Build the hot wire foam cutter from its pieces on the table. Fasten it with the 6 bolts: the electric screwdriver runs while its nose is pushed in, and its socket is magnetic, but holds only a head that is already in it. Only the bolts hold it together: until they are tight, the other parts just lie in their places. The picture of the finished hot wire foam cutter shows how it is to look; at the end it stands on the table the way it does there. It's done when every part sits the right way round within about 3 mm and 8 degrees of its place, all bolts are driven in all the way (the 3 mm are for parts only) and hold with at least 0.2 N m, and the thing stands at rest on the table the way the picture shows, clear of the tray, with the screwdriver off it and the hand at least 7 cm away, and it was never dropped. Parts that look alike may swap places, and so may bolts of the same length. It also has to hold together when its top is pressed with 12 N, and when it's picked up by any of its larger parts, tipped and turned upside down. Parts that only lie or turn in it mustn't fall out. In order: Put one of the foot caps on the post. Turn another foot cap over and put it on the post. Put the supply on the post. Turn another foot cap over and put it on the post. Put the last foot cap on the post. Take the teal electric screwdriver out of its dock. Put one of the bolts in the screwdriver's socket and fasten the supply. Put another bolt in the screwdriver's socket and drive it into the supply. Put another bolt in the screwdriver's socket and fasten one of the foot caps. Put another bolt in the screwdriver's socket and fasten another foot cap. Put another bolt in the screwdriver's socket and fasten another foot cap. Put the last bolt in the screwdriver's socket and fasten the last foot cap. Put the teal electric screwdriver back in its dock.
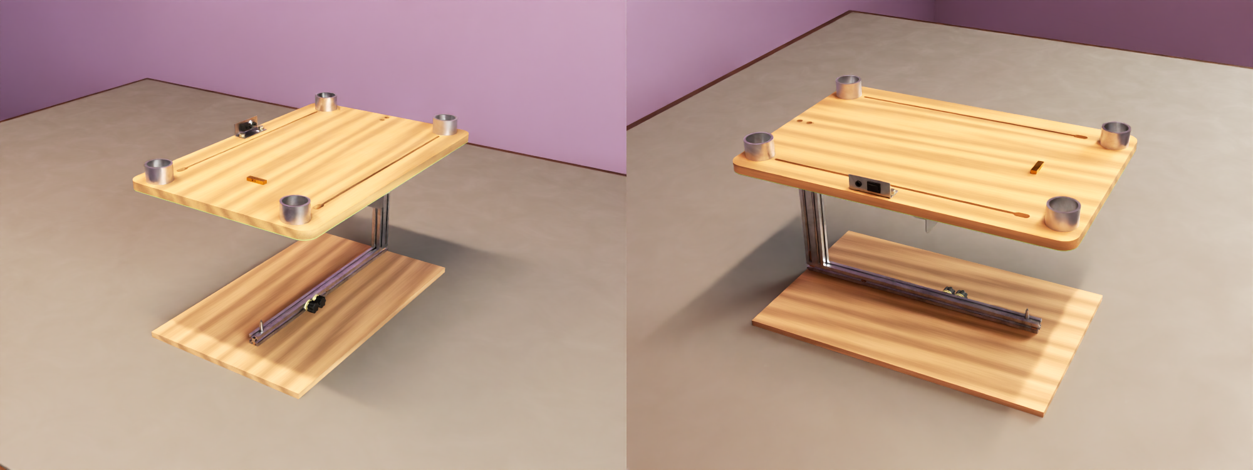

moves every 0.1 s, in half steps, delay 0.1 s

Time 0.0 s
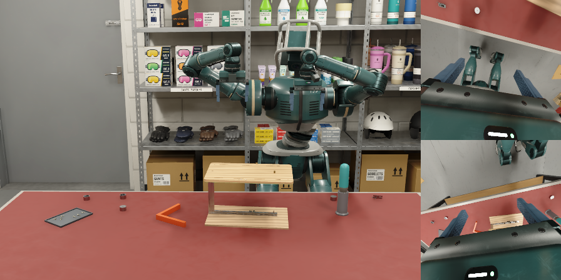C514 R523588760501600500600499495110e478555817 L598592738499600499400500505110e668567738

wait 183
B501498500
B504493500
B507488500
B509483500
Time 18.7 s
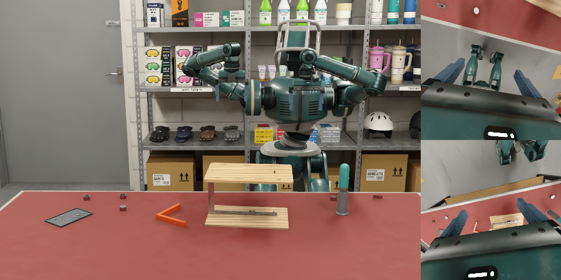C514 R520588759501600500600499495110e476555815 L595592737499600499400499505110e666567736

B511479500
B514475500
B516472500
B517469499
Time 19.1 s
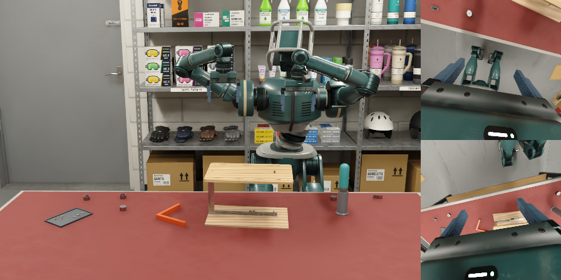C514 R510588753501600500600499495110e465555810 L585592732499600499400499505110e655567731

B519466499
B520463500
B521462500
B520462500
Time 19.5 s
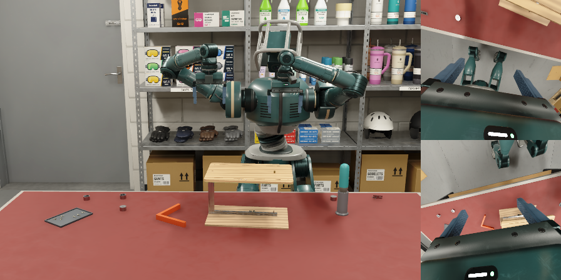C514 R494588746501600500600499495110e450555803 L569592724500600499400500505110e639567723

B521462500
B521463500
B520465499
B519465499
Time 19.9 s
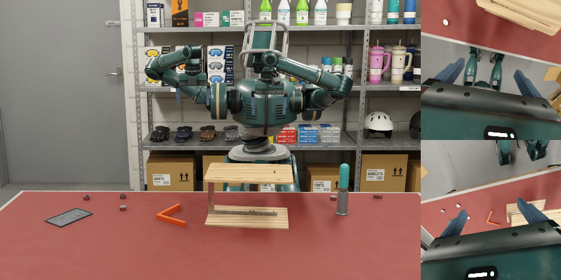C514 R477588738501600500600499495110e433555795 L553592716500600499400500505110e623567715

B517468500
B516471500
B514475500
B512479500
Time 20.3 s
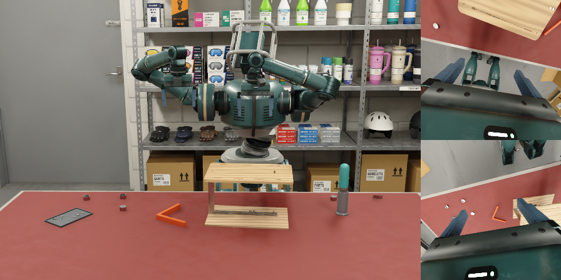C514 R464588732501600500600499495110e420555789 L540592710500600499400500505110e610567709

B509483500
B507487500
B504492500
hold
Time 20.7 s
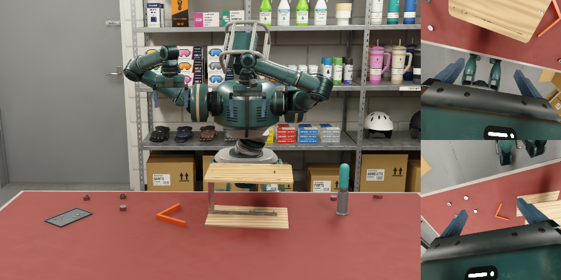C514 R458588729501600500600499495110e414555786 L533592707500600499400500505110e604567706

hold
hold
hold
hold
hold
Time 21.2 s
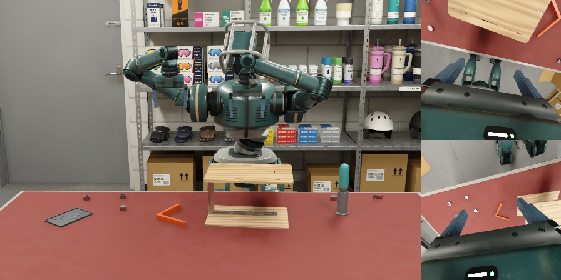C514 R458588729501600500600499495110e414555786 L534592707499600499400500505110e604567706

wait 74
R498502499500502500496 L503500500500498500494
R494510491500506497500 L513500499500494503500e523488506
R487518484499514494490 L527500500499486504483e546478515
R480530473501522491500 L544500500499478509500e568470526
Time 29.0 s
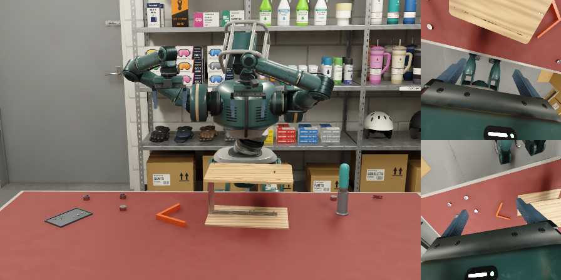C514 R457590727503600499599497490098e413557786 L536592707498600499400498500095e609565708

R473538466501526488490 L556500500500472510484e583474534
R469542461501530488500 L564498499499468512500
R467542460501534488490 L572498499499466512485
R467544457499534487500 L577498498501466513500
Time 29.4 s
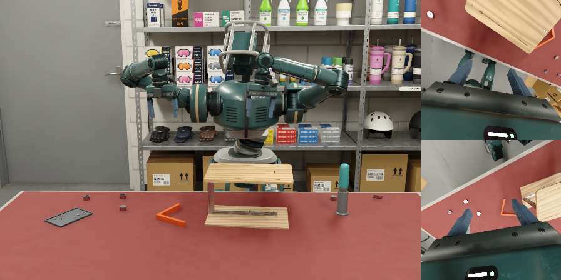C514 R450598719512599499594489468080e410563784 L550592707490599497403489477070e627563715

R465546456499534487492 L584498498502464514493e594522544
R463548459502534487500 L590498497502464514500
R463548462502534487494 L594500498504466512500
R464550465502534487500 L599502499504468512500
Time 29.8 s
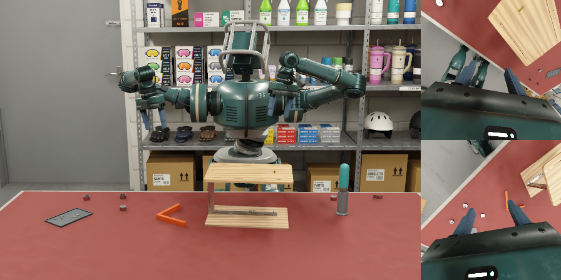C514 R443609710521598496581480445066e408570782 L569592706480598494414480453063e647569726

R463550469502534487496 L602500498504468512497
R462550473503534485500 L602500498505468513507e572536582
R463552476505534486500 L599504499506468512500
R459556478505534486500 L599512499506468512500
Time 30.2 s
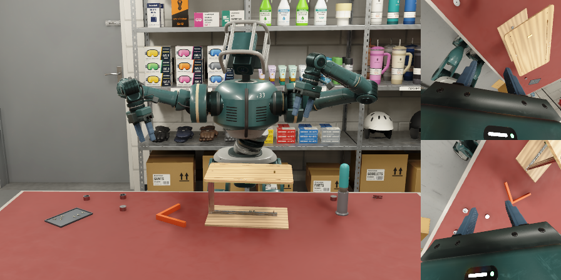C514 R435620704530595492562474426062e406577782 L591592706472596492430474433060e663578743

R458556483506534485500 L596522499508468513500
R458554490508532486500 L583534500510468514500
R457556494509532484503 L573544500510466514500
R460554501509532484500 L560554498510468514500
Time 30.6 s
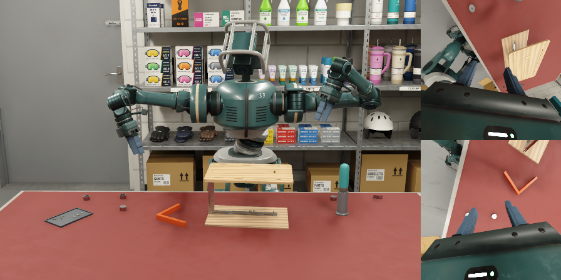C514 R426632702539592489539473412064e405586782 L609599705464593490452473417060e671587760

R462554505510532485496 L548562497511468515500
R460556511512532484500 L541572497511468515500
R460554516512530484500 L534580500511468515500
R462554519513530482500e505562513 L526586501513468516500
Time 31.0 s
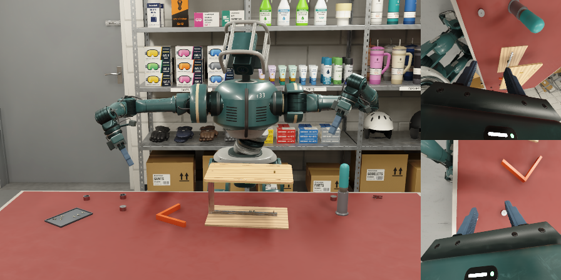C514 R417643704547587486515477404060e404602785 L619614705456589488476476406060e674593775

R463554525514530483500 L520592499513468516500
R463554528514530483500 L517598497513468516500
R462554529514528483500 L514600498513468516500e499510533
R462552529515528482500e506528512 L511600498515468518500
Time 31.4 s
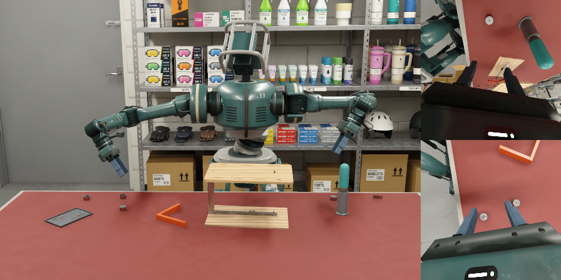C514 R409655710555582484491487401060e406611788 L623635705448584486501484401060e674595784

R466552527514528483500 L510598500513470516500
R474556523512524486500 L510600500513470516500
R485558518511520488500 L508596499512472514500e501506496
R497544508 L505586496511478513500
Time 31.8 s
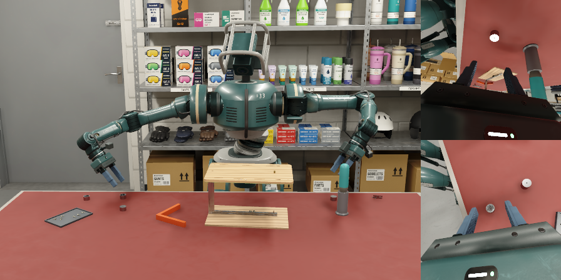C514 R404668715561577480471499404060e407617790 L625658704441579481526497403060e673595785

R507532500 L501576496507482510500
R507516497 L493556495
L490536497
L493516500
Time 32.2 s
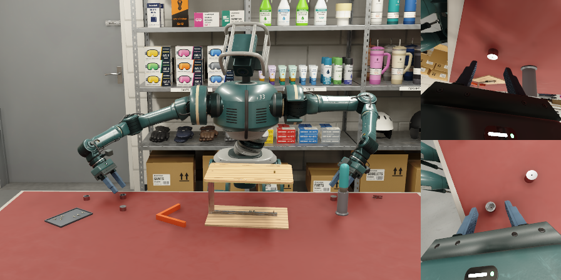C514 R405671715561577480471499404060e408619790 L624668703439577480532500405060e674596780

hold
hold
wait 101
R500500500500500500493
R506504499
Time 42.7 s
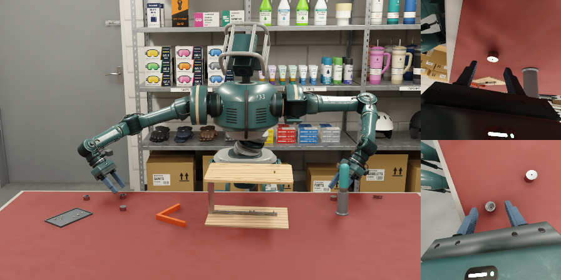C514 R405671715561577480471499404060e408619790 L624669703439577480532500405060e674596780

R516508499500500500484
R521518498
R520526499500500500496
R513530499
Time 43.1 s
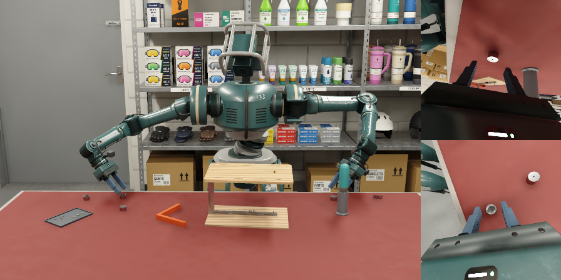C514 R408673715561577480471499404041e408621791 L624669703439577480532500405060e674596780

R506528499
R501518498
hold
hold
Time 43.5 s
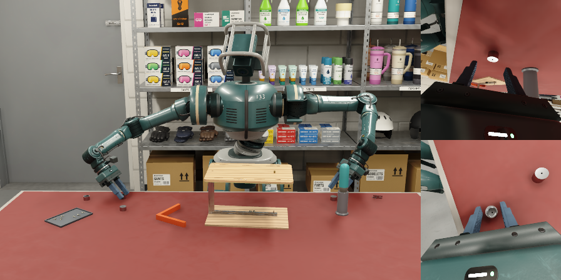C514 R409678714561577480471499404041e409623790 L624669703439577480532500405060e674596780

R500500500500500500460
hold
hold
hold
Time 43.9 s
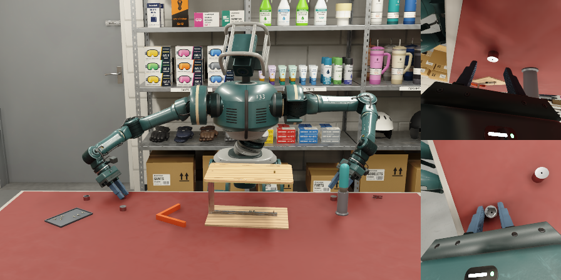C514 R409678714561577480471499404025e409623790 L624669703439577480532500405060e674596780

hold
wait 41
R500492500
R500476500
R508458496
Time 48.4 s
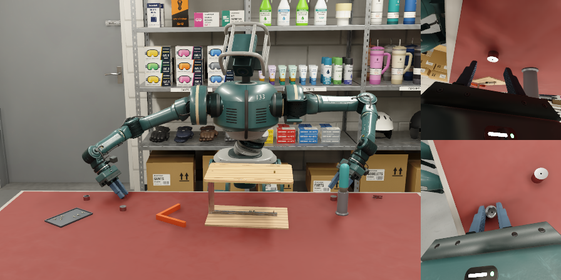C514 R409676714561577480471499404025e409621791 L624669703439577480532500405060e674596780

R524446483500502500500
R543444467
R560450454500502500500
R571454445500504500500
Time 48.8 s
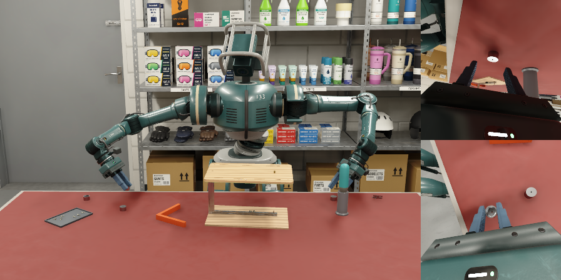C514 R417665708560577480470499405025e407617790 L624669703439577480532500405060e674596780

R574456444
R574458444498504499500
R572460443
R573460442498504499500
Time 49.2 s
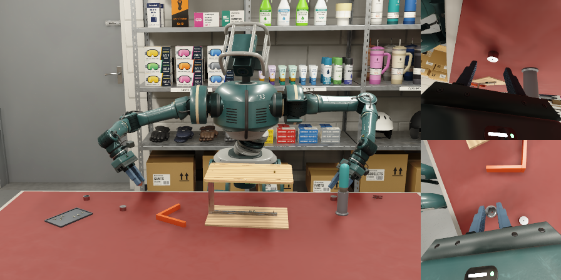C514 R433656696560577478467499405025e407615782 L624669703440577480532500405060e674596780

R575458443
R574458444500504500500
R575456443
R575458443500504500500
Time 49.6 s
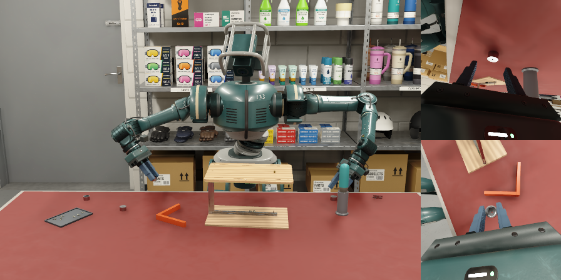C514 R448647684559577477465499406025e410622769 L624669703440577480532500405060e674596780

R575458443
R575458443498504499500
R575460443
R574460444498504499500
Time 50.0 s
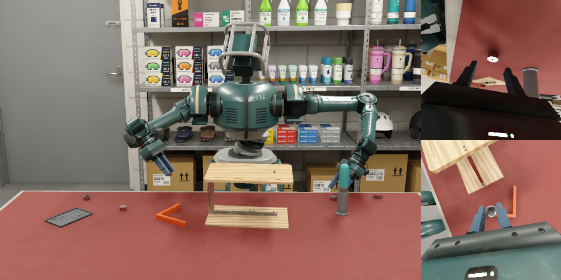C514 R466637671559577475463499407025e418625752 L624669703440577480532500405060e674596780

R573460446
R574458444500504500500
R574460444
R570468449
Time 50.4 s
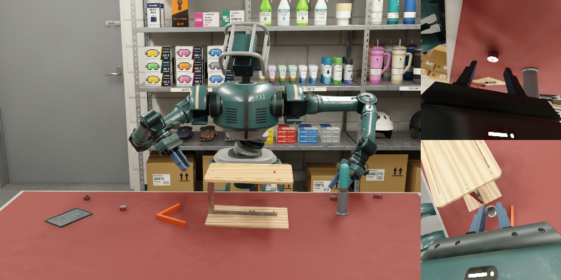C514 R480630660558577474461499408025e428623736 L624669703440577480532500405060e674596780

R563484456498504499500
R549500466
R528516481e524510483
R511520491
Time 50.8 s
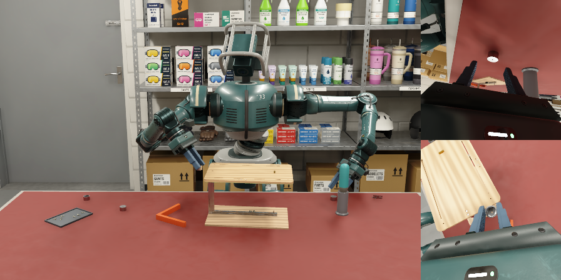C514 R491629653558577473459499409025e435623729 L624669703439577480532500405060e674596780

R502514497500500500500
hold
hold
hold
hold
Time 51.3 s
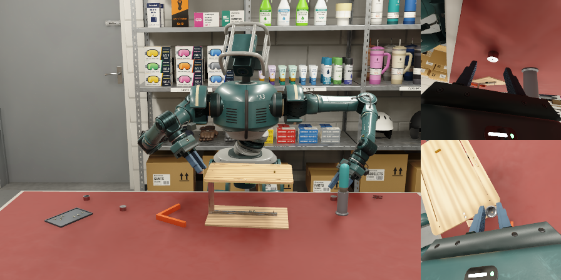C514 R491631652558577473459499409025e436624729 L624669703439577480532500405060e674596780

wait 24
R503500500
R512500496
R522502493
R531504490
R535504488
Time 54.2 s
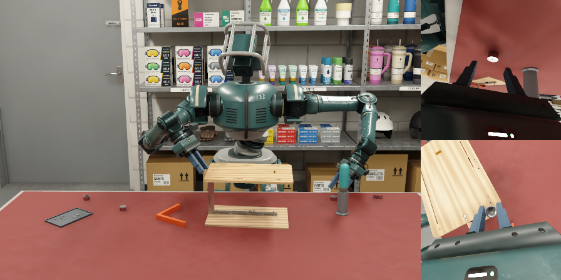C514 R494631651558577473459499409025e438624727 L624669703439577480532500405060e674596780

R527508490
R512512494
R504510498
hold
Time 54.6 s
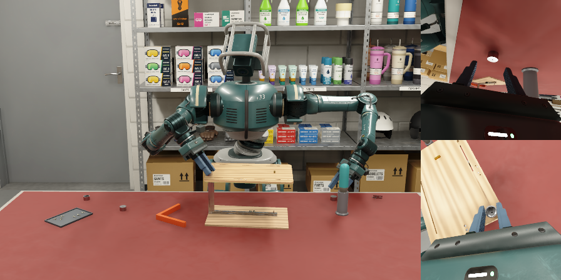C514 R499633650558577473459499409025e440624726 L624669703439577480532500405060e674596780

hold
hold
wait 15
R500502497
hold
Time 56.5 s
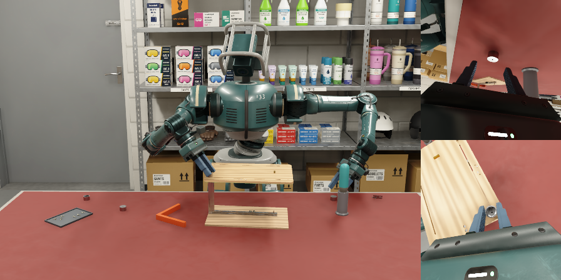C514 R499633650558577473459499409025e440624726 L624669703439577480532500405060e674596780

R501502498
hold
R500502500
R500504500
hold
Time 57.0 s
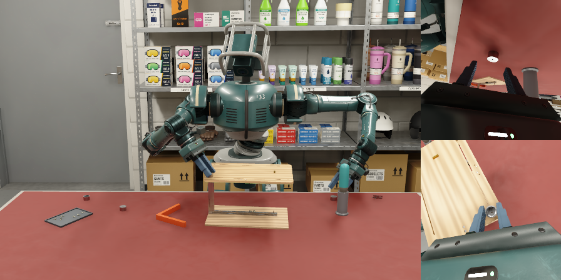C514 R499634649558577473459499409025e441624726 L624669703439577480532500405060e674596780

hold
R500502500
hold
hold
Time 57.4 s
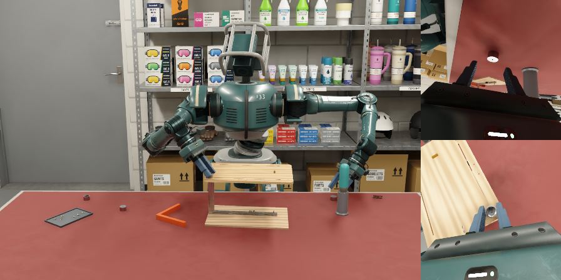C514 R499634649558577473459499409025e441625726 L624669703439577480532500405060e674596780

R500502500
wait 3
R500504500
hold
hold
Re480476503
hold
hold
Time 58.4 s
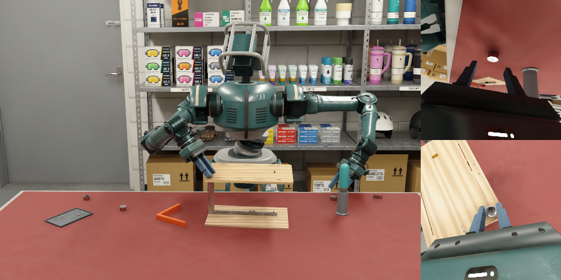C514 R499634649558577473459499409025e438622726 L624669703439577480532500405060e674595780

hold
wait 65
L498502499500500500493
L495506497
L492512494500500500489
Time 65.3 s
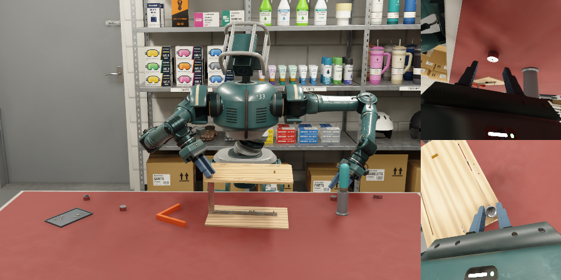C514 R499634649558577473459499409025e438622726 L623669703439577480532500405053e674596780

L489520495
L489528495500500500495
L494528498
L498526499
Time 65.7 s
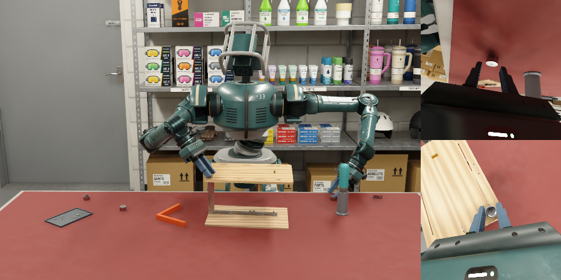C514 R499634649558577473459499409025e438622726 L621675702439577480532500405040e674597776

L500516500
hold
hold
L500500500501500498460
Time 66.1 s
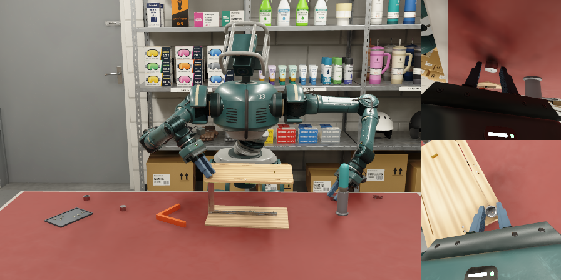C514 R499634649558577473459499409025e438622726 L621676702439577480532500405040e674597775

hold
hold
L500500500
hold
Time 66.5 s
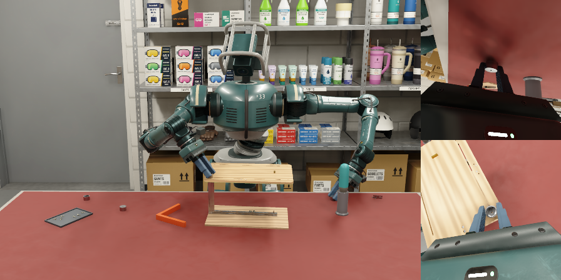C514 R499634649558577473459499409025e438622726 L621676702440577480531500405025e674597775

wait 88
R500504500500500500515
hold
hold
hold
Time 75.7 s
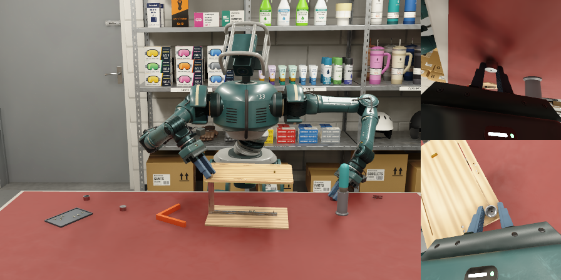C514 R499635649558577473459499409039e438622726 L621676702440577480532500405025e674597775

hold
hold
R497490500 L500490500500498503500
R492476501 L499472502502496504500
R499460509500504493504 L497450500505492506500
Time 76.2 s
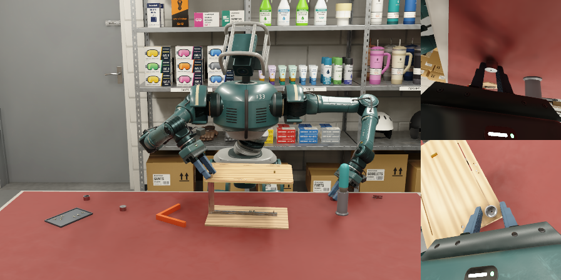C514 R499634649558577473459499409040e437621726 L621675702439577480533501405025e674596776

R513452519500510486500 L496434499512486511500
R535458527501514478500 L495428497518480515500
R553468533502514472500 L492430497521478519500
R565476533505516469500 L490432497522478521500
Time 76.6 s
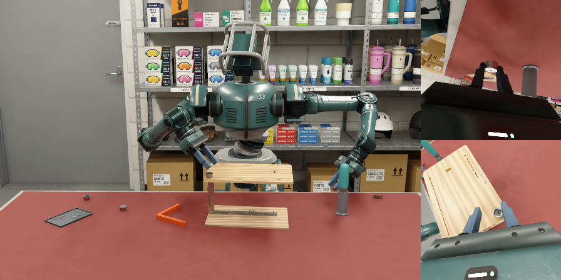C514 R503625654565570469453504412044e435623729 L621661702435573480543513411025e674595781

R566476535503516468500 L491432496522476521500
R566478535503516468500 L491434496522476521500e498504516
R566478535503514468500 L492434497522476521500
R565478533503512468500 L493436495522478521500
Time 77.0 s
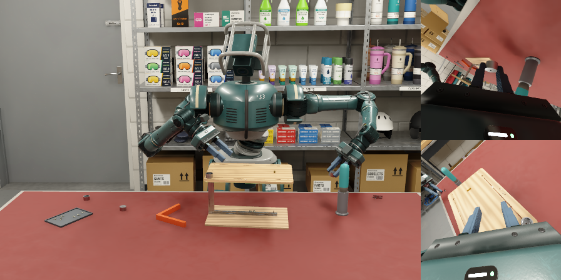C514 R517620661575554462445518419044e436631732 L619647701428566479554534423025e673595785

R562476534504512466500 L492434494522478521500
R560478533504512466500 L492436494522476521500
R562476534504510466500 L489436495522476521500
R562476534507510466500 L487440494522478521500
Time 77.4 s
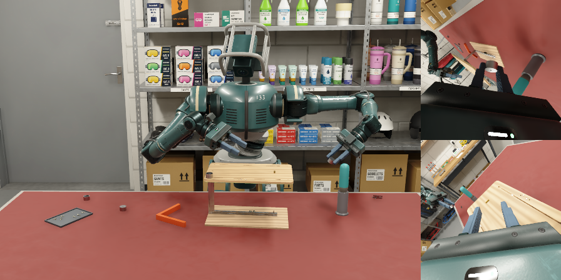C514 R531615668582536456444534424044e440639734 L617633700423559476559554441025e673594787

R560478533507508466500 L486444492523480519500
R561478536507508466500 L483446493523478519500
R559476534506506467500 L479450492524478522500
R557476530505506469500 L475456490524480522500
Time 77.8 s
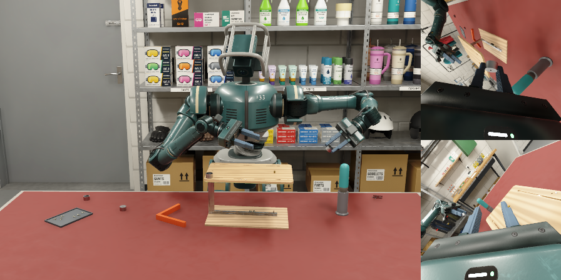C514 R544610676586517452451551430044e449648737 L614621699419552473558571461025e673594788

R553480525504504471500 L473460486524480522500
R546488515503504478500 L469466485524482522500
R538494502 L464470485525482523500
R523498495501500496500 L461476482525482523500
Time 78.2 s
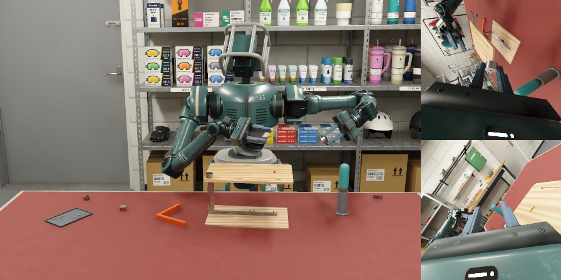C514 R555606680586503449459562433044e461655739 L608614696415543470549585483025e673594785

L458480480525484523500
L453486479525486523500
L452492478525486523500
L450496477527486524500
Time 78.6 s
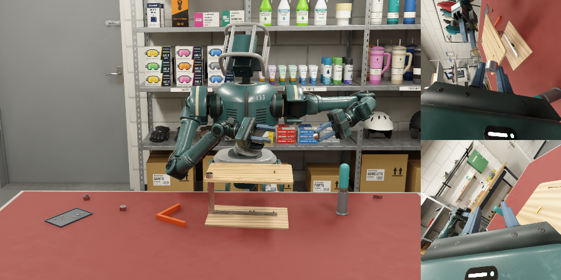C514 R557606679586502450460562433044e462655738 L599610692412535468535594506025e674594779

L450496477527486524500
L450496477527488524500
L453496479527488524500
L458496480528490522500
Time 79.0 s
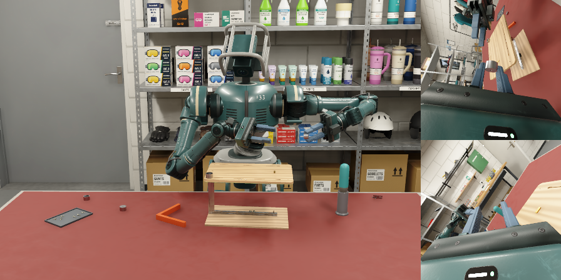C514 R556606679586502450460562433044e462655738 L588610687410526465516595527025e673596771

L458496480528490522500e495502465
L459496481527490524500
L463498483527492524500
L464498485529494525500
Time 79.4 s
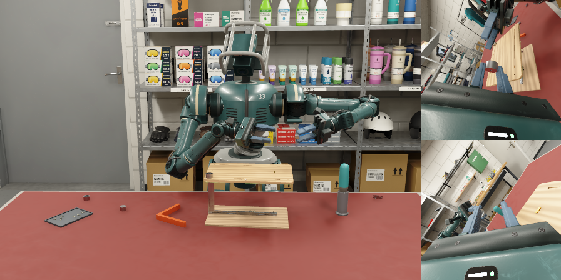C514 R556606679586502450460562433044e462655739 L579609683409517463498588547025e672597763

L466496483529494525500e493504468
Re506504499 L467498484529494525500
L469498485527494524500e491508471
Re505506496 L470498486527494524500
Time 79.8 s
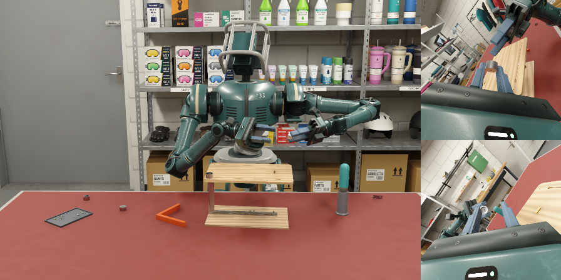C514 R556606679586502450460562433044e462655740 L572609680408508462480574564025e670600756

L470496486522494521500e491508471
L470502486517496517500
L470494486509498509500
L480500491505500503500
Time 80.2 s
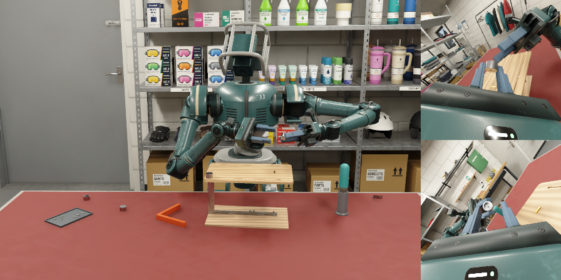C514 R556606679586502450460562433044e463655739 L565609677409501460468560574025e668602750

L491500496
hold
hold
hold
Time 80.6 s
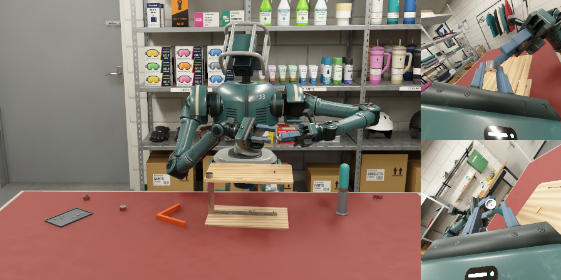C514 R556606679586502450460562433044e463655739 L563609676408501460468559574025e667602749

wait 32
R504500498
R512498494
R520498489
R522498486502502501500
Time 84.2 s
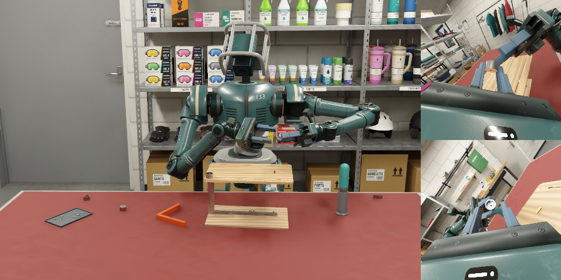C514 R558606678586502450460562433044e465655738 L563609676408501460468559574025e667602749

R522500486
R520500489
R514500490
R508500496
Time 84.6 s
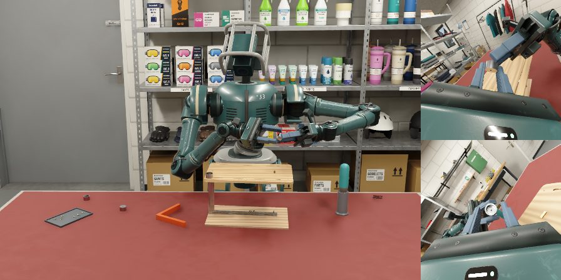C514 R563606676586503449459563434044e469654736 L563609676408501460468559574025e667602749

hold
R500500500
R500500500500500500460
R500500500500500500460
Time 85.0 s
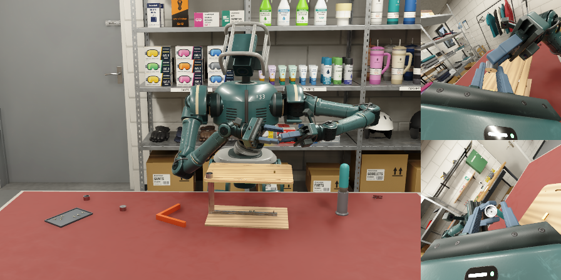C514 R563606675586503449459563434042e469654736 L563609676408501460468559574025e667602749

R500500500500500500462
hold
hold
hold
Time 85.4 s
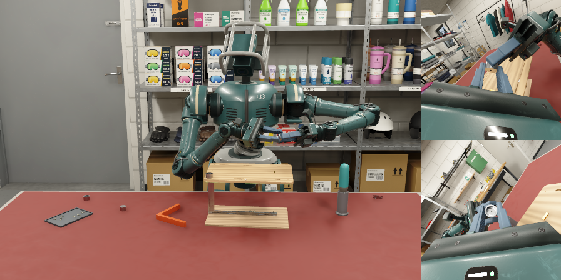C514 R563606675586503449459563434025e469654736 L563609676408501460468559574025e667602749

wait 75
L500500500500500500517
hold
hold
hold
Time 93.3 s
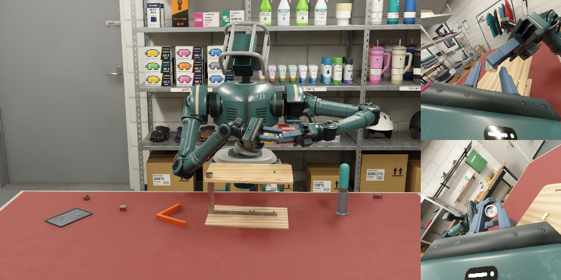C514 R563606675586503449459563434025e469654736 L563609676408501460468559574042e667602749

hold
R491500506499500502500 L512500504
R476502513499500504500 L527500510501498498500
R475508514498500513500 L549504520501498491500
R489514512497498525500 L566514527504498483507
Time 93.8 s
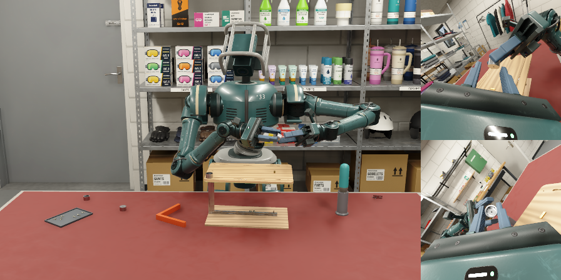C514 R560606677586505449457561434025e466654736 L567609678409502459468559574042e670600754

R503520510497498532500 L574526528505496476500
R507524507497498535500 L570536522508496469510
R507526507496498537500 L567544520511496464500
R507526507497496539500 L566546517511494464504
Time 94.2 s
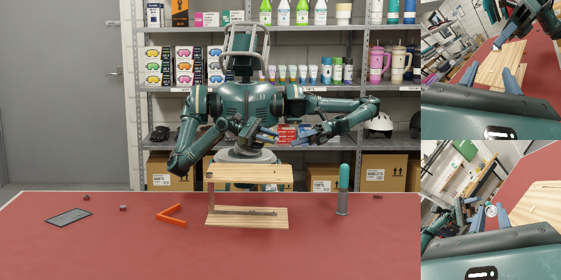C514 R560611679583523450445548431025e464648730 L582614683412521457478561576054e673596768

R507524507498494538500 L566546517509494463500
R507524507498494538500 L566544517509494463503
R507524507499492536500 L566544517509494463500
R504522508499492536500 L566544517511496464500
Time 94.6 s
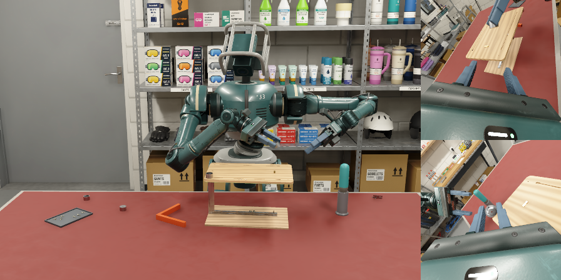C514 R562617681575547453437528428025e465639723 L598624688425550456492559580061e674595777

R504522508499490536500 L568544519512496462500
R504522508499490536500 L568540519512496462500
R504522508500488534500 L568540519511498464500
R504522508500488534500 L568542519511498464504
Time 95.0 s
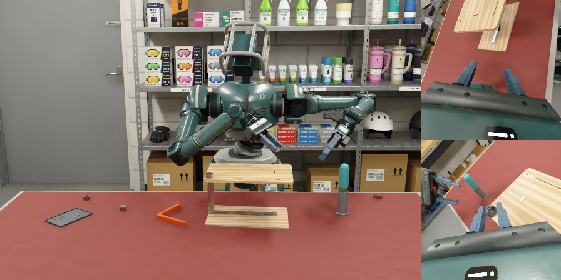C514 R562621682565563457437512424025e468630717 L611632691441569459504553584061e674594782

R507528507501488533500 L568542519512498462500e499504509
R509534504501490530500 L568540519512498462500
R511536498501494520500 L567538520514496463497
R511532495 L565536519514498463500
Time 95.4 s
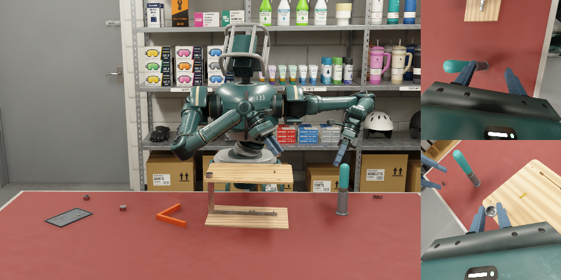C514 R564627683552576462442499419025e473625713 L625640695462586465516543589065e674594783

R508524496 L564536521513498465500
L565536522513498465500
L567534520514498463500
L568534521517498463500
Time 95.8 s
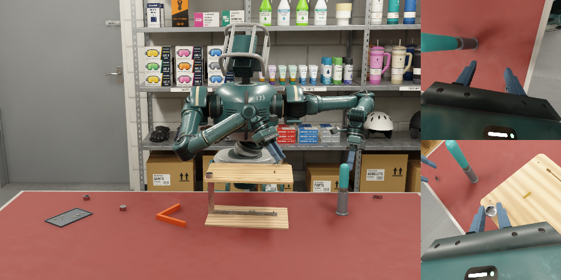C514 R565631682551577462442498418025e473626714 L639647700487595473524529593062e674593783

L567534520515498464500
L568534521515500464500
L562530519514500466500
L556526518514498470500
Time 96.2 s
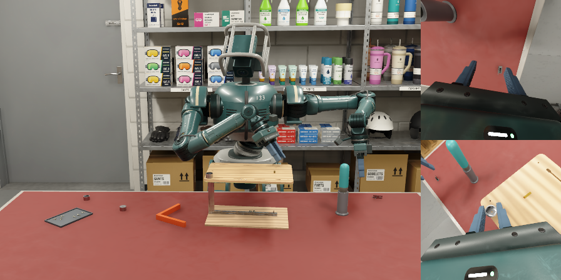C514 R565631682551577462442498419025e473626714 L654655704516598485529510595062e674593781

L544520514510498475500
L532514510507500483500
L518510505504500491500
hold
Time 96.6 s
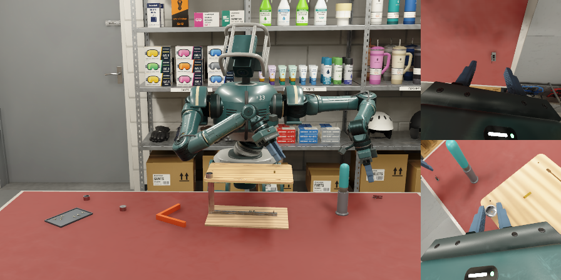C514 R565631682551577462442498419025e473626714 L661658706528596491529501596062e674594779

hold
hold
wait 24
R508502496
R517504490
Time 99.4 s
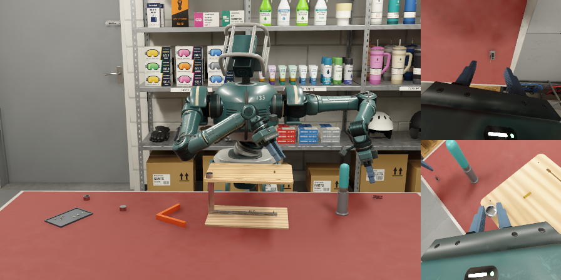C514 R565631682551577462442498419025e473626713 L661658706529595491529500596062e674594779

R523506485
R528506481
R523508485
R514512490
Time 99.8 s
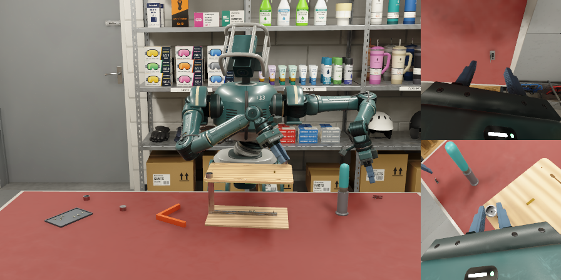C514 R571632679551577462442498418025e478626713 L661658706529595491529500596062e674594779

R505510496
hold
hold
hold
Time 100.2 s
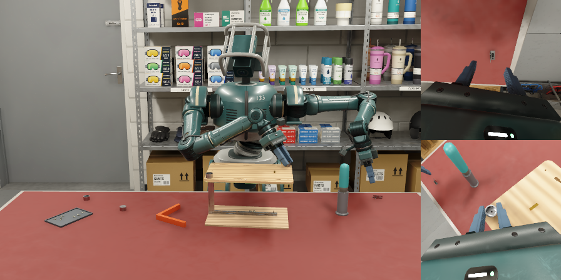C514 R572634678551577462442498419025e478626713 L661658706529595491529500596062e674594779

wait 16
R500502500
R503502500
hold
R500502500
hold
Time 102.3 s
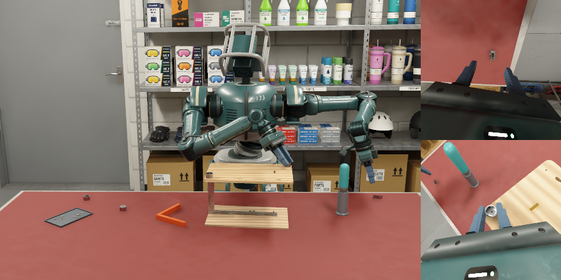C514 R572634678551577462442498419025e478626713 L661658706529595491529500596062e674594779

R500502500
R500502500
R500504500
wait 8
Re486478492
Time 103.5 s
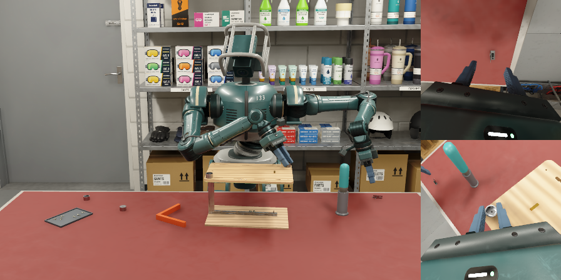C514 R572634678551577462442498418025e478627713 L661658707529595491529500596062e674594779

hold
hold
hold
hold
hold
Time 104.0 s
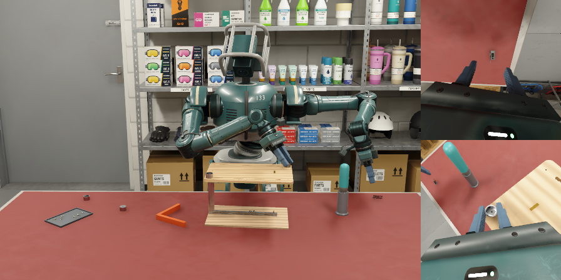C514 R572634678551577462442498418025e476624712 L661658707529595491529500596062e674594779

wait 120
R500504500502500501515
hold
hold
hold
R502500501
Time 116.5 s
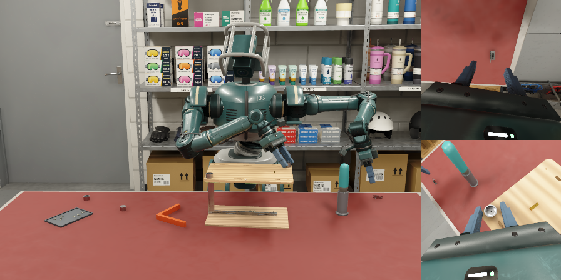C514 R572635678551577462442498419040e476624712 L661658706529595491529500596062e674594779

R498488503 L503500500502504501500
R490470507 L503502500503512502500
R468458511 L503504500505520503500
R445458515 L502504497508526506500
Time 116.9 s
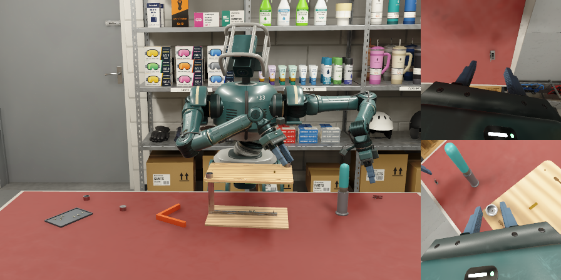C514 R570631679551577462442498418040e475621711 L662659706527596491534499594062e674593780

R422464516 L503504495510530507500
R409476514 L505506496510532507500
R402484514500498500500 L506506499510534507500
R396486515 L504504498509536509500
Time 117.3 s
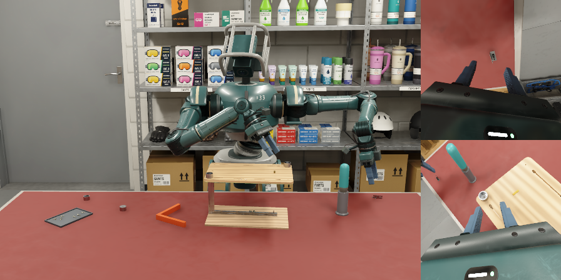C514 R553624682551577462442498418040e459621714 L663660705520598493554495584062e674593780

R398486516 L505504496509536509500
R399486514 L507506497509534509500
R399484514 L505506496509534509500
R396484515 L505506496506536509500
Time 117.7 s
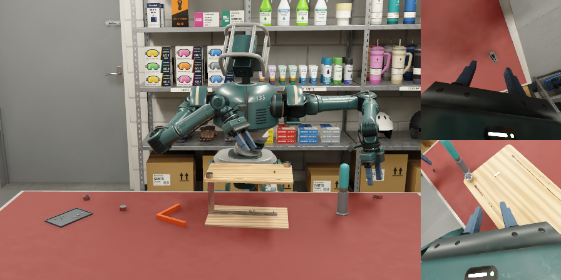C514 R531621686551577462443498418040e441621723 L664661705512599495575494566062e674593779

R398484516 L505506496506536509500
R396484515 L505506496506536509500
R396484515 L505504496503536510500
R399484514e439492572 L505504496503536510500
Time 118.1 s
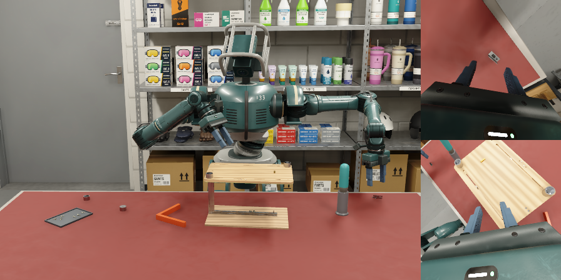C514 R510617689551577462443498418040e424619737 L665662704505600497590497544062e674594779

R401482516 L507504497503536510500
R402484517 L505504496503536510500
R409486514 L505504496501534508500
R420488512 L505506496500534510500
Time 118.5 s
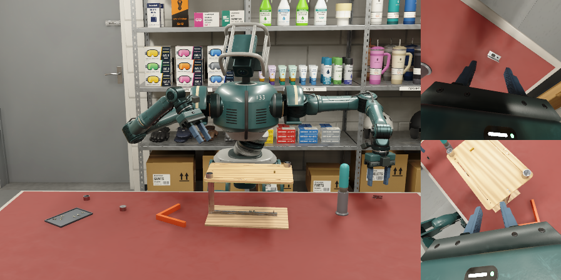C514 R488613693551577462443498418040e413615754 L667663703497600499598503519062e674594777

R437492509 L505514496500532510500
R457494506 L504524498501528508500
R478496504 L503530500502518504500
L502532501
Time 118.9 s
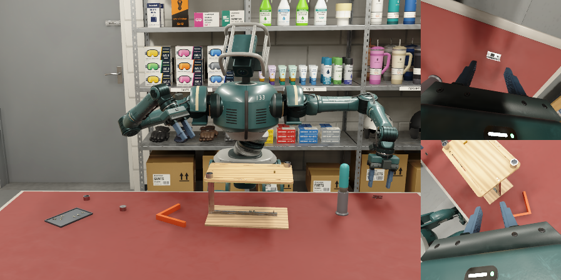C514 R477612695551577462443498418040e409612763 L667667702490600501599510497062e674595775

R500500500 L500522500
hold
hold
hold
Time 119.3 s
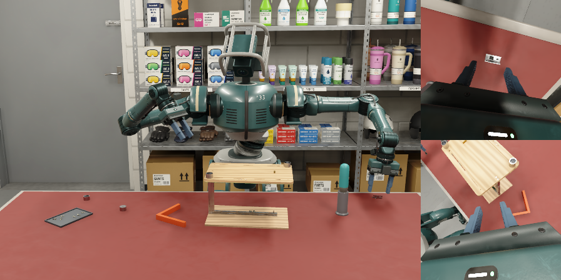C514 R476612695551577463443498418040e409612762 L668670702490600501599510496062e674596774

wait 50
L500500500500500500495
L500506500
L501512498500500500493
L501520498
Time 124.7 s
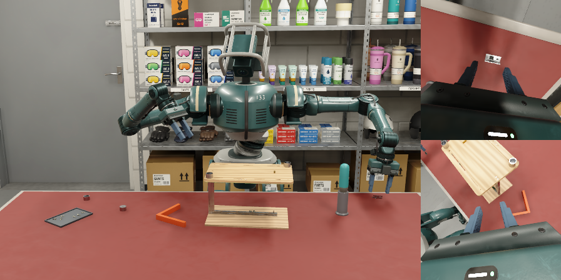C514 R476612695551577463443498418040e409612762 L668671702490600501599510496052e674596774

L501524498
L500524500
L498520499
L498512499
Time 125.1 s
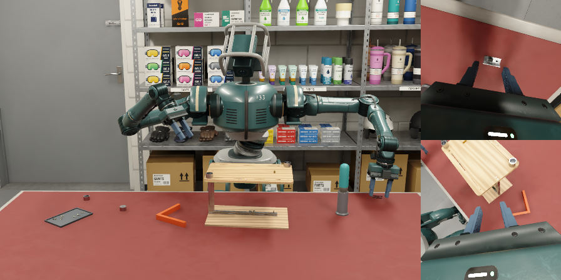C514 R476612695551577463443498418040e409612762 L668676702490600501599510496052e673597772

L500504500500500500503
hold
L500500500500500500460
L500500500500500500460
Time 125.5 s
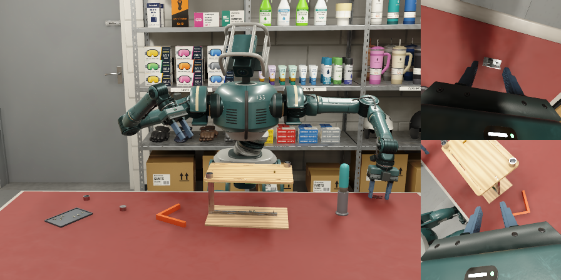C514 R476612695551577463443498418040e409612762 L668677702490600501599510496051e673597772

L500500500500500500460
L500498500500500500460
L500500500500500500490
L501500498500500500490
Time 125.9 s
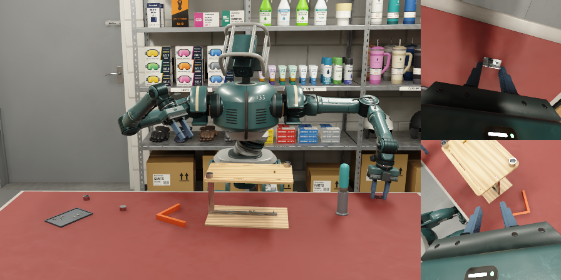C514 R476612695551577463443498418040e409612762 L668677702490600502599510496037e673597772

L500500500500500500490
hold
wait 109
R500500500500502500504 L500498500
R504492498502506497500 L500484500499500502500
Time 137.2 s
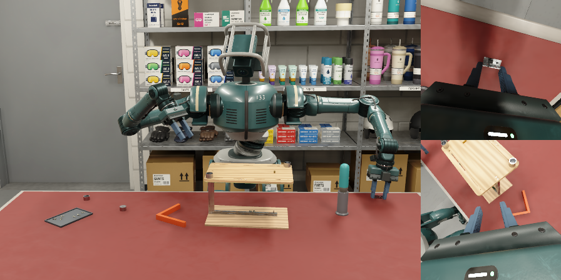C514 R476612695551577462442498418041e409612762 L668677702490600502599510496037e673597772

R508484496505510493500 L497468498496496502500
R515474493505516489500 L480452493495490504500
R520466489508522486500 L460442487494486508500
R525458488509526484500 L437442478491480513500
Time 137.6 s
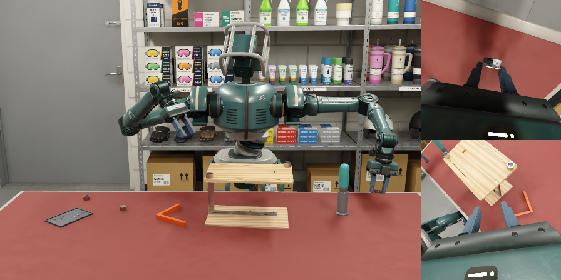C514 R480605693552575459432508427044e410612758 L662666699486599496599514503037e674595775

R526456487512528484505 L422450472487476515500
R529454486511528481500 L414454469487474515500
R529454486511530481500 L411454466488474516500
R529454486511530481500 L408456467487474518500
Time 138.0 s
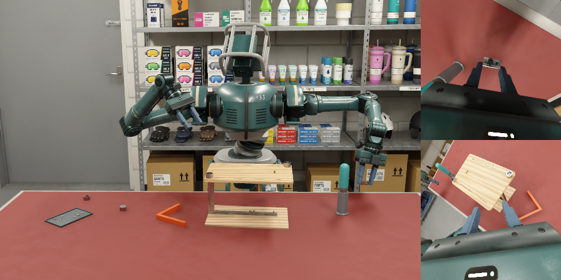C514 R485597690553572454421521442049e414610749 L646657694478596485595524518037e674594775

R530458485511530481504 L410456468487474518500
R532460486511530481500 L408452467489474519500
R533464484511528481500 L410452468489476519500
R536466484511528481500 L410452468488476521500
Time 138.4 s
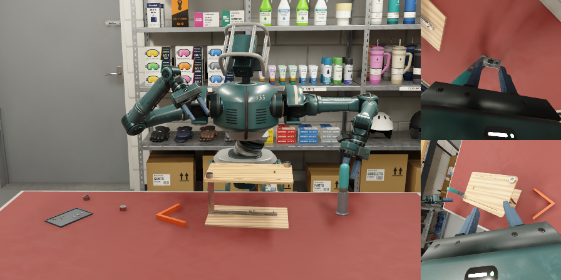C514 R492588687552569449415537463053e419606740 L627647687470591472586539533037e673596772

R536470484509528480500 L412452469489474522500
R539474483511528478500 L412452469490474525500
R541480480511528478506 L410452468490476525500
R544484480511528478500 L410452468490476525500e491506454
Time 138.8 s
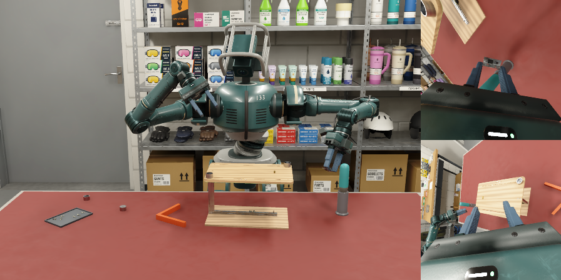C514 R500582683551565443416552484053e424602733 L608637681462583459571555544037e672598764

R545488481511526478500 L410452468492476526500
R548494480510526475497 L413452468492478526500
R549502479510526475500 L414454469492478526500e481506440
R548506477510526475500 L412450469492478529500
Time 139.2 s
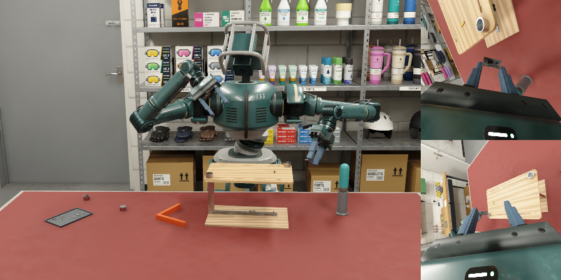C514 R511581679550561438425566505056e431601726 L589627675455572447551569550037e669600752

R544510480510524475500 L412450472492480529500
R540516482510524475500 L410450471494482530500
R539520483510524475500 L412450469494482530500e459506430
R539524483510524473500 L413448468494480530500
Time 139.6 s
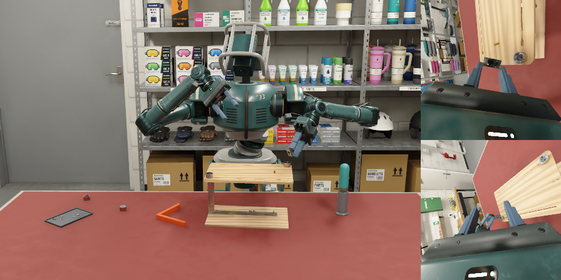C514 R520584675549557434441577523056e437604722 L570617668449559437528580552037e661601737

R538528485510522473500 L416452470494482530500
R536534484510522473500 L422458472495484528500
R533536484508522474500 L434466473494486523500e449510447
R532538486508522474500 L454484475497492515500
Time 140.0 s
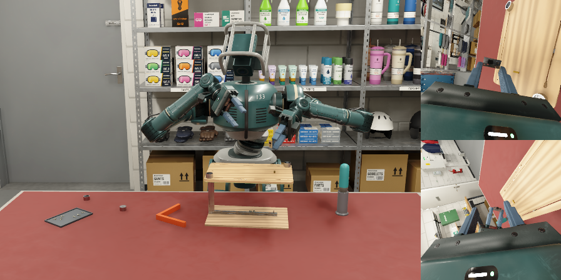C514 R528592671548551429465586538056e443610719 L552608662447545428504586551037e650604723

R531538488510522473500 L471498479498496506500
R532540486510522473500 L488504486
R530540485510522473500
R530540485508520474500
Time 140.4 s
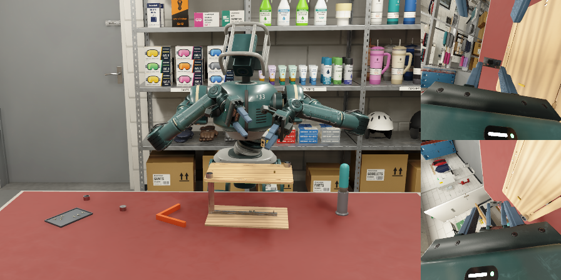C514 R535600668547547425490587548056e449620718 L550608659447544427502586550037e646605720

R528536485508518479500
R521528481505512486500 L500500500
R517520480502506494500
R509510487
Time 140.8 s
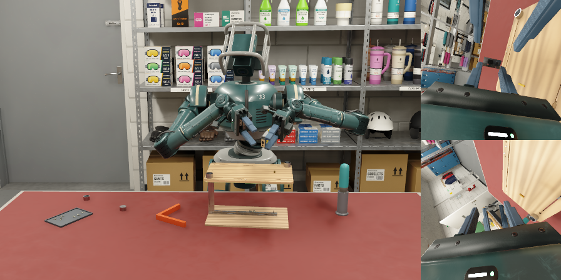C514 R539605664545545423501586551056e455626719 L550608659447544427502586550037e646605720

R503504495
hold
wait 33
R505502493
R510506485
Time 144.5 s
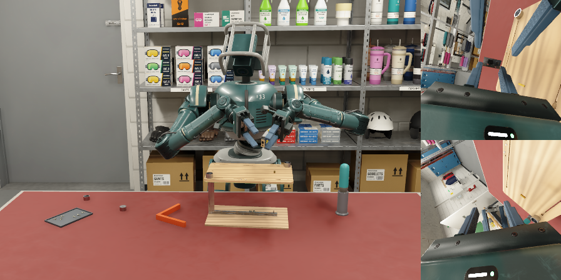C514 R540606663545545423501586551056e455626718 L550608659447544427503586550037e646605720

R514508480
R513510478
R511510481
R510510485
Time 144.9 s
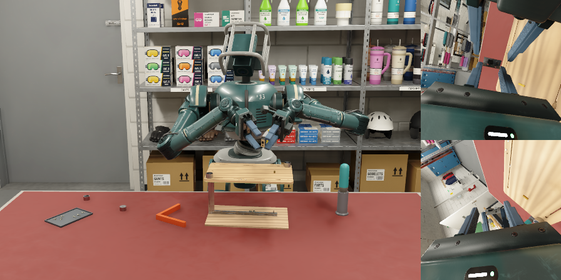C514 R542608659545545423501586551056e458626718 L550608659447544427502586550037e646605720

R507506490
hold
hold
R500500500500500500460
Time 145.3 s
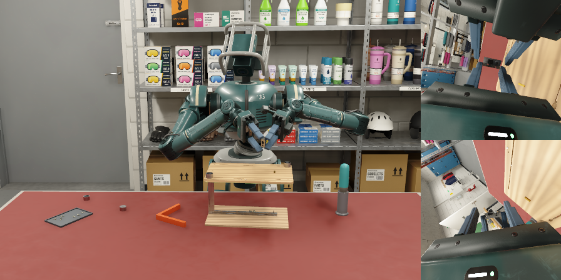C514 R543609658545545423501586551056e459627717 L550608659447544427503586550037e646605720

R500500500500500500460
R500500500500500500460
R500500500500500500460
R500500500500500500490
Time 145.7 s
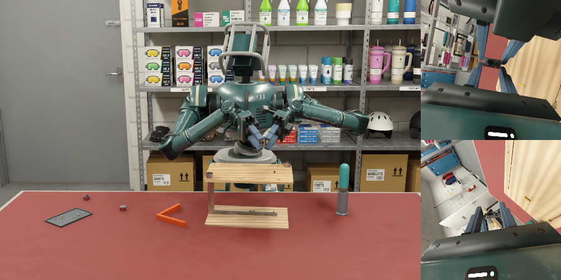C514 R543609658545545423501586551036e459627717 L550608659447544427502586550037e646605720

R500500500500500500490
R500500500500500500490
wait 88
L500500500500500500515
hold
hold
hold
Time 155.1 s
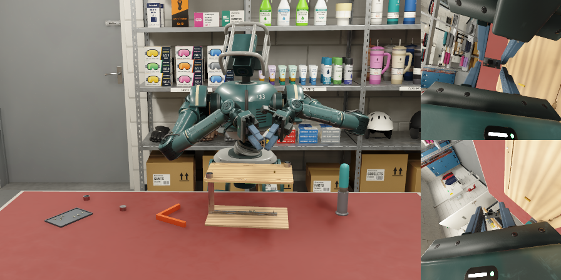C514 R543609658545545423501586551036e459627717 L550608659447544427502586550051e646605720

R497496505502498501500 L504498505
R488490516501498506500 L512490518498502499500
R483490520498496513500 L522484528496504495500
R483498510498494523500 L535478530494508488500
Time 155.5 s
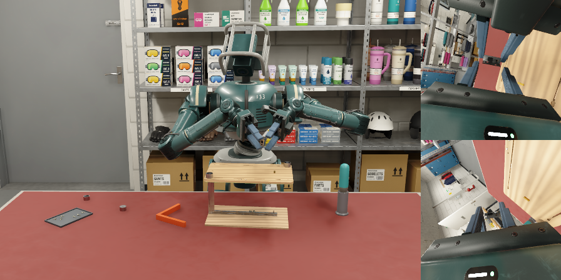C514 R542608660544546423498586551036e457625717 L551607662447544427504587550052e649604722

R486508495499492529500 L542482517491512481500
R488514489499490533500 L538492495490516476500
R488516486499490536500 L532502476488520472500
R487516484501490537500 L530506468486520471500
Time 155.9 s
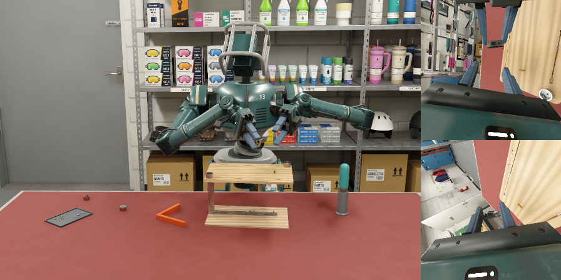C514 R539609659538554425476584549036e456619715 L559604663447547429521588542052e654600728

R489518485501488537500 L532506471486520471500
R490516486502488536500 L532506479486520471500
R488516486502488536500 L533506484486520471500
R489516485502486536500 L532506489486520471500e515484518
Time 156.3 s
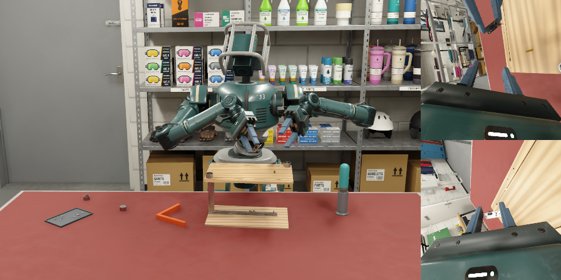C514 R536613656528564429451574546036e457613713 L566605658447551432545584529052e657598730

R488516486503484534500 L532504496486522471500
R488514486503484534500 L534506504485522472500
R488518486505484535500 L534508511485522472500
R490514486506484533500 L533504516485522472500
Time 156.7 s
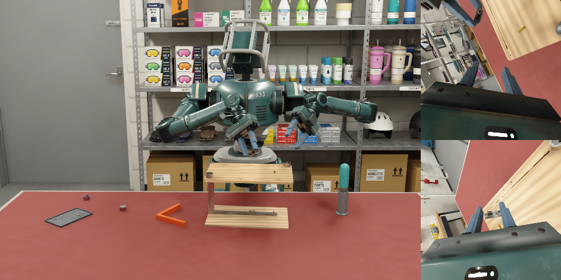C514 R534616653519572433428557541036e458606712 L573606657448555435565575511052e660596735

R489514487506484533500 L531504522487522474500
R488514486506482533500 L528504527487524474500
R488514486509482533500 L526504528487524474500
R486514488510482531500 L525504530487524474500
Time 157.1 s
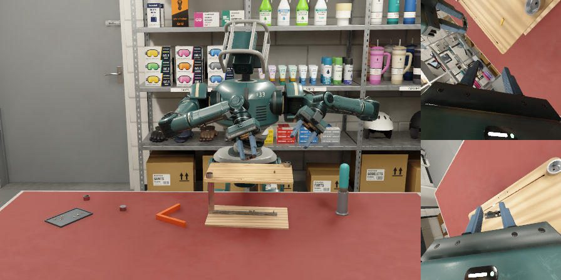C514 R531620650508578438412535533036e461601710 L580607662448559438579561492052e664595742

R489512487510480531500 L526506533487524474500
R489512487510480531500 L525504537488526475500
R488516486509482529500 L522504538487526476500
R489524485509484526500 L522504538487526476500
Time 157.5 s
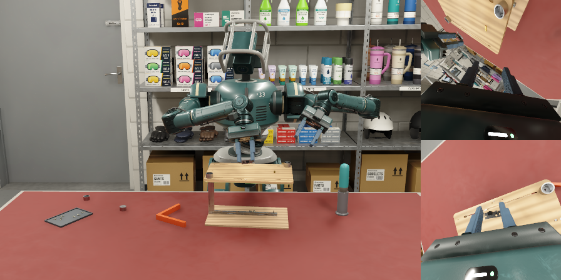C514 R529622647497583444403511521036e465597709 L585607669449563442586543472052e668594749

R490532483508488520500 L521504539487526476500
R496534485 L521504539487526476500e512504535
R500530490500498503500 L521504539488524475500
L520504541488526475500
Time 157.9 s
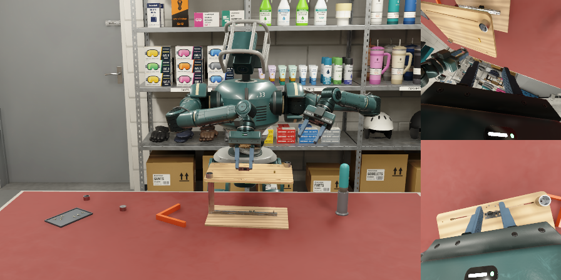C514 R527630644491585448401499514036e467599709 L590608679450567445584522450052e670594757

R498502499 L519502538487526476500
L519504535488522479500
L516504529491518481500
R500500500 L512502521495514487500
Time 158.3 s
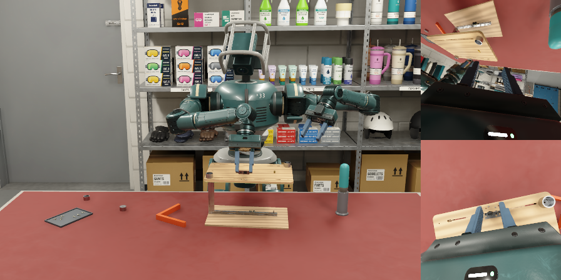C514 R527630644491585448401498514036e467599709 L593609686452570447577505437052e672593764

L508500513496508492500
hold
L500500500500502500500
hold
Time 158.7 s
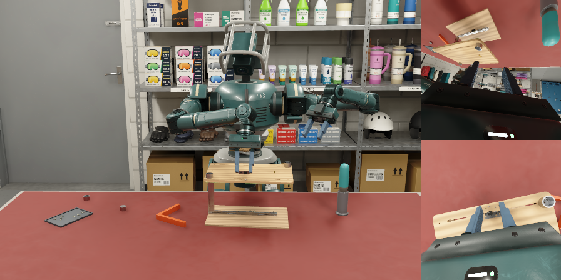C514 R527630644491585448401499514036e467599709 L595609688452571448574500432052e673593766

L500502500
hold
hold
hold
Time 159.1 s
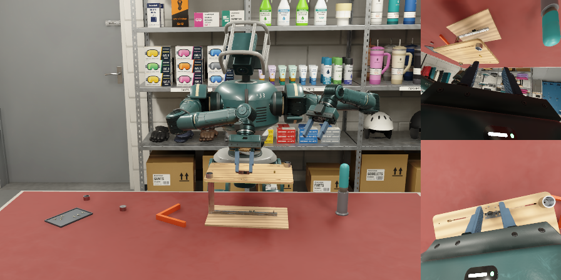C514 R527630644491585448401499514036e467599709 L595609688452571448574500432052e673593766

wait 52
R499500494
R498502482500498500500
R498506474
R498510479498498499500
R499510487
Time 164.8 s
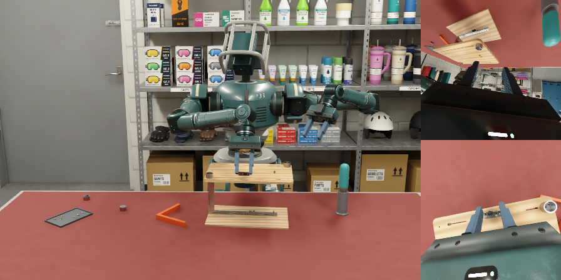C514 R526631640492585448401499513036e468599708 L595609688452571448574500432052e673593766

R499506494
hold
hold
hold
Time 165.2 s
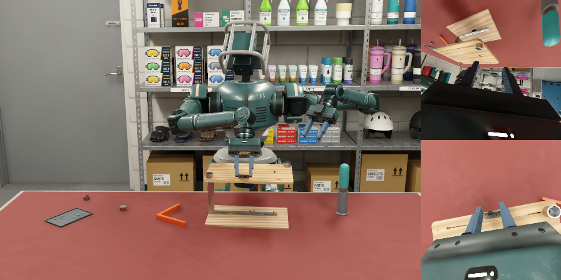C514 R526632639492584447401499513036e468599708 L595609688452571448574500432052e673593766

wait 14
R500502500
R500504500
hold
hold
R500502500
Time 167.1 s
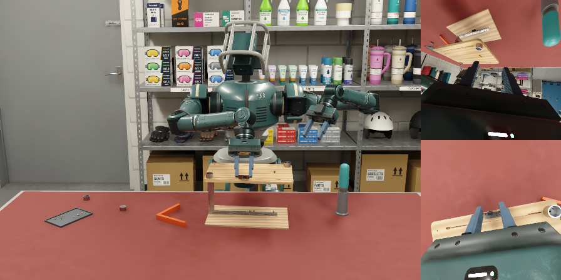C514 R526633639492584447401499513036e468600708 L595609688452571448574500432052e673593766

hold
R500502500
R500502500
R500504500
hold
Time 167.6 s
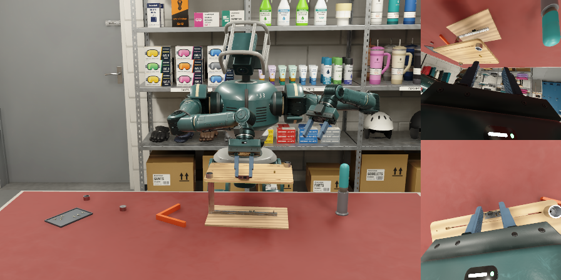C514 R526633639492584447401499513036e468600708 L595609688452571448574500432052e673593766

hold
R500502500
hold
R500502500
R500502500
R500504500
R503504500
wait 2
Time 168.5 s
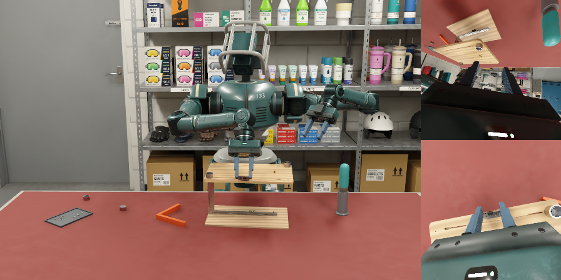C514 R526634639492584447401499513036e468600708 L595609688452571448574500432052e673593766

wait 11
R500504500
R500502500
hold
R498502499
hold
hold
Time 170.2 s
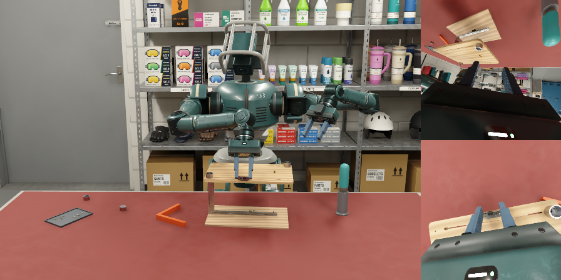C514 R526634639492585447401499513036e468600709 L595609688452571448574500432052e673593766

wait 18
R500502500
R500506500
R500510500
hold
R500512500
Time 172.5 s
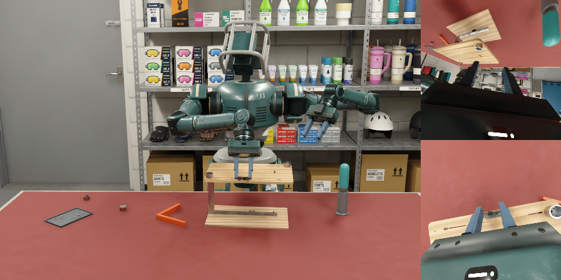C514 R526634639492584447401499513036e468601709 L595609688452571448574500432052e673593766

R500514500
hold
R500514500502500501500
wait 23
R500512500
R500508500
R500506500
R500504500
hold
hold
R500502500
hold
hold
hold
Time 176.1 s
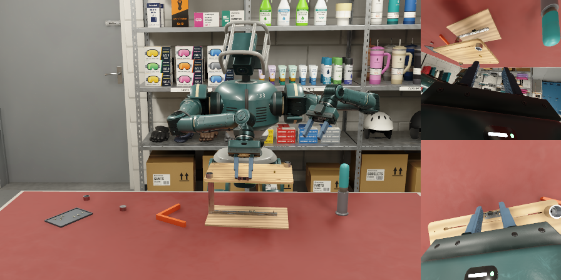C514 R526634639492584447401499513036e468600709 L595609688452571448574500432052e673593766

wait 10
R500502500500500500514
hold
hold
hold
hold
hold
hold
hold
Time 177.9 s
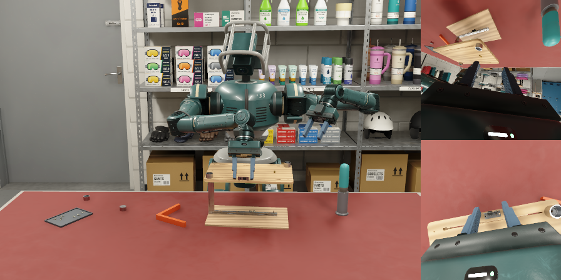C514 R526634639492584447401499513050e468601709 L595609688452571448574500432052e673593766

hold
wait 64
R502490504
R503472510500498500500
R491458523498494499500
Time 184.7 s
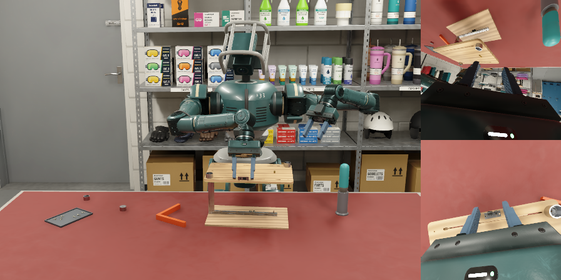C514 R526633639492584447401499513050e468599708 L595609688452571448574500432052e673593766

R471456541498486499500
R452460554497478498500
R438470564497474498500
R430480571497472498500
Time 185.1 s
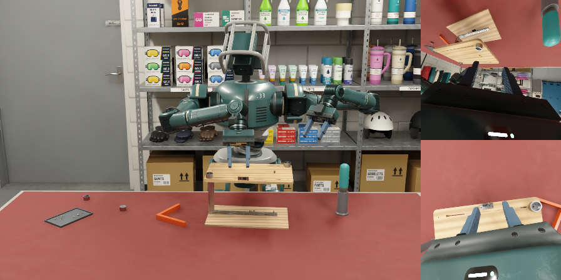C514 R519624649500583444400500501050e451598713 L595609688452571448574500432052e673593766

R426482573495470497500
R425480575495468497500
R426480573494468498500
R428480571492470497500e404496594
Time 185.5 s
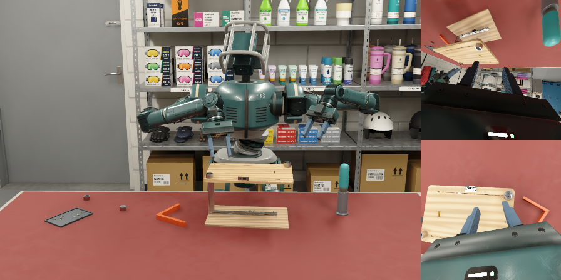C514 R504619664514581443402502478050e429600728 L595609688452571448574500432052e673593766

R428480571492470497500
R428480571491470499500
R429480572490468497500
R435480567490470497500
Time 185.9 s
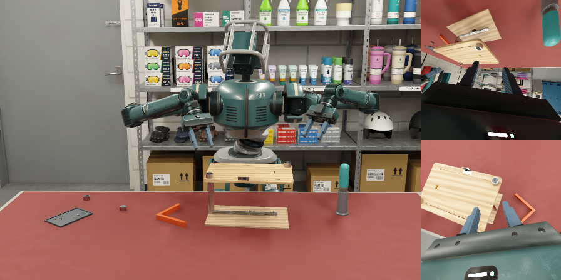C514 R489615679528576442410501457050e411598753 L595609688452571448574500432052e673592766

R440482561490474497500
R453486550492480497500
R466488535494486498500
R481494521497490500500
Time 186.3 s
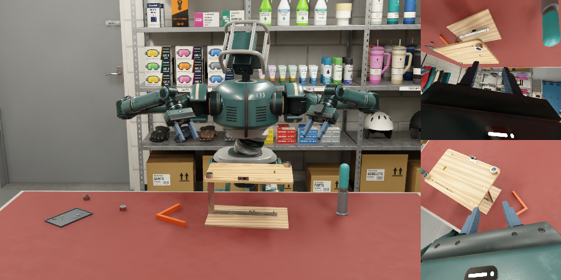C514 R477611691540571442418499443050e405594775 L595609688452571448574500432052e673592766

R491498509500496500500
hold
hold
hold
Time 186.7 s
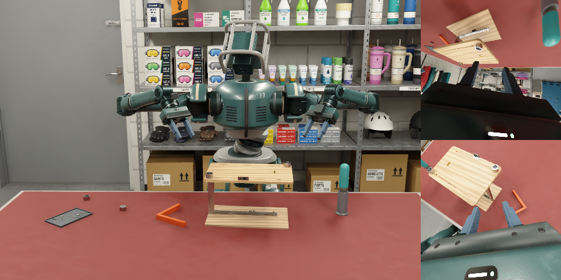C514 R475611693541571443420499440050e404594778 L595609688452571448574500432052e673592766

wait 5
B500497500
B500493500
B500488500
B500485500
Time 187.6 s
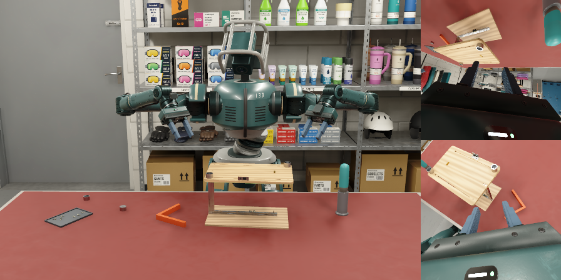C514 R473611693541571443420499440050e402594778 L592609688452571448574500432052e670592766

B500481500
B500477500
B501474500
B501472500
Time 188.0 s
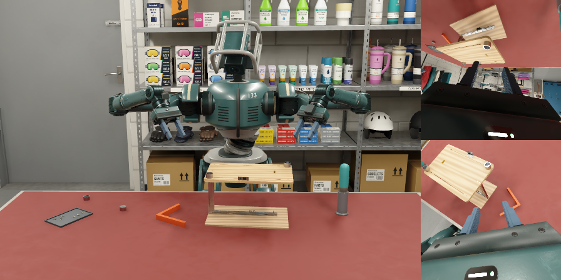C514 R462611694541571443420499440050e392594778 L581609688452571448574500432052e661592766

B500468500
B500466500
B500464500
B501463500
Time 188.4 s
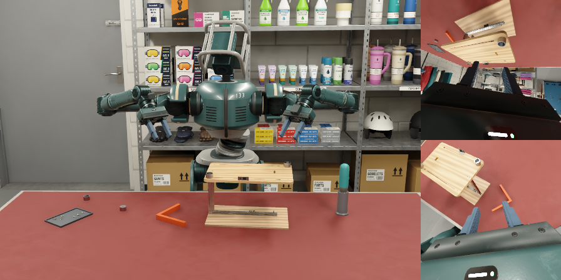C514 R449611694541571443420499440050e378594779 L568609689452571448574500432052e646592767

B501462500
B501461500
B500461500
B500461500
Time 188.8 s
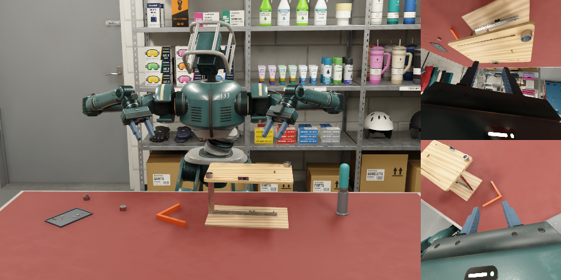C514 R433611695541571443420499440050e362594779 L552609690452571448574500432052e630592768

B500462500
B500463499
B501465499
B501467500
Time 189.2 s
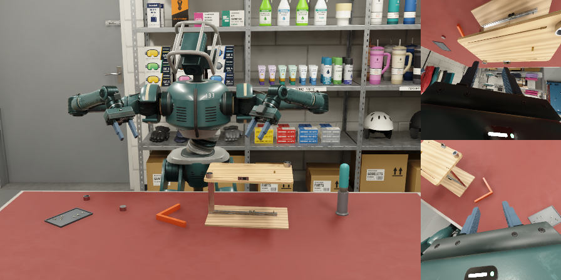C514 R417611696541571443420499440050e346594780 L536609690452571448574500432052e614592768

B500469500
B500471500
B500475500
B500479500
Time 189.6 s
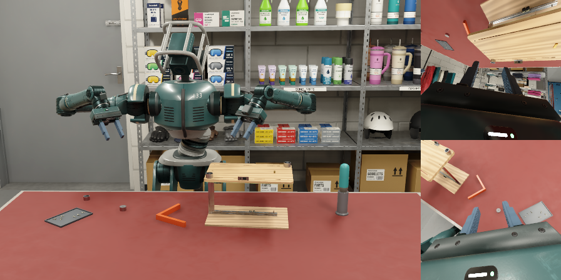C514 R404611696541571443420499440050e333594781 L523609691452571448574500432052e602592769

B500483500
B501486500
B501490500
B500494500
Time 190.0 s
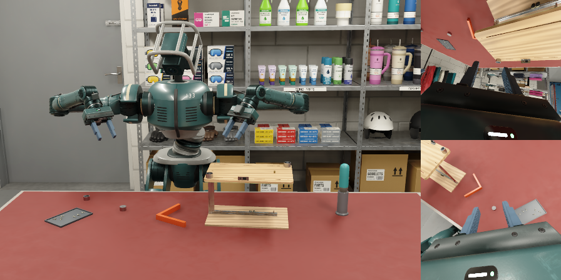C514 R398611696541571443420499440050e327594781 L517609691452571448574500432052e595592769

hold
hold
hold
hold
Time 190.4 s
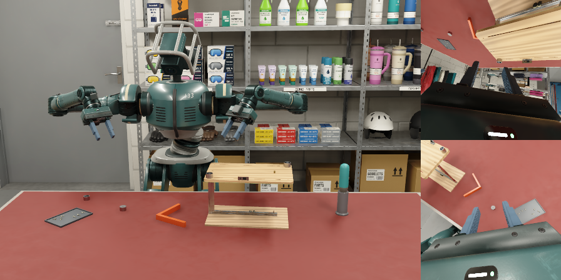C514 R398611696541571443420499440050e327594781 L517609691452571448574500432052e595592769

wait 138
R501506498500500500505
R505520496500498500500
R509538494502496501503
R513556489503492502500
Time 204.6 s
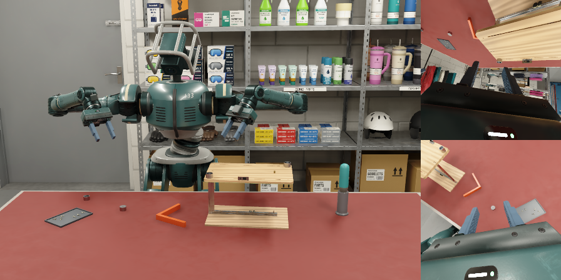C514 R398614696542571443420498440057e327594780 L517609691452571448574500432052e595592769

R515572486503490502503
R519582484502490504500
R520590485502490504500
R519592484503490502500
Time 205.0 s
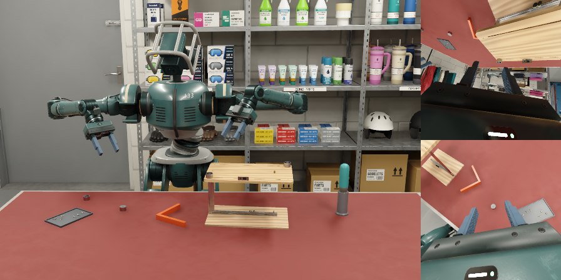C514 R402630693544573448425498434060e328599776 L517609691452571448574500432052e595592769

R517592483503490502500
R519590484503490502500
R519590484503490502500
R519590484502490504500
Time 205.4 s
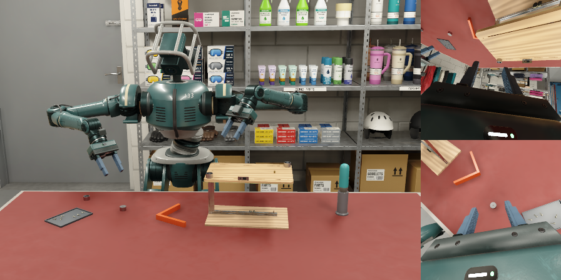C514 R406649689546575453430499428060e330606769 L517609691452571448574500432052e595592769

R519584484502490504500e516532467
R516572484502494501500
R515558486502496501500
R511542491
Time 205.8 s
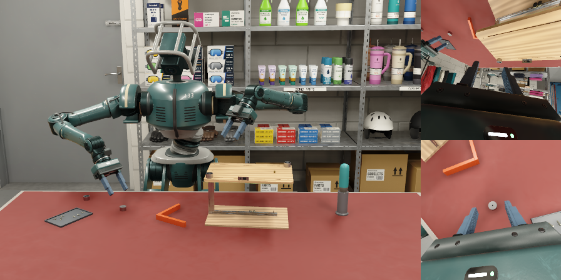C514 R410666686548577458435499424060e333613763 L517609691452571448574500432052e595592769

R507526493
hold
R501502498
hold
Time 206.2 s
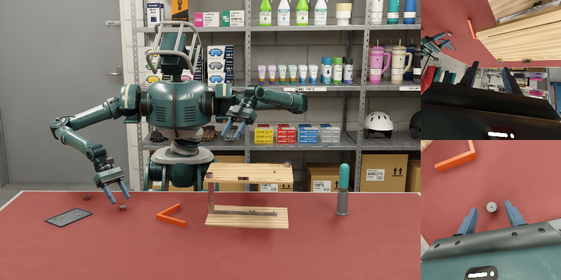C514 R411671684548577458435499424060e334615761 L517609691452571448574500432052e595592769

hold
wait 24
R503502500500500500494
R508506496
R513514492500500500487
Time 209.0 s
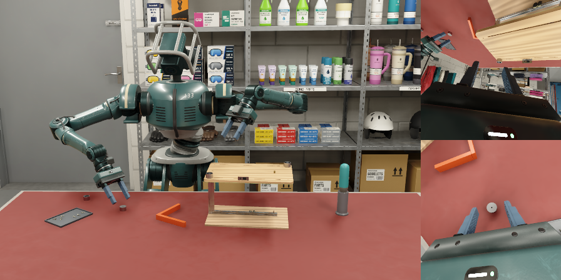C514 R412671684548577458435499424054e335616761 L517609691452571448574500432052e595592769

R513522489
R510528490500500500495
R506528495
R503522500
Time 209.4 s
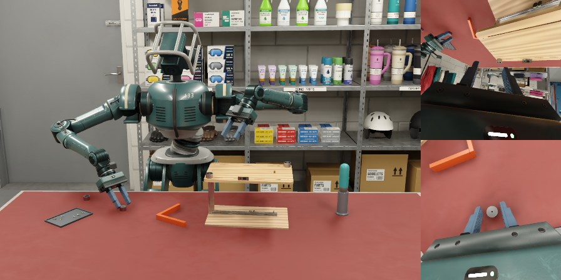C514 R414677682548577458435499424040e337619758 L517609691452571448574500432052e595592769

R502512501
hold
hold
R497500500500500500460
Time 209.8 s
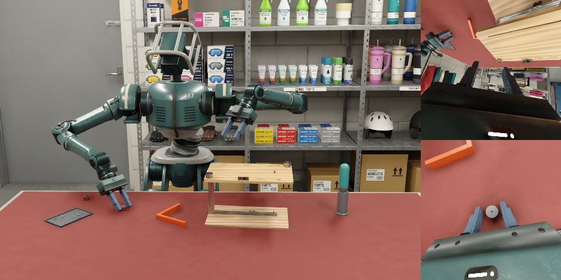C514 R414678682548577458435499424040e337620758 L517609691452571448574500432052e595592769

hold
R500500500
hold
hold
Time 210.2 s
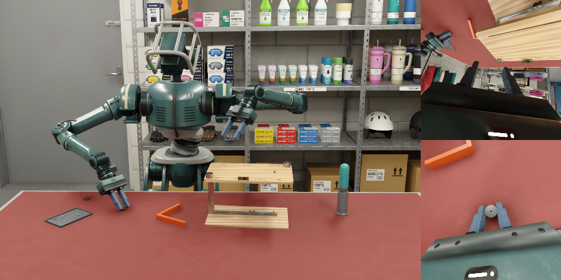C514 R414678682548577458435499424025e337620758 L517609691452571448574500432052e595592769

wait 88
R500498500 L498500499500500500503
R498482499500502497500 L495500489501500506500
R498464499502506494500 L492498477501500513495
R510450500505510489500 L485496462499500522500
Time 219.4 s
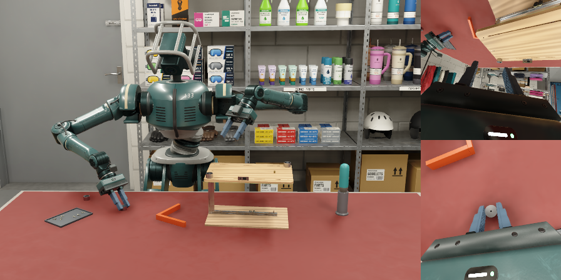C514 R414676682548576457434500425025e336618759 L516609689450570449574503432055e595592768

R522446501510514483500 L479494451499500529495
R530452499515520476500 L477496442499500533500
R536460498517522473500 L473494437499500536500
R538466498515522472500 L472494439501500537500
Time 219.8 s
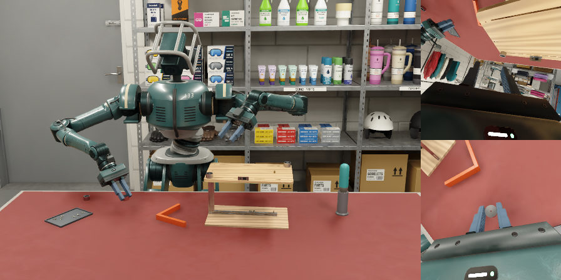C514 R419665682554573457427515434025e337618758 L512608679436557448571518432046e593595761

R538468498514522473500e505502489 L469494444501500537500
R540466499515522472500 L464494457501502537500
R538466498515520472500 L458492476501504537503
R537468499517520473500 L462490502501504537500
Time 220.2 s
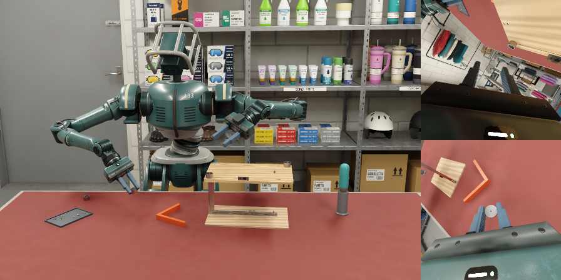C514 R428657682562565456423540451025e338619756 L504607668421536451561540431046e591599754

R537468499517520473500 L469492527503506537500
R537466499517520473500 L475492546503508537495
R537466499517520473500 L475492556503508537500
R539466501518518471500 L475492556504508532500
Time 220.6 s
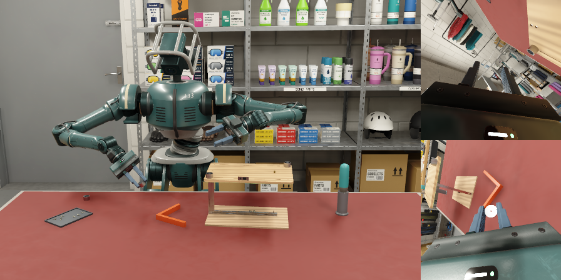C514 R435651681567559454426558467025e340622754 L499606674413517455547554430044e592603759

R536468501520516472500 L477494547505506528500
R534468500521516471500 L474496526503504520500
R536468498521516471500 L474498509500502510500
R537468499520516472500 L481498499499502504500
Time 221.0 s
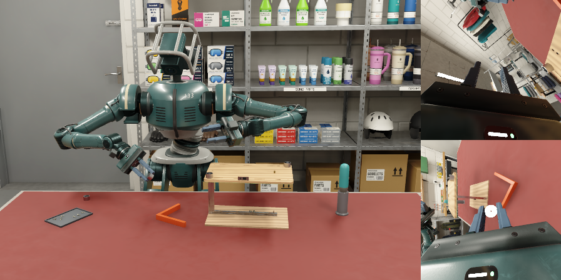C514 R443644682573551453437577486025e343625752 L494605682409503458534563430044e592606760

R534468500520514472500
R534466500521514471500 L500500500
R536468498522514472500
R536468498522512472500e523518485
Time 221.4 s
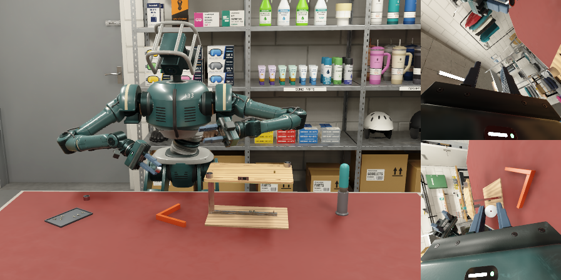C514 R450637681577542453454589504025e348630749 L492605682409502458533563430044e592607760

R534468500522512472500
R534468500524512470500
R534470500524510470500
R534468500522508472500
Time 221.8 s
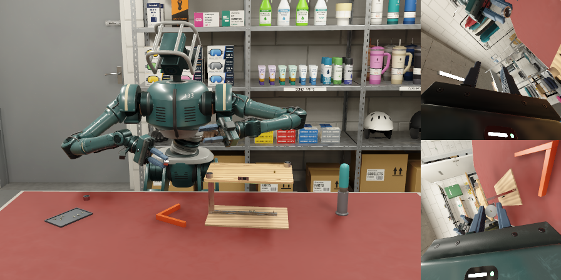C514 R459630681582532452478594526025e353635746 L492605682409502458533563430044e592607760

R533468499522508472500
R533468499524508470500
R536468498524506470500
R534468500524506470500e538524488
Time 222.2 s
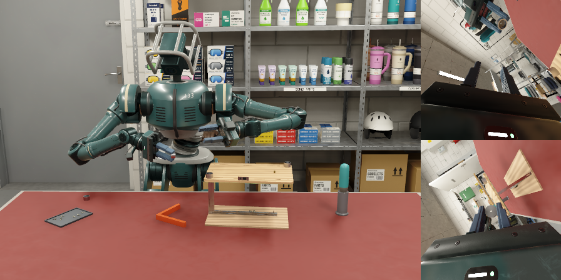C514 R465623681585524452497591540025e361642744 L492605682409502458533563430044e592607760

R534466500525506471500
R534466500525504471500
R534468500524502470500
R533470499522504472500
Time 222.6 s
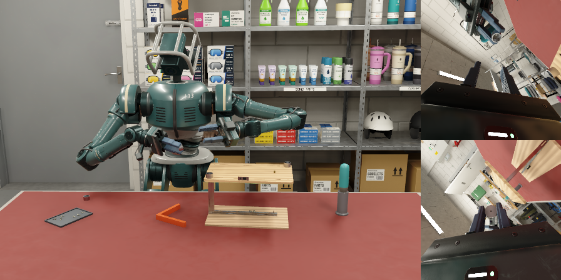C514 R473616681587514453517581556025e371647742 L492605682409502458533563430044e592607760

R533468499524504473500
R533470499524504473500
R532474496519504477500
R530482492513502485500
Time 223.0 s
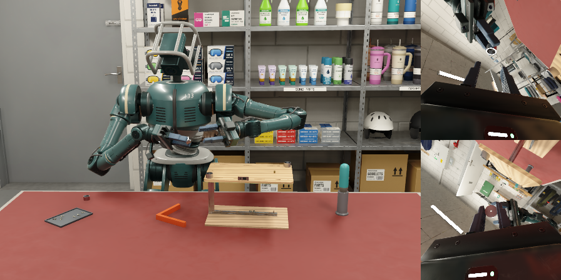C514 R480610681588504452534565568025e383653742 L492605682409502458533563430044e592607760

R527492490506500492500
R519498491502500497500
R507500497
hold
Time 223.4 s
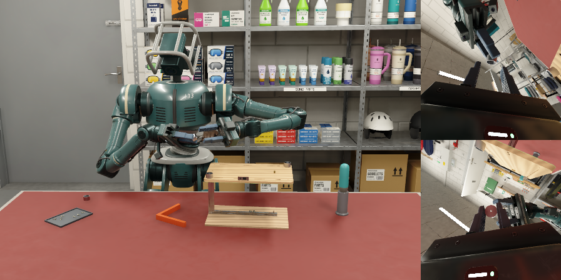C514 R485608679588502452538560571025e388653741 L492605682409502458533563430044e592607760

hold
hold
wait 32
L497500498
L487502494
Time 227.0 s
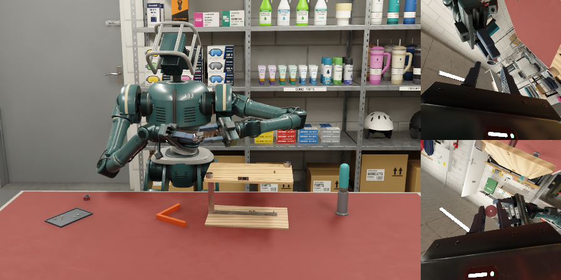C514 R485608679588502452538560571025e388653741 L492605682409502458533563430044e591607759

L480502491
L475500490
L477500491
L480500491
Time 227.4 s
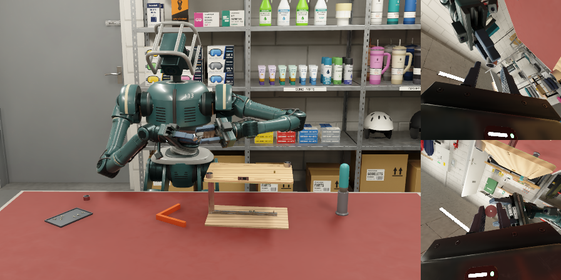C514 R485608679588502452538560571025e388653741 L488605680409501458533563430044e589609755

L485500494
L492500497
hold
hold
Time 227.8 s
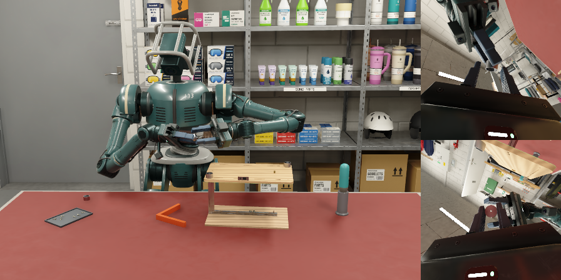C514 R485608679588502452538560571025e388653741 L485605679409502458533563430044e589609752

L500500500500500500460
L500500500500500500460
L500500500500500500461
hold
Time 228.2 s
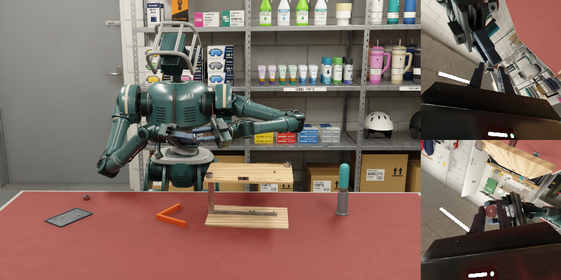C514 R485608679588502452538560571025e388653741 L485605679409502458533563430025e589609752

hold
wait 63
R501500498500500500517
hold
hold
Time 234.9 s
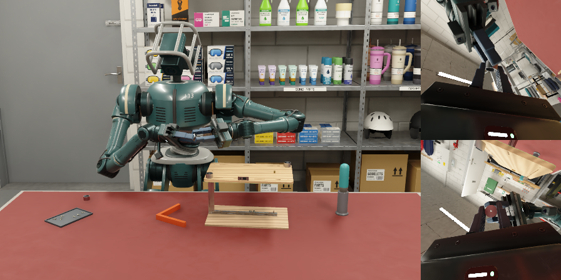C514 R485608679588502452538560571032e388653741 L485605679409502458533563430024e589609752

hold
R499500502
R488500506499500502500e483496503 L513502502500500497500
R472500515498500503500 L531504508499498494500
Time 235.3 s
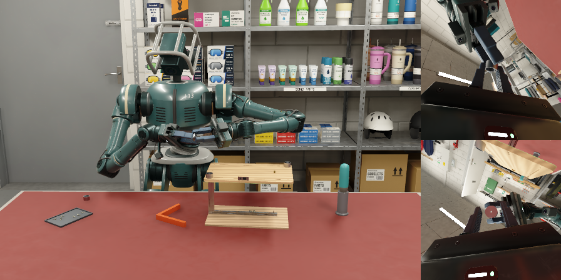C514 R484608679588502452538560571042e387653741 L485605679409502458533563430024e589609753

R451504521494500508500 L556508498499496487500
R432510523488500516505e422484521 L574516482499496477500
R427520510484500523500 L589520467499494470500
R427528492480498528505 L599522460499494467500
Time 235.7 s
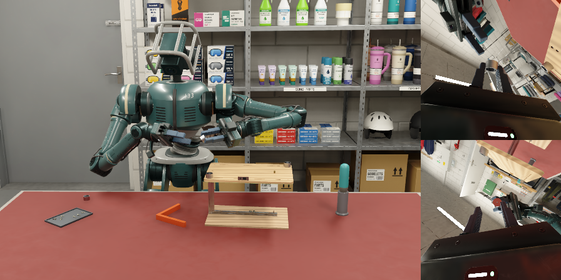C514 R473610683587507451532567567047e372650745 L498608677411512456543558430024e593602761

R434532483479498529500 L600526458498494464500
R436536479478498531503e426452511 L603526455498494464500
R438536481478496531500 L602524457499494463500
R437532482480496532503 L602524460499494463500
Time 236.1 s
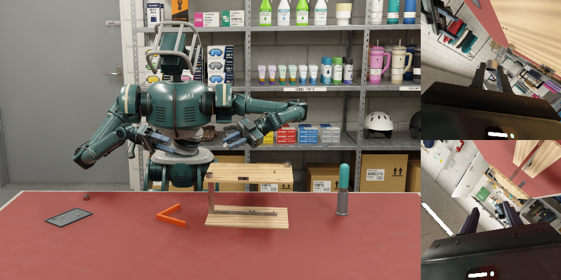C514 R459617680585518451515582555054e356640748 L520612668419534452559544432024e593599763

R436532487480496532500 L602522460499496463500e496490488
R435534491480496532500 L600522458501498464500
R434536493478494531500 L602524457502498462500
R435538495480494532503 L603526455502498462500
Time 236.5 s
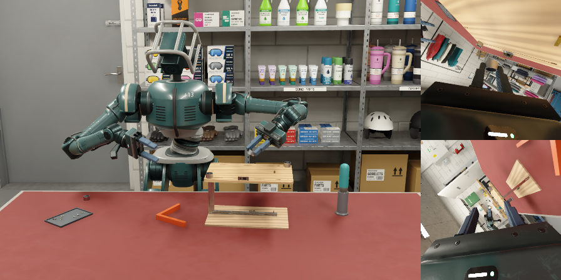C514 R445624677581530450493590542057e346632754 L541617660432554450570526433024e592598759

R437534499481492531500 L600522458502498462500
R436532504481492531500 L602520460502500462500
R437532507481490531500 L591526461503500465500
R440532509481490533500 L573534463502500470500
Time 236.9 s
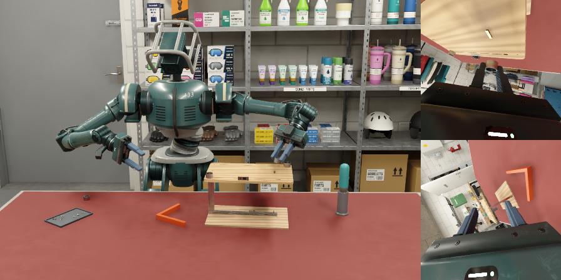C514 R431631677576540449470591528060e339626761 L563621651449571451575508434024e589599750

R439534513481488533500 L542538471502500480500
R440534519482488532500 L511534481e492500484
R442532520485488531500 L495522489
R442532523485486531500
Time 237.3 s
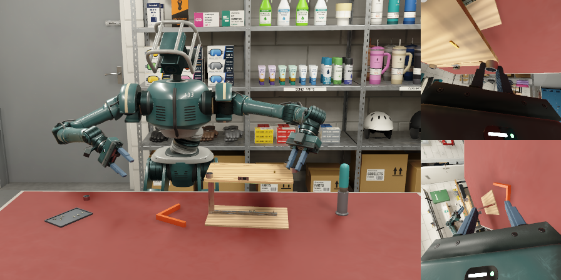C514 R418639681569551449447584512060e334619769 L570628646458577453575500434024e587599745

R441530524485484531500
R442532527485484531500
R443530528485482531500
R445528530486482530500
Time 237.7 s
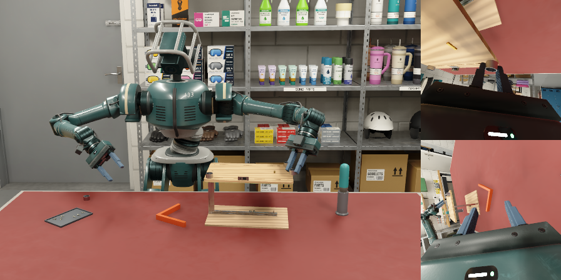C514 R405645686562561451429570496060e329611777 L570629645458577452575500434024e587599745

R445528532488482531500
R447530536490480532500
R448530539491480530500
R447528541489480529500
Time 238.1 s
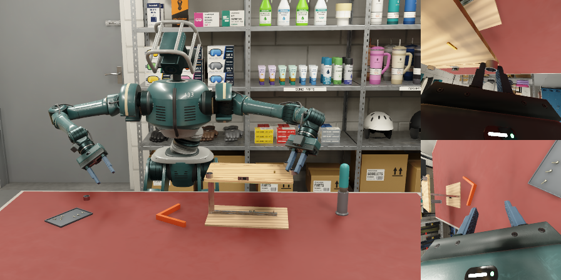C514 R394651693554570453416551480060e327600785 L570629645458577452575500434024e587599745

R448526542489478529500
R450526543491478530500
R450528543491478530500
R450528543491478530500
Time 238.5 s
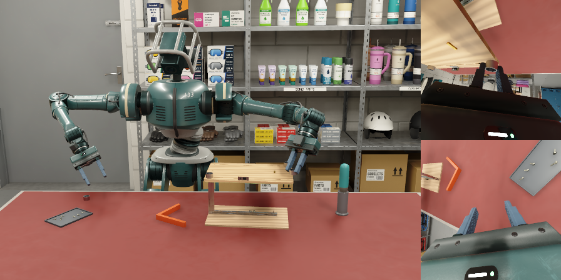C514 R383657702545577455412530463060e327586790 L570629645458577452575500434024e587599745

R452526544492478529500e508454523
R450526543492478529500
R455530536493480527500 L500500500
R465538529493484524500
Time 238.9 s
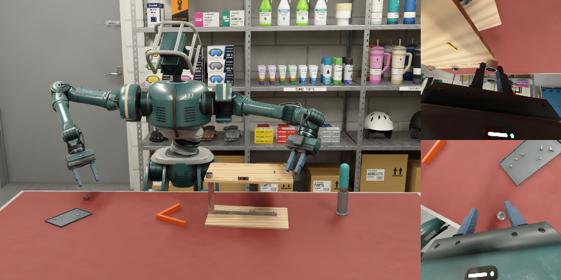C514 R372663711535583456415508447060e328577795 L570629645458577452575500434024e587600745

R481540513496490517500
R496534499
R502522494
R502510497500500500500
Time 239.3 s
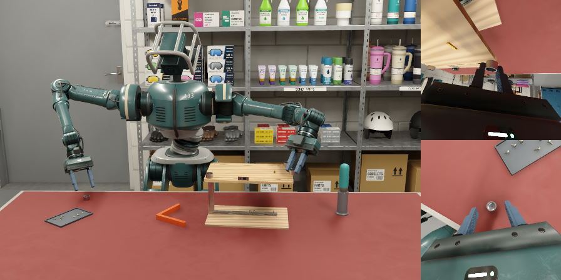C514 R369670714530585456419499442060e328580793 L570629645458577452575500434024e587600745

hold
R500500500
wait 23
L498500499
L486502488
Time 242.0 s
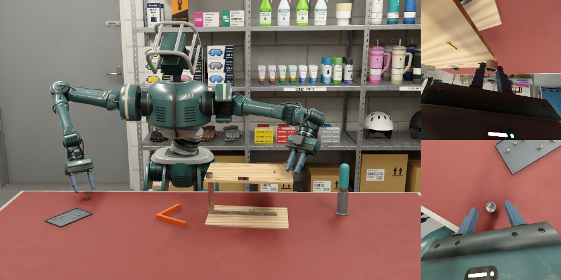C514 R369671713530585456419499442060e328580793 L570629645458577452575500434024e587600745

L477504477
L476510475
L484512481
L491510489
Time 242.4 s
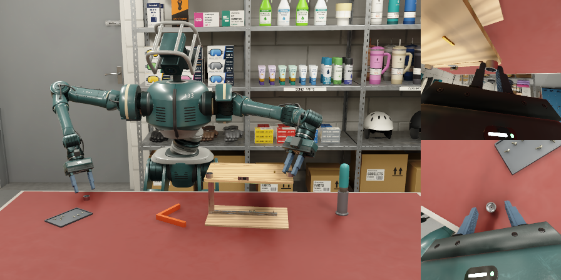C514 R369671713530585456419499442060e328580793 L565630641458577453575500434024e584601741

hold
hold
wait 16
L500502500
L500504500
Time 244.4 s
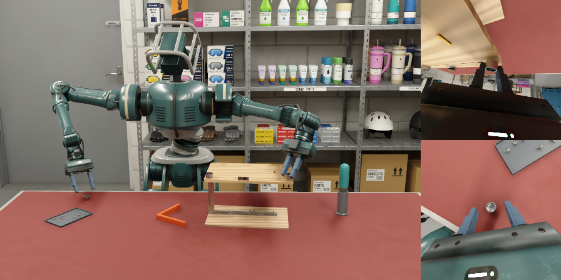C514 R369671713530585456419499442060e328580793 L565631640458577452575500434024e584601741

L500504500
L500504500
hold
L500504500
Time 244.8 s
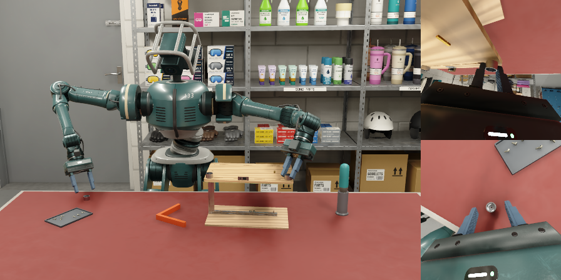C514 R369671713530585456419499442060e328580793 L565632640458577452575500434024e584602741

hold
L500504500
L500504500
hold
L500506500
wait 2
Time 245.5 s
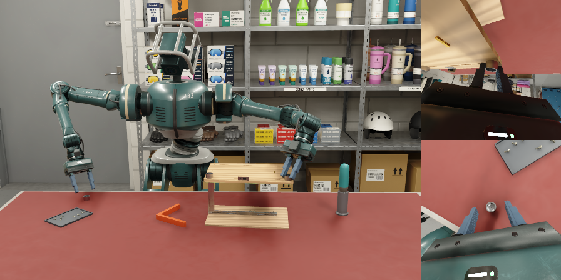C514 R369671713530585456419499442060e328580793 L565632640458577452575500434024e584602741

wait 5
Le498514499
hold
hold
hold
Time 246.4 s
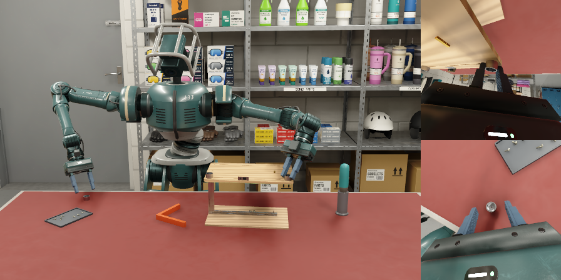C514 R369671713530585456419499442060e328581793 L565632640458577452575500434024e584603741

hold
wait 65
R501502498500500500494
R505508493
R510516490500500500490
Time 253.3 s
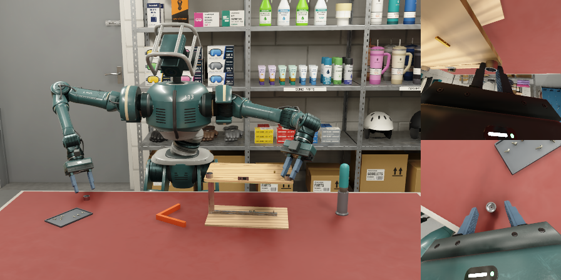C514 R369671713530585456419499442053e328582793 L565632640458577452575500434024e584603741

R511524488
R509528491500500500496
R505528496
R503522500
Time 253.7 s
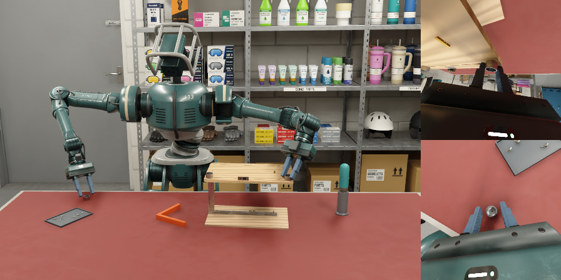C514 R371676711530585456419499442041e327588791 L565632640458577452575500434024e584603741

R500512500
hold
hold
R500500500500500500460
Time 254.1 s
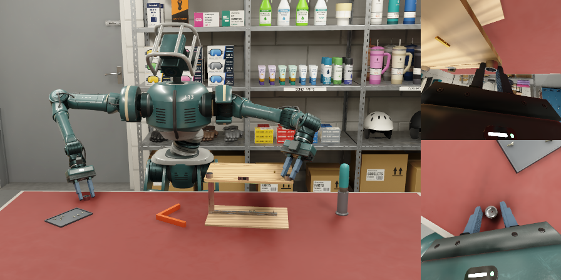C514 R371679711530585456419498442041e327589790 L565632640458577452575500434024e584603741

hold
hold
hold
hold
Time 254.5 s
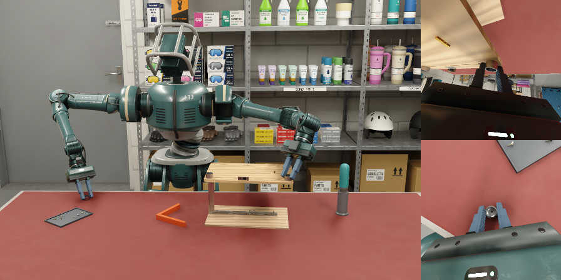C514 R371679711530585456419498442025e327589790 L565632640458577452575500434024e584603741

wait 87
L500504500501500498515
hold
hold
hold
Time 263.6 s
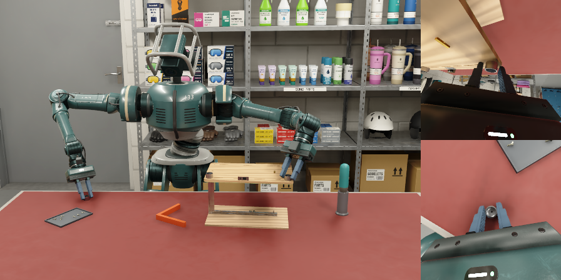C514 R371679711530585456419498442025e327589790 L565633640458577452575500434039e584603740

hold
hold
R501492498 L500492503
R501474498 L504478508497502498500
R511456491 L512458514496506492507
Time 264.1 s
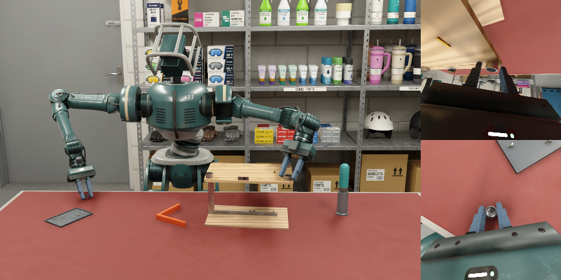C514 R371676711530585456419499442025e327588791 L565631641458577452575499434039e584603741

R532446479502498501500 L521444519494510484500
R557450464502496501500 L525438523492514477515
R574460454500496500500 L529440525490516473500
R586466448 L529442528489518470512
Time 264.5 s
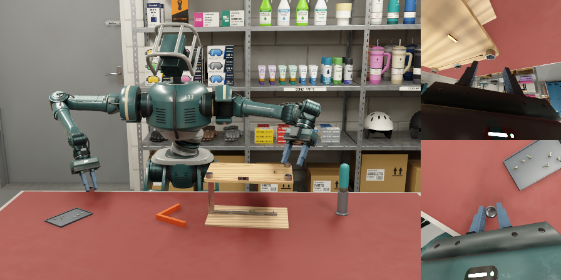C514 R382666704530585457420499440025e326596788 L570618646466580451567484427057e586598744

R587468446498498499500 L526446528489518470500
R589468447 L529448528489520470509
R589468450500496500500 L531454532490520469500
R591468454 L533462533492518470505
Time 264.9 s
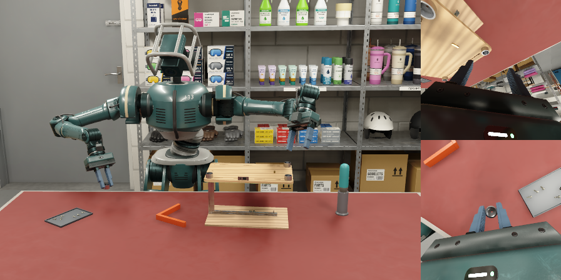C514 R400659693531585458421499439025e333621771 L576607652477583448550464421075e589595749

R594468457500496500500 L536468535493518468500
R597466463 L539474538493520468503
R595466469500496500500 L542480542495520469500
R599464474 L542486544495520469500
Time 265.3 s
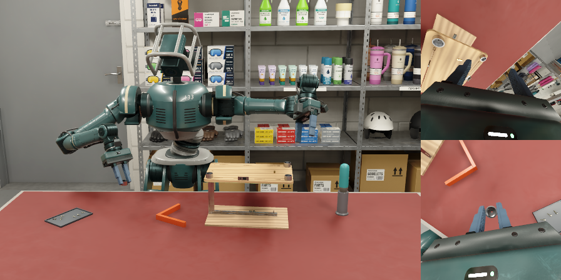C514 R421652685532585458423499437025e347631750 L583601660489584446529451418083e591593755

R600464480500496500500 L542492544498520469500
R601464486 L542498544498520469500
R602464491498496499500 L540504543499520467500
R600464497 L539512542500518468500
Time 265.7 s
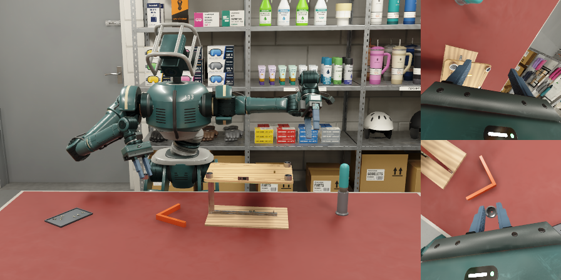C514 R442644681533585459424499435025e364632733 L592601670502583445504445417083e594593765

R598464503500496500500 L533520536502518470500
R601464510500496500500 L530526531503520468500
R602466516 L528532527505520469500
R601466520500496500500 L524536525505520469500
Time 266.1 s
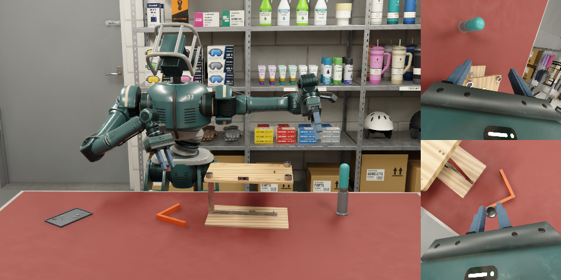C514 R464637683534585460425498433025e382628721 L599606677513583446479449417083e596593774

R599466526 L522542521505520469500
R597466529498496499500 L517548517506518467500
R596466531498496499500 L515552513508518469500
R592470529 L514556512508518469500
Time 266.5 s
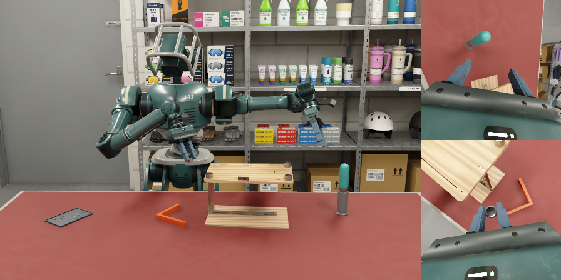C514 R485629689535585460427498431025e401622715 L602616681525581446457460419083e596592782

R583486522501498498500 L513560509508518469500
R562504512501498498500 L510560507509518470500
R536520501 L508560506510518468500
R516522494 L508560506510518468500
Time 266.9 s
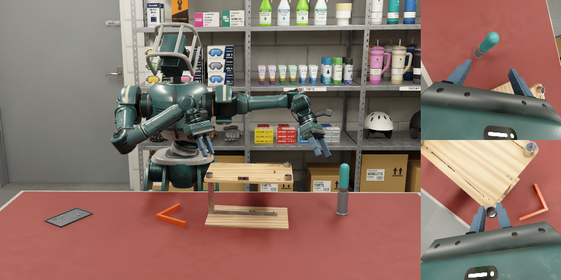C514 R498629692536585461428499430025e412619715 L605629683536577447438478425083e596591785

R503514495 L509560504509518470500
L514560500508516471500
L520554489506512475500
L524542480504510483500
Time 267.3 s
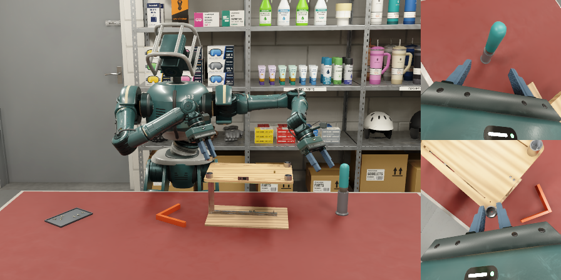C514 R499631691536585461428499430025e412620715 L607642682546571447427496432083e596592783

L525526476
L520512482
L509504491
hold
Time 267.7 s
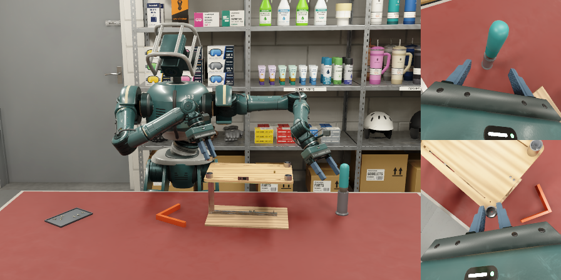C514 R499631691536585461428499430025e412620715 L611646679547571447425499433083e596593780

hold
hold
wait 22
R511500491
R524502480
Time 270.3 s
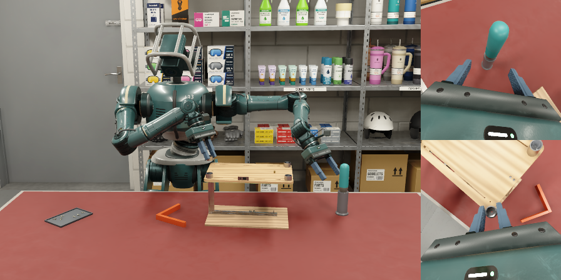C514 R500631690536585461428499430025e413620715 L611646679547570447425499433083e596593780

R525508478
R517514483
R509510491
R502504497
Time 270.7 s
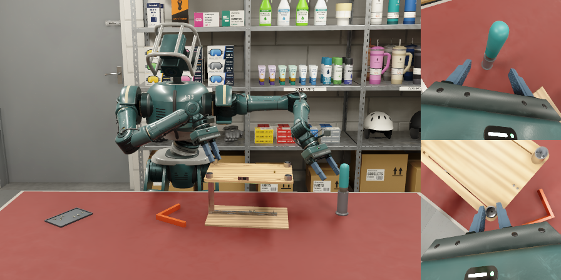C514 R503633687536585461428499430025e416619715 L611646679547570447425499433083e596593780

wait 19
R500502497
hold
hold
R500502500
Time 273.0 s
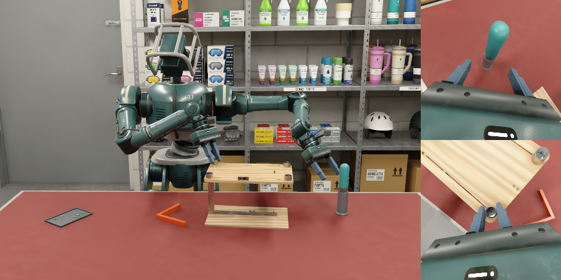C514 R503633687536585461428499430025e416619715 L611646679547570447425499433083e596593780

R500504500
hold
hold
hold
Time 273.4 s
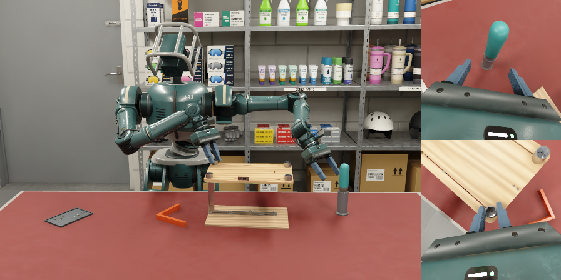C514 R504634687536585461428499430025e416620715 L611646679547570447425499433083e596593780

R500502500
hold
R500502500
R500502500
hold
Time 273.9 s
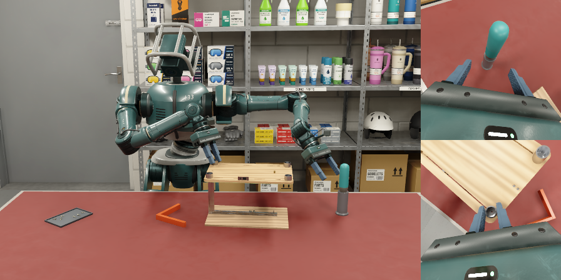C514 R504634687536585461428499430025e416620715 L611646679547570447425499433083e596593780

R500502500
hold
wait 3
Re480462486
hold
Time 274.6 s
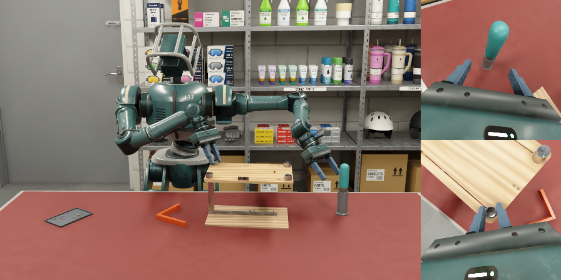C514 R504635687536585461428499430025e414617714 L611646679547570447425499433083e596593780

hold
hold
R500502500
hold
hold
hold
R500504500
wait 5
Re495488497
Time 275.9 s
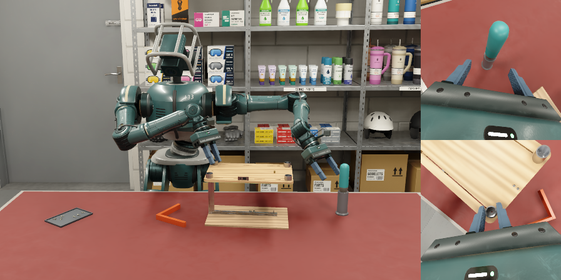C514 R503635687536585461428499430025e413615713 L611646679547570447425499433083e596593780

hold
hold
hold
hold
hold
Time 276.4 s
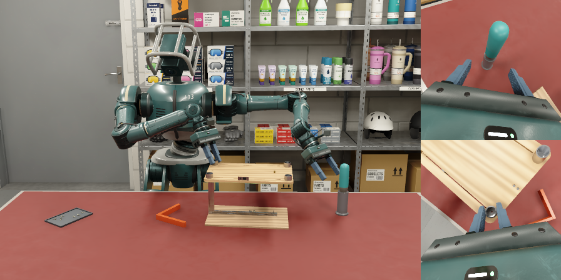C514 R503635687536585461428499430025e413613713 L611646679547570447425499433083e596593780

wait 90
L501500498500500500494
L506502492
L514502483500500500485
L525504476
L534504470501500498486
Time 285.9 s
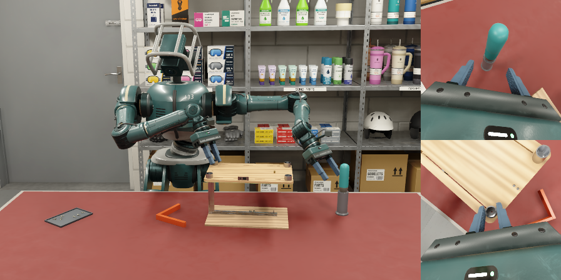C514 R503635687536585461428499430025e412613713 L613646676547571447425499433065e596594777

L534504465
L534502465500500500494
L528500471
L519498477
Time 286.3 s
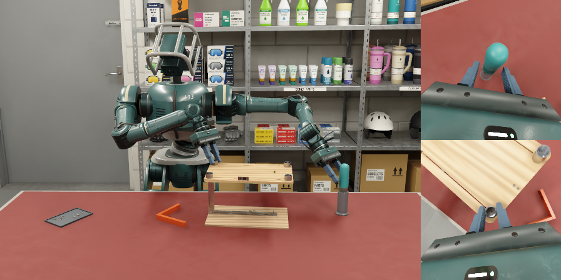C514 R503635687536585461428499430025e412613713 L621647669547571447425499433050e595597771

L510498485498500499500
hold
hold
L500500500500500500460
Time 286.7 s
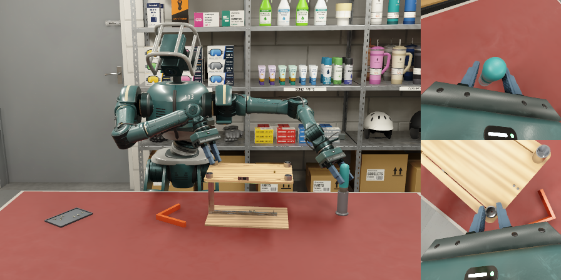C514 R503635687536585461428499430025e412613713 L622646667547570446425499433050e595597769

L502500501500500500460
L500500500500500500460
L500502500500500500460
L500502500
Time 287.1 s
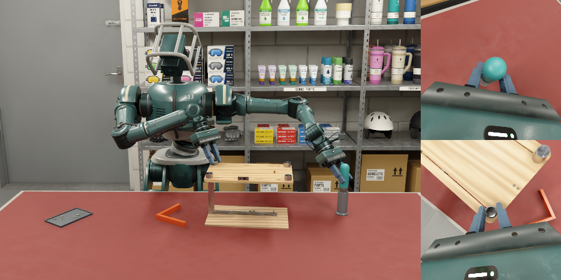C514 R503635687536585461428499430025e412613713 L622646667547570446425499434034e595597769

hold
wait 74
R500504500500500500515
hold
hold
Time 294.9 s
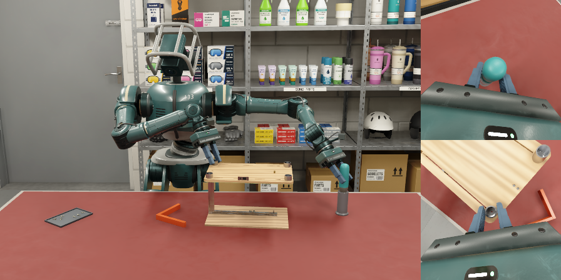C514 R503635687536585461428499430036e412614713 L622646667547570446425499433034e595597769

hold
R502498501 L500500500
R498486503502500501500 L500488500
R490468507502502501495 L502470501
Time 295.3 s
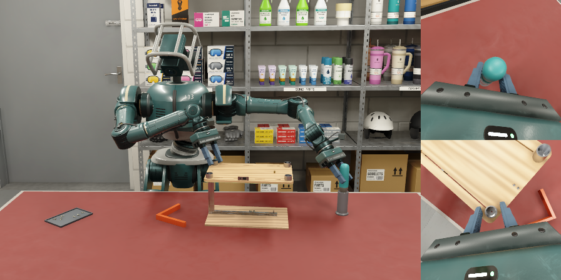C514 R503634687536585461428499430040e412613713 L622646667547570447425499433034e595597769

R463466508503508500500 L502438501
R432478506507514500491 L500416500
R408498499509520501500 L500402497
R397514493510522503493 L498398499
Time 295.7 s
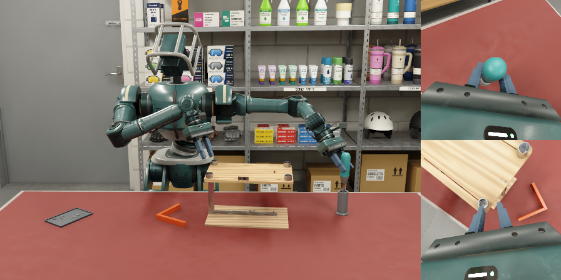C514 R488630688531587462421502439023e404612712 L623628667547570447425499434034e595596770

R394524491510522503500 L496396499500504500500
R393526493510522503496 L490396500500506500500
R391526494510524503500 L481396499500508500500
R393524493510524503497 L471398499500512500500
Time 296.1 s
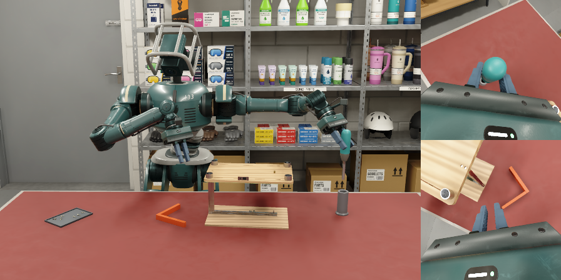C514 R468634686525590463413504451016e386616715 L621609667544571445423499437034e595595767

R393524493510524503500 L457404502500516500500e495486479
R394524494509524504500e427520534 L442414503500516500500
R393524493508524503500 L423430505500516500500e496486485
R394524494508524503500 L408450506500516500500
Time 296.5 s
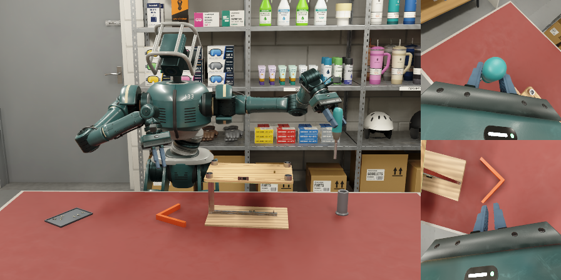C514 R445640685517592466405506468013e370620723 L609591668537571441416499446034e593592762

R397522493508526503500e434508541 L402470507500516500500
R396526495509526504503 L397488508500516500500e497498493
R394524491508526503500e439504548 L393494505500516500500
R393520493505526503496 L392494507500516500500e495492489
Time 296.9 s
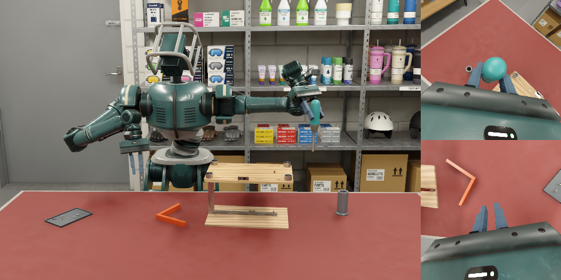C514 R423644683509594468401505487016e356620733 L587586669531571436410500456034e593591760

R393524495507524505500 L395498507500516500500
R394520491505526503500 L395498507499514502500
R391526491505526503500 L392502507499514502500
R391524491505526503500 L394500508500516500500
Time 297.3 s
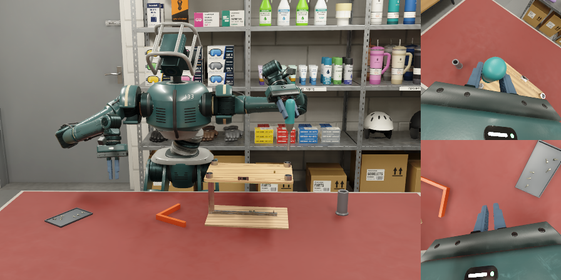C514 R400649682501596471400503506013e345619745 L565586671523571433406499466034e591590755

R391524494504526505500 L402498507498516499500
R396524495504526505500 L415498506498514499500
R404524493502524504500 L433498504500510500500
R419528494502520504500 L456500503500506500500e490490483
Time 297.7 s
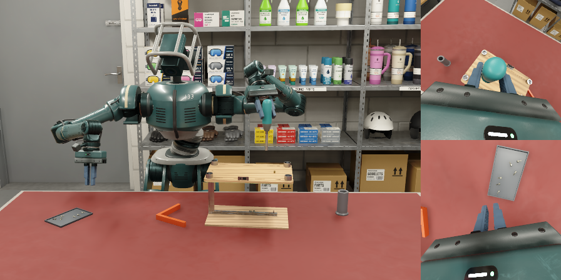C514 R378655680494596475403500524013e338617754 L547586672517570431403500476034e588590747

R446532496502512504500 L476500503
R477532498 L492498501499502502500
R493520500500502500500
hold
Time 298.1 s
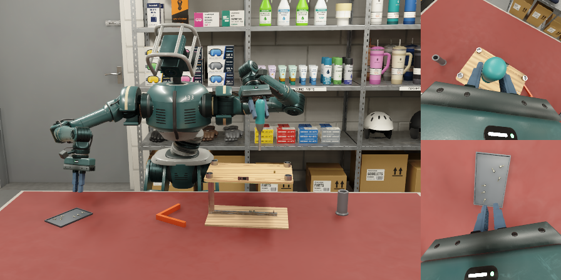C514 R371660680491597476405498530013e337618757 L544586673515570430403499477034e587589747

hold
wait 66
R497502498501506498500
R495504494503512495503
R491506489507518493500
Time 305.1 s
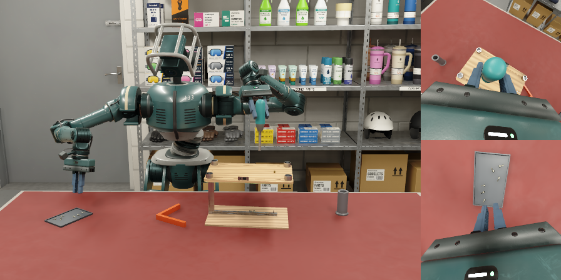C514 R370661680491597477405499533014e337619756 L544586673516570430403499477034e587589747

R488508486509522491495
R486510485510528490500
R484510484510530490500
R484510481511530491500
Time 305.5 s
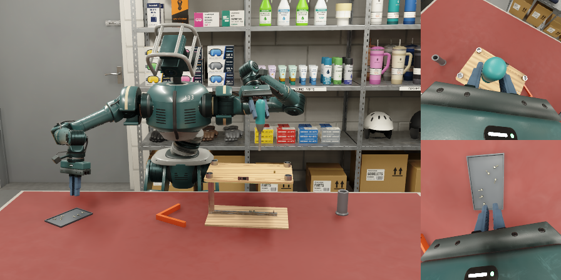C514 R368663677495599485413503549011e340620752 L544586673516570430403499477034e587589747

R483510483511532491500
R485508482511532491500
R483508483513532492500
R483510483512530494500
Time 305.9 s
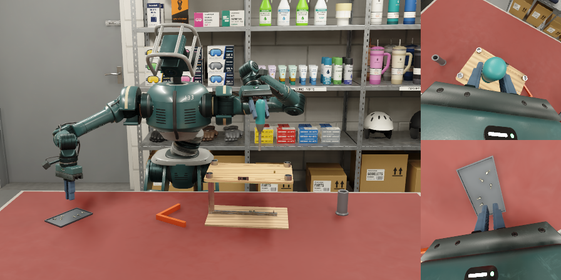C514 R364665673499600494427503568011e343621747 L544586673516570430403499477034e587589747

R484512484512530494500
R487516484511528495500
R489522487510522497500
R493526493
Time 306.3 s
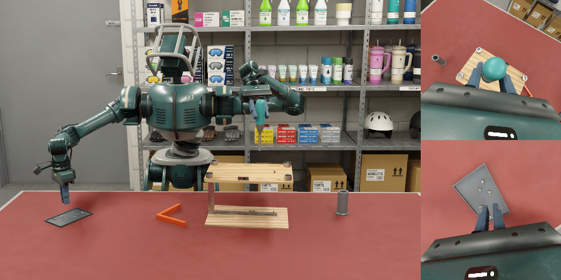C514 R361668669503600503443499582011e348622741 L544586673516570430403499477034e587589747

R497524498500504500500
R499516502
hold
hold
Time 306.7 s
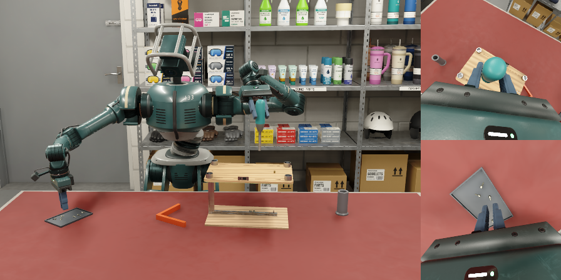C514 R361672669504600504446499584011e348623741 L544586673516570430403499477034e587589747

R500500500
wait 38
R500510500
R500522500500502500500
R500528500
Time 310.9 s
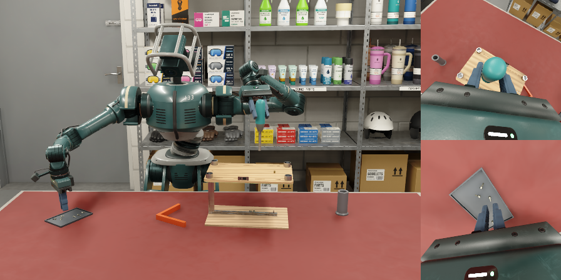C514 R361674669504600504446499584011e348624741 L544586673516570430403499477034e587589747

R500526500500502500500
R500516500
hold
hold
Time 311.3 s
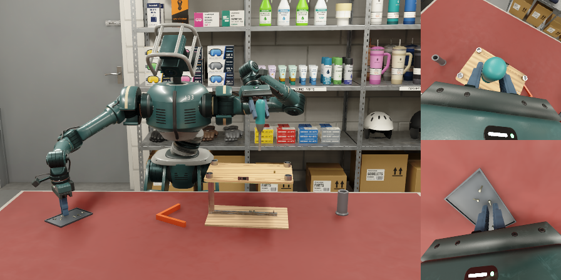C514 R361678669504600504447499585011e349625742 L544586673516570430403499477034e587589747

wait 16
R499502502
R499504502
hold
hold
R500502500
hold
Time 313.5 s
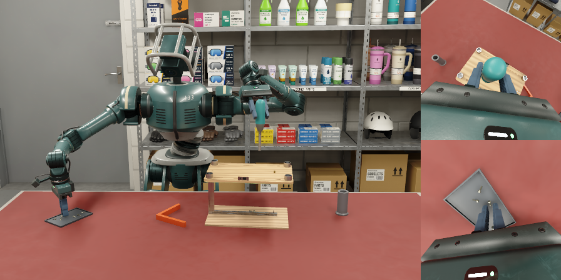C514 R361678669504600504447499585011e349625742 L544586673516570430403499477034e587589747

R500504500
hold
hold
R500502500
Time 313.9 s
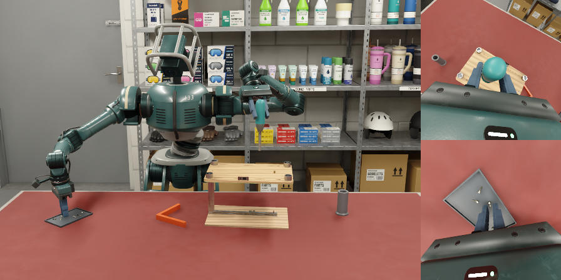C514 R361679669504600504447499585011e349625742 L544586673516570430403499477034e587589747

hold
hold
hold
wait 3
Re496488499
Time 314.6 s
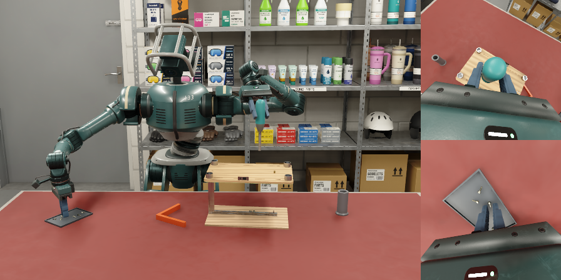C514 R361679669504600504447499585011e349625742 L544586673516570430403499477034e587589747

hold
hold
R500502500
hold
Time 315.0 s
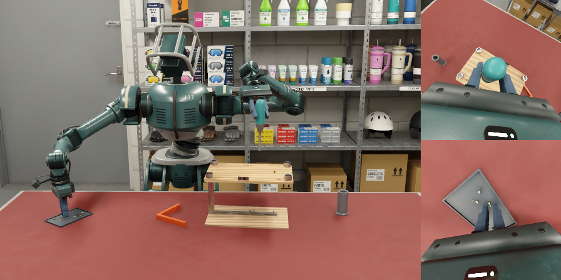C514 R361679669504600504447498585011e348624742 L544586673516570430403499477034e587588747

R500502500
hold
R500502500
R500504500
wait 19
R500504500500500500497
hold
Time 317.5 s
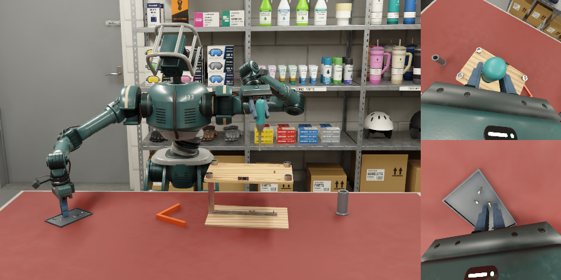C514 R361679669503600504447499585008e349624742 L544586673516570430403499477034e587588747

R499504502500500500497
hold
R499504502501500498497
hold
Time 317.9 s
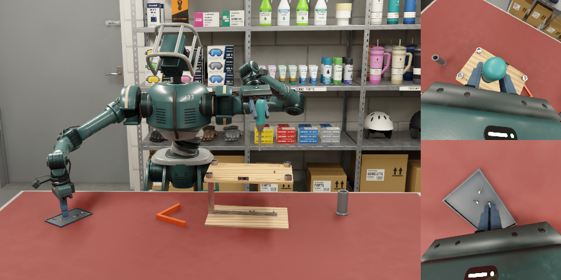C514 R361679669504600504447499585002e348624742 L544586673516570430403499477034e587588747

hold
R500504500502500501504
hold
hold
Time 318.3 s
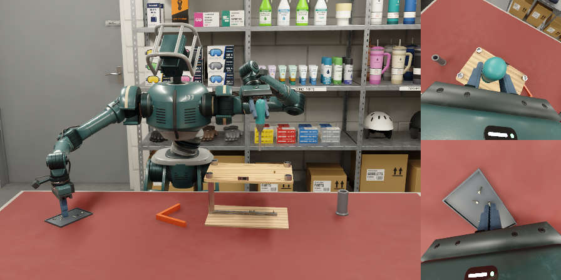C514 R361679669503600504447498585002e349624741 L544586673516570430403499477034e587588747

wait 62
R500498500 L494498498
R500482500500496497500 L477498491
R502464501496492495500 L457498482
R510452503494484491500 L438494471
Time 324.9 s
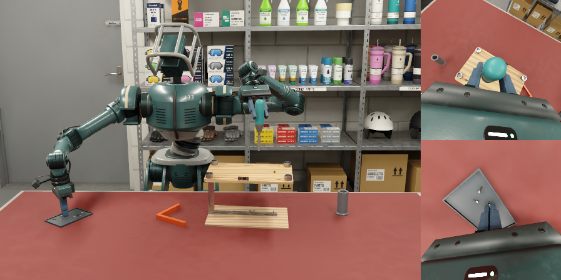C514 R361677669504600504445499584002e348623742 L541586671516570430403499477034e585588743

R521454505494476488500 L423492463
R530466506492470484500 L411494459
R534476507490468483500 L403496461498502499500
R535482505490468483500 L398496464
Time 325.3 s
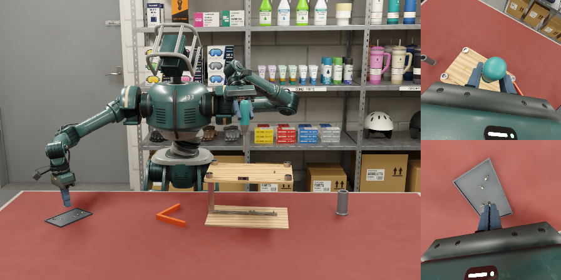C514 R366668670513599500431509572002e345621745 L524586663516570431403499477034e573584727

R535480505489468485500 L396494471e427470444
R536480508489468485500 L396494481500502500500e428456456
R537480509487470484500 L395494489e428450466
R536482508487470484500 L394494498e425454471
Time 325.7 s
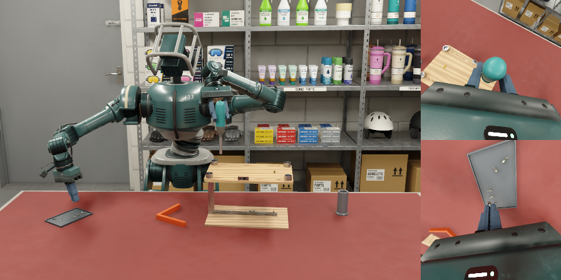C514 R373664671525597496418523553002e343621747 L502585658515570430402500478034e557576717

R536482508487470484500 L392494507e423452477
R536480508486468485500 L394494518e421452483
R536480508484468484500 L397494528e424450493
R537480507483470486500 L399494536500502500500e424446500
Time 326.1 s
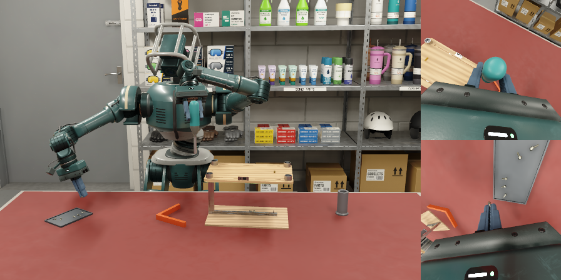C514 R382660673539592493412539527002e343622749 L476584661515570430402500478034e539566713

R536480508483472486500 L404494542e426452504
R536480508482472485500 L405494548e423452512
R536482508480470483500 L406496553500502500500e421458515
R533480509479472485500 L408492557e422454523
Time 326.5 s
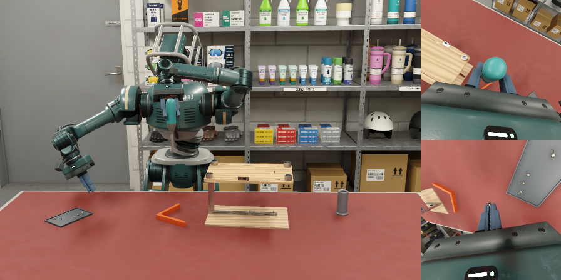C514 R389656675549587491413549505002e342624751 L458583669515570430402500479034e522556715

R533480509479474488500 L415494558e425460526
R531478508478474487500 L424500552
R534480507476474485500 L438510542
R533480509476474485500 L465520522
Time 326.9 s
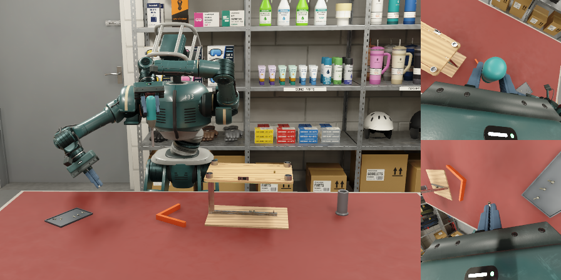C514 R397651676561578488421557476002e342625753 L440584681515570430402500480034e507550719

R533480509476476488500 L487522508
R534478507475476487500 L499514502
R534480507475476487500
R534480507473478486500
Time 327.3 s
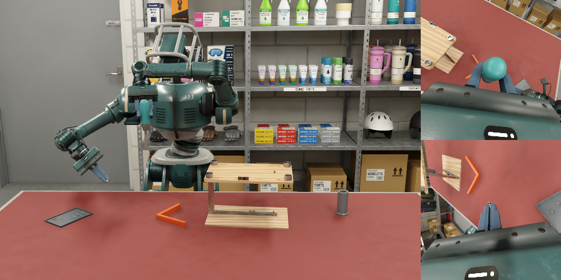C514 R403648678569571486432557455002e342628754 L438587682514570430402500480034e506552719

R534480507473478486500
R534480507472480488500
R534478507471480489500
R533478509469480488500
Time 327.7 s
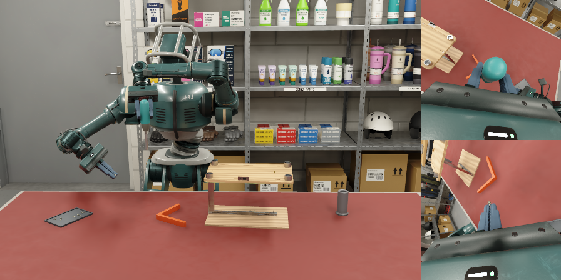C514 R410643679577561484446552434002e343631756 L438587682514570430402500480034e506552719

R533478509470482486500
R531478508469484488500
R533478509469484488500
R531478508469484488500
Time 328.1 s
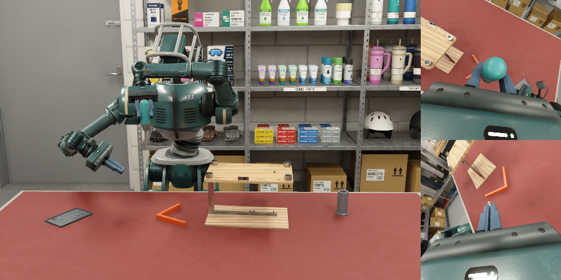C514 R417638681585550482460538417002e345635757 L438587682514570430402500480034e506552719

R531480508469484488500
R531480508468486487500
R533480509468486487500
R531478508466486489500
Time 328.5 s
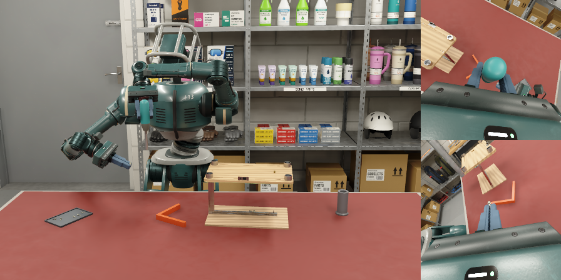C514 R425634683591536482474518405002e348639757 L438587682514570430402500480034e506552719

R536478508468486490500
R544478507475488490500
R549482503481490492500
R546488498
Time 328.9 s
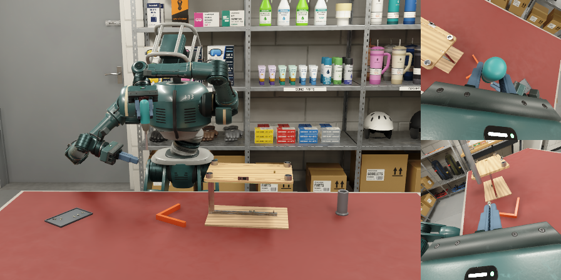C514 R433630684595527484483502402002e353644755 L438587682514570430402500480034e506552719

R534492497496498499500
R517496497
hold
hold
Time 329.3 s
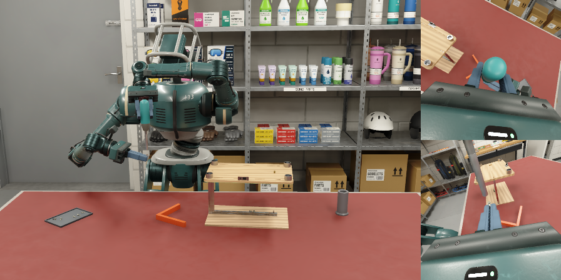C514 R439628683595526485484499401002e355644753 L438587682514570430402500480034e506552719

hold
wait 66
L500504500
L501512498
L502516497
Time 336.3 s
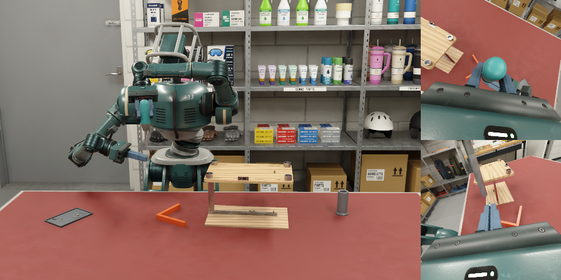C514 R438628683595526485484499401002e355644753 L438588682514570430402500480034e506552718

L502516497
L501512498
hold
hold
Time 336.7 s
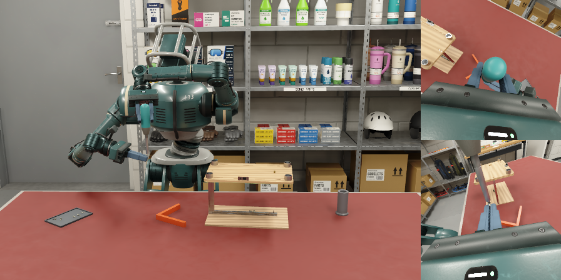C514 R438628683595526485484499401002e355644753 L438591681514570430402500480034e506553718

L500498500
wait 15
L497498500
L497500500
L497500500
L499502502
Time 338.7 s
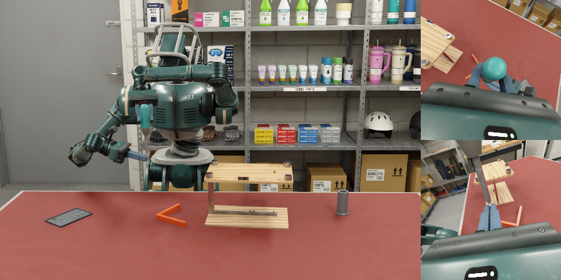C514 R438628683595526485484499401002e355644753 L438591681514570430402500480034e506553718

L499502502
hold
L500500500
L500502500
hold
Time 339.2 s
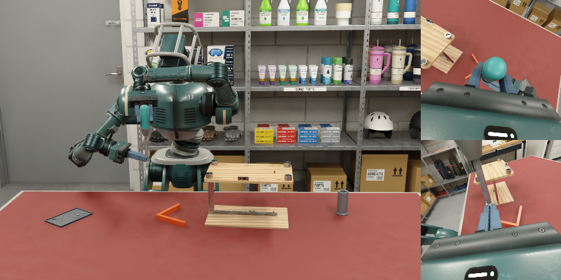C514 R438629683595526485484499401002e355644753 L438592681514570430402500480034e506554717

L502502501499500502500
hold
hold
L500500500500502500500
L498500499500514500500
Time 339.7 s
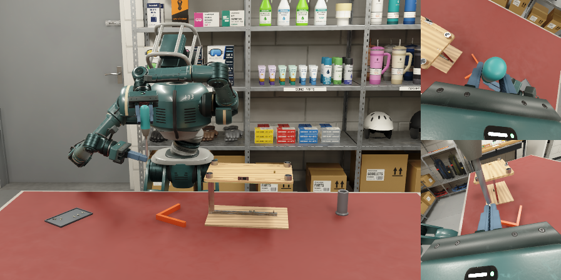C514 R438629683595526485484499401002e355644753 L438592681514570430402499480034e506554717

L497500500500528500500
L497500500500536500500
L497500500500538500500
L497500500500536500500
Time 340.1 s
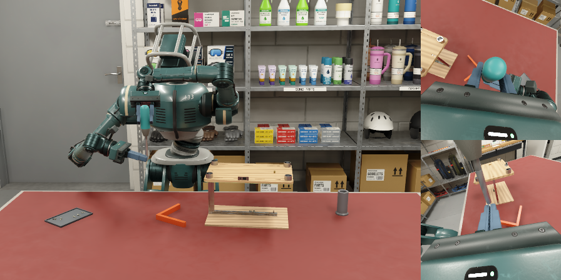C514 R438628683595526485484499401002e355644753 L438592682499570428400499501034e515555716

L497500500500536500500
L496500499501536498500
L496498499501536498500
L496498502500536500500
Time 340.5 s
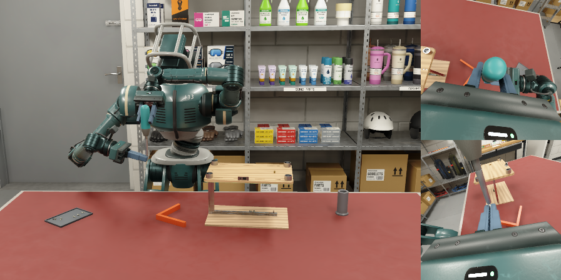C514 R438628683595526485484499401002e355644753 L437592682480570431404500527034e524558714

L498498503499536502500
L496498502500536500500
L498500503500538500500
L498500503500538500500
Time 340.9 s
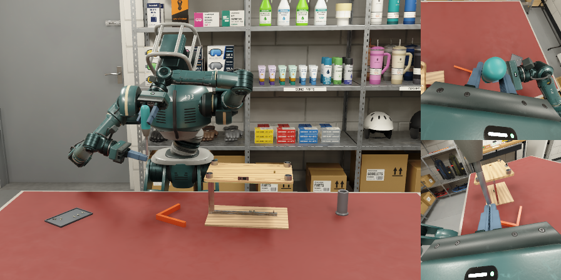C514 R438628683595526485484499401002e355644753 L437592682463570439415499552034e533563713

L498502503500536500500
L498502503500536500500
L498502503500536500500
L499502504500536500500
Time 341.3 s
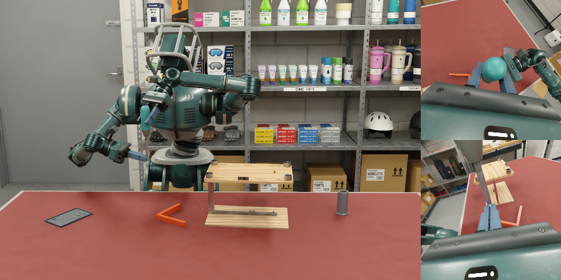C514 R438628683595526485484499401001e355644753 L437592682447569451432499573034e539569712

L496502502501536498500
L497500500501536498500
L500500503500536500500
L502500504499524502500
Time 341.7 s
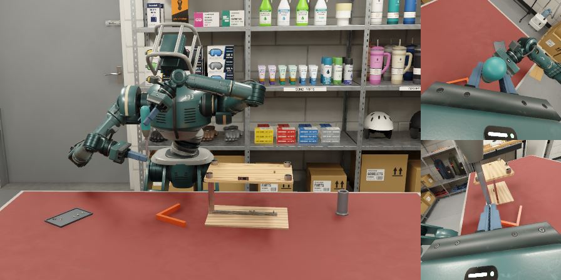C514 R438628683595526485484499401002e355644753 L437592683436570468454499589034e542575711

L500500503498508499500
hold
hold
Le495518494
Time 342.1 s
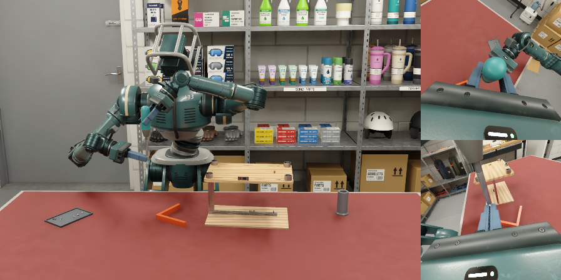C514 R438628683595526485484499401001e355644753 L437592683434570472460499592034e542576711

hold
hold
L500500500
hold
hold
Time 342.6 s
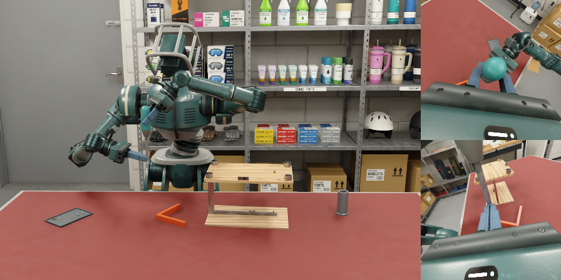C514 R438628683595526485484499401001e355644753 L437593683434570472460499592034e542578710

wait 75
R500500500500500500514
R500500500500500500511
hold
hold
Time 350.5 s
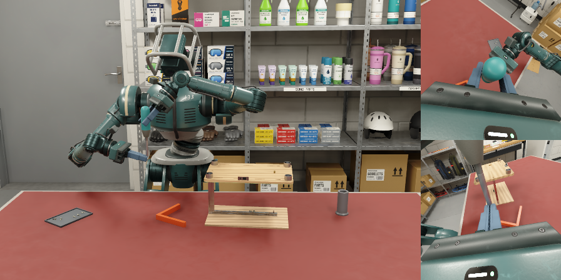C514 R438628683595526485484499401001e355644753 L437593683434570472460499592034e542578710

hold
hold
R490502503 L506492499500498500500
R474504506500500503500 L509480494501494498500
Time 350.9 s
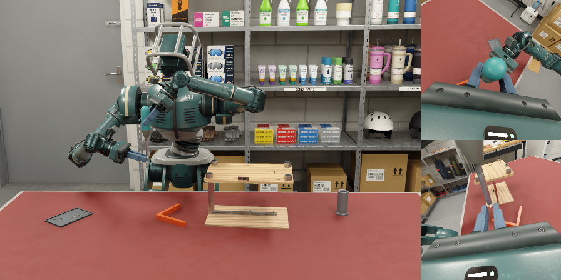C514 R438628683595526485484499401012e355644753 L437592683434570471460499591034e542578710

R450510504502500511500 L529476484504486498500
R432520496503500520500 L557486472504476498500
R422532486505500528500 L581494462502470497500
R419538479506500533500 L592500457503466495500
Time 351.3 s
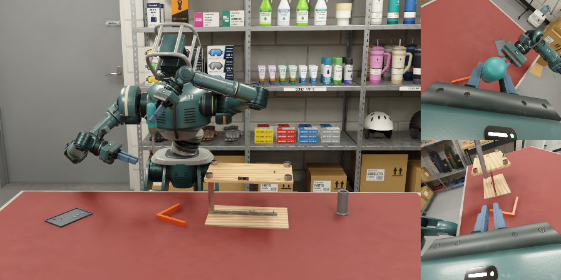C514 R424633682591538485484499401012e349639755 L448589677441572463446498584034e547576713

R420542475506500536500 L593502455505464493500
R420542475507500539500 L596502455503464495500e546492528
R421542476507502539500 L596500458502464497500
R421542476507502539500 L597500456502464497500
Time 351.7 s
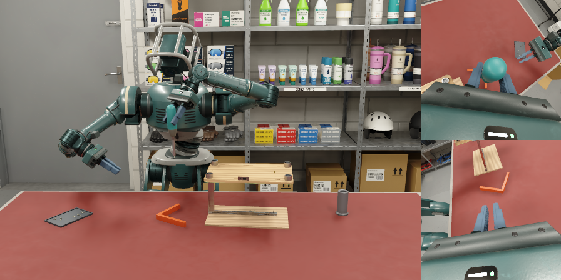C514 R405643677575565487484500401012e345631752 L470590667456575450424498565034e557575718

R423542477507500539500 L593500458500464497500
R420540478507500539500 L590502456500462497500
R422536479505502538500 L592500457498462499500
R420536478505502538500 L594500457497464500500
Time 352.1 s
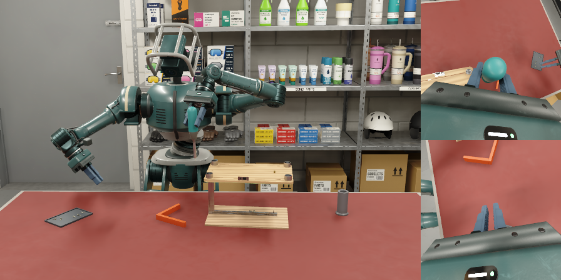C514 R390650673557582490483500401012e344625748 L487590659471575441410500544034e564575723

R423536477505500538500 L593500458496464502500
R423536477505500538500 L592500460494464501500e525500520
R422534479505502538500 L590498459494464501500
R422534479507502539500 L590496456494464501500
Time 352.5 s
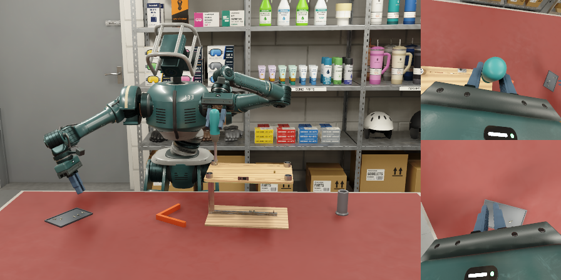C514 R371658667529595494482500402012e346621744 L509590649489573432401500516034e570576727

R423534477507500539500 L586504458494466501500
R421532476505500538500 L576510465493470500500
R423532480505502535500 L554518479494480501500
R432534481504502532500 L523524492
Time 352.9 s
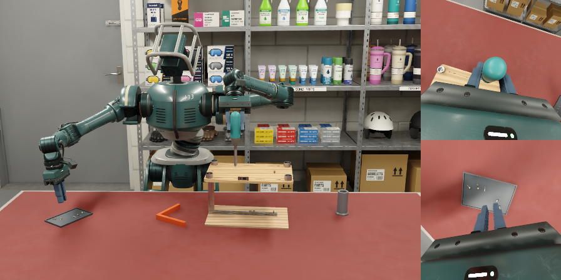C514 R355666663503600499482500402012e349617738 L522594642501570428400499498034e573579729

R452538485503500524500 L504522498500498500500
R477536491501500513500
R494528498 L499500502
R500512500499500502500
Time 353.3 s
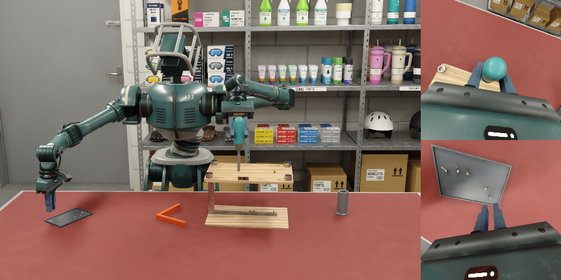C514 R350672661494600500482499402012e351618736 L522596642501570429400499497034e573580729

hold
R500500500
hold
hold
hold
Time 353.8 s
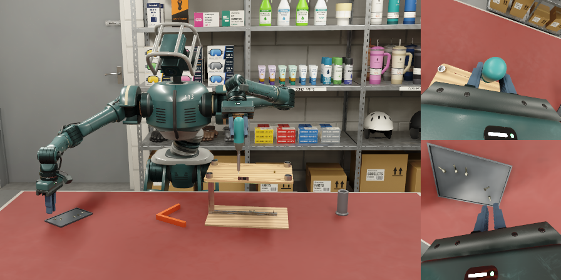C514 R350672661494600500482499402012e351618736 L522596642501570429400499497034e573580729

hold
hold
hold
hold
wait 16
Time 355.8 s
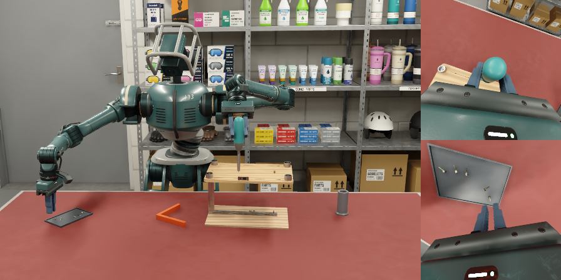C514 R350672661494600500482499402012e351618736 L522596642501570429400499497034e573580729

hold
hold
hold
hold
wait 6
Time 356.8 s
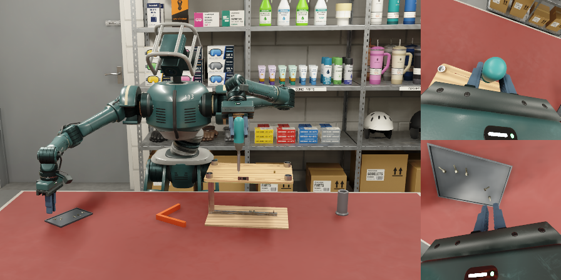C514 R350672661494600500482499402012e351618736 L522596642501570429400499497034e573580729

hold
hold
hold
hold
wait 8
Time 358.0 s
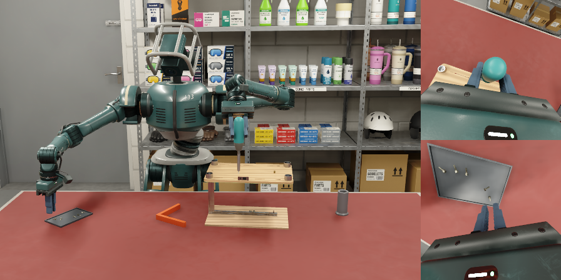C514 R350672661494600500482499402012e351618736 L522596642501570429400499497034e573580729

hold
hold
hold
hold
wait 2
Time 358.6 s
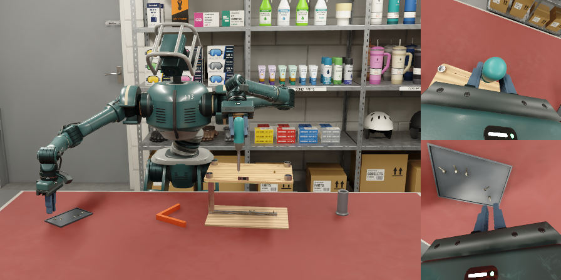C514 R350672661494600500482499402012e351618736 L522596642501570429400499497034e573580729

hold
hold
hold
hold
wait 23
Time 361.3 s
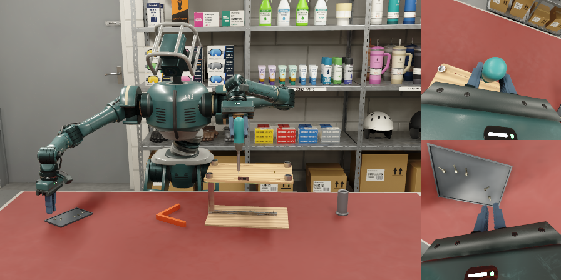C514 R350672661494600500482499402012e351618736 L522596642501570429400499497034e573580729

hold
hold
hold
hold
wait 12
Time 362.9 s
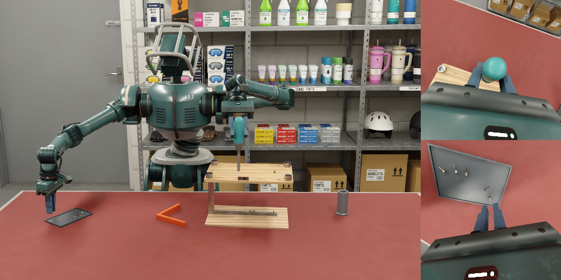C514 R350672661494600500482499402012e351618736 L522596642501570429400499497034e573580729

hold
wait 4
L500500500
L500506497
L500514497
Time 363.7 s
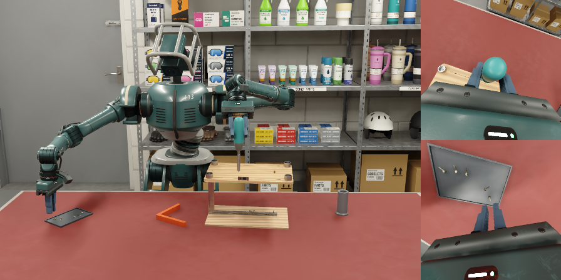C514 R350672661494600500482499402012e351618736 L522596642501570429400499497034e573580729

L500516497
L500512500
L500508503
L500506503
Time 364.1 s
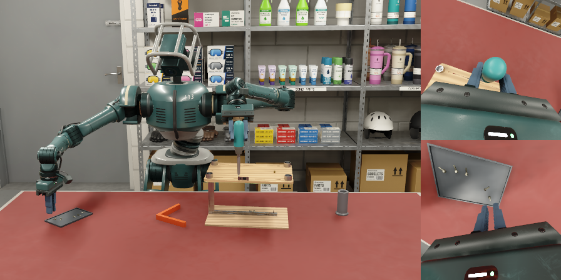C514 R350672661494600500482499402012e351618736 L522600641501570429400499497034e574581729

L500504500
L500504500
L499502502
L499502502
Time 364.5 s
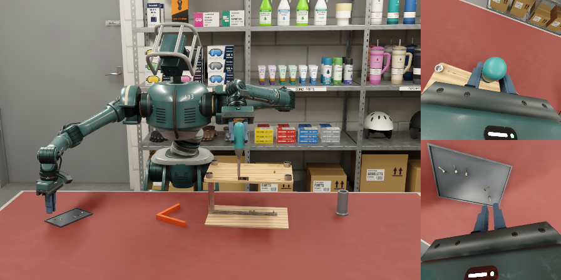C514 R350672661494600500482499402012e351618736 L522601641501570429400499497034e574582729

L499502502
L500504500
L500504500
L500504500
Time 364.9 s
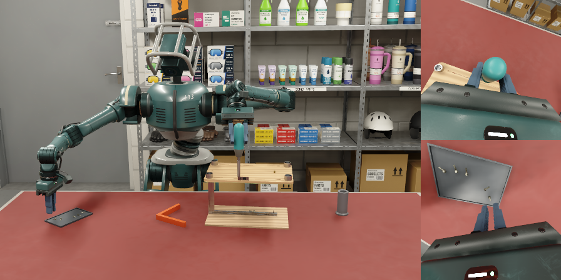C514 R350672661494600500482499402012e351618736 L522602641501570429400499497034e574582729

hold
L499502502
L499504502
hold
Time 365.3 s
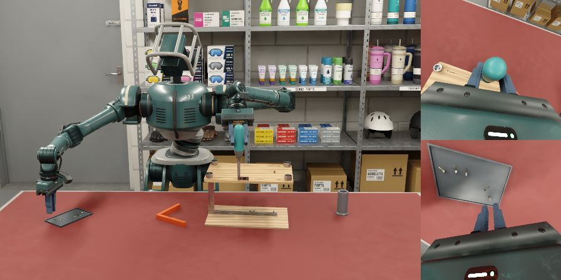C514 R350672661494600500482499402012e351618736 L522602641502570429400499497034e574582729

hold
hold
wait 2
Le499536492
hold
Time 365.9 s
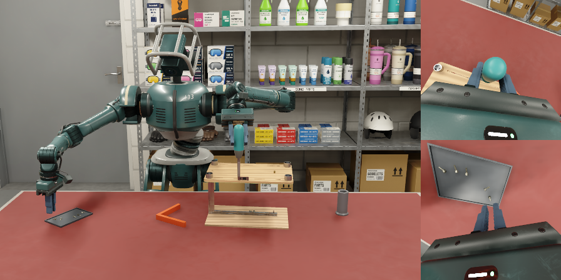C514 R350672661494600500482499402012e351618736 L522603642502570428400500497034e574585729

hold
hold
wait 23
L500502497
L501500498
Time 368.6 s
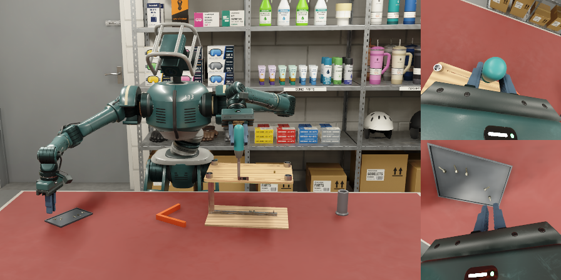C514 R350672661494600500482499402012e351618736 L522602642502570428400499497034e574587728

hold
L500498503
hold
L499498504
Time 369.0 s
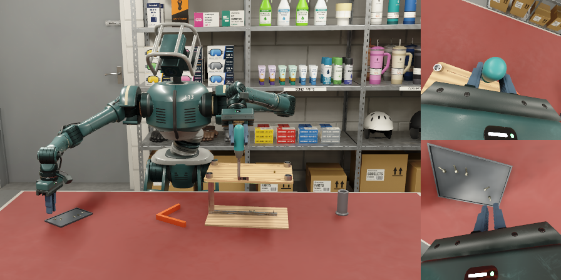C514 R350672661494600500482499402012e351618736 L522602642501570428400499497034e574587728

L498500503
hold
L497500500
L497500498
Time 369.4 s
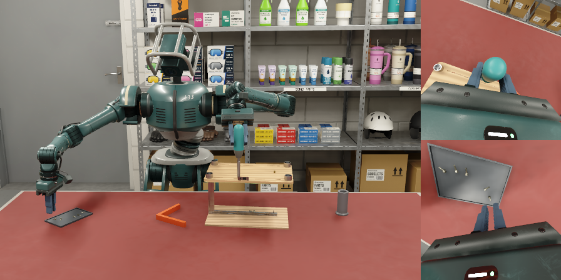C514 R350672661494600500482499402012e351618736 L522602642502570428400499497034e574587728

hold
L500500497
L501498498
L500498500
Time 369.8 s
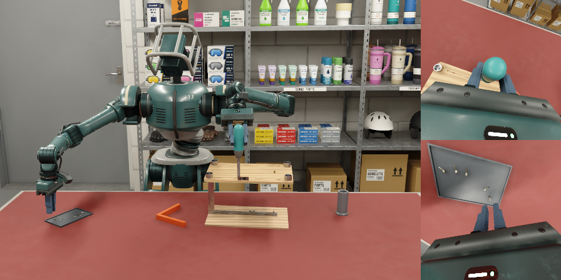C514 R350672661494600500482499402012e351618736 L522602641502570429400500497034e574587728

L500498503
hold
hold
hold
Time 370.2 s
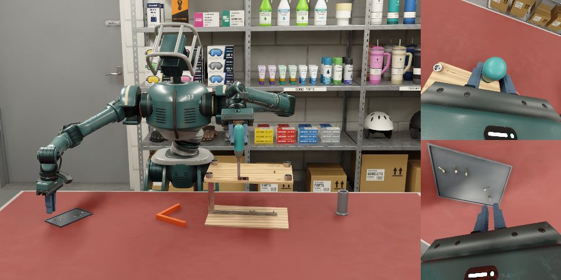C514 R350672661494600500482499402012e351618736 L522602642501570428400499497034e574587728

hold
Le497522493
Re502504501
hold
hold
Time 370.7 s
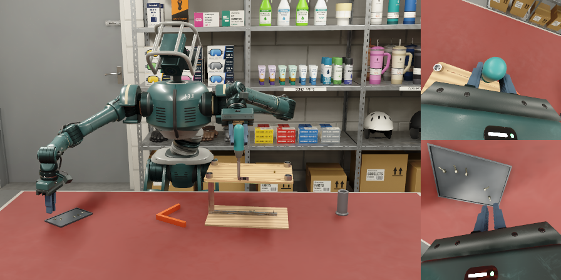C514 R350672661494600500482499402012e352619736 L522602642501570428400499497034e573591727

hold
hold
L499498502
hold
hold
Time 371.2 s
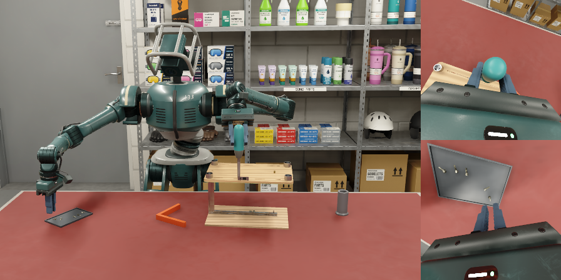C514 R350672661494600500482499402012e352619736 L522602642502570428400499497034e573590727

hold
hold
hold
hold
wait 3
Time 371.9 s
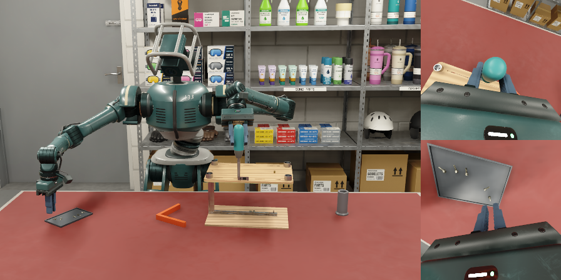C514 R350672661494600500482499402012e352619736 L522602642502570429400499497034e573590727

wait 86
L499500502
L499504502
L499510502
L499514502
L500516500
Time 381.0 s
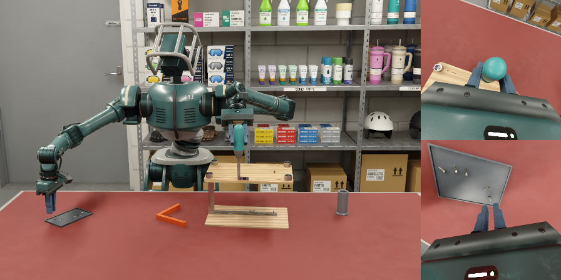C514 R350672661494600500482499402012e352619736 L522603642502569428400500497034e574591727

hold
L498514499
hold
L498514499
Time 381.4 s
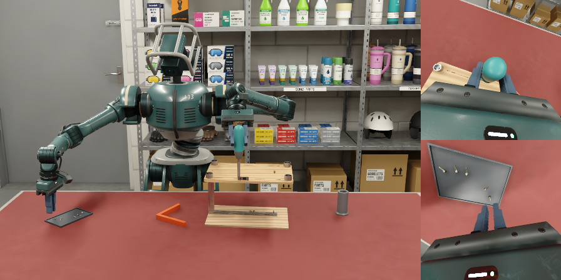C514 R350672661494600500482499402012e352619736 L522603642502569428400500497034e574591727

L498514499
L498516499
hold
hold
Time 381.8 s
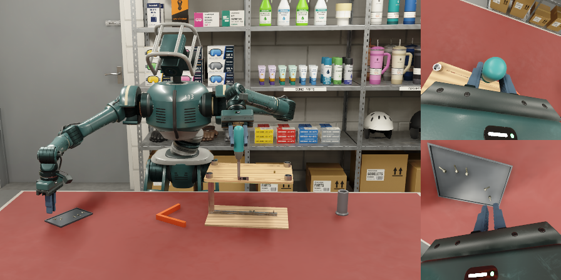C514 R350672661494600500482499402012e352619736 L522604642502569428400500497034e574591727

hold
L498516499
hold
hold
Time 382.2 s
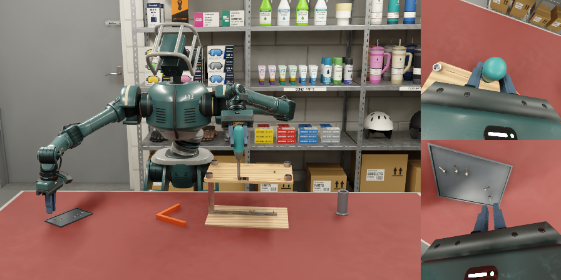C514 R350672661494600500482499402012e352619736 L522604642502569428400500497034e574591727

L498516499
hold
hold
L498516499
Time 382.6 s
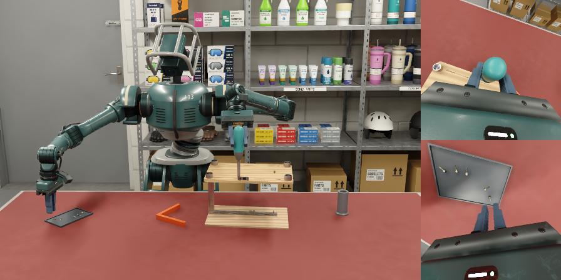C514 R350672661494600500482499402012e352619736 L522604642502569428400500497034e574591727

hold
L498516499
hold
L498516499
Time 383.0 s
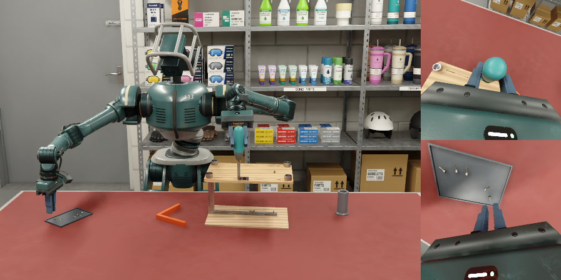C514 R350672661494600500482499402012e352619736 L522604642502569428400500497034e574591728

hold
L498516499
hold
L498516499
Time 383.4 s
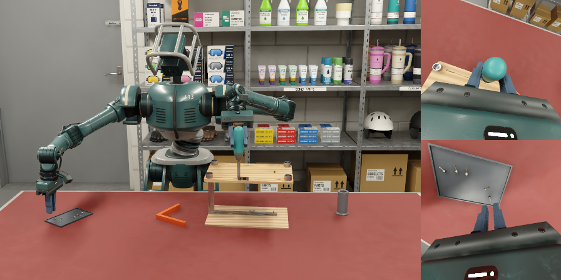C514 R350672661494600500482499402012e352619736 L522604642502569428400500497034e574591728

hold
L498518499
hold
hold
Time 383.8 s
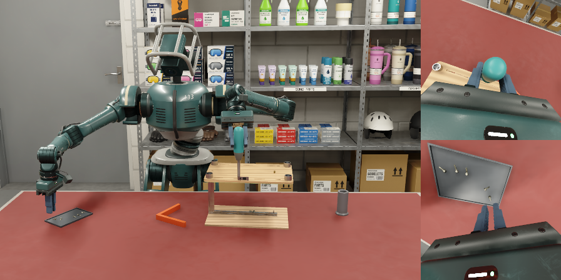C514 R350672662494600500482499402012e352619736 L522604642502569428400500497034e574592728

L500516500503500502500
hold
L498516499
hold
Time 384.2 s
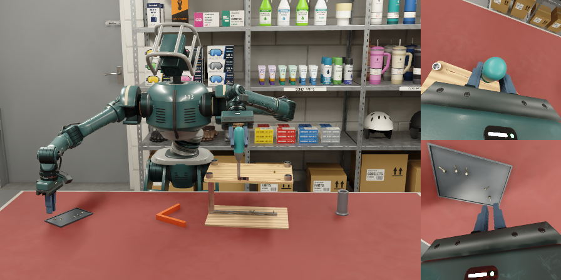C514 R350672661494600500482499402012e352619736 L522604642502569428400499497034e574592728

hold
hold
Le496524495
hold
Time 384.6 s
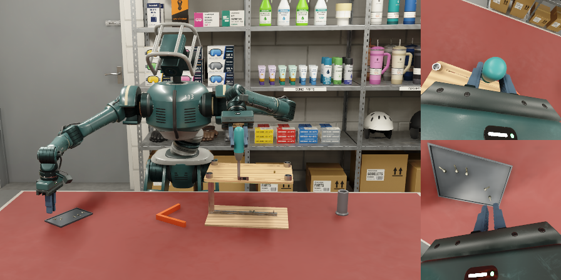C514 R350672662494600500482499402012e352619736 L522604642502569428400499497034e574593727

hold
hold
hold
hold
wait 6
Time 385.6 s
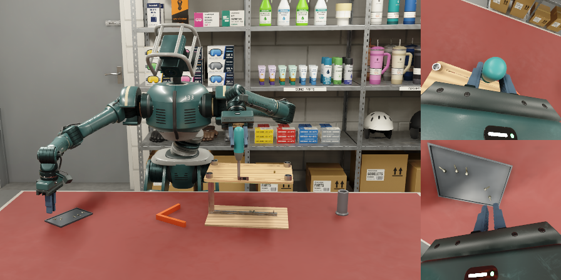C514 R350672661494600500482499402012e351619736 L522604642502569428400499497034e573594727

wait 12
L498510499
L498506499
L500500500503498502500
L499496502502496501500
L499496502502496501500
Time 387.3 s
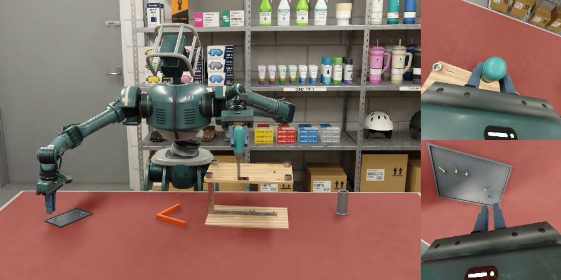C514 R350672661494600500482499402012e351619736 L522603642502569428400499496034e573593727

L499492502502496501500
L499490502502496501500
L500488500502496501500
L498492499
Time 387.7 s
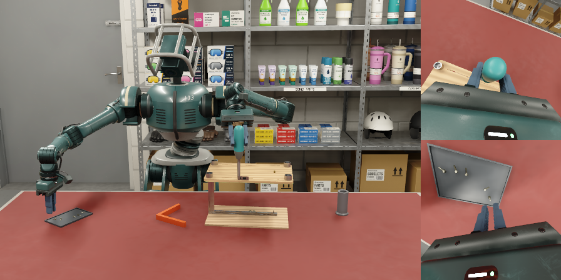C514 R350672661494600500482499402012e351619736 L522603642505570429400499493034e572593726

L499498502
hold
L502498501
hold
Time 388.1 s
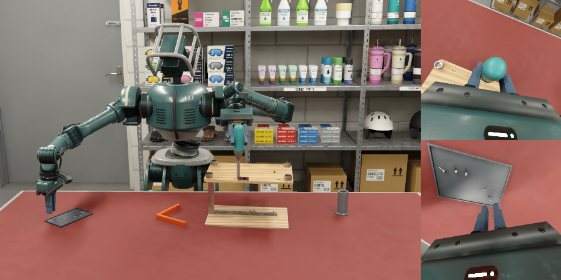C514 R350672661494600500482499402012e351619736 L522603642505570429400499492034e572593726

hold
hold
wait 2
L499498502498498499500
hold
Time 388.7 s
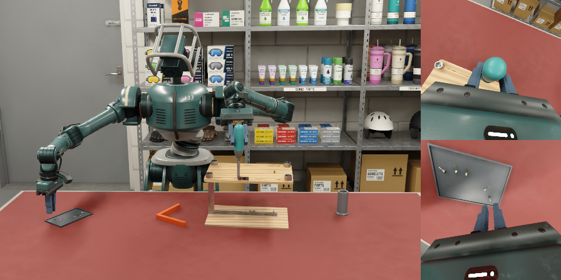C514 R350672661494600500482499402012e351619736 L522602642505570429400499491034e572592725

hold
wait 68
R508506499
R520514497
R522522496
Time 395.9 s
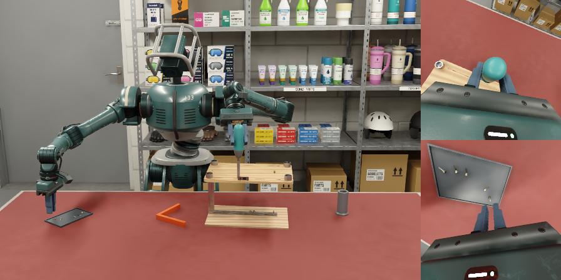C514 R351673661494600500482499402012e352620735 L522602642506570429400499491034e572592725

R514524498500502500500
R506520499
hold
hold
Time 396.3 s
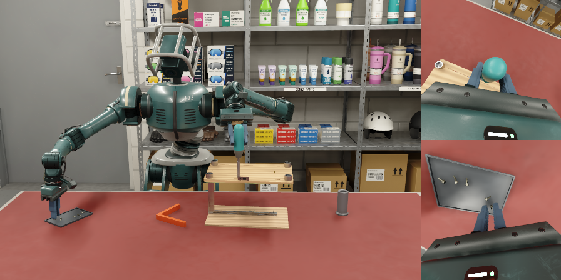C514 R354677661494600500481499402012e353622735 L522602642506570429400499491034e572592725

hold
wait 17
R502502501
R502504501
hold
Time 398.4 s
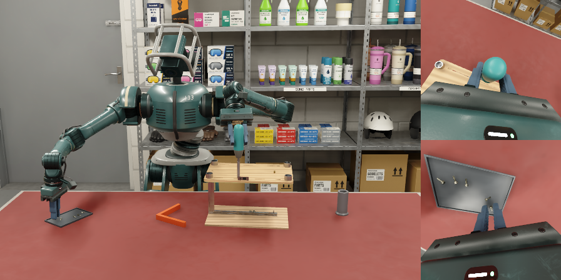C514 R354677661494600500481499402012e353622735 L522602642506570429400499491034e572592725

hold
R500502500
hold
R500502500
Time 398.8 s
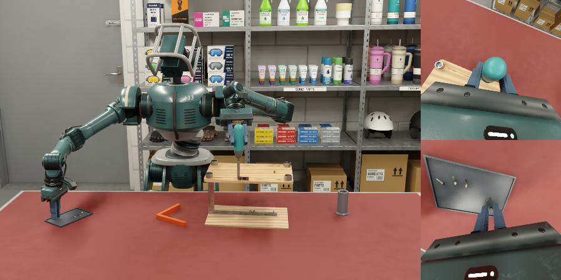C514 R354678661494600500481499402012e354622735 L522602642506570429400499491034e572592725

R499502502
R499504502
hold
hold
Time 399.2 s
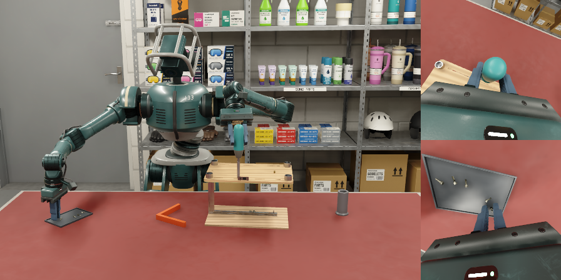C514 R354679661494600500481499402012e353622735 L522602642506570429400499491034e572592725

R500502500
hold
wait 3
R500500500
Re493476500
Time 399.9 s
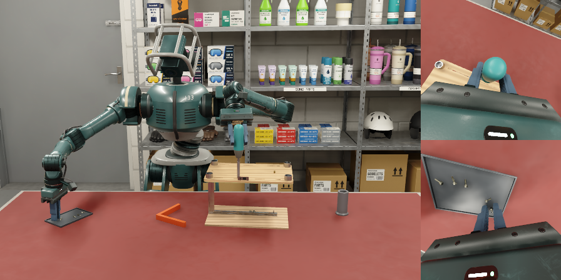C514 R354679661494600500481499402012e354622735 L522602642506570429400499491034e572592725

hold
hold
hold
hold
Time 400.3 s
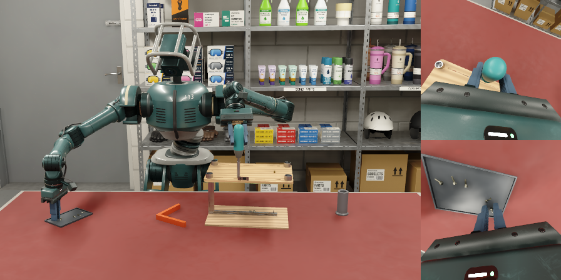C514 R354679661494600500481499402012e353619735 L522602642506570429400499491034e572592726

R500502500
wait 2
R500502500
R500504500
hold
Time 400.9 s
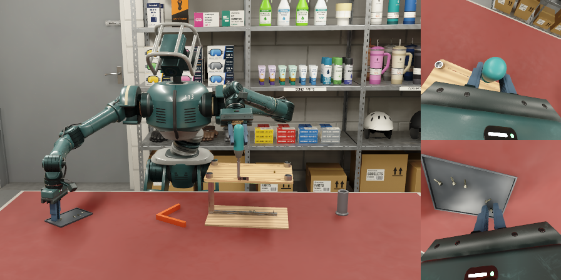C514 R354679661494600500481499402012e353619735 L522602642506570429400499491034e572592726

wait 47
R500504500500500500497
hold
R500504500500500500497
hold
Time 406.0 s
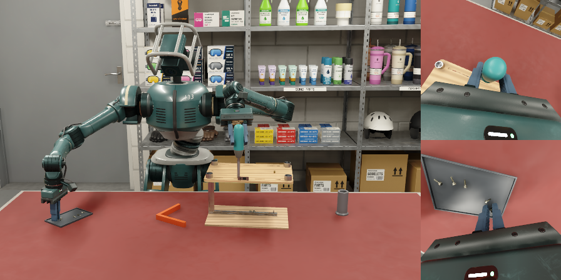C514 R354679661494600500481499402007e353619735 L522602642506570429400499491034e572592726

hold
hold
R503500502
R507492505
R512486511
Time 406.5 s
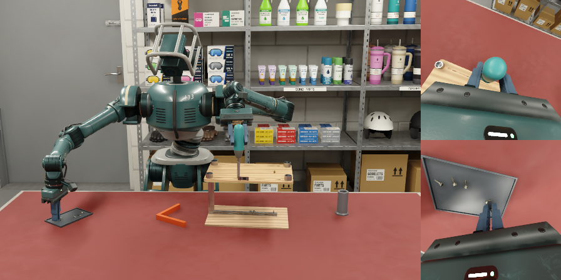C514 R355679661494600500481499402006e352619735 L522602642506570429400499491034e572592726

R518488515
R523496519
R525502520
R523502519
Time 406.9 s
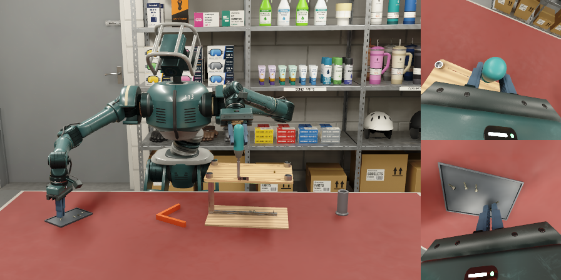C514 R359678665494600500481499402006e350620738 L522602642506570429400499491034e572592726

R520504514
R515508510
R505512506
R502510501
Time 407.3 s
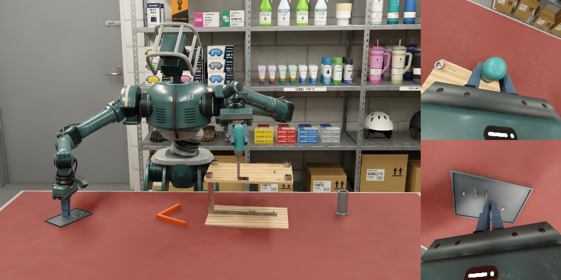C514 R362679667494600500481499402006e349621740 L522602642506570429400499491034e572592726

hold
R500502500500500500506
hold
hold
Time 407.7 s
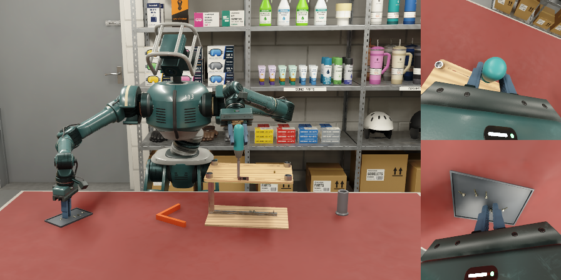C514 R362679667494600500481498402012e349621740 L522602642506570429400499491034e572592726

hold
R497496500
R493480503
R488468504
R480472503
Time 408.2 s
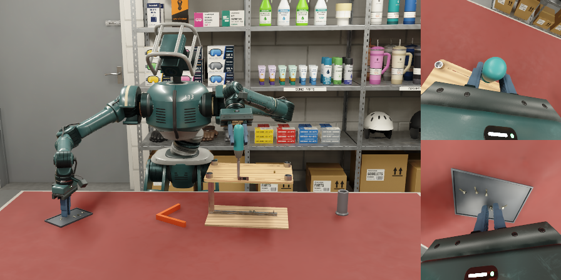C514 R361676667494600500481499402012e348620740 L522602642506570429400499491034e572592726

R480484503
hold
hold
hold
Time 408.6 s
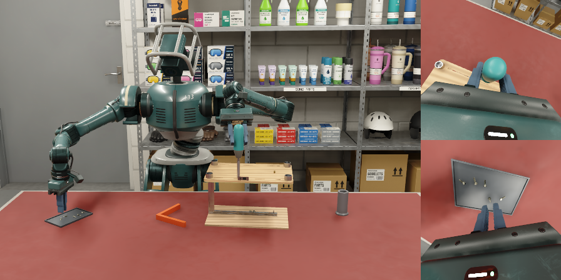C514 R358674668494600500481499402012e347618741 L522602642506570429400499491034e572592726

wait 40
R497502500
R497510500500498500500
R498516499500498500503
R500518500500498500500
R500514500500498500495
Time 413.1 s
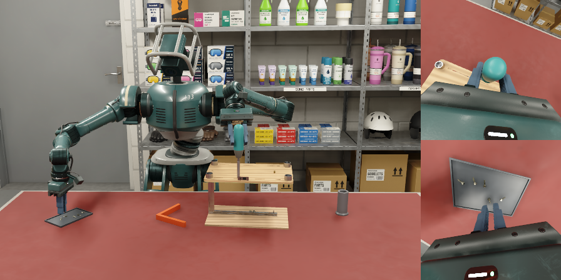C514 R358676667494600500482499402015e347619741 L522602642506570429400499491034e572592726

hold
hold
hold
hold
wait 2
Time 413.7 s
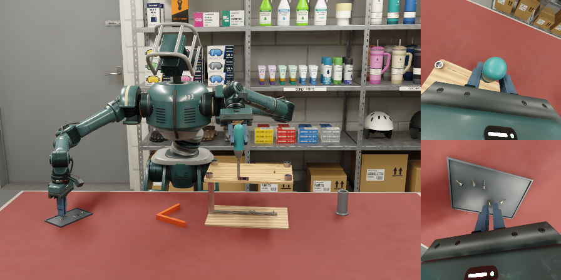C514 R358677667494600500483499401010e347620741 L522602642506570429400499491034e572592726

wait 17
R502502501
hold
R500502503
R499502502
hold
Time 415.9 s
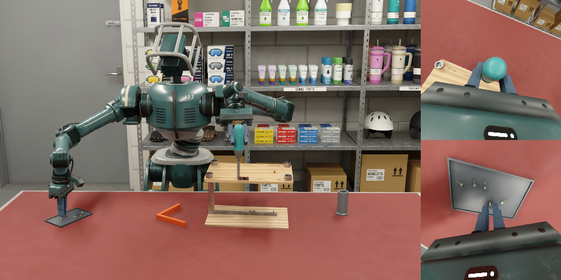C514 R358678668494600500483499401010e347620741 L522602642506570429400499491034e572592726

R500502500
R500504500
hold
hold
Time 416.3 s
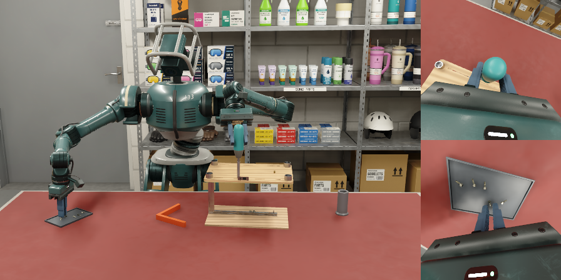C514 R358679668494600500483499401010e348620741 L522602642506570429400499491034e572592726

R500500500
R500502500
hold
R500502500
hold
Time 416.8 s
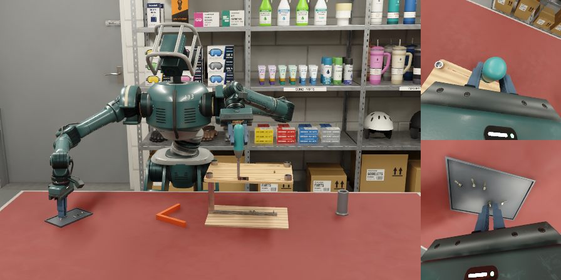C514 R358679668494600500483499401010e348620741 L522602642506570429400499491034e572592726

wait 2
Re497486498
Le498508499
Re498494499
hold
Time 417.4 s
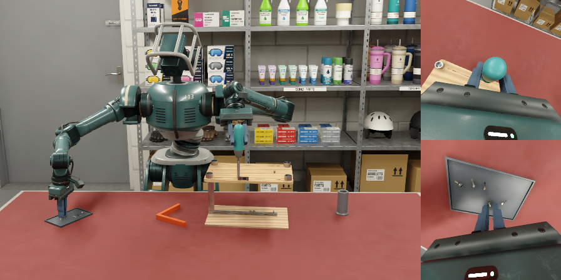C514 R358679668494600500483499401010e347619741 L522603642506570429400499491034e572593725

R500500500
R500506503
R500502500
R500502500
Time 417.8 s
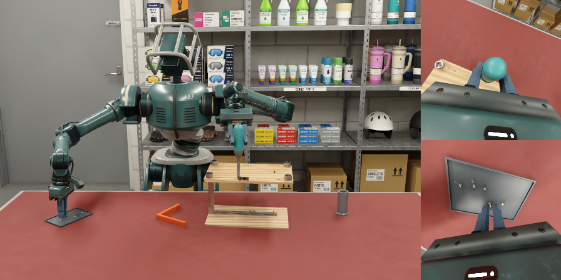C514 R358679668494600500483499401010e347619741 L522602642506570429400499491034e572592726

hold
hold
R500504500
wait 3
Le498508499
Re498500499
hold
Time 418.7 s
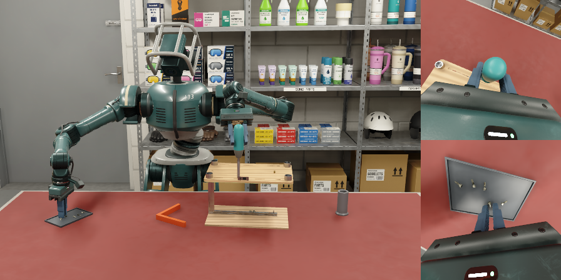C514 R358679668494600500483499401010e347619741 L522602642506570429400499491034e572593725

hold
hold
hold
hold
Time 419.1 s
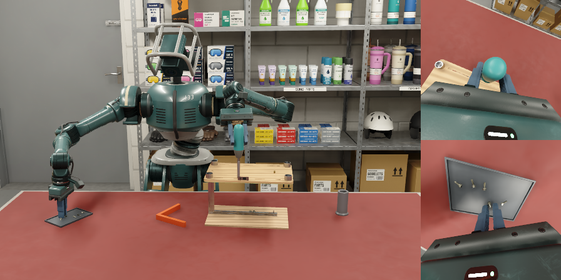C514 R358679667494600500483499401010e347618741 L522602642506570429400499491034e572592725

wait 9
R500504500500500500497
hold
R500504500500500500497
hold
hold
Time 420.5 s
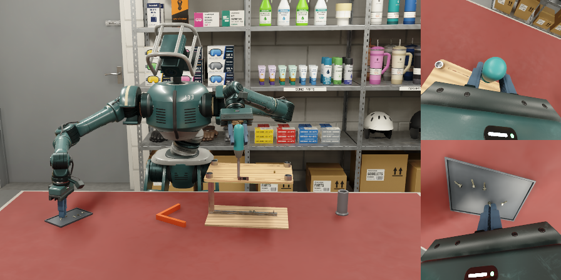C514 R358679667494600500483499401002e347618741 L522602642506570429400499491034e572592726

hold
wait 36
R499496502 L500490500
R499480502501500498500 L498474499
R506460502499500492500 L489454505
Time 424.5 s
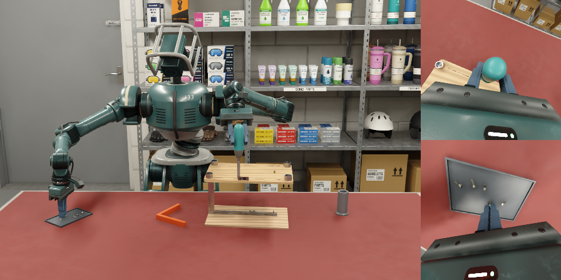C514 R358679668494600500483499401002e347618741 L522601642506570429400499491034e571591725

R525446506497500483500 L470440515
R545444510496500478500 L448438525500498500500
R560452513495500469500 L426448536500496500500
R567460516495498465500 L414460542
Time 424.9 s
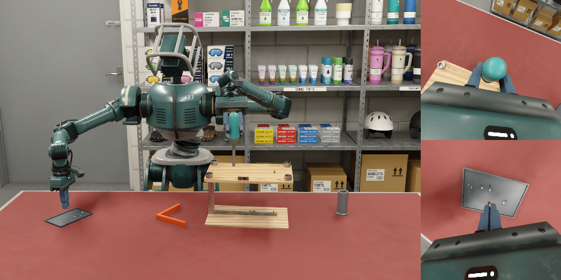C514 R365668669507600497483499401002e344616744 L514589645506570429400499490034e565585720

R571464518495498465500 L409468546498496499500
R572464516494500464500 L407474545500496500500
R572464516495500462500 L403480547500496500500e439460476
R569462517495500462500 L402488546e440440487
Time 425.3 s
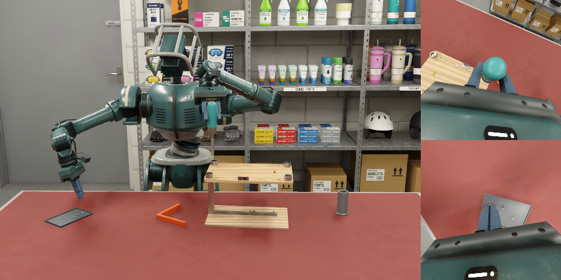C514 R382659673536593493483499401002e341617748 L492583656509570429401499487034e552577714

R569460517495500465500 L404492545500498500500e442430496
R566460515495498465500 L404496545500496500500e435434498
R567462516494498464500 L403498547500496500500e427440500
R567462516494500464500 L403500547500496500500e424442507
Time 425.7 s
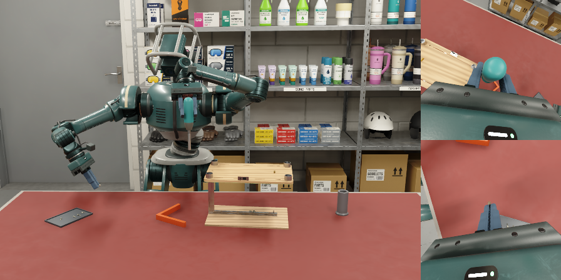C514 R395652676556582491484500401002e340619751 L474582664510570429401500485034e538564714

R566460517494500464500 L405498548e419442514
R564458516494500464500 L406498546499496502500e414448518
R563458515495500465500 L407496545
R563460515495498465500 L411500543500498500500e412466521
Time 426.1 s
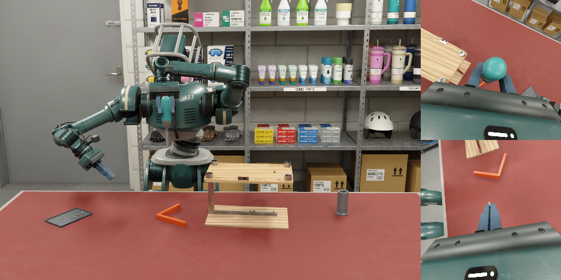C514 R409643679576564487484499401002e339622754 L454582674512570429402499482034e519553716

R563460515494498464500 L419506538500498500500
R564458516494500464500 L439514531e440488516
R566458515494500464500 L468524517
R567462513494500467500 L492522504
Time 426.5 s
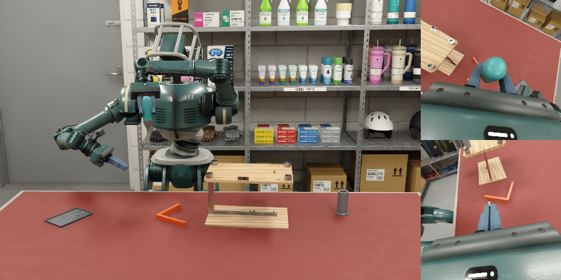C514 R424633683591539485484499401002e341628756 L438585682513569429402499480034e507550720

R567468509496500475500 L500512500500500500500
R559476503497500483500
R546486498 L499498502
R530494496
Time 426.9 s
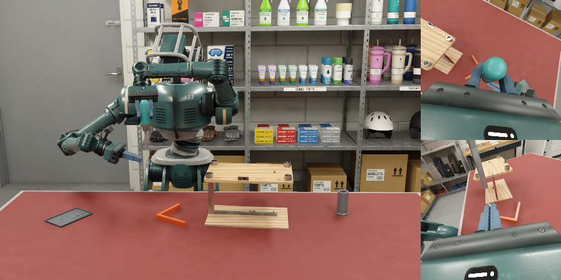C514 R436628684595526485484499401002e345633753 L438587682513570429402499480034e506551719

hold
hold
hold
R500500500
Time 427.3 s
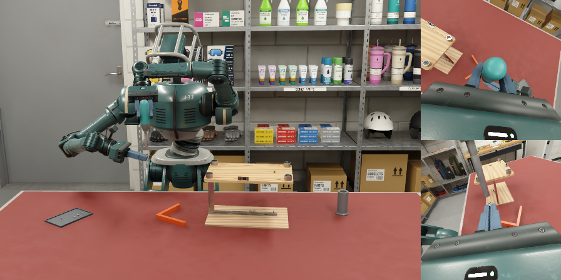C514 R438628683595526484484499401002e346633752 L438587682513570429402499480034e506551719

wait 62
L502504501
L502512501
L503516500
L500514500
L500510500
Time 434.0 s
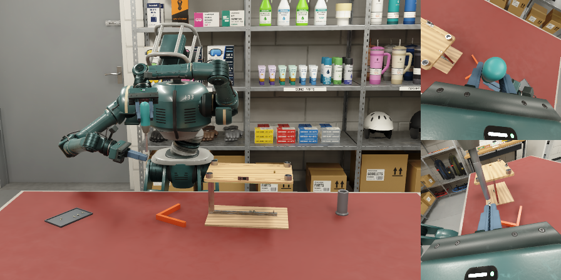C514 R438628683595526484484499401002e346633752 L438590682513569429402499480034e507552718

hold
hold
hold
hold
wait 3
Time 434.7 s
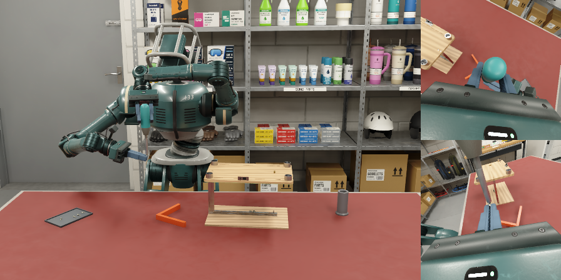C514 R438628683595526484484499401002e346633752 L438591682513570429402499480034e507552718

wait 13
L499500502
L499502502
hold
L502502501
hold
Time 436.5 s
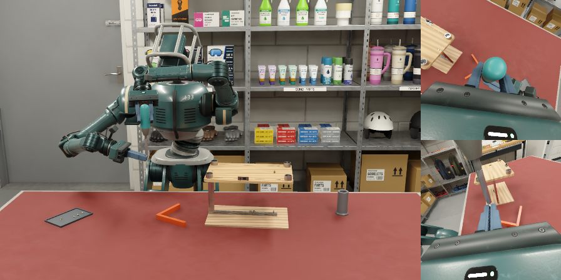C514 R438628683595526484484499401002e346633752 L438591682513569429402499480034e507552718

L500502500
hold
L499502502
hold
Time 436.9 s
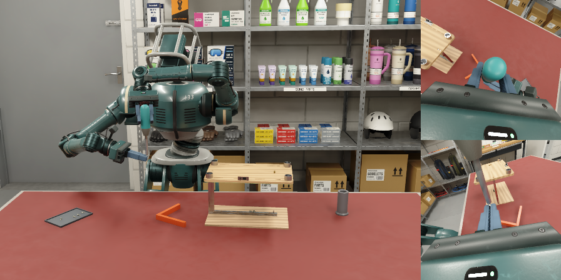C514 R438628683595526484484499401002e346633752 L438591682514570429402499480034e506553718

hold
L500500500500502500500
L500500497502516501500
R500496500500500500497 L497500498502530501500
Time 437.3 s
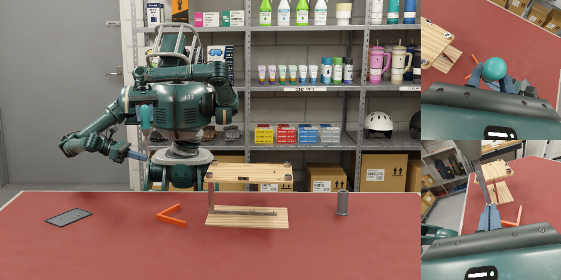C514 R438628683595526484484499401002e346633752 L438591682512569429402499482034e508553718

L497500500500536500500
L496500502500538500500
L496500502500538500500
L497500500500536500500
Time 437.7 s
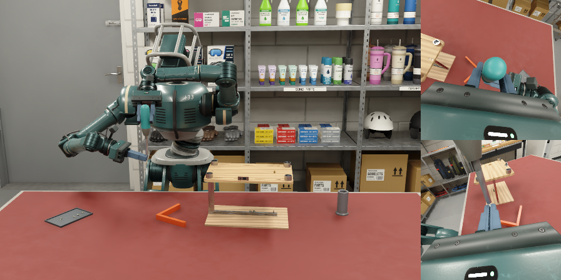C514 R438628683595526485484499401001e346633752 L438592682490570429401499512034e518554716

R500502500500500500504 L496500502500536500500
L494500501501536498500
L496500502500536500500
L496500502500536500500
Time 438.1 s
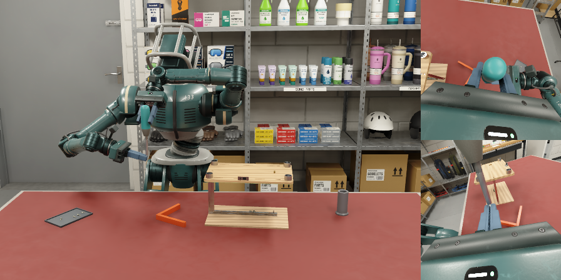C514 R438628683595526485484499401001e346633752 L437592682474570433406499535034e527558714

L498500503500536500500
L498500503500538500500
L498502503500538500500
L496500502501536498500
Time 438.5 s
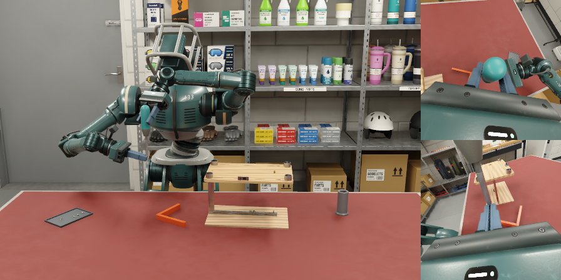C514 R438628683595527485484499401001e346633752 L437592682457569442420499559034e535564713

L496500502501536498500
L498500503500536500500
L499502504500536500500
L499502504500536500500
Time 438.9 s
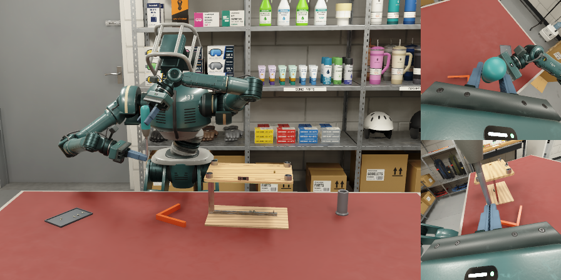C514 R438628683595527485484499401002e346633752 L437592683442569458441499581034e541570712

L499500504500536500500
L499500504500532500500
L499500502501520498500
L498500499
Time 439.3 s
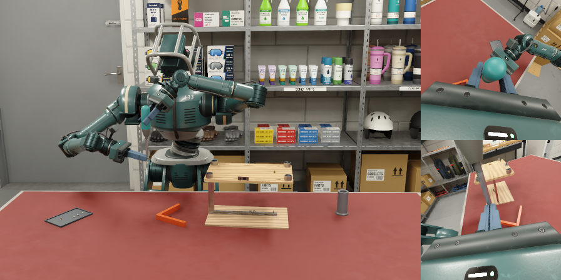C514 R438628683595527485484499401001e346633752 L437592683434569472460499592034e543575711

hold
hold
R500498500 Le497520493
hold
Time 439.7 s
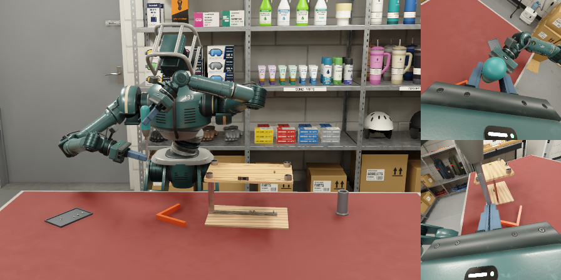C514 R438628683595527485484499401001e346633752 L436592683434570472460499592034e542577710

hold
hold
hold
hold
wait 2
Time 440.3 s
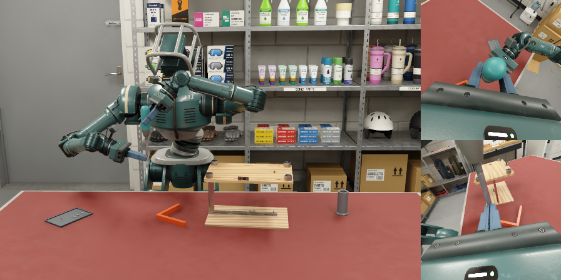C514 R438628683595527485484499401001e346633752 L437592683434570472460499592034e542578710

hold
hold
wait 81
R500500500500500500514
R500500500500500500510
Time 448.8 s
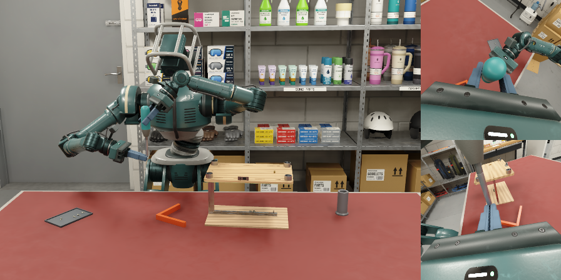C514 R438628683595526485484499401005e346633752 L437592683434570472460499592034e542578710

hold
hold
R493502503 L504492501
R476504503497500500500 L514482498500494500500
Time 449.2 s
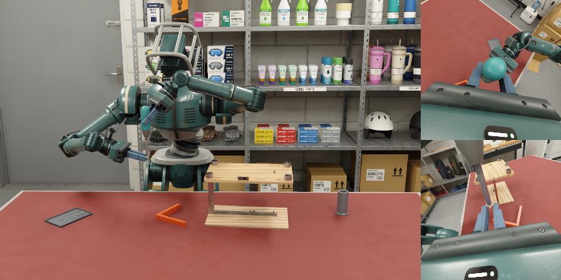C514 R438628683595526485484499401012e346633753 L437592683434570472460499592034e542577710

R459508503493498507500 L530476489501486498500
R445516498488494516500 L556482476502476497500
R440522492484490523500 L580492463503470495500
R444526485479488527500 L596500455505466493500
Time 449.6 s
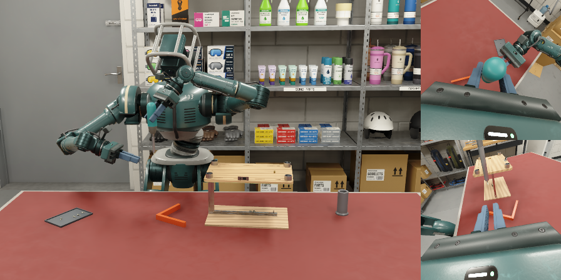C514 R427631683593535486489490401012e343630755 L448589678441572463446498584034e548575713

R448528483478488528504 L601502451506464495500
R451530483479488529500 L601502454503464495500
R452530481479486529497 L604502453502462497500
R452530481479486529500 L603502455502462497500e544496531
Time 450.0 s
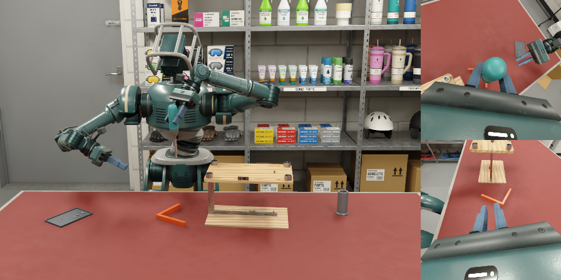C514 R416637679585551487502473404013e342626753 L469590668455575452425498566034e559575718

R451528480479486529500 L600502456501462496500
R449528479479484529500 L600500456500462497500
R451526480482482529500 L600500456498462499500
R452528481482482529500 L603500455497462500500
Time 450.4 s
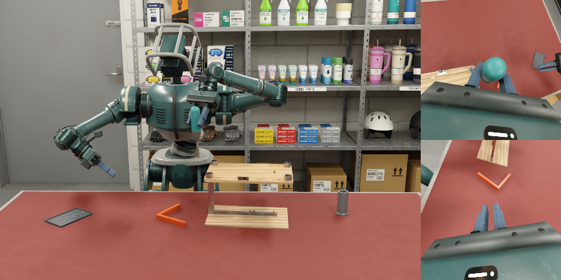C514 R405643675574566488520461410013e342624750 L490590659471576441410499543034e566575724

R451528483483480527500 L597500456496462499500
R450528484485480528500 L601500454496462499500
R451528483486480530500 L601498454494462501500
R453526484486478530500 L602498457493462503500e521502519
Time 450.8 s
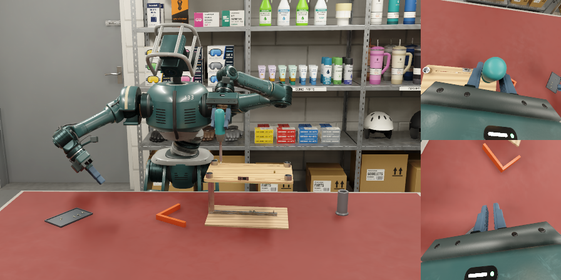C514 R395649671560579490542458419013e343621747 L511590649489574433401500517034e572577728

R451524483486476530500 L597500460492464501500
R449526481488476528500 L586506465492468501500
R449526481490476527500 L567516474494476501500
R451526480490476527500 L538524485497486500500
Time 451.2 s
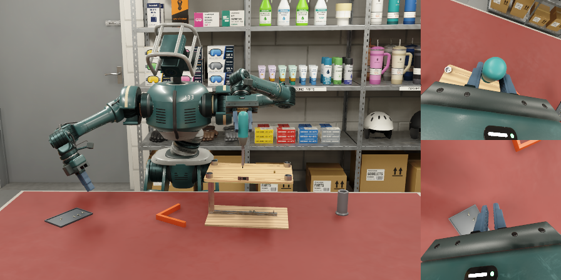C514 R383655666542590492566463434013e345619743 L530593641505570429400499492034e575579731

R451524483492476529500 L510524497
R451524483492474529500 L497516500
R451524483495474528500
R451524483496474527500
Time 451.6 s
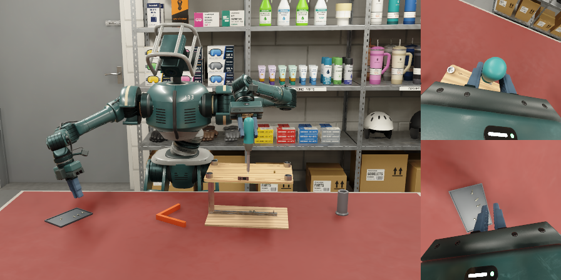C514 R374660663527596494582474448013e347617740 L531596641506570429400499491034e576580732

R449522481496474527500
R449524481498472528500
R451524483498474528500
R456526483497476525500
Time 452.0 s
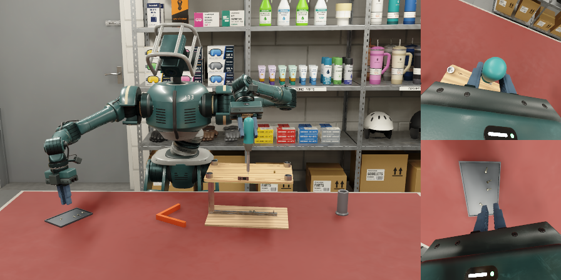C514 R363665659508600496594491466013e350615736 L531596641506570429400499491034e576580732

R465528487496482519500
R480532493497490510500
R494528498
R498516499
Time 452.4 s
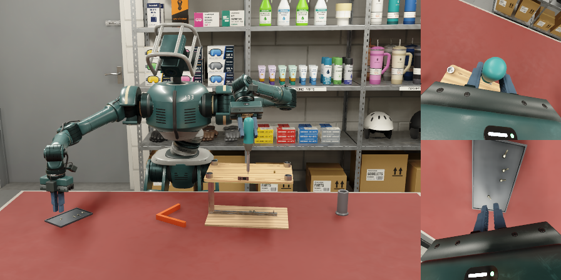C514 R358671657500600495597499475013e351616735 L530596641505570429400499491034e576580732

hold
hold
hold
hold
hold
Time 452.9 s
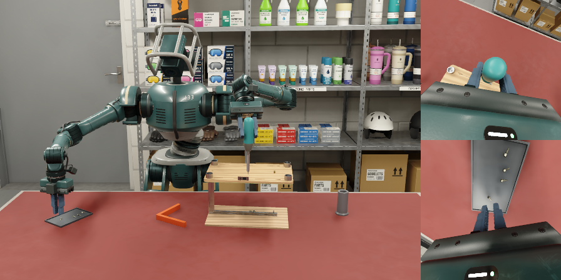C514 R358672657500600495597499475013e351616735 L530596641505570429400499491034e576580732

hold
hold
hold
hold
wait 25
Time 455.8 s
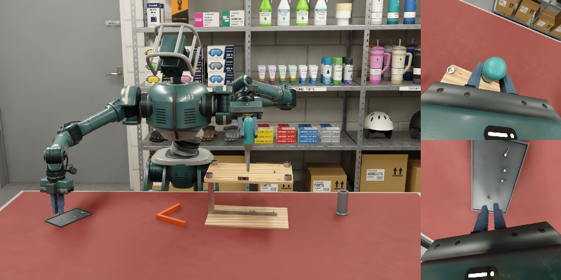C514 R358672657500600495597499475013e351616735 L530596641505570429400499491034e576580732

hold
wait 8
L500502500
L500508500
L500514500
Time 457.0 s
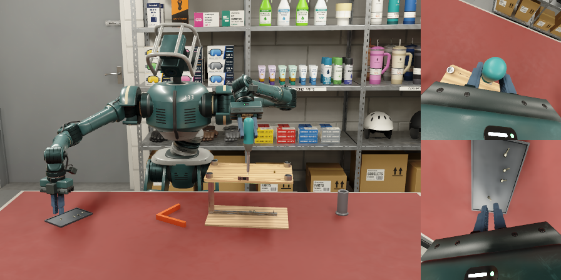C514 R358672657500600495597499475013e351616735 L530597641505570429400499491034e576581732

L500516500
L499514502
L500508503
hold
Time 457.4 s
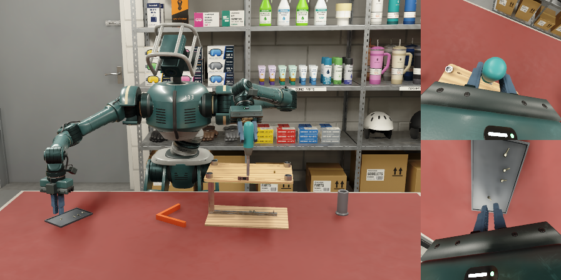C514 R358672657500600495597499475013e351616735 L530600641506570429400499491034e576582732

L500502500
hold
L500504500
L499504502
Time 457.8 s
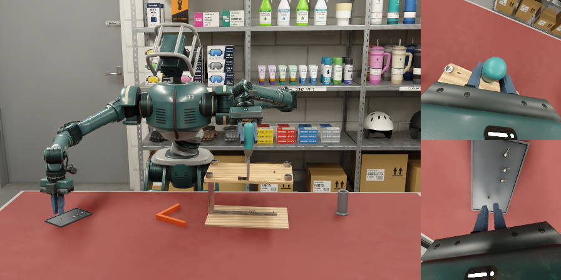C514 R358672657500600495597499475013e351616735 L530601640505570429400499491034e576582732

L499504502
L500504503
L502502501
L500504500
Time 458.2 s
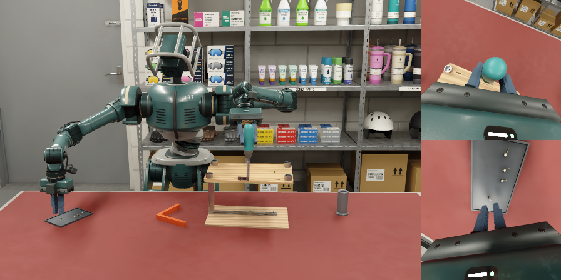C514 R358672657500600495597499475013e351616735 L531602641505569428400499491034e577583732

L499504502
L499504502
hold
hold
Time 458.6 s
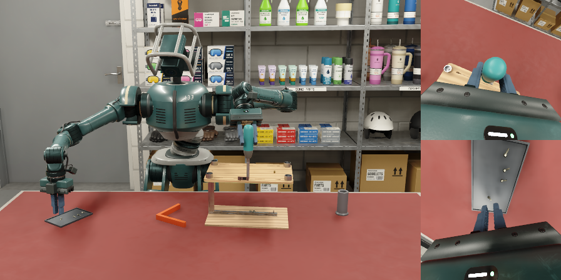C514 R358672657500600495597499475013e351616735 L530602641506569428400499491034e577583732

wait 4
Le498538489
hold
hold
hold
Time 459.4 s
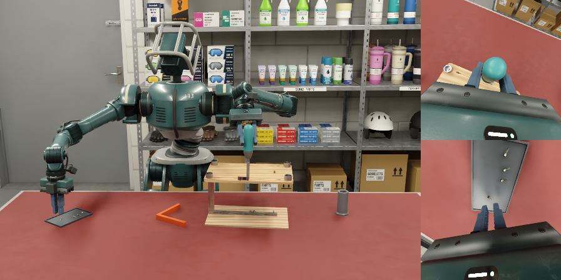C514 R358672657500600495597499475013e351616735 L530602641506569428400499491034e576588731

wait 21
L500502500
hold
L502500501
L503500502
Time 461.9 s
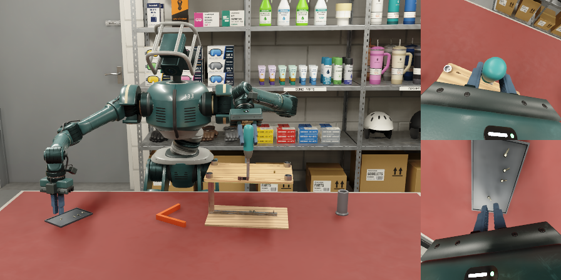C514 R358672657500600495597499475013e351616735 L530602641506569428400499491034e576588731

L502500504
hold
L499498504
L498500503
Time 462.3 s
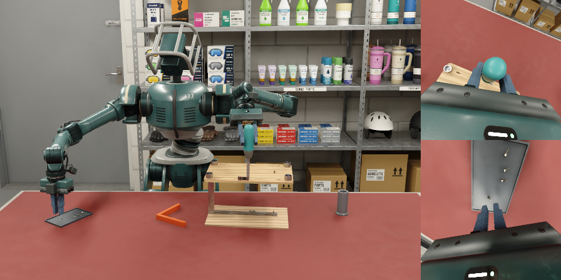C514 R358672657500600495597499475013e351616735 L531602641505569428400498491034e577588731

L496500502
hold
L497498500
L498498499
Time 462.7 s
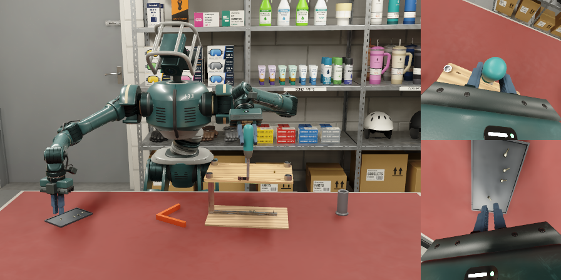C514 R358672657500600495597499475013e351616735 L530602641506569428400499491034e576588731

L501498498
L502498501
L500498503
hold
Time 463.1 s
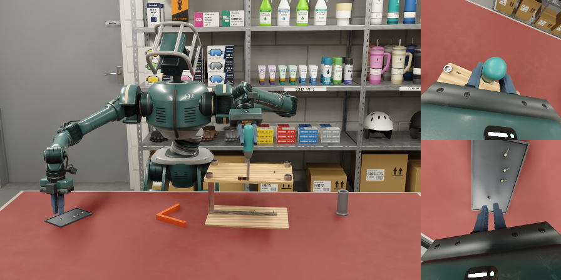C514 R358672657500600495597499475013e351616735 L530602640505570428400499491034e576588731

hold
hold
hold
Le496522495
Re500500500
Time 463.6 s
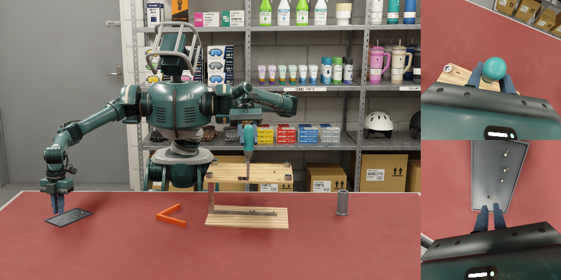C514 R358672657500600494597499475013e351616735 L530602641505569428400499491034e576589730

Le500508497
hold
L500502503
hold
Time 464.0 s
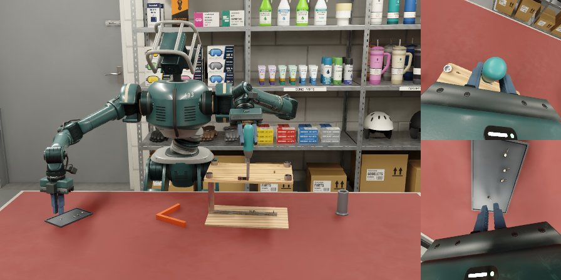C514 R358672657500600495597499475013e352615735 L530602641505569428400499491034e576590730

hold
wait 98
L499500502
L499504502
L499510502
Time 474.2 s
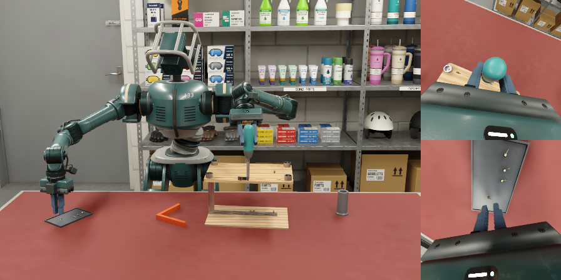C514 R358672657500600495597499475013e352615735 L530602641506569428400499491034e576590730

L500514503
L502514501
hold
L500514500
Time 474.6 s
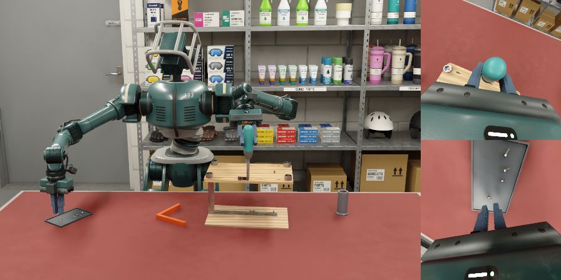C514 R358672657500600494597499475013e352615735 L530603641505569428400499491034e576591730

hold
L500514500
L500514500
L503516500
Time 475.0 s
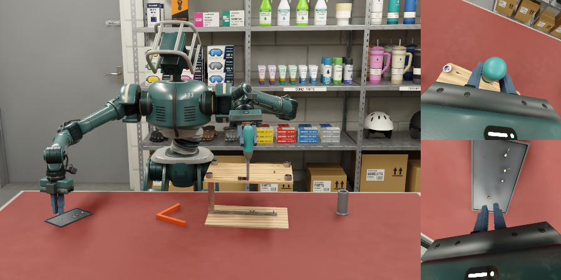C514 R358672657500600494597499475013e352615735 L530603641506568427400499491034e576591730

hold
hold
L500516500
hold
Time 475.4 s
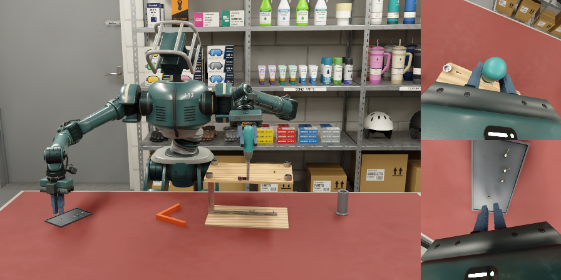C514 R358672657500600494597499475013e352615735 L530604641506569428400499491034e577591730

hold
hold
L501516498
hold
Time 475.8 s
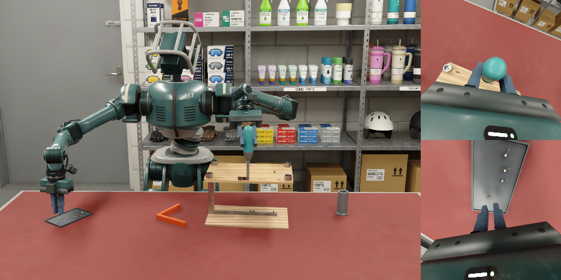C514 R358672657500600494597499475013e352615735 L530604641506569428400499491034e577591730

hold
hold
L501516498
hold
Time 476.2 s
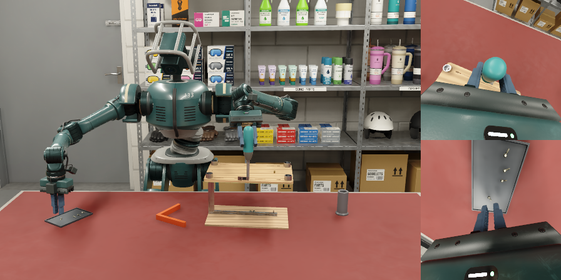C514 R358672657500600494597499475013e352615735 L530604641506569428400499491034e577591730

hold
L501516498
hold
L501518498
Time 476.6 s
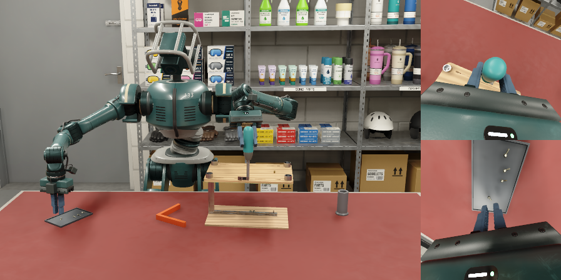C514 R358672657500600494597499475013e352615735 L530604641506569428400499491034e577591730

hold
hold
hold
hold
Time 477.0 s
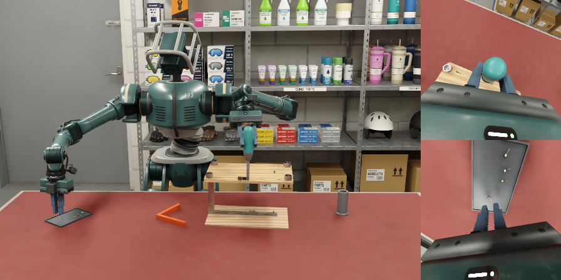C514 R358672657500600494597499475013e352615735 L530604641506569428400499491034e577591731

hold
hold
hold
hold
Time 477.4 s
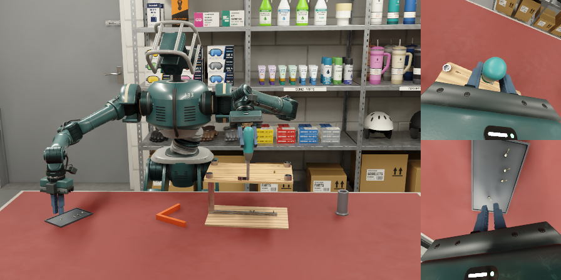C514 R358672657500600494597499475013e352615735 L530604641506569428400499491034e577591730

hold
hold
hold
hold
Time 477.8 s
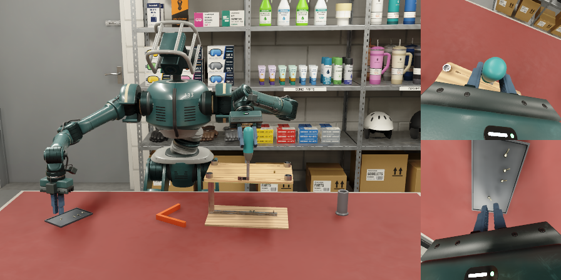C514 R358672657500600494597499475013e352615735 L530604641506569428400499491034e576591730

Le496528495
Re500500500
Le497514498
hold
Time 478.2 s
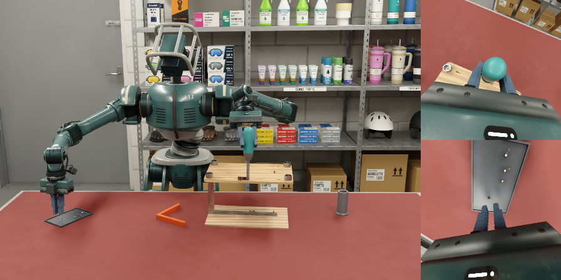C514 R358671657500600494597499475013e351615735 L530604641506569428400499491034e576593730

hold
hold
hold
hold
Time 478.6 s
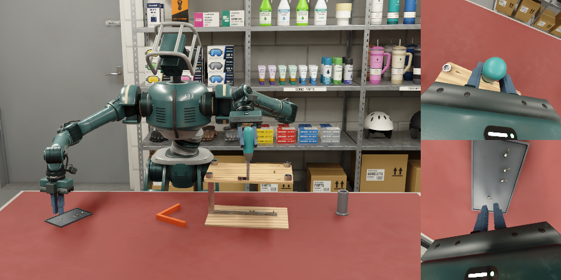C514 R358672657500600494597499475013e351616735 L530604641505569428400499491034e576594730

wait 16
L500508500
L500502500
L500498500503498500500
L500496500503496500500
L500494500503494500500
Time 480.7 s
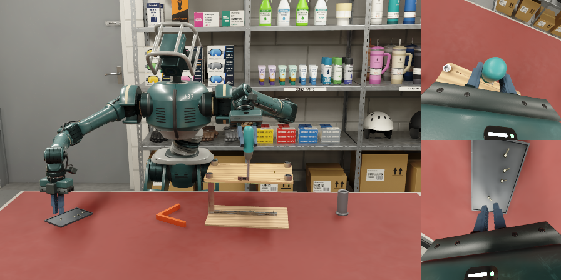C514 R358672657500600495597499475013e351616735 L530603641506569428400499490034e575594729

L500492500
L500490503500496500500
L502490504499496502500
hold
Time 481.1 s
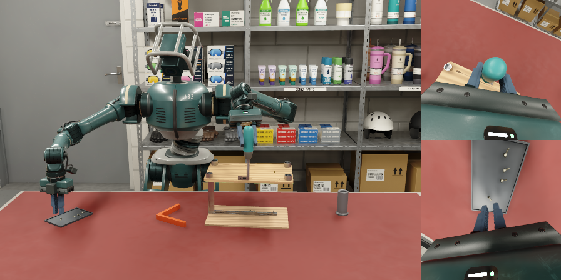C514 R358672657500600495597499475013e351616735 L530603641509570429401499487034e575593728

L502498501
hold
L500500500
hold
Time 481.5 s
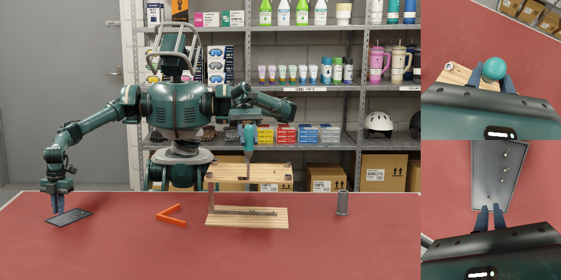C514 R358672657500600495597499475013e351616735 L531602641509570429401499486034e575593728

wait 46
R502506501500494500500
R503514500500488500500
R503520500500484500500
R500522500500480500500
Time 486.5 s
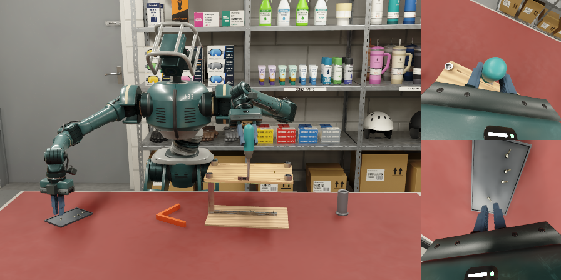C514 R359674657500600495598499481013e352617735 L531602641509570429401499486034e575593728

R500520500500482500500
R500514500500488500500
R500506500500494500500
R500502500
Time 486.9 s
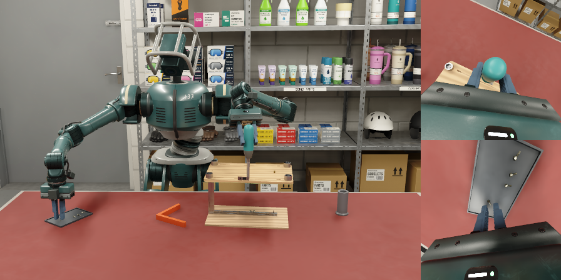C514 R359678657501600495600499491013e352618735 L531603641509570429401499486034e575593728

hold
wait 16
R500502500
hold
R499504502
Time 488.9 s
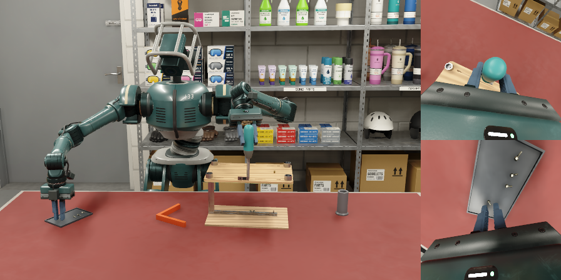C514 R359678657501600495600499492013e353618735 L531602641509570429401499486034e575593728

R499504502
R499504502
R500504500
R500504500
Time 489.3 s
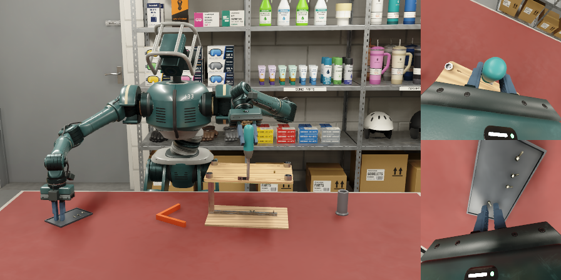C514 R359679657501600495600499492013e353618735 L531602641509570429401499486034e575593728

R500504500
R500504500
R500504500
R500506500
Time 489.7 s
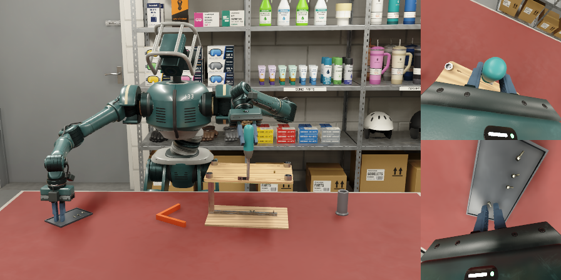C514 R359679657501600495600499492013e353618735 L531602641509570429401499486034e575593728

hold
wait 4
Re496490499
hold
hold
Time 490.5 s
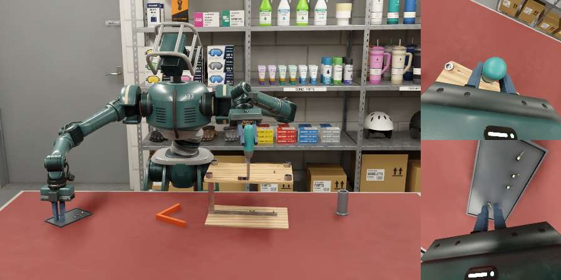C514 R359679657501600495600499492013e352617734 L531603641509570429401499486034e575593728

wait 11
R500506500500500500496
hold
hold
R500506500500500500497
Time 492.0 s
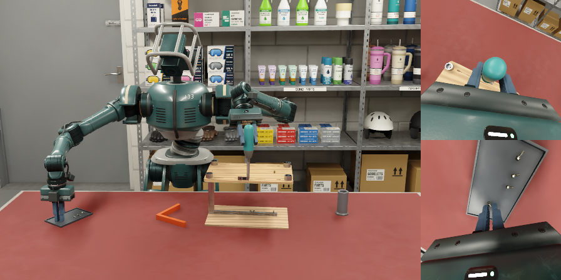C514 R359679657501600495600499492008e352617734 L531602641509570429401499486034e575593728

hold
R499506502500500500497
hold
hold
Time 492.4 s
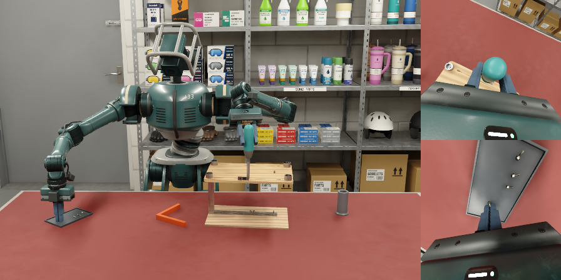C514 R359679657501600495600499492002e352617734 L531602641509570429401499486034e575593728

R499506502500500500504
hold
hold
hold
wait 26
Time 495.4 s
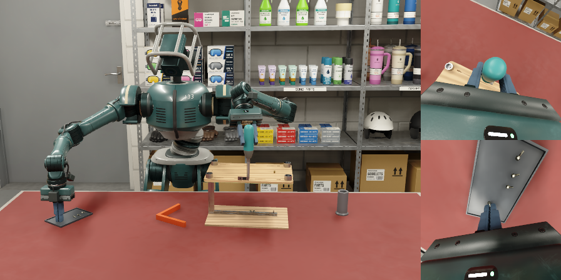C514 R359679657501600495600499492002e352617734 L531602641509570429401499486034e575593728

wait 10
R500494503 L497486500
R500476503501504498500 L496468499
R508456503500510493500 L483450507500498500500
R520446507500516486500 L464440516
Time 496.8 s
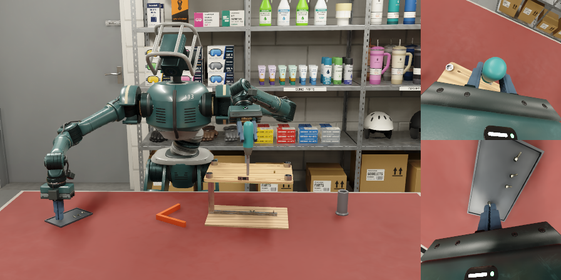C514 R359675658503600495599497489002e351615735 L529597641509570429401499486034e573591727

R531454512502522480500 L443442526
R540468516503524478500 L424454535
R546476518503526475500 L412464541498498499500
R546476518503526475500 L410468541
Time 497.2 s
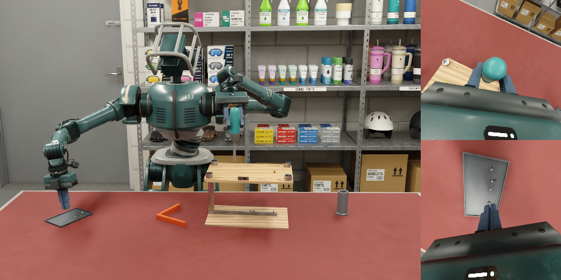C514 R368667661517598495594482471002e348614738 L514587648510570429401499485034e565585721

R547474516506526475500 L408474540500498500500
R549476517506526475500 L406482539e444464472
R549476517506528475500 L405488541500498500500e447446482
R547476516507526476500 L406490543e449430493
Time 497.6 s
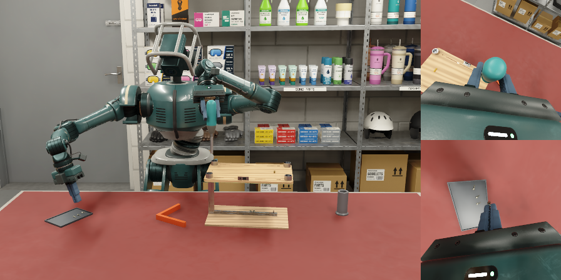C514 R378662664534594493582467452002e345615742 L494583657511570429401499484034e554576715

R546476518508524474500 L408494543e445434495
R546476518510524475500 L407498542500498500500e435436498
R544474517510524475500 L405498541e430436502
R546474518511524474500 L404496542e423444505
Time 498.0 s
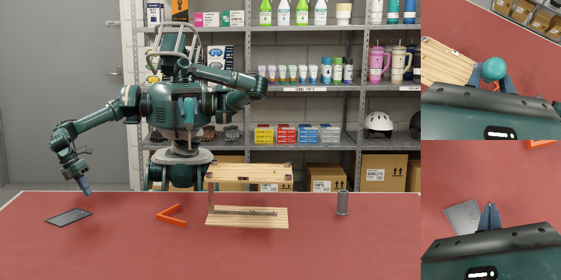C514 R388656668549587492565458437002e343617745 L474582665513569429402499482034e540562715

R543474518513524475500 L407494542502500501500e419448507
R544474517513524475500 L408496543502498501500e417454510
R544474517514522473500 L407498545e412454516
R544476517516520474500 L407500545
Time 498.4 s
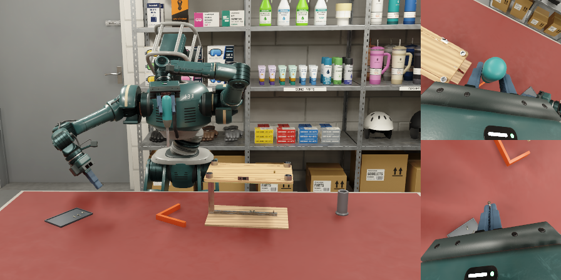C514 R397651672563577490544454422002e342618748 L454582675513570430402499481034e522552717

R543474516516520474500 L412502541498498499500
R546474515516520474500 L421508535e424488515
R543474516518518474500 L448518522e453484518
R543474518518518474500 L479524509
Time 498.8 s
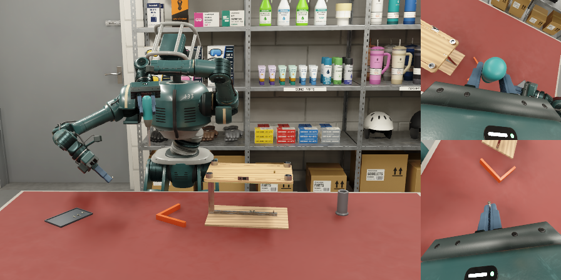C514 R406645675574566489523458412002e341620751 L438584682514569429402500480034e506549720

R543474518520516475500 L496520502
R542472517520516475500
R543472516521514473500 L500500500
R542474517521514473500
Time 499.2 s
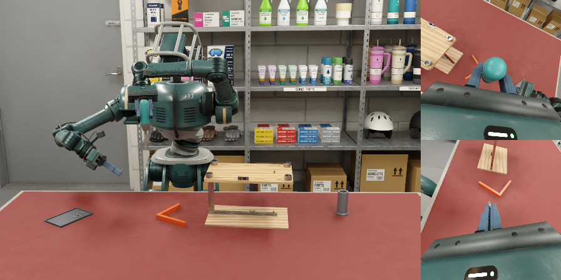C514 R416640679584553488505470405002e340622753 L438587682514570430402500480034e506549720

R542474517521512473500
R542472517521512473500
R543472516521512473500
R541474514523512475500
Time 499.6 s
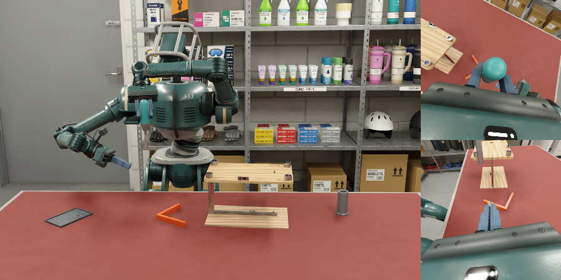C514 R425634682592537487492486401002e341625755 L438587682514570430402500480034e506549720

R545474512521510478500
R553476508515508482500
R550482501508506489500
R541490497
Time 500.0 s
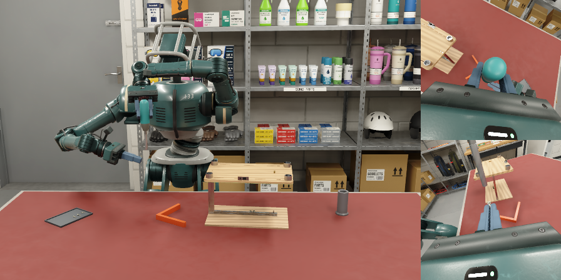C514 R435629684595527485484499401002e343627754 L438587682514570430402500480034e506549720

R524496497
hold
R500500500500500500500
hold
hold
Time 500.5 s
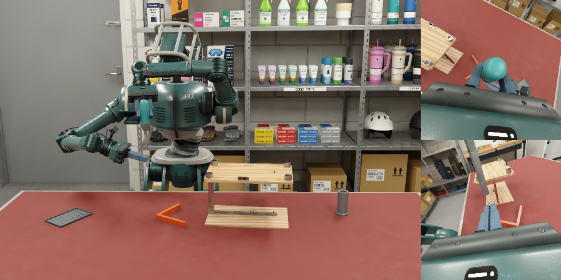C514 R438629683595526485484499401002e344628752 L438587682514570430402500480034e506549720

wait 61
L502506501
L502516501
L501520498
L500518500
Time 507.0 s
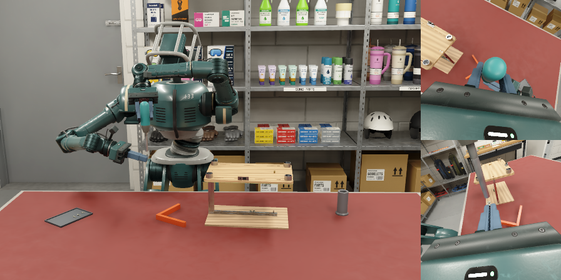C514 R438629683595526485484499401002e344628752 L438590682514569429402500480034e506550719

R500498500
L502502501
hold
hold
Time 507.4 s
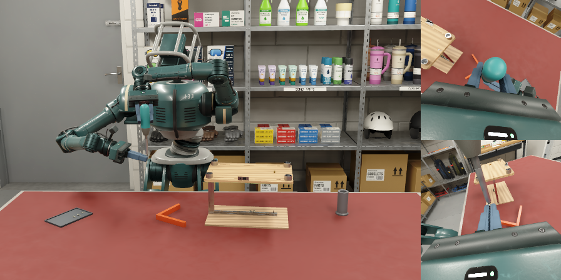C514 R438628683595526485484499401002e344628752 L438591682514570430402500480034e506551719

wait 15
L497500500
L497502500
hold
L500502500
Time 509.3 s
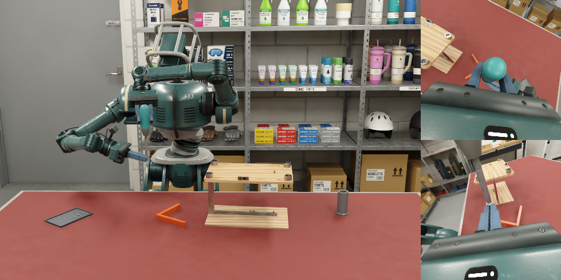C514 R438629683595526485484499401002e344628752 L438591682514570430402500480034e506551719

hold
L500502503
hold
hold
L501500498502500501500
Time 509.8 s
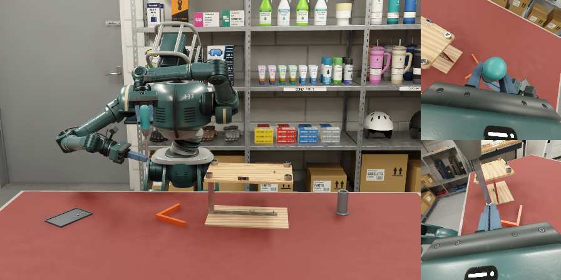C514 R438629683595527485484499401002e344628752 L438592682514569429402499480034e506551719

hold
hold
L500500500500506500500
L498500499500520500500
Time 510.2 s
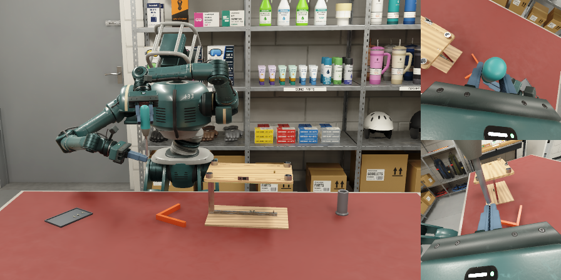C514 R438629683595527485484499401002e344628752 L438592682513570430402499480034e507551718

L497500500500532500500
L497500500500536500500
L497500500500536500500
L496500502500536500500
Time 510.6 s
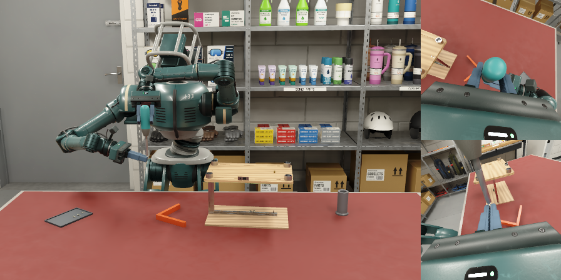C514 R438629683595527485484499401002e344628752 L438592682495570429400499506034e516552717

L496500502500536500500
L496500502500536500500
L496500502500536500500
L496502502500538500500
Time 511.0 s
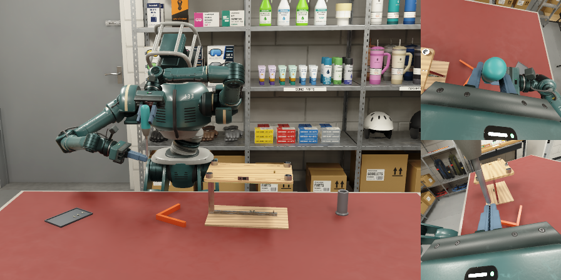C514 R438629683595526485484499401002e344628752 L437592682478569431404499529034e525556715

L496500502500538500500
L496500502500536500500
L494500501501536498500
L494500501501536498500
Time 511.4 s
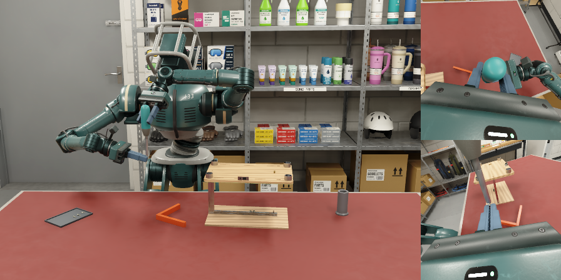C514 R438629683595527485484499401002e344628752 L437592682461569440416499554034e533561714

L497500500502536501500
L500500503500536503500
L498500503500536500500
L497500505498536499500
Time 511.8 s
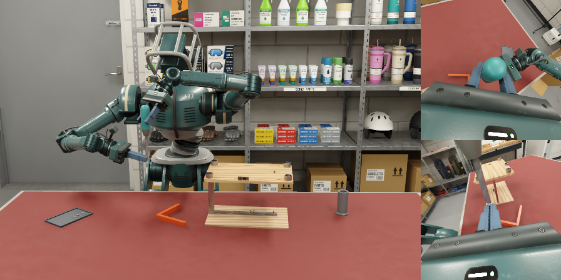C514 R438629683595527485484499401002e344628752 L437592683446570453434499575034e540567712

L496500502500538500500
L498500503500538500500
L499500502500530500500
L500496503499516502500
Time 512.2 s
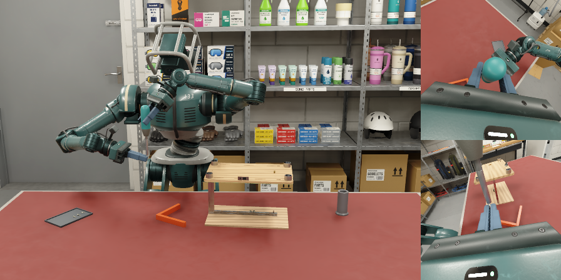C514 R438628683595526485484499401002e344628752 L437592683436570469456499590034e542573711

hold
hold
hold
Le493520493
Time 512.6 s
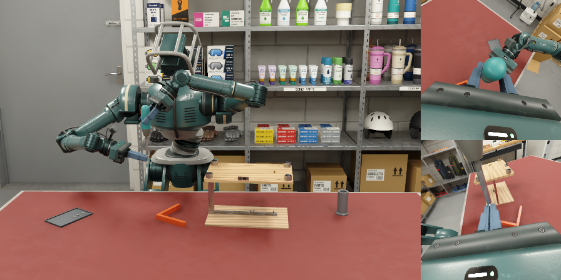C514 R438628683595526485484499401001e344628752 L437592683434569472460499592034e543573711

hold
L500498500500500500500
hold
hold
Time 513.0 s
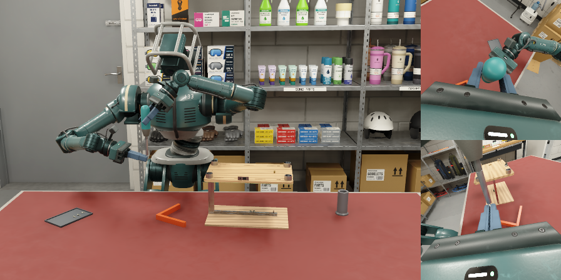C514 R438628683595526485484499401001e344628752 L437592683434570472460499592034e542576710

hold
hold
hold
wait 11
L501500498500488500500
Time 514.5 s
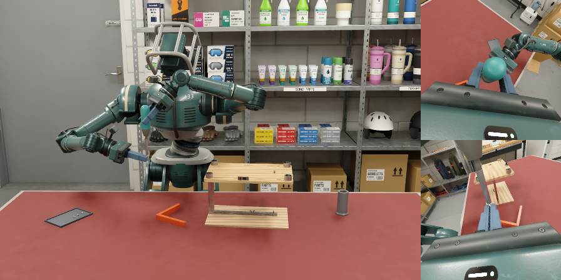C514 R438628683595526485484499401001e344628752 L437592683434570472460499592034e542576710

L501502498500474500500
L502502497500466500500
L502502497500462500500
L504502498500462500500
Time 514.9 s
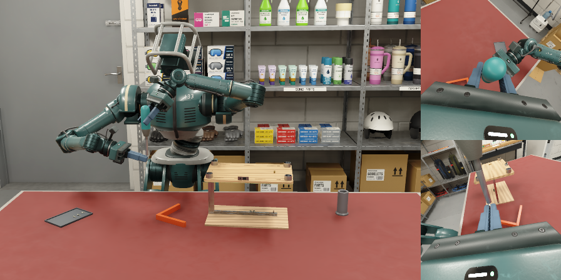C514 R438629683595527485484499401002e344628752 L437592683442570458440499580034e540571711

L504502498500464500500
L504502498500464500500
L503502500500464500500
L503502500500464500500
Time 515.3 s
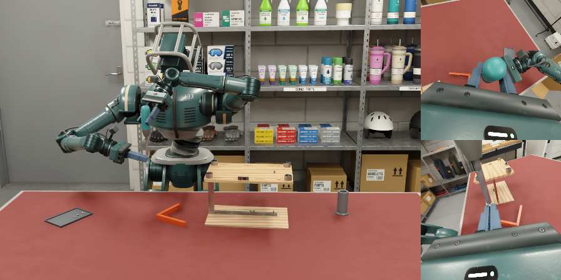C514 R438629683595527485484499401002e344628752 L437592682455569443421499561034e535566712

L501500498501464498500
L501500498501462498500
L504502498502462501500
L504502498502464501500
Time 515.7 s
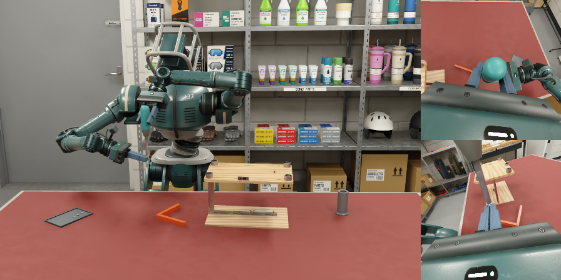C514 R438629683595527485484499401001e344628752 L437592682473570434407499537034e526560712

L503500500500464500500
L503500500500464500500
L504500498502464501500
L504500498502464501500
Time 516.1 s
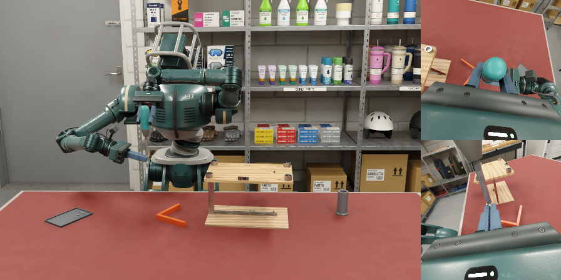C514 R438629683595527485484499401001e344628752 L438592681494570429400499508034e517557714

L505500503499464502500
L505500503499464502500
L502500501500466500500
L502500501500476500500
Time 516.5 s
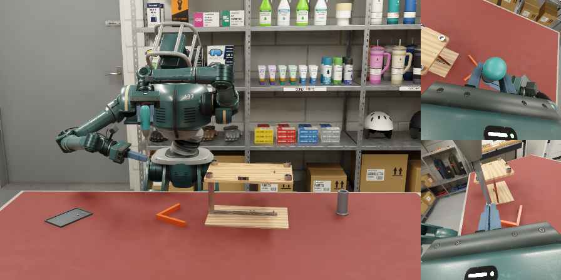C514 R438629683595527485484499401002e344628752 L438592682511570429401499484034e508555716

hold
hold
hold
Le500512493
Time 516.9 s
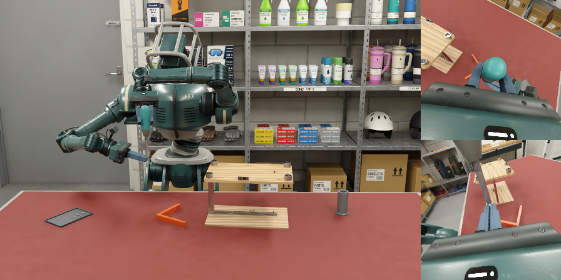C514 R438629683595527485484499401002e344628752 L438592682514569429402499480034e506555716

hold
hold
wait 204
R500498500501500498515
R500500500500500500510
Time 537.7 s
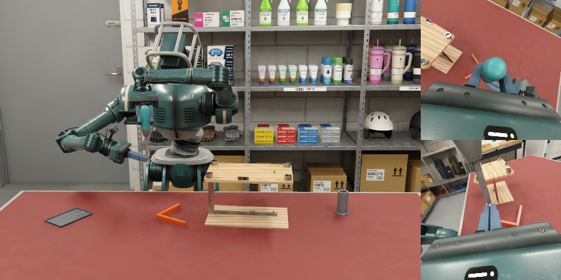C514 R438629683595526485484499401002e344628752 L438592682514569429402499480034e506556715

hold
R500502500500500500500
hold
R489502502503500500500 L504488498e504488505
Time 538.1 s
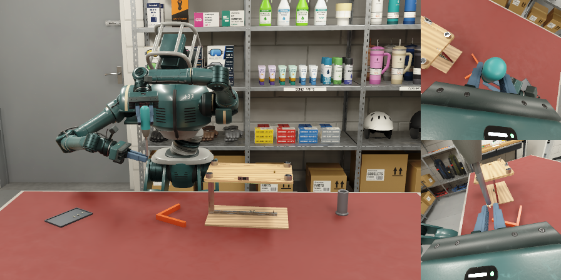C514 R438629683595526485484499401012e344628752 L438592682513570429402499480034e506556715

R472504505506502502500 L512476494e512472514
R459508506515506503500 L535476488
R456512503524510505500 L564484479500502500500
R462514498527512507500 L586496472
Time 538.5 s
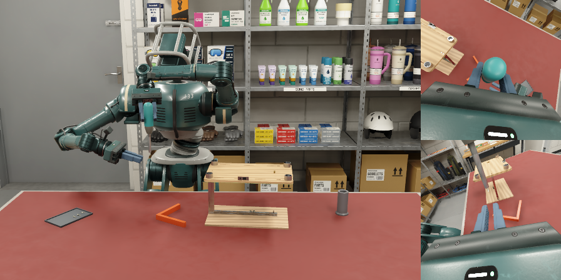C514 R431630684594530484480509402012e340625756 L445589679513569429402499481034e514553716

R472514495531514508500 L596500468
R480516493533516509500 L598500469
R481516492533516509500 L601498468500502500500
R480516493533516506500 L601500468e597514519
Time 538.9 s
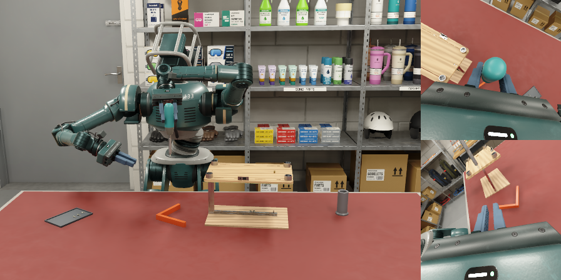C514 R425634682590540481467533411012e338621757 L469589671512570429402499483034e535555717

R479516495533518506500 L602502467
R477516494533518509500 L600502466501502498500
R479514492533516509500 L599500467
R479516492531516508500 L600502470500502500500
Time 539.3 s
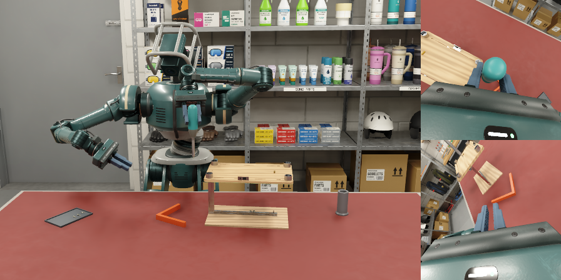C514 R421637681585549481455549425012e337617756 L488589665511570429401499484034e554560722

R480516493531518508500 L602500470
R482516495531520508500 L601500468
R480516493531520508500 L602500467500502500500
R477516494531520508500 L599500467
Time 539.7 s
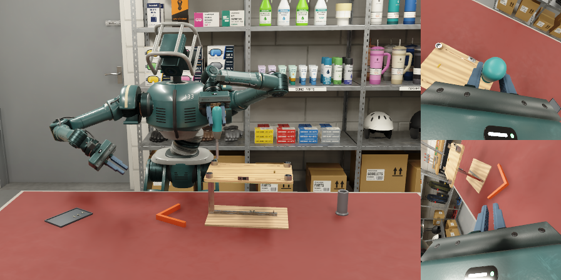C514 R417640680580558482443561445012e337615755 L510590658510570429401499485034e569567730

R479514495530520506500 L600498470
R479516495530522506500 L598496472500502500500
R480516493529522508500 L600496470
R482514495527522507500 L598498469
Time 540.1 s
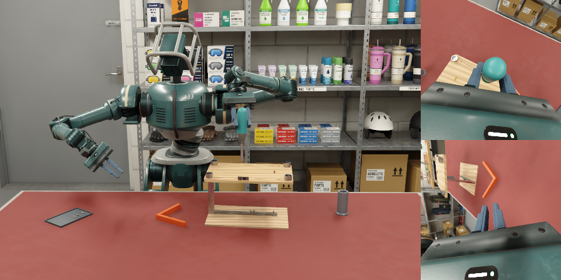C514 R412644678573566483432568473012e337613754 L534590650509570429401499487034e579574738

R480514493527524507500 L598500469498502499500
R479514495527526507500 L597500470
R479514495526526508500 L598498469
R479514495526526508500 L594504471500502500500
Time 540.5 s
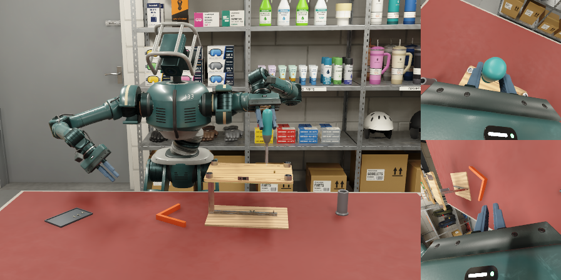C514 R408647677567572484426567496012e336611753 L552590644508570429401499488034e583578743

R479514495526526508500 L582512474
R477514494526526508500 L556518483
R479514492523528509500 L525526493
R479514495523528509500 L503522500
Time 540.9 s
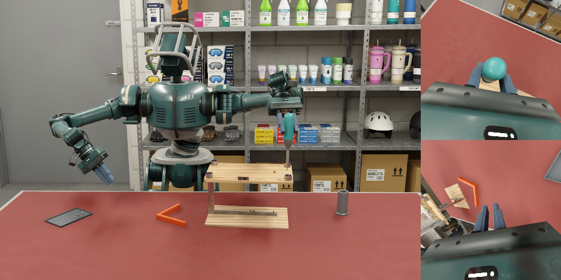C514 R403650676559579485424561524012e337610752 L565594640508570429401499489034e585581745

R479514495523528509500 L499510502
R479514495521528508500
R479514495521530508500
R481516496520530509500
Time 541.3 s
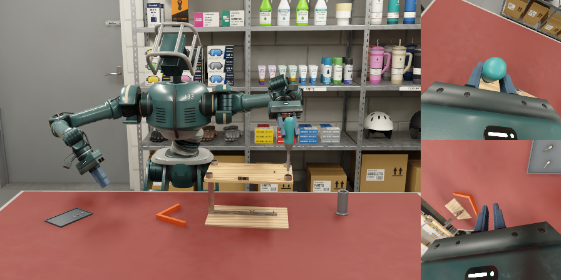C514 R399653675551585487429550549012e338609750 L565596640508570429401499489034e585582745

R479514495520530509500
R479514495519530508500
R477514494519532508500
R480514493516532509500
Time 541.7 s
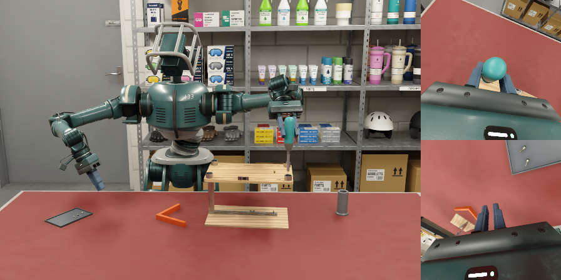C514 R394656674543590489440537571012e339608748 L565596640508570429401499489034e585582745

R480512493516532509500
R477512494516534509500e503488492
R477512494515534510500
R479514495513534509500
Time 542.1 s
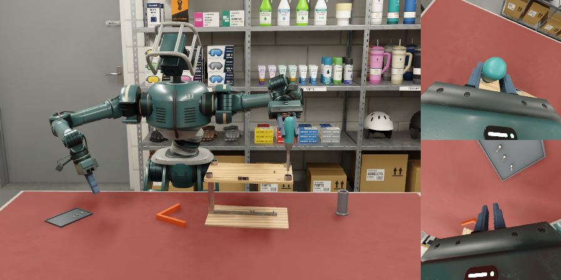C514 R390658672534594490458525587012e339606747 L565596640508570429401499489034e585581745

R479514495513532509500
R477512494512534511500
R477512494511534513500
R479512495510534510500
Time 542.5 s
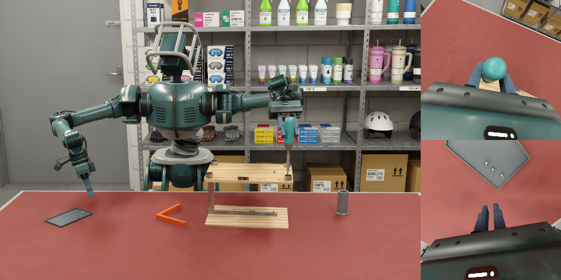C514 R385661671524597491479514597012e340606745 L565596640508570429401499489034e585581745

R479512495510534510500
R479512495510534510500
R479512495510534510500
R479512495512534511500
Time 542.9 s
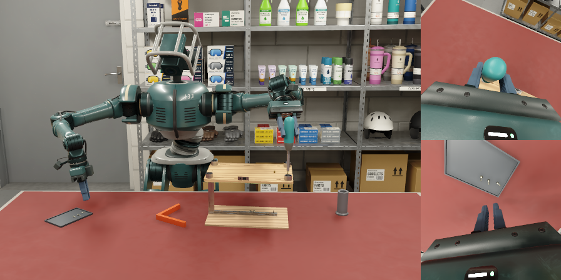C514 R381664670515599494504506600012e342606743 L565596640508570429401499489034e585581745

R479512495512534511500
R481516496509532511500
R484520498507530510500
R488526499505520506500
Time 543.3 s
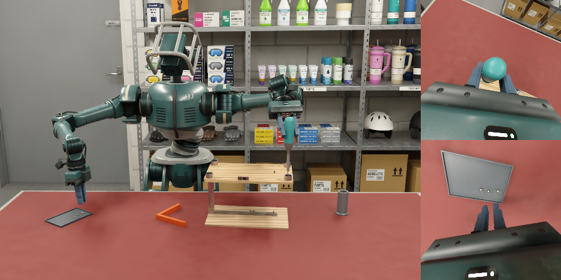C514 R377667669506600498527500596012e344606740 L565596640508570429401499489034e585581745

R493530500503510502500
R497524500
hold
hold
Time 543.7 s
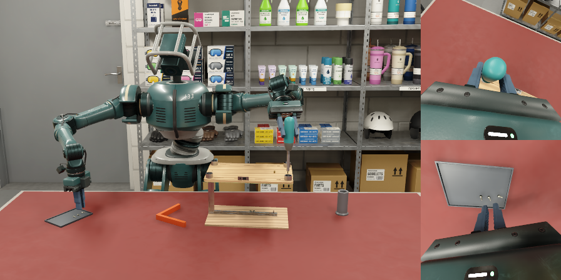C514 R376672669505600500532499595012e345608739 L565596640508570429401499489034e585581745

hold
hold
hold
hold
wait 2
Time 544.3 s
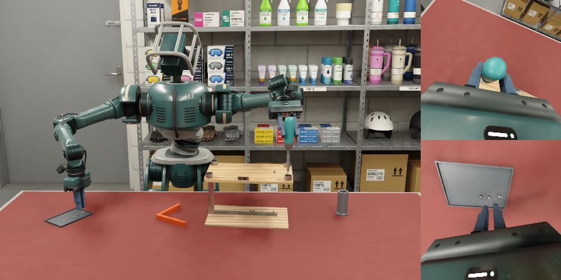C514 R376672669505600499532499595012e345608739 L565596640508570429401499489034e585581745

hold
hold
hold
hold
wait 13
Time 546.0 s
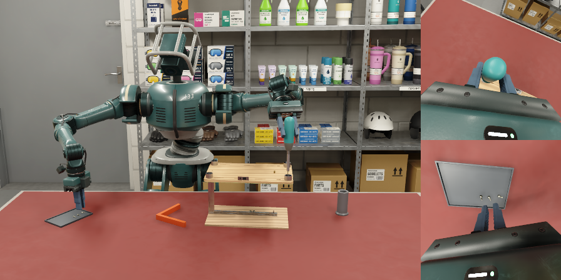C514 R376672669505600499532499595012e345608739 L565596640508570429401499489034e585581745

hold
hold
hold
hold
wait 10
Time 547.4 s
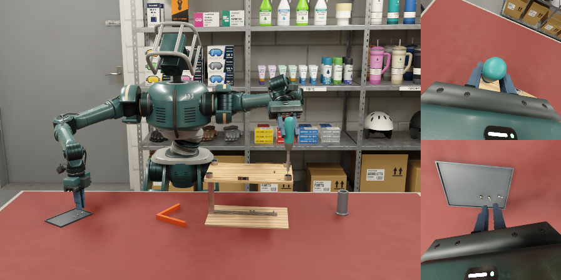C514 R376672669505600499532499595012e345608739 L565596640508570429401499489034e585581745

hold
hold
hold
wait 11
L500498497
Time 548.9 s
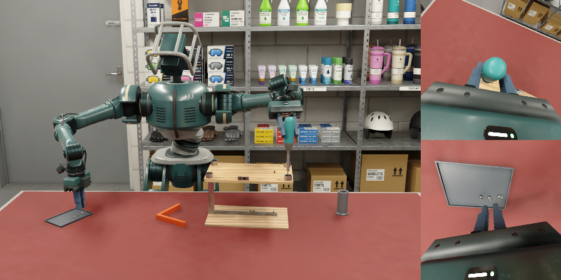C514 R376672669505600499532499595012e345608739 L565596640508570429401499489034e585581745

L502498494
L502498494
hold
hold
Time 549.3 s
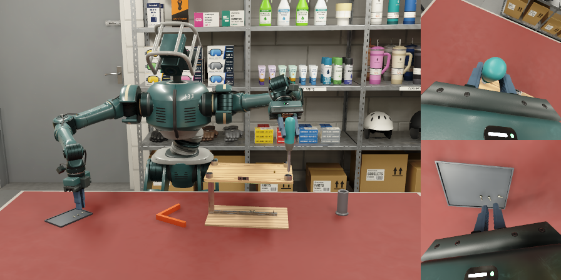C514 R376672669505600499532499595012e345608739 L565596639508570429401499489034e585581744

hold
hold
hold
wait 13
L499504502
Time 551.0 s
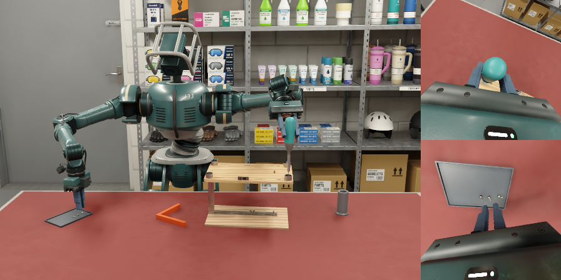C514 R376672669505600499532499595012e345608739 L565596639508570429401499489034e585581744

L499512502
L499516502
L500514500
L500510500
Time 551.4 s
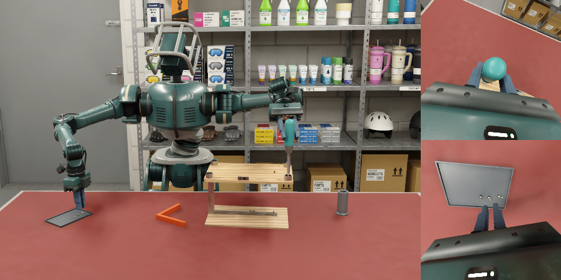C514 R376672669505600499532499595012e345608739 L565599639508570429401499489034e585582745

L500506503
L499504502
L499502502
L499502502
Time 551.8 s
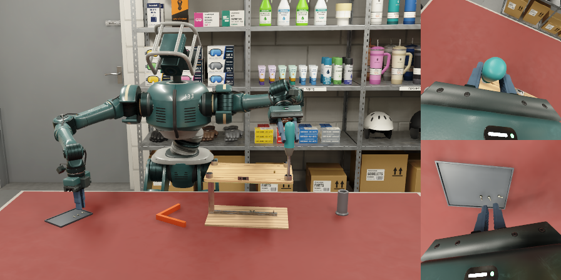C514 R376672669505600499532499595012e345608739 L565600640508570429401499489034e586583745

L500502500
L500502500
L500502500
L499504502
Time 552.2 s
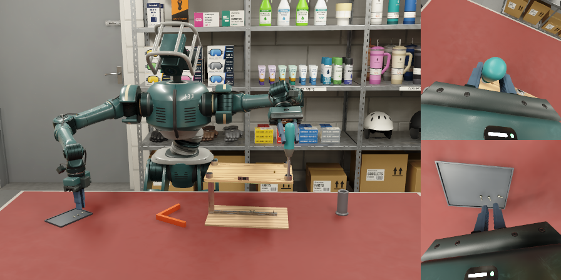C514 R376672669505600499532499595012e345608739 L565601639508570429401499489034e586583745

L499504502
L500502500
L500504500
hold
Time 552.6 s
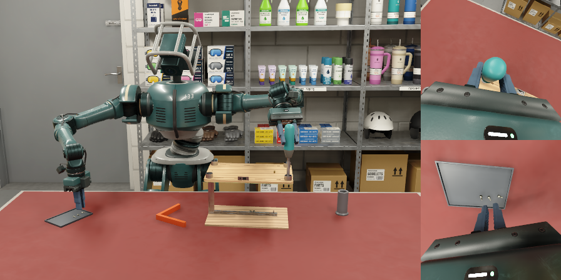C514 R376672669505600499532499595012e345608739 L565602640508570429401499489034e586583745

hold
hold
hold
Le500538490
hold
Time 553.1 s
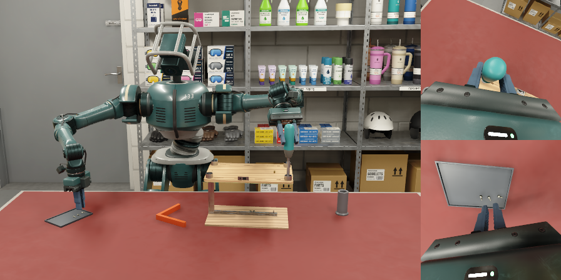C514 R376672669505600499532499595012e345608739 L565602640508570429401500489034e586586744

hold
hold
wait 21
L502502497
hold
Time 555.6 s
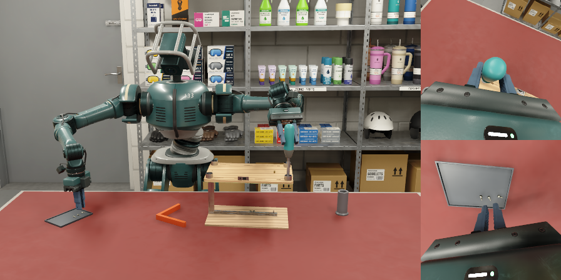C514 R376672669505600499532499595012e345607739 L565602640508570429401499489034e586588744

L504500498
hold
L503498502
L502498504498500499500
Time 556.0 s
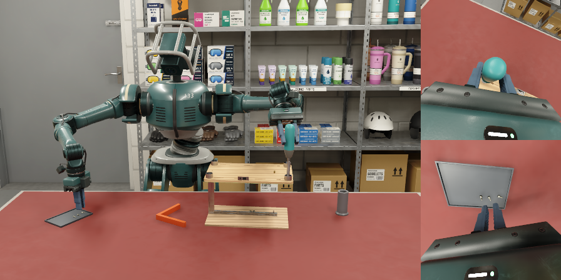C514 R376672669505600499532499595012e345607739 L565602639507570429401499489034e586588744

hold
L500498503
L499498502
L497500500
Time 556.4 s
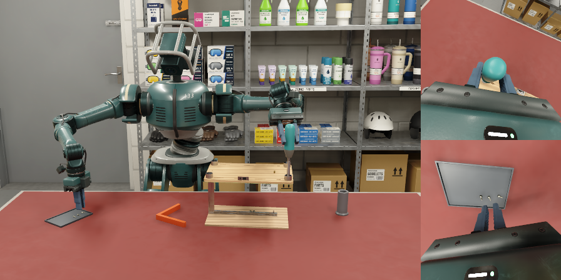C514 R376672669505600499532499595012e345607739 L565602640507569428401499489034e586588744

L498500499
L500500497
hold
L501500498
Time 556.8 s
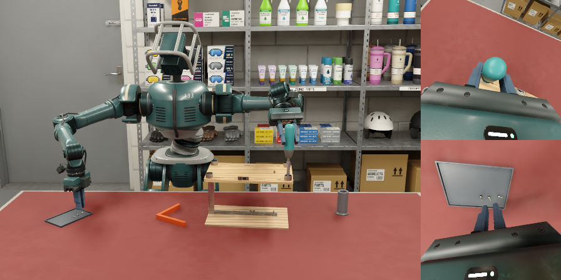C514 R376672669505600499532499595012e345607739 L565602640507570429401499489034e586588744

hold
L502500501
hold
hold
hold
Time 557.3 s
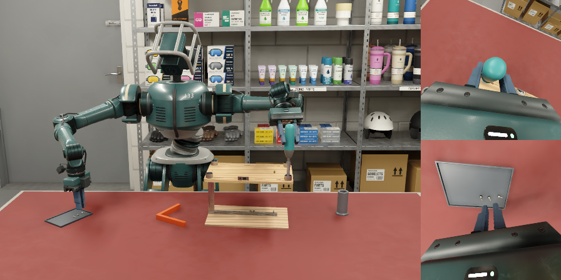C514 R376672669505600499532499595012e345607739 L565602640507570429401499489034e586588744

hold
Le495530489
Re498500499
hold
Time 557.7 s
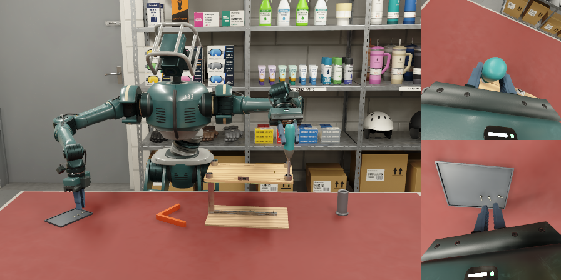C514 R376672669505600500532499595012e345608739 L565602640507570429401499489034e585592743

hold
hold
hold
hold
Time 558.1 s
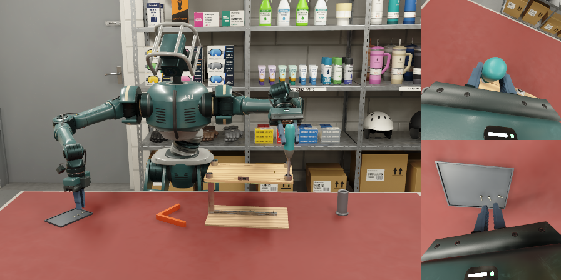C514 R376672669505600499532499595012e345607739 L565602640507570429401499489034e585591743

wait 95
L500502500
L500506500
L500508500
L501510498
L501512498
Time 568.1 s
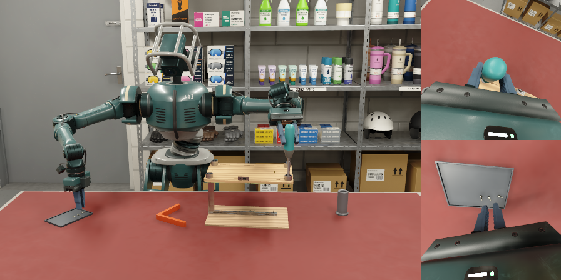C514 R376672669505600499532499595012e345607739 L565602640507569428401499489034e586592743

hold
L501512498
hold
L501514498
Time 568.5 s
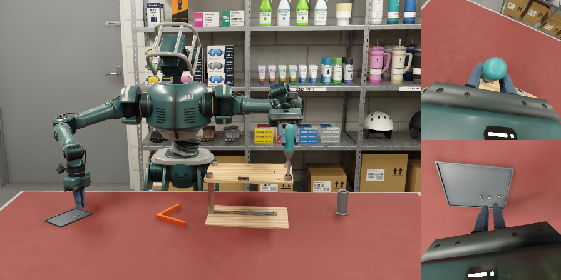C514 R376672669505600499532499595012e345607739 L565603640507569428401499489034e586592743

hold
hold
L501514498
hold
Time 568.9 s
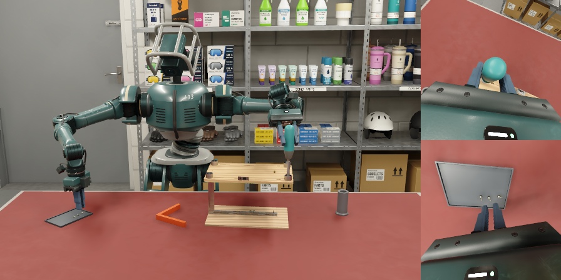C514 R376672669505600499532499595012e345607739 L565603640507569428401499489034e586592744

hold
L501514498
hold
L501514498
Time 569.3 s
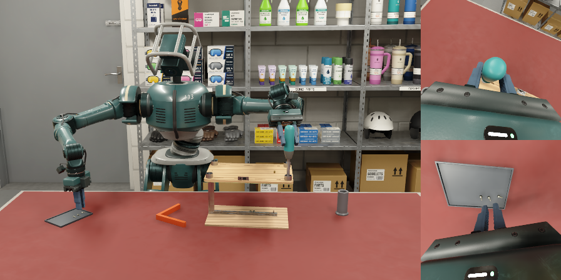C514 R376672669505600499532499595012e345607739 L565603640507569428401499489034e586592744

L502516497
hold
hold
hold
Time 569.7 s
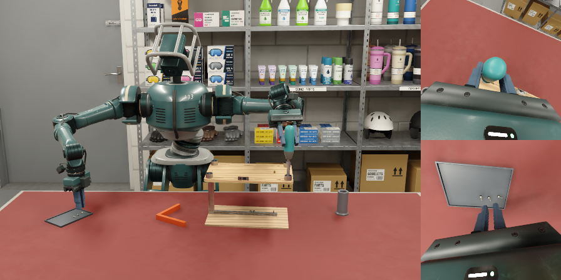C514 R376672669505600499532499595012e345607739 L565603640507569428401499489034e586592744

hold
L501516498
hold
hold
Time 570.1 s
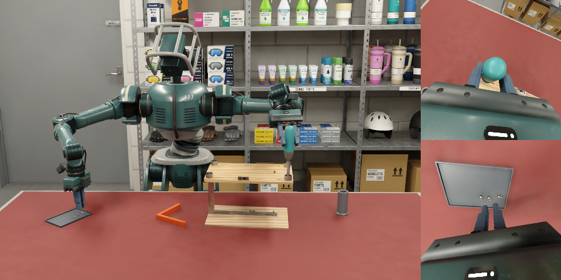C514 R376672669505600499532499595012e345607739 L565604640507569428401499489034e586592744

hold
hold
L501516498
hold
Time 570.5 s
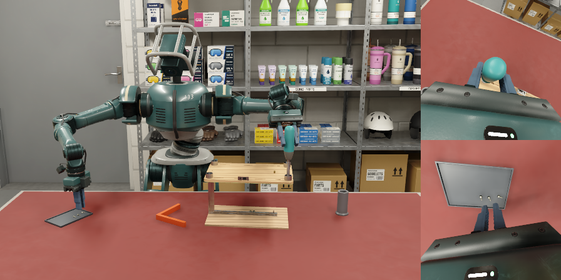C514 R376672669505600499532499595012e345607739 L565604640507569428401499489034e586592744

hold
L502516497
hold
hold
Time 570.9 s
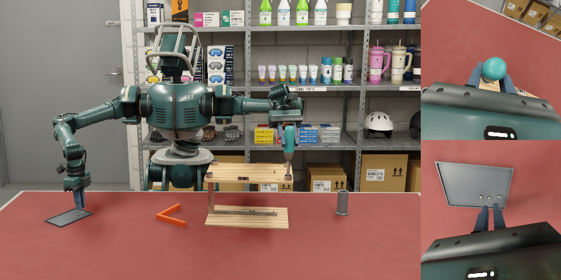C514 R376672669505600499532499595012e345607739 L565604640507569428401499489034e586592744

L501516498
hold
hold
hold
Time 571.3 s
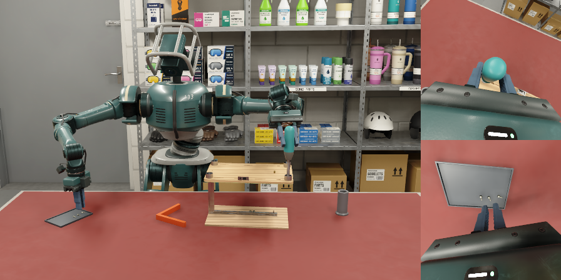C514 R376672669505600499532499595012e345607739 L565604640508569428401499488034e586592744

hold
hold
Le490546486
Re501500498
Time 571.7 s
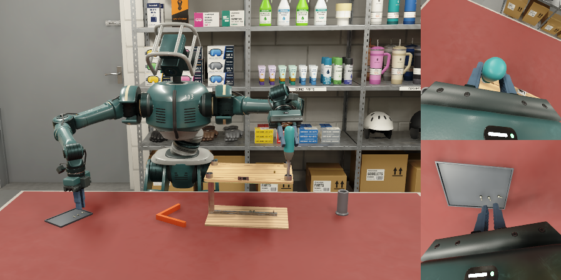C514 R376672669505600499532499595012e345608739 L565604640507569428401499489034e585595743

Le495522494
hold
hold
hold
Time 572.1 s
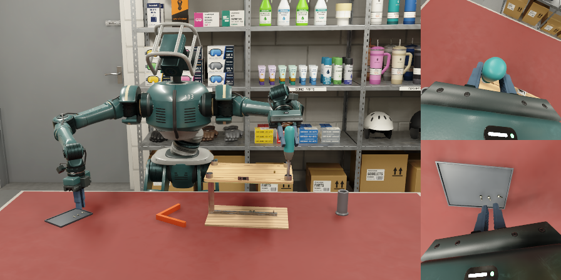C514 R376672669505600499532499595012e345608739 L565604640507569428401499489034e585598742

hold
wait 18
L501512498
L501506498
L501500498
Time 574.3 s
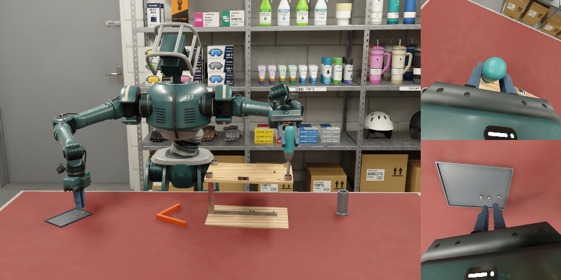C514 R376672669505600499532499595012e345608739 L565604640507569428401499489034e585597742

L502498497503498500500
L502494497503496500500
L503492500500494500500
L502490501498494499500
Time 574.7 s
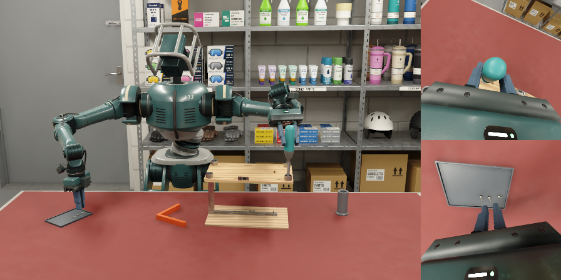C514 R376672669505600500532499595012e345608739 L565603639509570429401499486034e584597740

L502488501498494499500
hold
L499498502
hold
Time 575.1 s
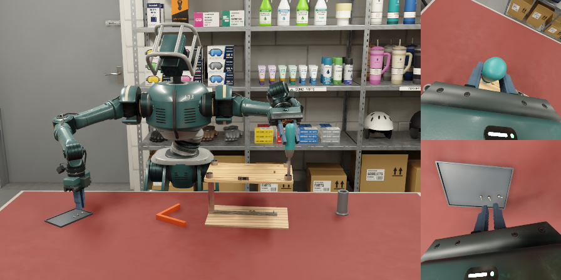C514 R376672669505600499532499595012e345607739 L566602640511570429401499484034e584597740

hold
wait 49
R500500500500500500503
R500508500
R500520500500500500495
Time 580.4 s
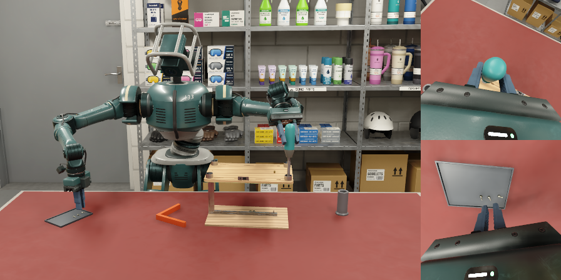C514 R376672669505600499532499595015e345608739 L565602640511570429401499484034e584597740

R500528500
R500526500
R500518500
hold
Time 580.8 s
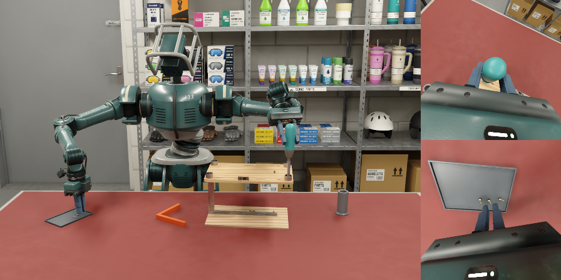C514 R376677669505600500532499595010e346610738 L565602640511570429401499484034e584597740

hold
hold
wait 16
R499502502
R497502500
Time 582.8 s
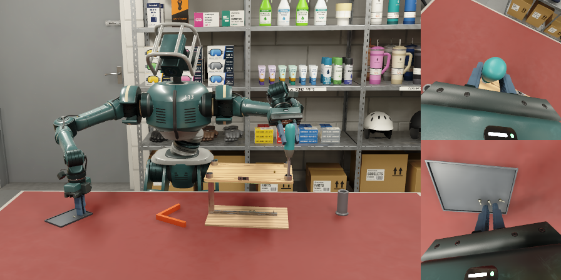C514 R376678669505600499532499595010e346610739 L565602640511570429401499484034e584597740

R497502500
R500502500
hold
R500502500
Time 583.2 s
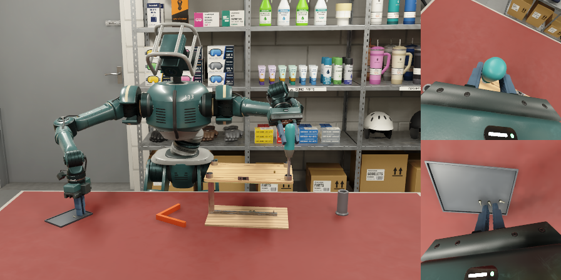C514 R376678669505600499532499595010e346610739 L565602640511570429401499484034e584597740

R500504500
hold
hold
R500500500
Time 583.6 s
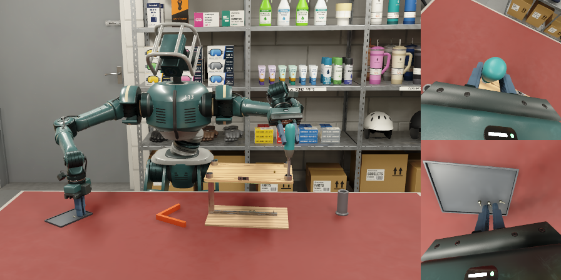C514 R376679669505600500532499595010e346610739 L565602640511570429401499484034e584597740

R500502500
hold
R500502500
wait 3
Re504520505
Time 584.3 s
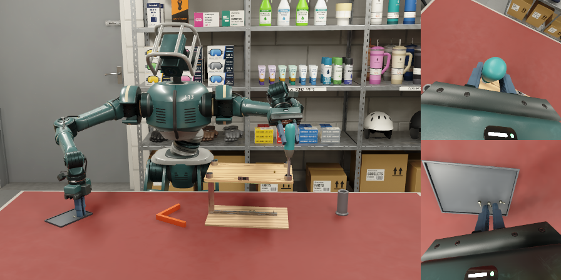C514 R376679669505600499532499595010e346610739 L565602640511570429401499484034e584597740

Le498504496
hold
L500498500
hold
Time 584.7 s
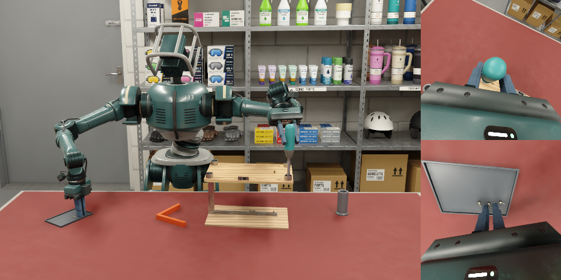C514 R376679669505600500532499595010e346614739 L566602640511570429401499484034e584597740

R499502502
hold
R500502500
R500502500
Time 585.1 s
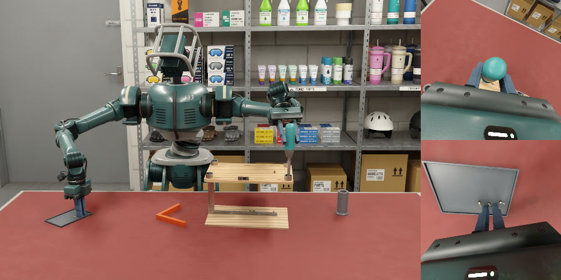C514 R376679669505600499532499595010e346614739 L566602640511570429401499484034e584597740

R500504500
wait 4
Re502510501
hold
hold
hold
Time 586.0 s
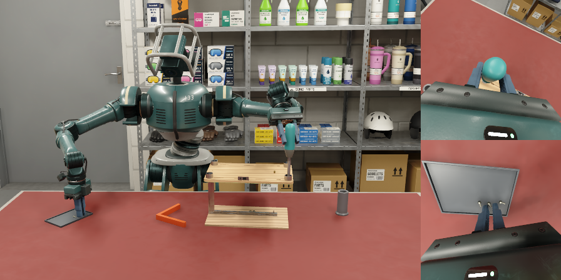C514 R376679669505600500532499595010e347615739 L566602640511570429401499484034e584597740

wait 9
R500504500500500500497
hold
hold
R500504500500500500497
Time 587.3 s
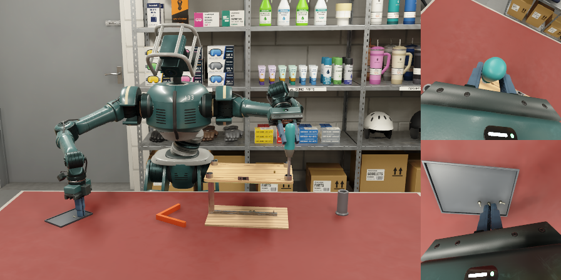C514 R376679669505600500532499595003e347615739 L566602640511570429401499484034e584597740

hold
hold
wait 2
R500504500501500498504
hold
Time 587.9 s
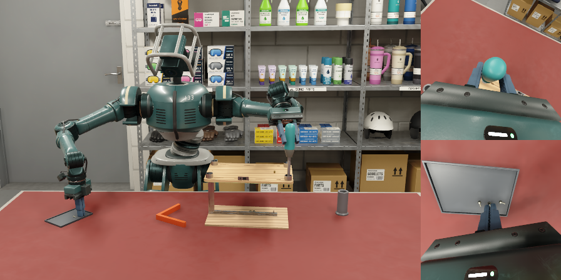C514 R376679669505600500532499595002e347615739 L566602640511570429401499484034e584597740

hold
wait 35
R500502500498498499500
R500486500498496499500 L498482499
R500468500498492496500 L496464499
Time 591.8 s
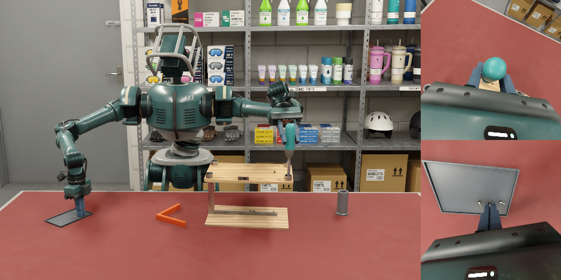C514 R376678669506600499530499596002e346615739 L565599639511570429401499484034e583597739

R504456501496484495500 L481442506
R510456503493474493500 L461434514
R518466503493468490500 L436434521
R522478503491466489500 L422442528
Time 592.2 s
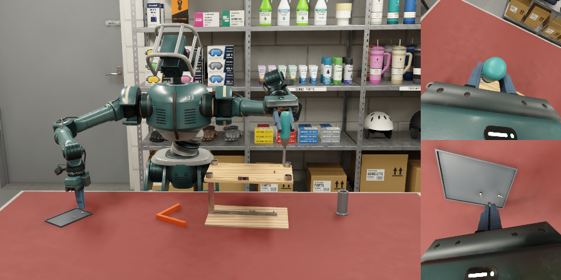C514 R378670669511599497514502599002e344612741 L558588642511570429401499484034e580592735

R523484506488466489500 L412446531
R521484508488466489500 L409450531500498500500
R523484506488466489500 L406454532
R523486506488466489500 L405458531
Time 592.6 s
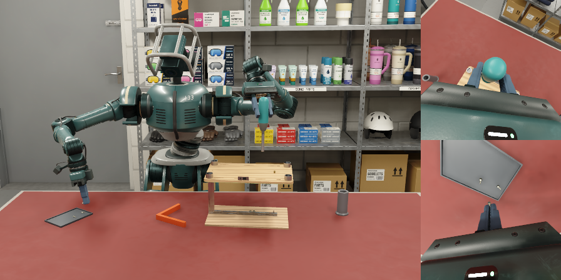C514 R383666671521597492486511598002e342612744 L536576649512570429402499483034e573587728

R523486506488466489500 L405464531
R523484506488466489500 L402472531e456464469
R523484506488466489500 L401480533e461452479
R523484506488466489500 L400484534e463438491
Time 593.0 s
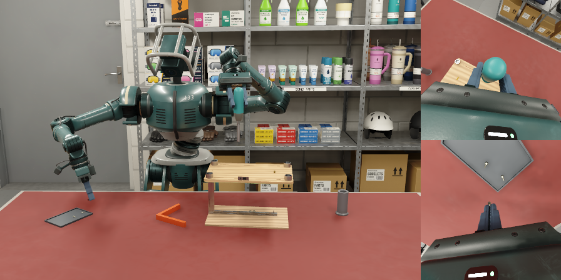C514 R388663672530595490466520592002e341612746 L518572655512570429402499482034e564579722

R523484506487466491500 L397490535500500500500e459432496
R523484506485466490500 L397494535e455430498
R523484506484466491500 L399498536e448428500
R523484506484468491500 L399502536500498500500e442438498
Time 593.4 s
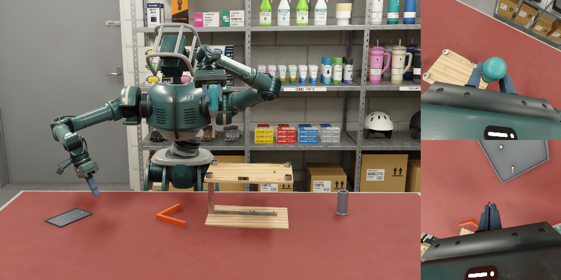C514 R393660673539591489446532578002e340612748 L496570662512570429402499482034e555564721

R521484508483468490500 L400504534e433448497
R521484508481468492500 L399508532e429454496
R523482506481470492500 L401510533e427456500
R523482506480470491500 L403512534e424458503
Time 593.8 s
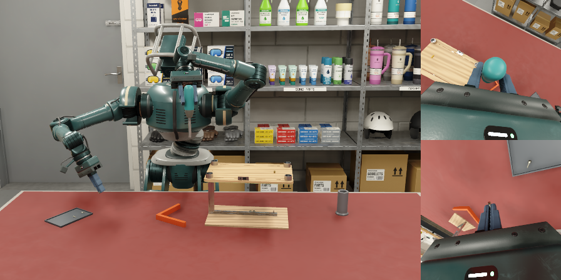C514 R397656674547587487432545558002e339613749 L475572669513570430402499481034e539553720

R521484508480470491500 L401518536
R521484505479470492500 L403522534
R521486505477470491500 L402526531500498500500
R520486507477472491500 L405528531
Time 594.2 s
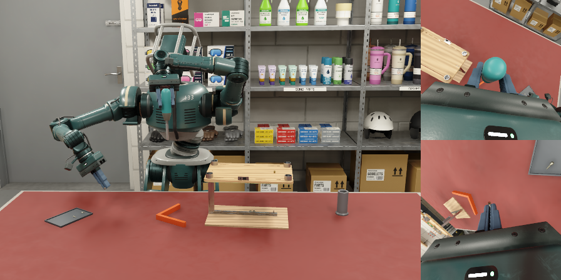C514 R402653676557581485425559530002e338614751 L451578677514570430402500480034e521550719

R520484507477472491500 L413530529
R523484506477472491500 L428532525
R523484506474472492500 L455532515
R521484505474474492500 L480530508
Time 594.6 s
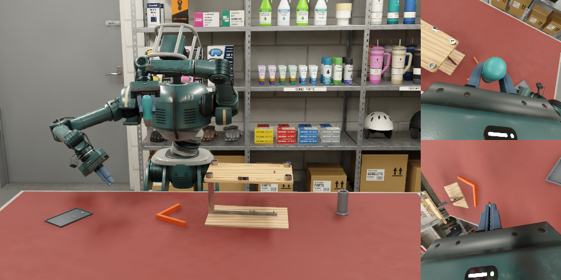C514 R406650677564575484425566506002e338615753 L438584682514570430402500480034e506551719

R521482505474474492500 L496518502
R523482506474474492500
R521484508473474493500 L502500501
R521484508471476492500
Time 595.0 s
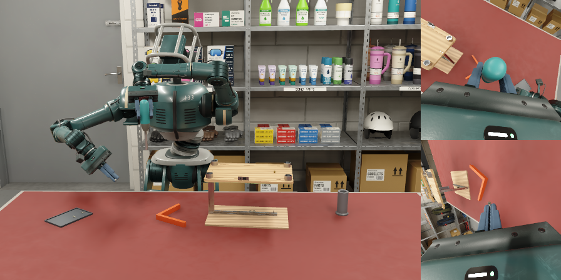C514 R411646678571568483430568479002e338617754 L438587682514570430402499480034e506552719

R521482505471478492500
R521482505471478492500
R521482505470478494500
R520484507470478494500
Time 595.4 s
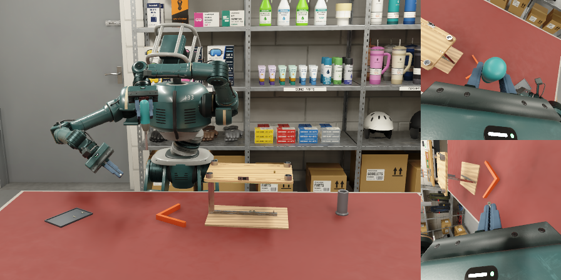C514 R415643679578560482439564453002e338619755 L438587682514570430402499480034e506552719

R520484507469480492500
R520484507469482492500
R520484507469482492500
R520484507467482494500
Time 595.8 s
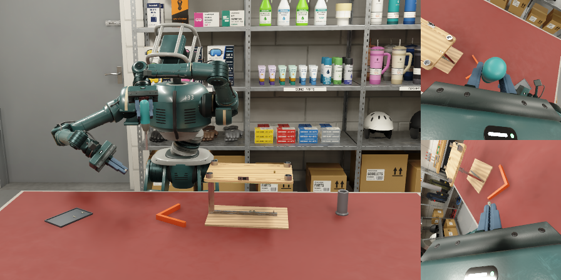C514 R420639681583552481451554431002e338622756 L438587682514570430402499480034e506552719

R520484507466482493500
R520484507467484491500
R520482507467484491500
R520482507466484493500
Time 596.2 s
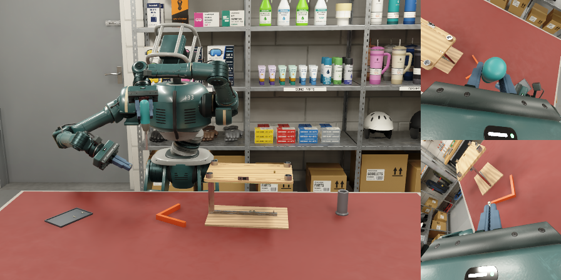C514 R424636682589542480463537415002e339625757 L438587682514570430402499480034e506552719

R521482508466484493500
R521482508467484491500
R520484507469484492500
R521484505467484494500
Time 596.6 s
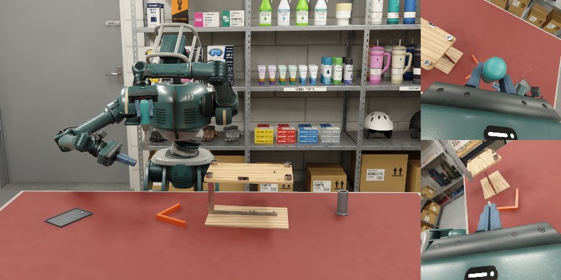C514 R428632683593532481475516404002e341629757 L438587682514570430402499480034e506552719

R529482504470486494500
R540484502476488495500
R542488500487492498500
R536492498
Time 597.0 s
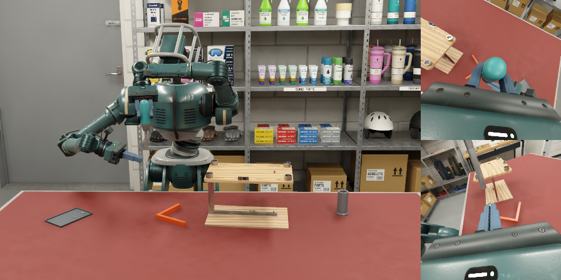C514 R436629684595526485484500401002e345633754 L438587682514570430402499480034e506552719

R521496498
hold
hold
hold
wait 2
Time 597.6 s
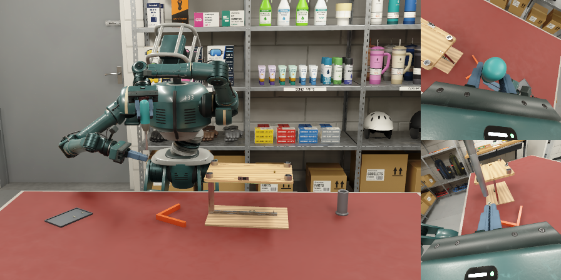C514 R438628683595526485484500401002e346633752 L438587682514570430402499480034e506552719

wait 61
L500502500
L500508500
L500516500
L500518500
L500512500
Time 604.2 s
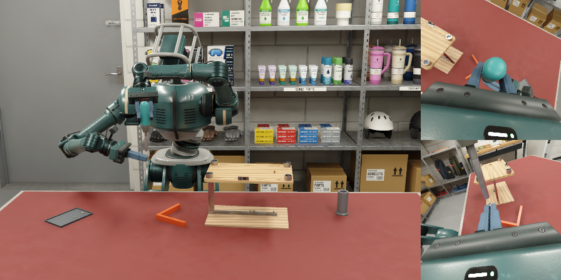C514 R438628683595526485484500401002e346633752 L438589682514570430402499480034e506553718

L500506500
hold
hold
hold
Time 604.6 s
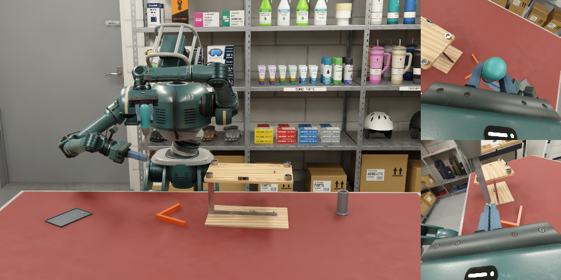C514 R438628683595526485484500401002e346633752 L438591682514570430402499480034e506554718

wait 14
L502498501
L502500501
hold
L500502500
L500502500
L500502500
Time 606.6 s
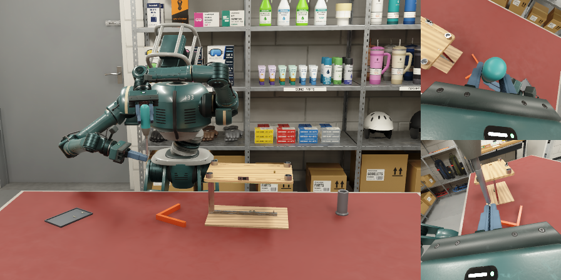C514 R438628683595526485484500401002e346633752 L438591682514570430402499480034e506554717

hold
L502502501
R500498500
L500502500
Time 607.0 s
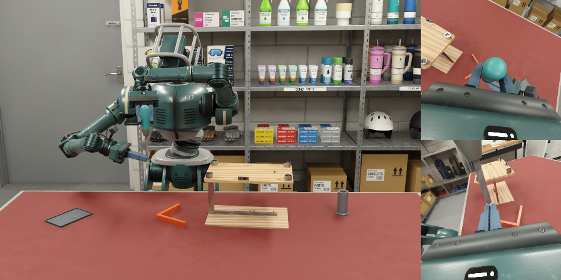C514 R438629683595526485485500401002e346633752 L438592682514570430402499480034e507554717

hold
L500502500500502500500
L500500500500514500500
L497500500500528500500
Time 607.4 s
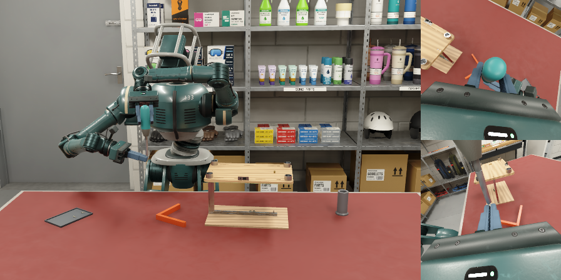C514 R438629683595527485484500401002e346633752 L438592682511570429401499484034e508554717

L497500500500536500500
L497500500500536500500
L497500500500536500500
L494500501501536498500
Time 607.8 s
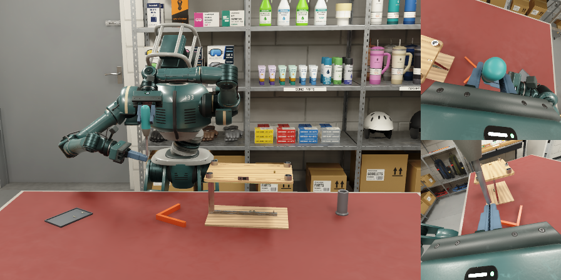C514 R438628683595526485485500401002e346633752 L438592682492569429401499510034e518556715

L494498501501536498500
L496500502500538500500
L498500503500536500500
L498500503500536500500
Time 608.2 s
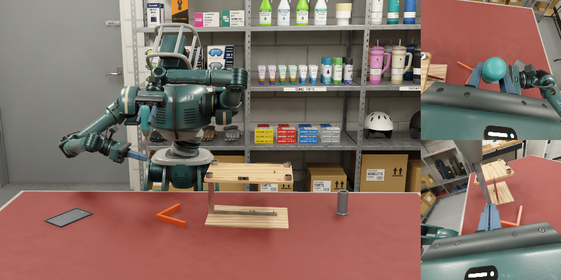C514 R438628683595526485485500401002e346633752 L437592682473569433407499537034e527560714

L496500502501536498500
L496500502501536498500
L499500504500536500500
L499500504500536500500
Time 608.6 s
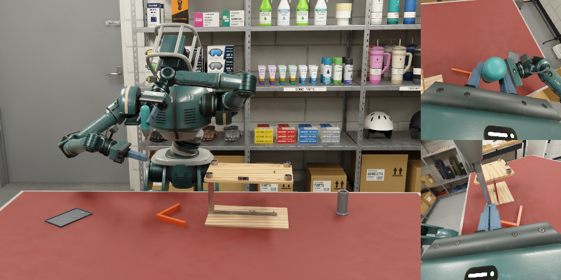C514 R438628683595526485485500401001e346633752 L437592682454569444422499563034e535565712

L498500503501536498500
L498502503501538498500
L498502503501536498500
L498502503501536498500
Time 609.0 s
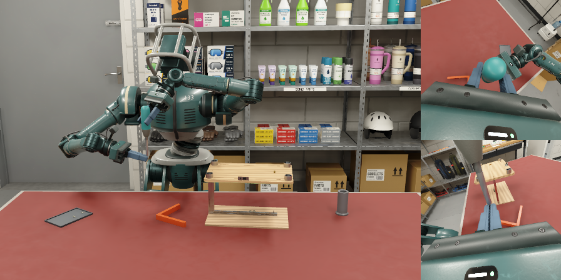C514 R439628683595526485485500401002e346633752 L437592683442569457440499580034e540571712

L499502504500536500500
L499502504500536500500
L499500502501524498500
L500500500
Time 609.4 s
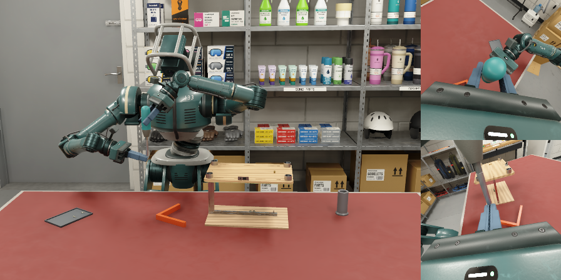C514 R439628683595527485484500401002e346633752 L437592683434569473460499592034e542576710

hold
hold
Le496514495
hold
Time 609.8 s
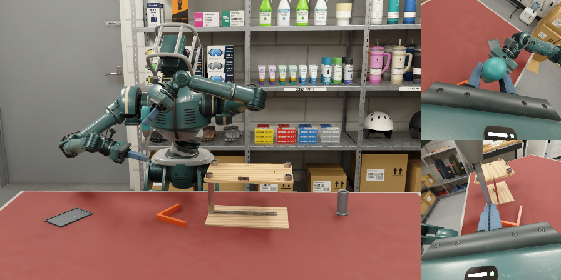C514 R439628683595526485485500401002e346633752 L437592683433569472460499592034e542578710

hold
hold
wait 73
R500500500498500499515
R500500500498500499510
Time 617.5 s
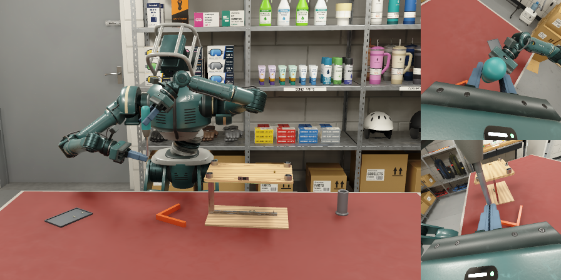C514 R438628683595526485484499401006e346633752 L437593683434570472460499592034e542579710

hold
hold
R499500502
R486502502504502501500 L507486500500496500500
R468504504509504501500 L517476500501490498500
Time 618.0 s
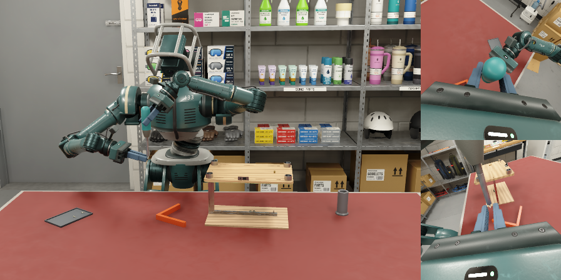C514 R438628683595526485484499401012e346633753 L437593683434570472460499592034e542578710

R458508504518506503500 L543478498502484497500
R457512502524510505500 L573488498502478497500
R465514497530512506500 L597498495505474496500
R473514493531514508500 L604500495506470495500
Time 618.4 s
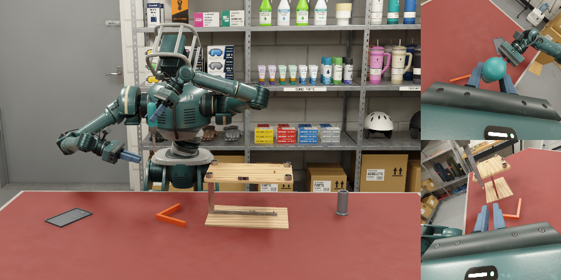C514 R430630684594531483478513403012e341629757 L448589683440572465448498585034e551576714

R477514491531516508500 L607502495506470495500
R479516492531518508500 L609500494505470493500
R480516491533518506500 L610500497503468495500e566498549
R480516491534516507500 L608500496503468495500
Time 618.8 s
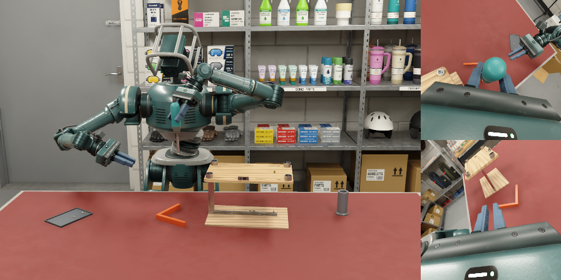C514 R425633682590540480466533412012e339625757 L471589681452576456430497572034e566576724

R479514492533516509500 L606500496503468495500
R479516492531516508500 L608500496502468497500
R480516493531516508500 L607500497500468497500
R480516493533518506500 L607500495500468497500
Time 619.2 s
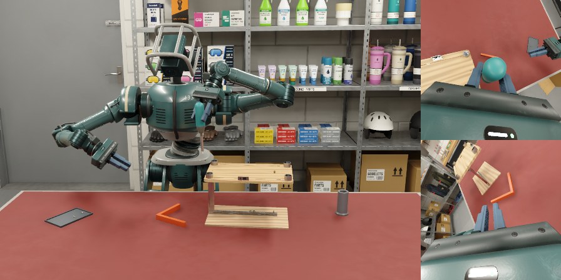C514 R420637680585549481454551427012e338622756 L493590681465577447415498553034e577578734

R480516491533520506500 L608500496500466497500e543510557
R479516492530518506500 L607498495500466497500
R480514493530518506500 L609498494498468499500
R479514492531520508503 L612500494497468500500
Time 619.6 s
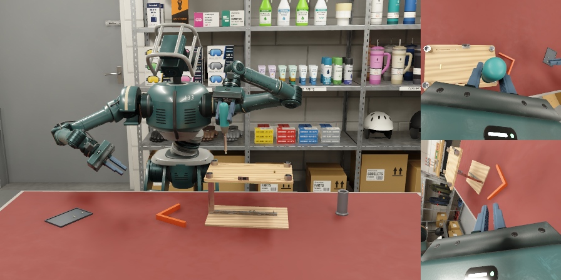C514 R415641678579558482441565451012e338620755 L519590680482577439404500528034e586582746

R479514492531522508500 L609502494496466499500
R479514492527522507497 L605500493496468499500
R476516493527524507500 L606498496493468500500
R479516492527524507500 L610498497493468500500
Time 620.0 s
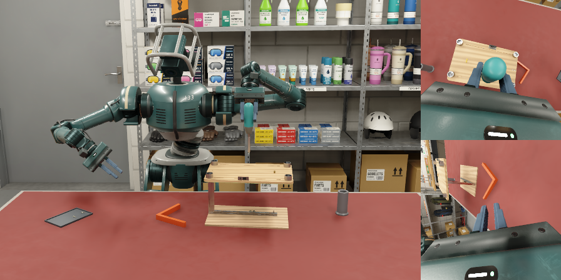C514 R411643677574565483433569473015e338617754 L539590678495575435400500508034e591587757

R479514492527524507500 L612500498492466501500
R480514493527524507506 L606500499492468501500
R479514492526526508500e499484494 L593504500493472500500
R480514493526526508500 L582512502493476500500
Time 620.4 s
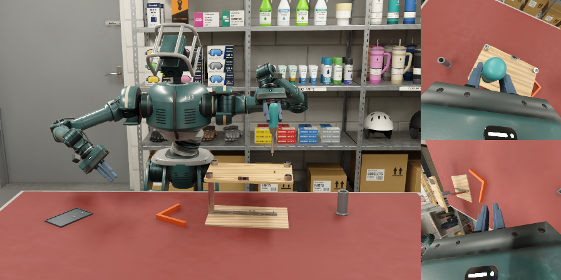C514 R407646675567572484427568500011e338615752 L561591678511571431401499484034e594591767

R479514492524528507500 L552522500496484499500
R480514493524528507500 L519526501
R477514494523528509500 L501518498500498500500
R479512492521526508500 L500506500
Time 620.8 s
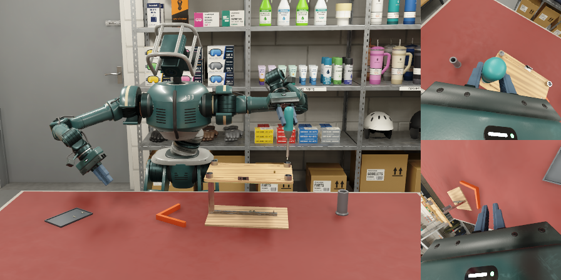C514 R402649674560579484426561528011e338613751 L571596678517570430403499475034e595592772

R480514493521528508500
R480514493521528508500
R477512494521530508500
R477512494521530508500
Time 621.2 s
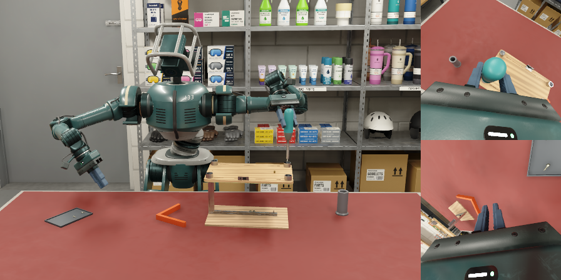C514 R398652672552584486431551552011e339612749 L571596678517570430403499475034e595593772

R479514492520530507500
R480514493520530507500
R477514494519532508500
R477512494517532510500
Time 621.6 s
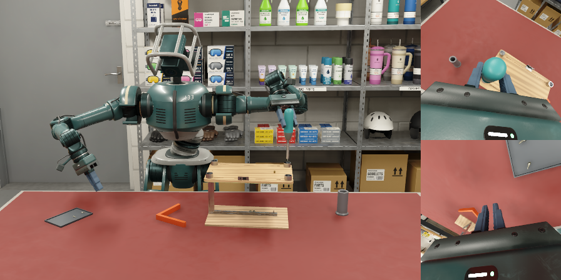C514 R393655671544589488443538573011e340611747 L571596678517570430403499475034e595593772

R479512492516532509500
R479512492516532509500
R479514492514534508500
R479512492511534508500
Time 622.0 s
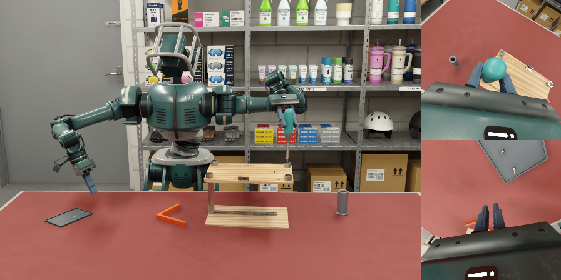C514 R389658669535593489461525588011e341611745 L571596678517570430403499475034e595592772

R477512494513534509500
R479512492512534511500
R479514492510534510500
R477514494510534510500
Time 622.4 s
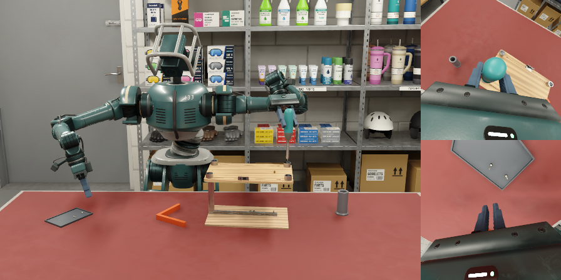C514 R384660668526596490484515598011e342610744 L571596678517570430403499475034e595592772

R477512494510534510500
R480510493510534510500
R480512493510534510500
R479512495510534510500
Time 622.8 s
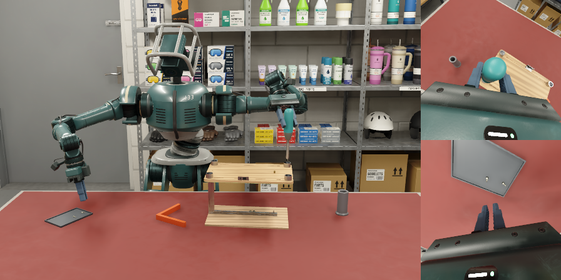C514 R379663666517598492508507599011e344610741 L571596678517570430403499475034e595592772

R479512495510534510500
R477512494510534510500
R481516496510530510500
R483520496509526509500
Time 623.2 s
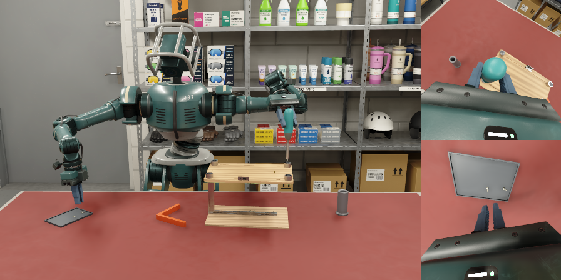C514 R375666665509600496533501595011e346610738 L571596678517570430403499475034e595592772

R490526497507518505500
R494530498502508501500
R497522500
hold
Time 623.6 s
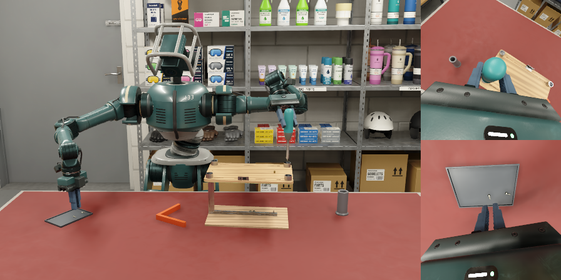C514 R373671664505600499543499590011e348612737 L571596678517570430403499475034e595593772

hold
hold
hold
hold
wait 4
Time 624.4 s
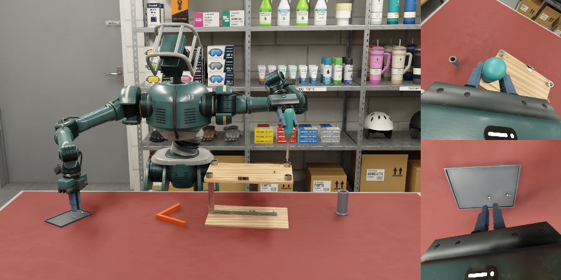C514 R373672664505600499543499590011e348612737 L571596678517570430403499475034e595592772

hold
hold
hold
hold
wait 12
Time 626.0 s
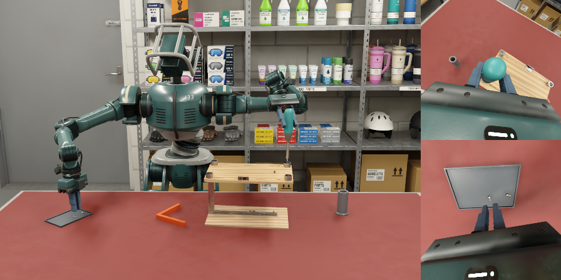C514 R373672664505600499543499590011e348612737 L571596678517570430403499475034e595592772

hold
hold
hold
hold
hold
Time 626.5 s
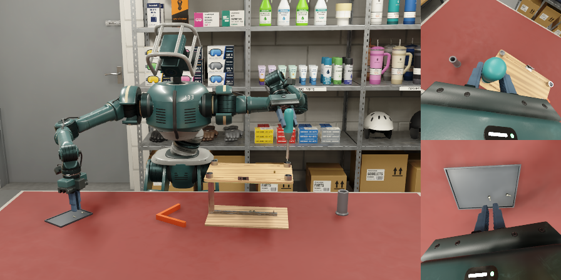C514 R373672664505600499543499590011e348612737 L571596678517570430403499475034e595592772

hold
hold
hold
hold
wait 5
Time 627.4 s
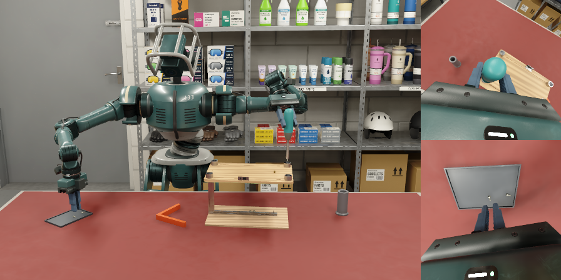C514 R373672664505600499543499590011e348612737 L571596678517570430403499475034e595592772

hold
hold
hold
hold
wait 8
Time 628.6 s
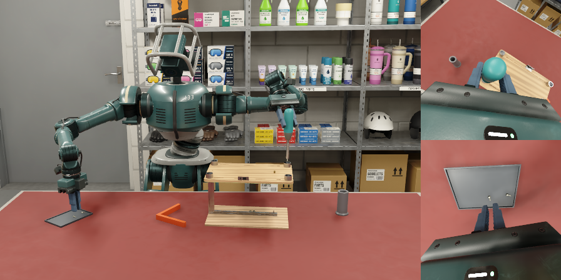C514 R373672664505600499543499590011e348612737 L571596678517570430403499475034e595592772

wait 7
L498498499
L498498496
hold
hold
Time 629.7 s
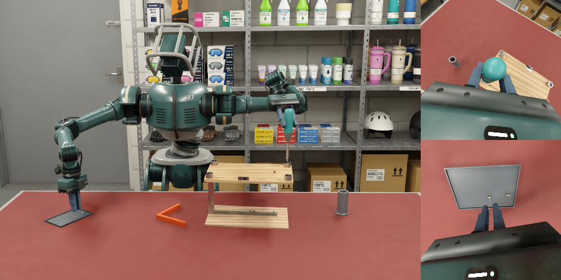C514 R373672664505600499543499590011e348612737 L570596677517570430403499475034e595592771

hold
hold
hold
hold
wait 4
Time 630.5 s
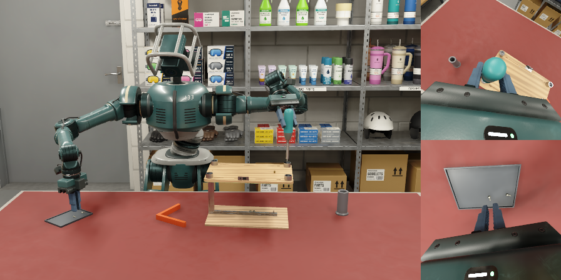C514 R373672664505600499543499590011e348612737 L570596677517570430403499475034e595592771

hold
hold
hold
hold
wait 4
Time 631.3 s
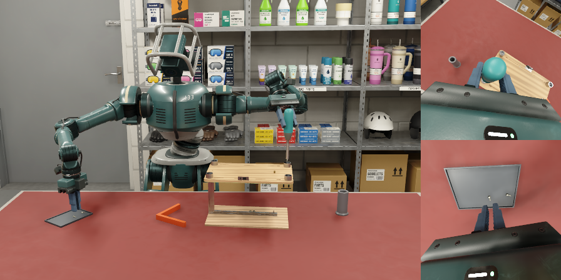C514 R373672664505600499543499590011e348612737 L570596677517570430403499475034e595592771

L500502500
L500508500
L502514501
L502516501
L500512500
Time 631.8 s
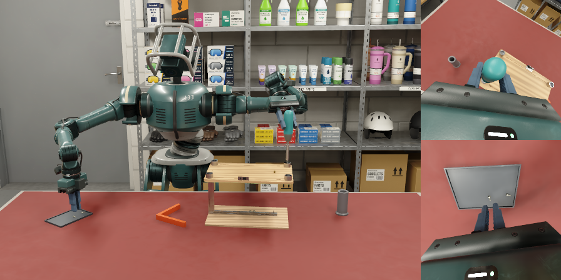C514 R373672664505600499543499590011e348612737 L571598677517570430403499475034e595593773

L500508500
L499504502
L499504502
hold
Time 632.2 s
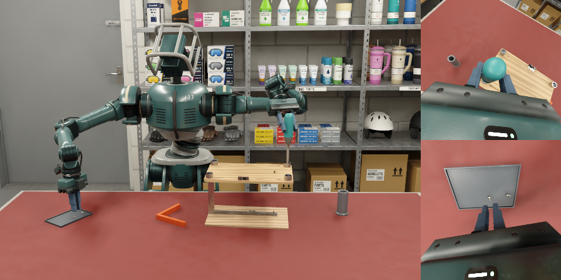C514 R373672664505600499543499590011e348612737 L571600677517570430403499475034e595593773

L500504500
hold
L499504502
L499504502
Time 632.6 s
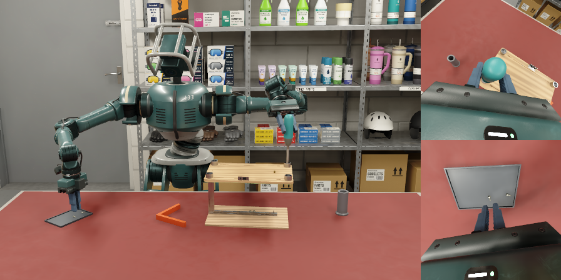C514 R373672664505600499543499590011e348612737 L571601677517570430403499475034e596593774

L500504500
L500504500
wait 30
L500504503
L501502506
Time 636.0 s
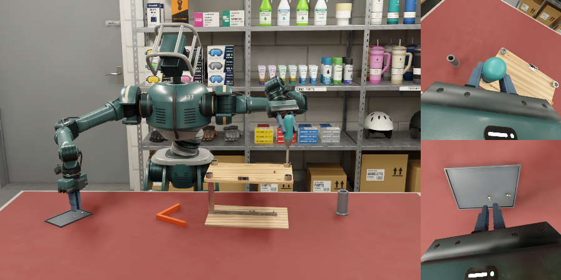C514 R373672664505600499543499590011e348612737 L570602677518569430403499475034e596593774

L501502508
L503502507
L504500505
L504498505
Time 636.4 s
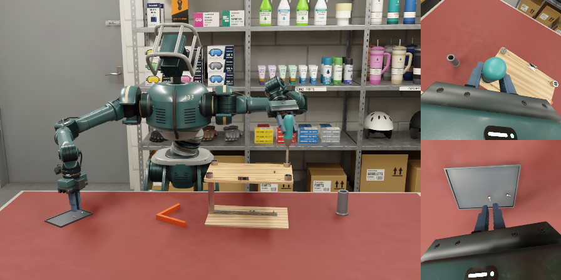C514 R373672664505600499543499590011e348612737 L571602678517569430403498475034e596594776

L501500506
hold
L498500506
L498500503
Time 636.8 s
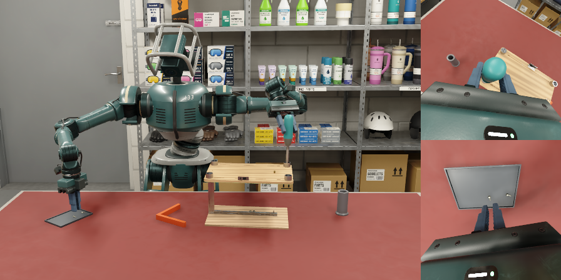C514 R373672664505600499543499590011e348612737 L571602678517568429403498475034e596594776

hold
L498500499
hold
L500500500
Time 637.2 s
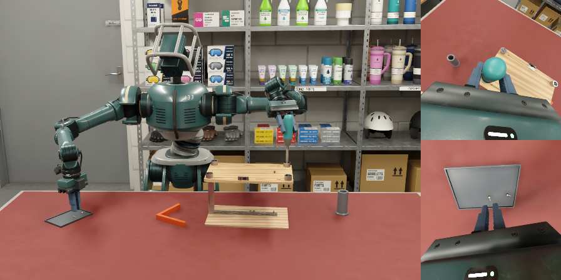C514 R373672664505600499543499590011e348612737 L570602678517569430403498475034e596594775

L502500501
L502500504
hold
hold
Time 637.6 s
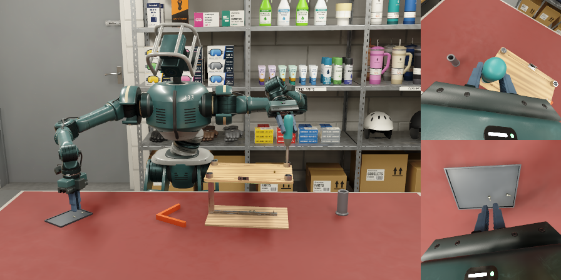C514 R373672664505600499543499590011e348612737 L571602678517569430403498475034e596594776

hold
hold
hold
hold
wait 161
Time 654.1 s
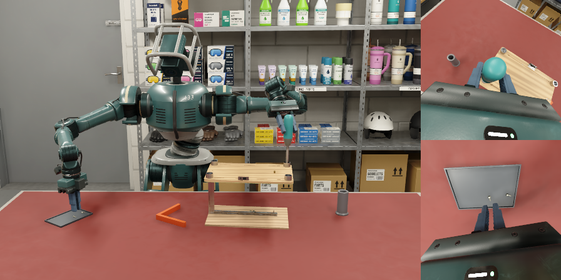C514 R373672664505600499543499590011e348612737 L571602678517569430403498475034e596594776

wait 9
L500500500
L498500499
L500500497
hold
L500500500
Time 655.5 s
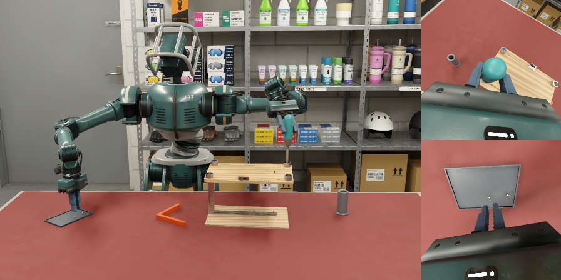C514 R373672664505600499543499590011e348612737 L570602678517570430403499475034e596594775

hold
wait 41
L500502500
L500506500
L500510500
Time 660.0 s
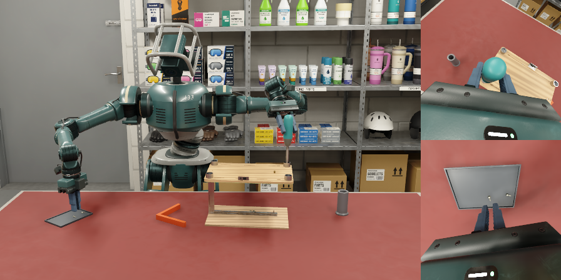C514 R373672664505600499543499590011e348612737 L570602678517569430403499475034e596594775

L500510500
L500510500
hold
L500510500
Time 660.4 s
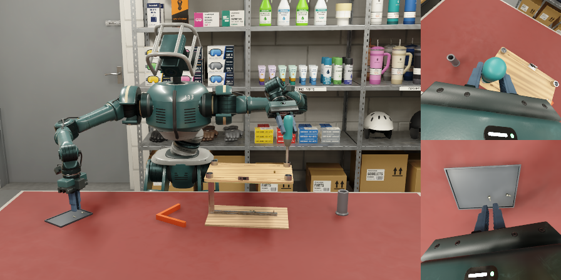C514 R373672665505600499543499590011e348612737 L570602678518569430403499475034e596594775

L501512498
hold
L501512498
hold
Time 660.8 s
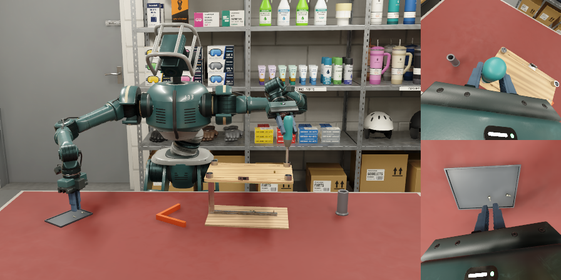C514 R373672665505600499543499590011e348612737 L570603678517569430403499475034e596594775

L500512500
hold
hold
L501514498
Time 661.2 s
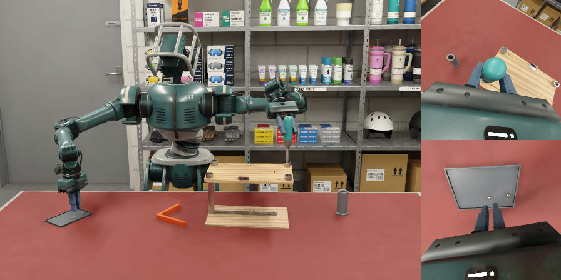C514 R373672665505600499543499590011e348612737 L570603678518569430403499475034e596594776

hold
hold
hold
hold
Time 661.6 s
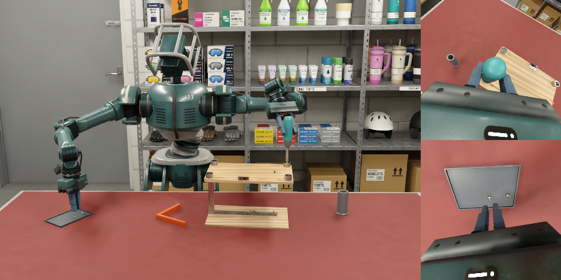C514 R373672665505600499543499590011e348612737 L570603678518569430403499475034e596594776

hold
L501514498
hold
hold
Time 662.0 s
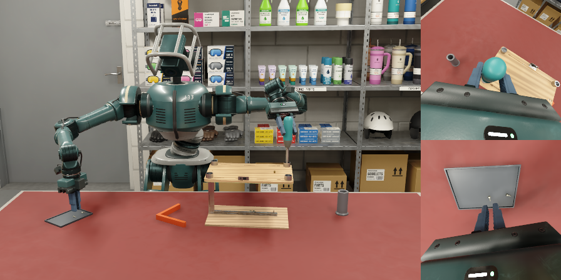C514 R373672665505600499543499590011e348612737 L570603678518569430403499475034e596594776

hold
hold
hold
L500514500
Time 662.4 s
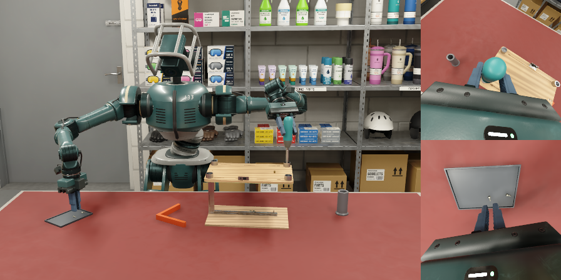C514 R373672665505600499543499590011e348612737 L570604678518569430403499475034e596594776

hold
hold
L501514498
hold
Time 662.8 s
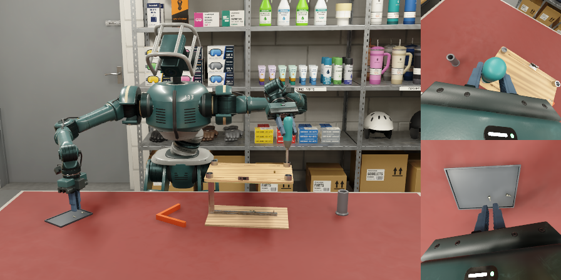C514 R373672665505600499543499590011e348612737 L570604678518569429403499475034e596594776

hold
hold
hold
L501514498
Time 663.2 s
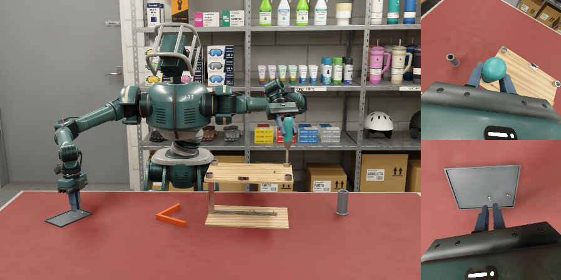C514 R373672665505600499543499590011e348612737 L570604678518569430403499475034e596594776

hold
hold
hold
hold
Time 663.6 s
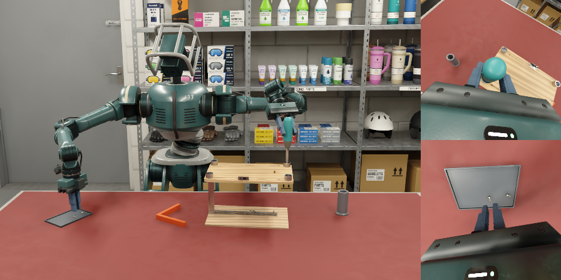C514 R373672665505600499543499590011e348612737 L570604678518569430403499475034e596594776

Le500482507
Re501500498
Le499492504
hold
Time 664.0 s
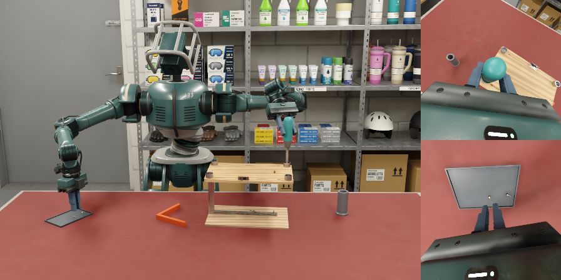C514 R373672665505600499543499590011e348611737 L570604678518569429403499475034e596593777

hold
hold
hold
hold
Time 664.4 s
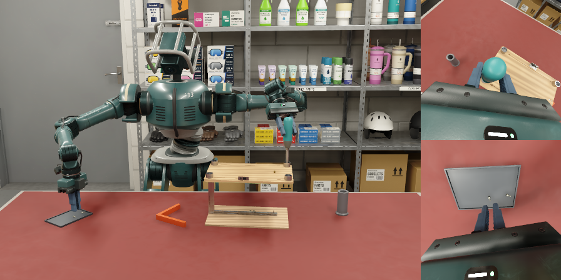C514 R373672665505600499543499590011e348611737 L570604678518569430403499475034e596592777

hold
hold
hold
hold
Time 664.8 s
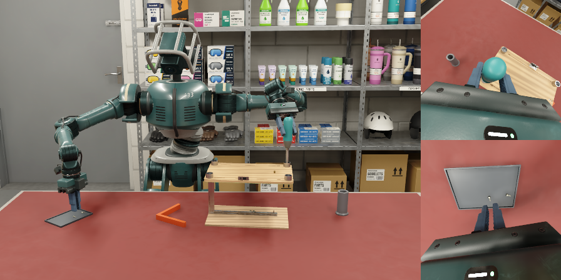C514 R373672665505600499543499590011e348611737 L570604678518569430403499475034e596592777

hold
hold
hold
hold
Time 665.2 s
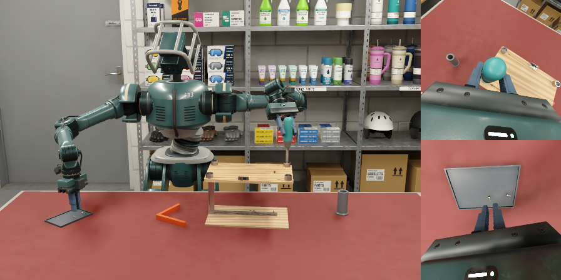C514 R373672665505600499543499590011e348611737 L570604678518569430403499475034e596592777

hold
hold
hold
hold
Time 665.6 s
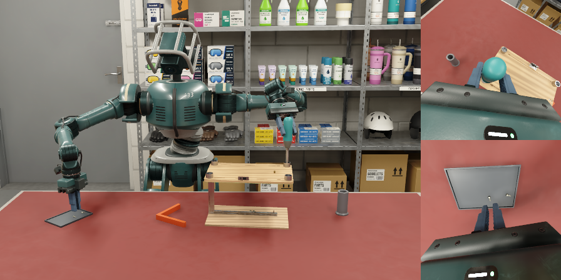C514 R373672665505600499543499590011e348611737 L570604678518569430403499475034e596592777

hold
hold
hold
hold
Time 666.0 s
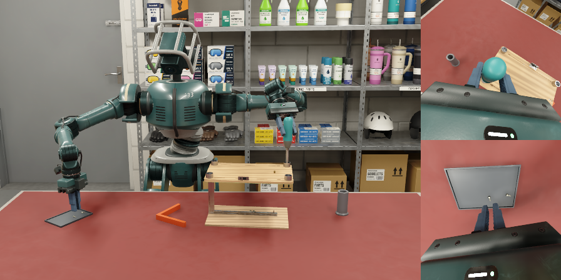C514 R373672665505600499543499590011e348611737 L570604678518569430403499475034e596592777

L501510498
L501504498
L500498500
L500496500503498500500
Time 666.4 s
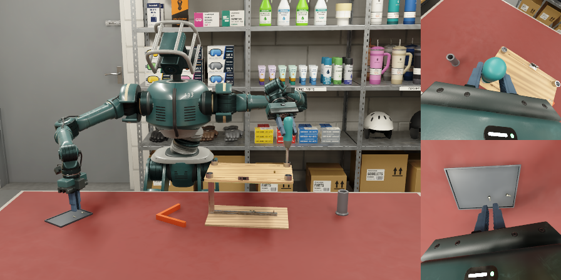C514 R373672665505600499543499590011e348611737 L570603678517569430403499475034e596592776

L500494500503496500500
L502490501502494501500
L500488503500494500500
hold
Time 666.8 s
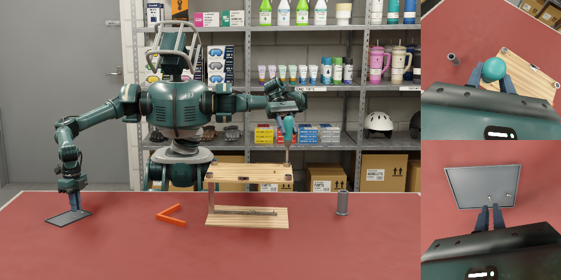C514 R373672664505600499543499590011e348611737 L571602678519570431404499472034e596591775

L500496500500496500500
hold
hold
L500498500
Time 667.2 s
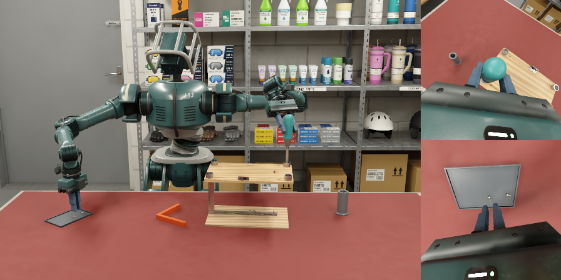C514 R373672664505600499543499590011e348611737 L571601678521570432405499469034e596591774

hold
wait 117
R500504500
R500516500500498500500
R500526500
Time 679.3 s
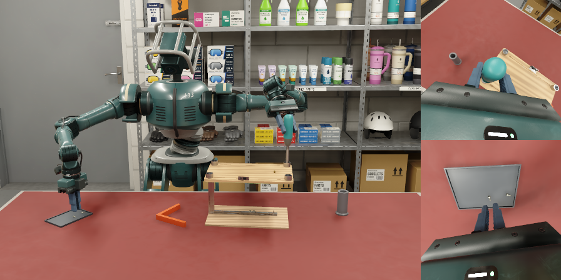C514 R373672664505600499542499591011e348611737 L571602678521570432405499469034e596591774

R500528500500496500500
R497522500
hold
hold
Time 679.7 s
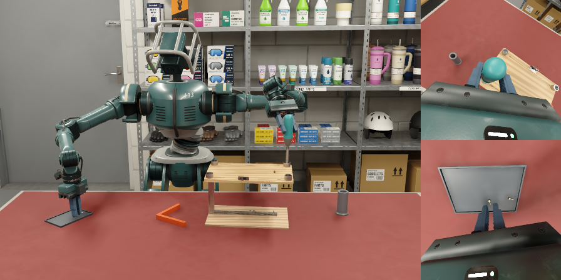C514 R373678664505600499541499591011e349613737 L571602678521570432405499469034e596591774

hold
R500500500
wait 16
R502502501
hold
R500504500
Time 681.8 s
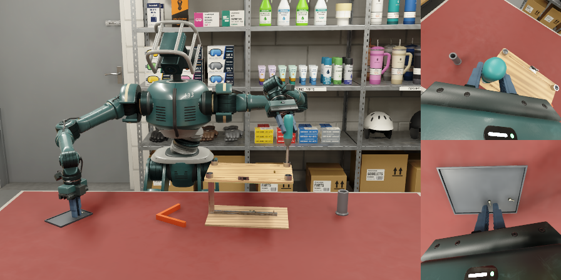C514 R373678665505600499541499591011e349613737 L571602678521570432405499469034e596591774

hold
R499502502
R499502502
hold
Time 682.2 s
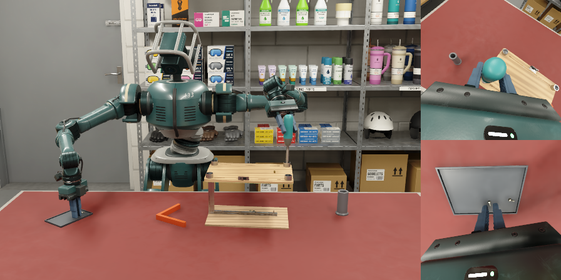C514 R373679665505600499541499591011e349613737 L571602678521570432405499469034e596591774

R500502500
hold
R500502500
R500502500
R500502500
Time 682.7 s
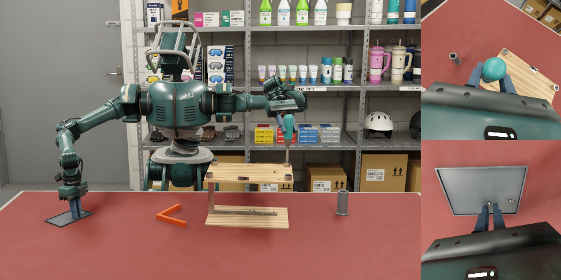C514 R373679665505600499541499591011e349613737 L571602678521570432405499469034e596591774

R500502500
hold
hold
hold
Re503512502
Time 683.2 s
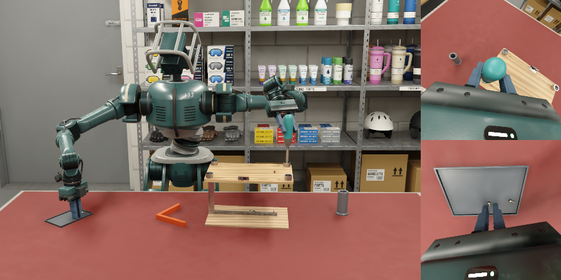C514 R373679665505600499541499591011e349614737 L571602678521570432405499469034e596591774

hold
hold
hold
hold
R500502500
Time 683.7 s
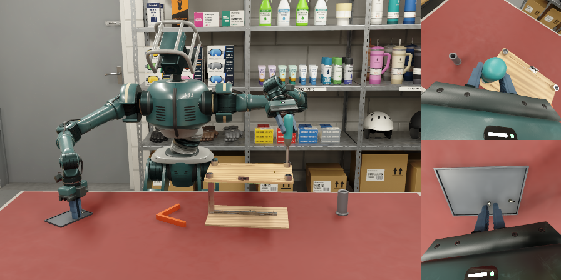C514 R373679665505600499541499591011e349615737 L571602678521570432405499469034e596591774

R500504500
hold
hold
hold
R500504500
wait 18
R500504500500500500497
hold
R500504500500500500497
R500504500500500500497
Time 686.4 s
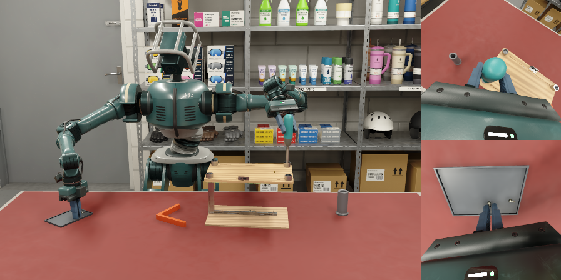C514 R373679665505600499541499591003e350615737 L571602678521570432405499469034e596591774

hold
hold
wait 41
R499500502 L498494499
R497484500500496497500 L497478500
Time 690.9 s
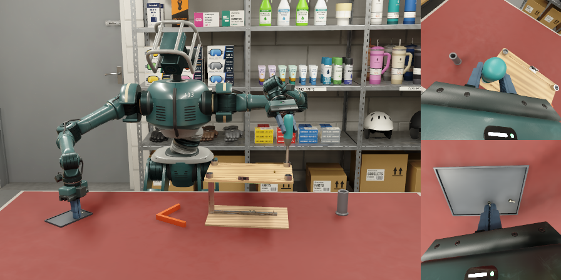C514 R373679665505600499541499591002e350615737 L571601678521570432405499469034e596591774

R500466500498490496500 L491460499
R506454502496480495500 L470450491498502499500
R512458504495474494500 L446454479
R518468503493470490500 L425468467500502500500
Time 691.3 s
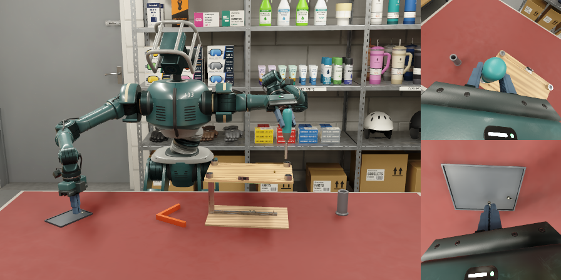C514 R374672665508600498531500595002e347612739 L567594676521570431405499470034e594589765

R521478505491466489500 L409484463500502500500
R521486508488466489500 L403494461500502500500
R524486507488466489500 L400494461
R523486506488466489500 L398492464500504500500
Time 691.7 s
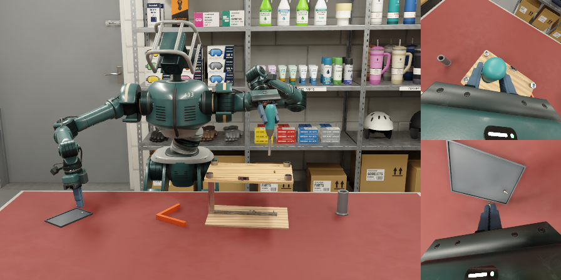C514 R378668666516598493507506600002e344612742 L547590668520570431404499471034e587585746

R524486507490466490500 L400490468e450474425
R521486508490466490500 L399488473
R521484508488466489500 L398488482497502500500
R521484508488466489500 L394490487497504500500
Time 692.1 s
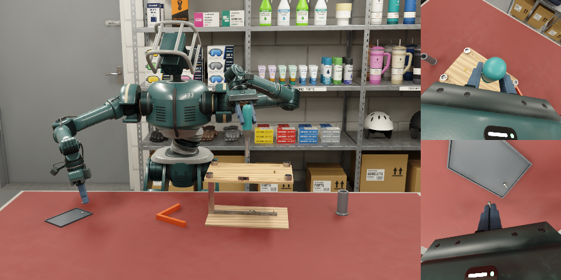C514 R383665668526596491482514597002e343612744 L526589662519570431404499473034e575579730

R523486509489466492500 L396490491
R524486507487466491500 L391488494500504500500
R521486508487468491500 L394490501
R523484509485468490500 L394490508e424456466
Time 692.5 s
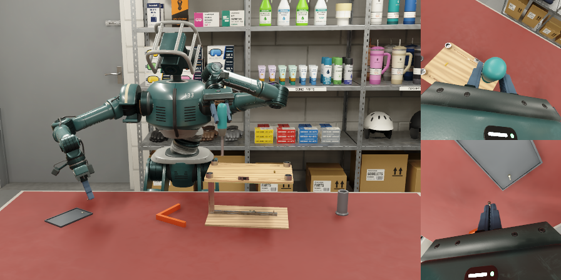C514 R388662669535593490460525588002e342613746 L503587660517570430403499475034e559575718

R524482507484466491500 L395490514500504500500e426440480
R521484508483468493500 L396488522e426444484
R521486508481468492500 L400490527e424448490
R521486508481468492500 L401490533499502502500e421446498
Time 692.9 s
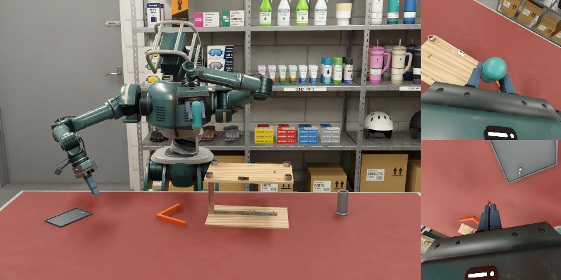C514 R393658671543589488442537573002e341613748 L481585663516570430403499477034e542563714

R521484508481470492500 L403490537499504502500e421444505
R521484508480470491500 L405492541500504500500
R523486506479470492500 L404492542e414458510
R523486506479472492500 L402492546500502500500e411460518
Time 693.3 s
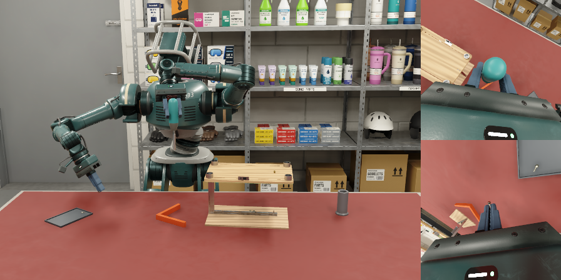C514 R397655672552585486431551551002e340614750 L460584671515570430402499478034e525553715

R521484508479472492500 L406492546
R521484508477472491500 L416500543500504500500
R521486508477472491500 L433506533
R521484508476472493500 L460516518
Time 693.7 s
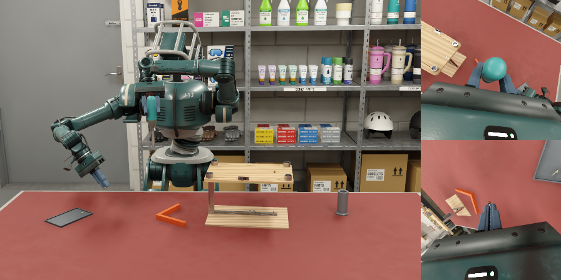C514 R403652674561578484426563523002e339615752 L440583681514570430402499480034e508550718

R521484508476472493500 L484522508
R523484506476474493500 L499516502
R523486506474474492500
R521484508474474492500
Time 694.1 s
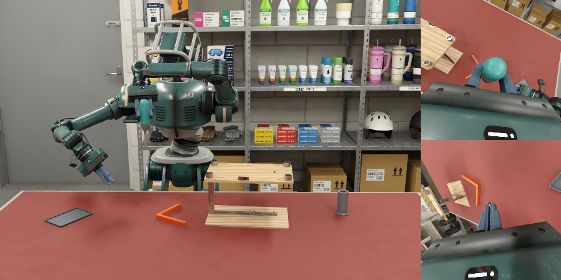C514 R407649675567572483426568500002e339617753 L438587682514570429402499480034e506551718

R521484508473476493500
R521484508473476493500
R521484508473476493500
R521484508471478492500
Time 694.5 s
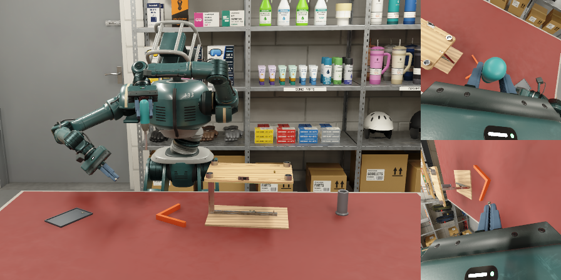C514 R411645677574565483433569473002e339619754 L438587682514570430402499480034e506551718

R521484508470478494500
R520484509470478494500
R521484508469480492500
R521484508469482492500
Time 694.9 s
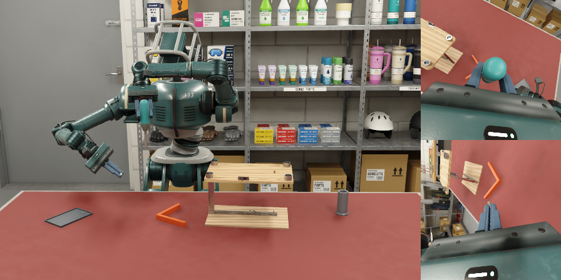C514 R416642679580558482442563448002e339621756 L438587682514570430402499480034e506551718

R521484508467482494500
R520484507467482494500
R519484508469484492500
R519484508469484492500
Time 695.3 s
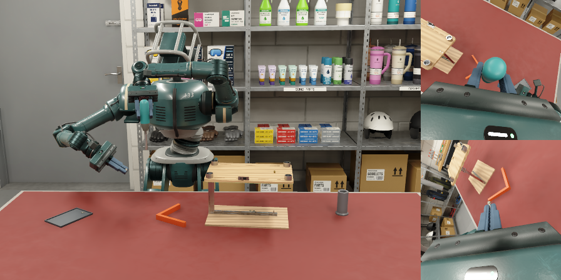C514 R420639680585549480454550427002e340624757 L438587682514570430402499480034e506551718

R520484507467484494500
R521482508467484494500
R521482508469484492500
R519484508466484493500
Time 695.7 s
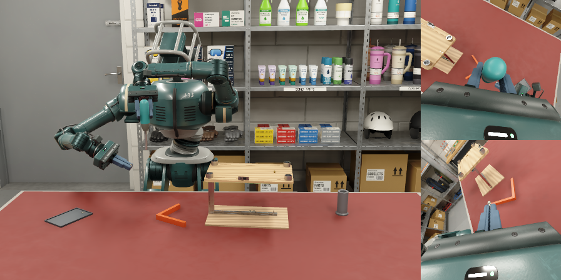C514 R424635682589540480465533412002e341627758 L438587682514570430402499480034e506551718

R519484508466484493500
R520484509469484492500
R525484510470484494500
R535484505472486495500
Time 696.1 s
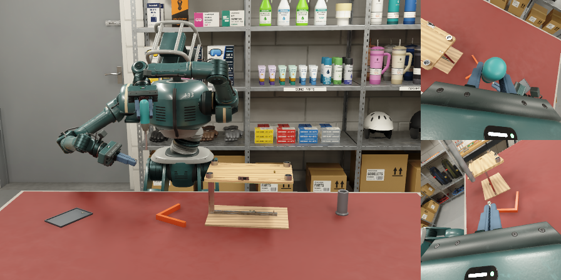C514 R429632683594530482478512403002e344632758 L438587682514570430402499480034e506551718

R543484501478490497500
R540488499490494497500
R531492498
R517496497
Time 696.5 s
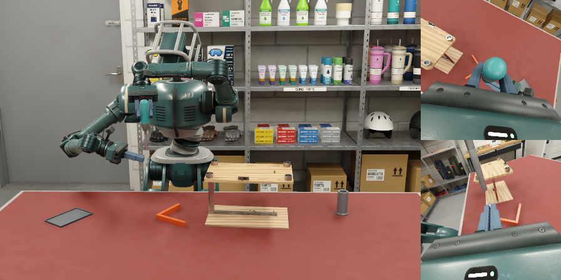C514 R437629684595526485484500401002e348634754 L438587682514570430402499480034e506551718

hold
hold
hold
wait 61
L500506500
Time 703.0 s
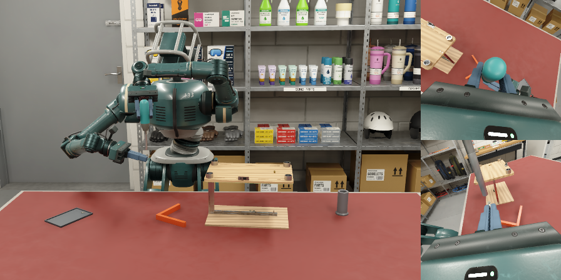C514 R438628683595526485484500401002e348634753 L438587682514570430402499480034e506551718

L501514498
L502518497
L501518498
L500510500
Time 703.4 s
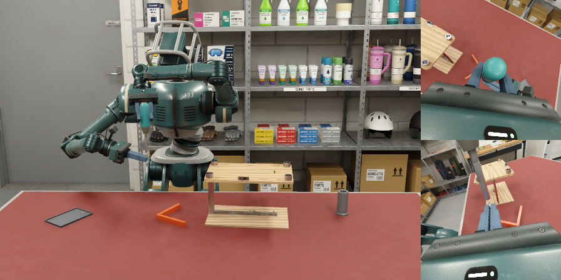C514 R438628683595526485484500401002e348634753 L438591681514570430402499480034e506552717

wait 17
L500500500
hold
L500502500
hold
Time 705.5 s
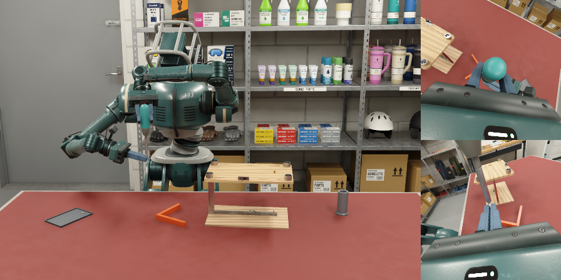C514 R438628683595526485484500401002e348634753 L438591681514570430402499480034e506553717

L502502501
hold
L500502500
hold
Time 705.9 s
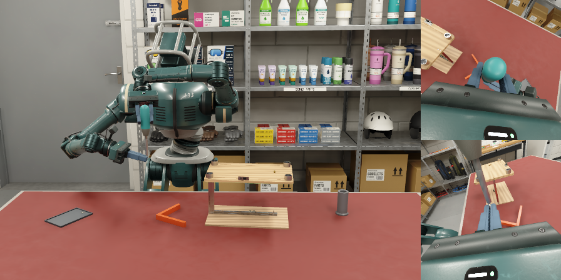C514 R438629683595526485484500401002e348634753 L438592681514570430402499480034e506553717

L500502500
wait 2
R500496500498500499500
L498500499500506500500
L498500499500520500500
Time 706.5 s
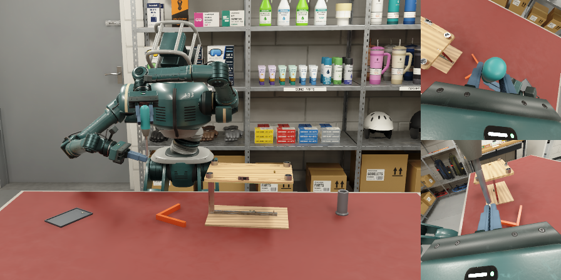C514 R438629683595526484484499401002e348634753 L438592681513570430402499482034e507553716

L497500500500532500500
R502498501 L496500499500536500500
L496500499500536500500
L497500500499536502500
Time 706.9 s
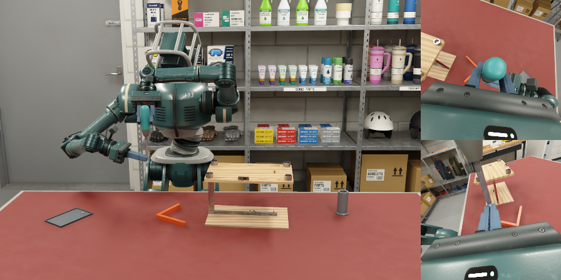C514 R438628683595526484484499401001e348634753 L438592681495570429400499507034e516554715

L497498500499536502500
L496498502500536500500
L493500503498536499500
L494500501500536500500
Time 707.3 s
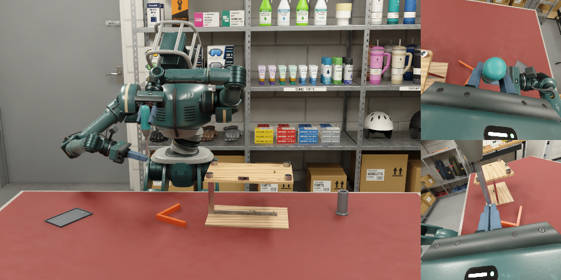C514 R438628683595526484484499401002e348634753 L437592682476570432406499533034e525557713

L496502502500538500500
L496500502500538500500
L496500502500536500500
L496500502500536500500
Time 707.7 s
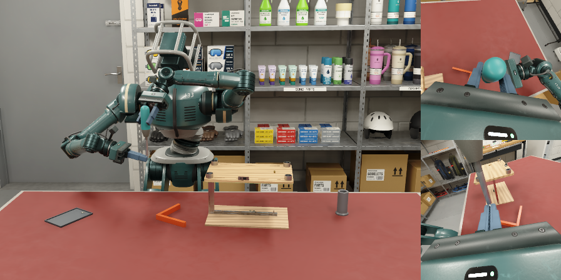C514 R438629683595526484484499401002e348634753 L437592682457570443420499560034e533562712

L499500504499536502500
L499500504499536502500
L498500503500536500500
L494500501501536498500
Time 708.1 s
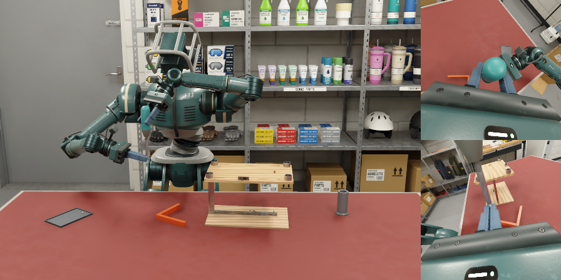C514 R438629683595526485484499401001e348634753 L437592683444569455436499577034e540568711

L498500503500536500500
L500500503499538502500
L499500502500532500500
L499500502498516499500
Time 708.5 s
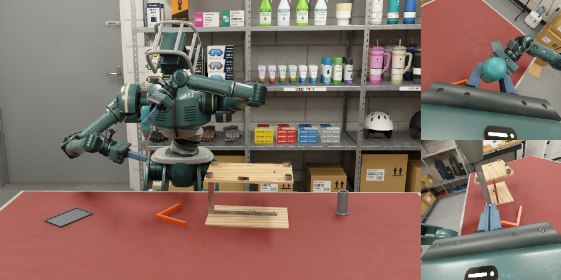C514 R438629683595526484484499401002e348634753 L437592683434569471458498591034e543574711

L499500502498504499500
hold
hold
Le496514495
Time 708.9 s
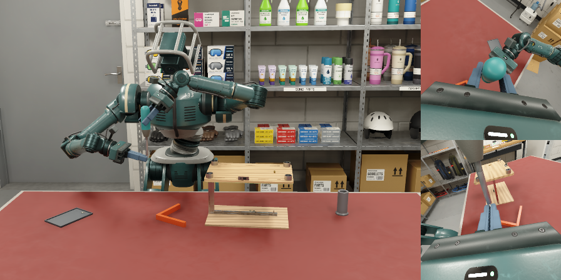C514 R438629683595526485484499401002e348634753 L437592683434570472460499592034e543574710

hold
hold
hold
L500500500
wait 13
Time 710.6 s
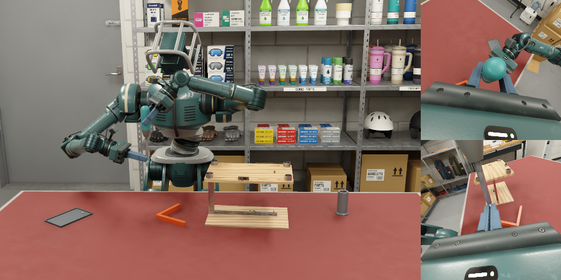C514 R438629683595526484484499401002e348634753 L436592683434570472460499592034e542576710

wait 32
R500498500500500500514
R500498500500500500510
hold
hold
R496502502 L501494498
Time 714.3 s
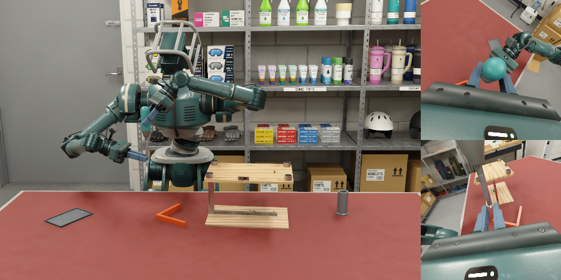C514 R438628683595526484484499401012e348634753 L436593683434570472460499592034e542576710

R480504503504500501500 L509482494500496500500
R465506505508502503500 L524474487500490500500
R455510505515506506500 L550480471501480498500
R456516503523510509500 L573494459502472497500
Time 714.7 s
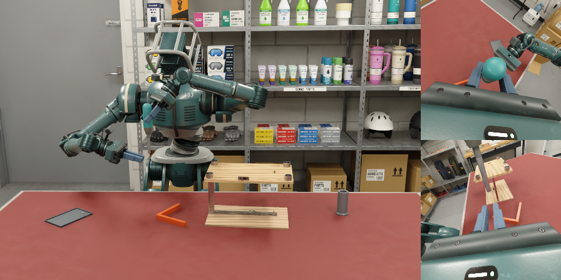C514 R431630684594530484481507402012e345632756 L444589678438570466451499587034e545574711

R464520499529512511500 L589500450502468497500
R472520495531514512500 L596502448501466498500
R475520494532516513500 L600502446501464498500
R476522495532516513500 L598502444501464498500
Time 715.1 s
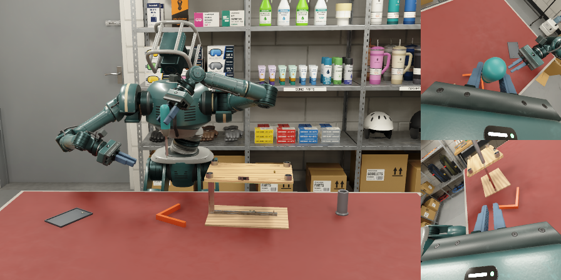C514 R424634683589542482469527409012e341627758 L464590667449572452430499572034e556575716

R476520495531514512500 L599502447498464499500e544498528
R475520494531514512500 L600502446497462500500
R473520496531516512500 L600500446497462500500
R475520497531518512500 L595502449497464500500
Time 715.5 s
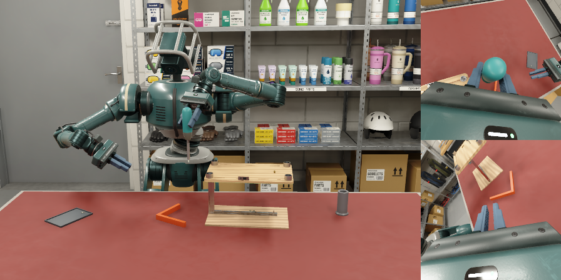C514 R420638682584552483458542419012e339623757 L482590657462571441415499553034e565576722

R475520497531518512500 L583508456496468502500
R475520497530518514500 L571516462498474503500
R475518497528518512500 L541524477499486502500
R475520497528520512500 L513526492
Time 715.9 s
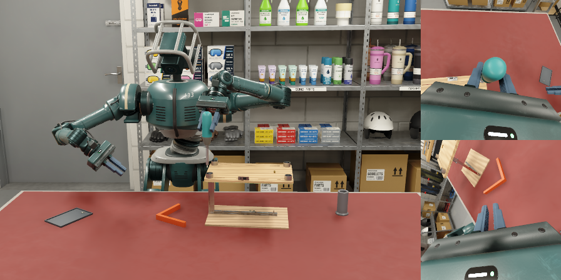C514 R414643682576563485444553437012e339620756 L496594649473570434407499537034e569578725

R473518496528522512500 L500516500
R473520496527522514500 L499504502
R475518497525522513500
R475518497525524513500
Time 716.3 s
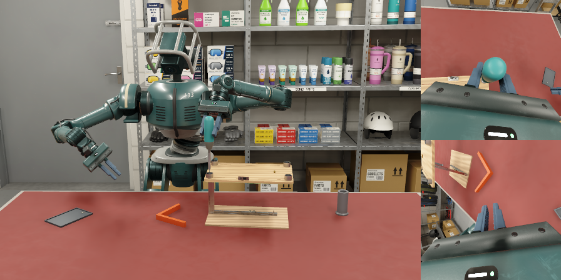C514 R409647681568572487430558458012e338617755 L496596649473570433407499537034e570579725

R475518497524524515500
R475518497524524515500
R476518495522526513500
R476518495522526513500
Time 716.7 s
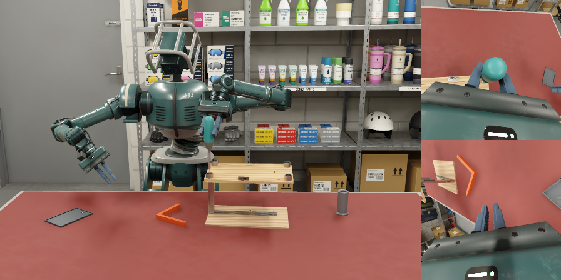C514 R404651680558581489419555483012e338615753 L496596649473570433407499537034e570579725

R475516497521526512500
R475516497520526514500
R473516496518528515500
R473516496520528514500
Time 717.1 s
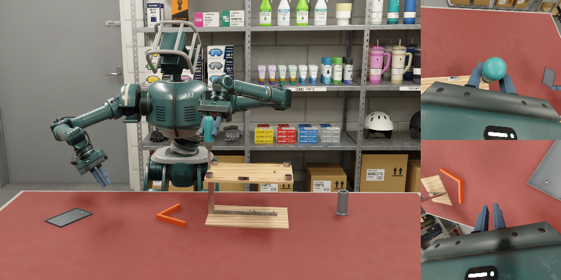C514 R398654680547588491412548508012e339614752 L496596649473570433407499537034e570579725

R473518496518530513500
R475518497517530514500
R474518499516530516500
R475516497514530515500
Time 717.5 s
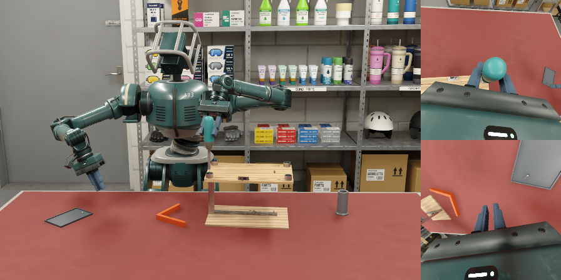C514 R393658679536593493413536533012e340613750 L496596649473570433407499537034e570579725

R475516497514530515500
R475516497513530516500
R475516497511530515500
R475516497511532515500
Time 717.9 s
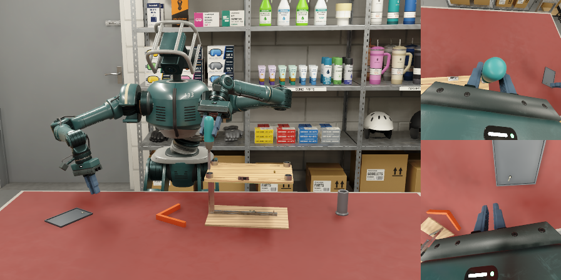C514 R387661678524597496419522555012e340613748 L496596649473570433407499537034e570579725

R473516496511532515500
R473516496510532517500
R474516499510530517500
R476518500511530515500
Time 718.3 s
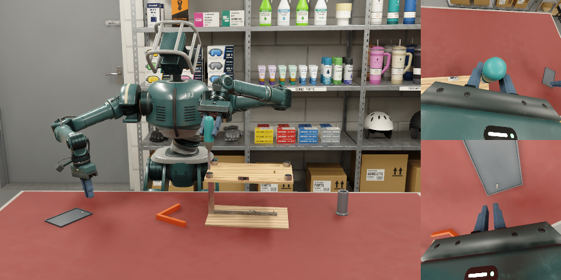C514 R382665677511599499433508574012e342613746 L496596649473570433407499537034e570579725

R480520498510528514500
R481524499508522513500
R488528499504512508500
R494528501
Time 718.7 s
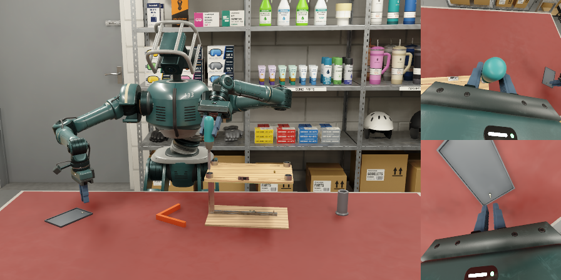C514 R378670677503600504445498584012e344614744 L496596649473570433407499537034e570579725

R499518502500502500500
R500506500
hold
hold
hold
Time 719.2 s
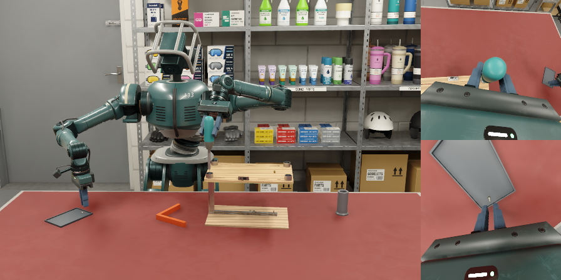C514 R378672677503600504446498584012e344615744 L496596649473570433407499537034e570579725

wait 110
L501498498500498500500
L500498497
L500498497
hold
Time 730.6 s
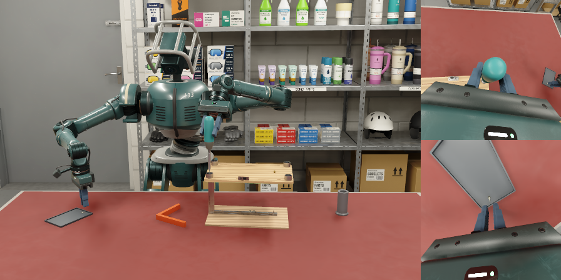C514 R378672677503600504446498584012e344615744 L496596649474570433407499536034e569579725

hold
hold
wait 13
L500500500
L500506500
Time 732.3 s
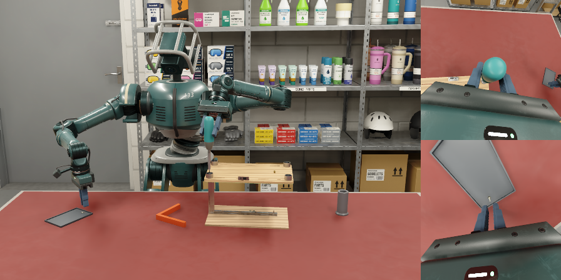C514 R378672677503600504446498584012e344615744 L496596649474570433407499536034e569579725

L500512500
L502516501
L500514503
L499508502
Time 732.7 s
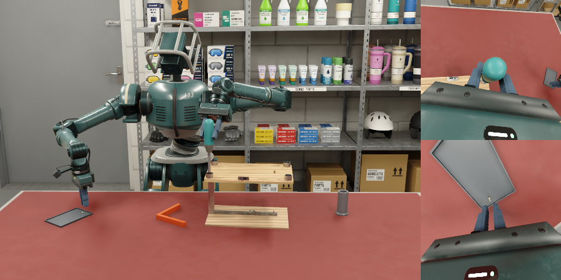C514 R378672677503600504446498584012e344615744 L496600649474570433407499536034e570581725

L500504500
L500504500
L502504501
L499504502
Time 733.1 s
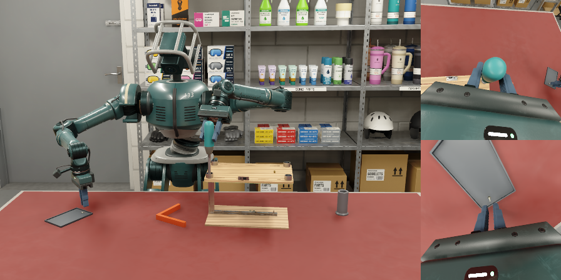C514 R378672677503600504446498584012e344615744 L496600649473569433407499536034e570581725

hold
L500506500
hold
L500504500
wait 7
Le495534489
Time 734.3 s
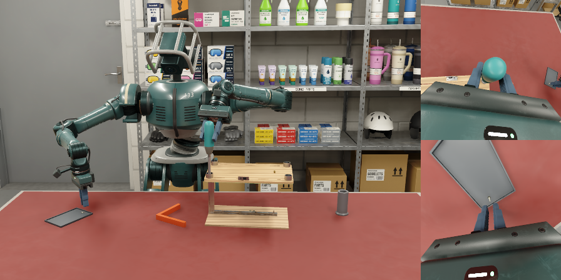C514 R378672677503600504446498584012e344615744 L496600649473569433407499536034e570581725

hold
hold
hold
hold
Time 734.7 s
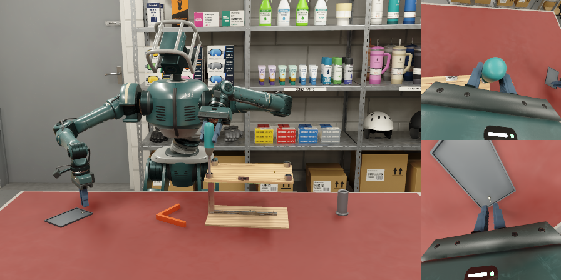C514 R378672677503600504446498584012e344615744 L496601649474570433407499536034e570586724

hold
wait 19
L500500500
L500500497
hold
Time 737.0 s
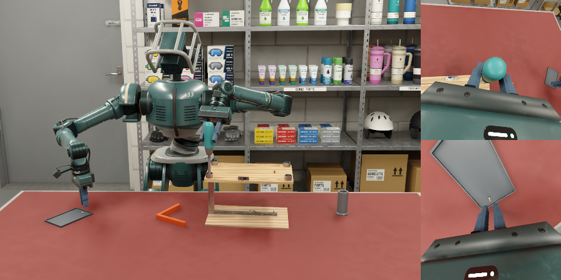C514 R378672677503600504446498584012e344615744 L496601648474570433407499536034e569586724

L502500501
L502502504
hold
L499500504
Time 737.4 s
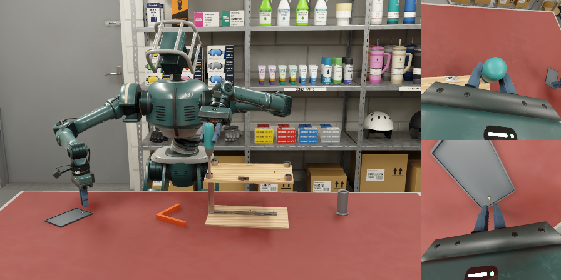C514 R378672677503600504446498584012e344615744 L496602649473570433407499536034e570586724

L498502503
hold
L496500499
hold
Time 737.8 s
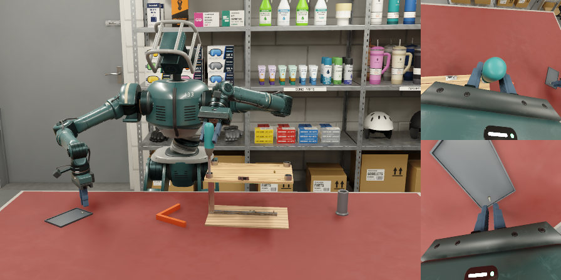C514 R378672677503600504446498584012e344615744 L496602649474570433407499536034e570586724

L497500498
L500500497
hold
L501500498
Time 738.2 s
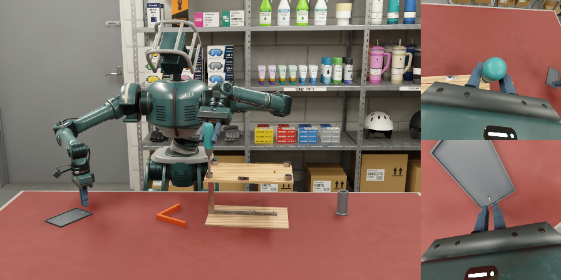C514 R378672677503600504446498584012e344615744 L496602649474570434407499536034e569586724

L500500500
hold
hold
hold
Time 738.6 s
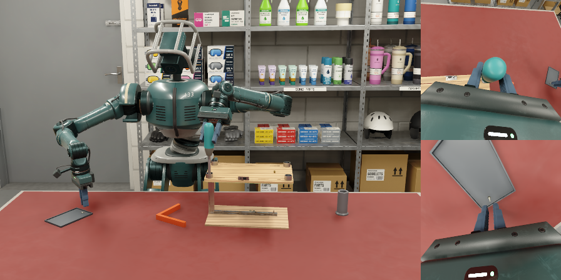C514 R378672677503600504446498584012e344615744 L496602649474570433407499536034e569586724

hold
Le496526495
hold
hold
hold
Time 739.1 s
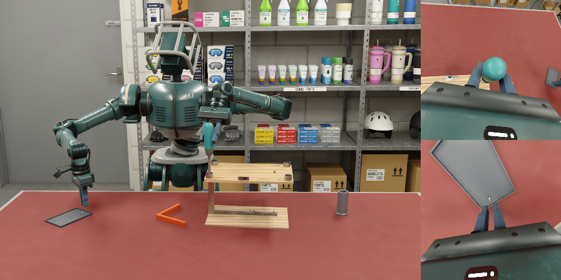C514 R378672677503600504446498584012e344615744 L496602649474570433407499536034e569589723

hold
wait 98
L500500500
L500504500
L500508500
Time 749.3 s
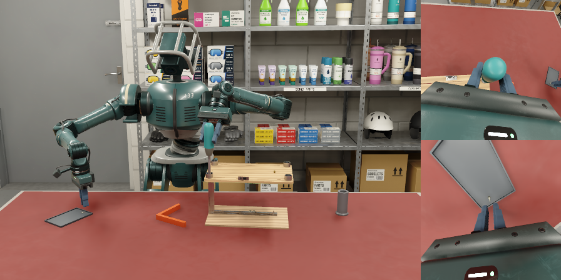C514 R378672677503600504446498584012e344615744 L496602649474570433407499536034e569589723

L498510499
L498510499
L498512499
hold
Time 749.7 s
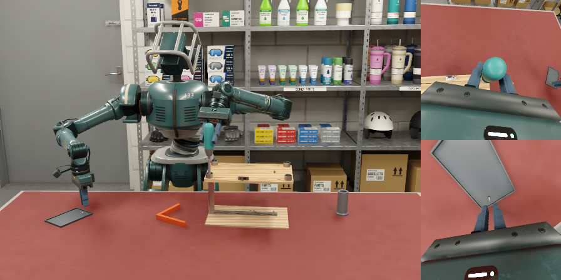C514 R378672677503600504446498584012e344615744 L496602649474570433407499536034e569589723

L500512497
L500512497
hold
L500514497
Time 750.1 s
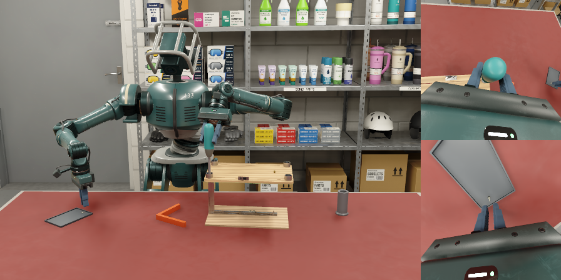C514 R378672677503600504446498584012e344615744 L496603649474569433407499536034e569589723

hold
hold
hold
L498514499
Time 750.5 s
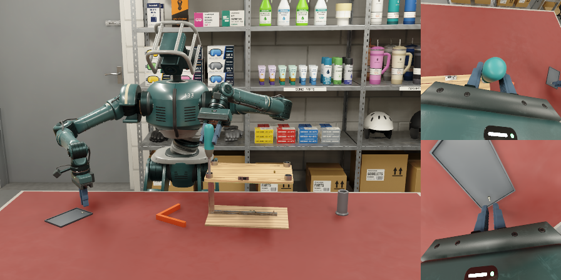C514 R378672677503600504446498584012e344615744 L496603649474570433407499536034e569590723

hold
L500514497
L500514497
hold
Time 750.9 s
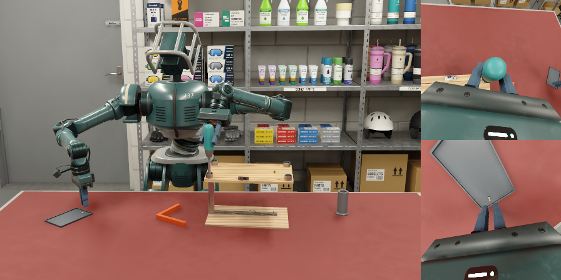C514 R378672677503600504446499584012e344615744 L496603649474569433407500536034e569590723

L500514497
hold
L500514497
L500516497
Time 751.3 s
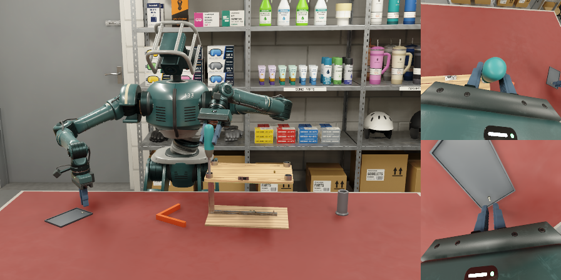C514 R378672677503600504446499584012e344615744 L496603649474569433407500536034e569590723

hold
hold
L500514497
hold
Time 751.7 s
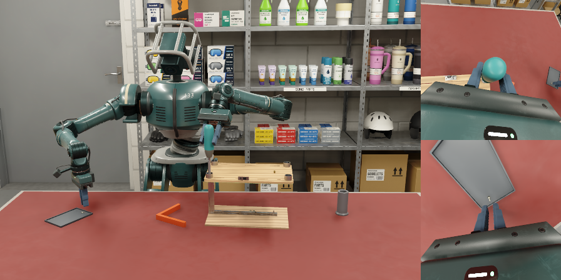C514 R378672677503600504446499584012e344615744 L496604649474569433407500536034e569590723

L500514497
hold
L500514497
hold
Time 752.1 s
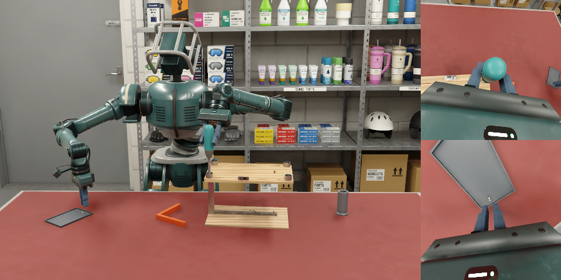C514 R378672677503600504446498584012e344615744 L496604649474569433407500536034e569590723

L500516497
hold
hold
L500514497
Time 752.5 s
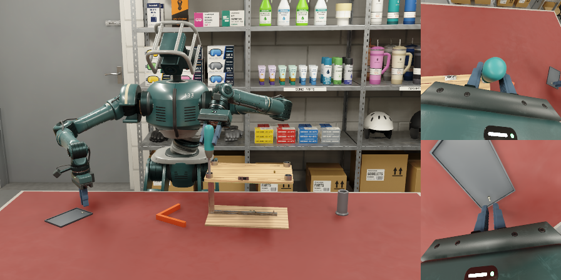C514 R378672677503600504446499584012e344615744 L496604649474569433407499536034e569590723

hold
hold
hold
hold
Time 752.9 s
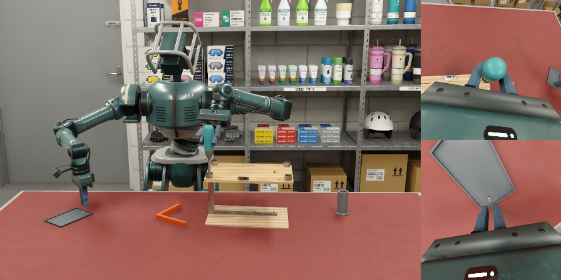C514 R378672677503600504446498584012e344615744 L496604649474569433407500536034e569590723

Le495536494
Re498492499
hold
hold
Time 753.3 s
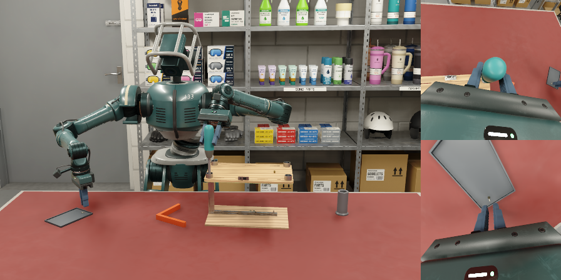C514 R378672677503600504446498584012e344614744 L496604649474569433407499536034e569593723

hold
hold
hold
hold
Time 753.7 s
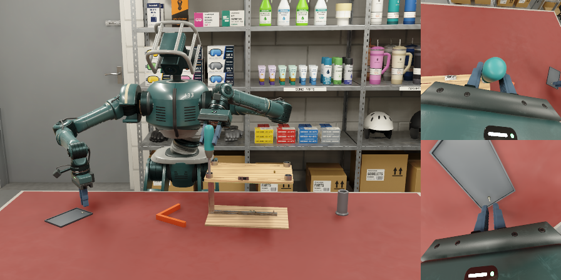C514 R378672677503600504446498584012e344614744 L496604649474569433407499536034e569593723

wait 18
L500512497
L500506497
L500500497
L498496499500498500500
L498494499500496500500
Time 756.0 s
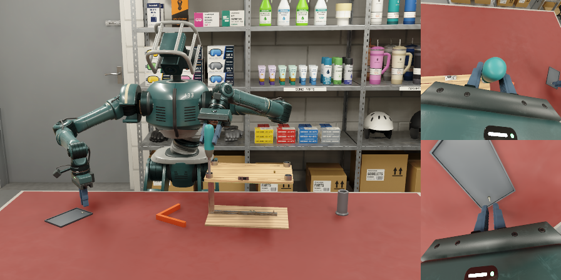C514 R378672677503600504446498584012e344614744 L496603649474570433407499536034e568592722

L498492499500496500500
L502490501499494502500
L500488500499494502500
L500490500
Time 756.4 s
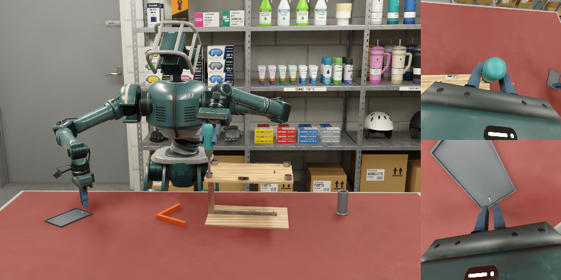C514 R378672677503600504446498584012e344614744 L496602649477570432405499532034e567591722

hold
hold
hold
hold
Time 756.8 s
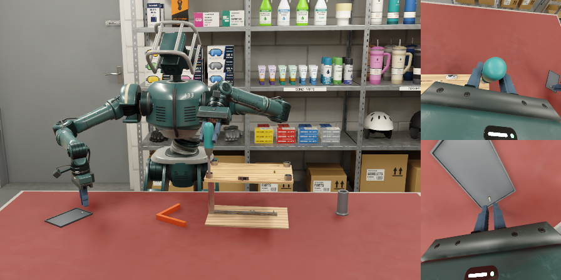C514 R378672677503600504446498584012e344614744 L496602649477570432405499531034e567591722

hold
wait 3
Le497512498
Re500500500
Le498504499
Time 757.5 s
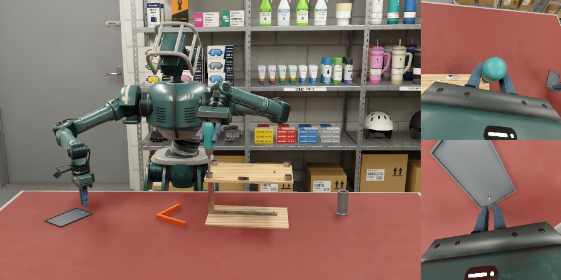C514 R378672677503600504446498584012e344615744 L496602649477570432405499531034e567592721

hold
hold
hold
hold
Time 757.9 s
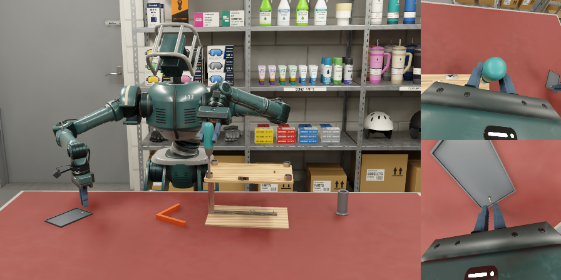C514 R378672677503600504446498584012e344616743 L496601649477570432405499531034e567593721

hold
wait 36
R498500499
R490508493
R484518488
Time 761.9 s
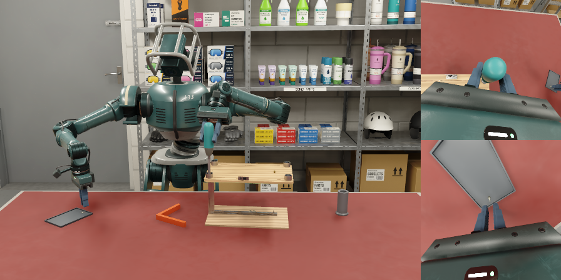C514 R377672677503600504446498584012e344616743 L496602649477570432405499531034e567593721

R484524491
R489524495
R495514497
hold
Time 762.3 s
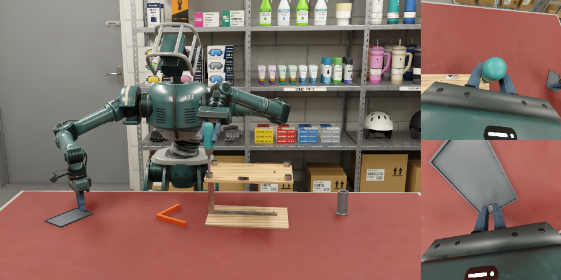C514 R375677675503600504446498584012e345617743 L496602649477570432405499531034e567593721

hold
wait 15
R500502500
hold
hold
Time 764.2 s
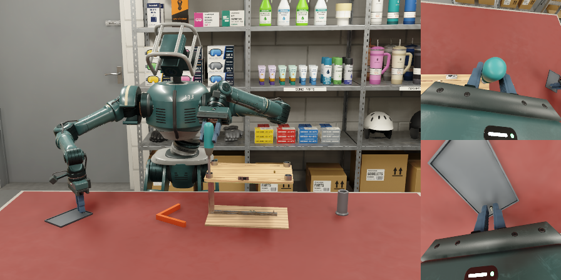C514 R375677675503600504446498584012e345617743 L496602649477570432405499531034e567593721

R502502501
hold
R500502500
R500502500
hold
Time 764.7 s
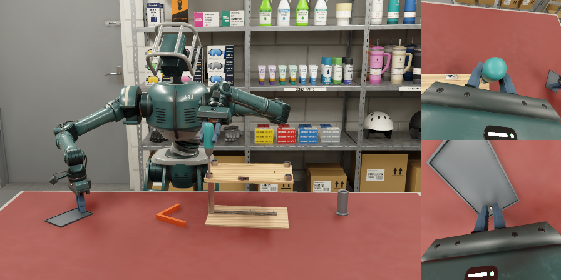C514 R375678675503600504446498584012e345617743 L496602649477570432405499531034e567593721

R500502500
R500502500
hold
R500502500
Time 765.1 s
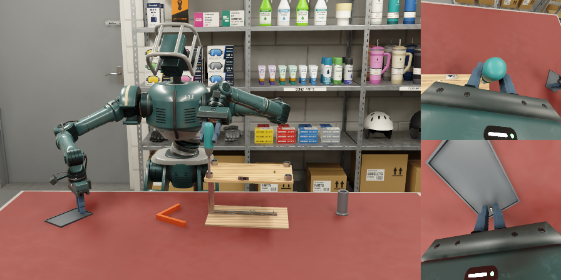C514 R375678675503600504446498584012e345618743 L496602649477570432405499531034e567593721

hold
R499502502
hold
R500500500
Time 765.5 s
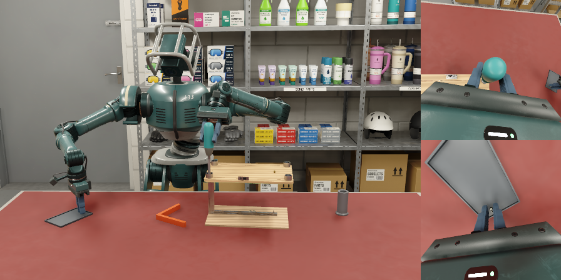C514 R375679675503600504446498584012e345618743 L496602649477570432405499531034e567593721

hold
hold
Re503512502
hold
hold
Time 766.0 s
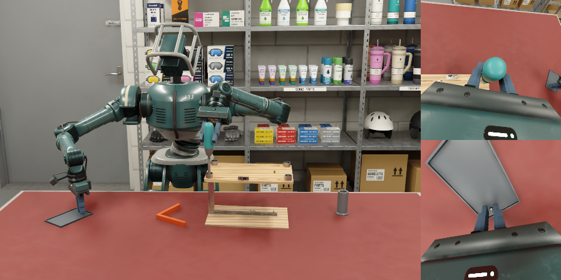C514 R375679675503600504446498584012e345619743 L496602649477570432405499531034e567593721

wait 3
R500502500
hold
hold
R499502502
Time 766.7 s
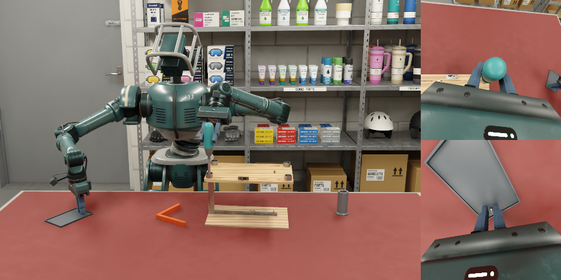C514 R375679675503600504446498584012e345619743 L496602649477570432405499531034e567593721

hold
R500502500
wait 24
R500500500500500500497
hold
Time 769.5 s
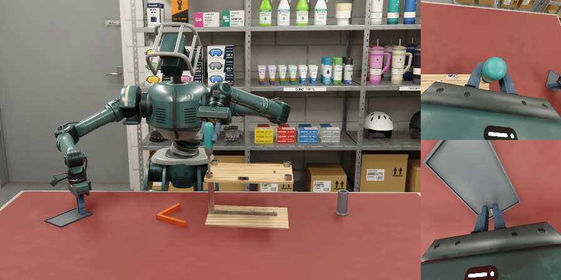C514 R375679675503600504446498584012e345620743 L496602649477570432405499531034e567593721

hold
R499500502500500500497
hold
hold
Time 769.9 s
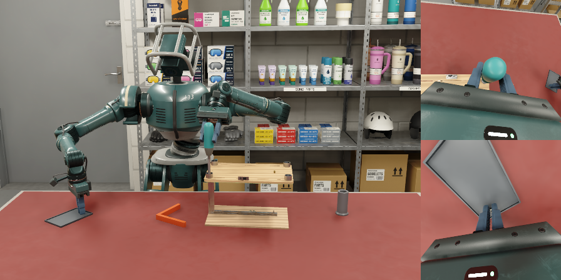C514 R375679675503600504446498584006e345620743 L496602649477570432405499531034e567593721

R500498500
R498492496
R494484491
R490490486
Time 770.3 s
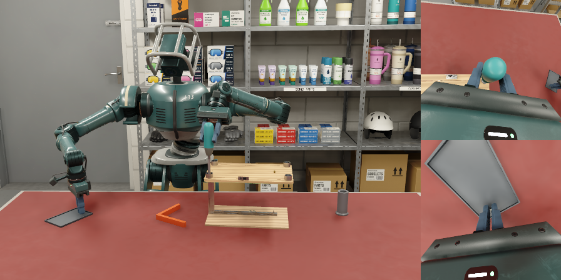C514 R374678674503600504446498584006e346619743 L496602649477570432405499531034e567593721

R489500485
R493508490
R498512496
hold
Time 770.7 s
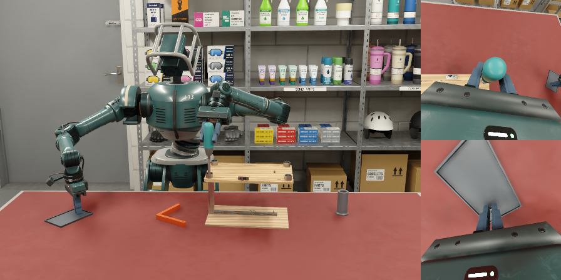C514 R372679672503600504446498584006e347619742 L496602649477570432405499531034e567593721

R500504500500500500506
hold
hold
hold
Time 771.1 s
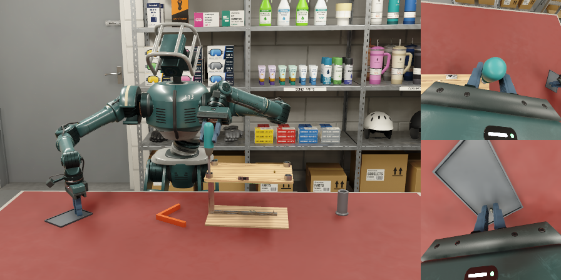C514 R373679672503600504446498584012e347619741 L496602649477570432405499531034e567593721

R502498501
R503486502
R504472505
R511470508
R518478513
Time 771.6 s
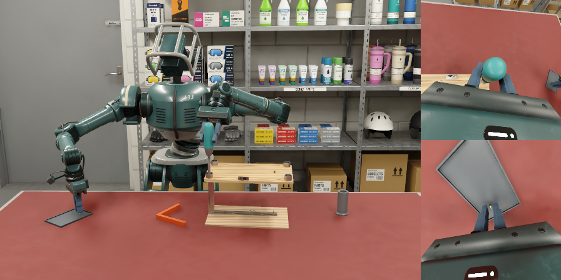C514 R374675673503600504446498584012e346618742 L496602649477570432405499531034e567593721

R515488510
hold
hold
hold
hold
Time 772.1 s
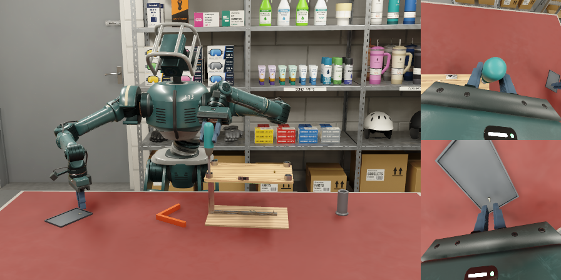C514 R376674674503600504446498584012e345618742 L496602649477570432405499531034e567593721

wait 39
R500508500
R501516498500498500503
R501520498
R500516500500498500495
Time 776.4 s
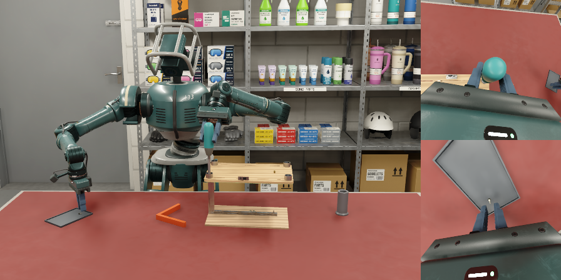C514 R376677674503600504445498584014e346619742 L496602649477570432405499531034e567593721

hold
hold
R500500500
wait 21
R502502501
R502504501
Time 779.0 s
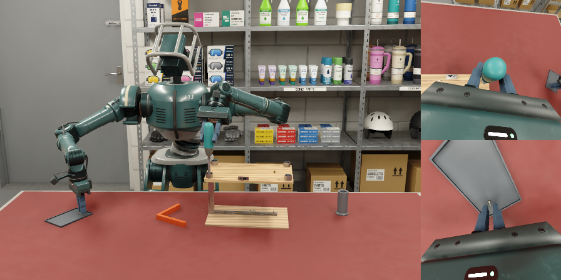C514 R376678674503600504445498583010e346619742 L496602649477570432405499531034e567593721

hold
hold
R500502500
hold
R500502500
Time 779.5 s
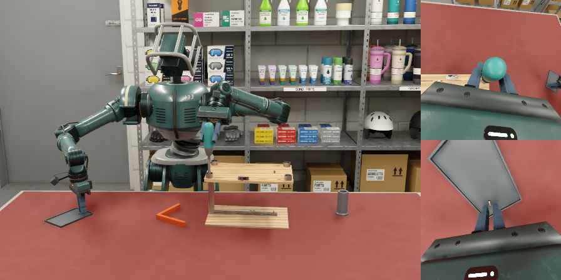C514 R376678674503600504445498583010e346619742 L496602649477570432405499531034e567593721

R500502500
R500504500
hold
hold
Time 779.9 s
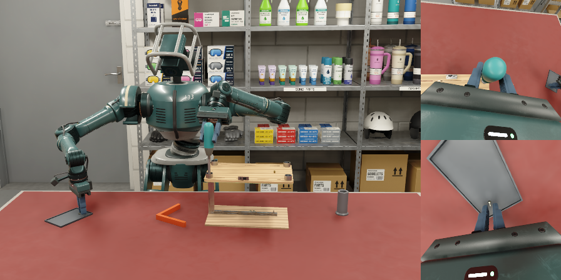C514 R376679674503600504445498583010e346620742 L496602649477570432405499531034e567593721

R500500500
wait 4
Re502510504
hold
hold
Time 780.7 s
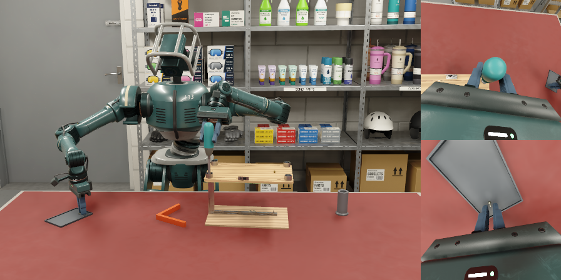C514 R376679674503600504445498583010e347621742 L496602649477570432405499531034e567593721

R500500500
R500502500
hold
R500502500
R500502500
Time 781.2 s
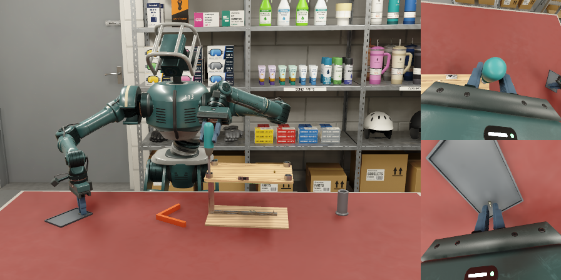C514 R376679674503600504445498583010e347621742 L496602649477570432405499531034e567593721

R499504502
hold
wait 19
R499504502500500500497
hold
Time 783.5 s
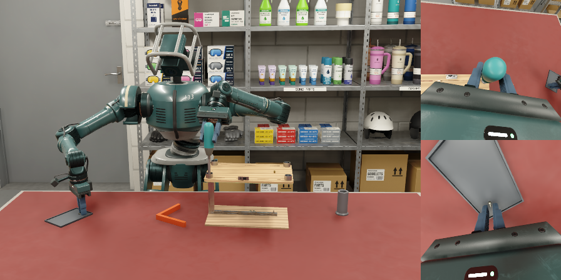C514 R376679674503600504445499583009e347621742 L496602649477570432405499531034e567593721

hold
R500504500500500500497
hold
hold
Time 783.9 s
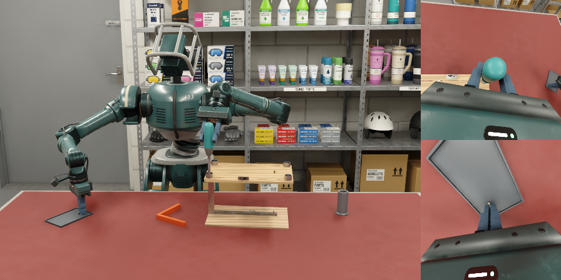C514 R376679674503600504445499583002e347621743 L496602649477570432405499531034e567593721

hold
hold
R500502500500500500504
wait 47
R500500500 L500496500
R502484501501498498500 L500482500
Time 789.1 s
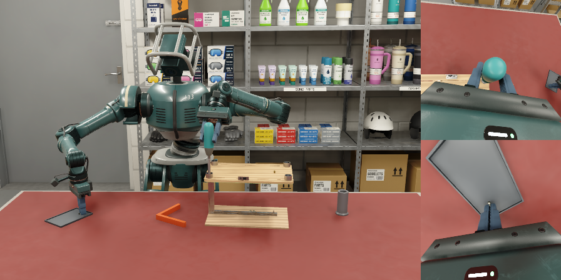C514 R376679674503600504445499583002e347621743 L496602649477570432405499531034e567592721

R502466501501494496500 L499462502500498500500
R506452502496486492500 L490438507500494500500
R515454503492478487500 L477426515500490500500
R522464503490472486500 L458422524500488500500
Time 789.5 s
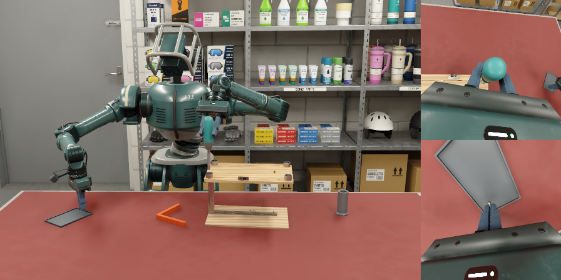C514 R377672674507600502439502579002e345618744 L495592649479570432404499529034e563586719

R528474502489470485500 L445424532500484500500
R529480504490468483500 L436430538500482500500
R528482505490468483500 L432436540500480500500
R528482505489468485500 L426450543500480500500
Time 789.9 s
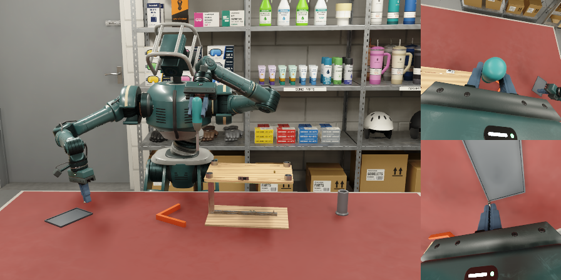C514 R383667675519598498424516562002e343618746 L483577656487570430401499517034e549574714

R528480505487470484500 L420464547500480500500e421440491
R527480507487470484500 L417482549500480500500e423438502
R527480507487468484500 L414494549500482500500e423430512
R528480505486470485500 L414508549498482499500e423434519
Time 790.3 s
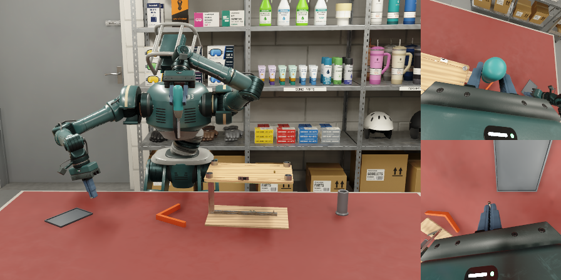C514 R389663676531595495414530541002e341618748 L465571666498571429400499502034e533561713

R529480504484470484500 L413518551498482499500e418440523
R528482505484470484500 L419532548499482502500e416454522
R525480506483470486500 L426540543499482502500e419462524
R528478505480472486500 L436546538497484500500
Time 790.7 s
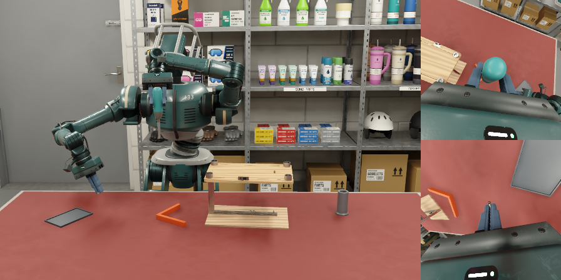C514 R395658677543590493412544517002e341619750 L447576676508570429401499488034e515551718

R527480504480472486500 L446544531498488499500
R527482504480472486500 L471538516500492500500
R529480504479472485500 L490532507
R528480505479474485500 L499518502
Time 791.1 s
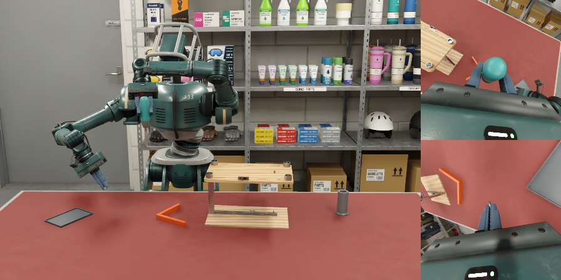C514 R400654678554584490416553491002e340620752 L438585681514569429402499480034e506552718

R527480507478476487500
R525480506478476487500
R527478504476474485500 L502498501
R527478504475476487500
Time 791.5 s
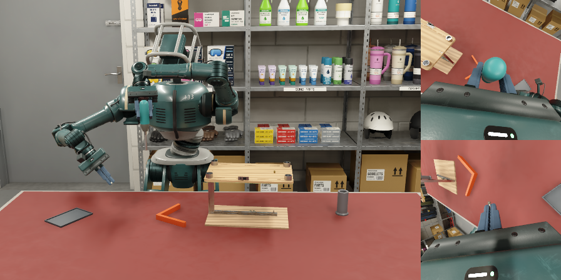C514 R407649679565575487427558464002e340622753 L438587682514569429402499480034e506552718

R528480505473476486500
R525480506473478486500
R525480506473478486500
R525480506472480488500
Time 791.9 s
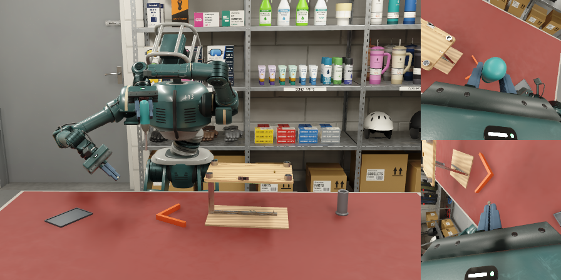C514 R412646680573566485438556444002e340624755 L438587682514569429402499480034e506552718

R525478506472480488500
R525478506471480489500
R525480506469482488500
R525480506469484488500
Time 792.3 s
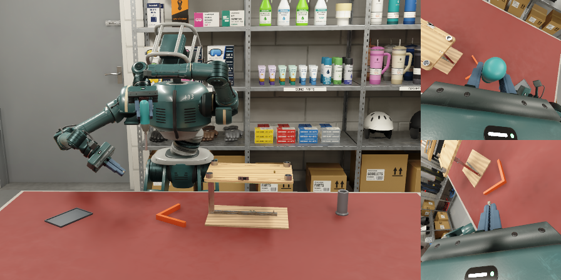C514 R417641681581556484453546425002e341627756 L438587681514569429402499480034e506552718

R525478506470484486500
R525478506469484488500
R525480506468486487500
R524478507468486487500
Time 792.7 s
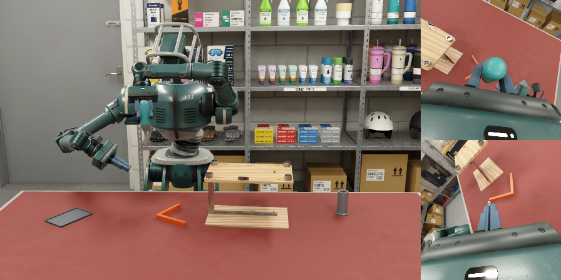C514 R423636683588545482466531411002e342631757 L438587681514569429402499480034e506552718

R524478507469486488500
R525478506469486488500
R528480505469486488500
R537480504473488490500
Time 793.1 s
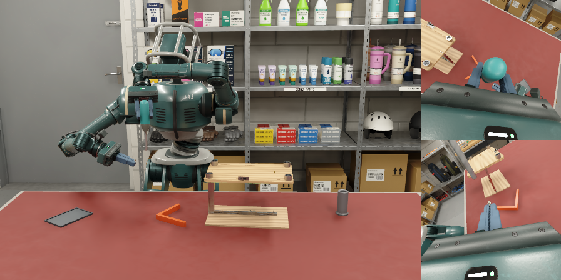C514 R428632684593532483478512403002e345636757 L438587681514569429402499480034e506552718

R545482502479490492500
R543486498486494495500
R534492497
R520496497
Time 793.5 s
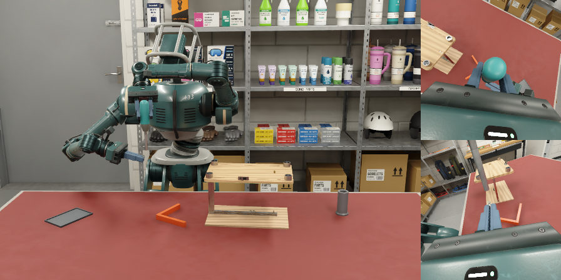C514 R437629684595525485484499401002e350639754 L438587681514569429402499480034e506552718

hold
hold
hold
hold
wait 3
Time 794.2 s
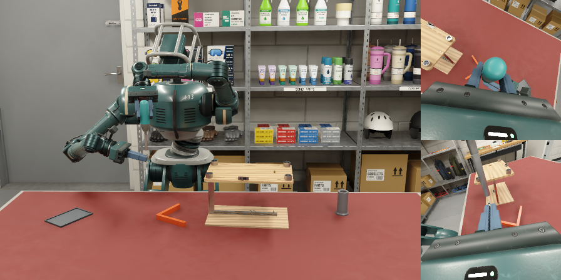C514 R438628684595525484484499401002e350639753 L438587682514569429402499480034e506552718

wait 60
L500502500
L502510501
L502516504
L502516504
L500510503
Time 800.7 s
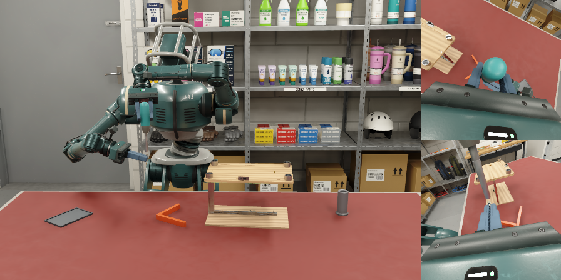C514 R438628684595525484484499401002e350639753 L438590682514569429402499480034e506553717

hold
hold
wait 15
L500500500
L498502499
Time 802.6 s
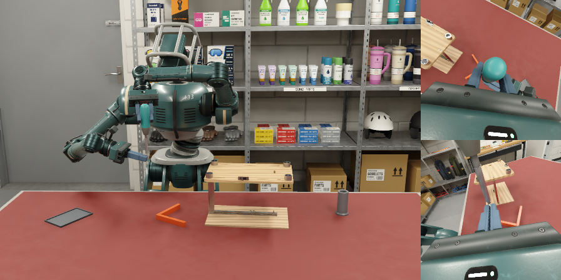C514 R438628684595525484484499401002e350639753 L438591682514569429402499480034e506554717

hold
L500502500
hold
L500500500
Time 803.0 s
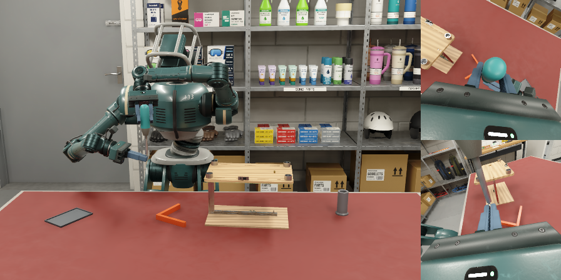C514 R438628684595525484484499401002e350639753 L438591682514569429402499480034e506554717

L500502500
hold
hold
L500502500
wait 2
L499500502500512500500
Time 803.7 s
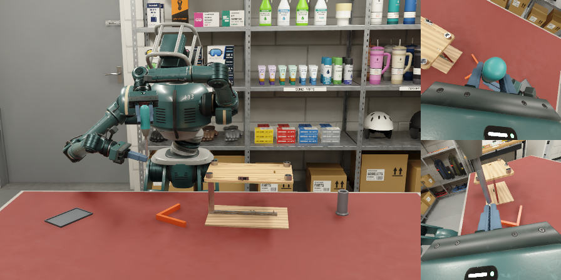C514 R438629684595526484484499401002e350639753 L438592682514569429402499480034e506554717

L497500500500528500500
L498500499502536501500
L498500499502536501500
L494500498501536498500
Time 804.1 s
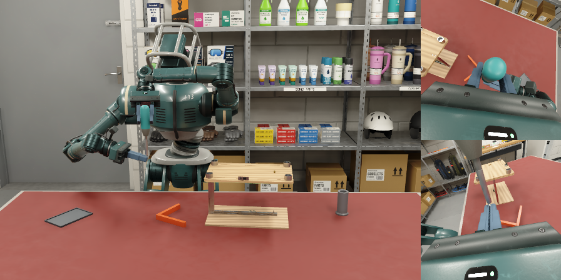C514 R438629684595526484484499401001e350639753 L438592682499570428400499500034e515555715

L493500500501536498500
L496500502500536500500
L499500502499536502500
L496500502500536500500
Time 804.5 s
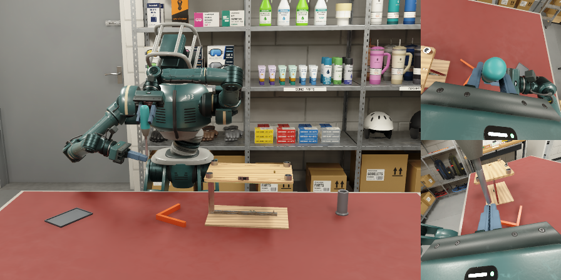C514 R438629684595526484484499401002e350639753 L437592682480569431404499526034e524558714

L496500502500536500500
L496500502500538500500
L498500503500538500500
L496500502500536500500
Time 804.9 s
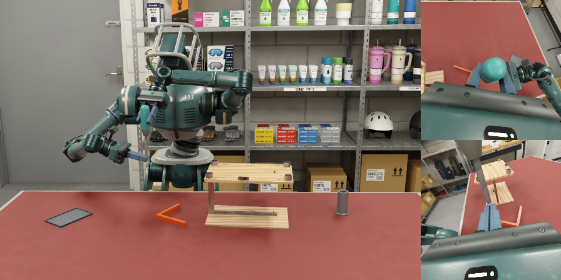C514 R438629684595526484484499401002e350639753 L437592682462569439414499552034e533563712

L496500502500536500500
L496500502500536500500
L499500502500536500500
L498500503500536500500
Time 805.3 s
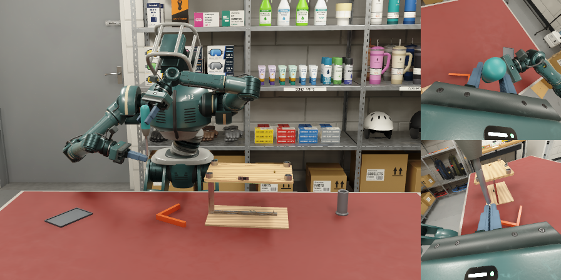C514 R438629684595526484484499401002e350639753 L437592683446570453434499575034e539569712

L496500502500536500500
L498498503500536500500
L498498503500536500500
L499498504497524500500
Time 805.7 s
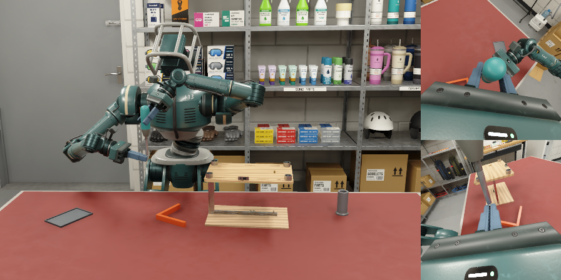C514 R438628683595525484484499401001e350639753 L436592683436570467453499588034e541575710

L499498504497510500500
hold
L500498500
Le496512495
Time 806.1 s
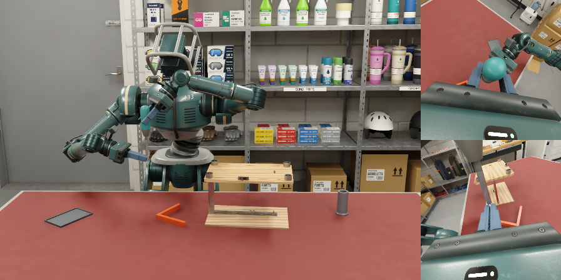C514 R438628684595525484484499401001e350639753 L436592683434569472460500592034e542576710

hold
hold
hold
hold
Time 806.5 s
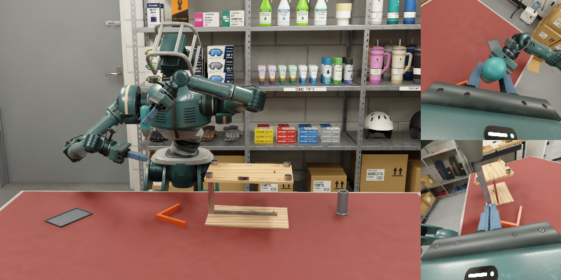C514 R438628683595525484484499401001e350639753 L436592683434570472460499592034e541578710

hold
hold
hold
hold
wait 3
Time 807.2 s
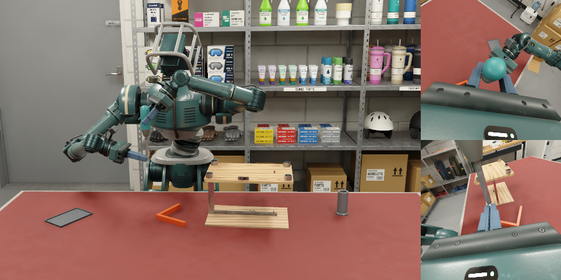C514 R438628683595525484484499401001e350639753 L436592683434570472460499592034e541577710

hold
hold
hold
hold
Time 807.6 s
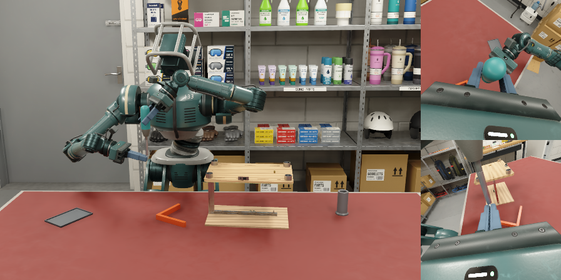C514 R438628683595525484484499401001e350638753 L436592683434570472460499592034e541577710

hold
hold
hold
hold
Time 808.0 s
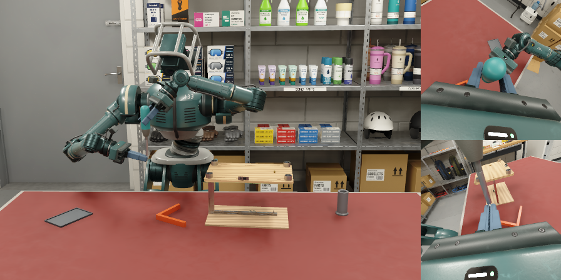C514 R438628683595525484484499401001e350638753 L436592683434570472460499592034e541577710

hold
hold
hold
hold
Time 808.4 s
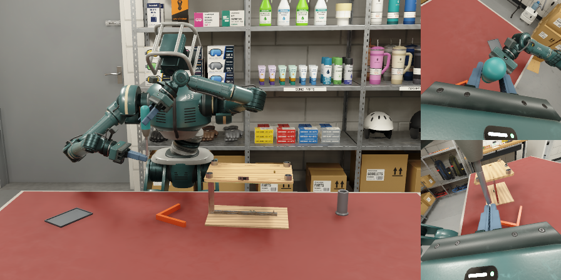C514 R438628683595525484484499401002e350638753 L436592683434570472460499592034e541577710

hold
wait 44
R500500500500500500515
R500500500500500500510
hold
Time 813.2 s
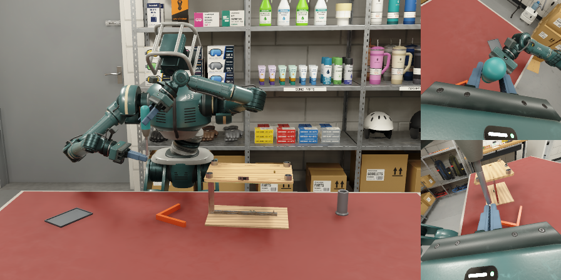C514 R438628683595525484484499401011e350639753 L436592683434569471460500592034e541577710

hold
R499500502
R483502503 L507488500500498500500
R467502506500500500516 L520476499500494500500
R456496510 L546478501501488498500
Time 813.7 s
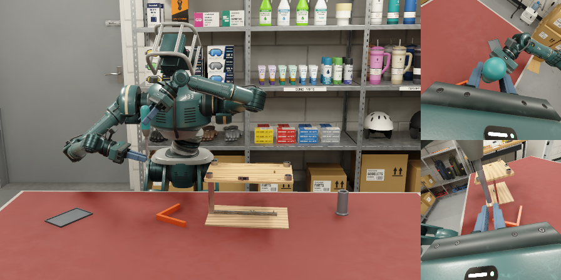C514 R435629684595525484484499401015e349638755 L438590683434569470458500591034e543576710

R452488513500500500532 L574490503501482498500
R457482516 L593498504501478498500
R462476515500500500534 L603502507501474498500
R460472518 L606502506501474498500
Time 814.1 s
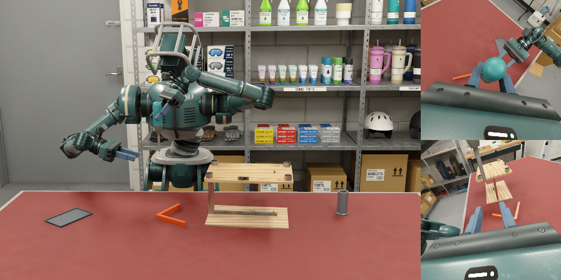C514 R426626687595525484484499401047e344635760 L453589684440570462447499585034e557576717

R454466524500498500519 L607502505501474498500
R439454531 L609502506500474500500e577508561
R430446536 L605502508500474500500
R432444538 L605500508500472500500
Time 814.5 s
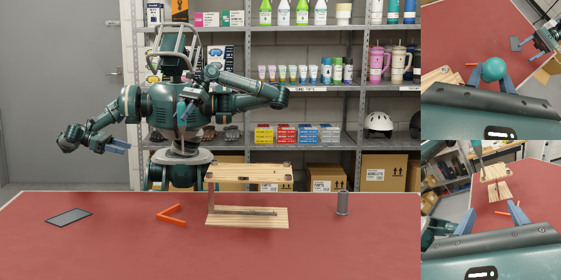C514 R415618692595525485484499401070e337629767 L476590685448570452431499573034e573579729

R441450534 L605500508499474502500
R455464525 L594508505499476502500
R471476516 L575518504500480500500
R484488508 L546524501500488500500
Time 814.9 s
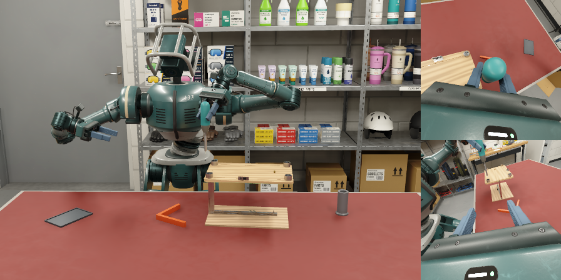C514 R404608699595526485484499401070e333622774 L496591687457570442419499559034e584583742

R493496503 L522528501
L504518501
hold
L499500502
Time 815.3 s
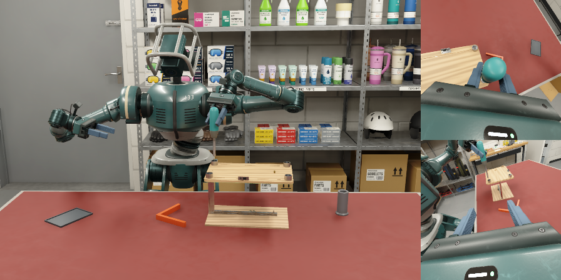C514 R402607699596525485485499401070e332622774 L500596687459570441417499556034e586585745

hold
L500498500
hold
hold
hold
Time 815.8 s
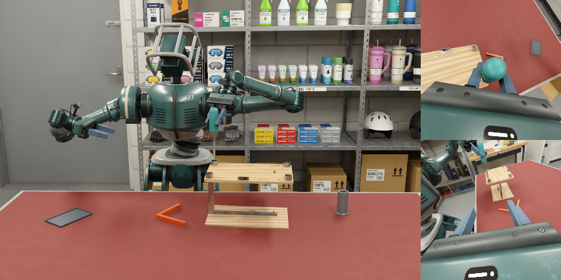C514 R402607699596525485485499401070e332622774 L500596687459570441417499556034e586585745

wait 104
L502498497
L503500495
L502500497
hold
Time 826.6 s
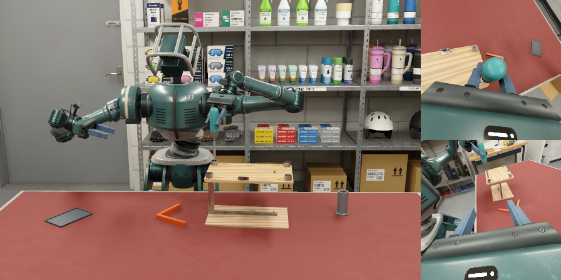C514 R402607699596525485485499401070e332622774 L501596686459570441417499556034e586586745

hold
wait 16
L500502500
L500508500
L500514500
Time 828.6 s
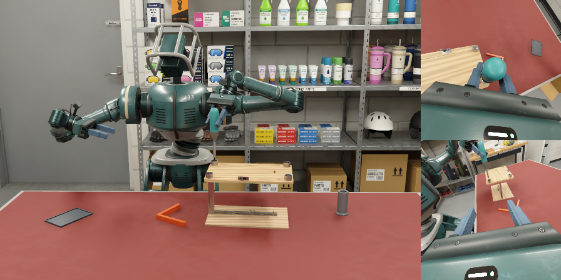C514 R402607699596525485485499401070e332622774 L501597686459570441417499556034e586586745

L502516501
L502514501
L500508500
L499504502
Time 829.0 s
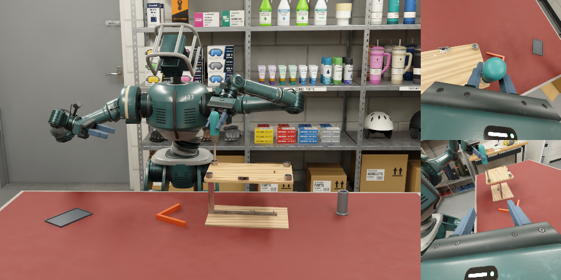C514 R402607699596525485485499401070e332622774 L501600686459570441417499556034e587587746

L499504502
L500504500
L500504500
hold
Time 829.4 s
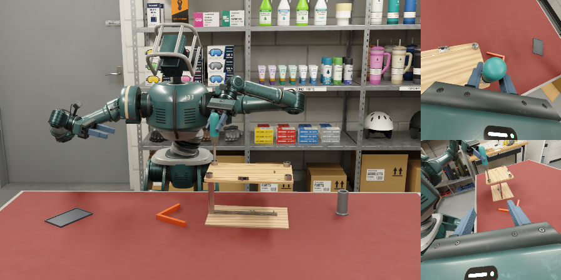C514 R402607699596525485485499401070e332622774 L501601686459570441417499556034e587588746

L502502501
L500502500
L500504500
L499504502
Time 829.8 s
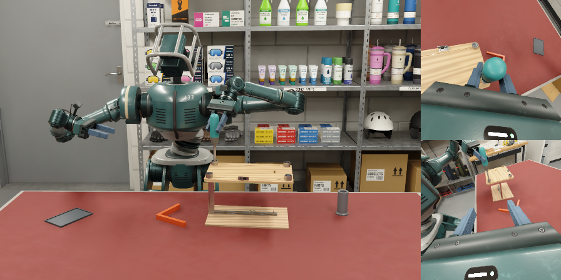C514 R402607699596525485485499401070e332622774 L501602686459570441417499556034e587588747

L502504501
hold
R500500500 L500504500
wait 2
L500504500
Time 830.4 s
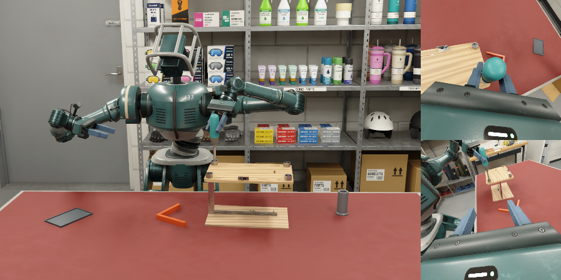C514 R402607699596525485485499401070e332622774 L501602686459569441417499556034e587588747

Le491542479
Re499498502
Le497518490
hold
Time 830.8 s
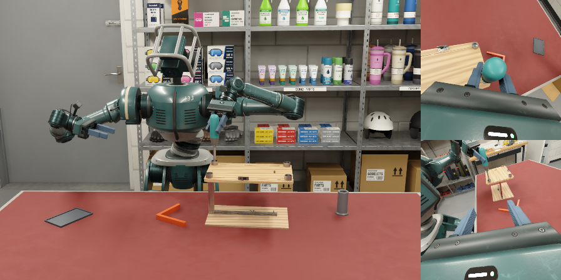C514 R402607699596525485485499401070e332621774 L501602686459569441417499556034e586593744

hold
hold
hold
hold
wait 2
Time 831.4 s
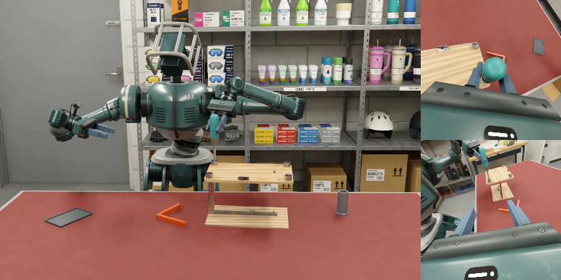C514 R402607699596525485485499401070e332621775 L501602686459569441417499556034e586593744

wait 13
L499502502
hold
L499500502
L500500503
L502500504
L501500506
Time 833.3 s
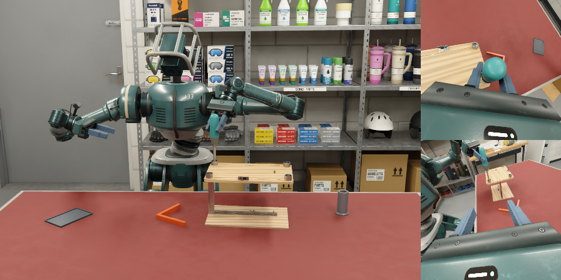C514 R402607699596525485485499401070e332621775 L501602687459569441417499556034e586593744

L499498504
hold
L497498500
L496498499
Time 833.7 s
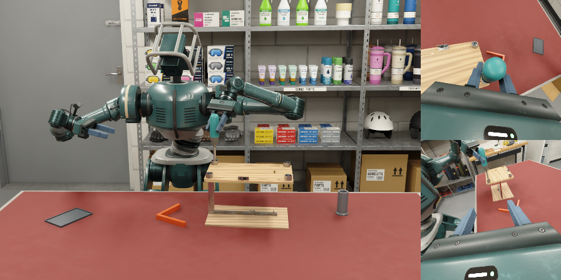C514 R402607699596525485485499401070e332621774 L501602687459570441417499556034e586593744

L497500498
L498500496
L501500498
L501500498
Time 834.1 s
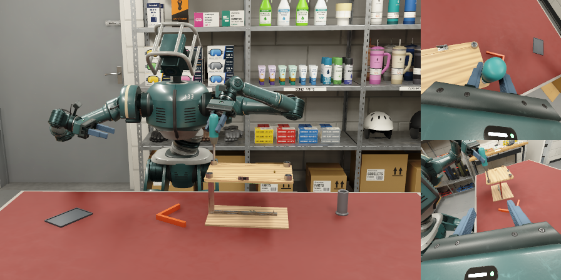C514 R402607699596525485485499401070e332621775 L500602687459570441417499556034e586593744

L503500500
L502500501
hold
hold
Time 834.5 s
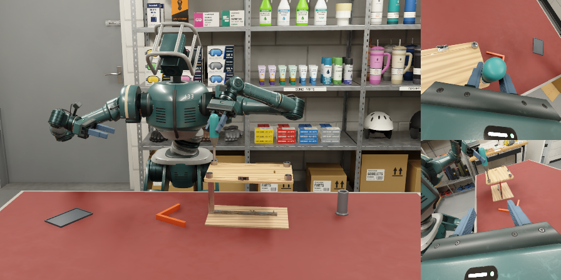C514 R402607699596525485485499401070e332621775 L501602687459569441417499556034e586593744

hold
hold
Le488536482
Re501504498
Le494518491
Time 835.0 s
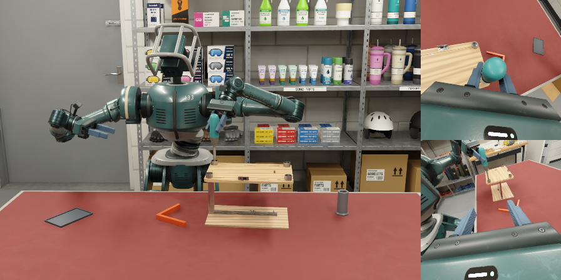C514 R402608699596525485485500401070e332622774 L501602687459570441417499556034e585597742

hold
hold
hold
hold
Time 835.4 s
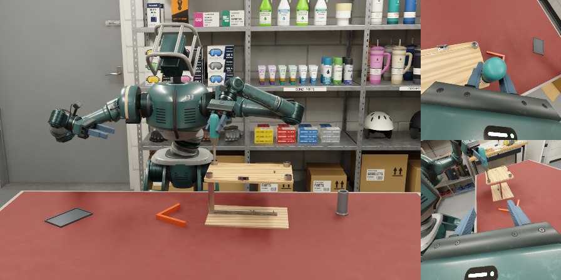C514 R402607699596525485485499401070e332622774 L501602687459570441417499556034e585598742

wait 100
L499504502
L499508502
L500514500
hold
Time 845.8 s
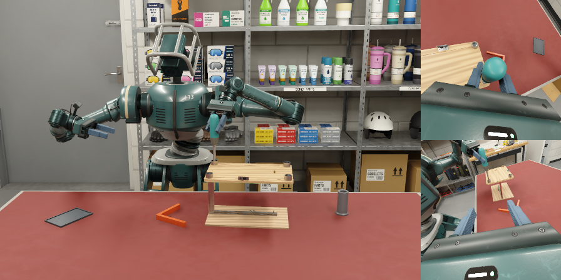C514 R402607699596525485485499401070e332622774 L501603687459569441417499556034e585598742

hold
hold
L498510499
hold
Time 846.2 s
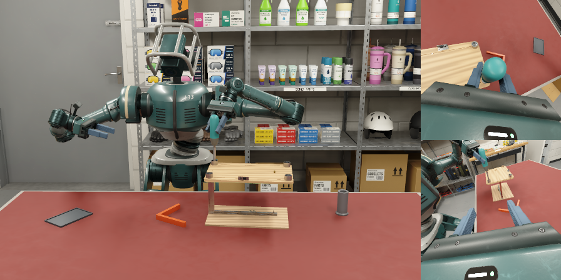C514 R402607699596525485485499401070e332622774 L501603687459569440417499556034e585598742

L500512500
hold
hold
L498510499
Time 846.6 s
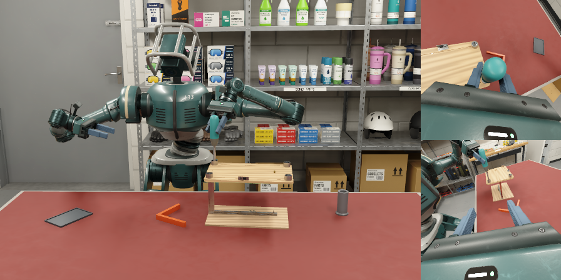C514 R402607699596525485485499401070e332622774 L501603687459569440417499556034e585598743

L498512499
hold
hold
hold
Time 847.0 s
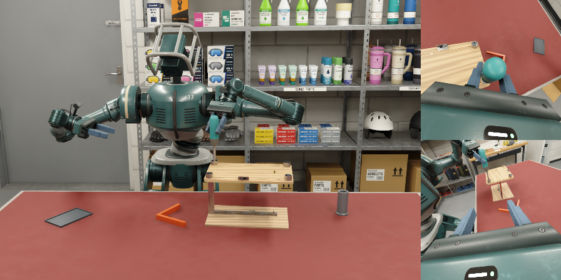C514 R402607699596525485485499401070e332622774 L501603687459569440417500556034e585598743

L500512500
hold
hold
L498512499
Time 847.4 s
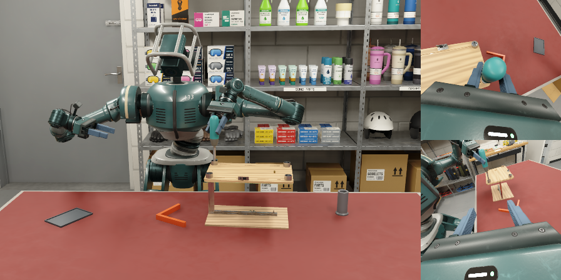C514 R402607699596525485485499401070e332622774 L501603687459569440417500556034e585598743

hold
hold
L498512499
hold
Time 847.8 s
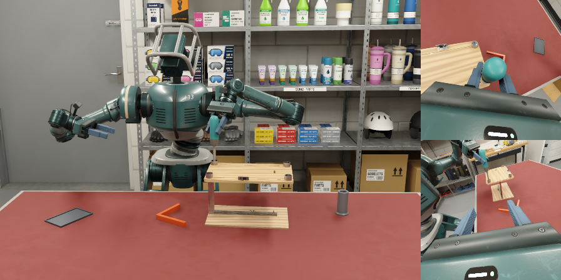C514 R402607699596525485485499401070e332622774 L501604687459569440417500556034e585598743

hold
L500512500
hold
L498512499
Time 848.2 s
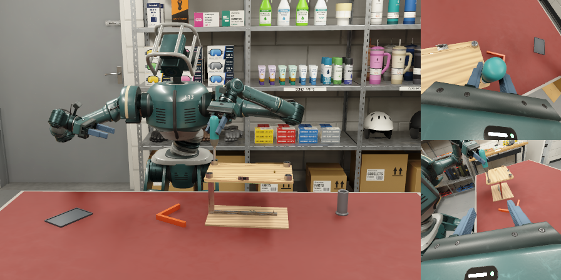C514 R402607699596525485485499401070e332622774 L501604687459569440417500556034e586599743

hold
L498512499
hold
hold
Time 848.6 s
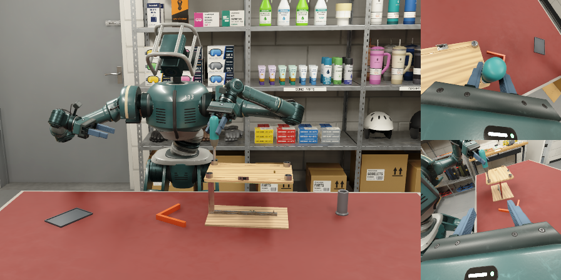C514 R402607699596525485485499401070e332622774 L501604687459569440417500556034e585599743

L500512500
hold
L498512499
hold
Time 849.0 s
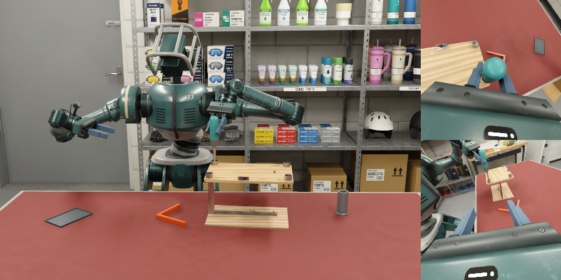C514 R402607699596525485485499401070e332622774 L501604687459569440417500556034e585599743

hold
hold
Le484548481
hold
hold
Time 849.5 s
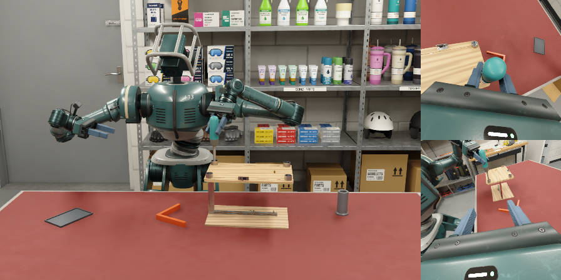C514 R402607699596525485485499401070e332622774 L501604687459569440417500556034e583604740

hold
hold
hold
hold
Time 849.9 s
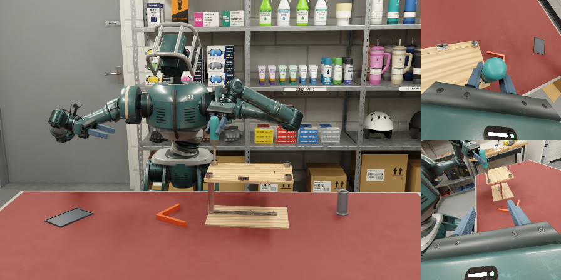C514 R402607699596525485485499401070e332622774 L501604687459569440417499556034e583604740

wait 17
L498508499
L498502499
L500498500502498501500
L500494500502496501500
L499492502500496500500
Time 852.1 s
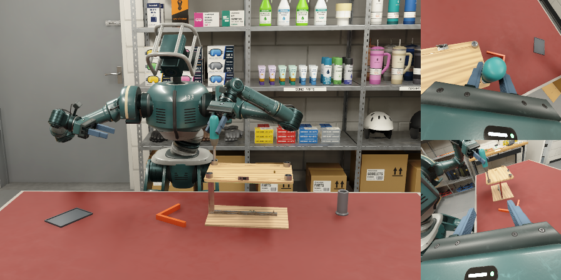C514 R402607699596525485485499401070e332622774 L501603687460569440416499555034e583604739

L499490502500496500500
L499488502500496500500
L501496498502494501500
hold
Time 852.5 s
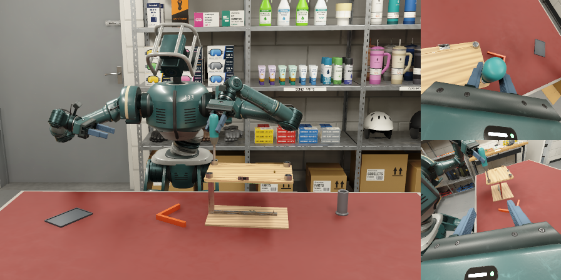C514 R402607699596525485485499401070e332622774 L500601687462569439415499553034e582603738

hold
hold
L500496500
hold
hold
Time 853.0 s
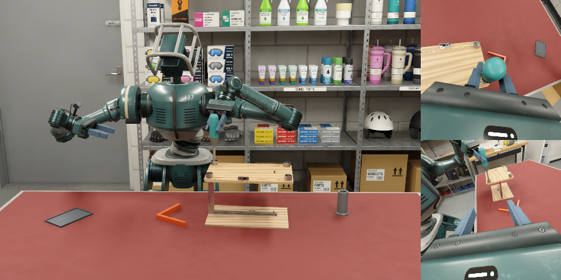C514 R402607699596525485485499401070e332622774 L501602687462570439414499551034e582603737

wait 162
L500496503
L502482504
L505466503500498500500
L518450498501492498500
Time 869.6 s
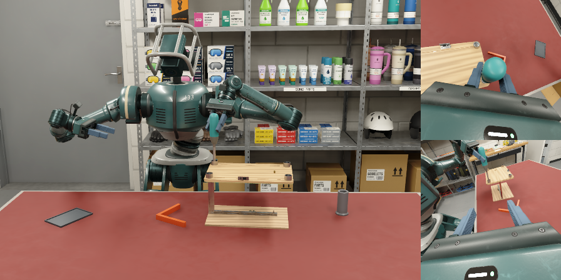C514 R402607699596525485485499401070e332622774 L501598687463570439414499551034e581602737

L542444493503486500500
L568448487506480499500
L589462485506478499500
L598468483504476498500
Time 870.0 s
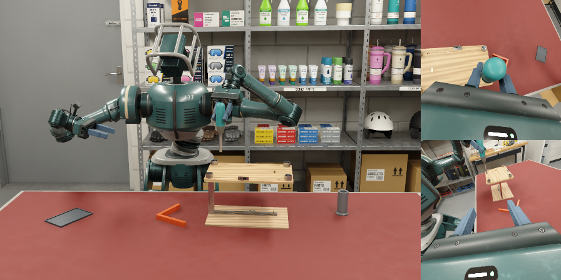C514 R402607699596525485485499401070e332622774 L511589685470572437409498541034e583597739

L600472483504476498500
L599476482504474498500
L603480482503474500500
L602484484501474498500
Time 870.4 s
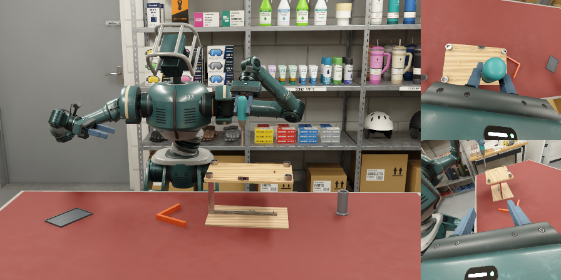C514 R402607699596525485485499401070e332622774 L532584681482574435403498524034e588595747

L606488485501474498500
L604492481501474498500
L606494482501474498500
L606496482501474498500
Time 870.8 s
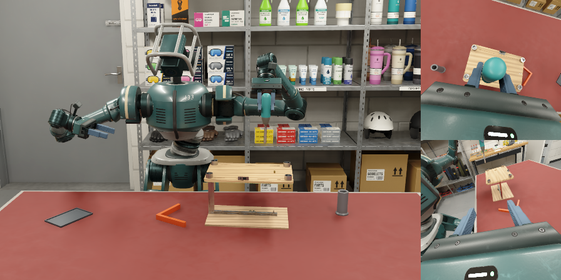C514 R402607699596525485485499401070e332622774 L555581677495575434400498506034e591594754

L602496484500474497500
L604498485500474497500
L604500485498474499500
L605504483498472499500
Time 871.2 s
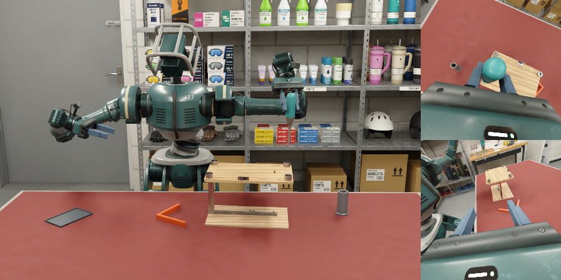C514 R402607699596525485485499401070e332622774 L577581674508575435401500487034e592594757

L605510483498472499500
L602516484498472499500
L596524485498470496500
L594536488495468497500
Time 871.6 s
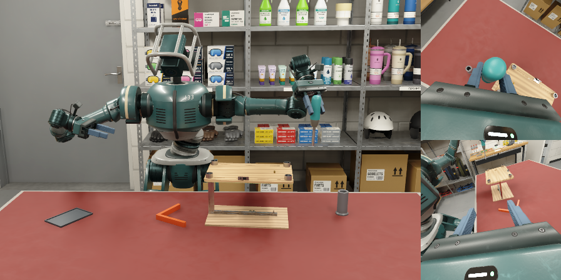C514 R402607699596525485485499401070e332622774 L599584670522575437406500467034e592594759

L587550488495468497500
L571564489495468497500
L556578490495470497500
L542582496492474497500
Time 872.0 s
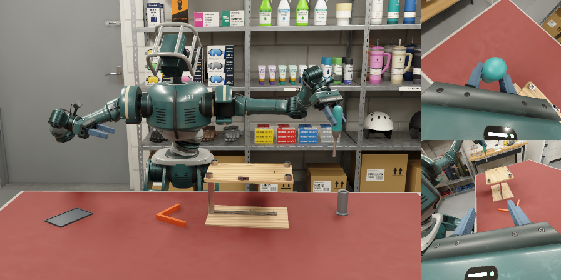C514 R402607699596525485485499401070e332622774 L616596668538572442416501445034e594596763

L533584499492476497500
L521578498496484499500
L510568497498492499500
L501552498
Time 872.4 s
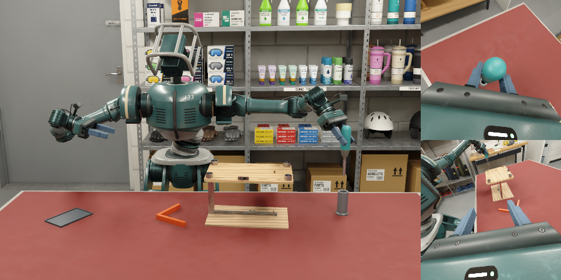C514 R402607699596525485485499401070e332622774 L623614667547569446425499434034e595597768

L497538500500498500500
L499518502
hold
hold
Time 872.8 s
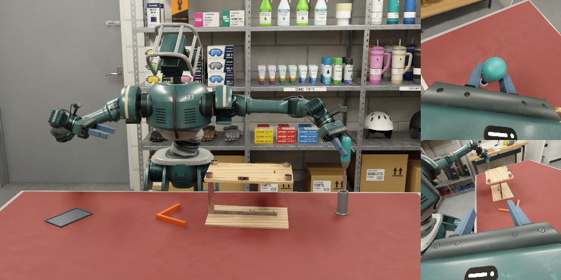C514 R402607699596525485485499401070e332622774 L623621667548569446426499433034e595597769

hold
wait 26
L499500502
L498512503
L495528507
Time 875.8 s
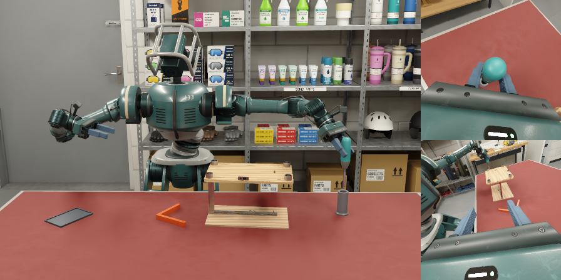C514 R402607699596525485485499401070e332622774 L623622667548569446426499433034e595597769

L497544505
L499552502
L500554500
L500548500
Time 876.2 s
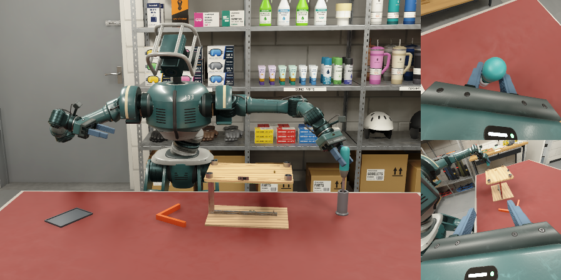C514 R402607699596525485485499401070e332622774 L622633667548569446426499433034e595597771

L499540502
L499532502
L499526502
L500520500
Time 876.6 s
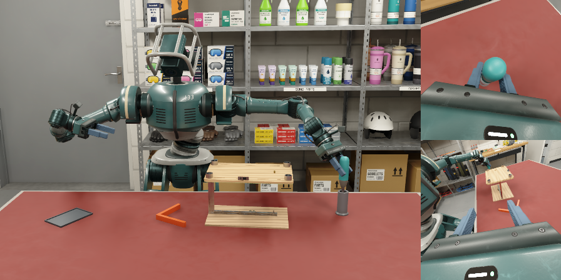C514 R402607699596525485485499401070e332622774 L622641667548569446426499433034e595597770

L500512500
L499504502
hold
hold
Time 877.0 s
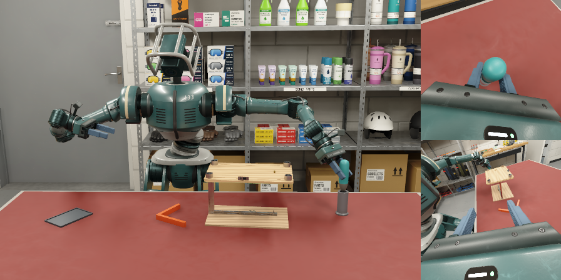C514 R402607699596525485485499401070e332622774 L622642667548569446426499433034e595598770

hold
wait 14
L500502500
L500504500
L500504500
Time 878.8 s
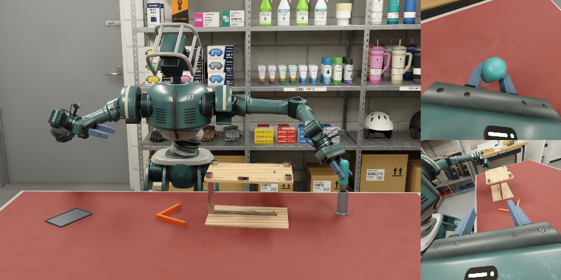C514 R402607699596525485485499401070e332622774 L622643667548569446426499433034e595598770

L497504500
L497504500
L500504500
L500502500
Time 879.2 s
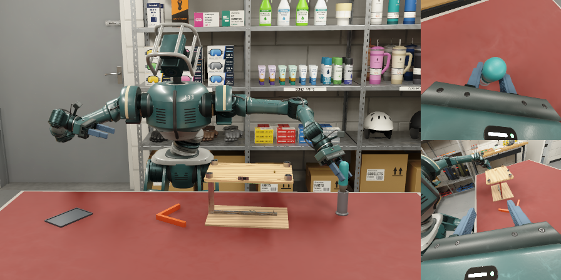C514 R402607699596525485485499401070e332622774 L622644667548569446426499433034e595598770

L499504502
L499504502
L499504502
L499504502
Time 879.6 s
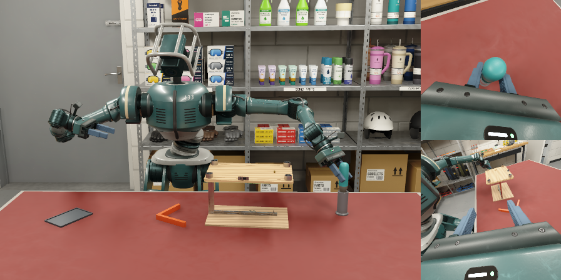C514 R402607699596525485485499401070e332622774 L622645667548569446426499433034e595598770

L499504502
L499504502
hold
hold
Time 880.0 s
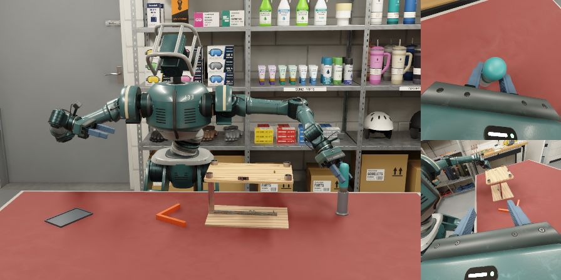C514 R402607699596525485485499401070e332622774 L622646667549569446426499433034e595598770

L499504502
hold
hold
hold
hold
hold
hold
hold
hold
hold
hold
hold
hold
hold
hold
hold
hold
hold
hold
hold
hold
hold
hold
L498502503
L498504503
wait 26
L498504503502500501526
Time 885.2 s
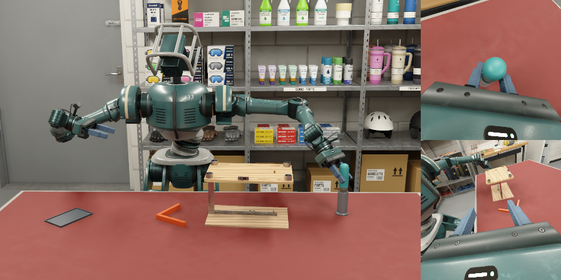C514 R402607699596525485485499401070e332622774 L622646667549568446426499433034e595598770

hold
hold
hold
hold
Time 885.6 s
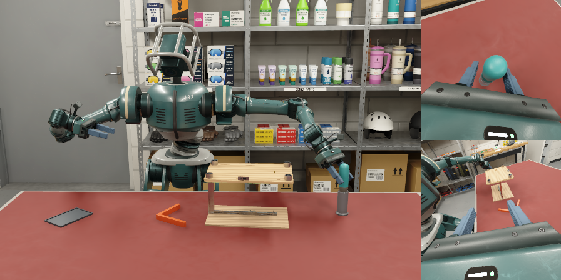C514 R402607699596525485485499401070e332622774 L622647668548569446426499433060e595598770

hold
hold
L489500509
L478500521500500500505
L469494534
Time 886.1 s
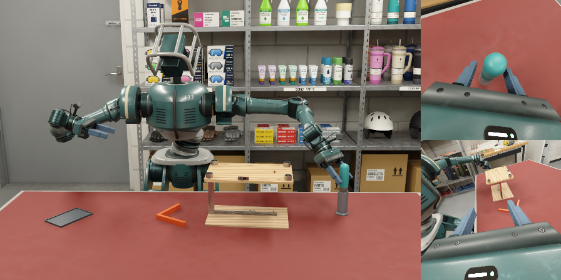C514 R402607699596525485485499401070e332622774 L619646670548569446426499433065e595597772

L463486542500500500511
L463476542
L468470539502500501506e500460532
L476472527
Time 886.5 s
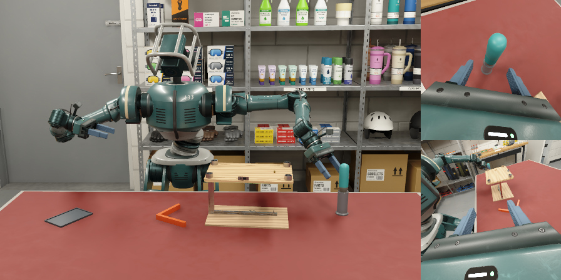C514 R402607699596525485485499401070e332622774 L612642678548569446426499433080e596589779

L485480518
L491492509500500500500
hold
hold
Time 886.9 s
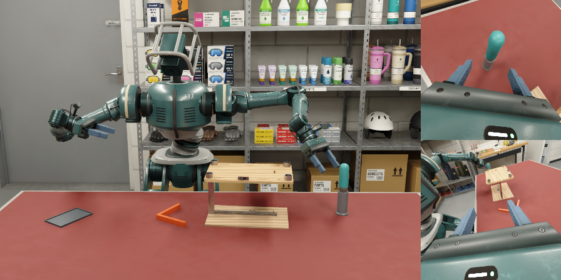C514 R402607699596525485485499401070e332621774 L610639681548569446426499433080e596587782

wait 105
L500498503
L505488513
L511476530
L520462551
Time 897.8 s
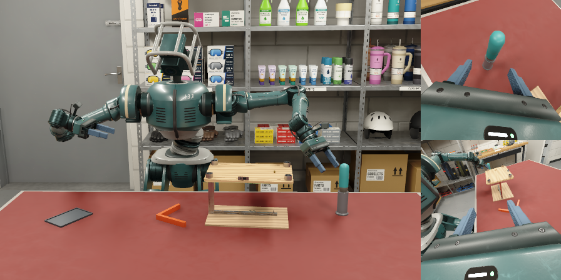C514 R402607699596525485485499401070e332621774 L611638682548569446426499433080e595584785

L523454565e479434564
L523450568
L521456561
L518468547
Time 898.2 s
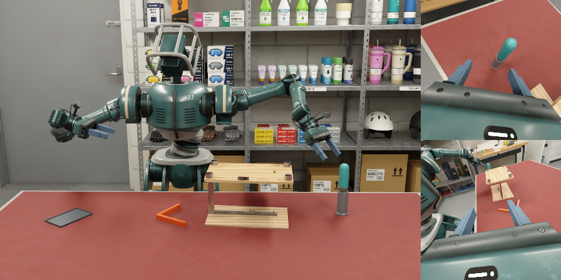C514 R402607699596525485485499401070e332622774 L615628696548569446426499433080e590571798

L511480532
L504490515
hold
hold
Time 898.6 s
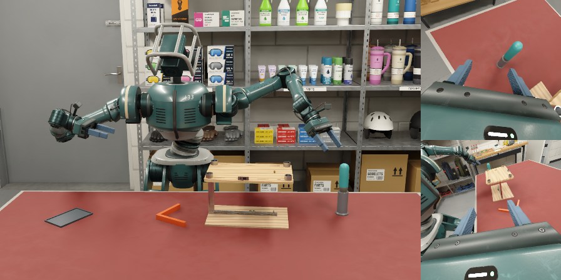C514 R402607699596525485485499401070e332622774 L617624701548569446426499433080e588568802

hold
hold
hold
hold
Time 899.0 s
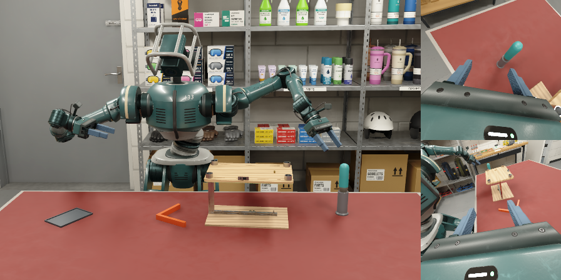C514 R402607699596525485485499401070e332622774 L617624701548569446426499433080e588568802

hold
hold
hold
hold
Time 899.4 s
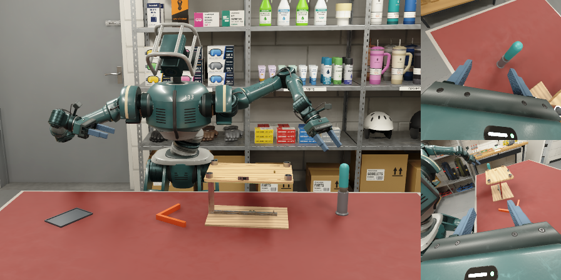C514 R402607699596525485485499401070e332622774 L617624701548569446426499433080e588568802

done
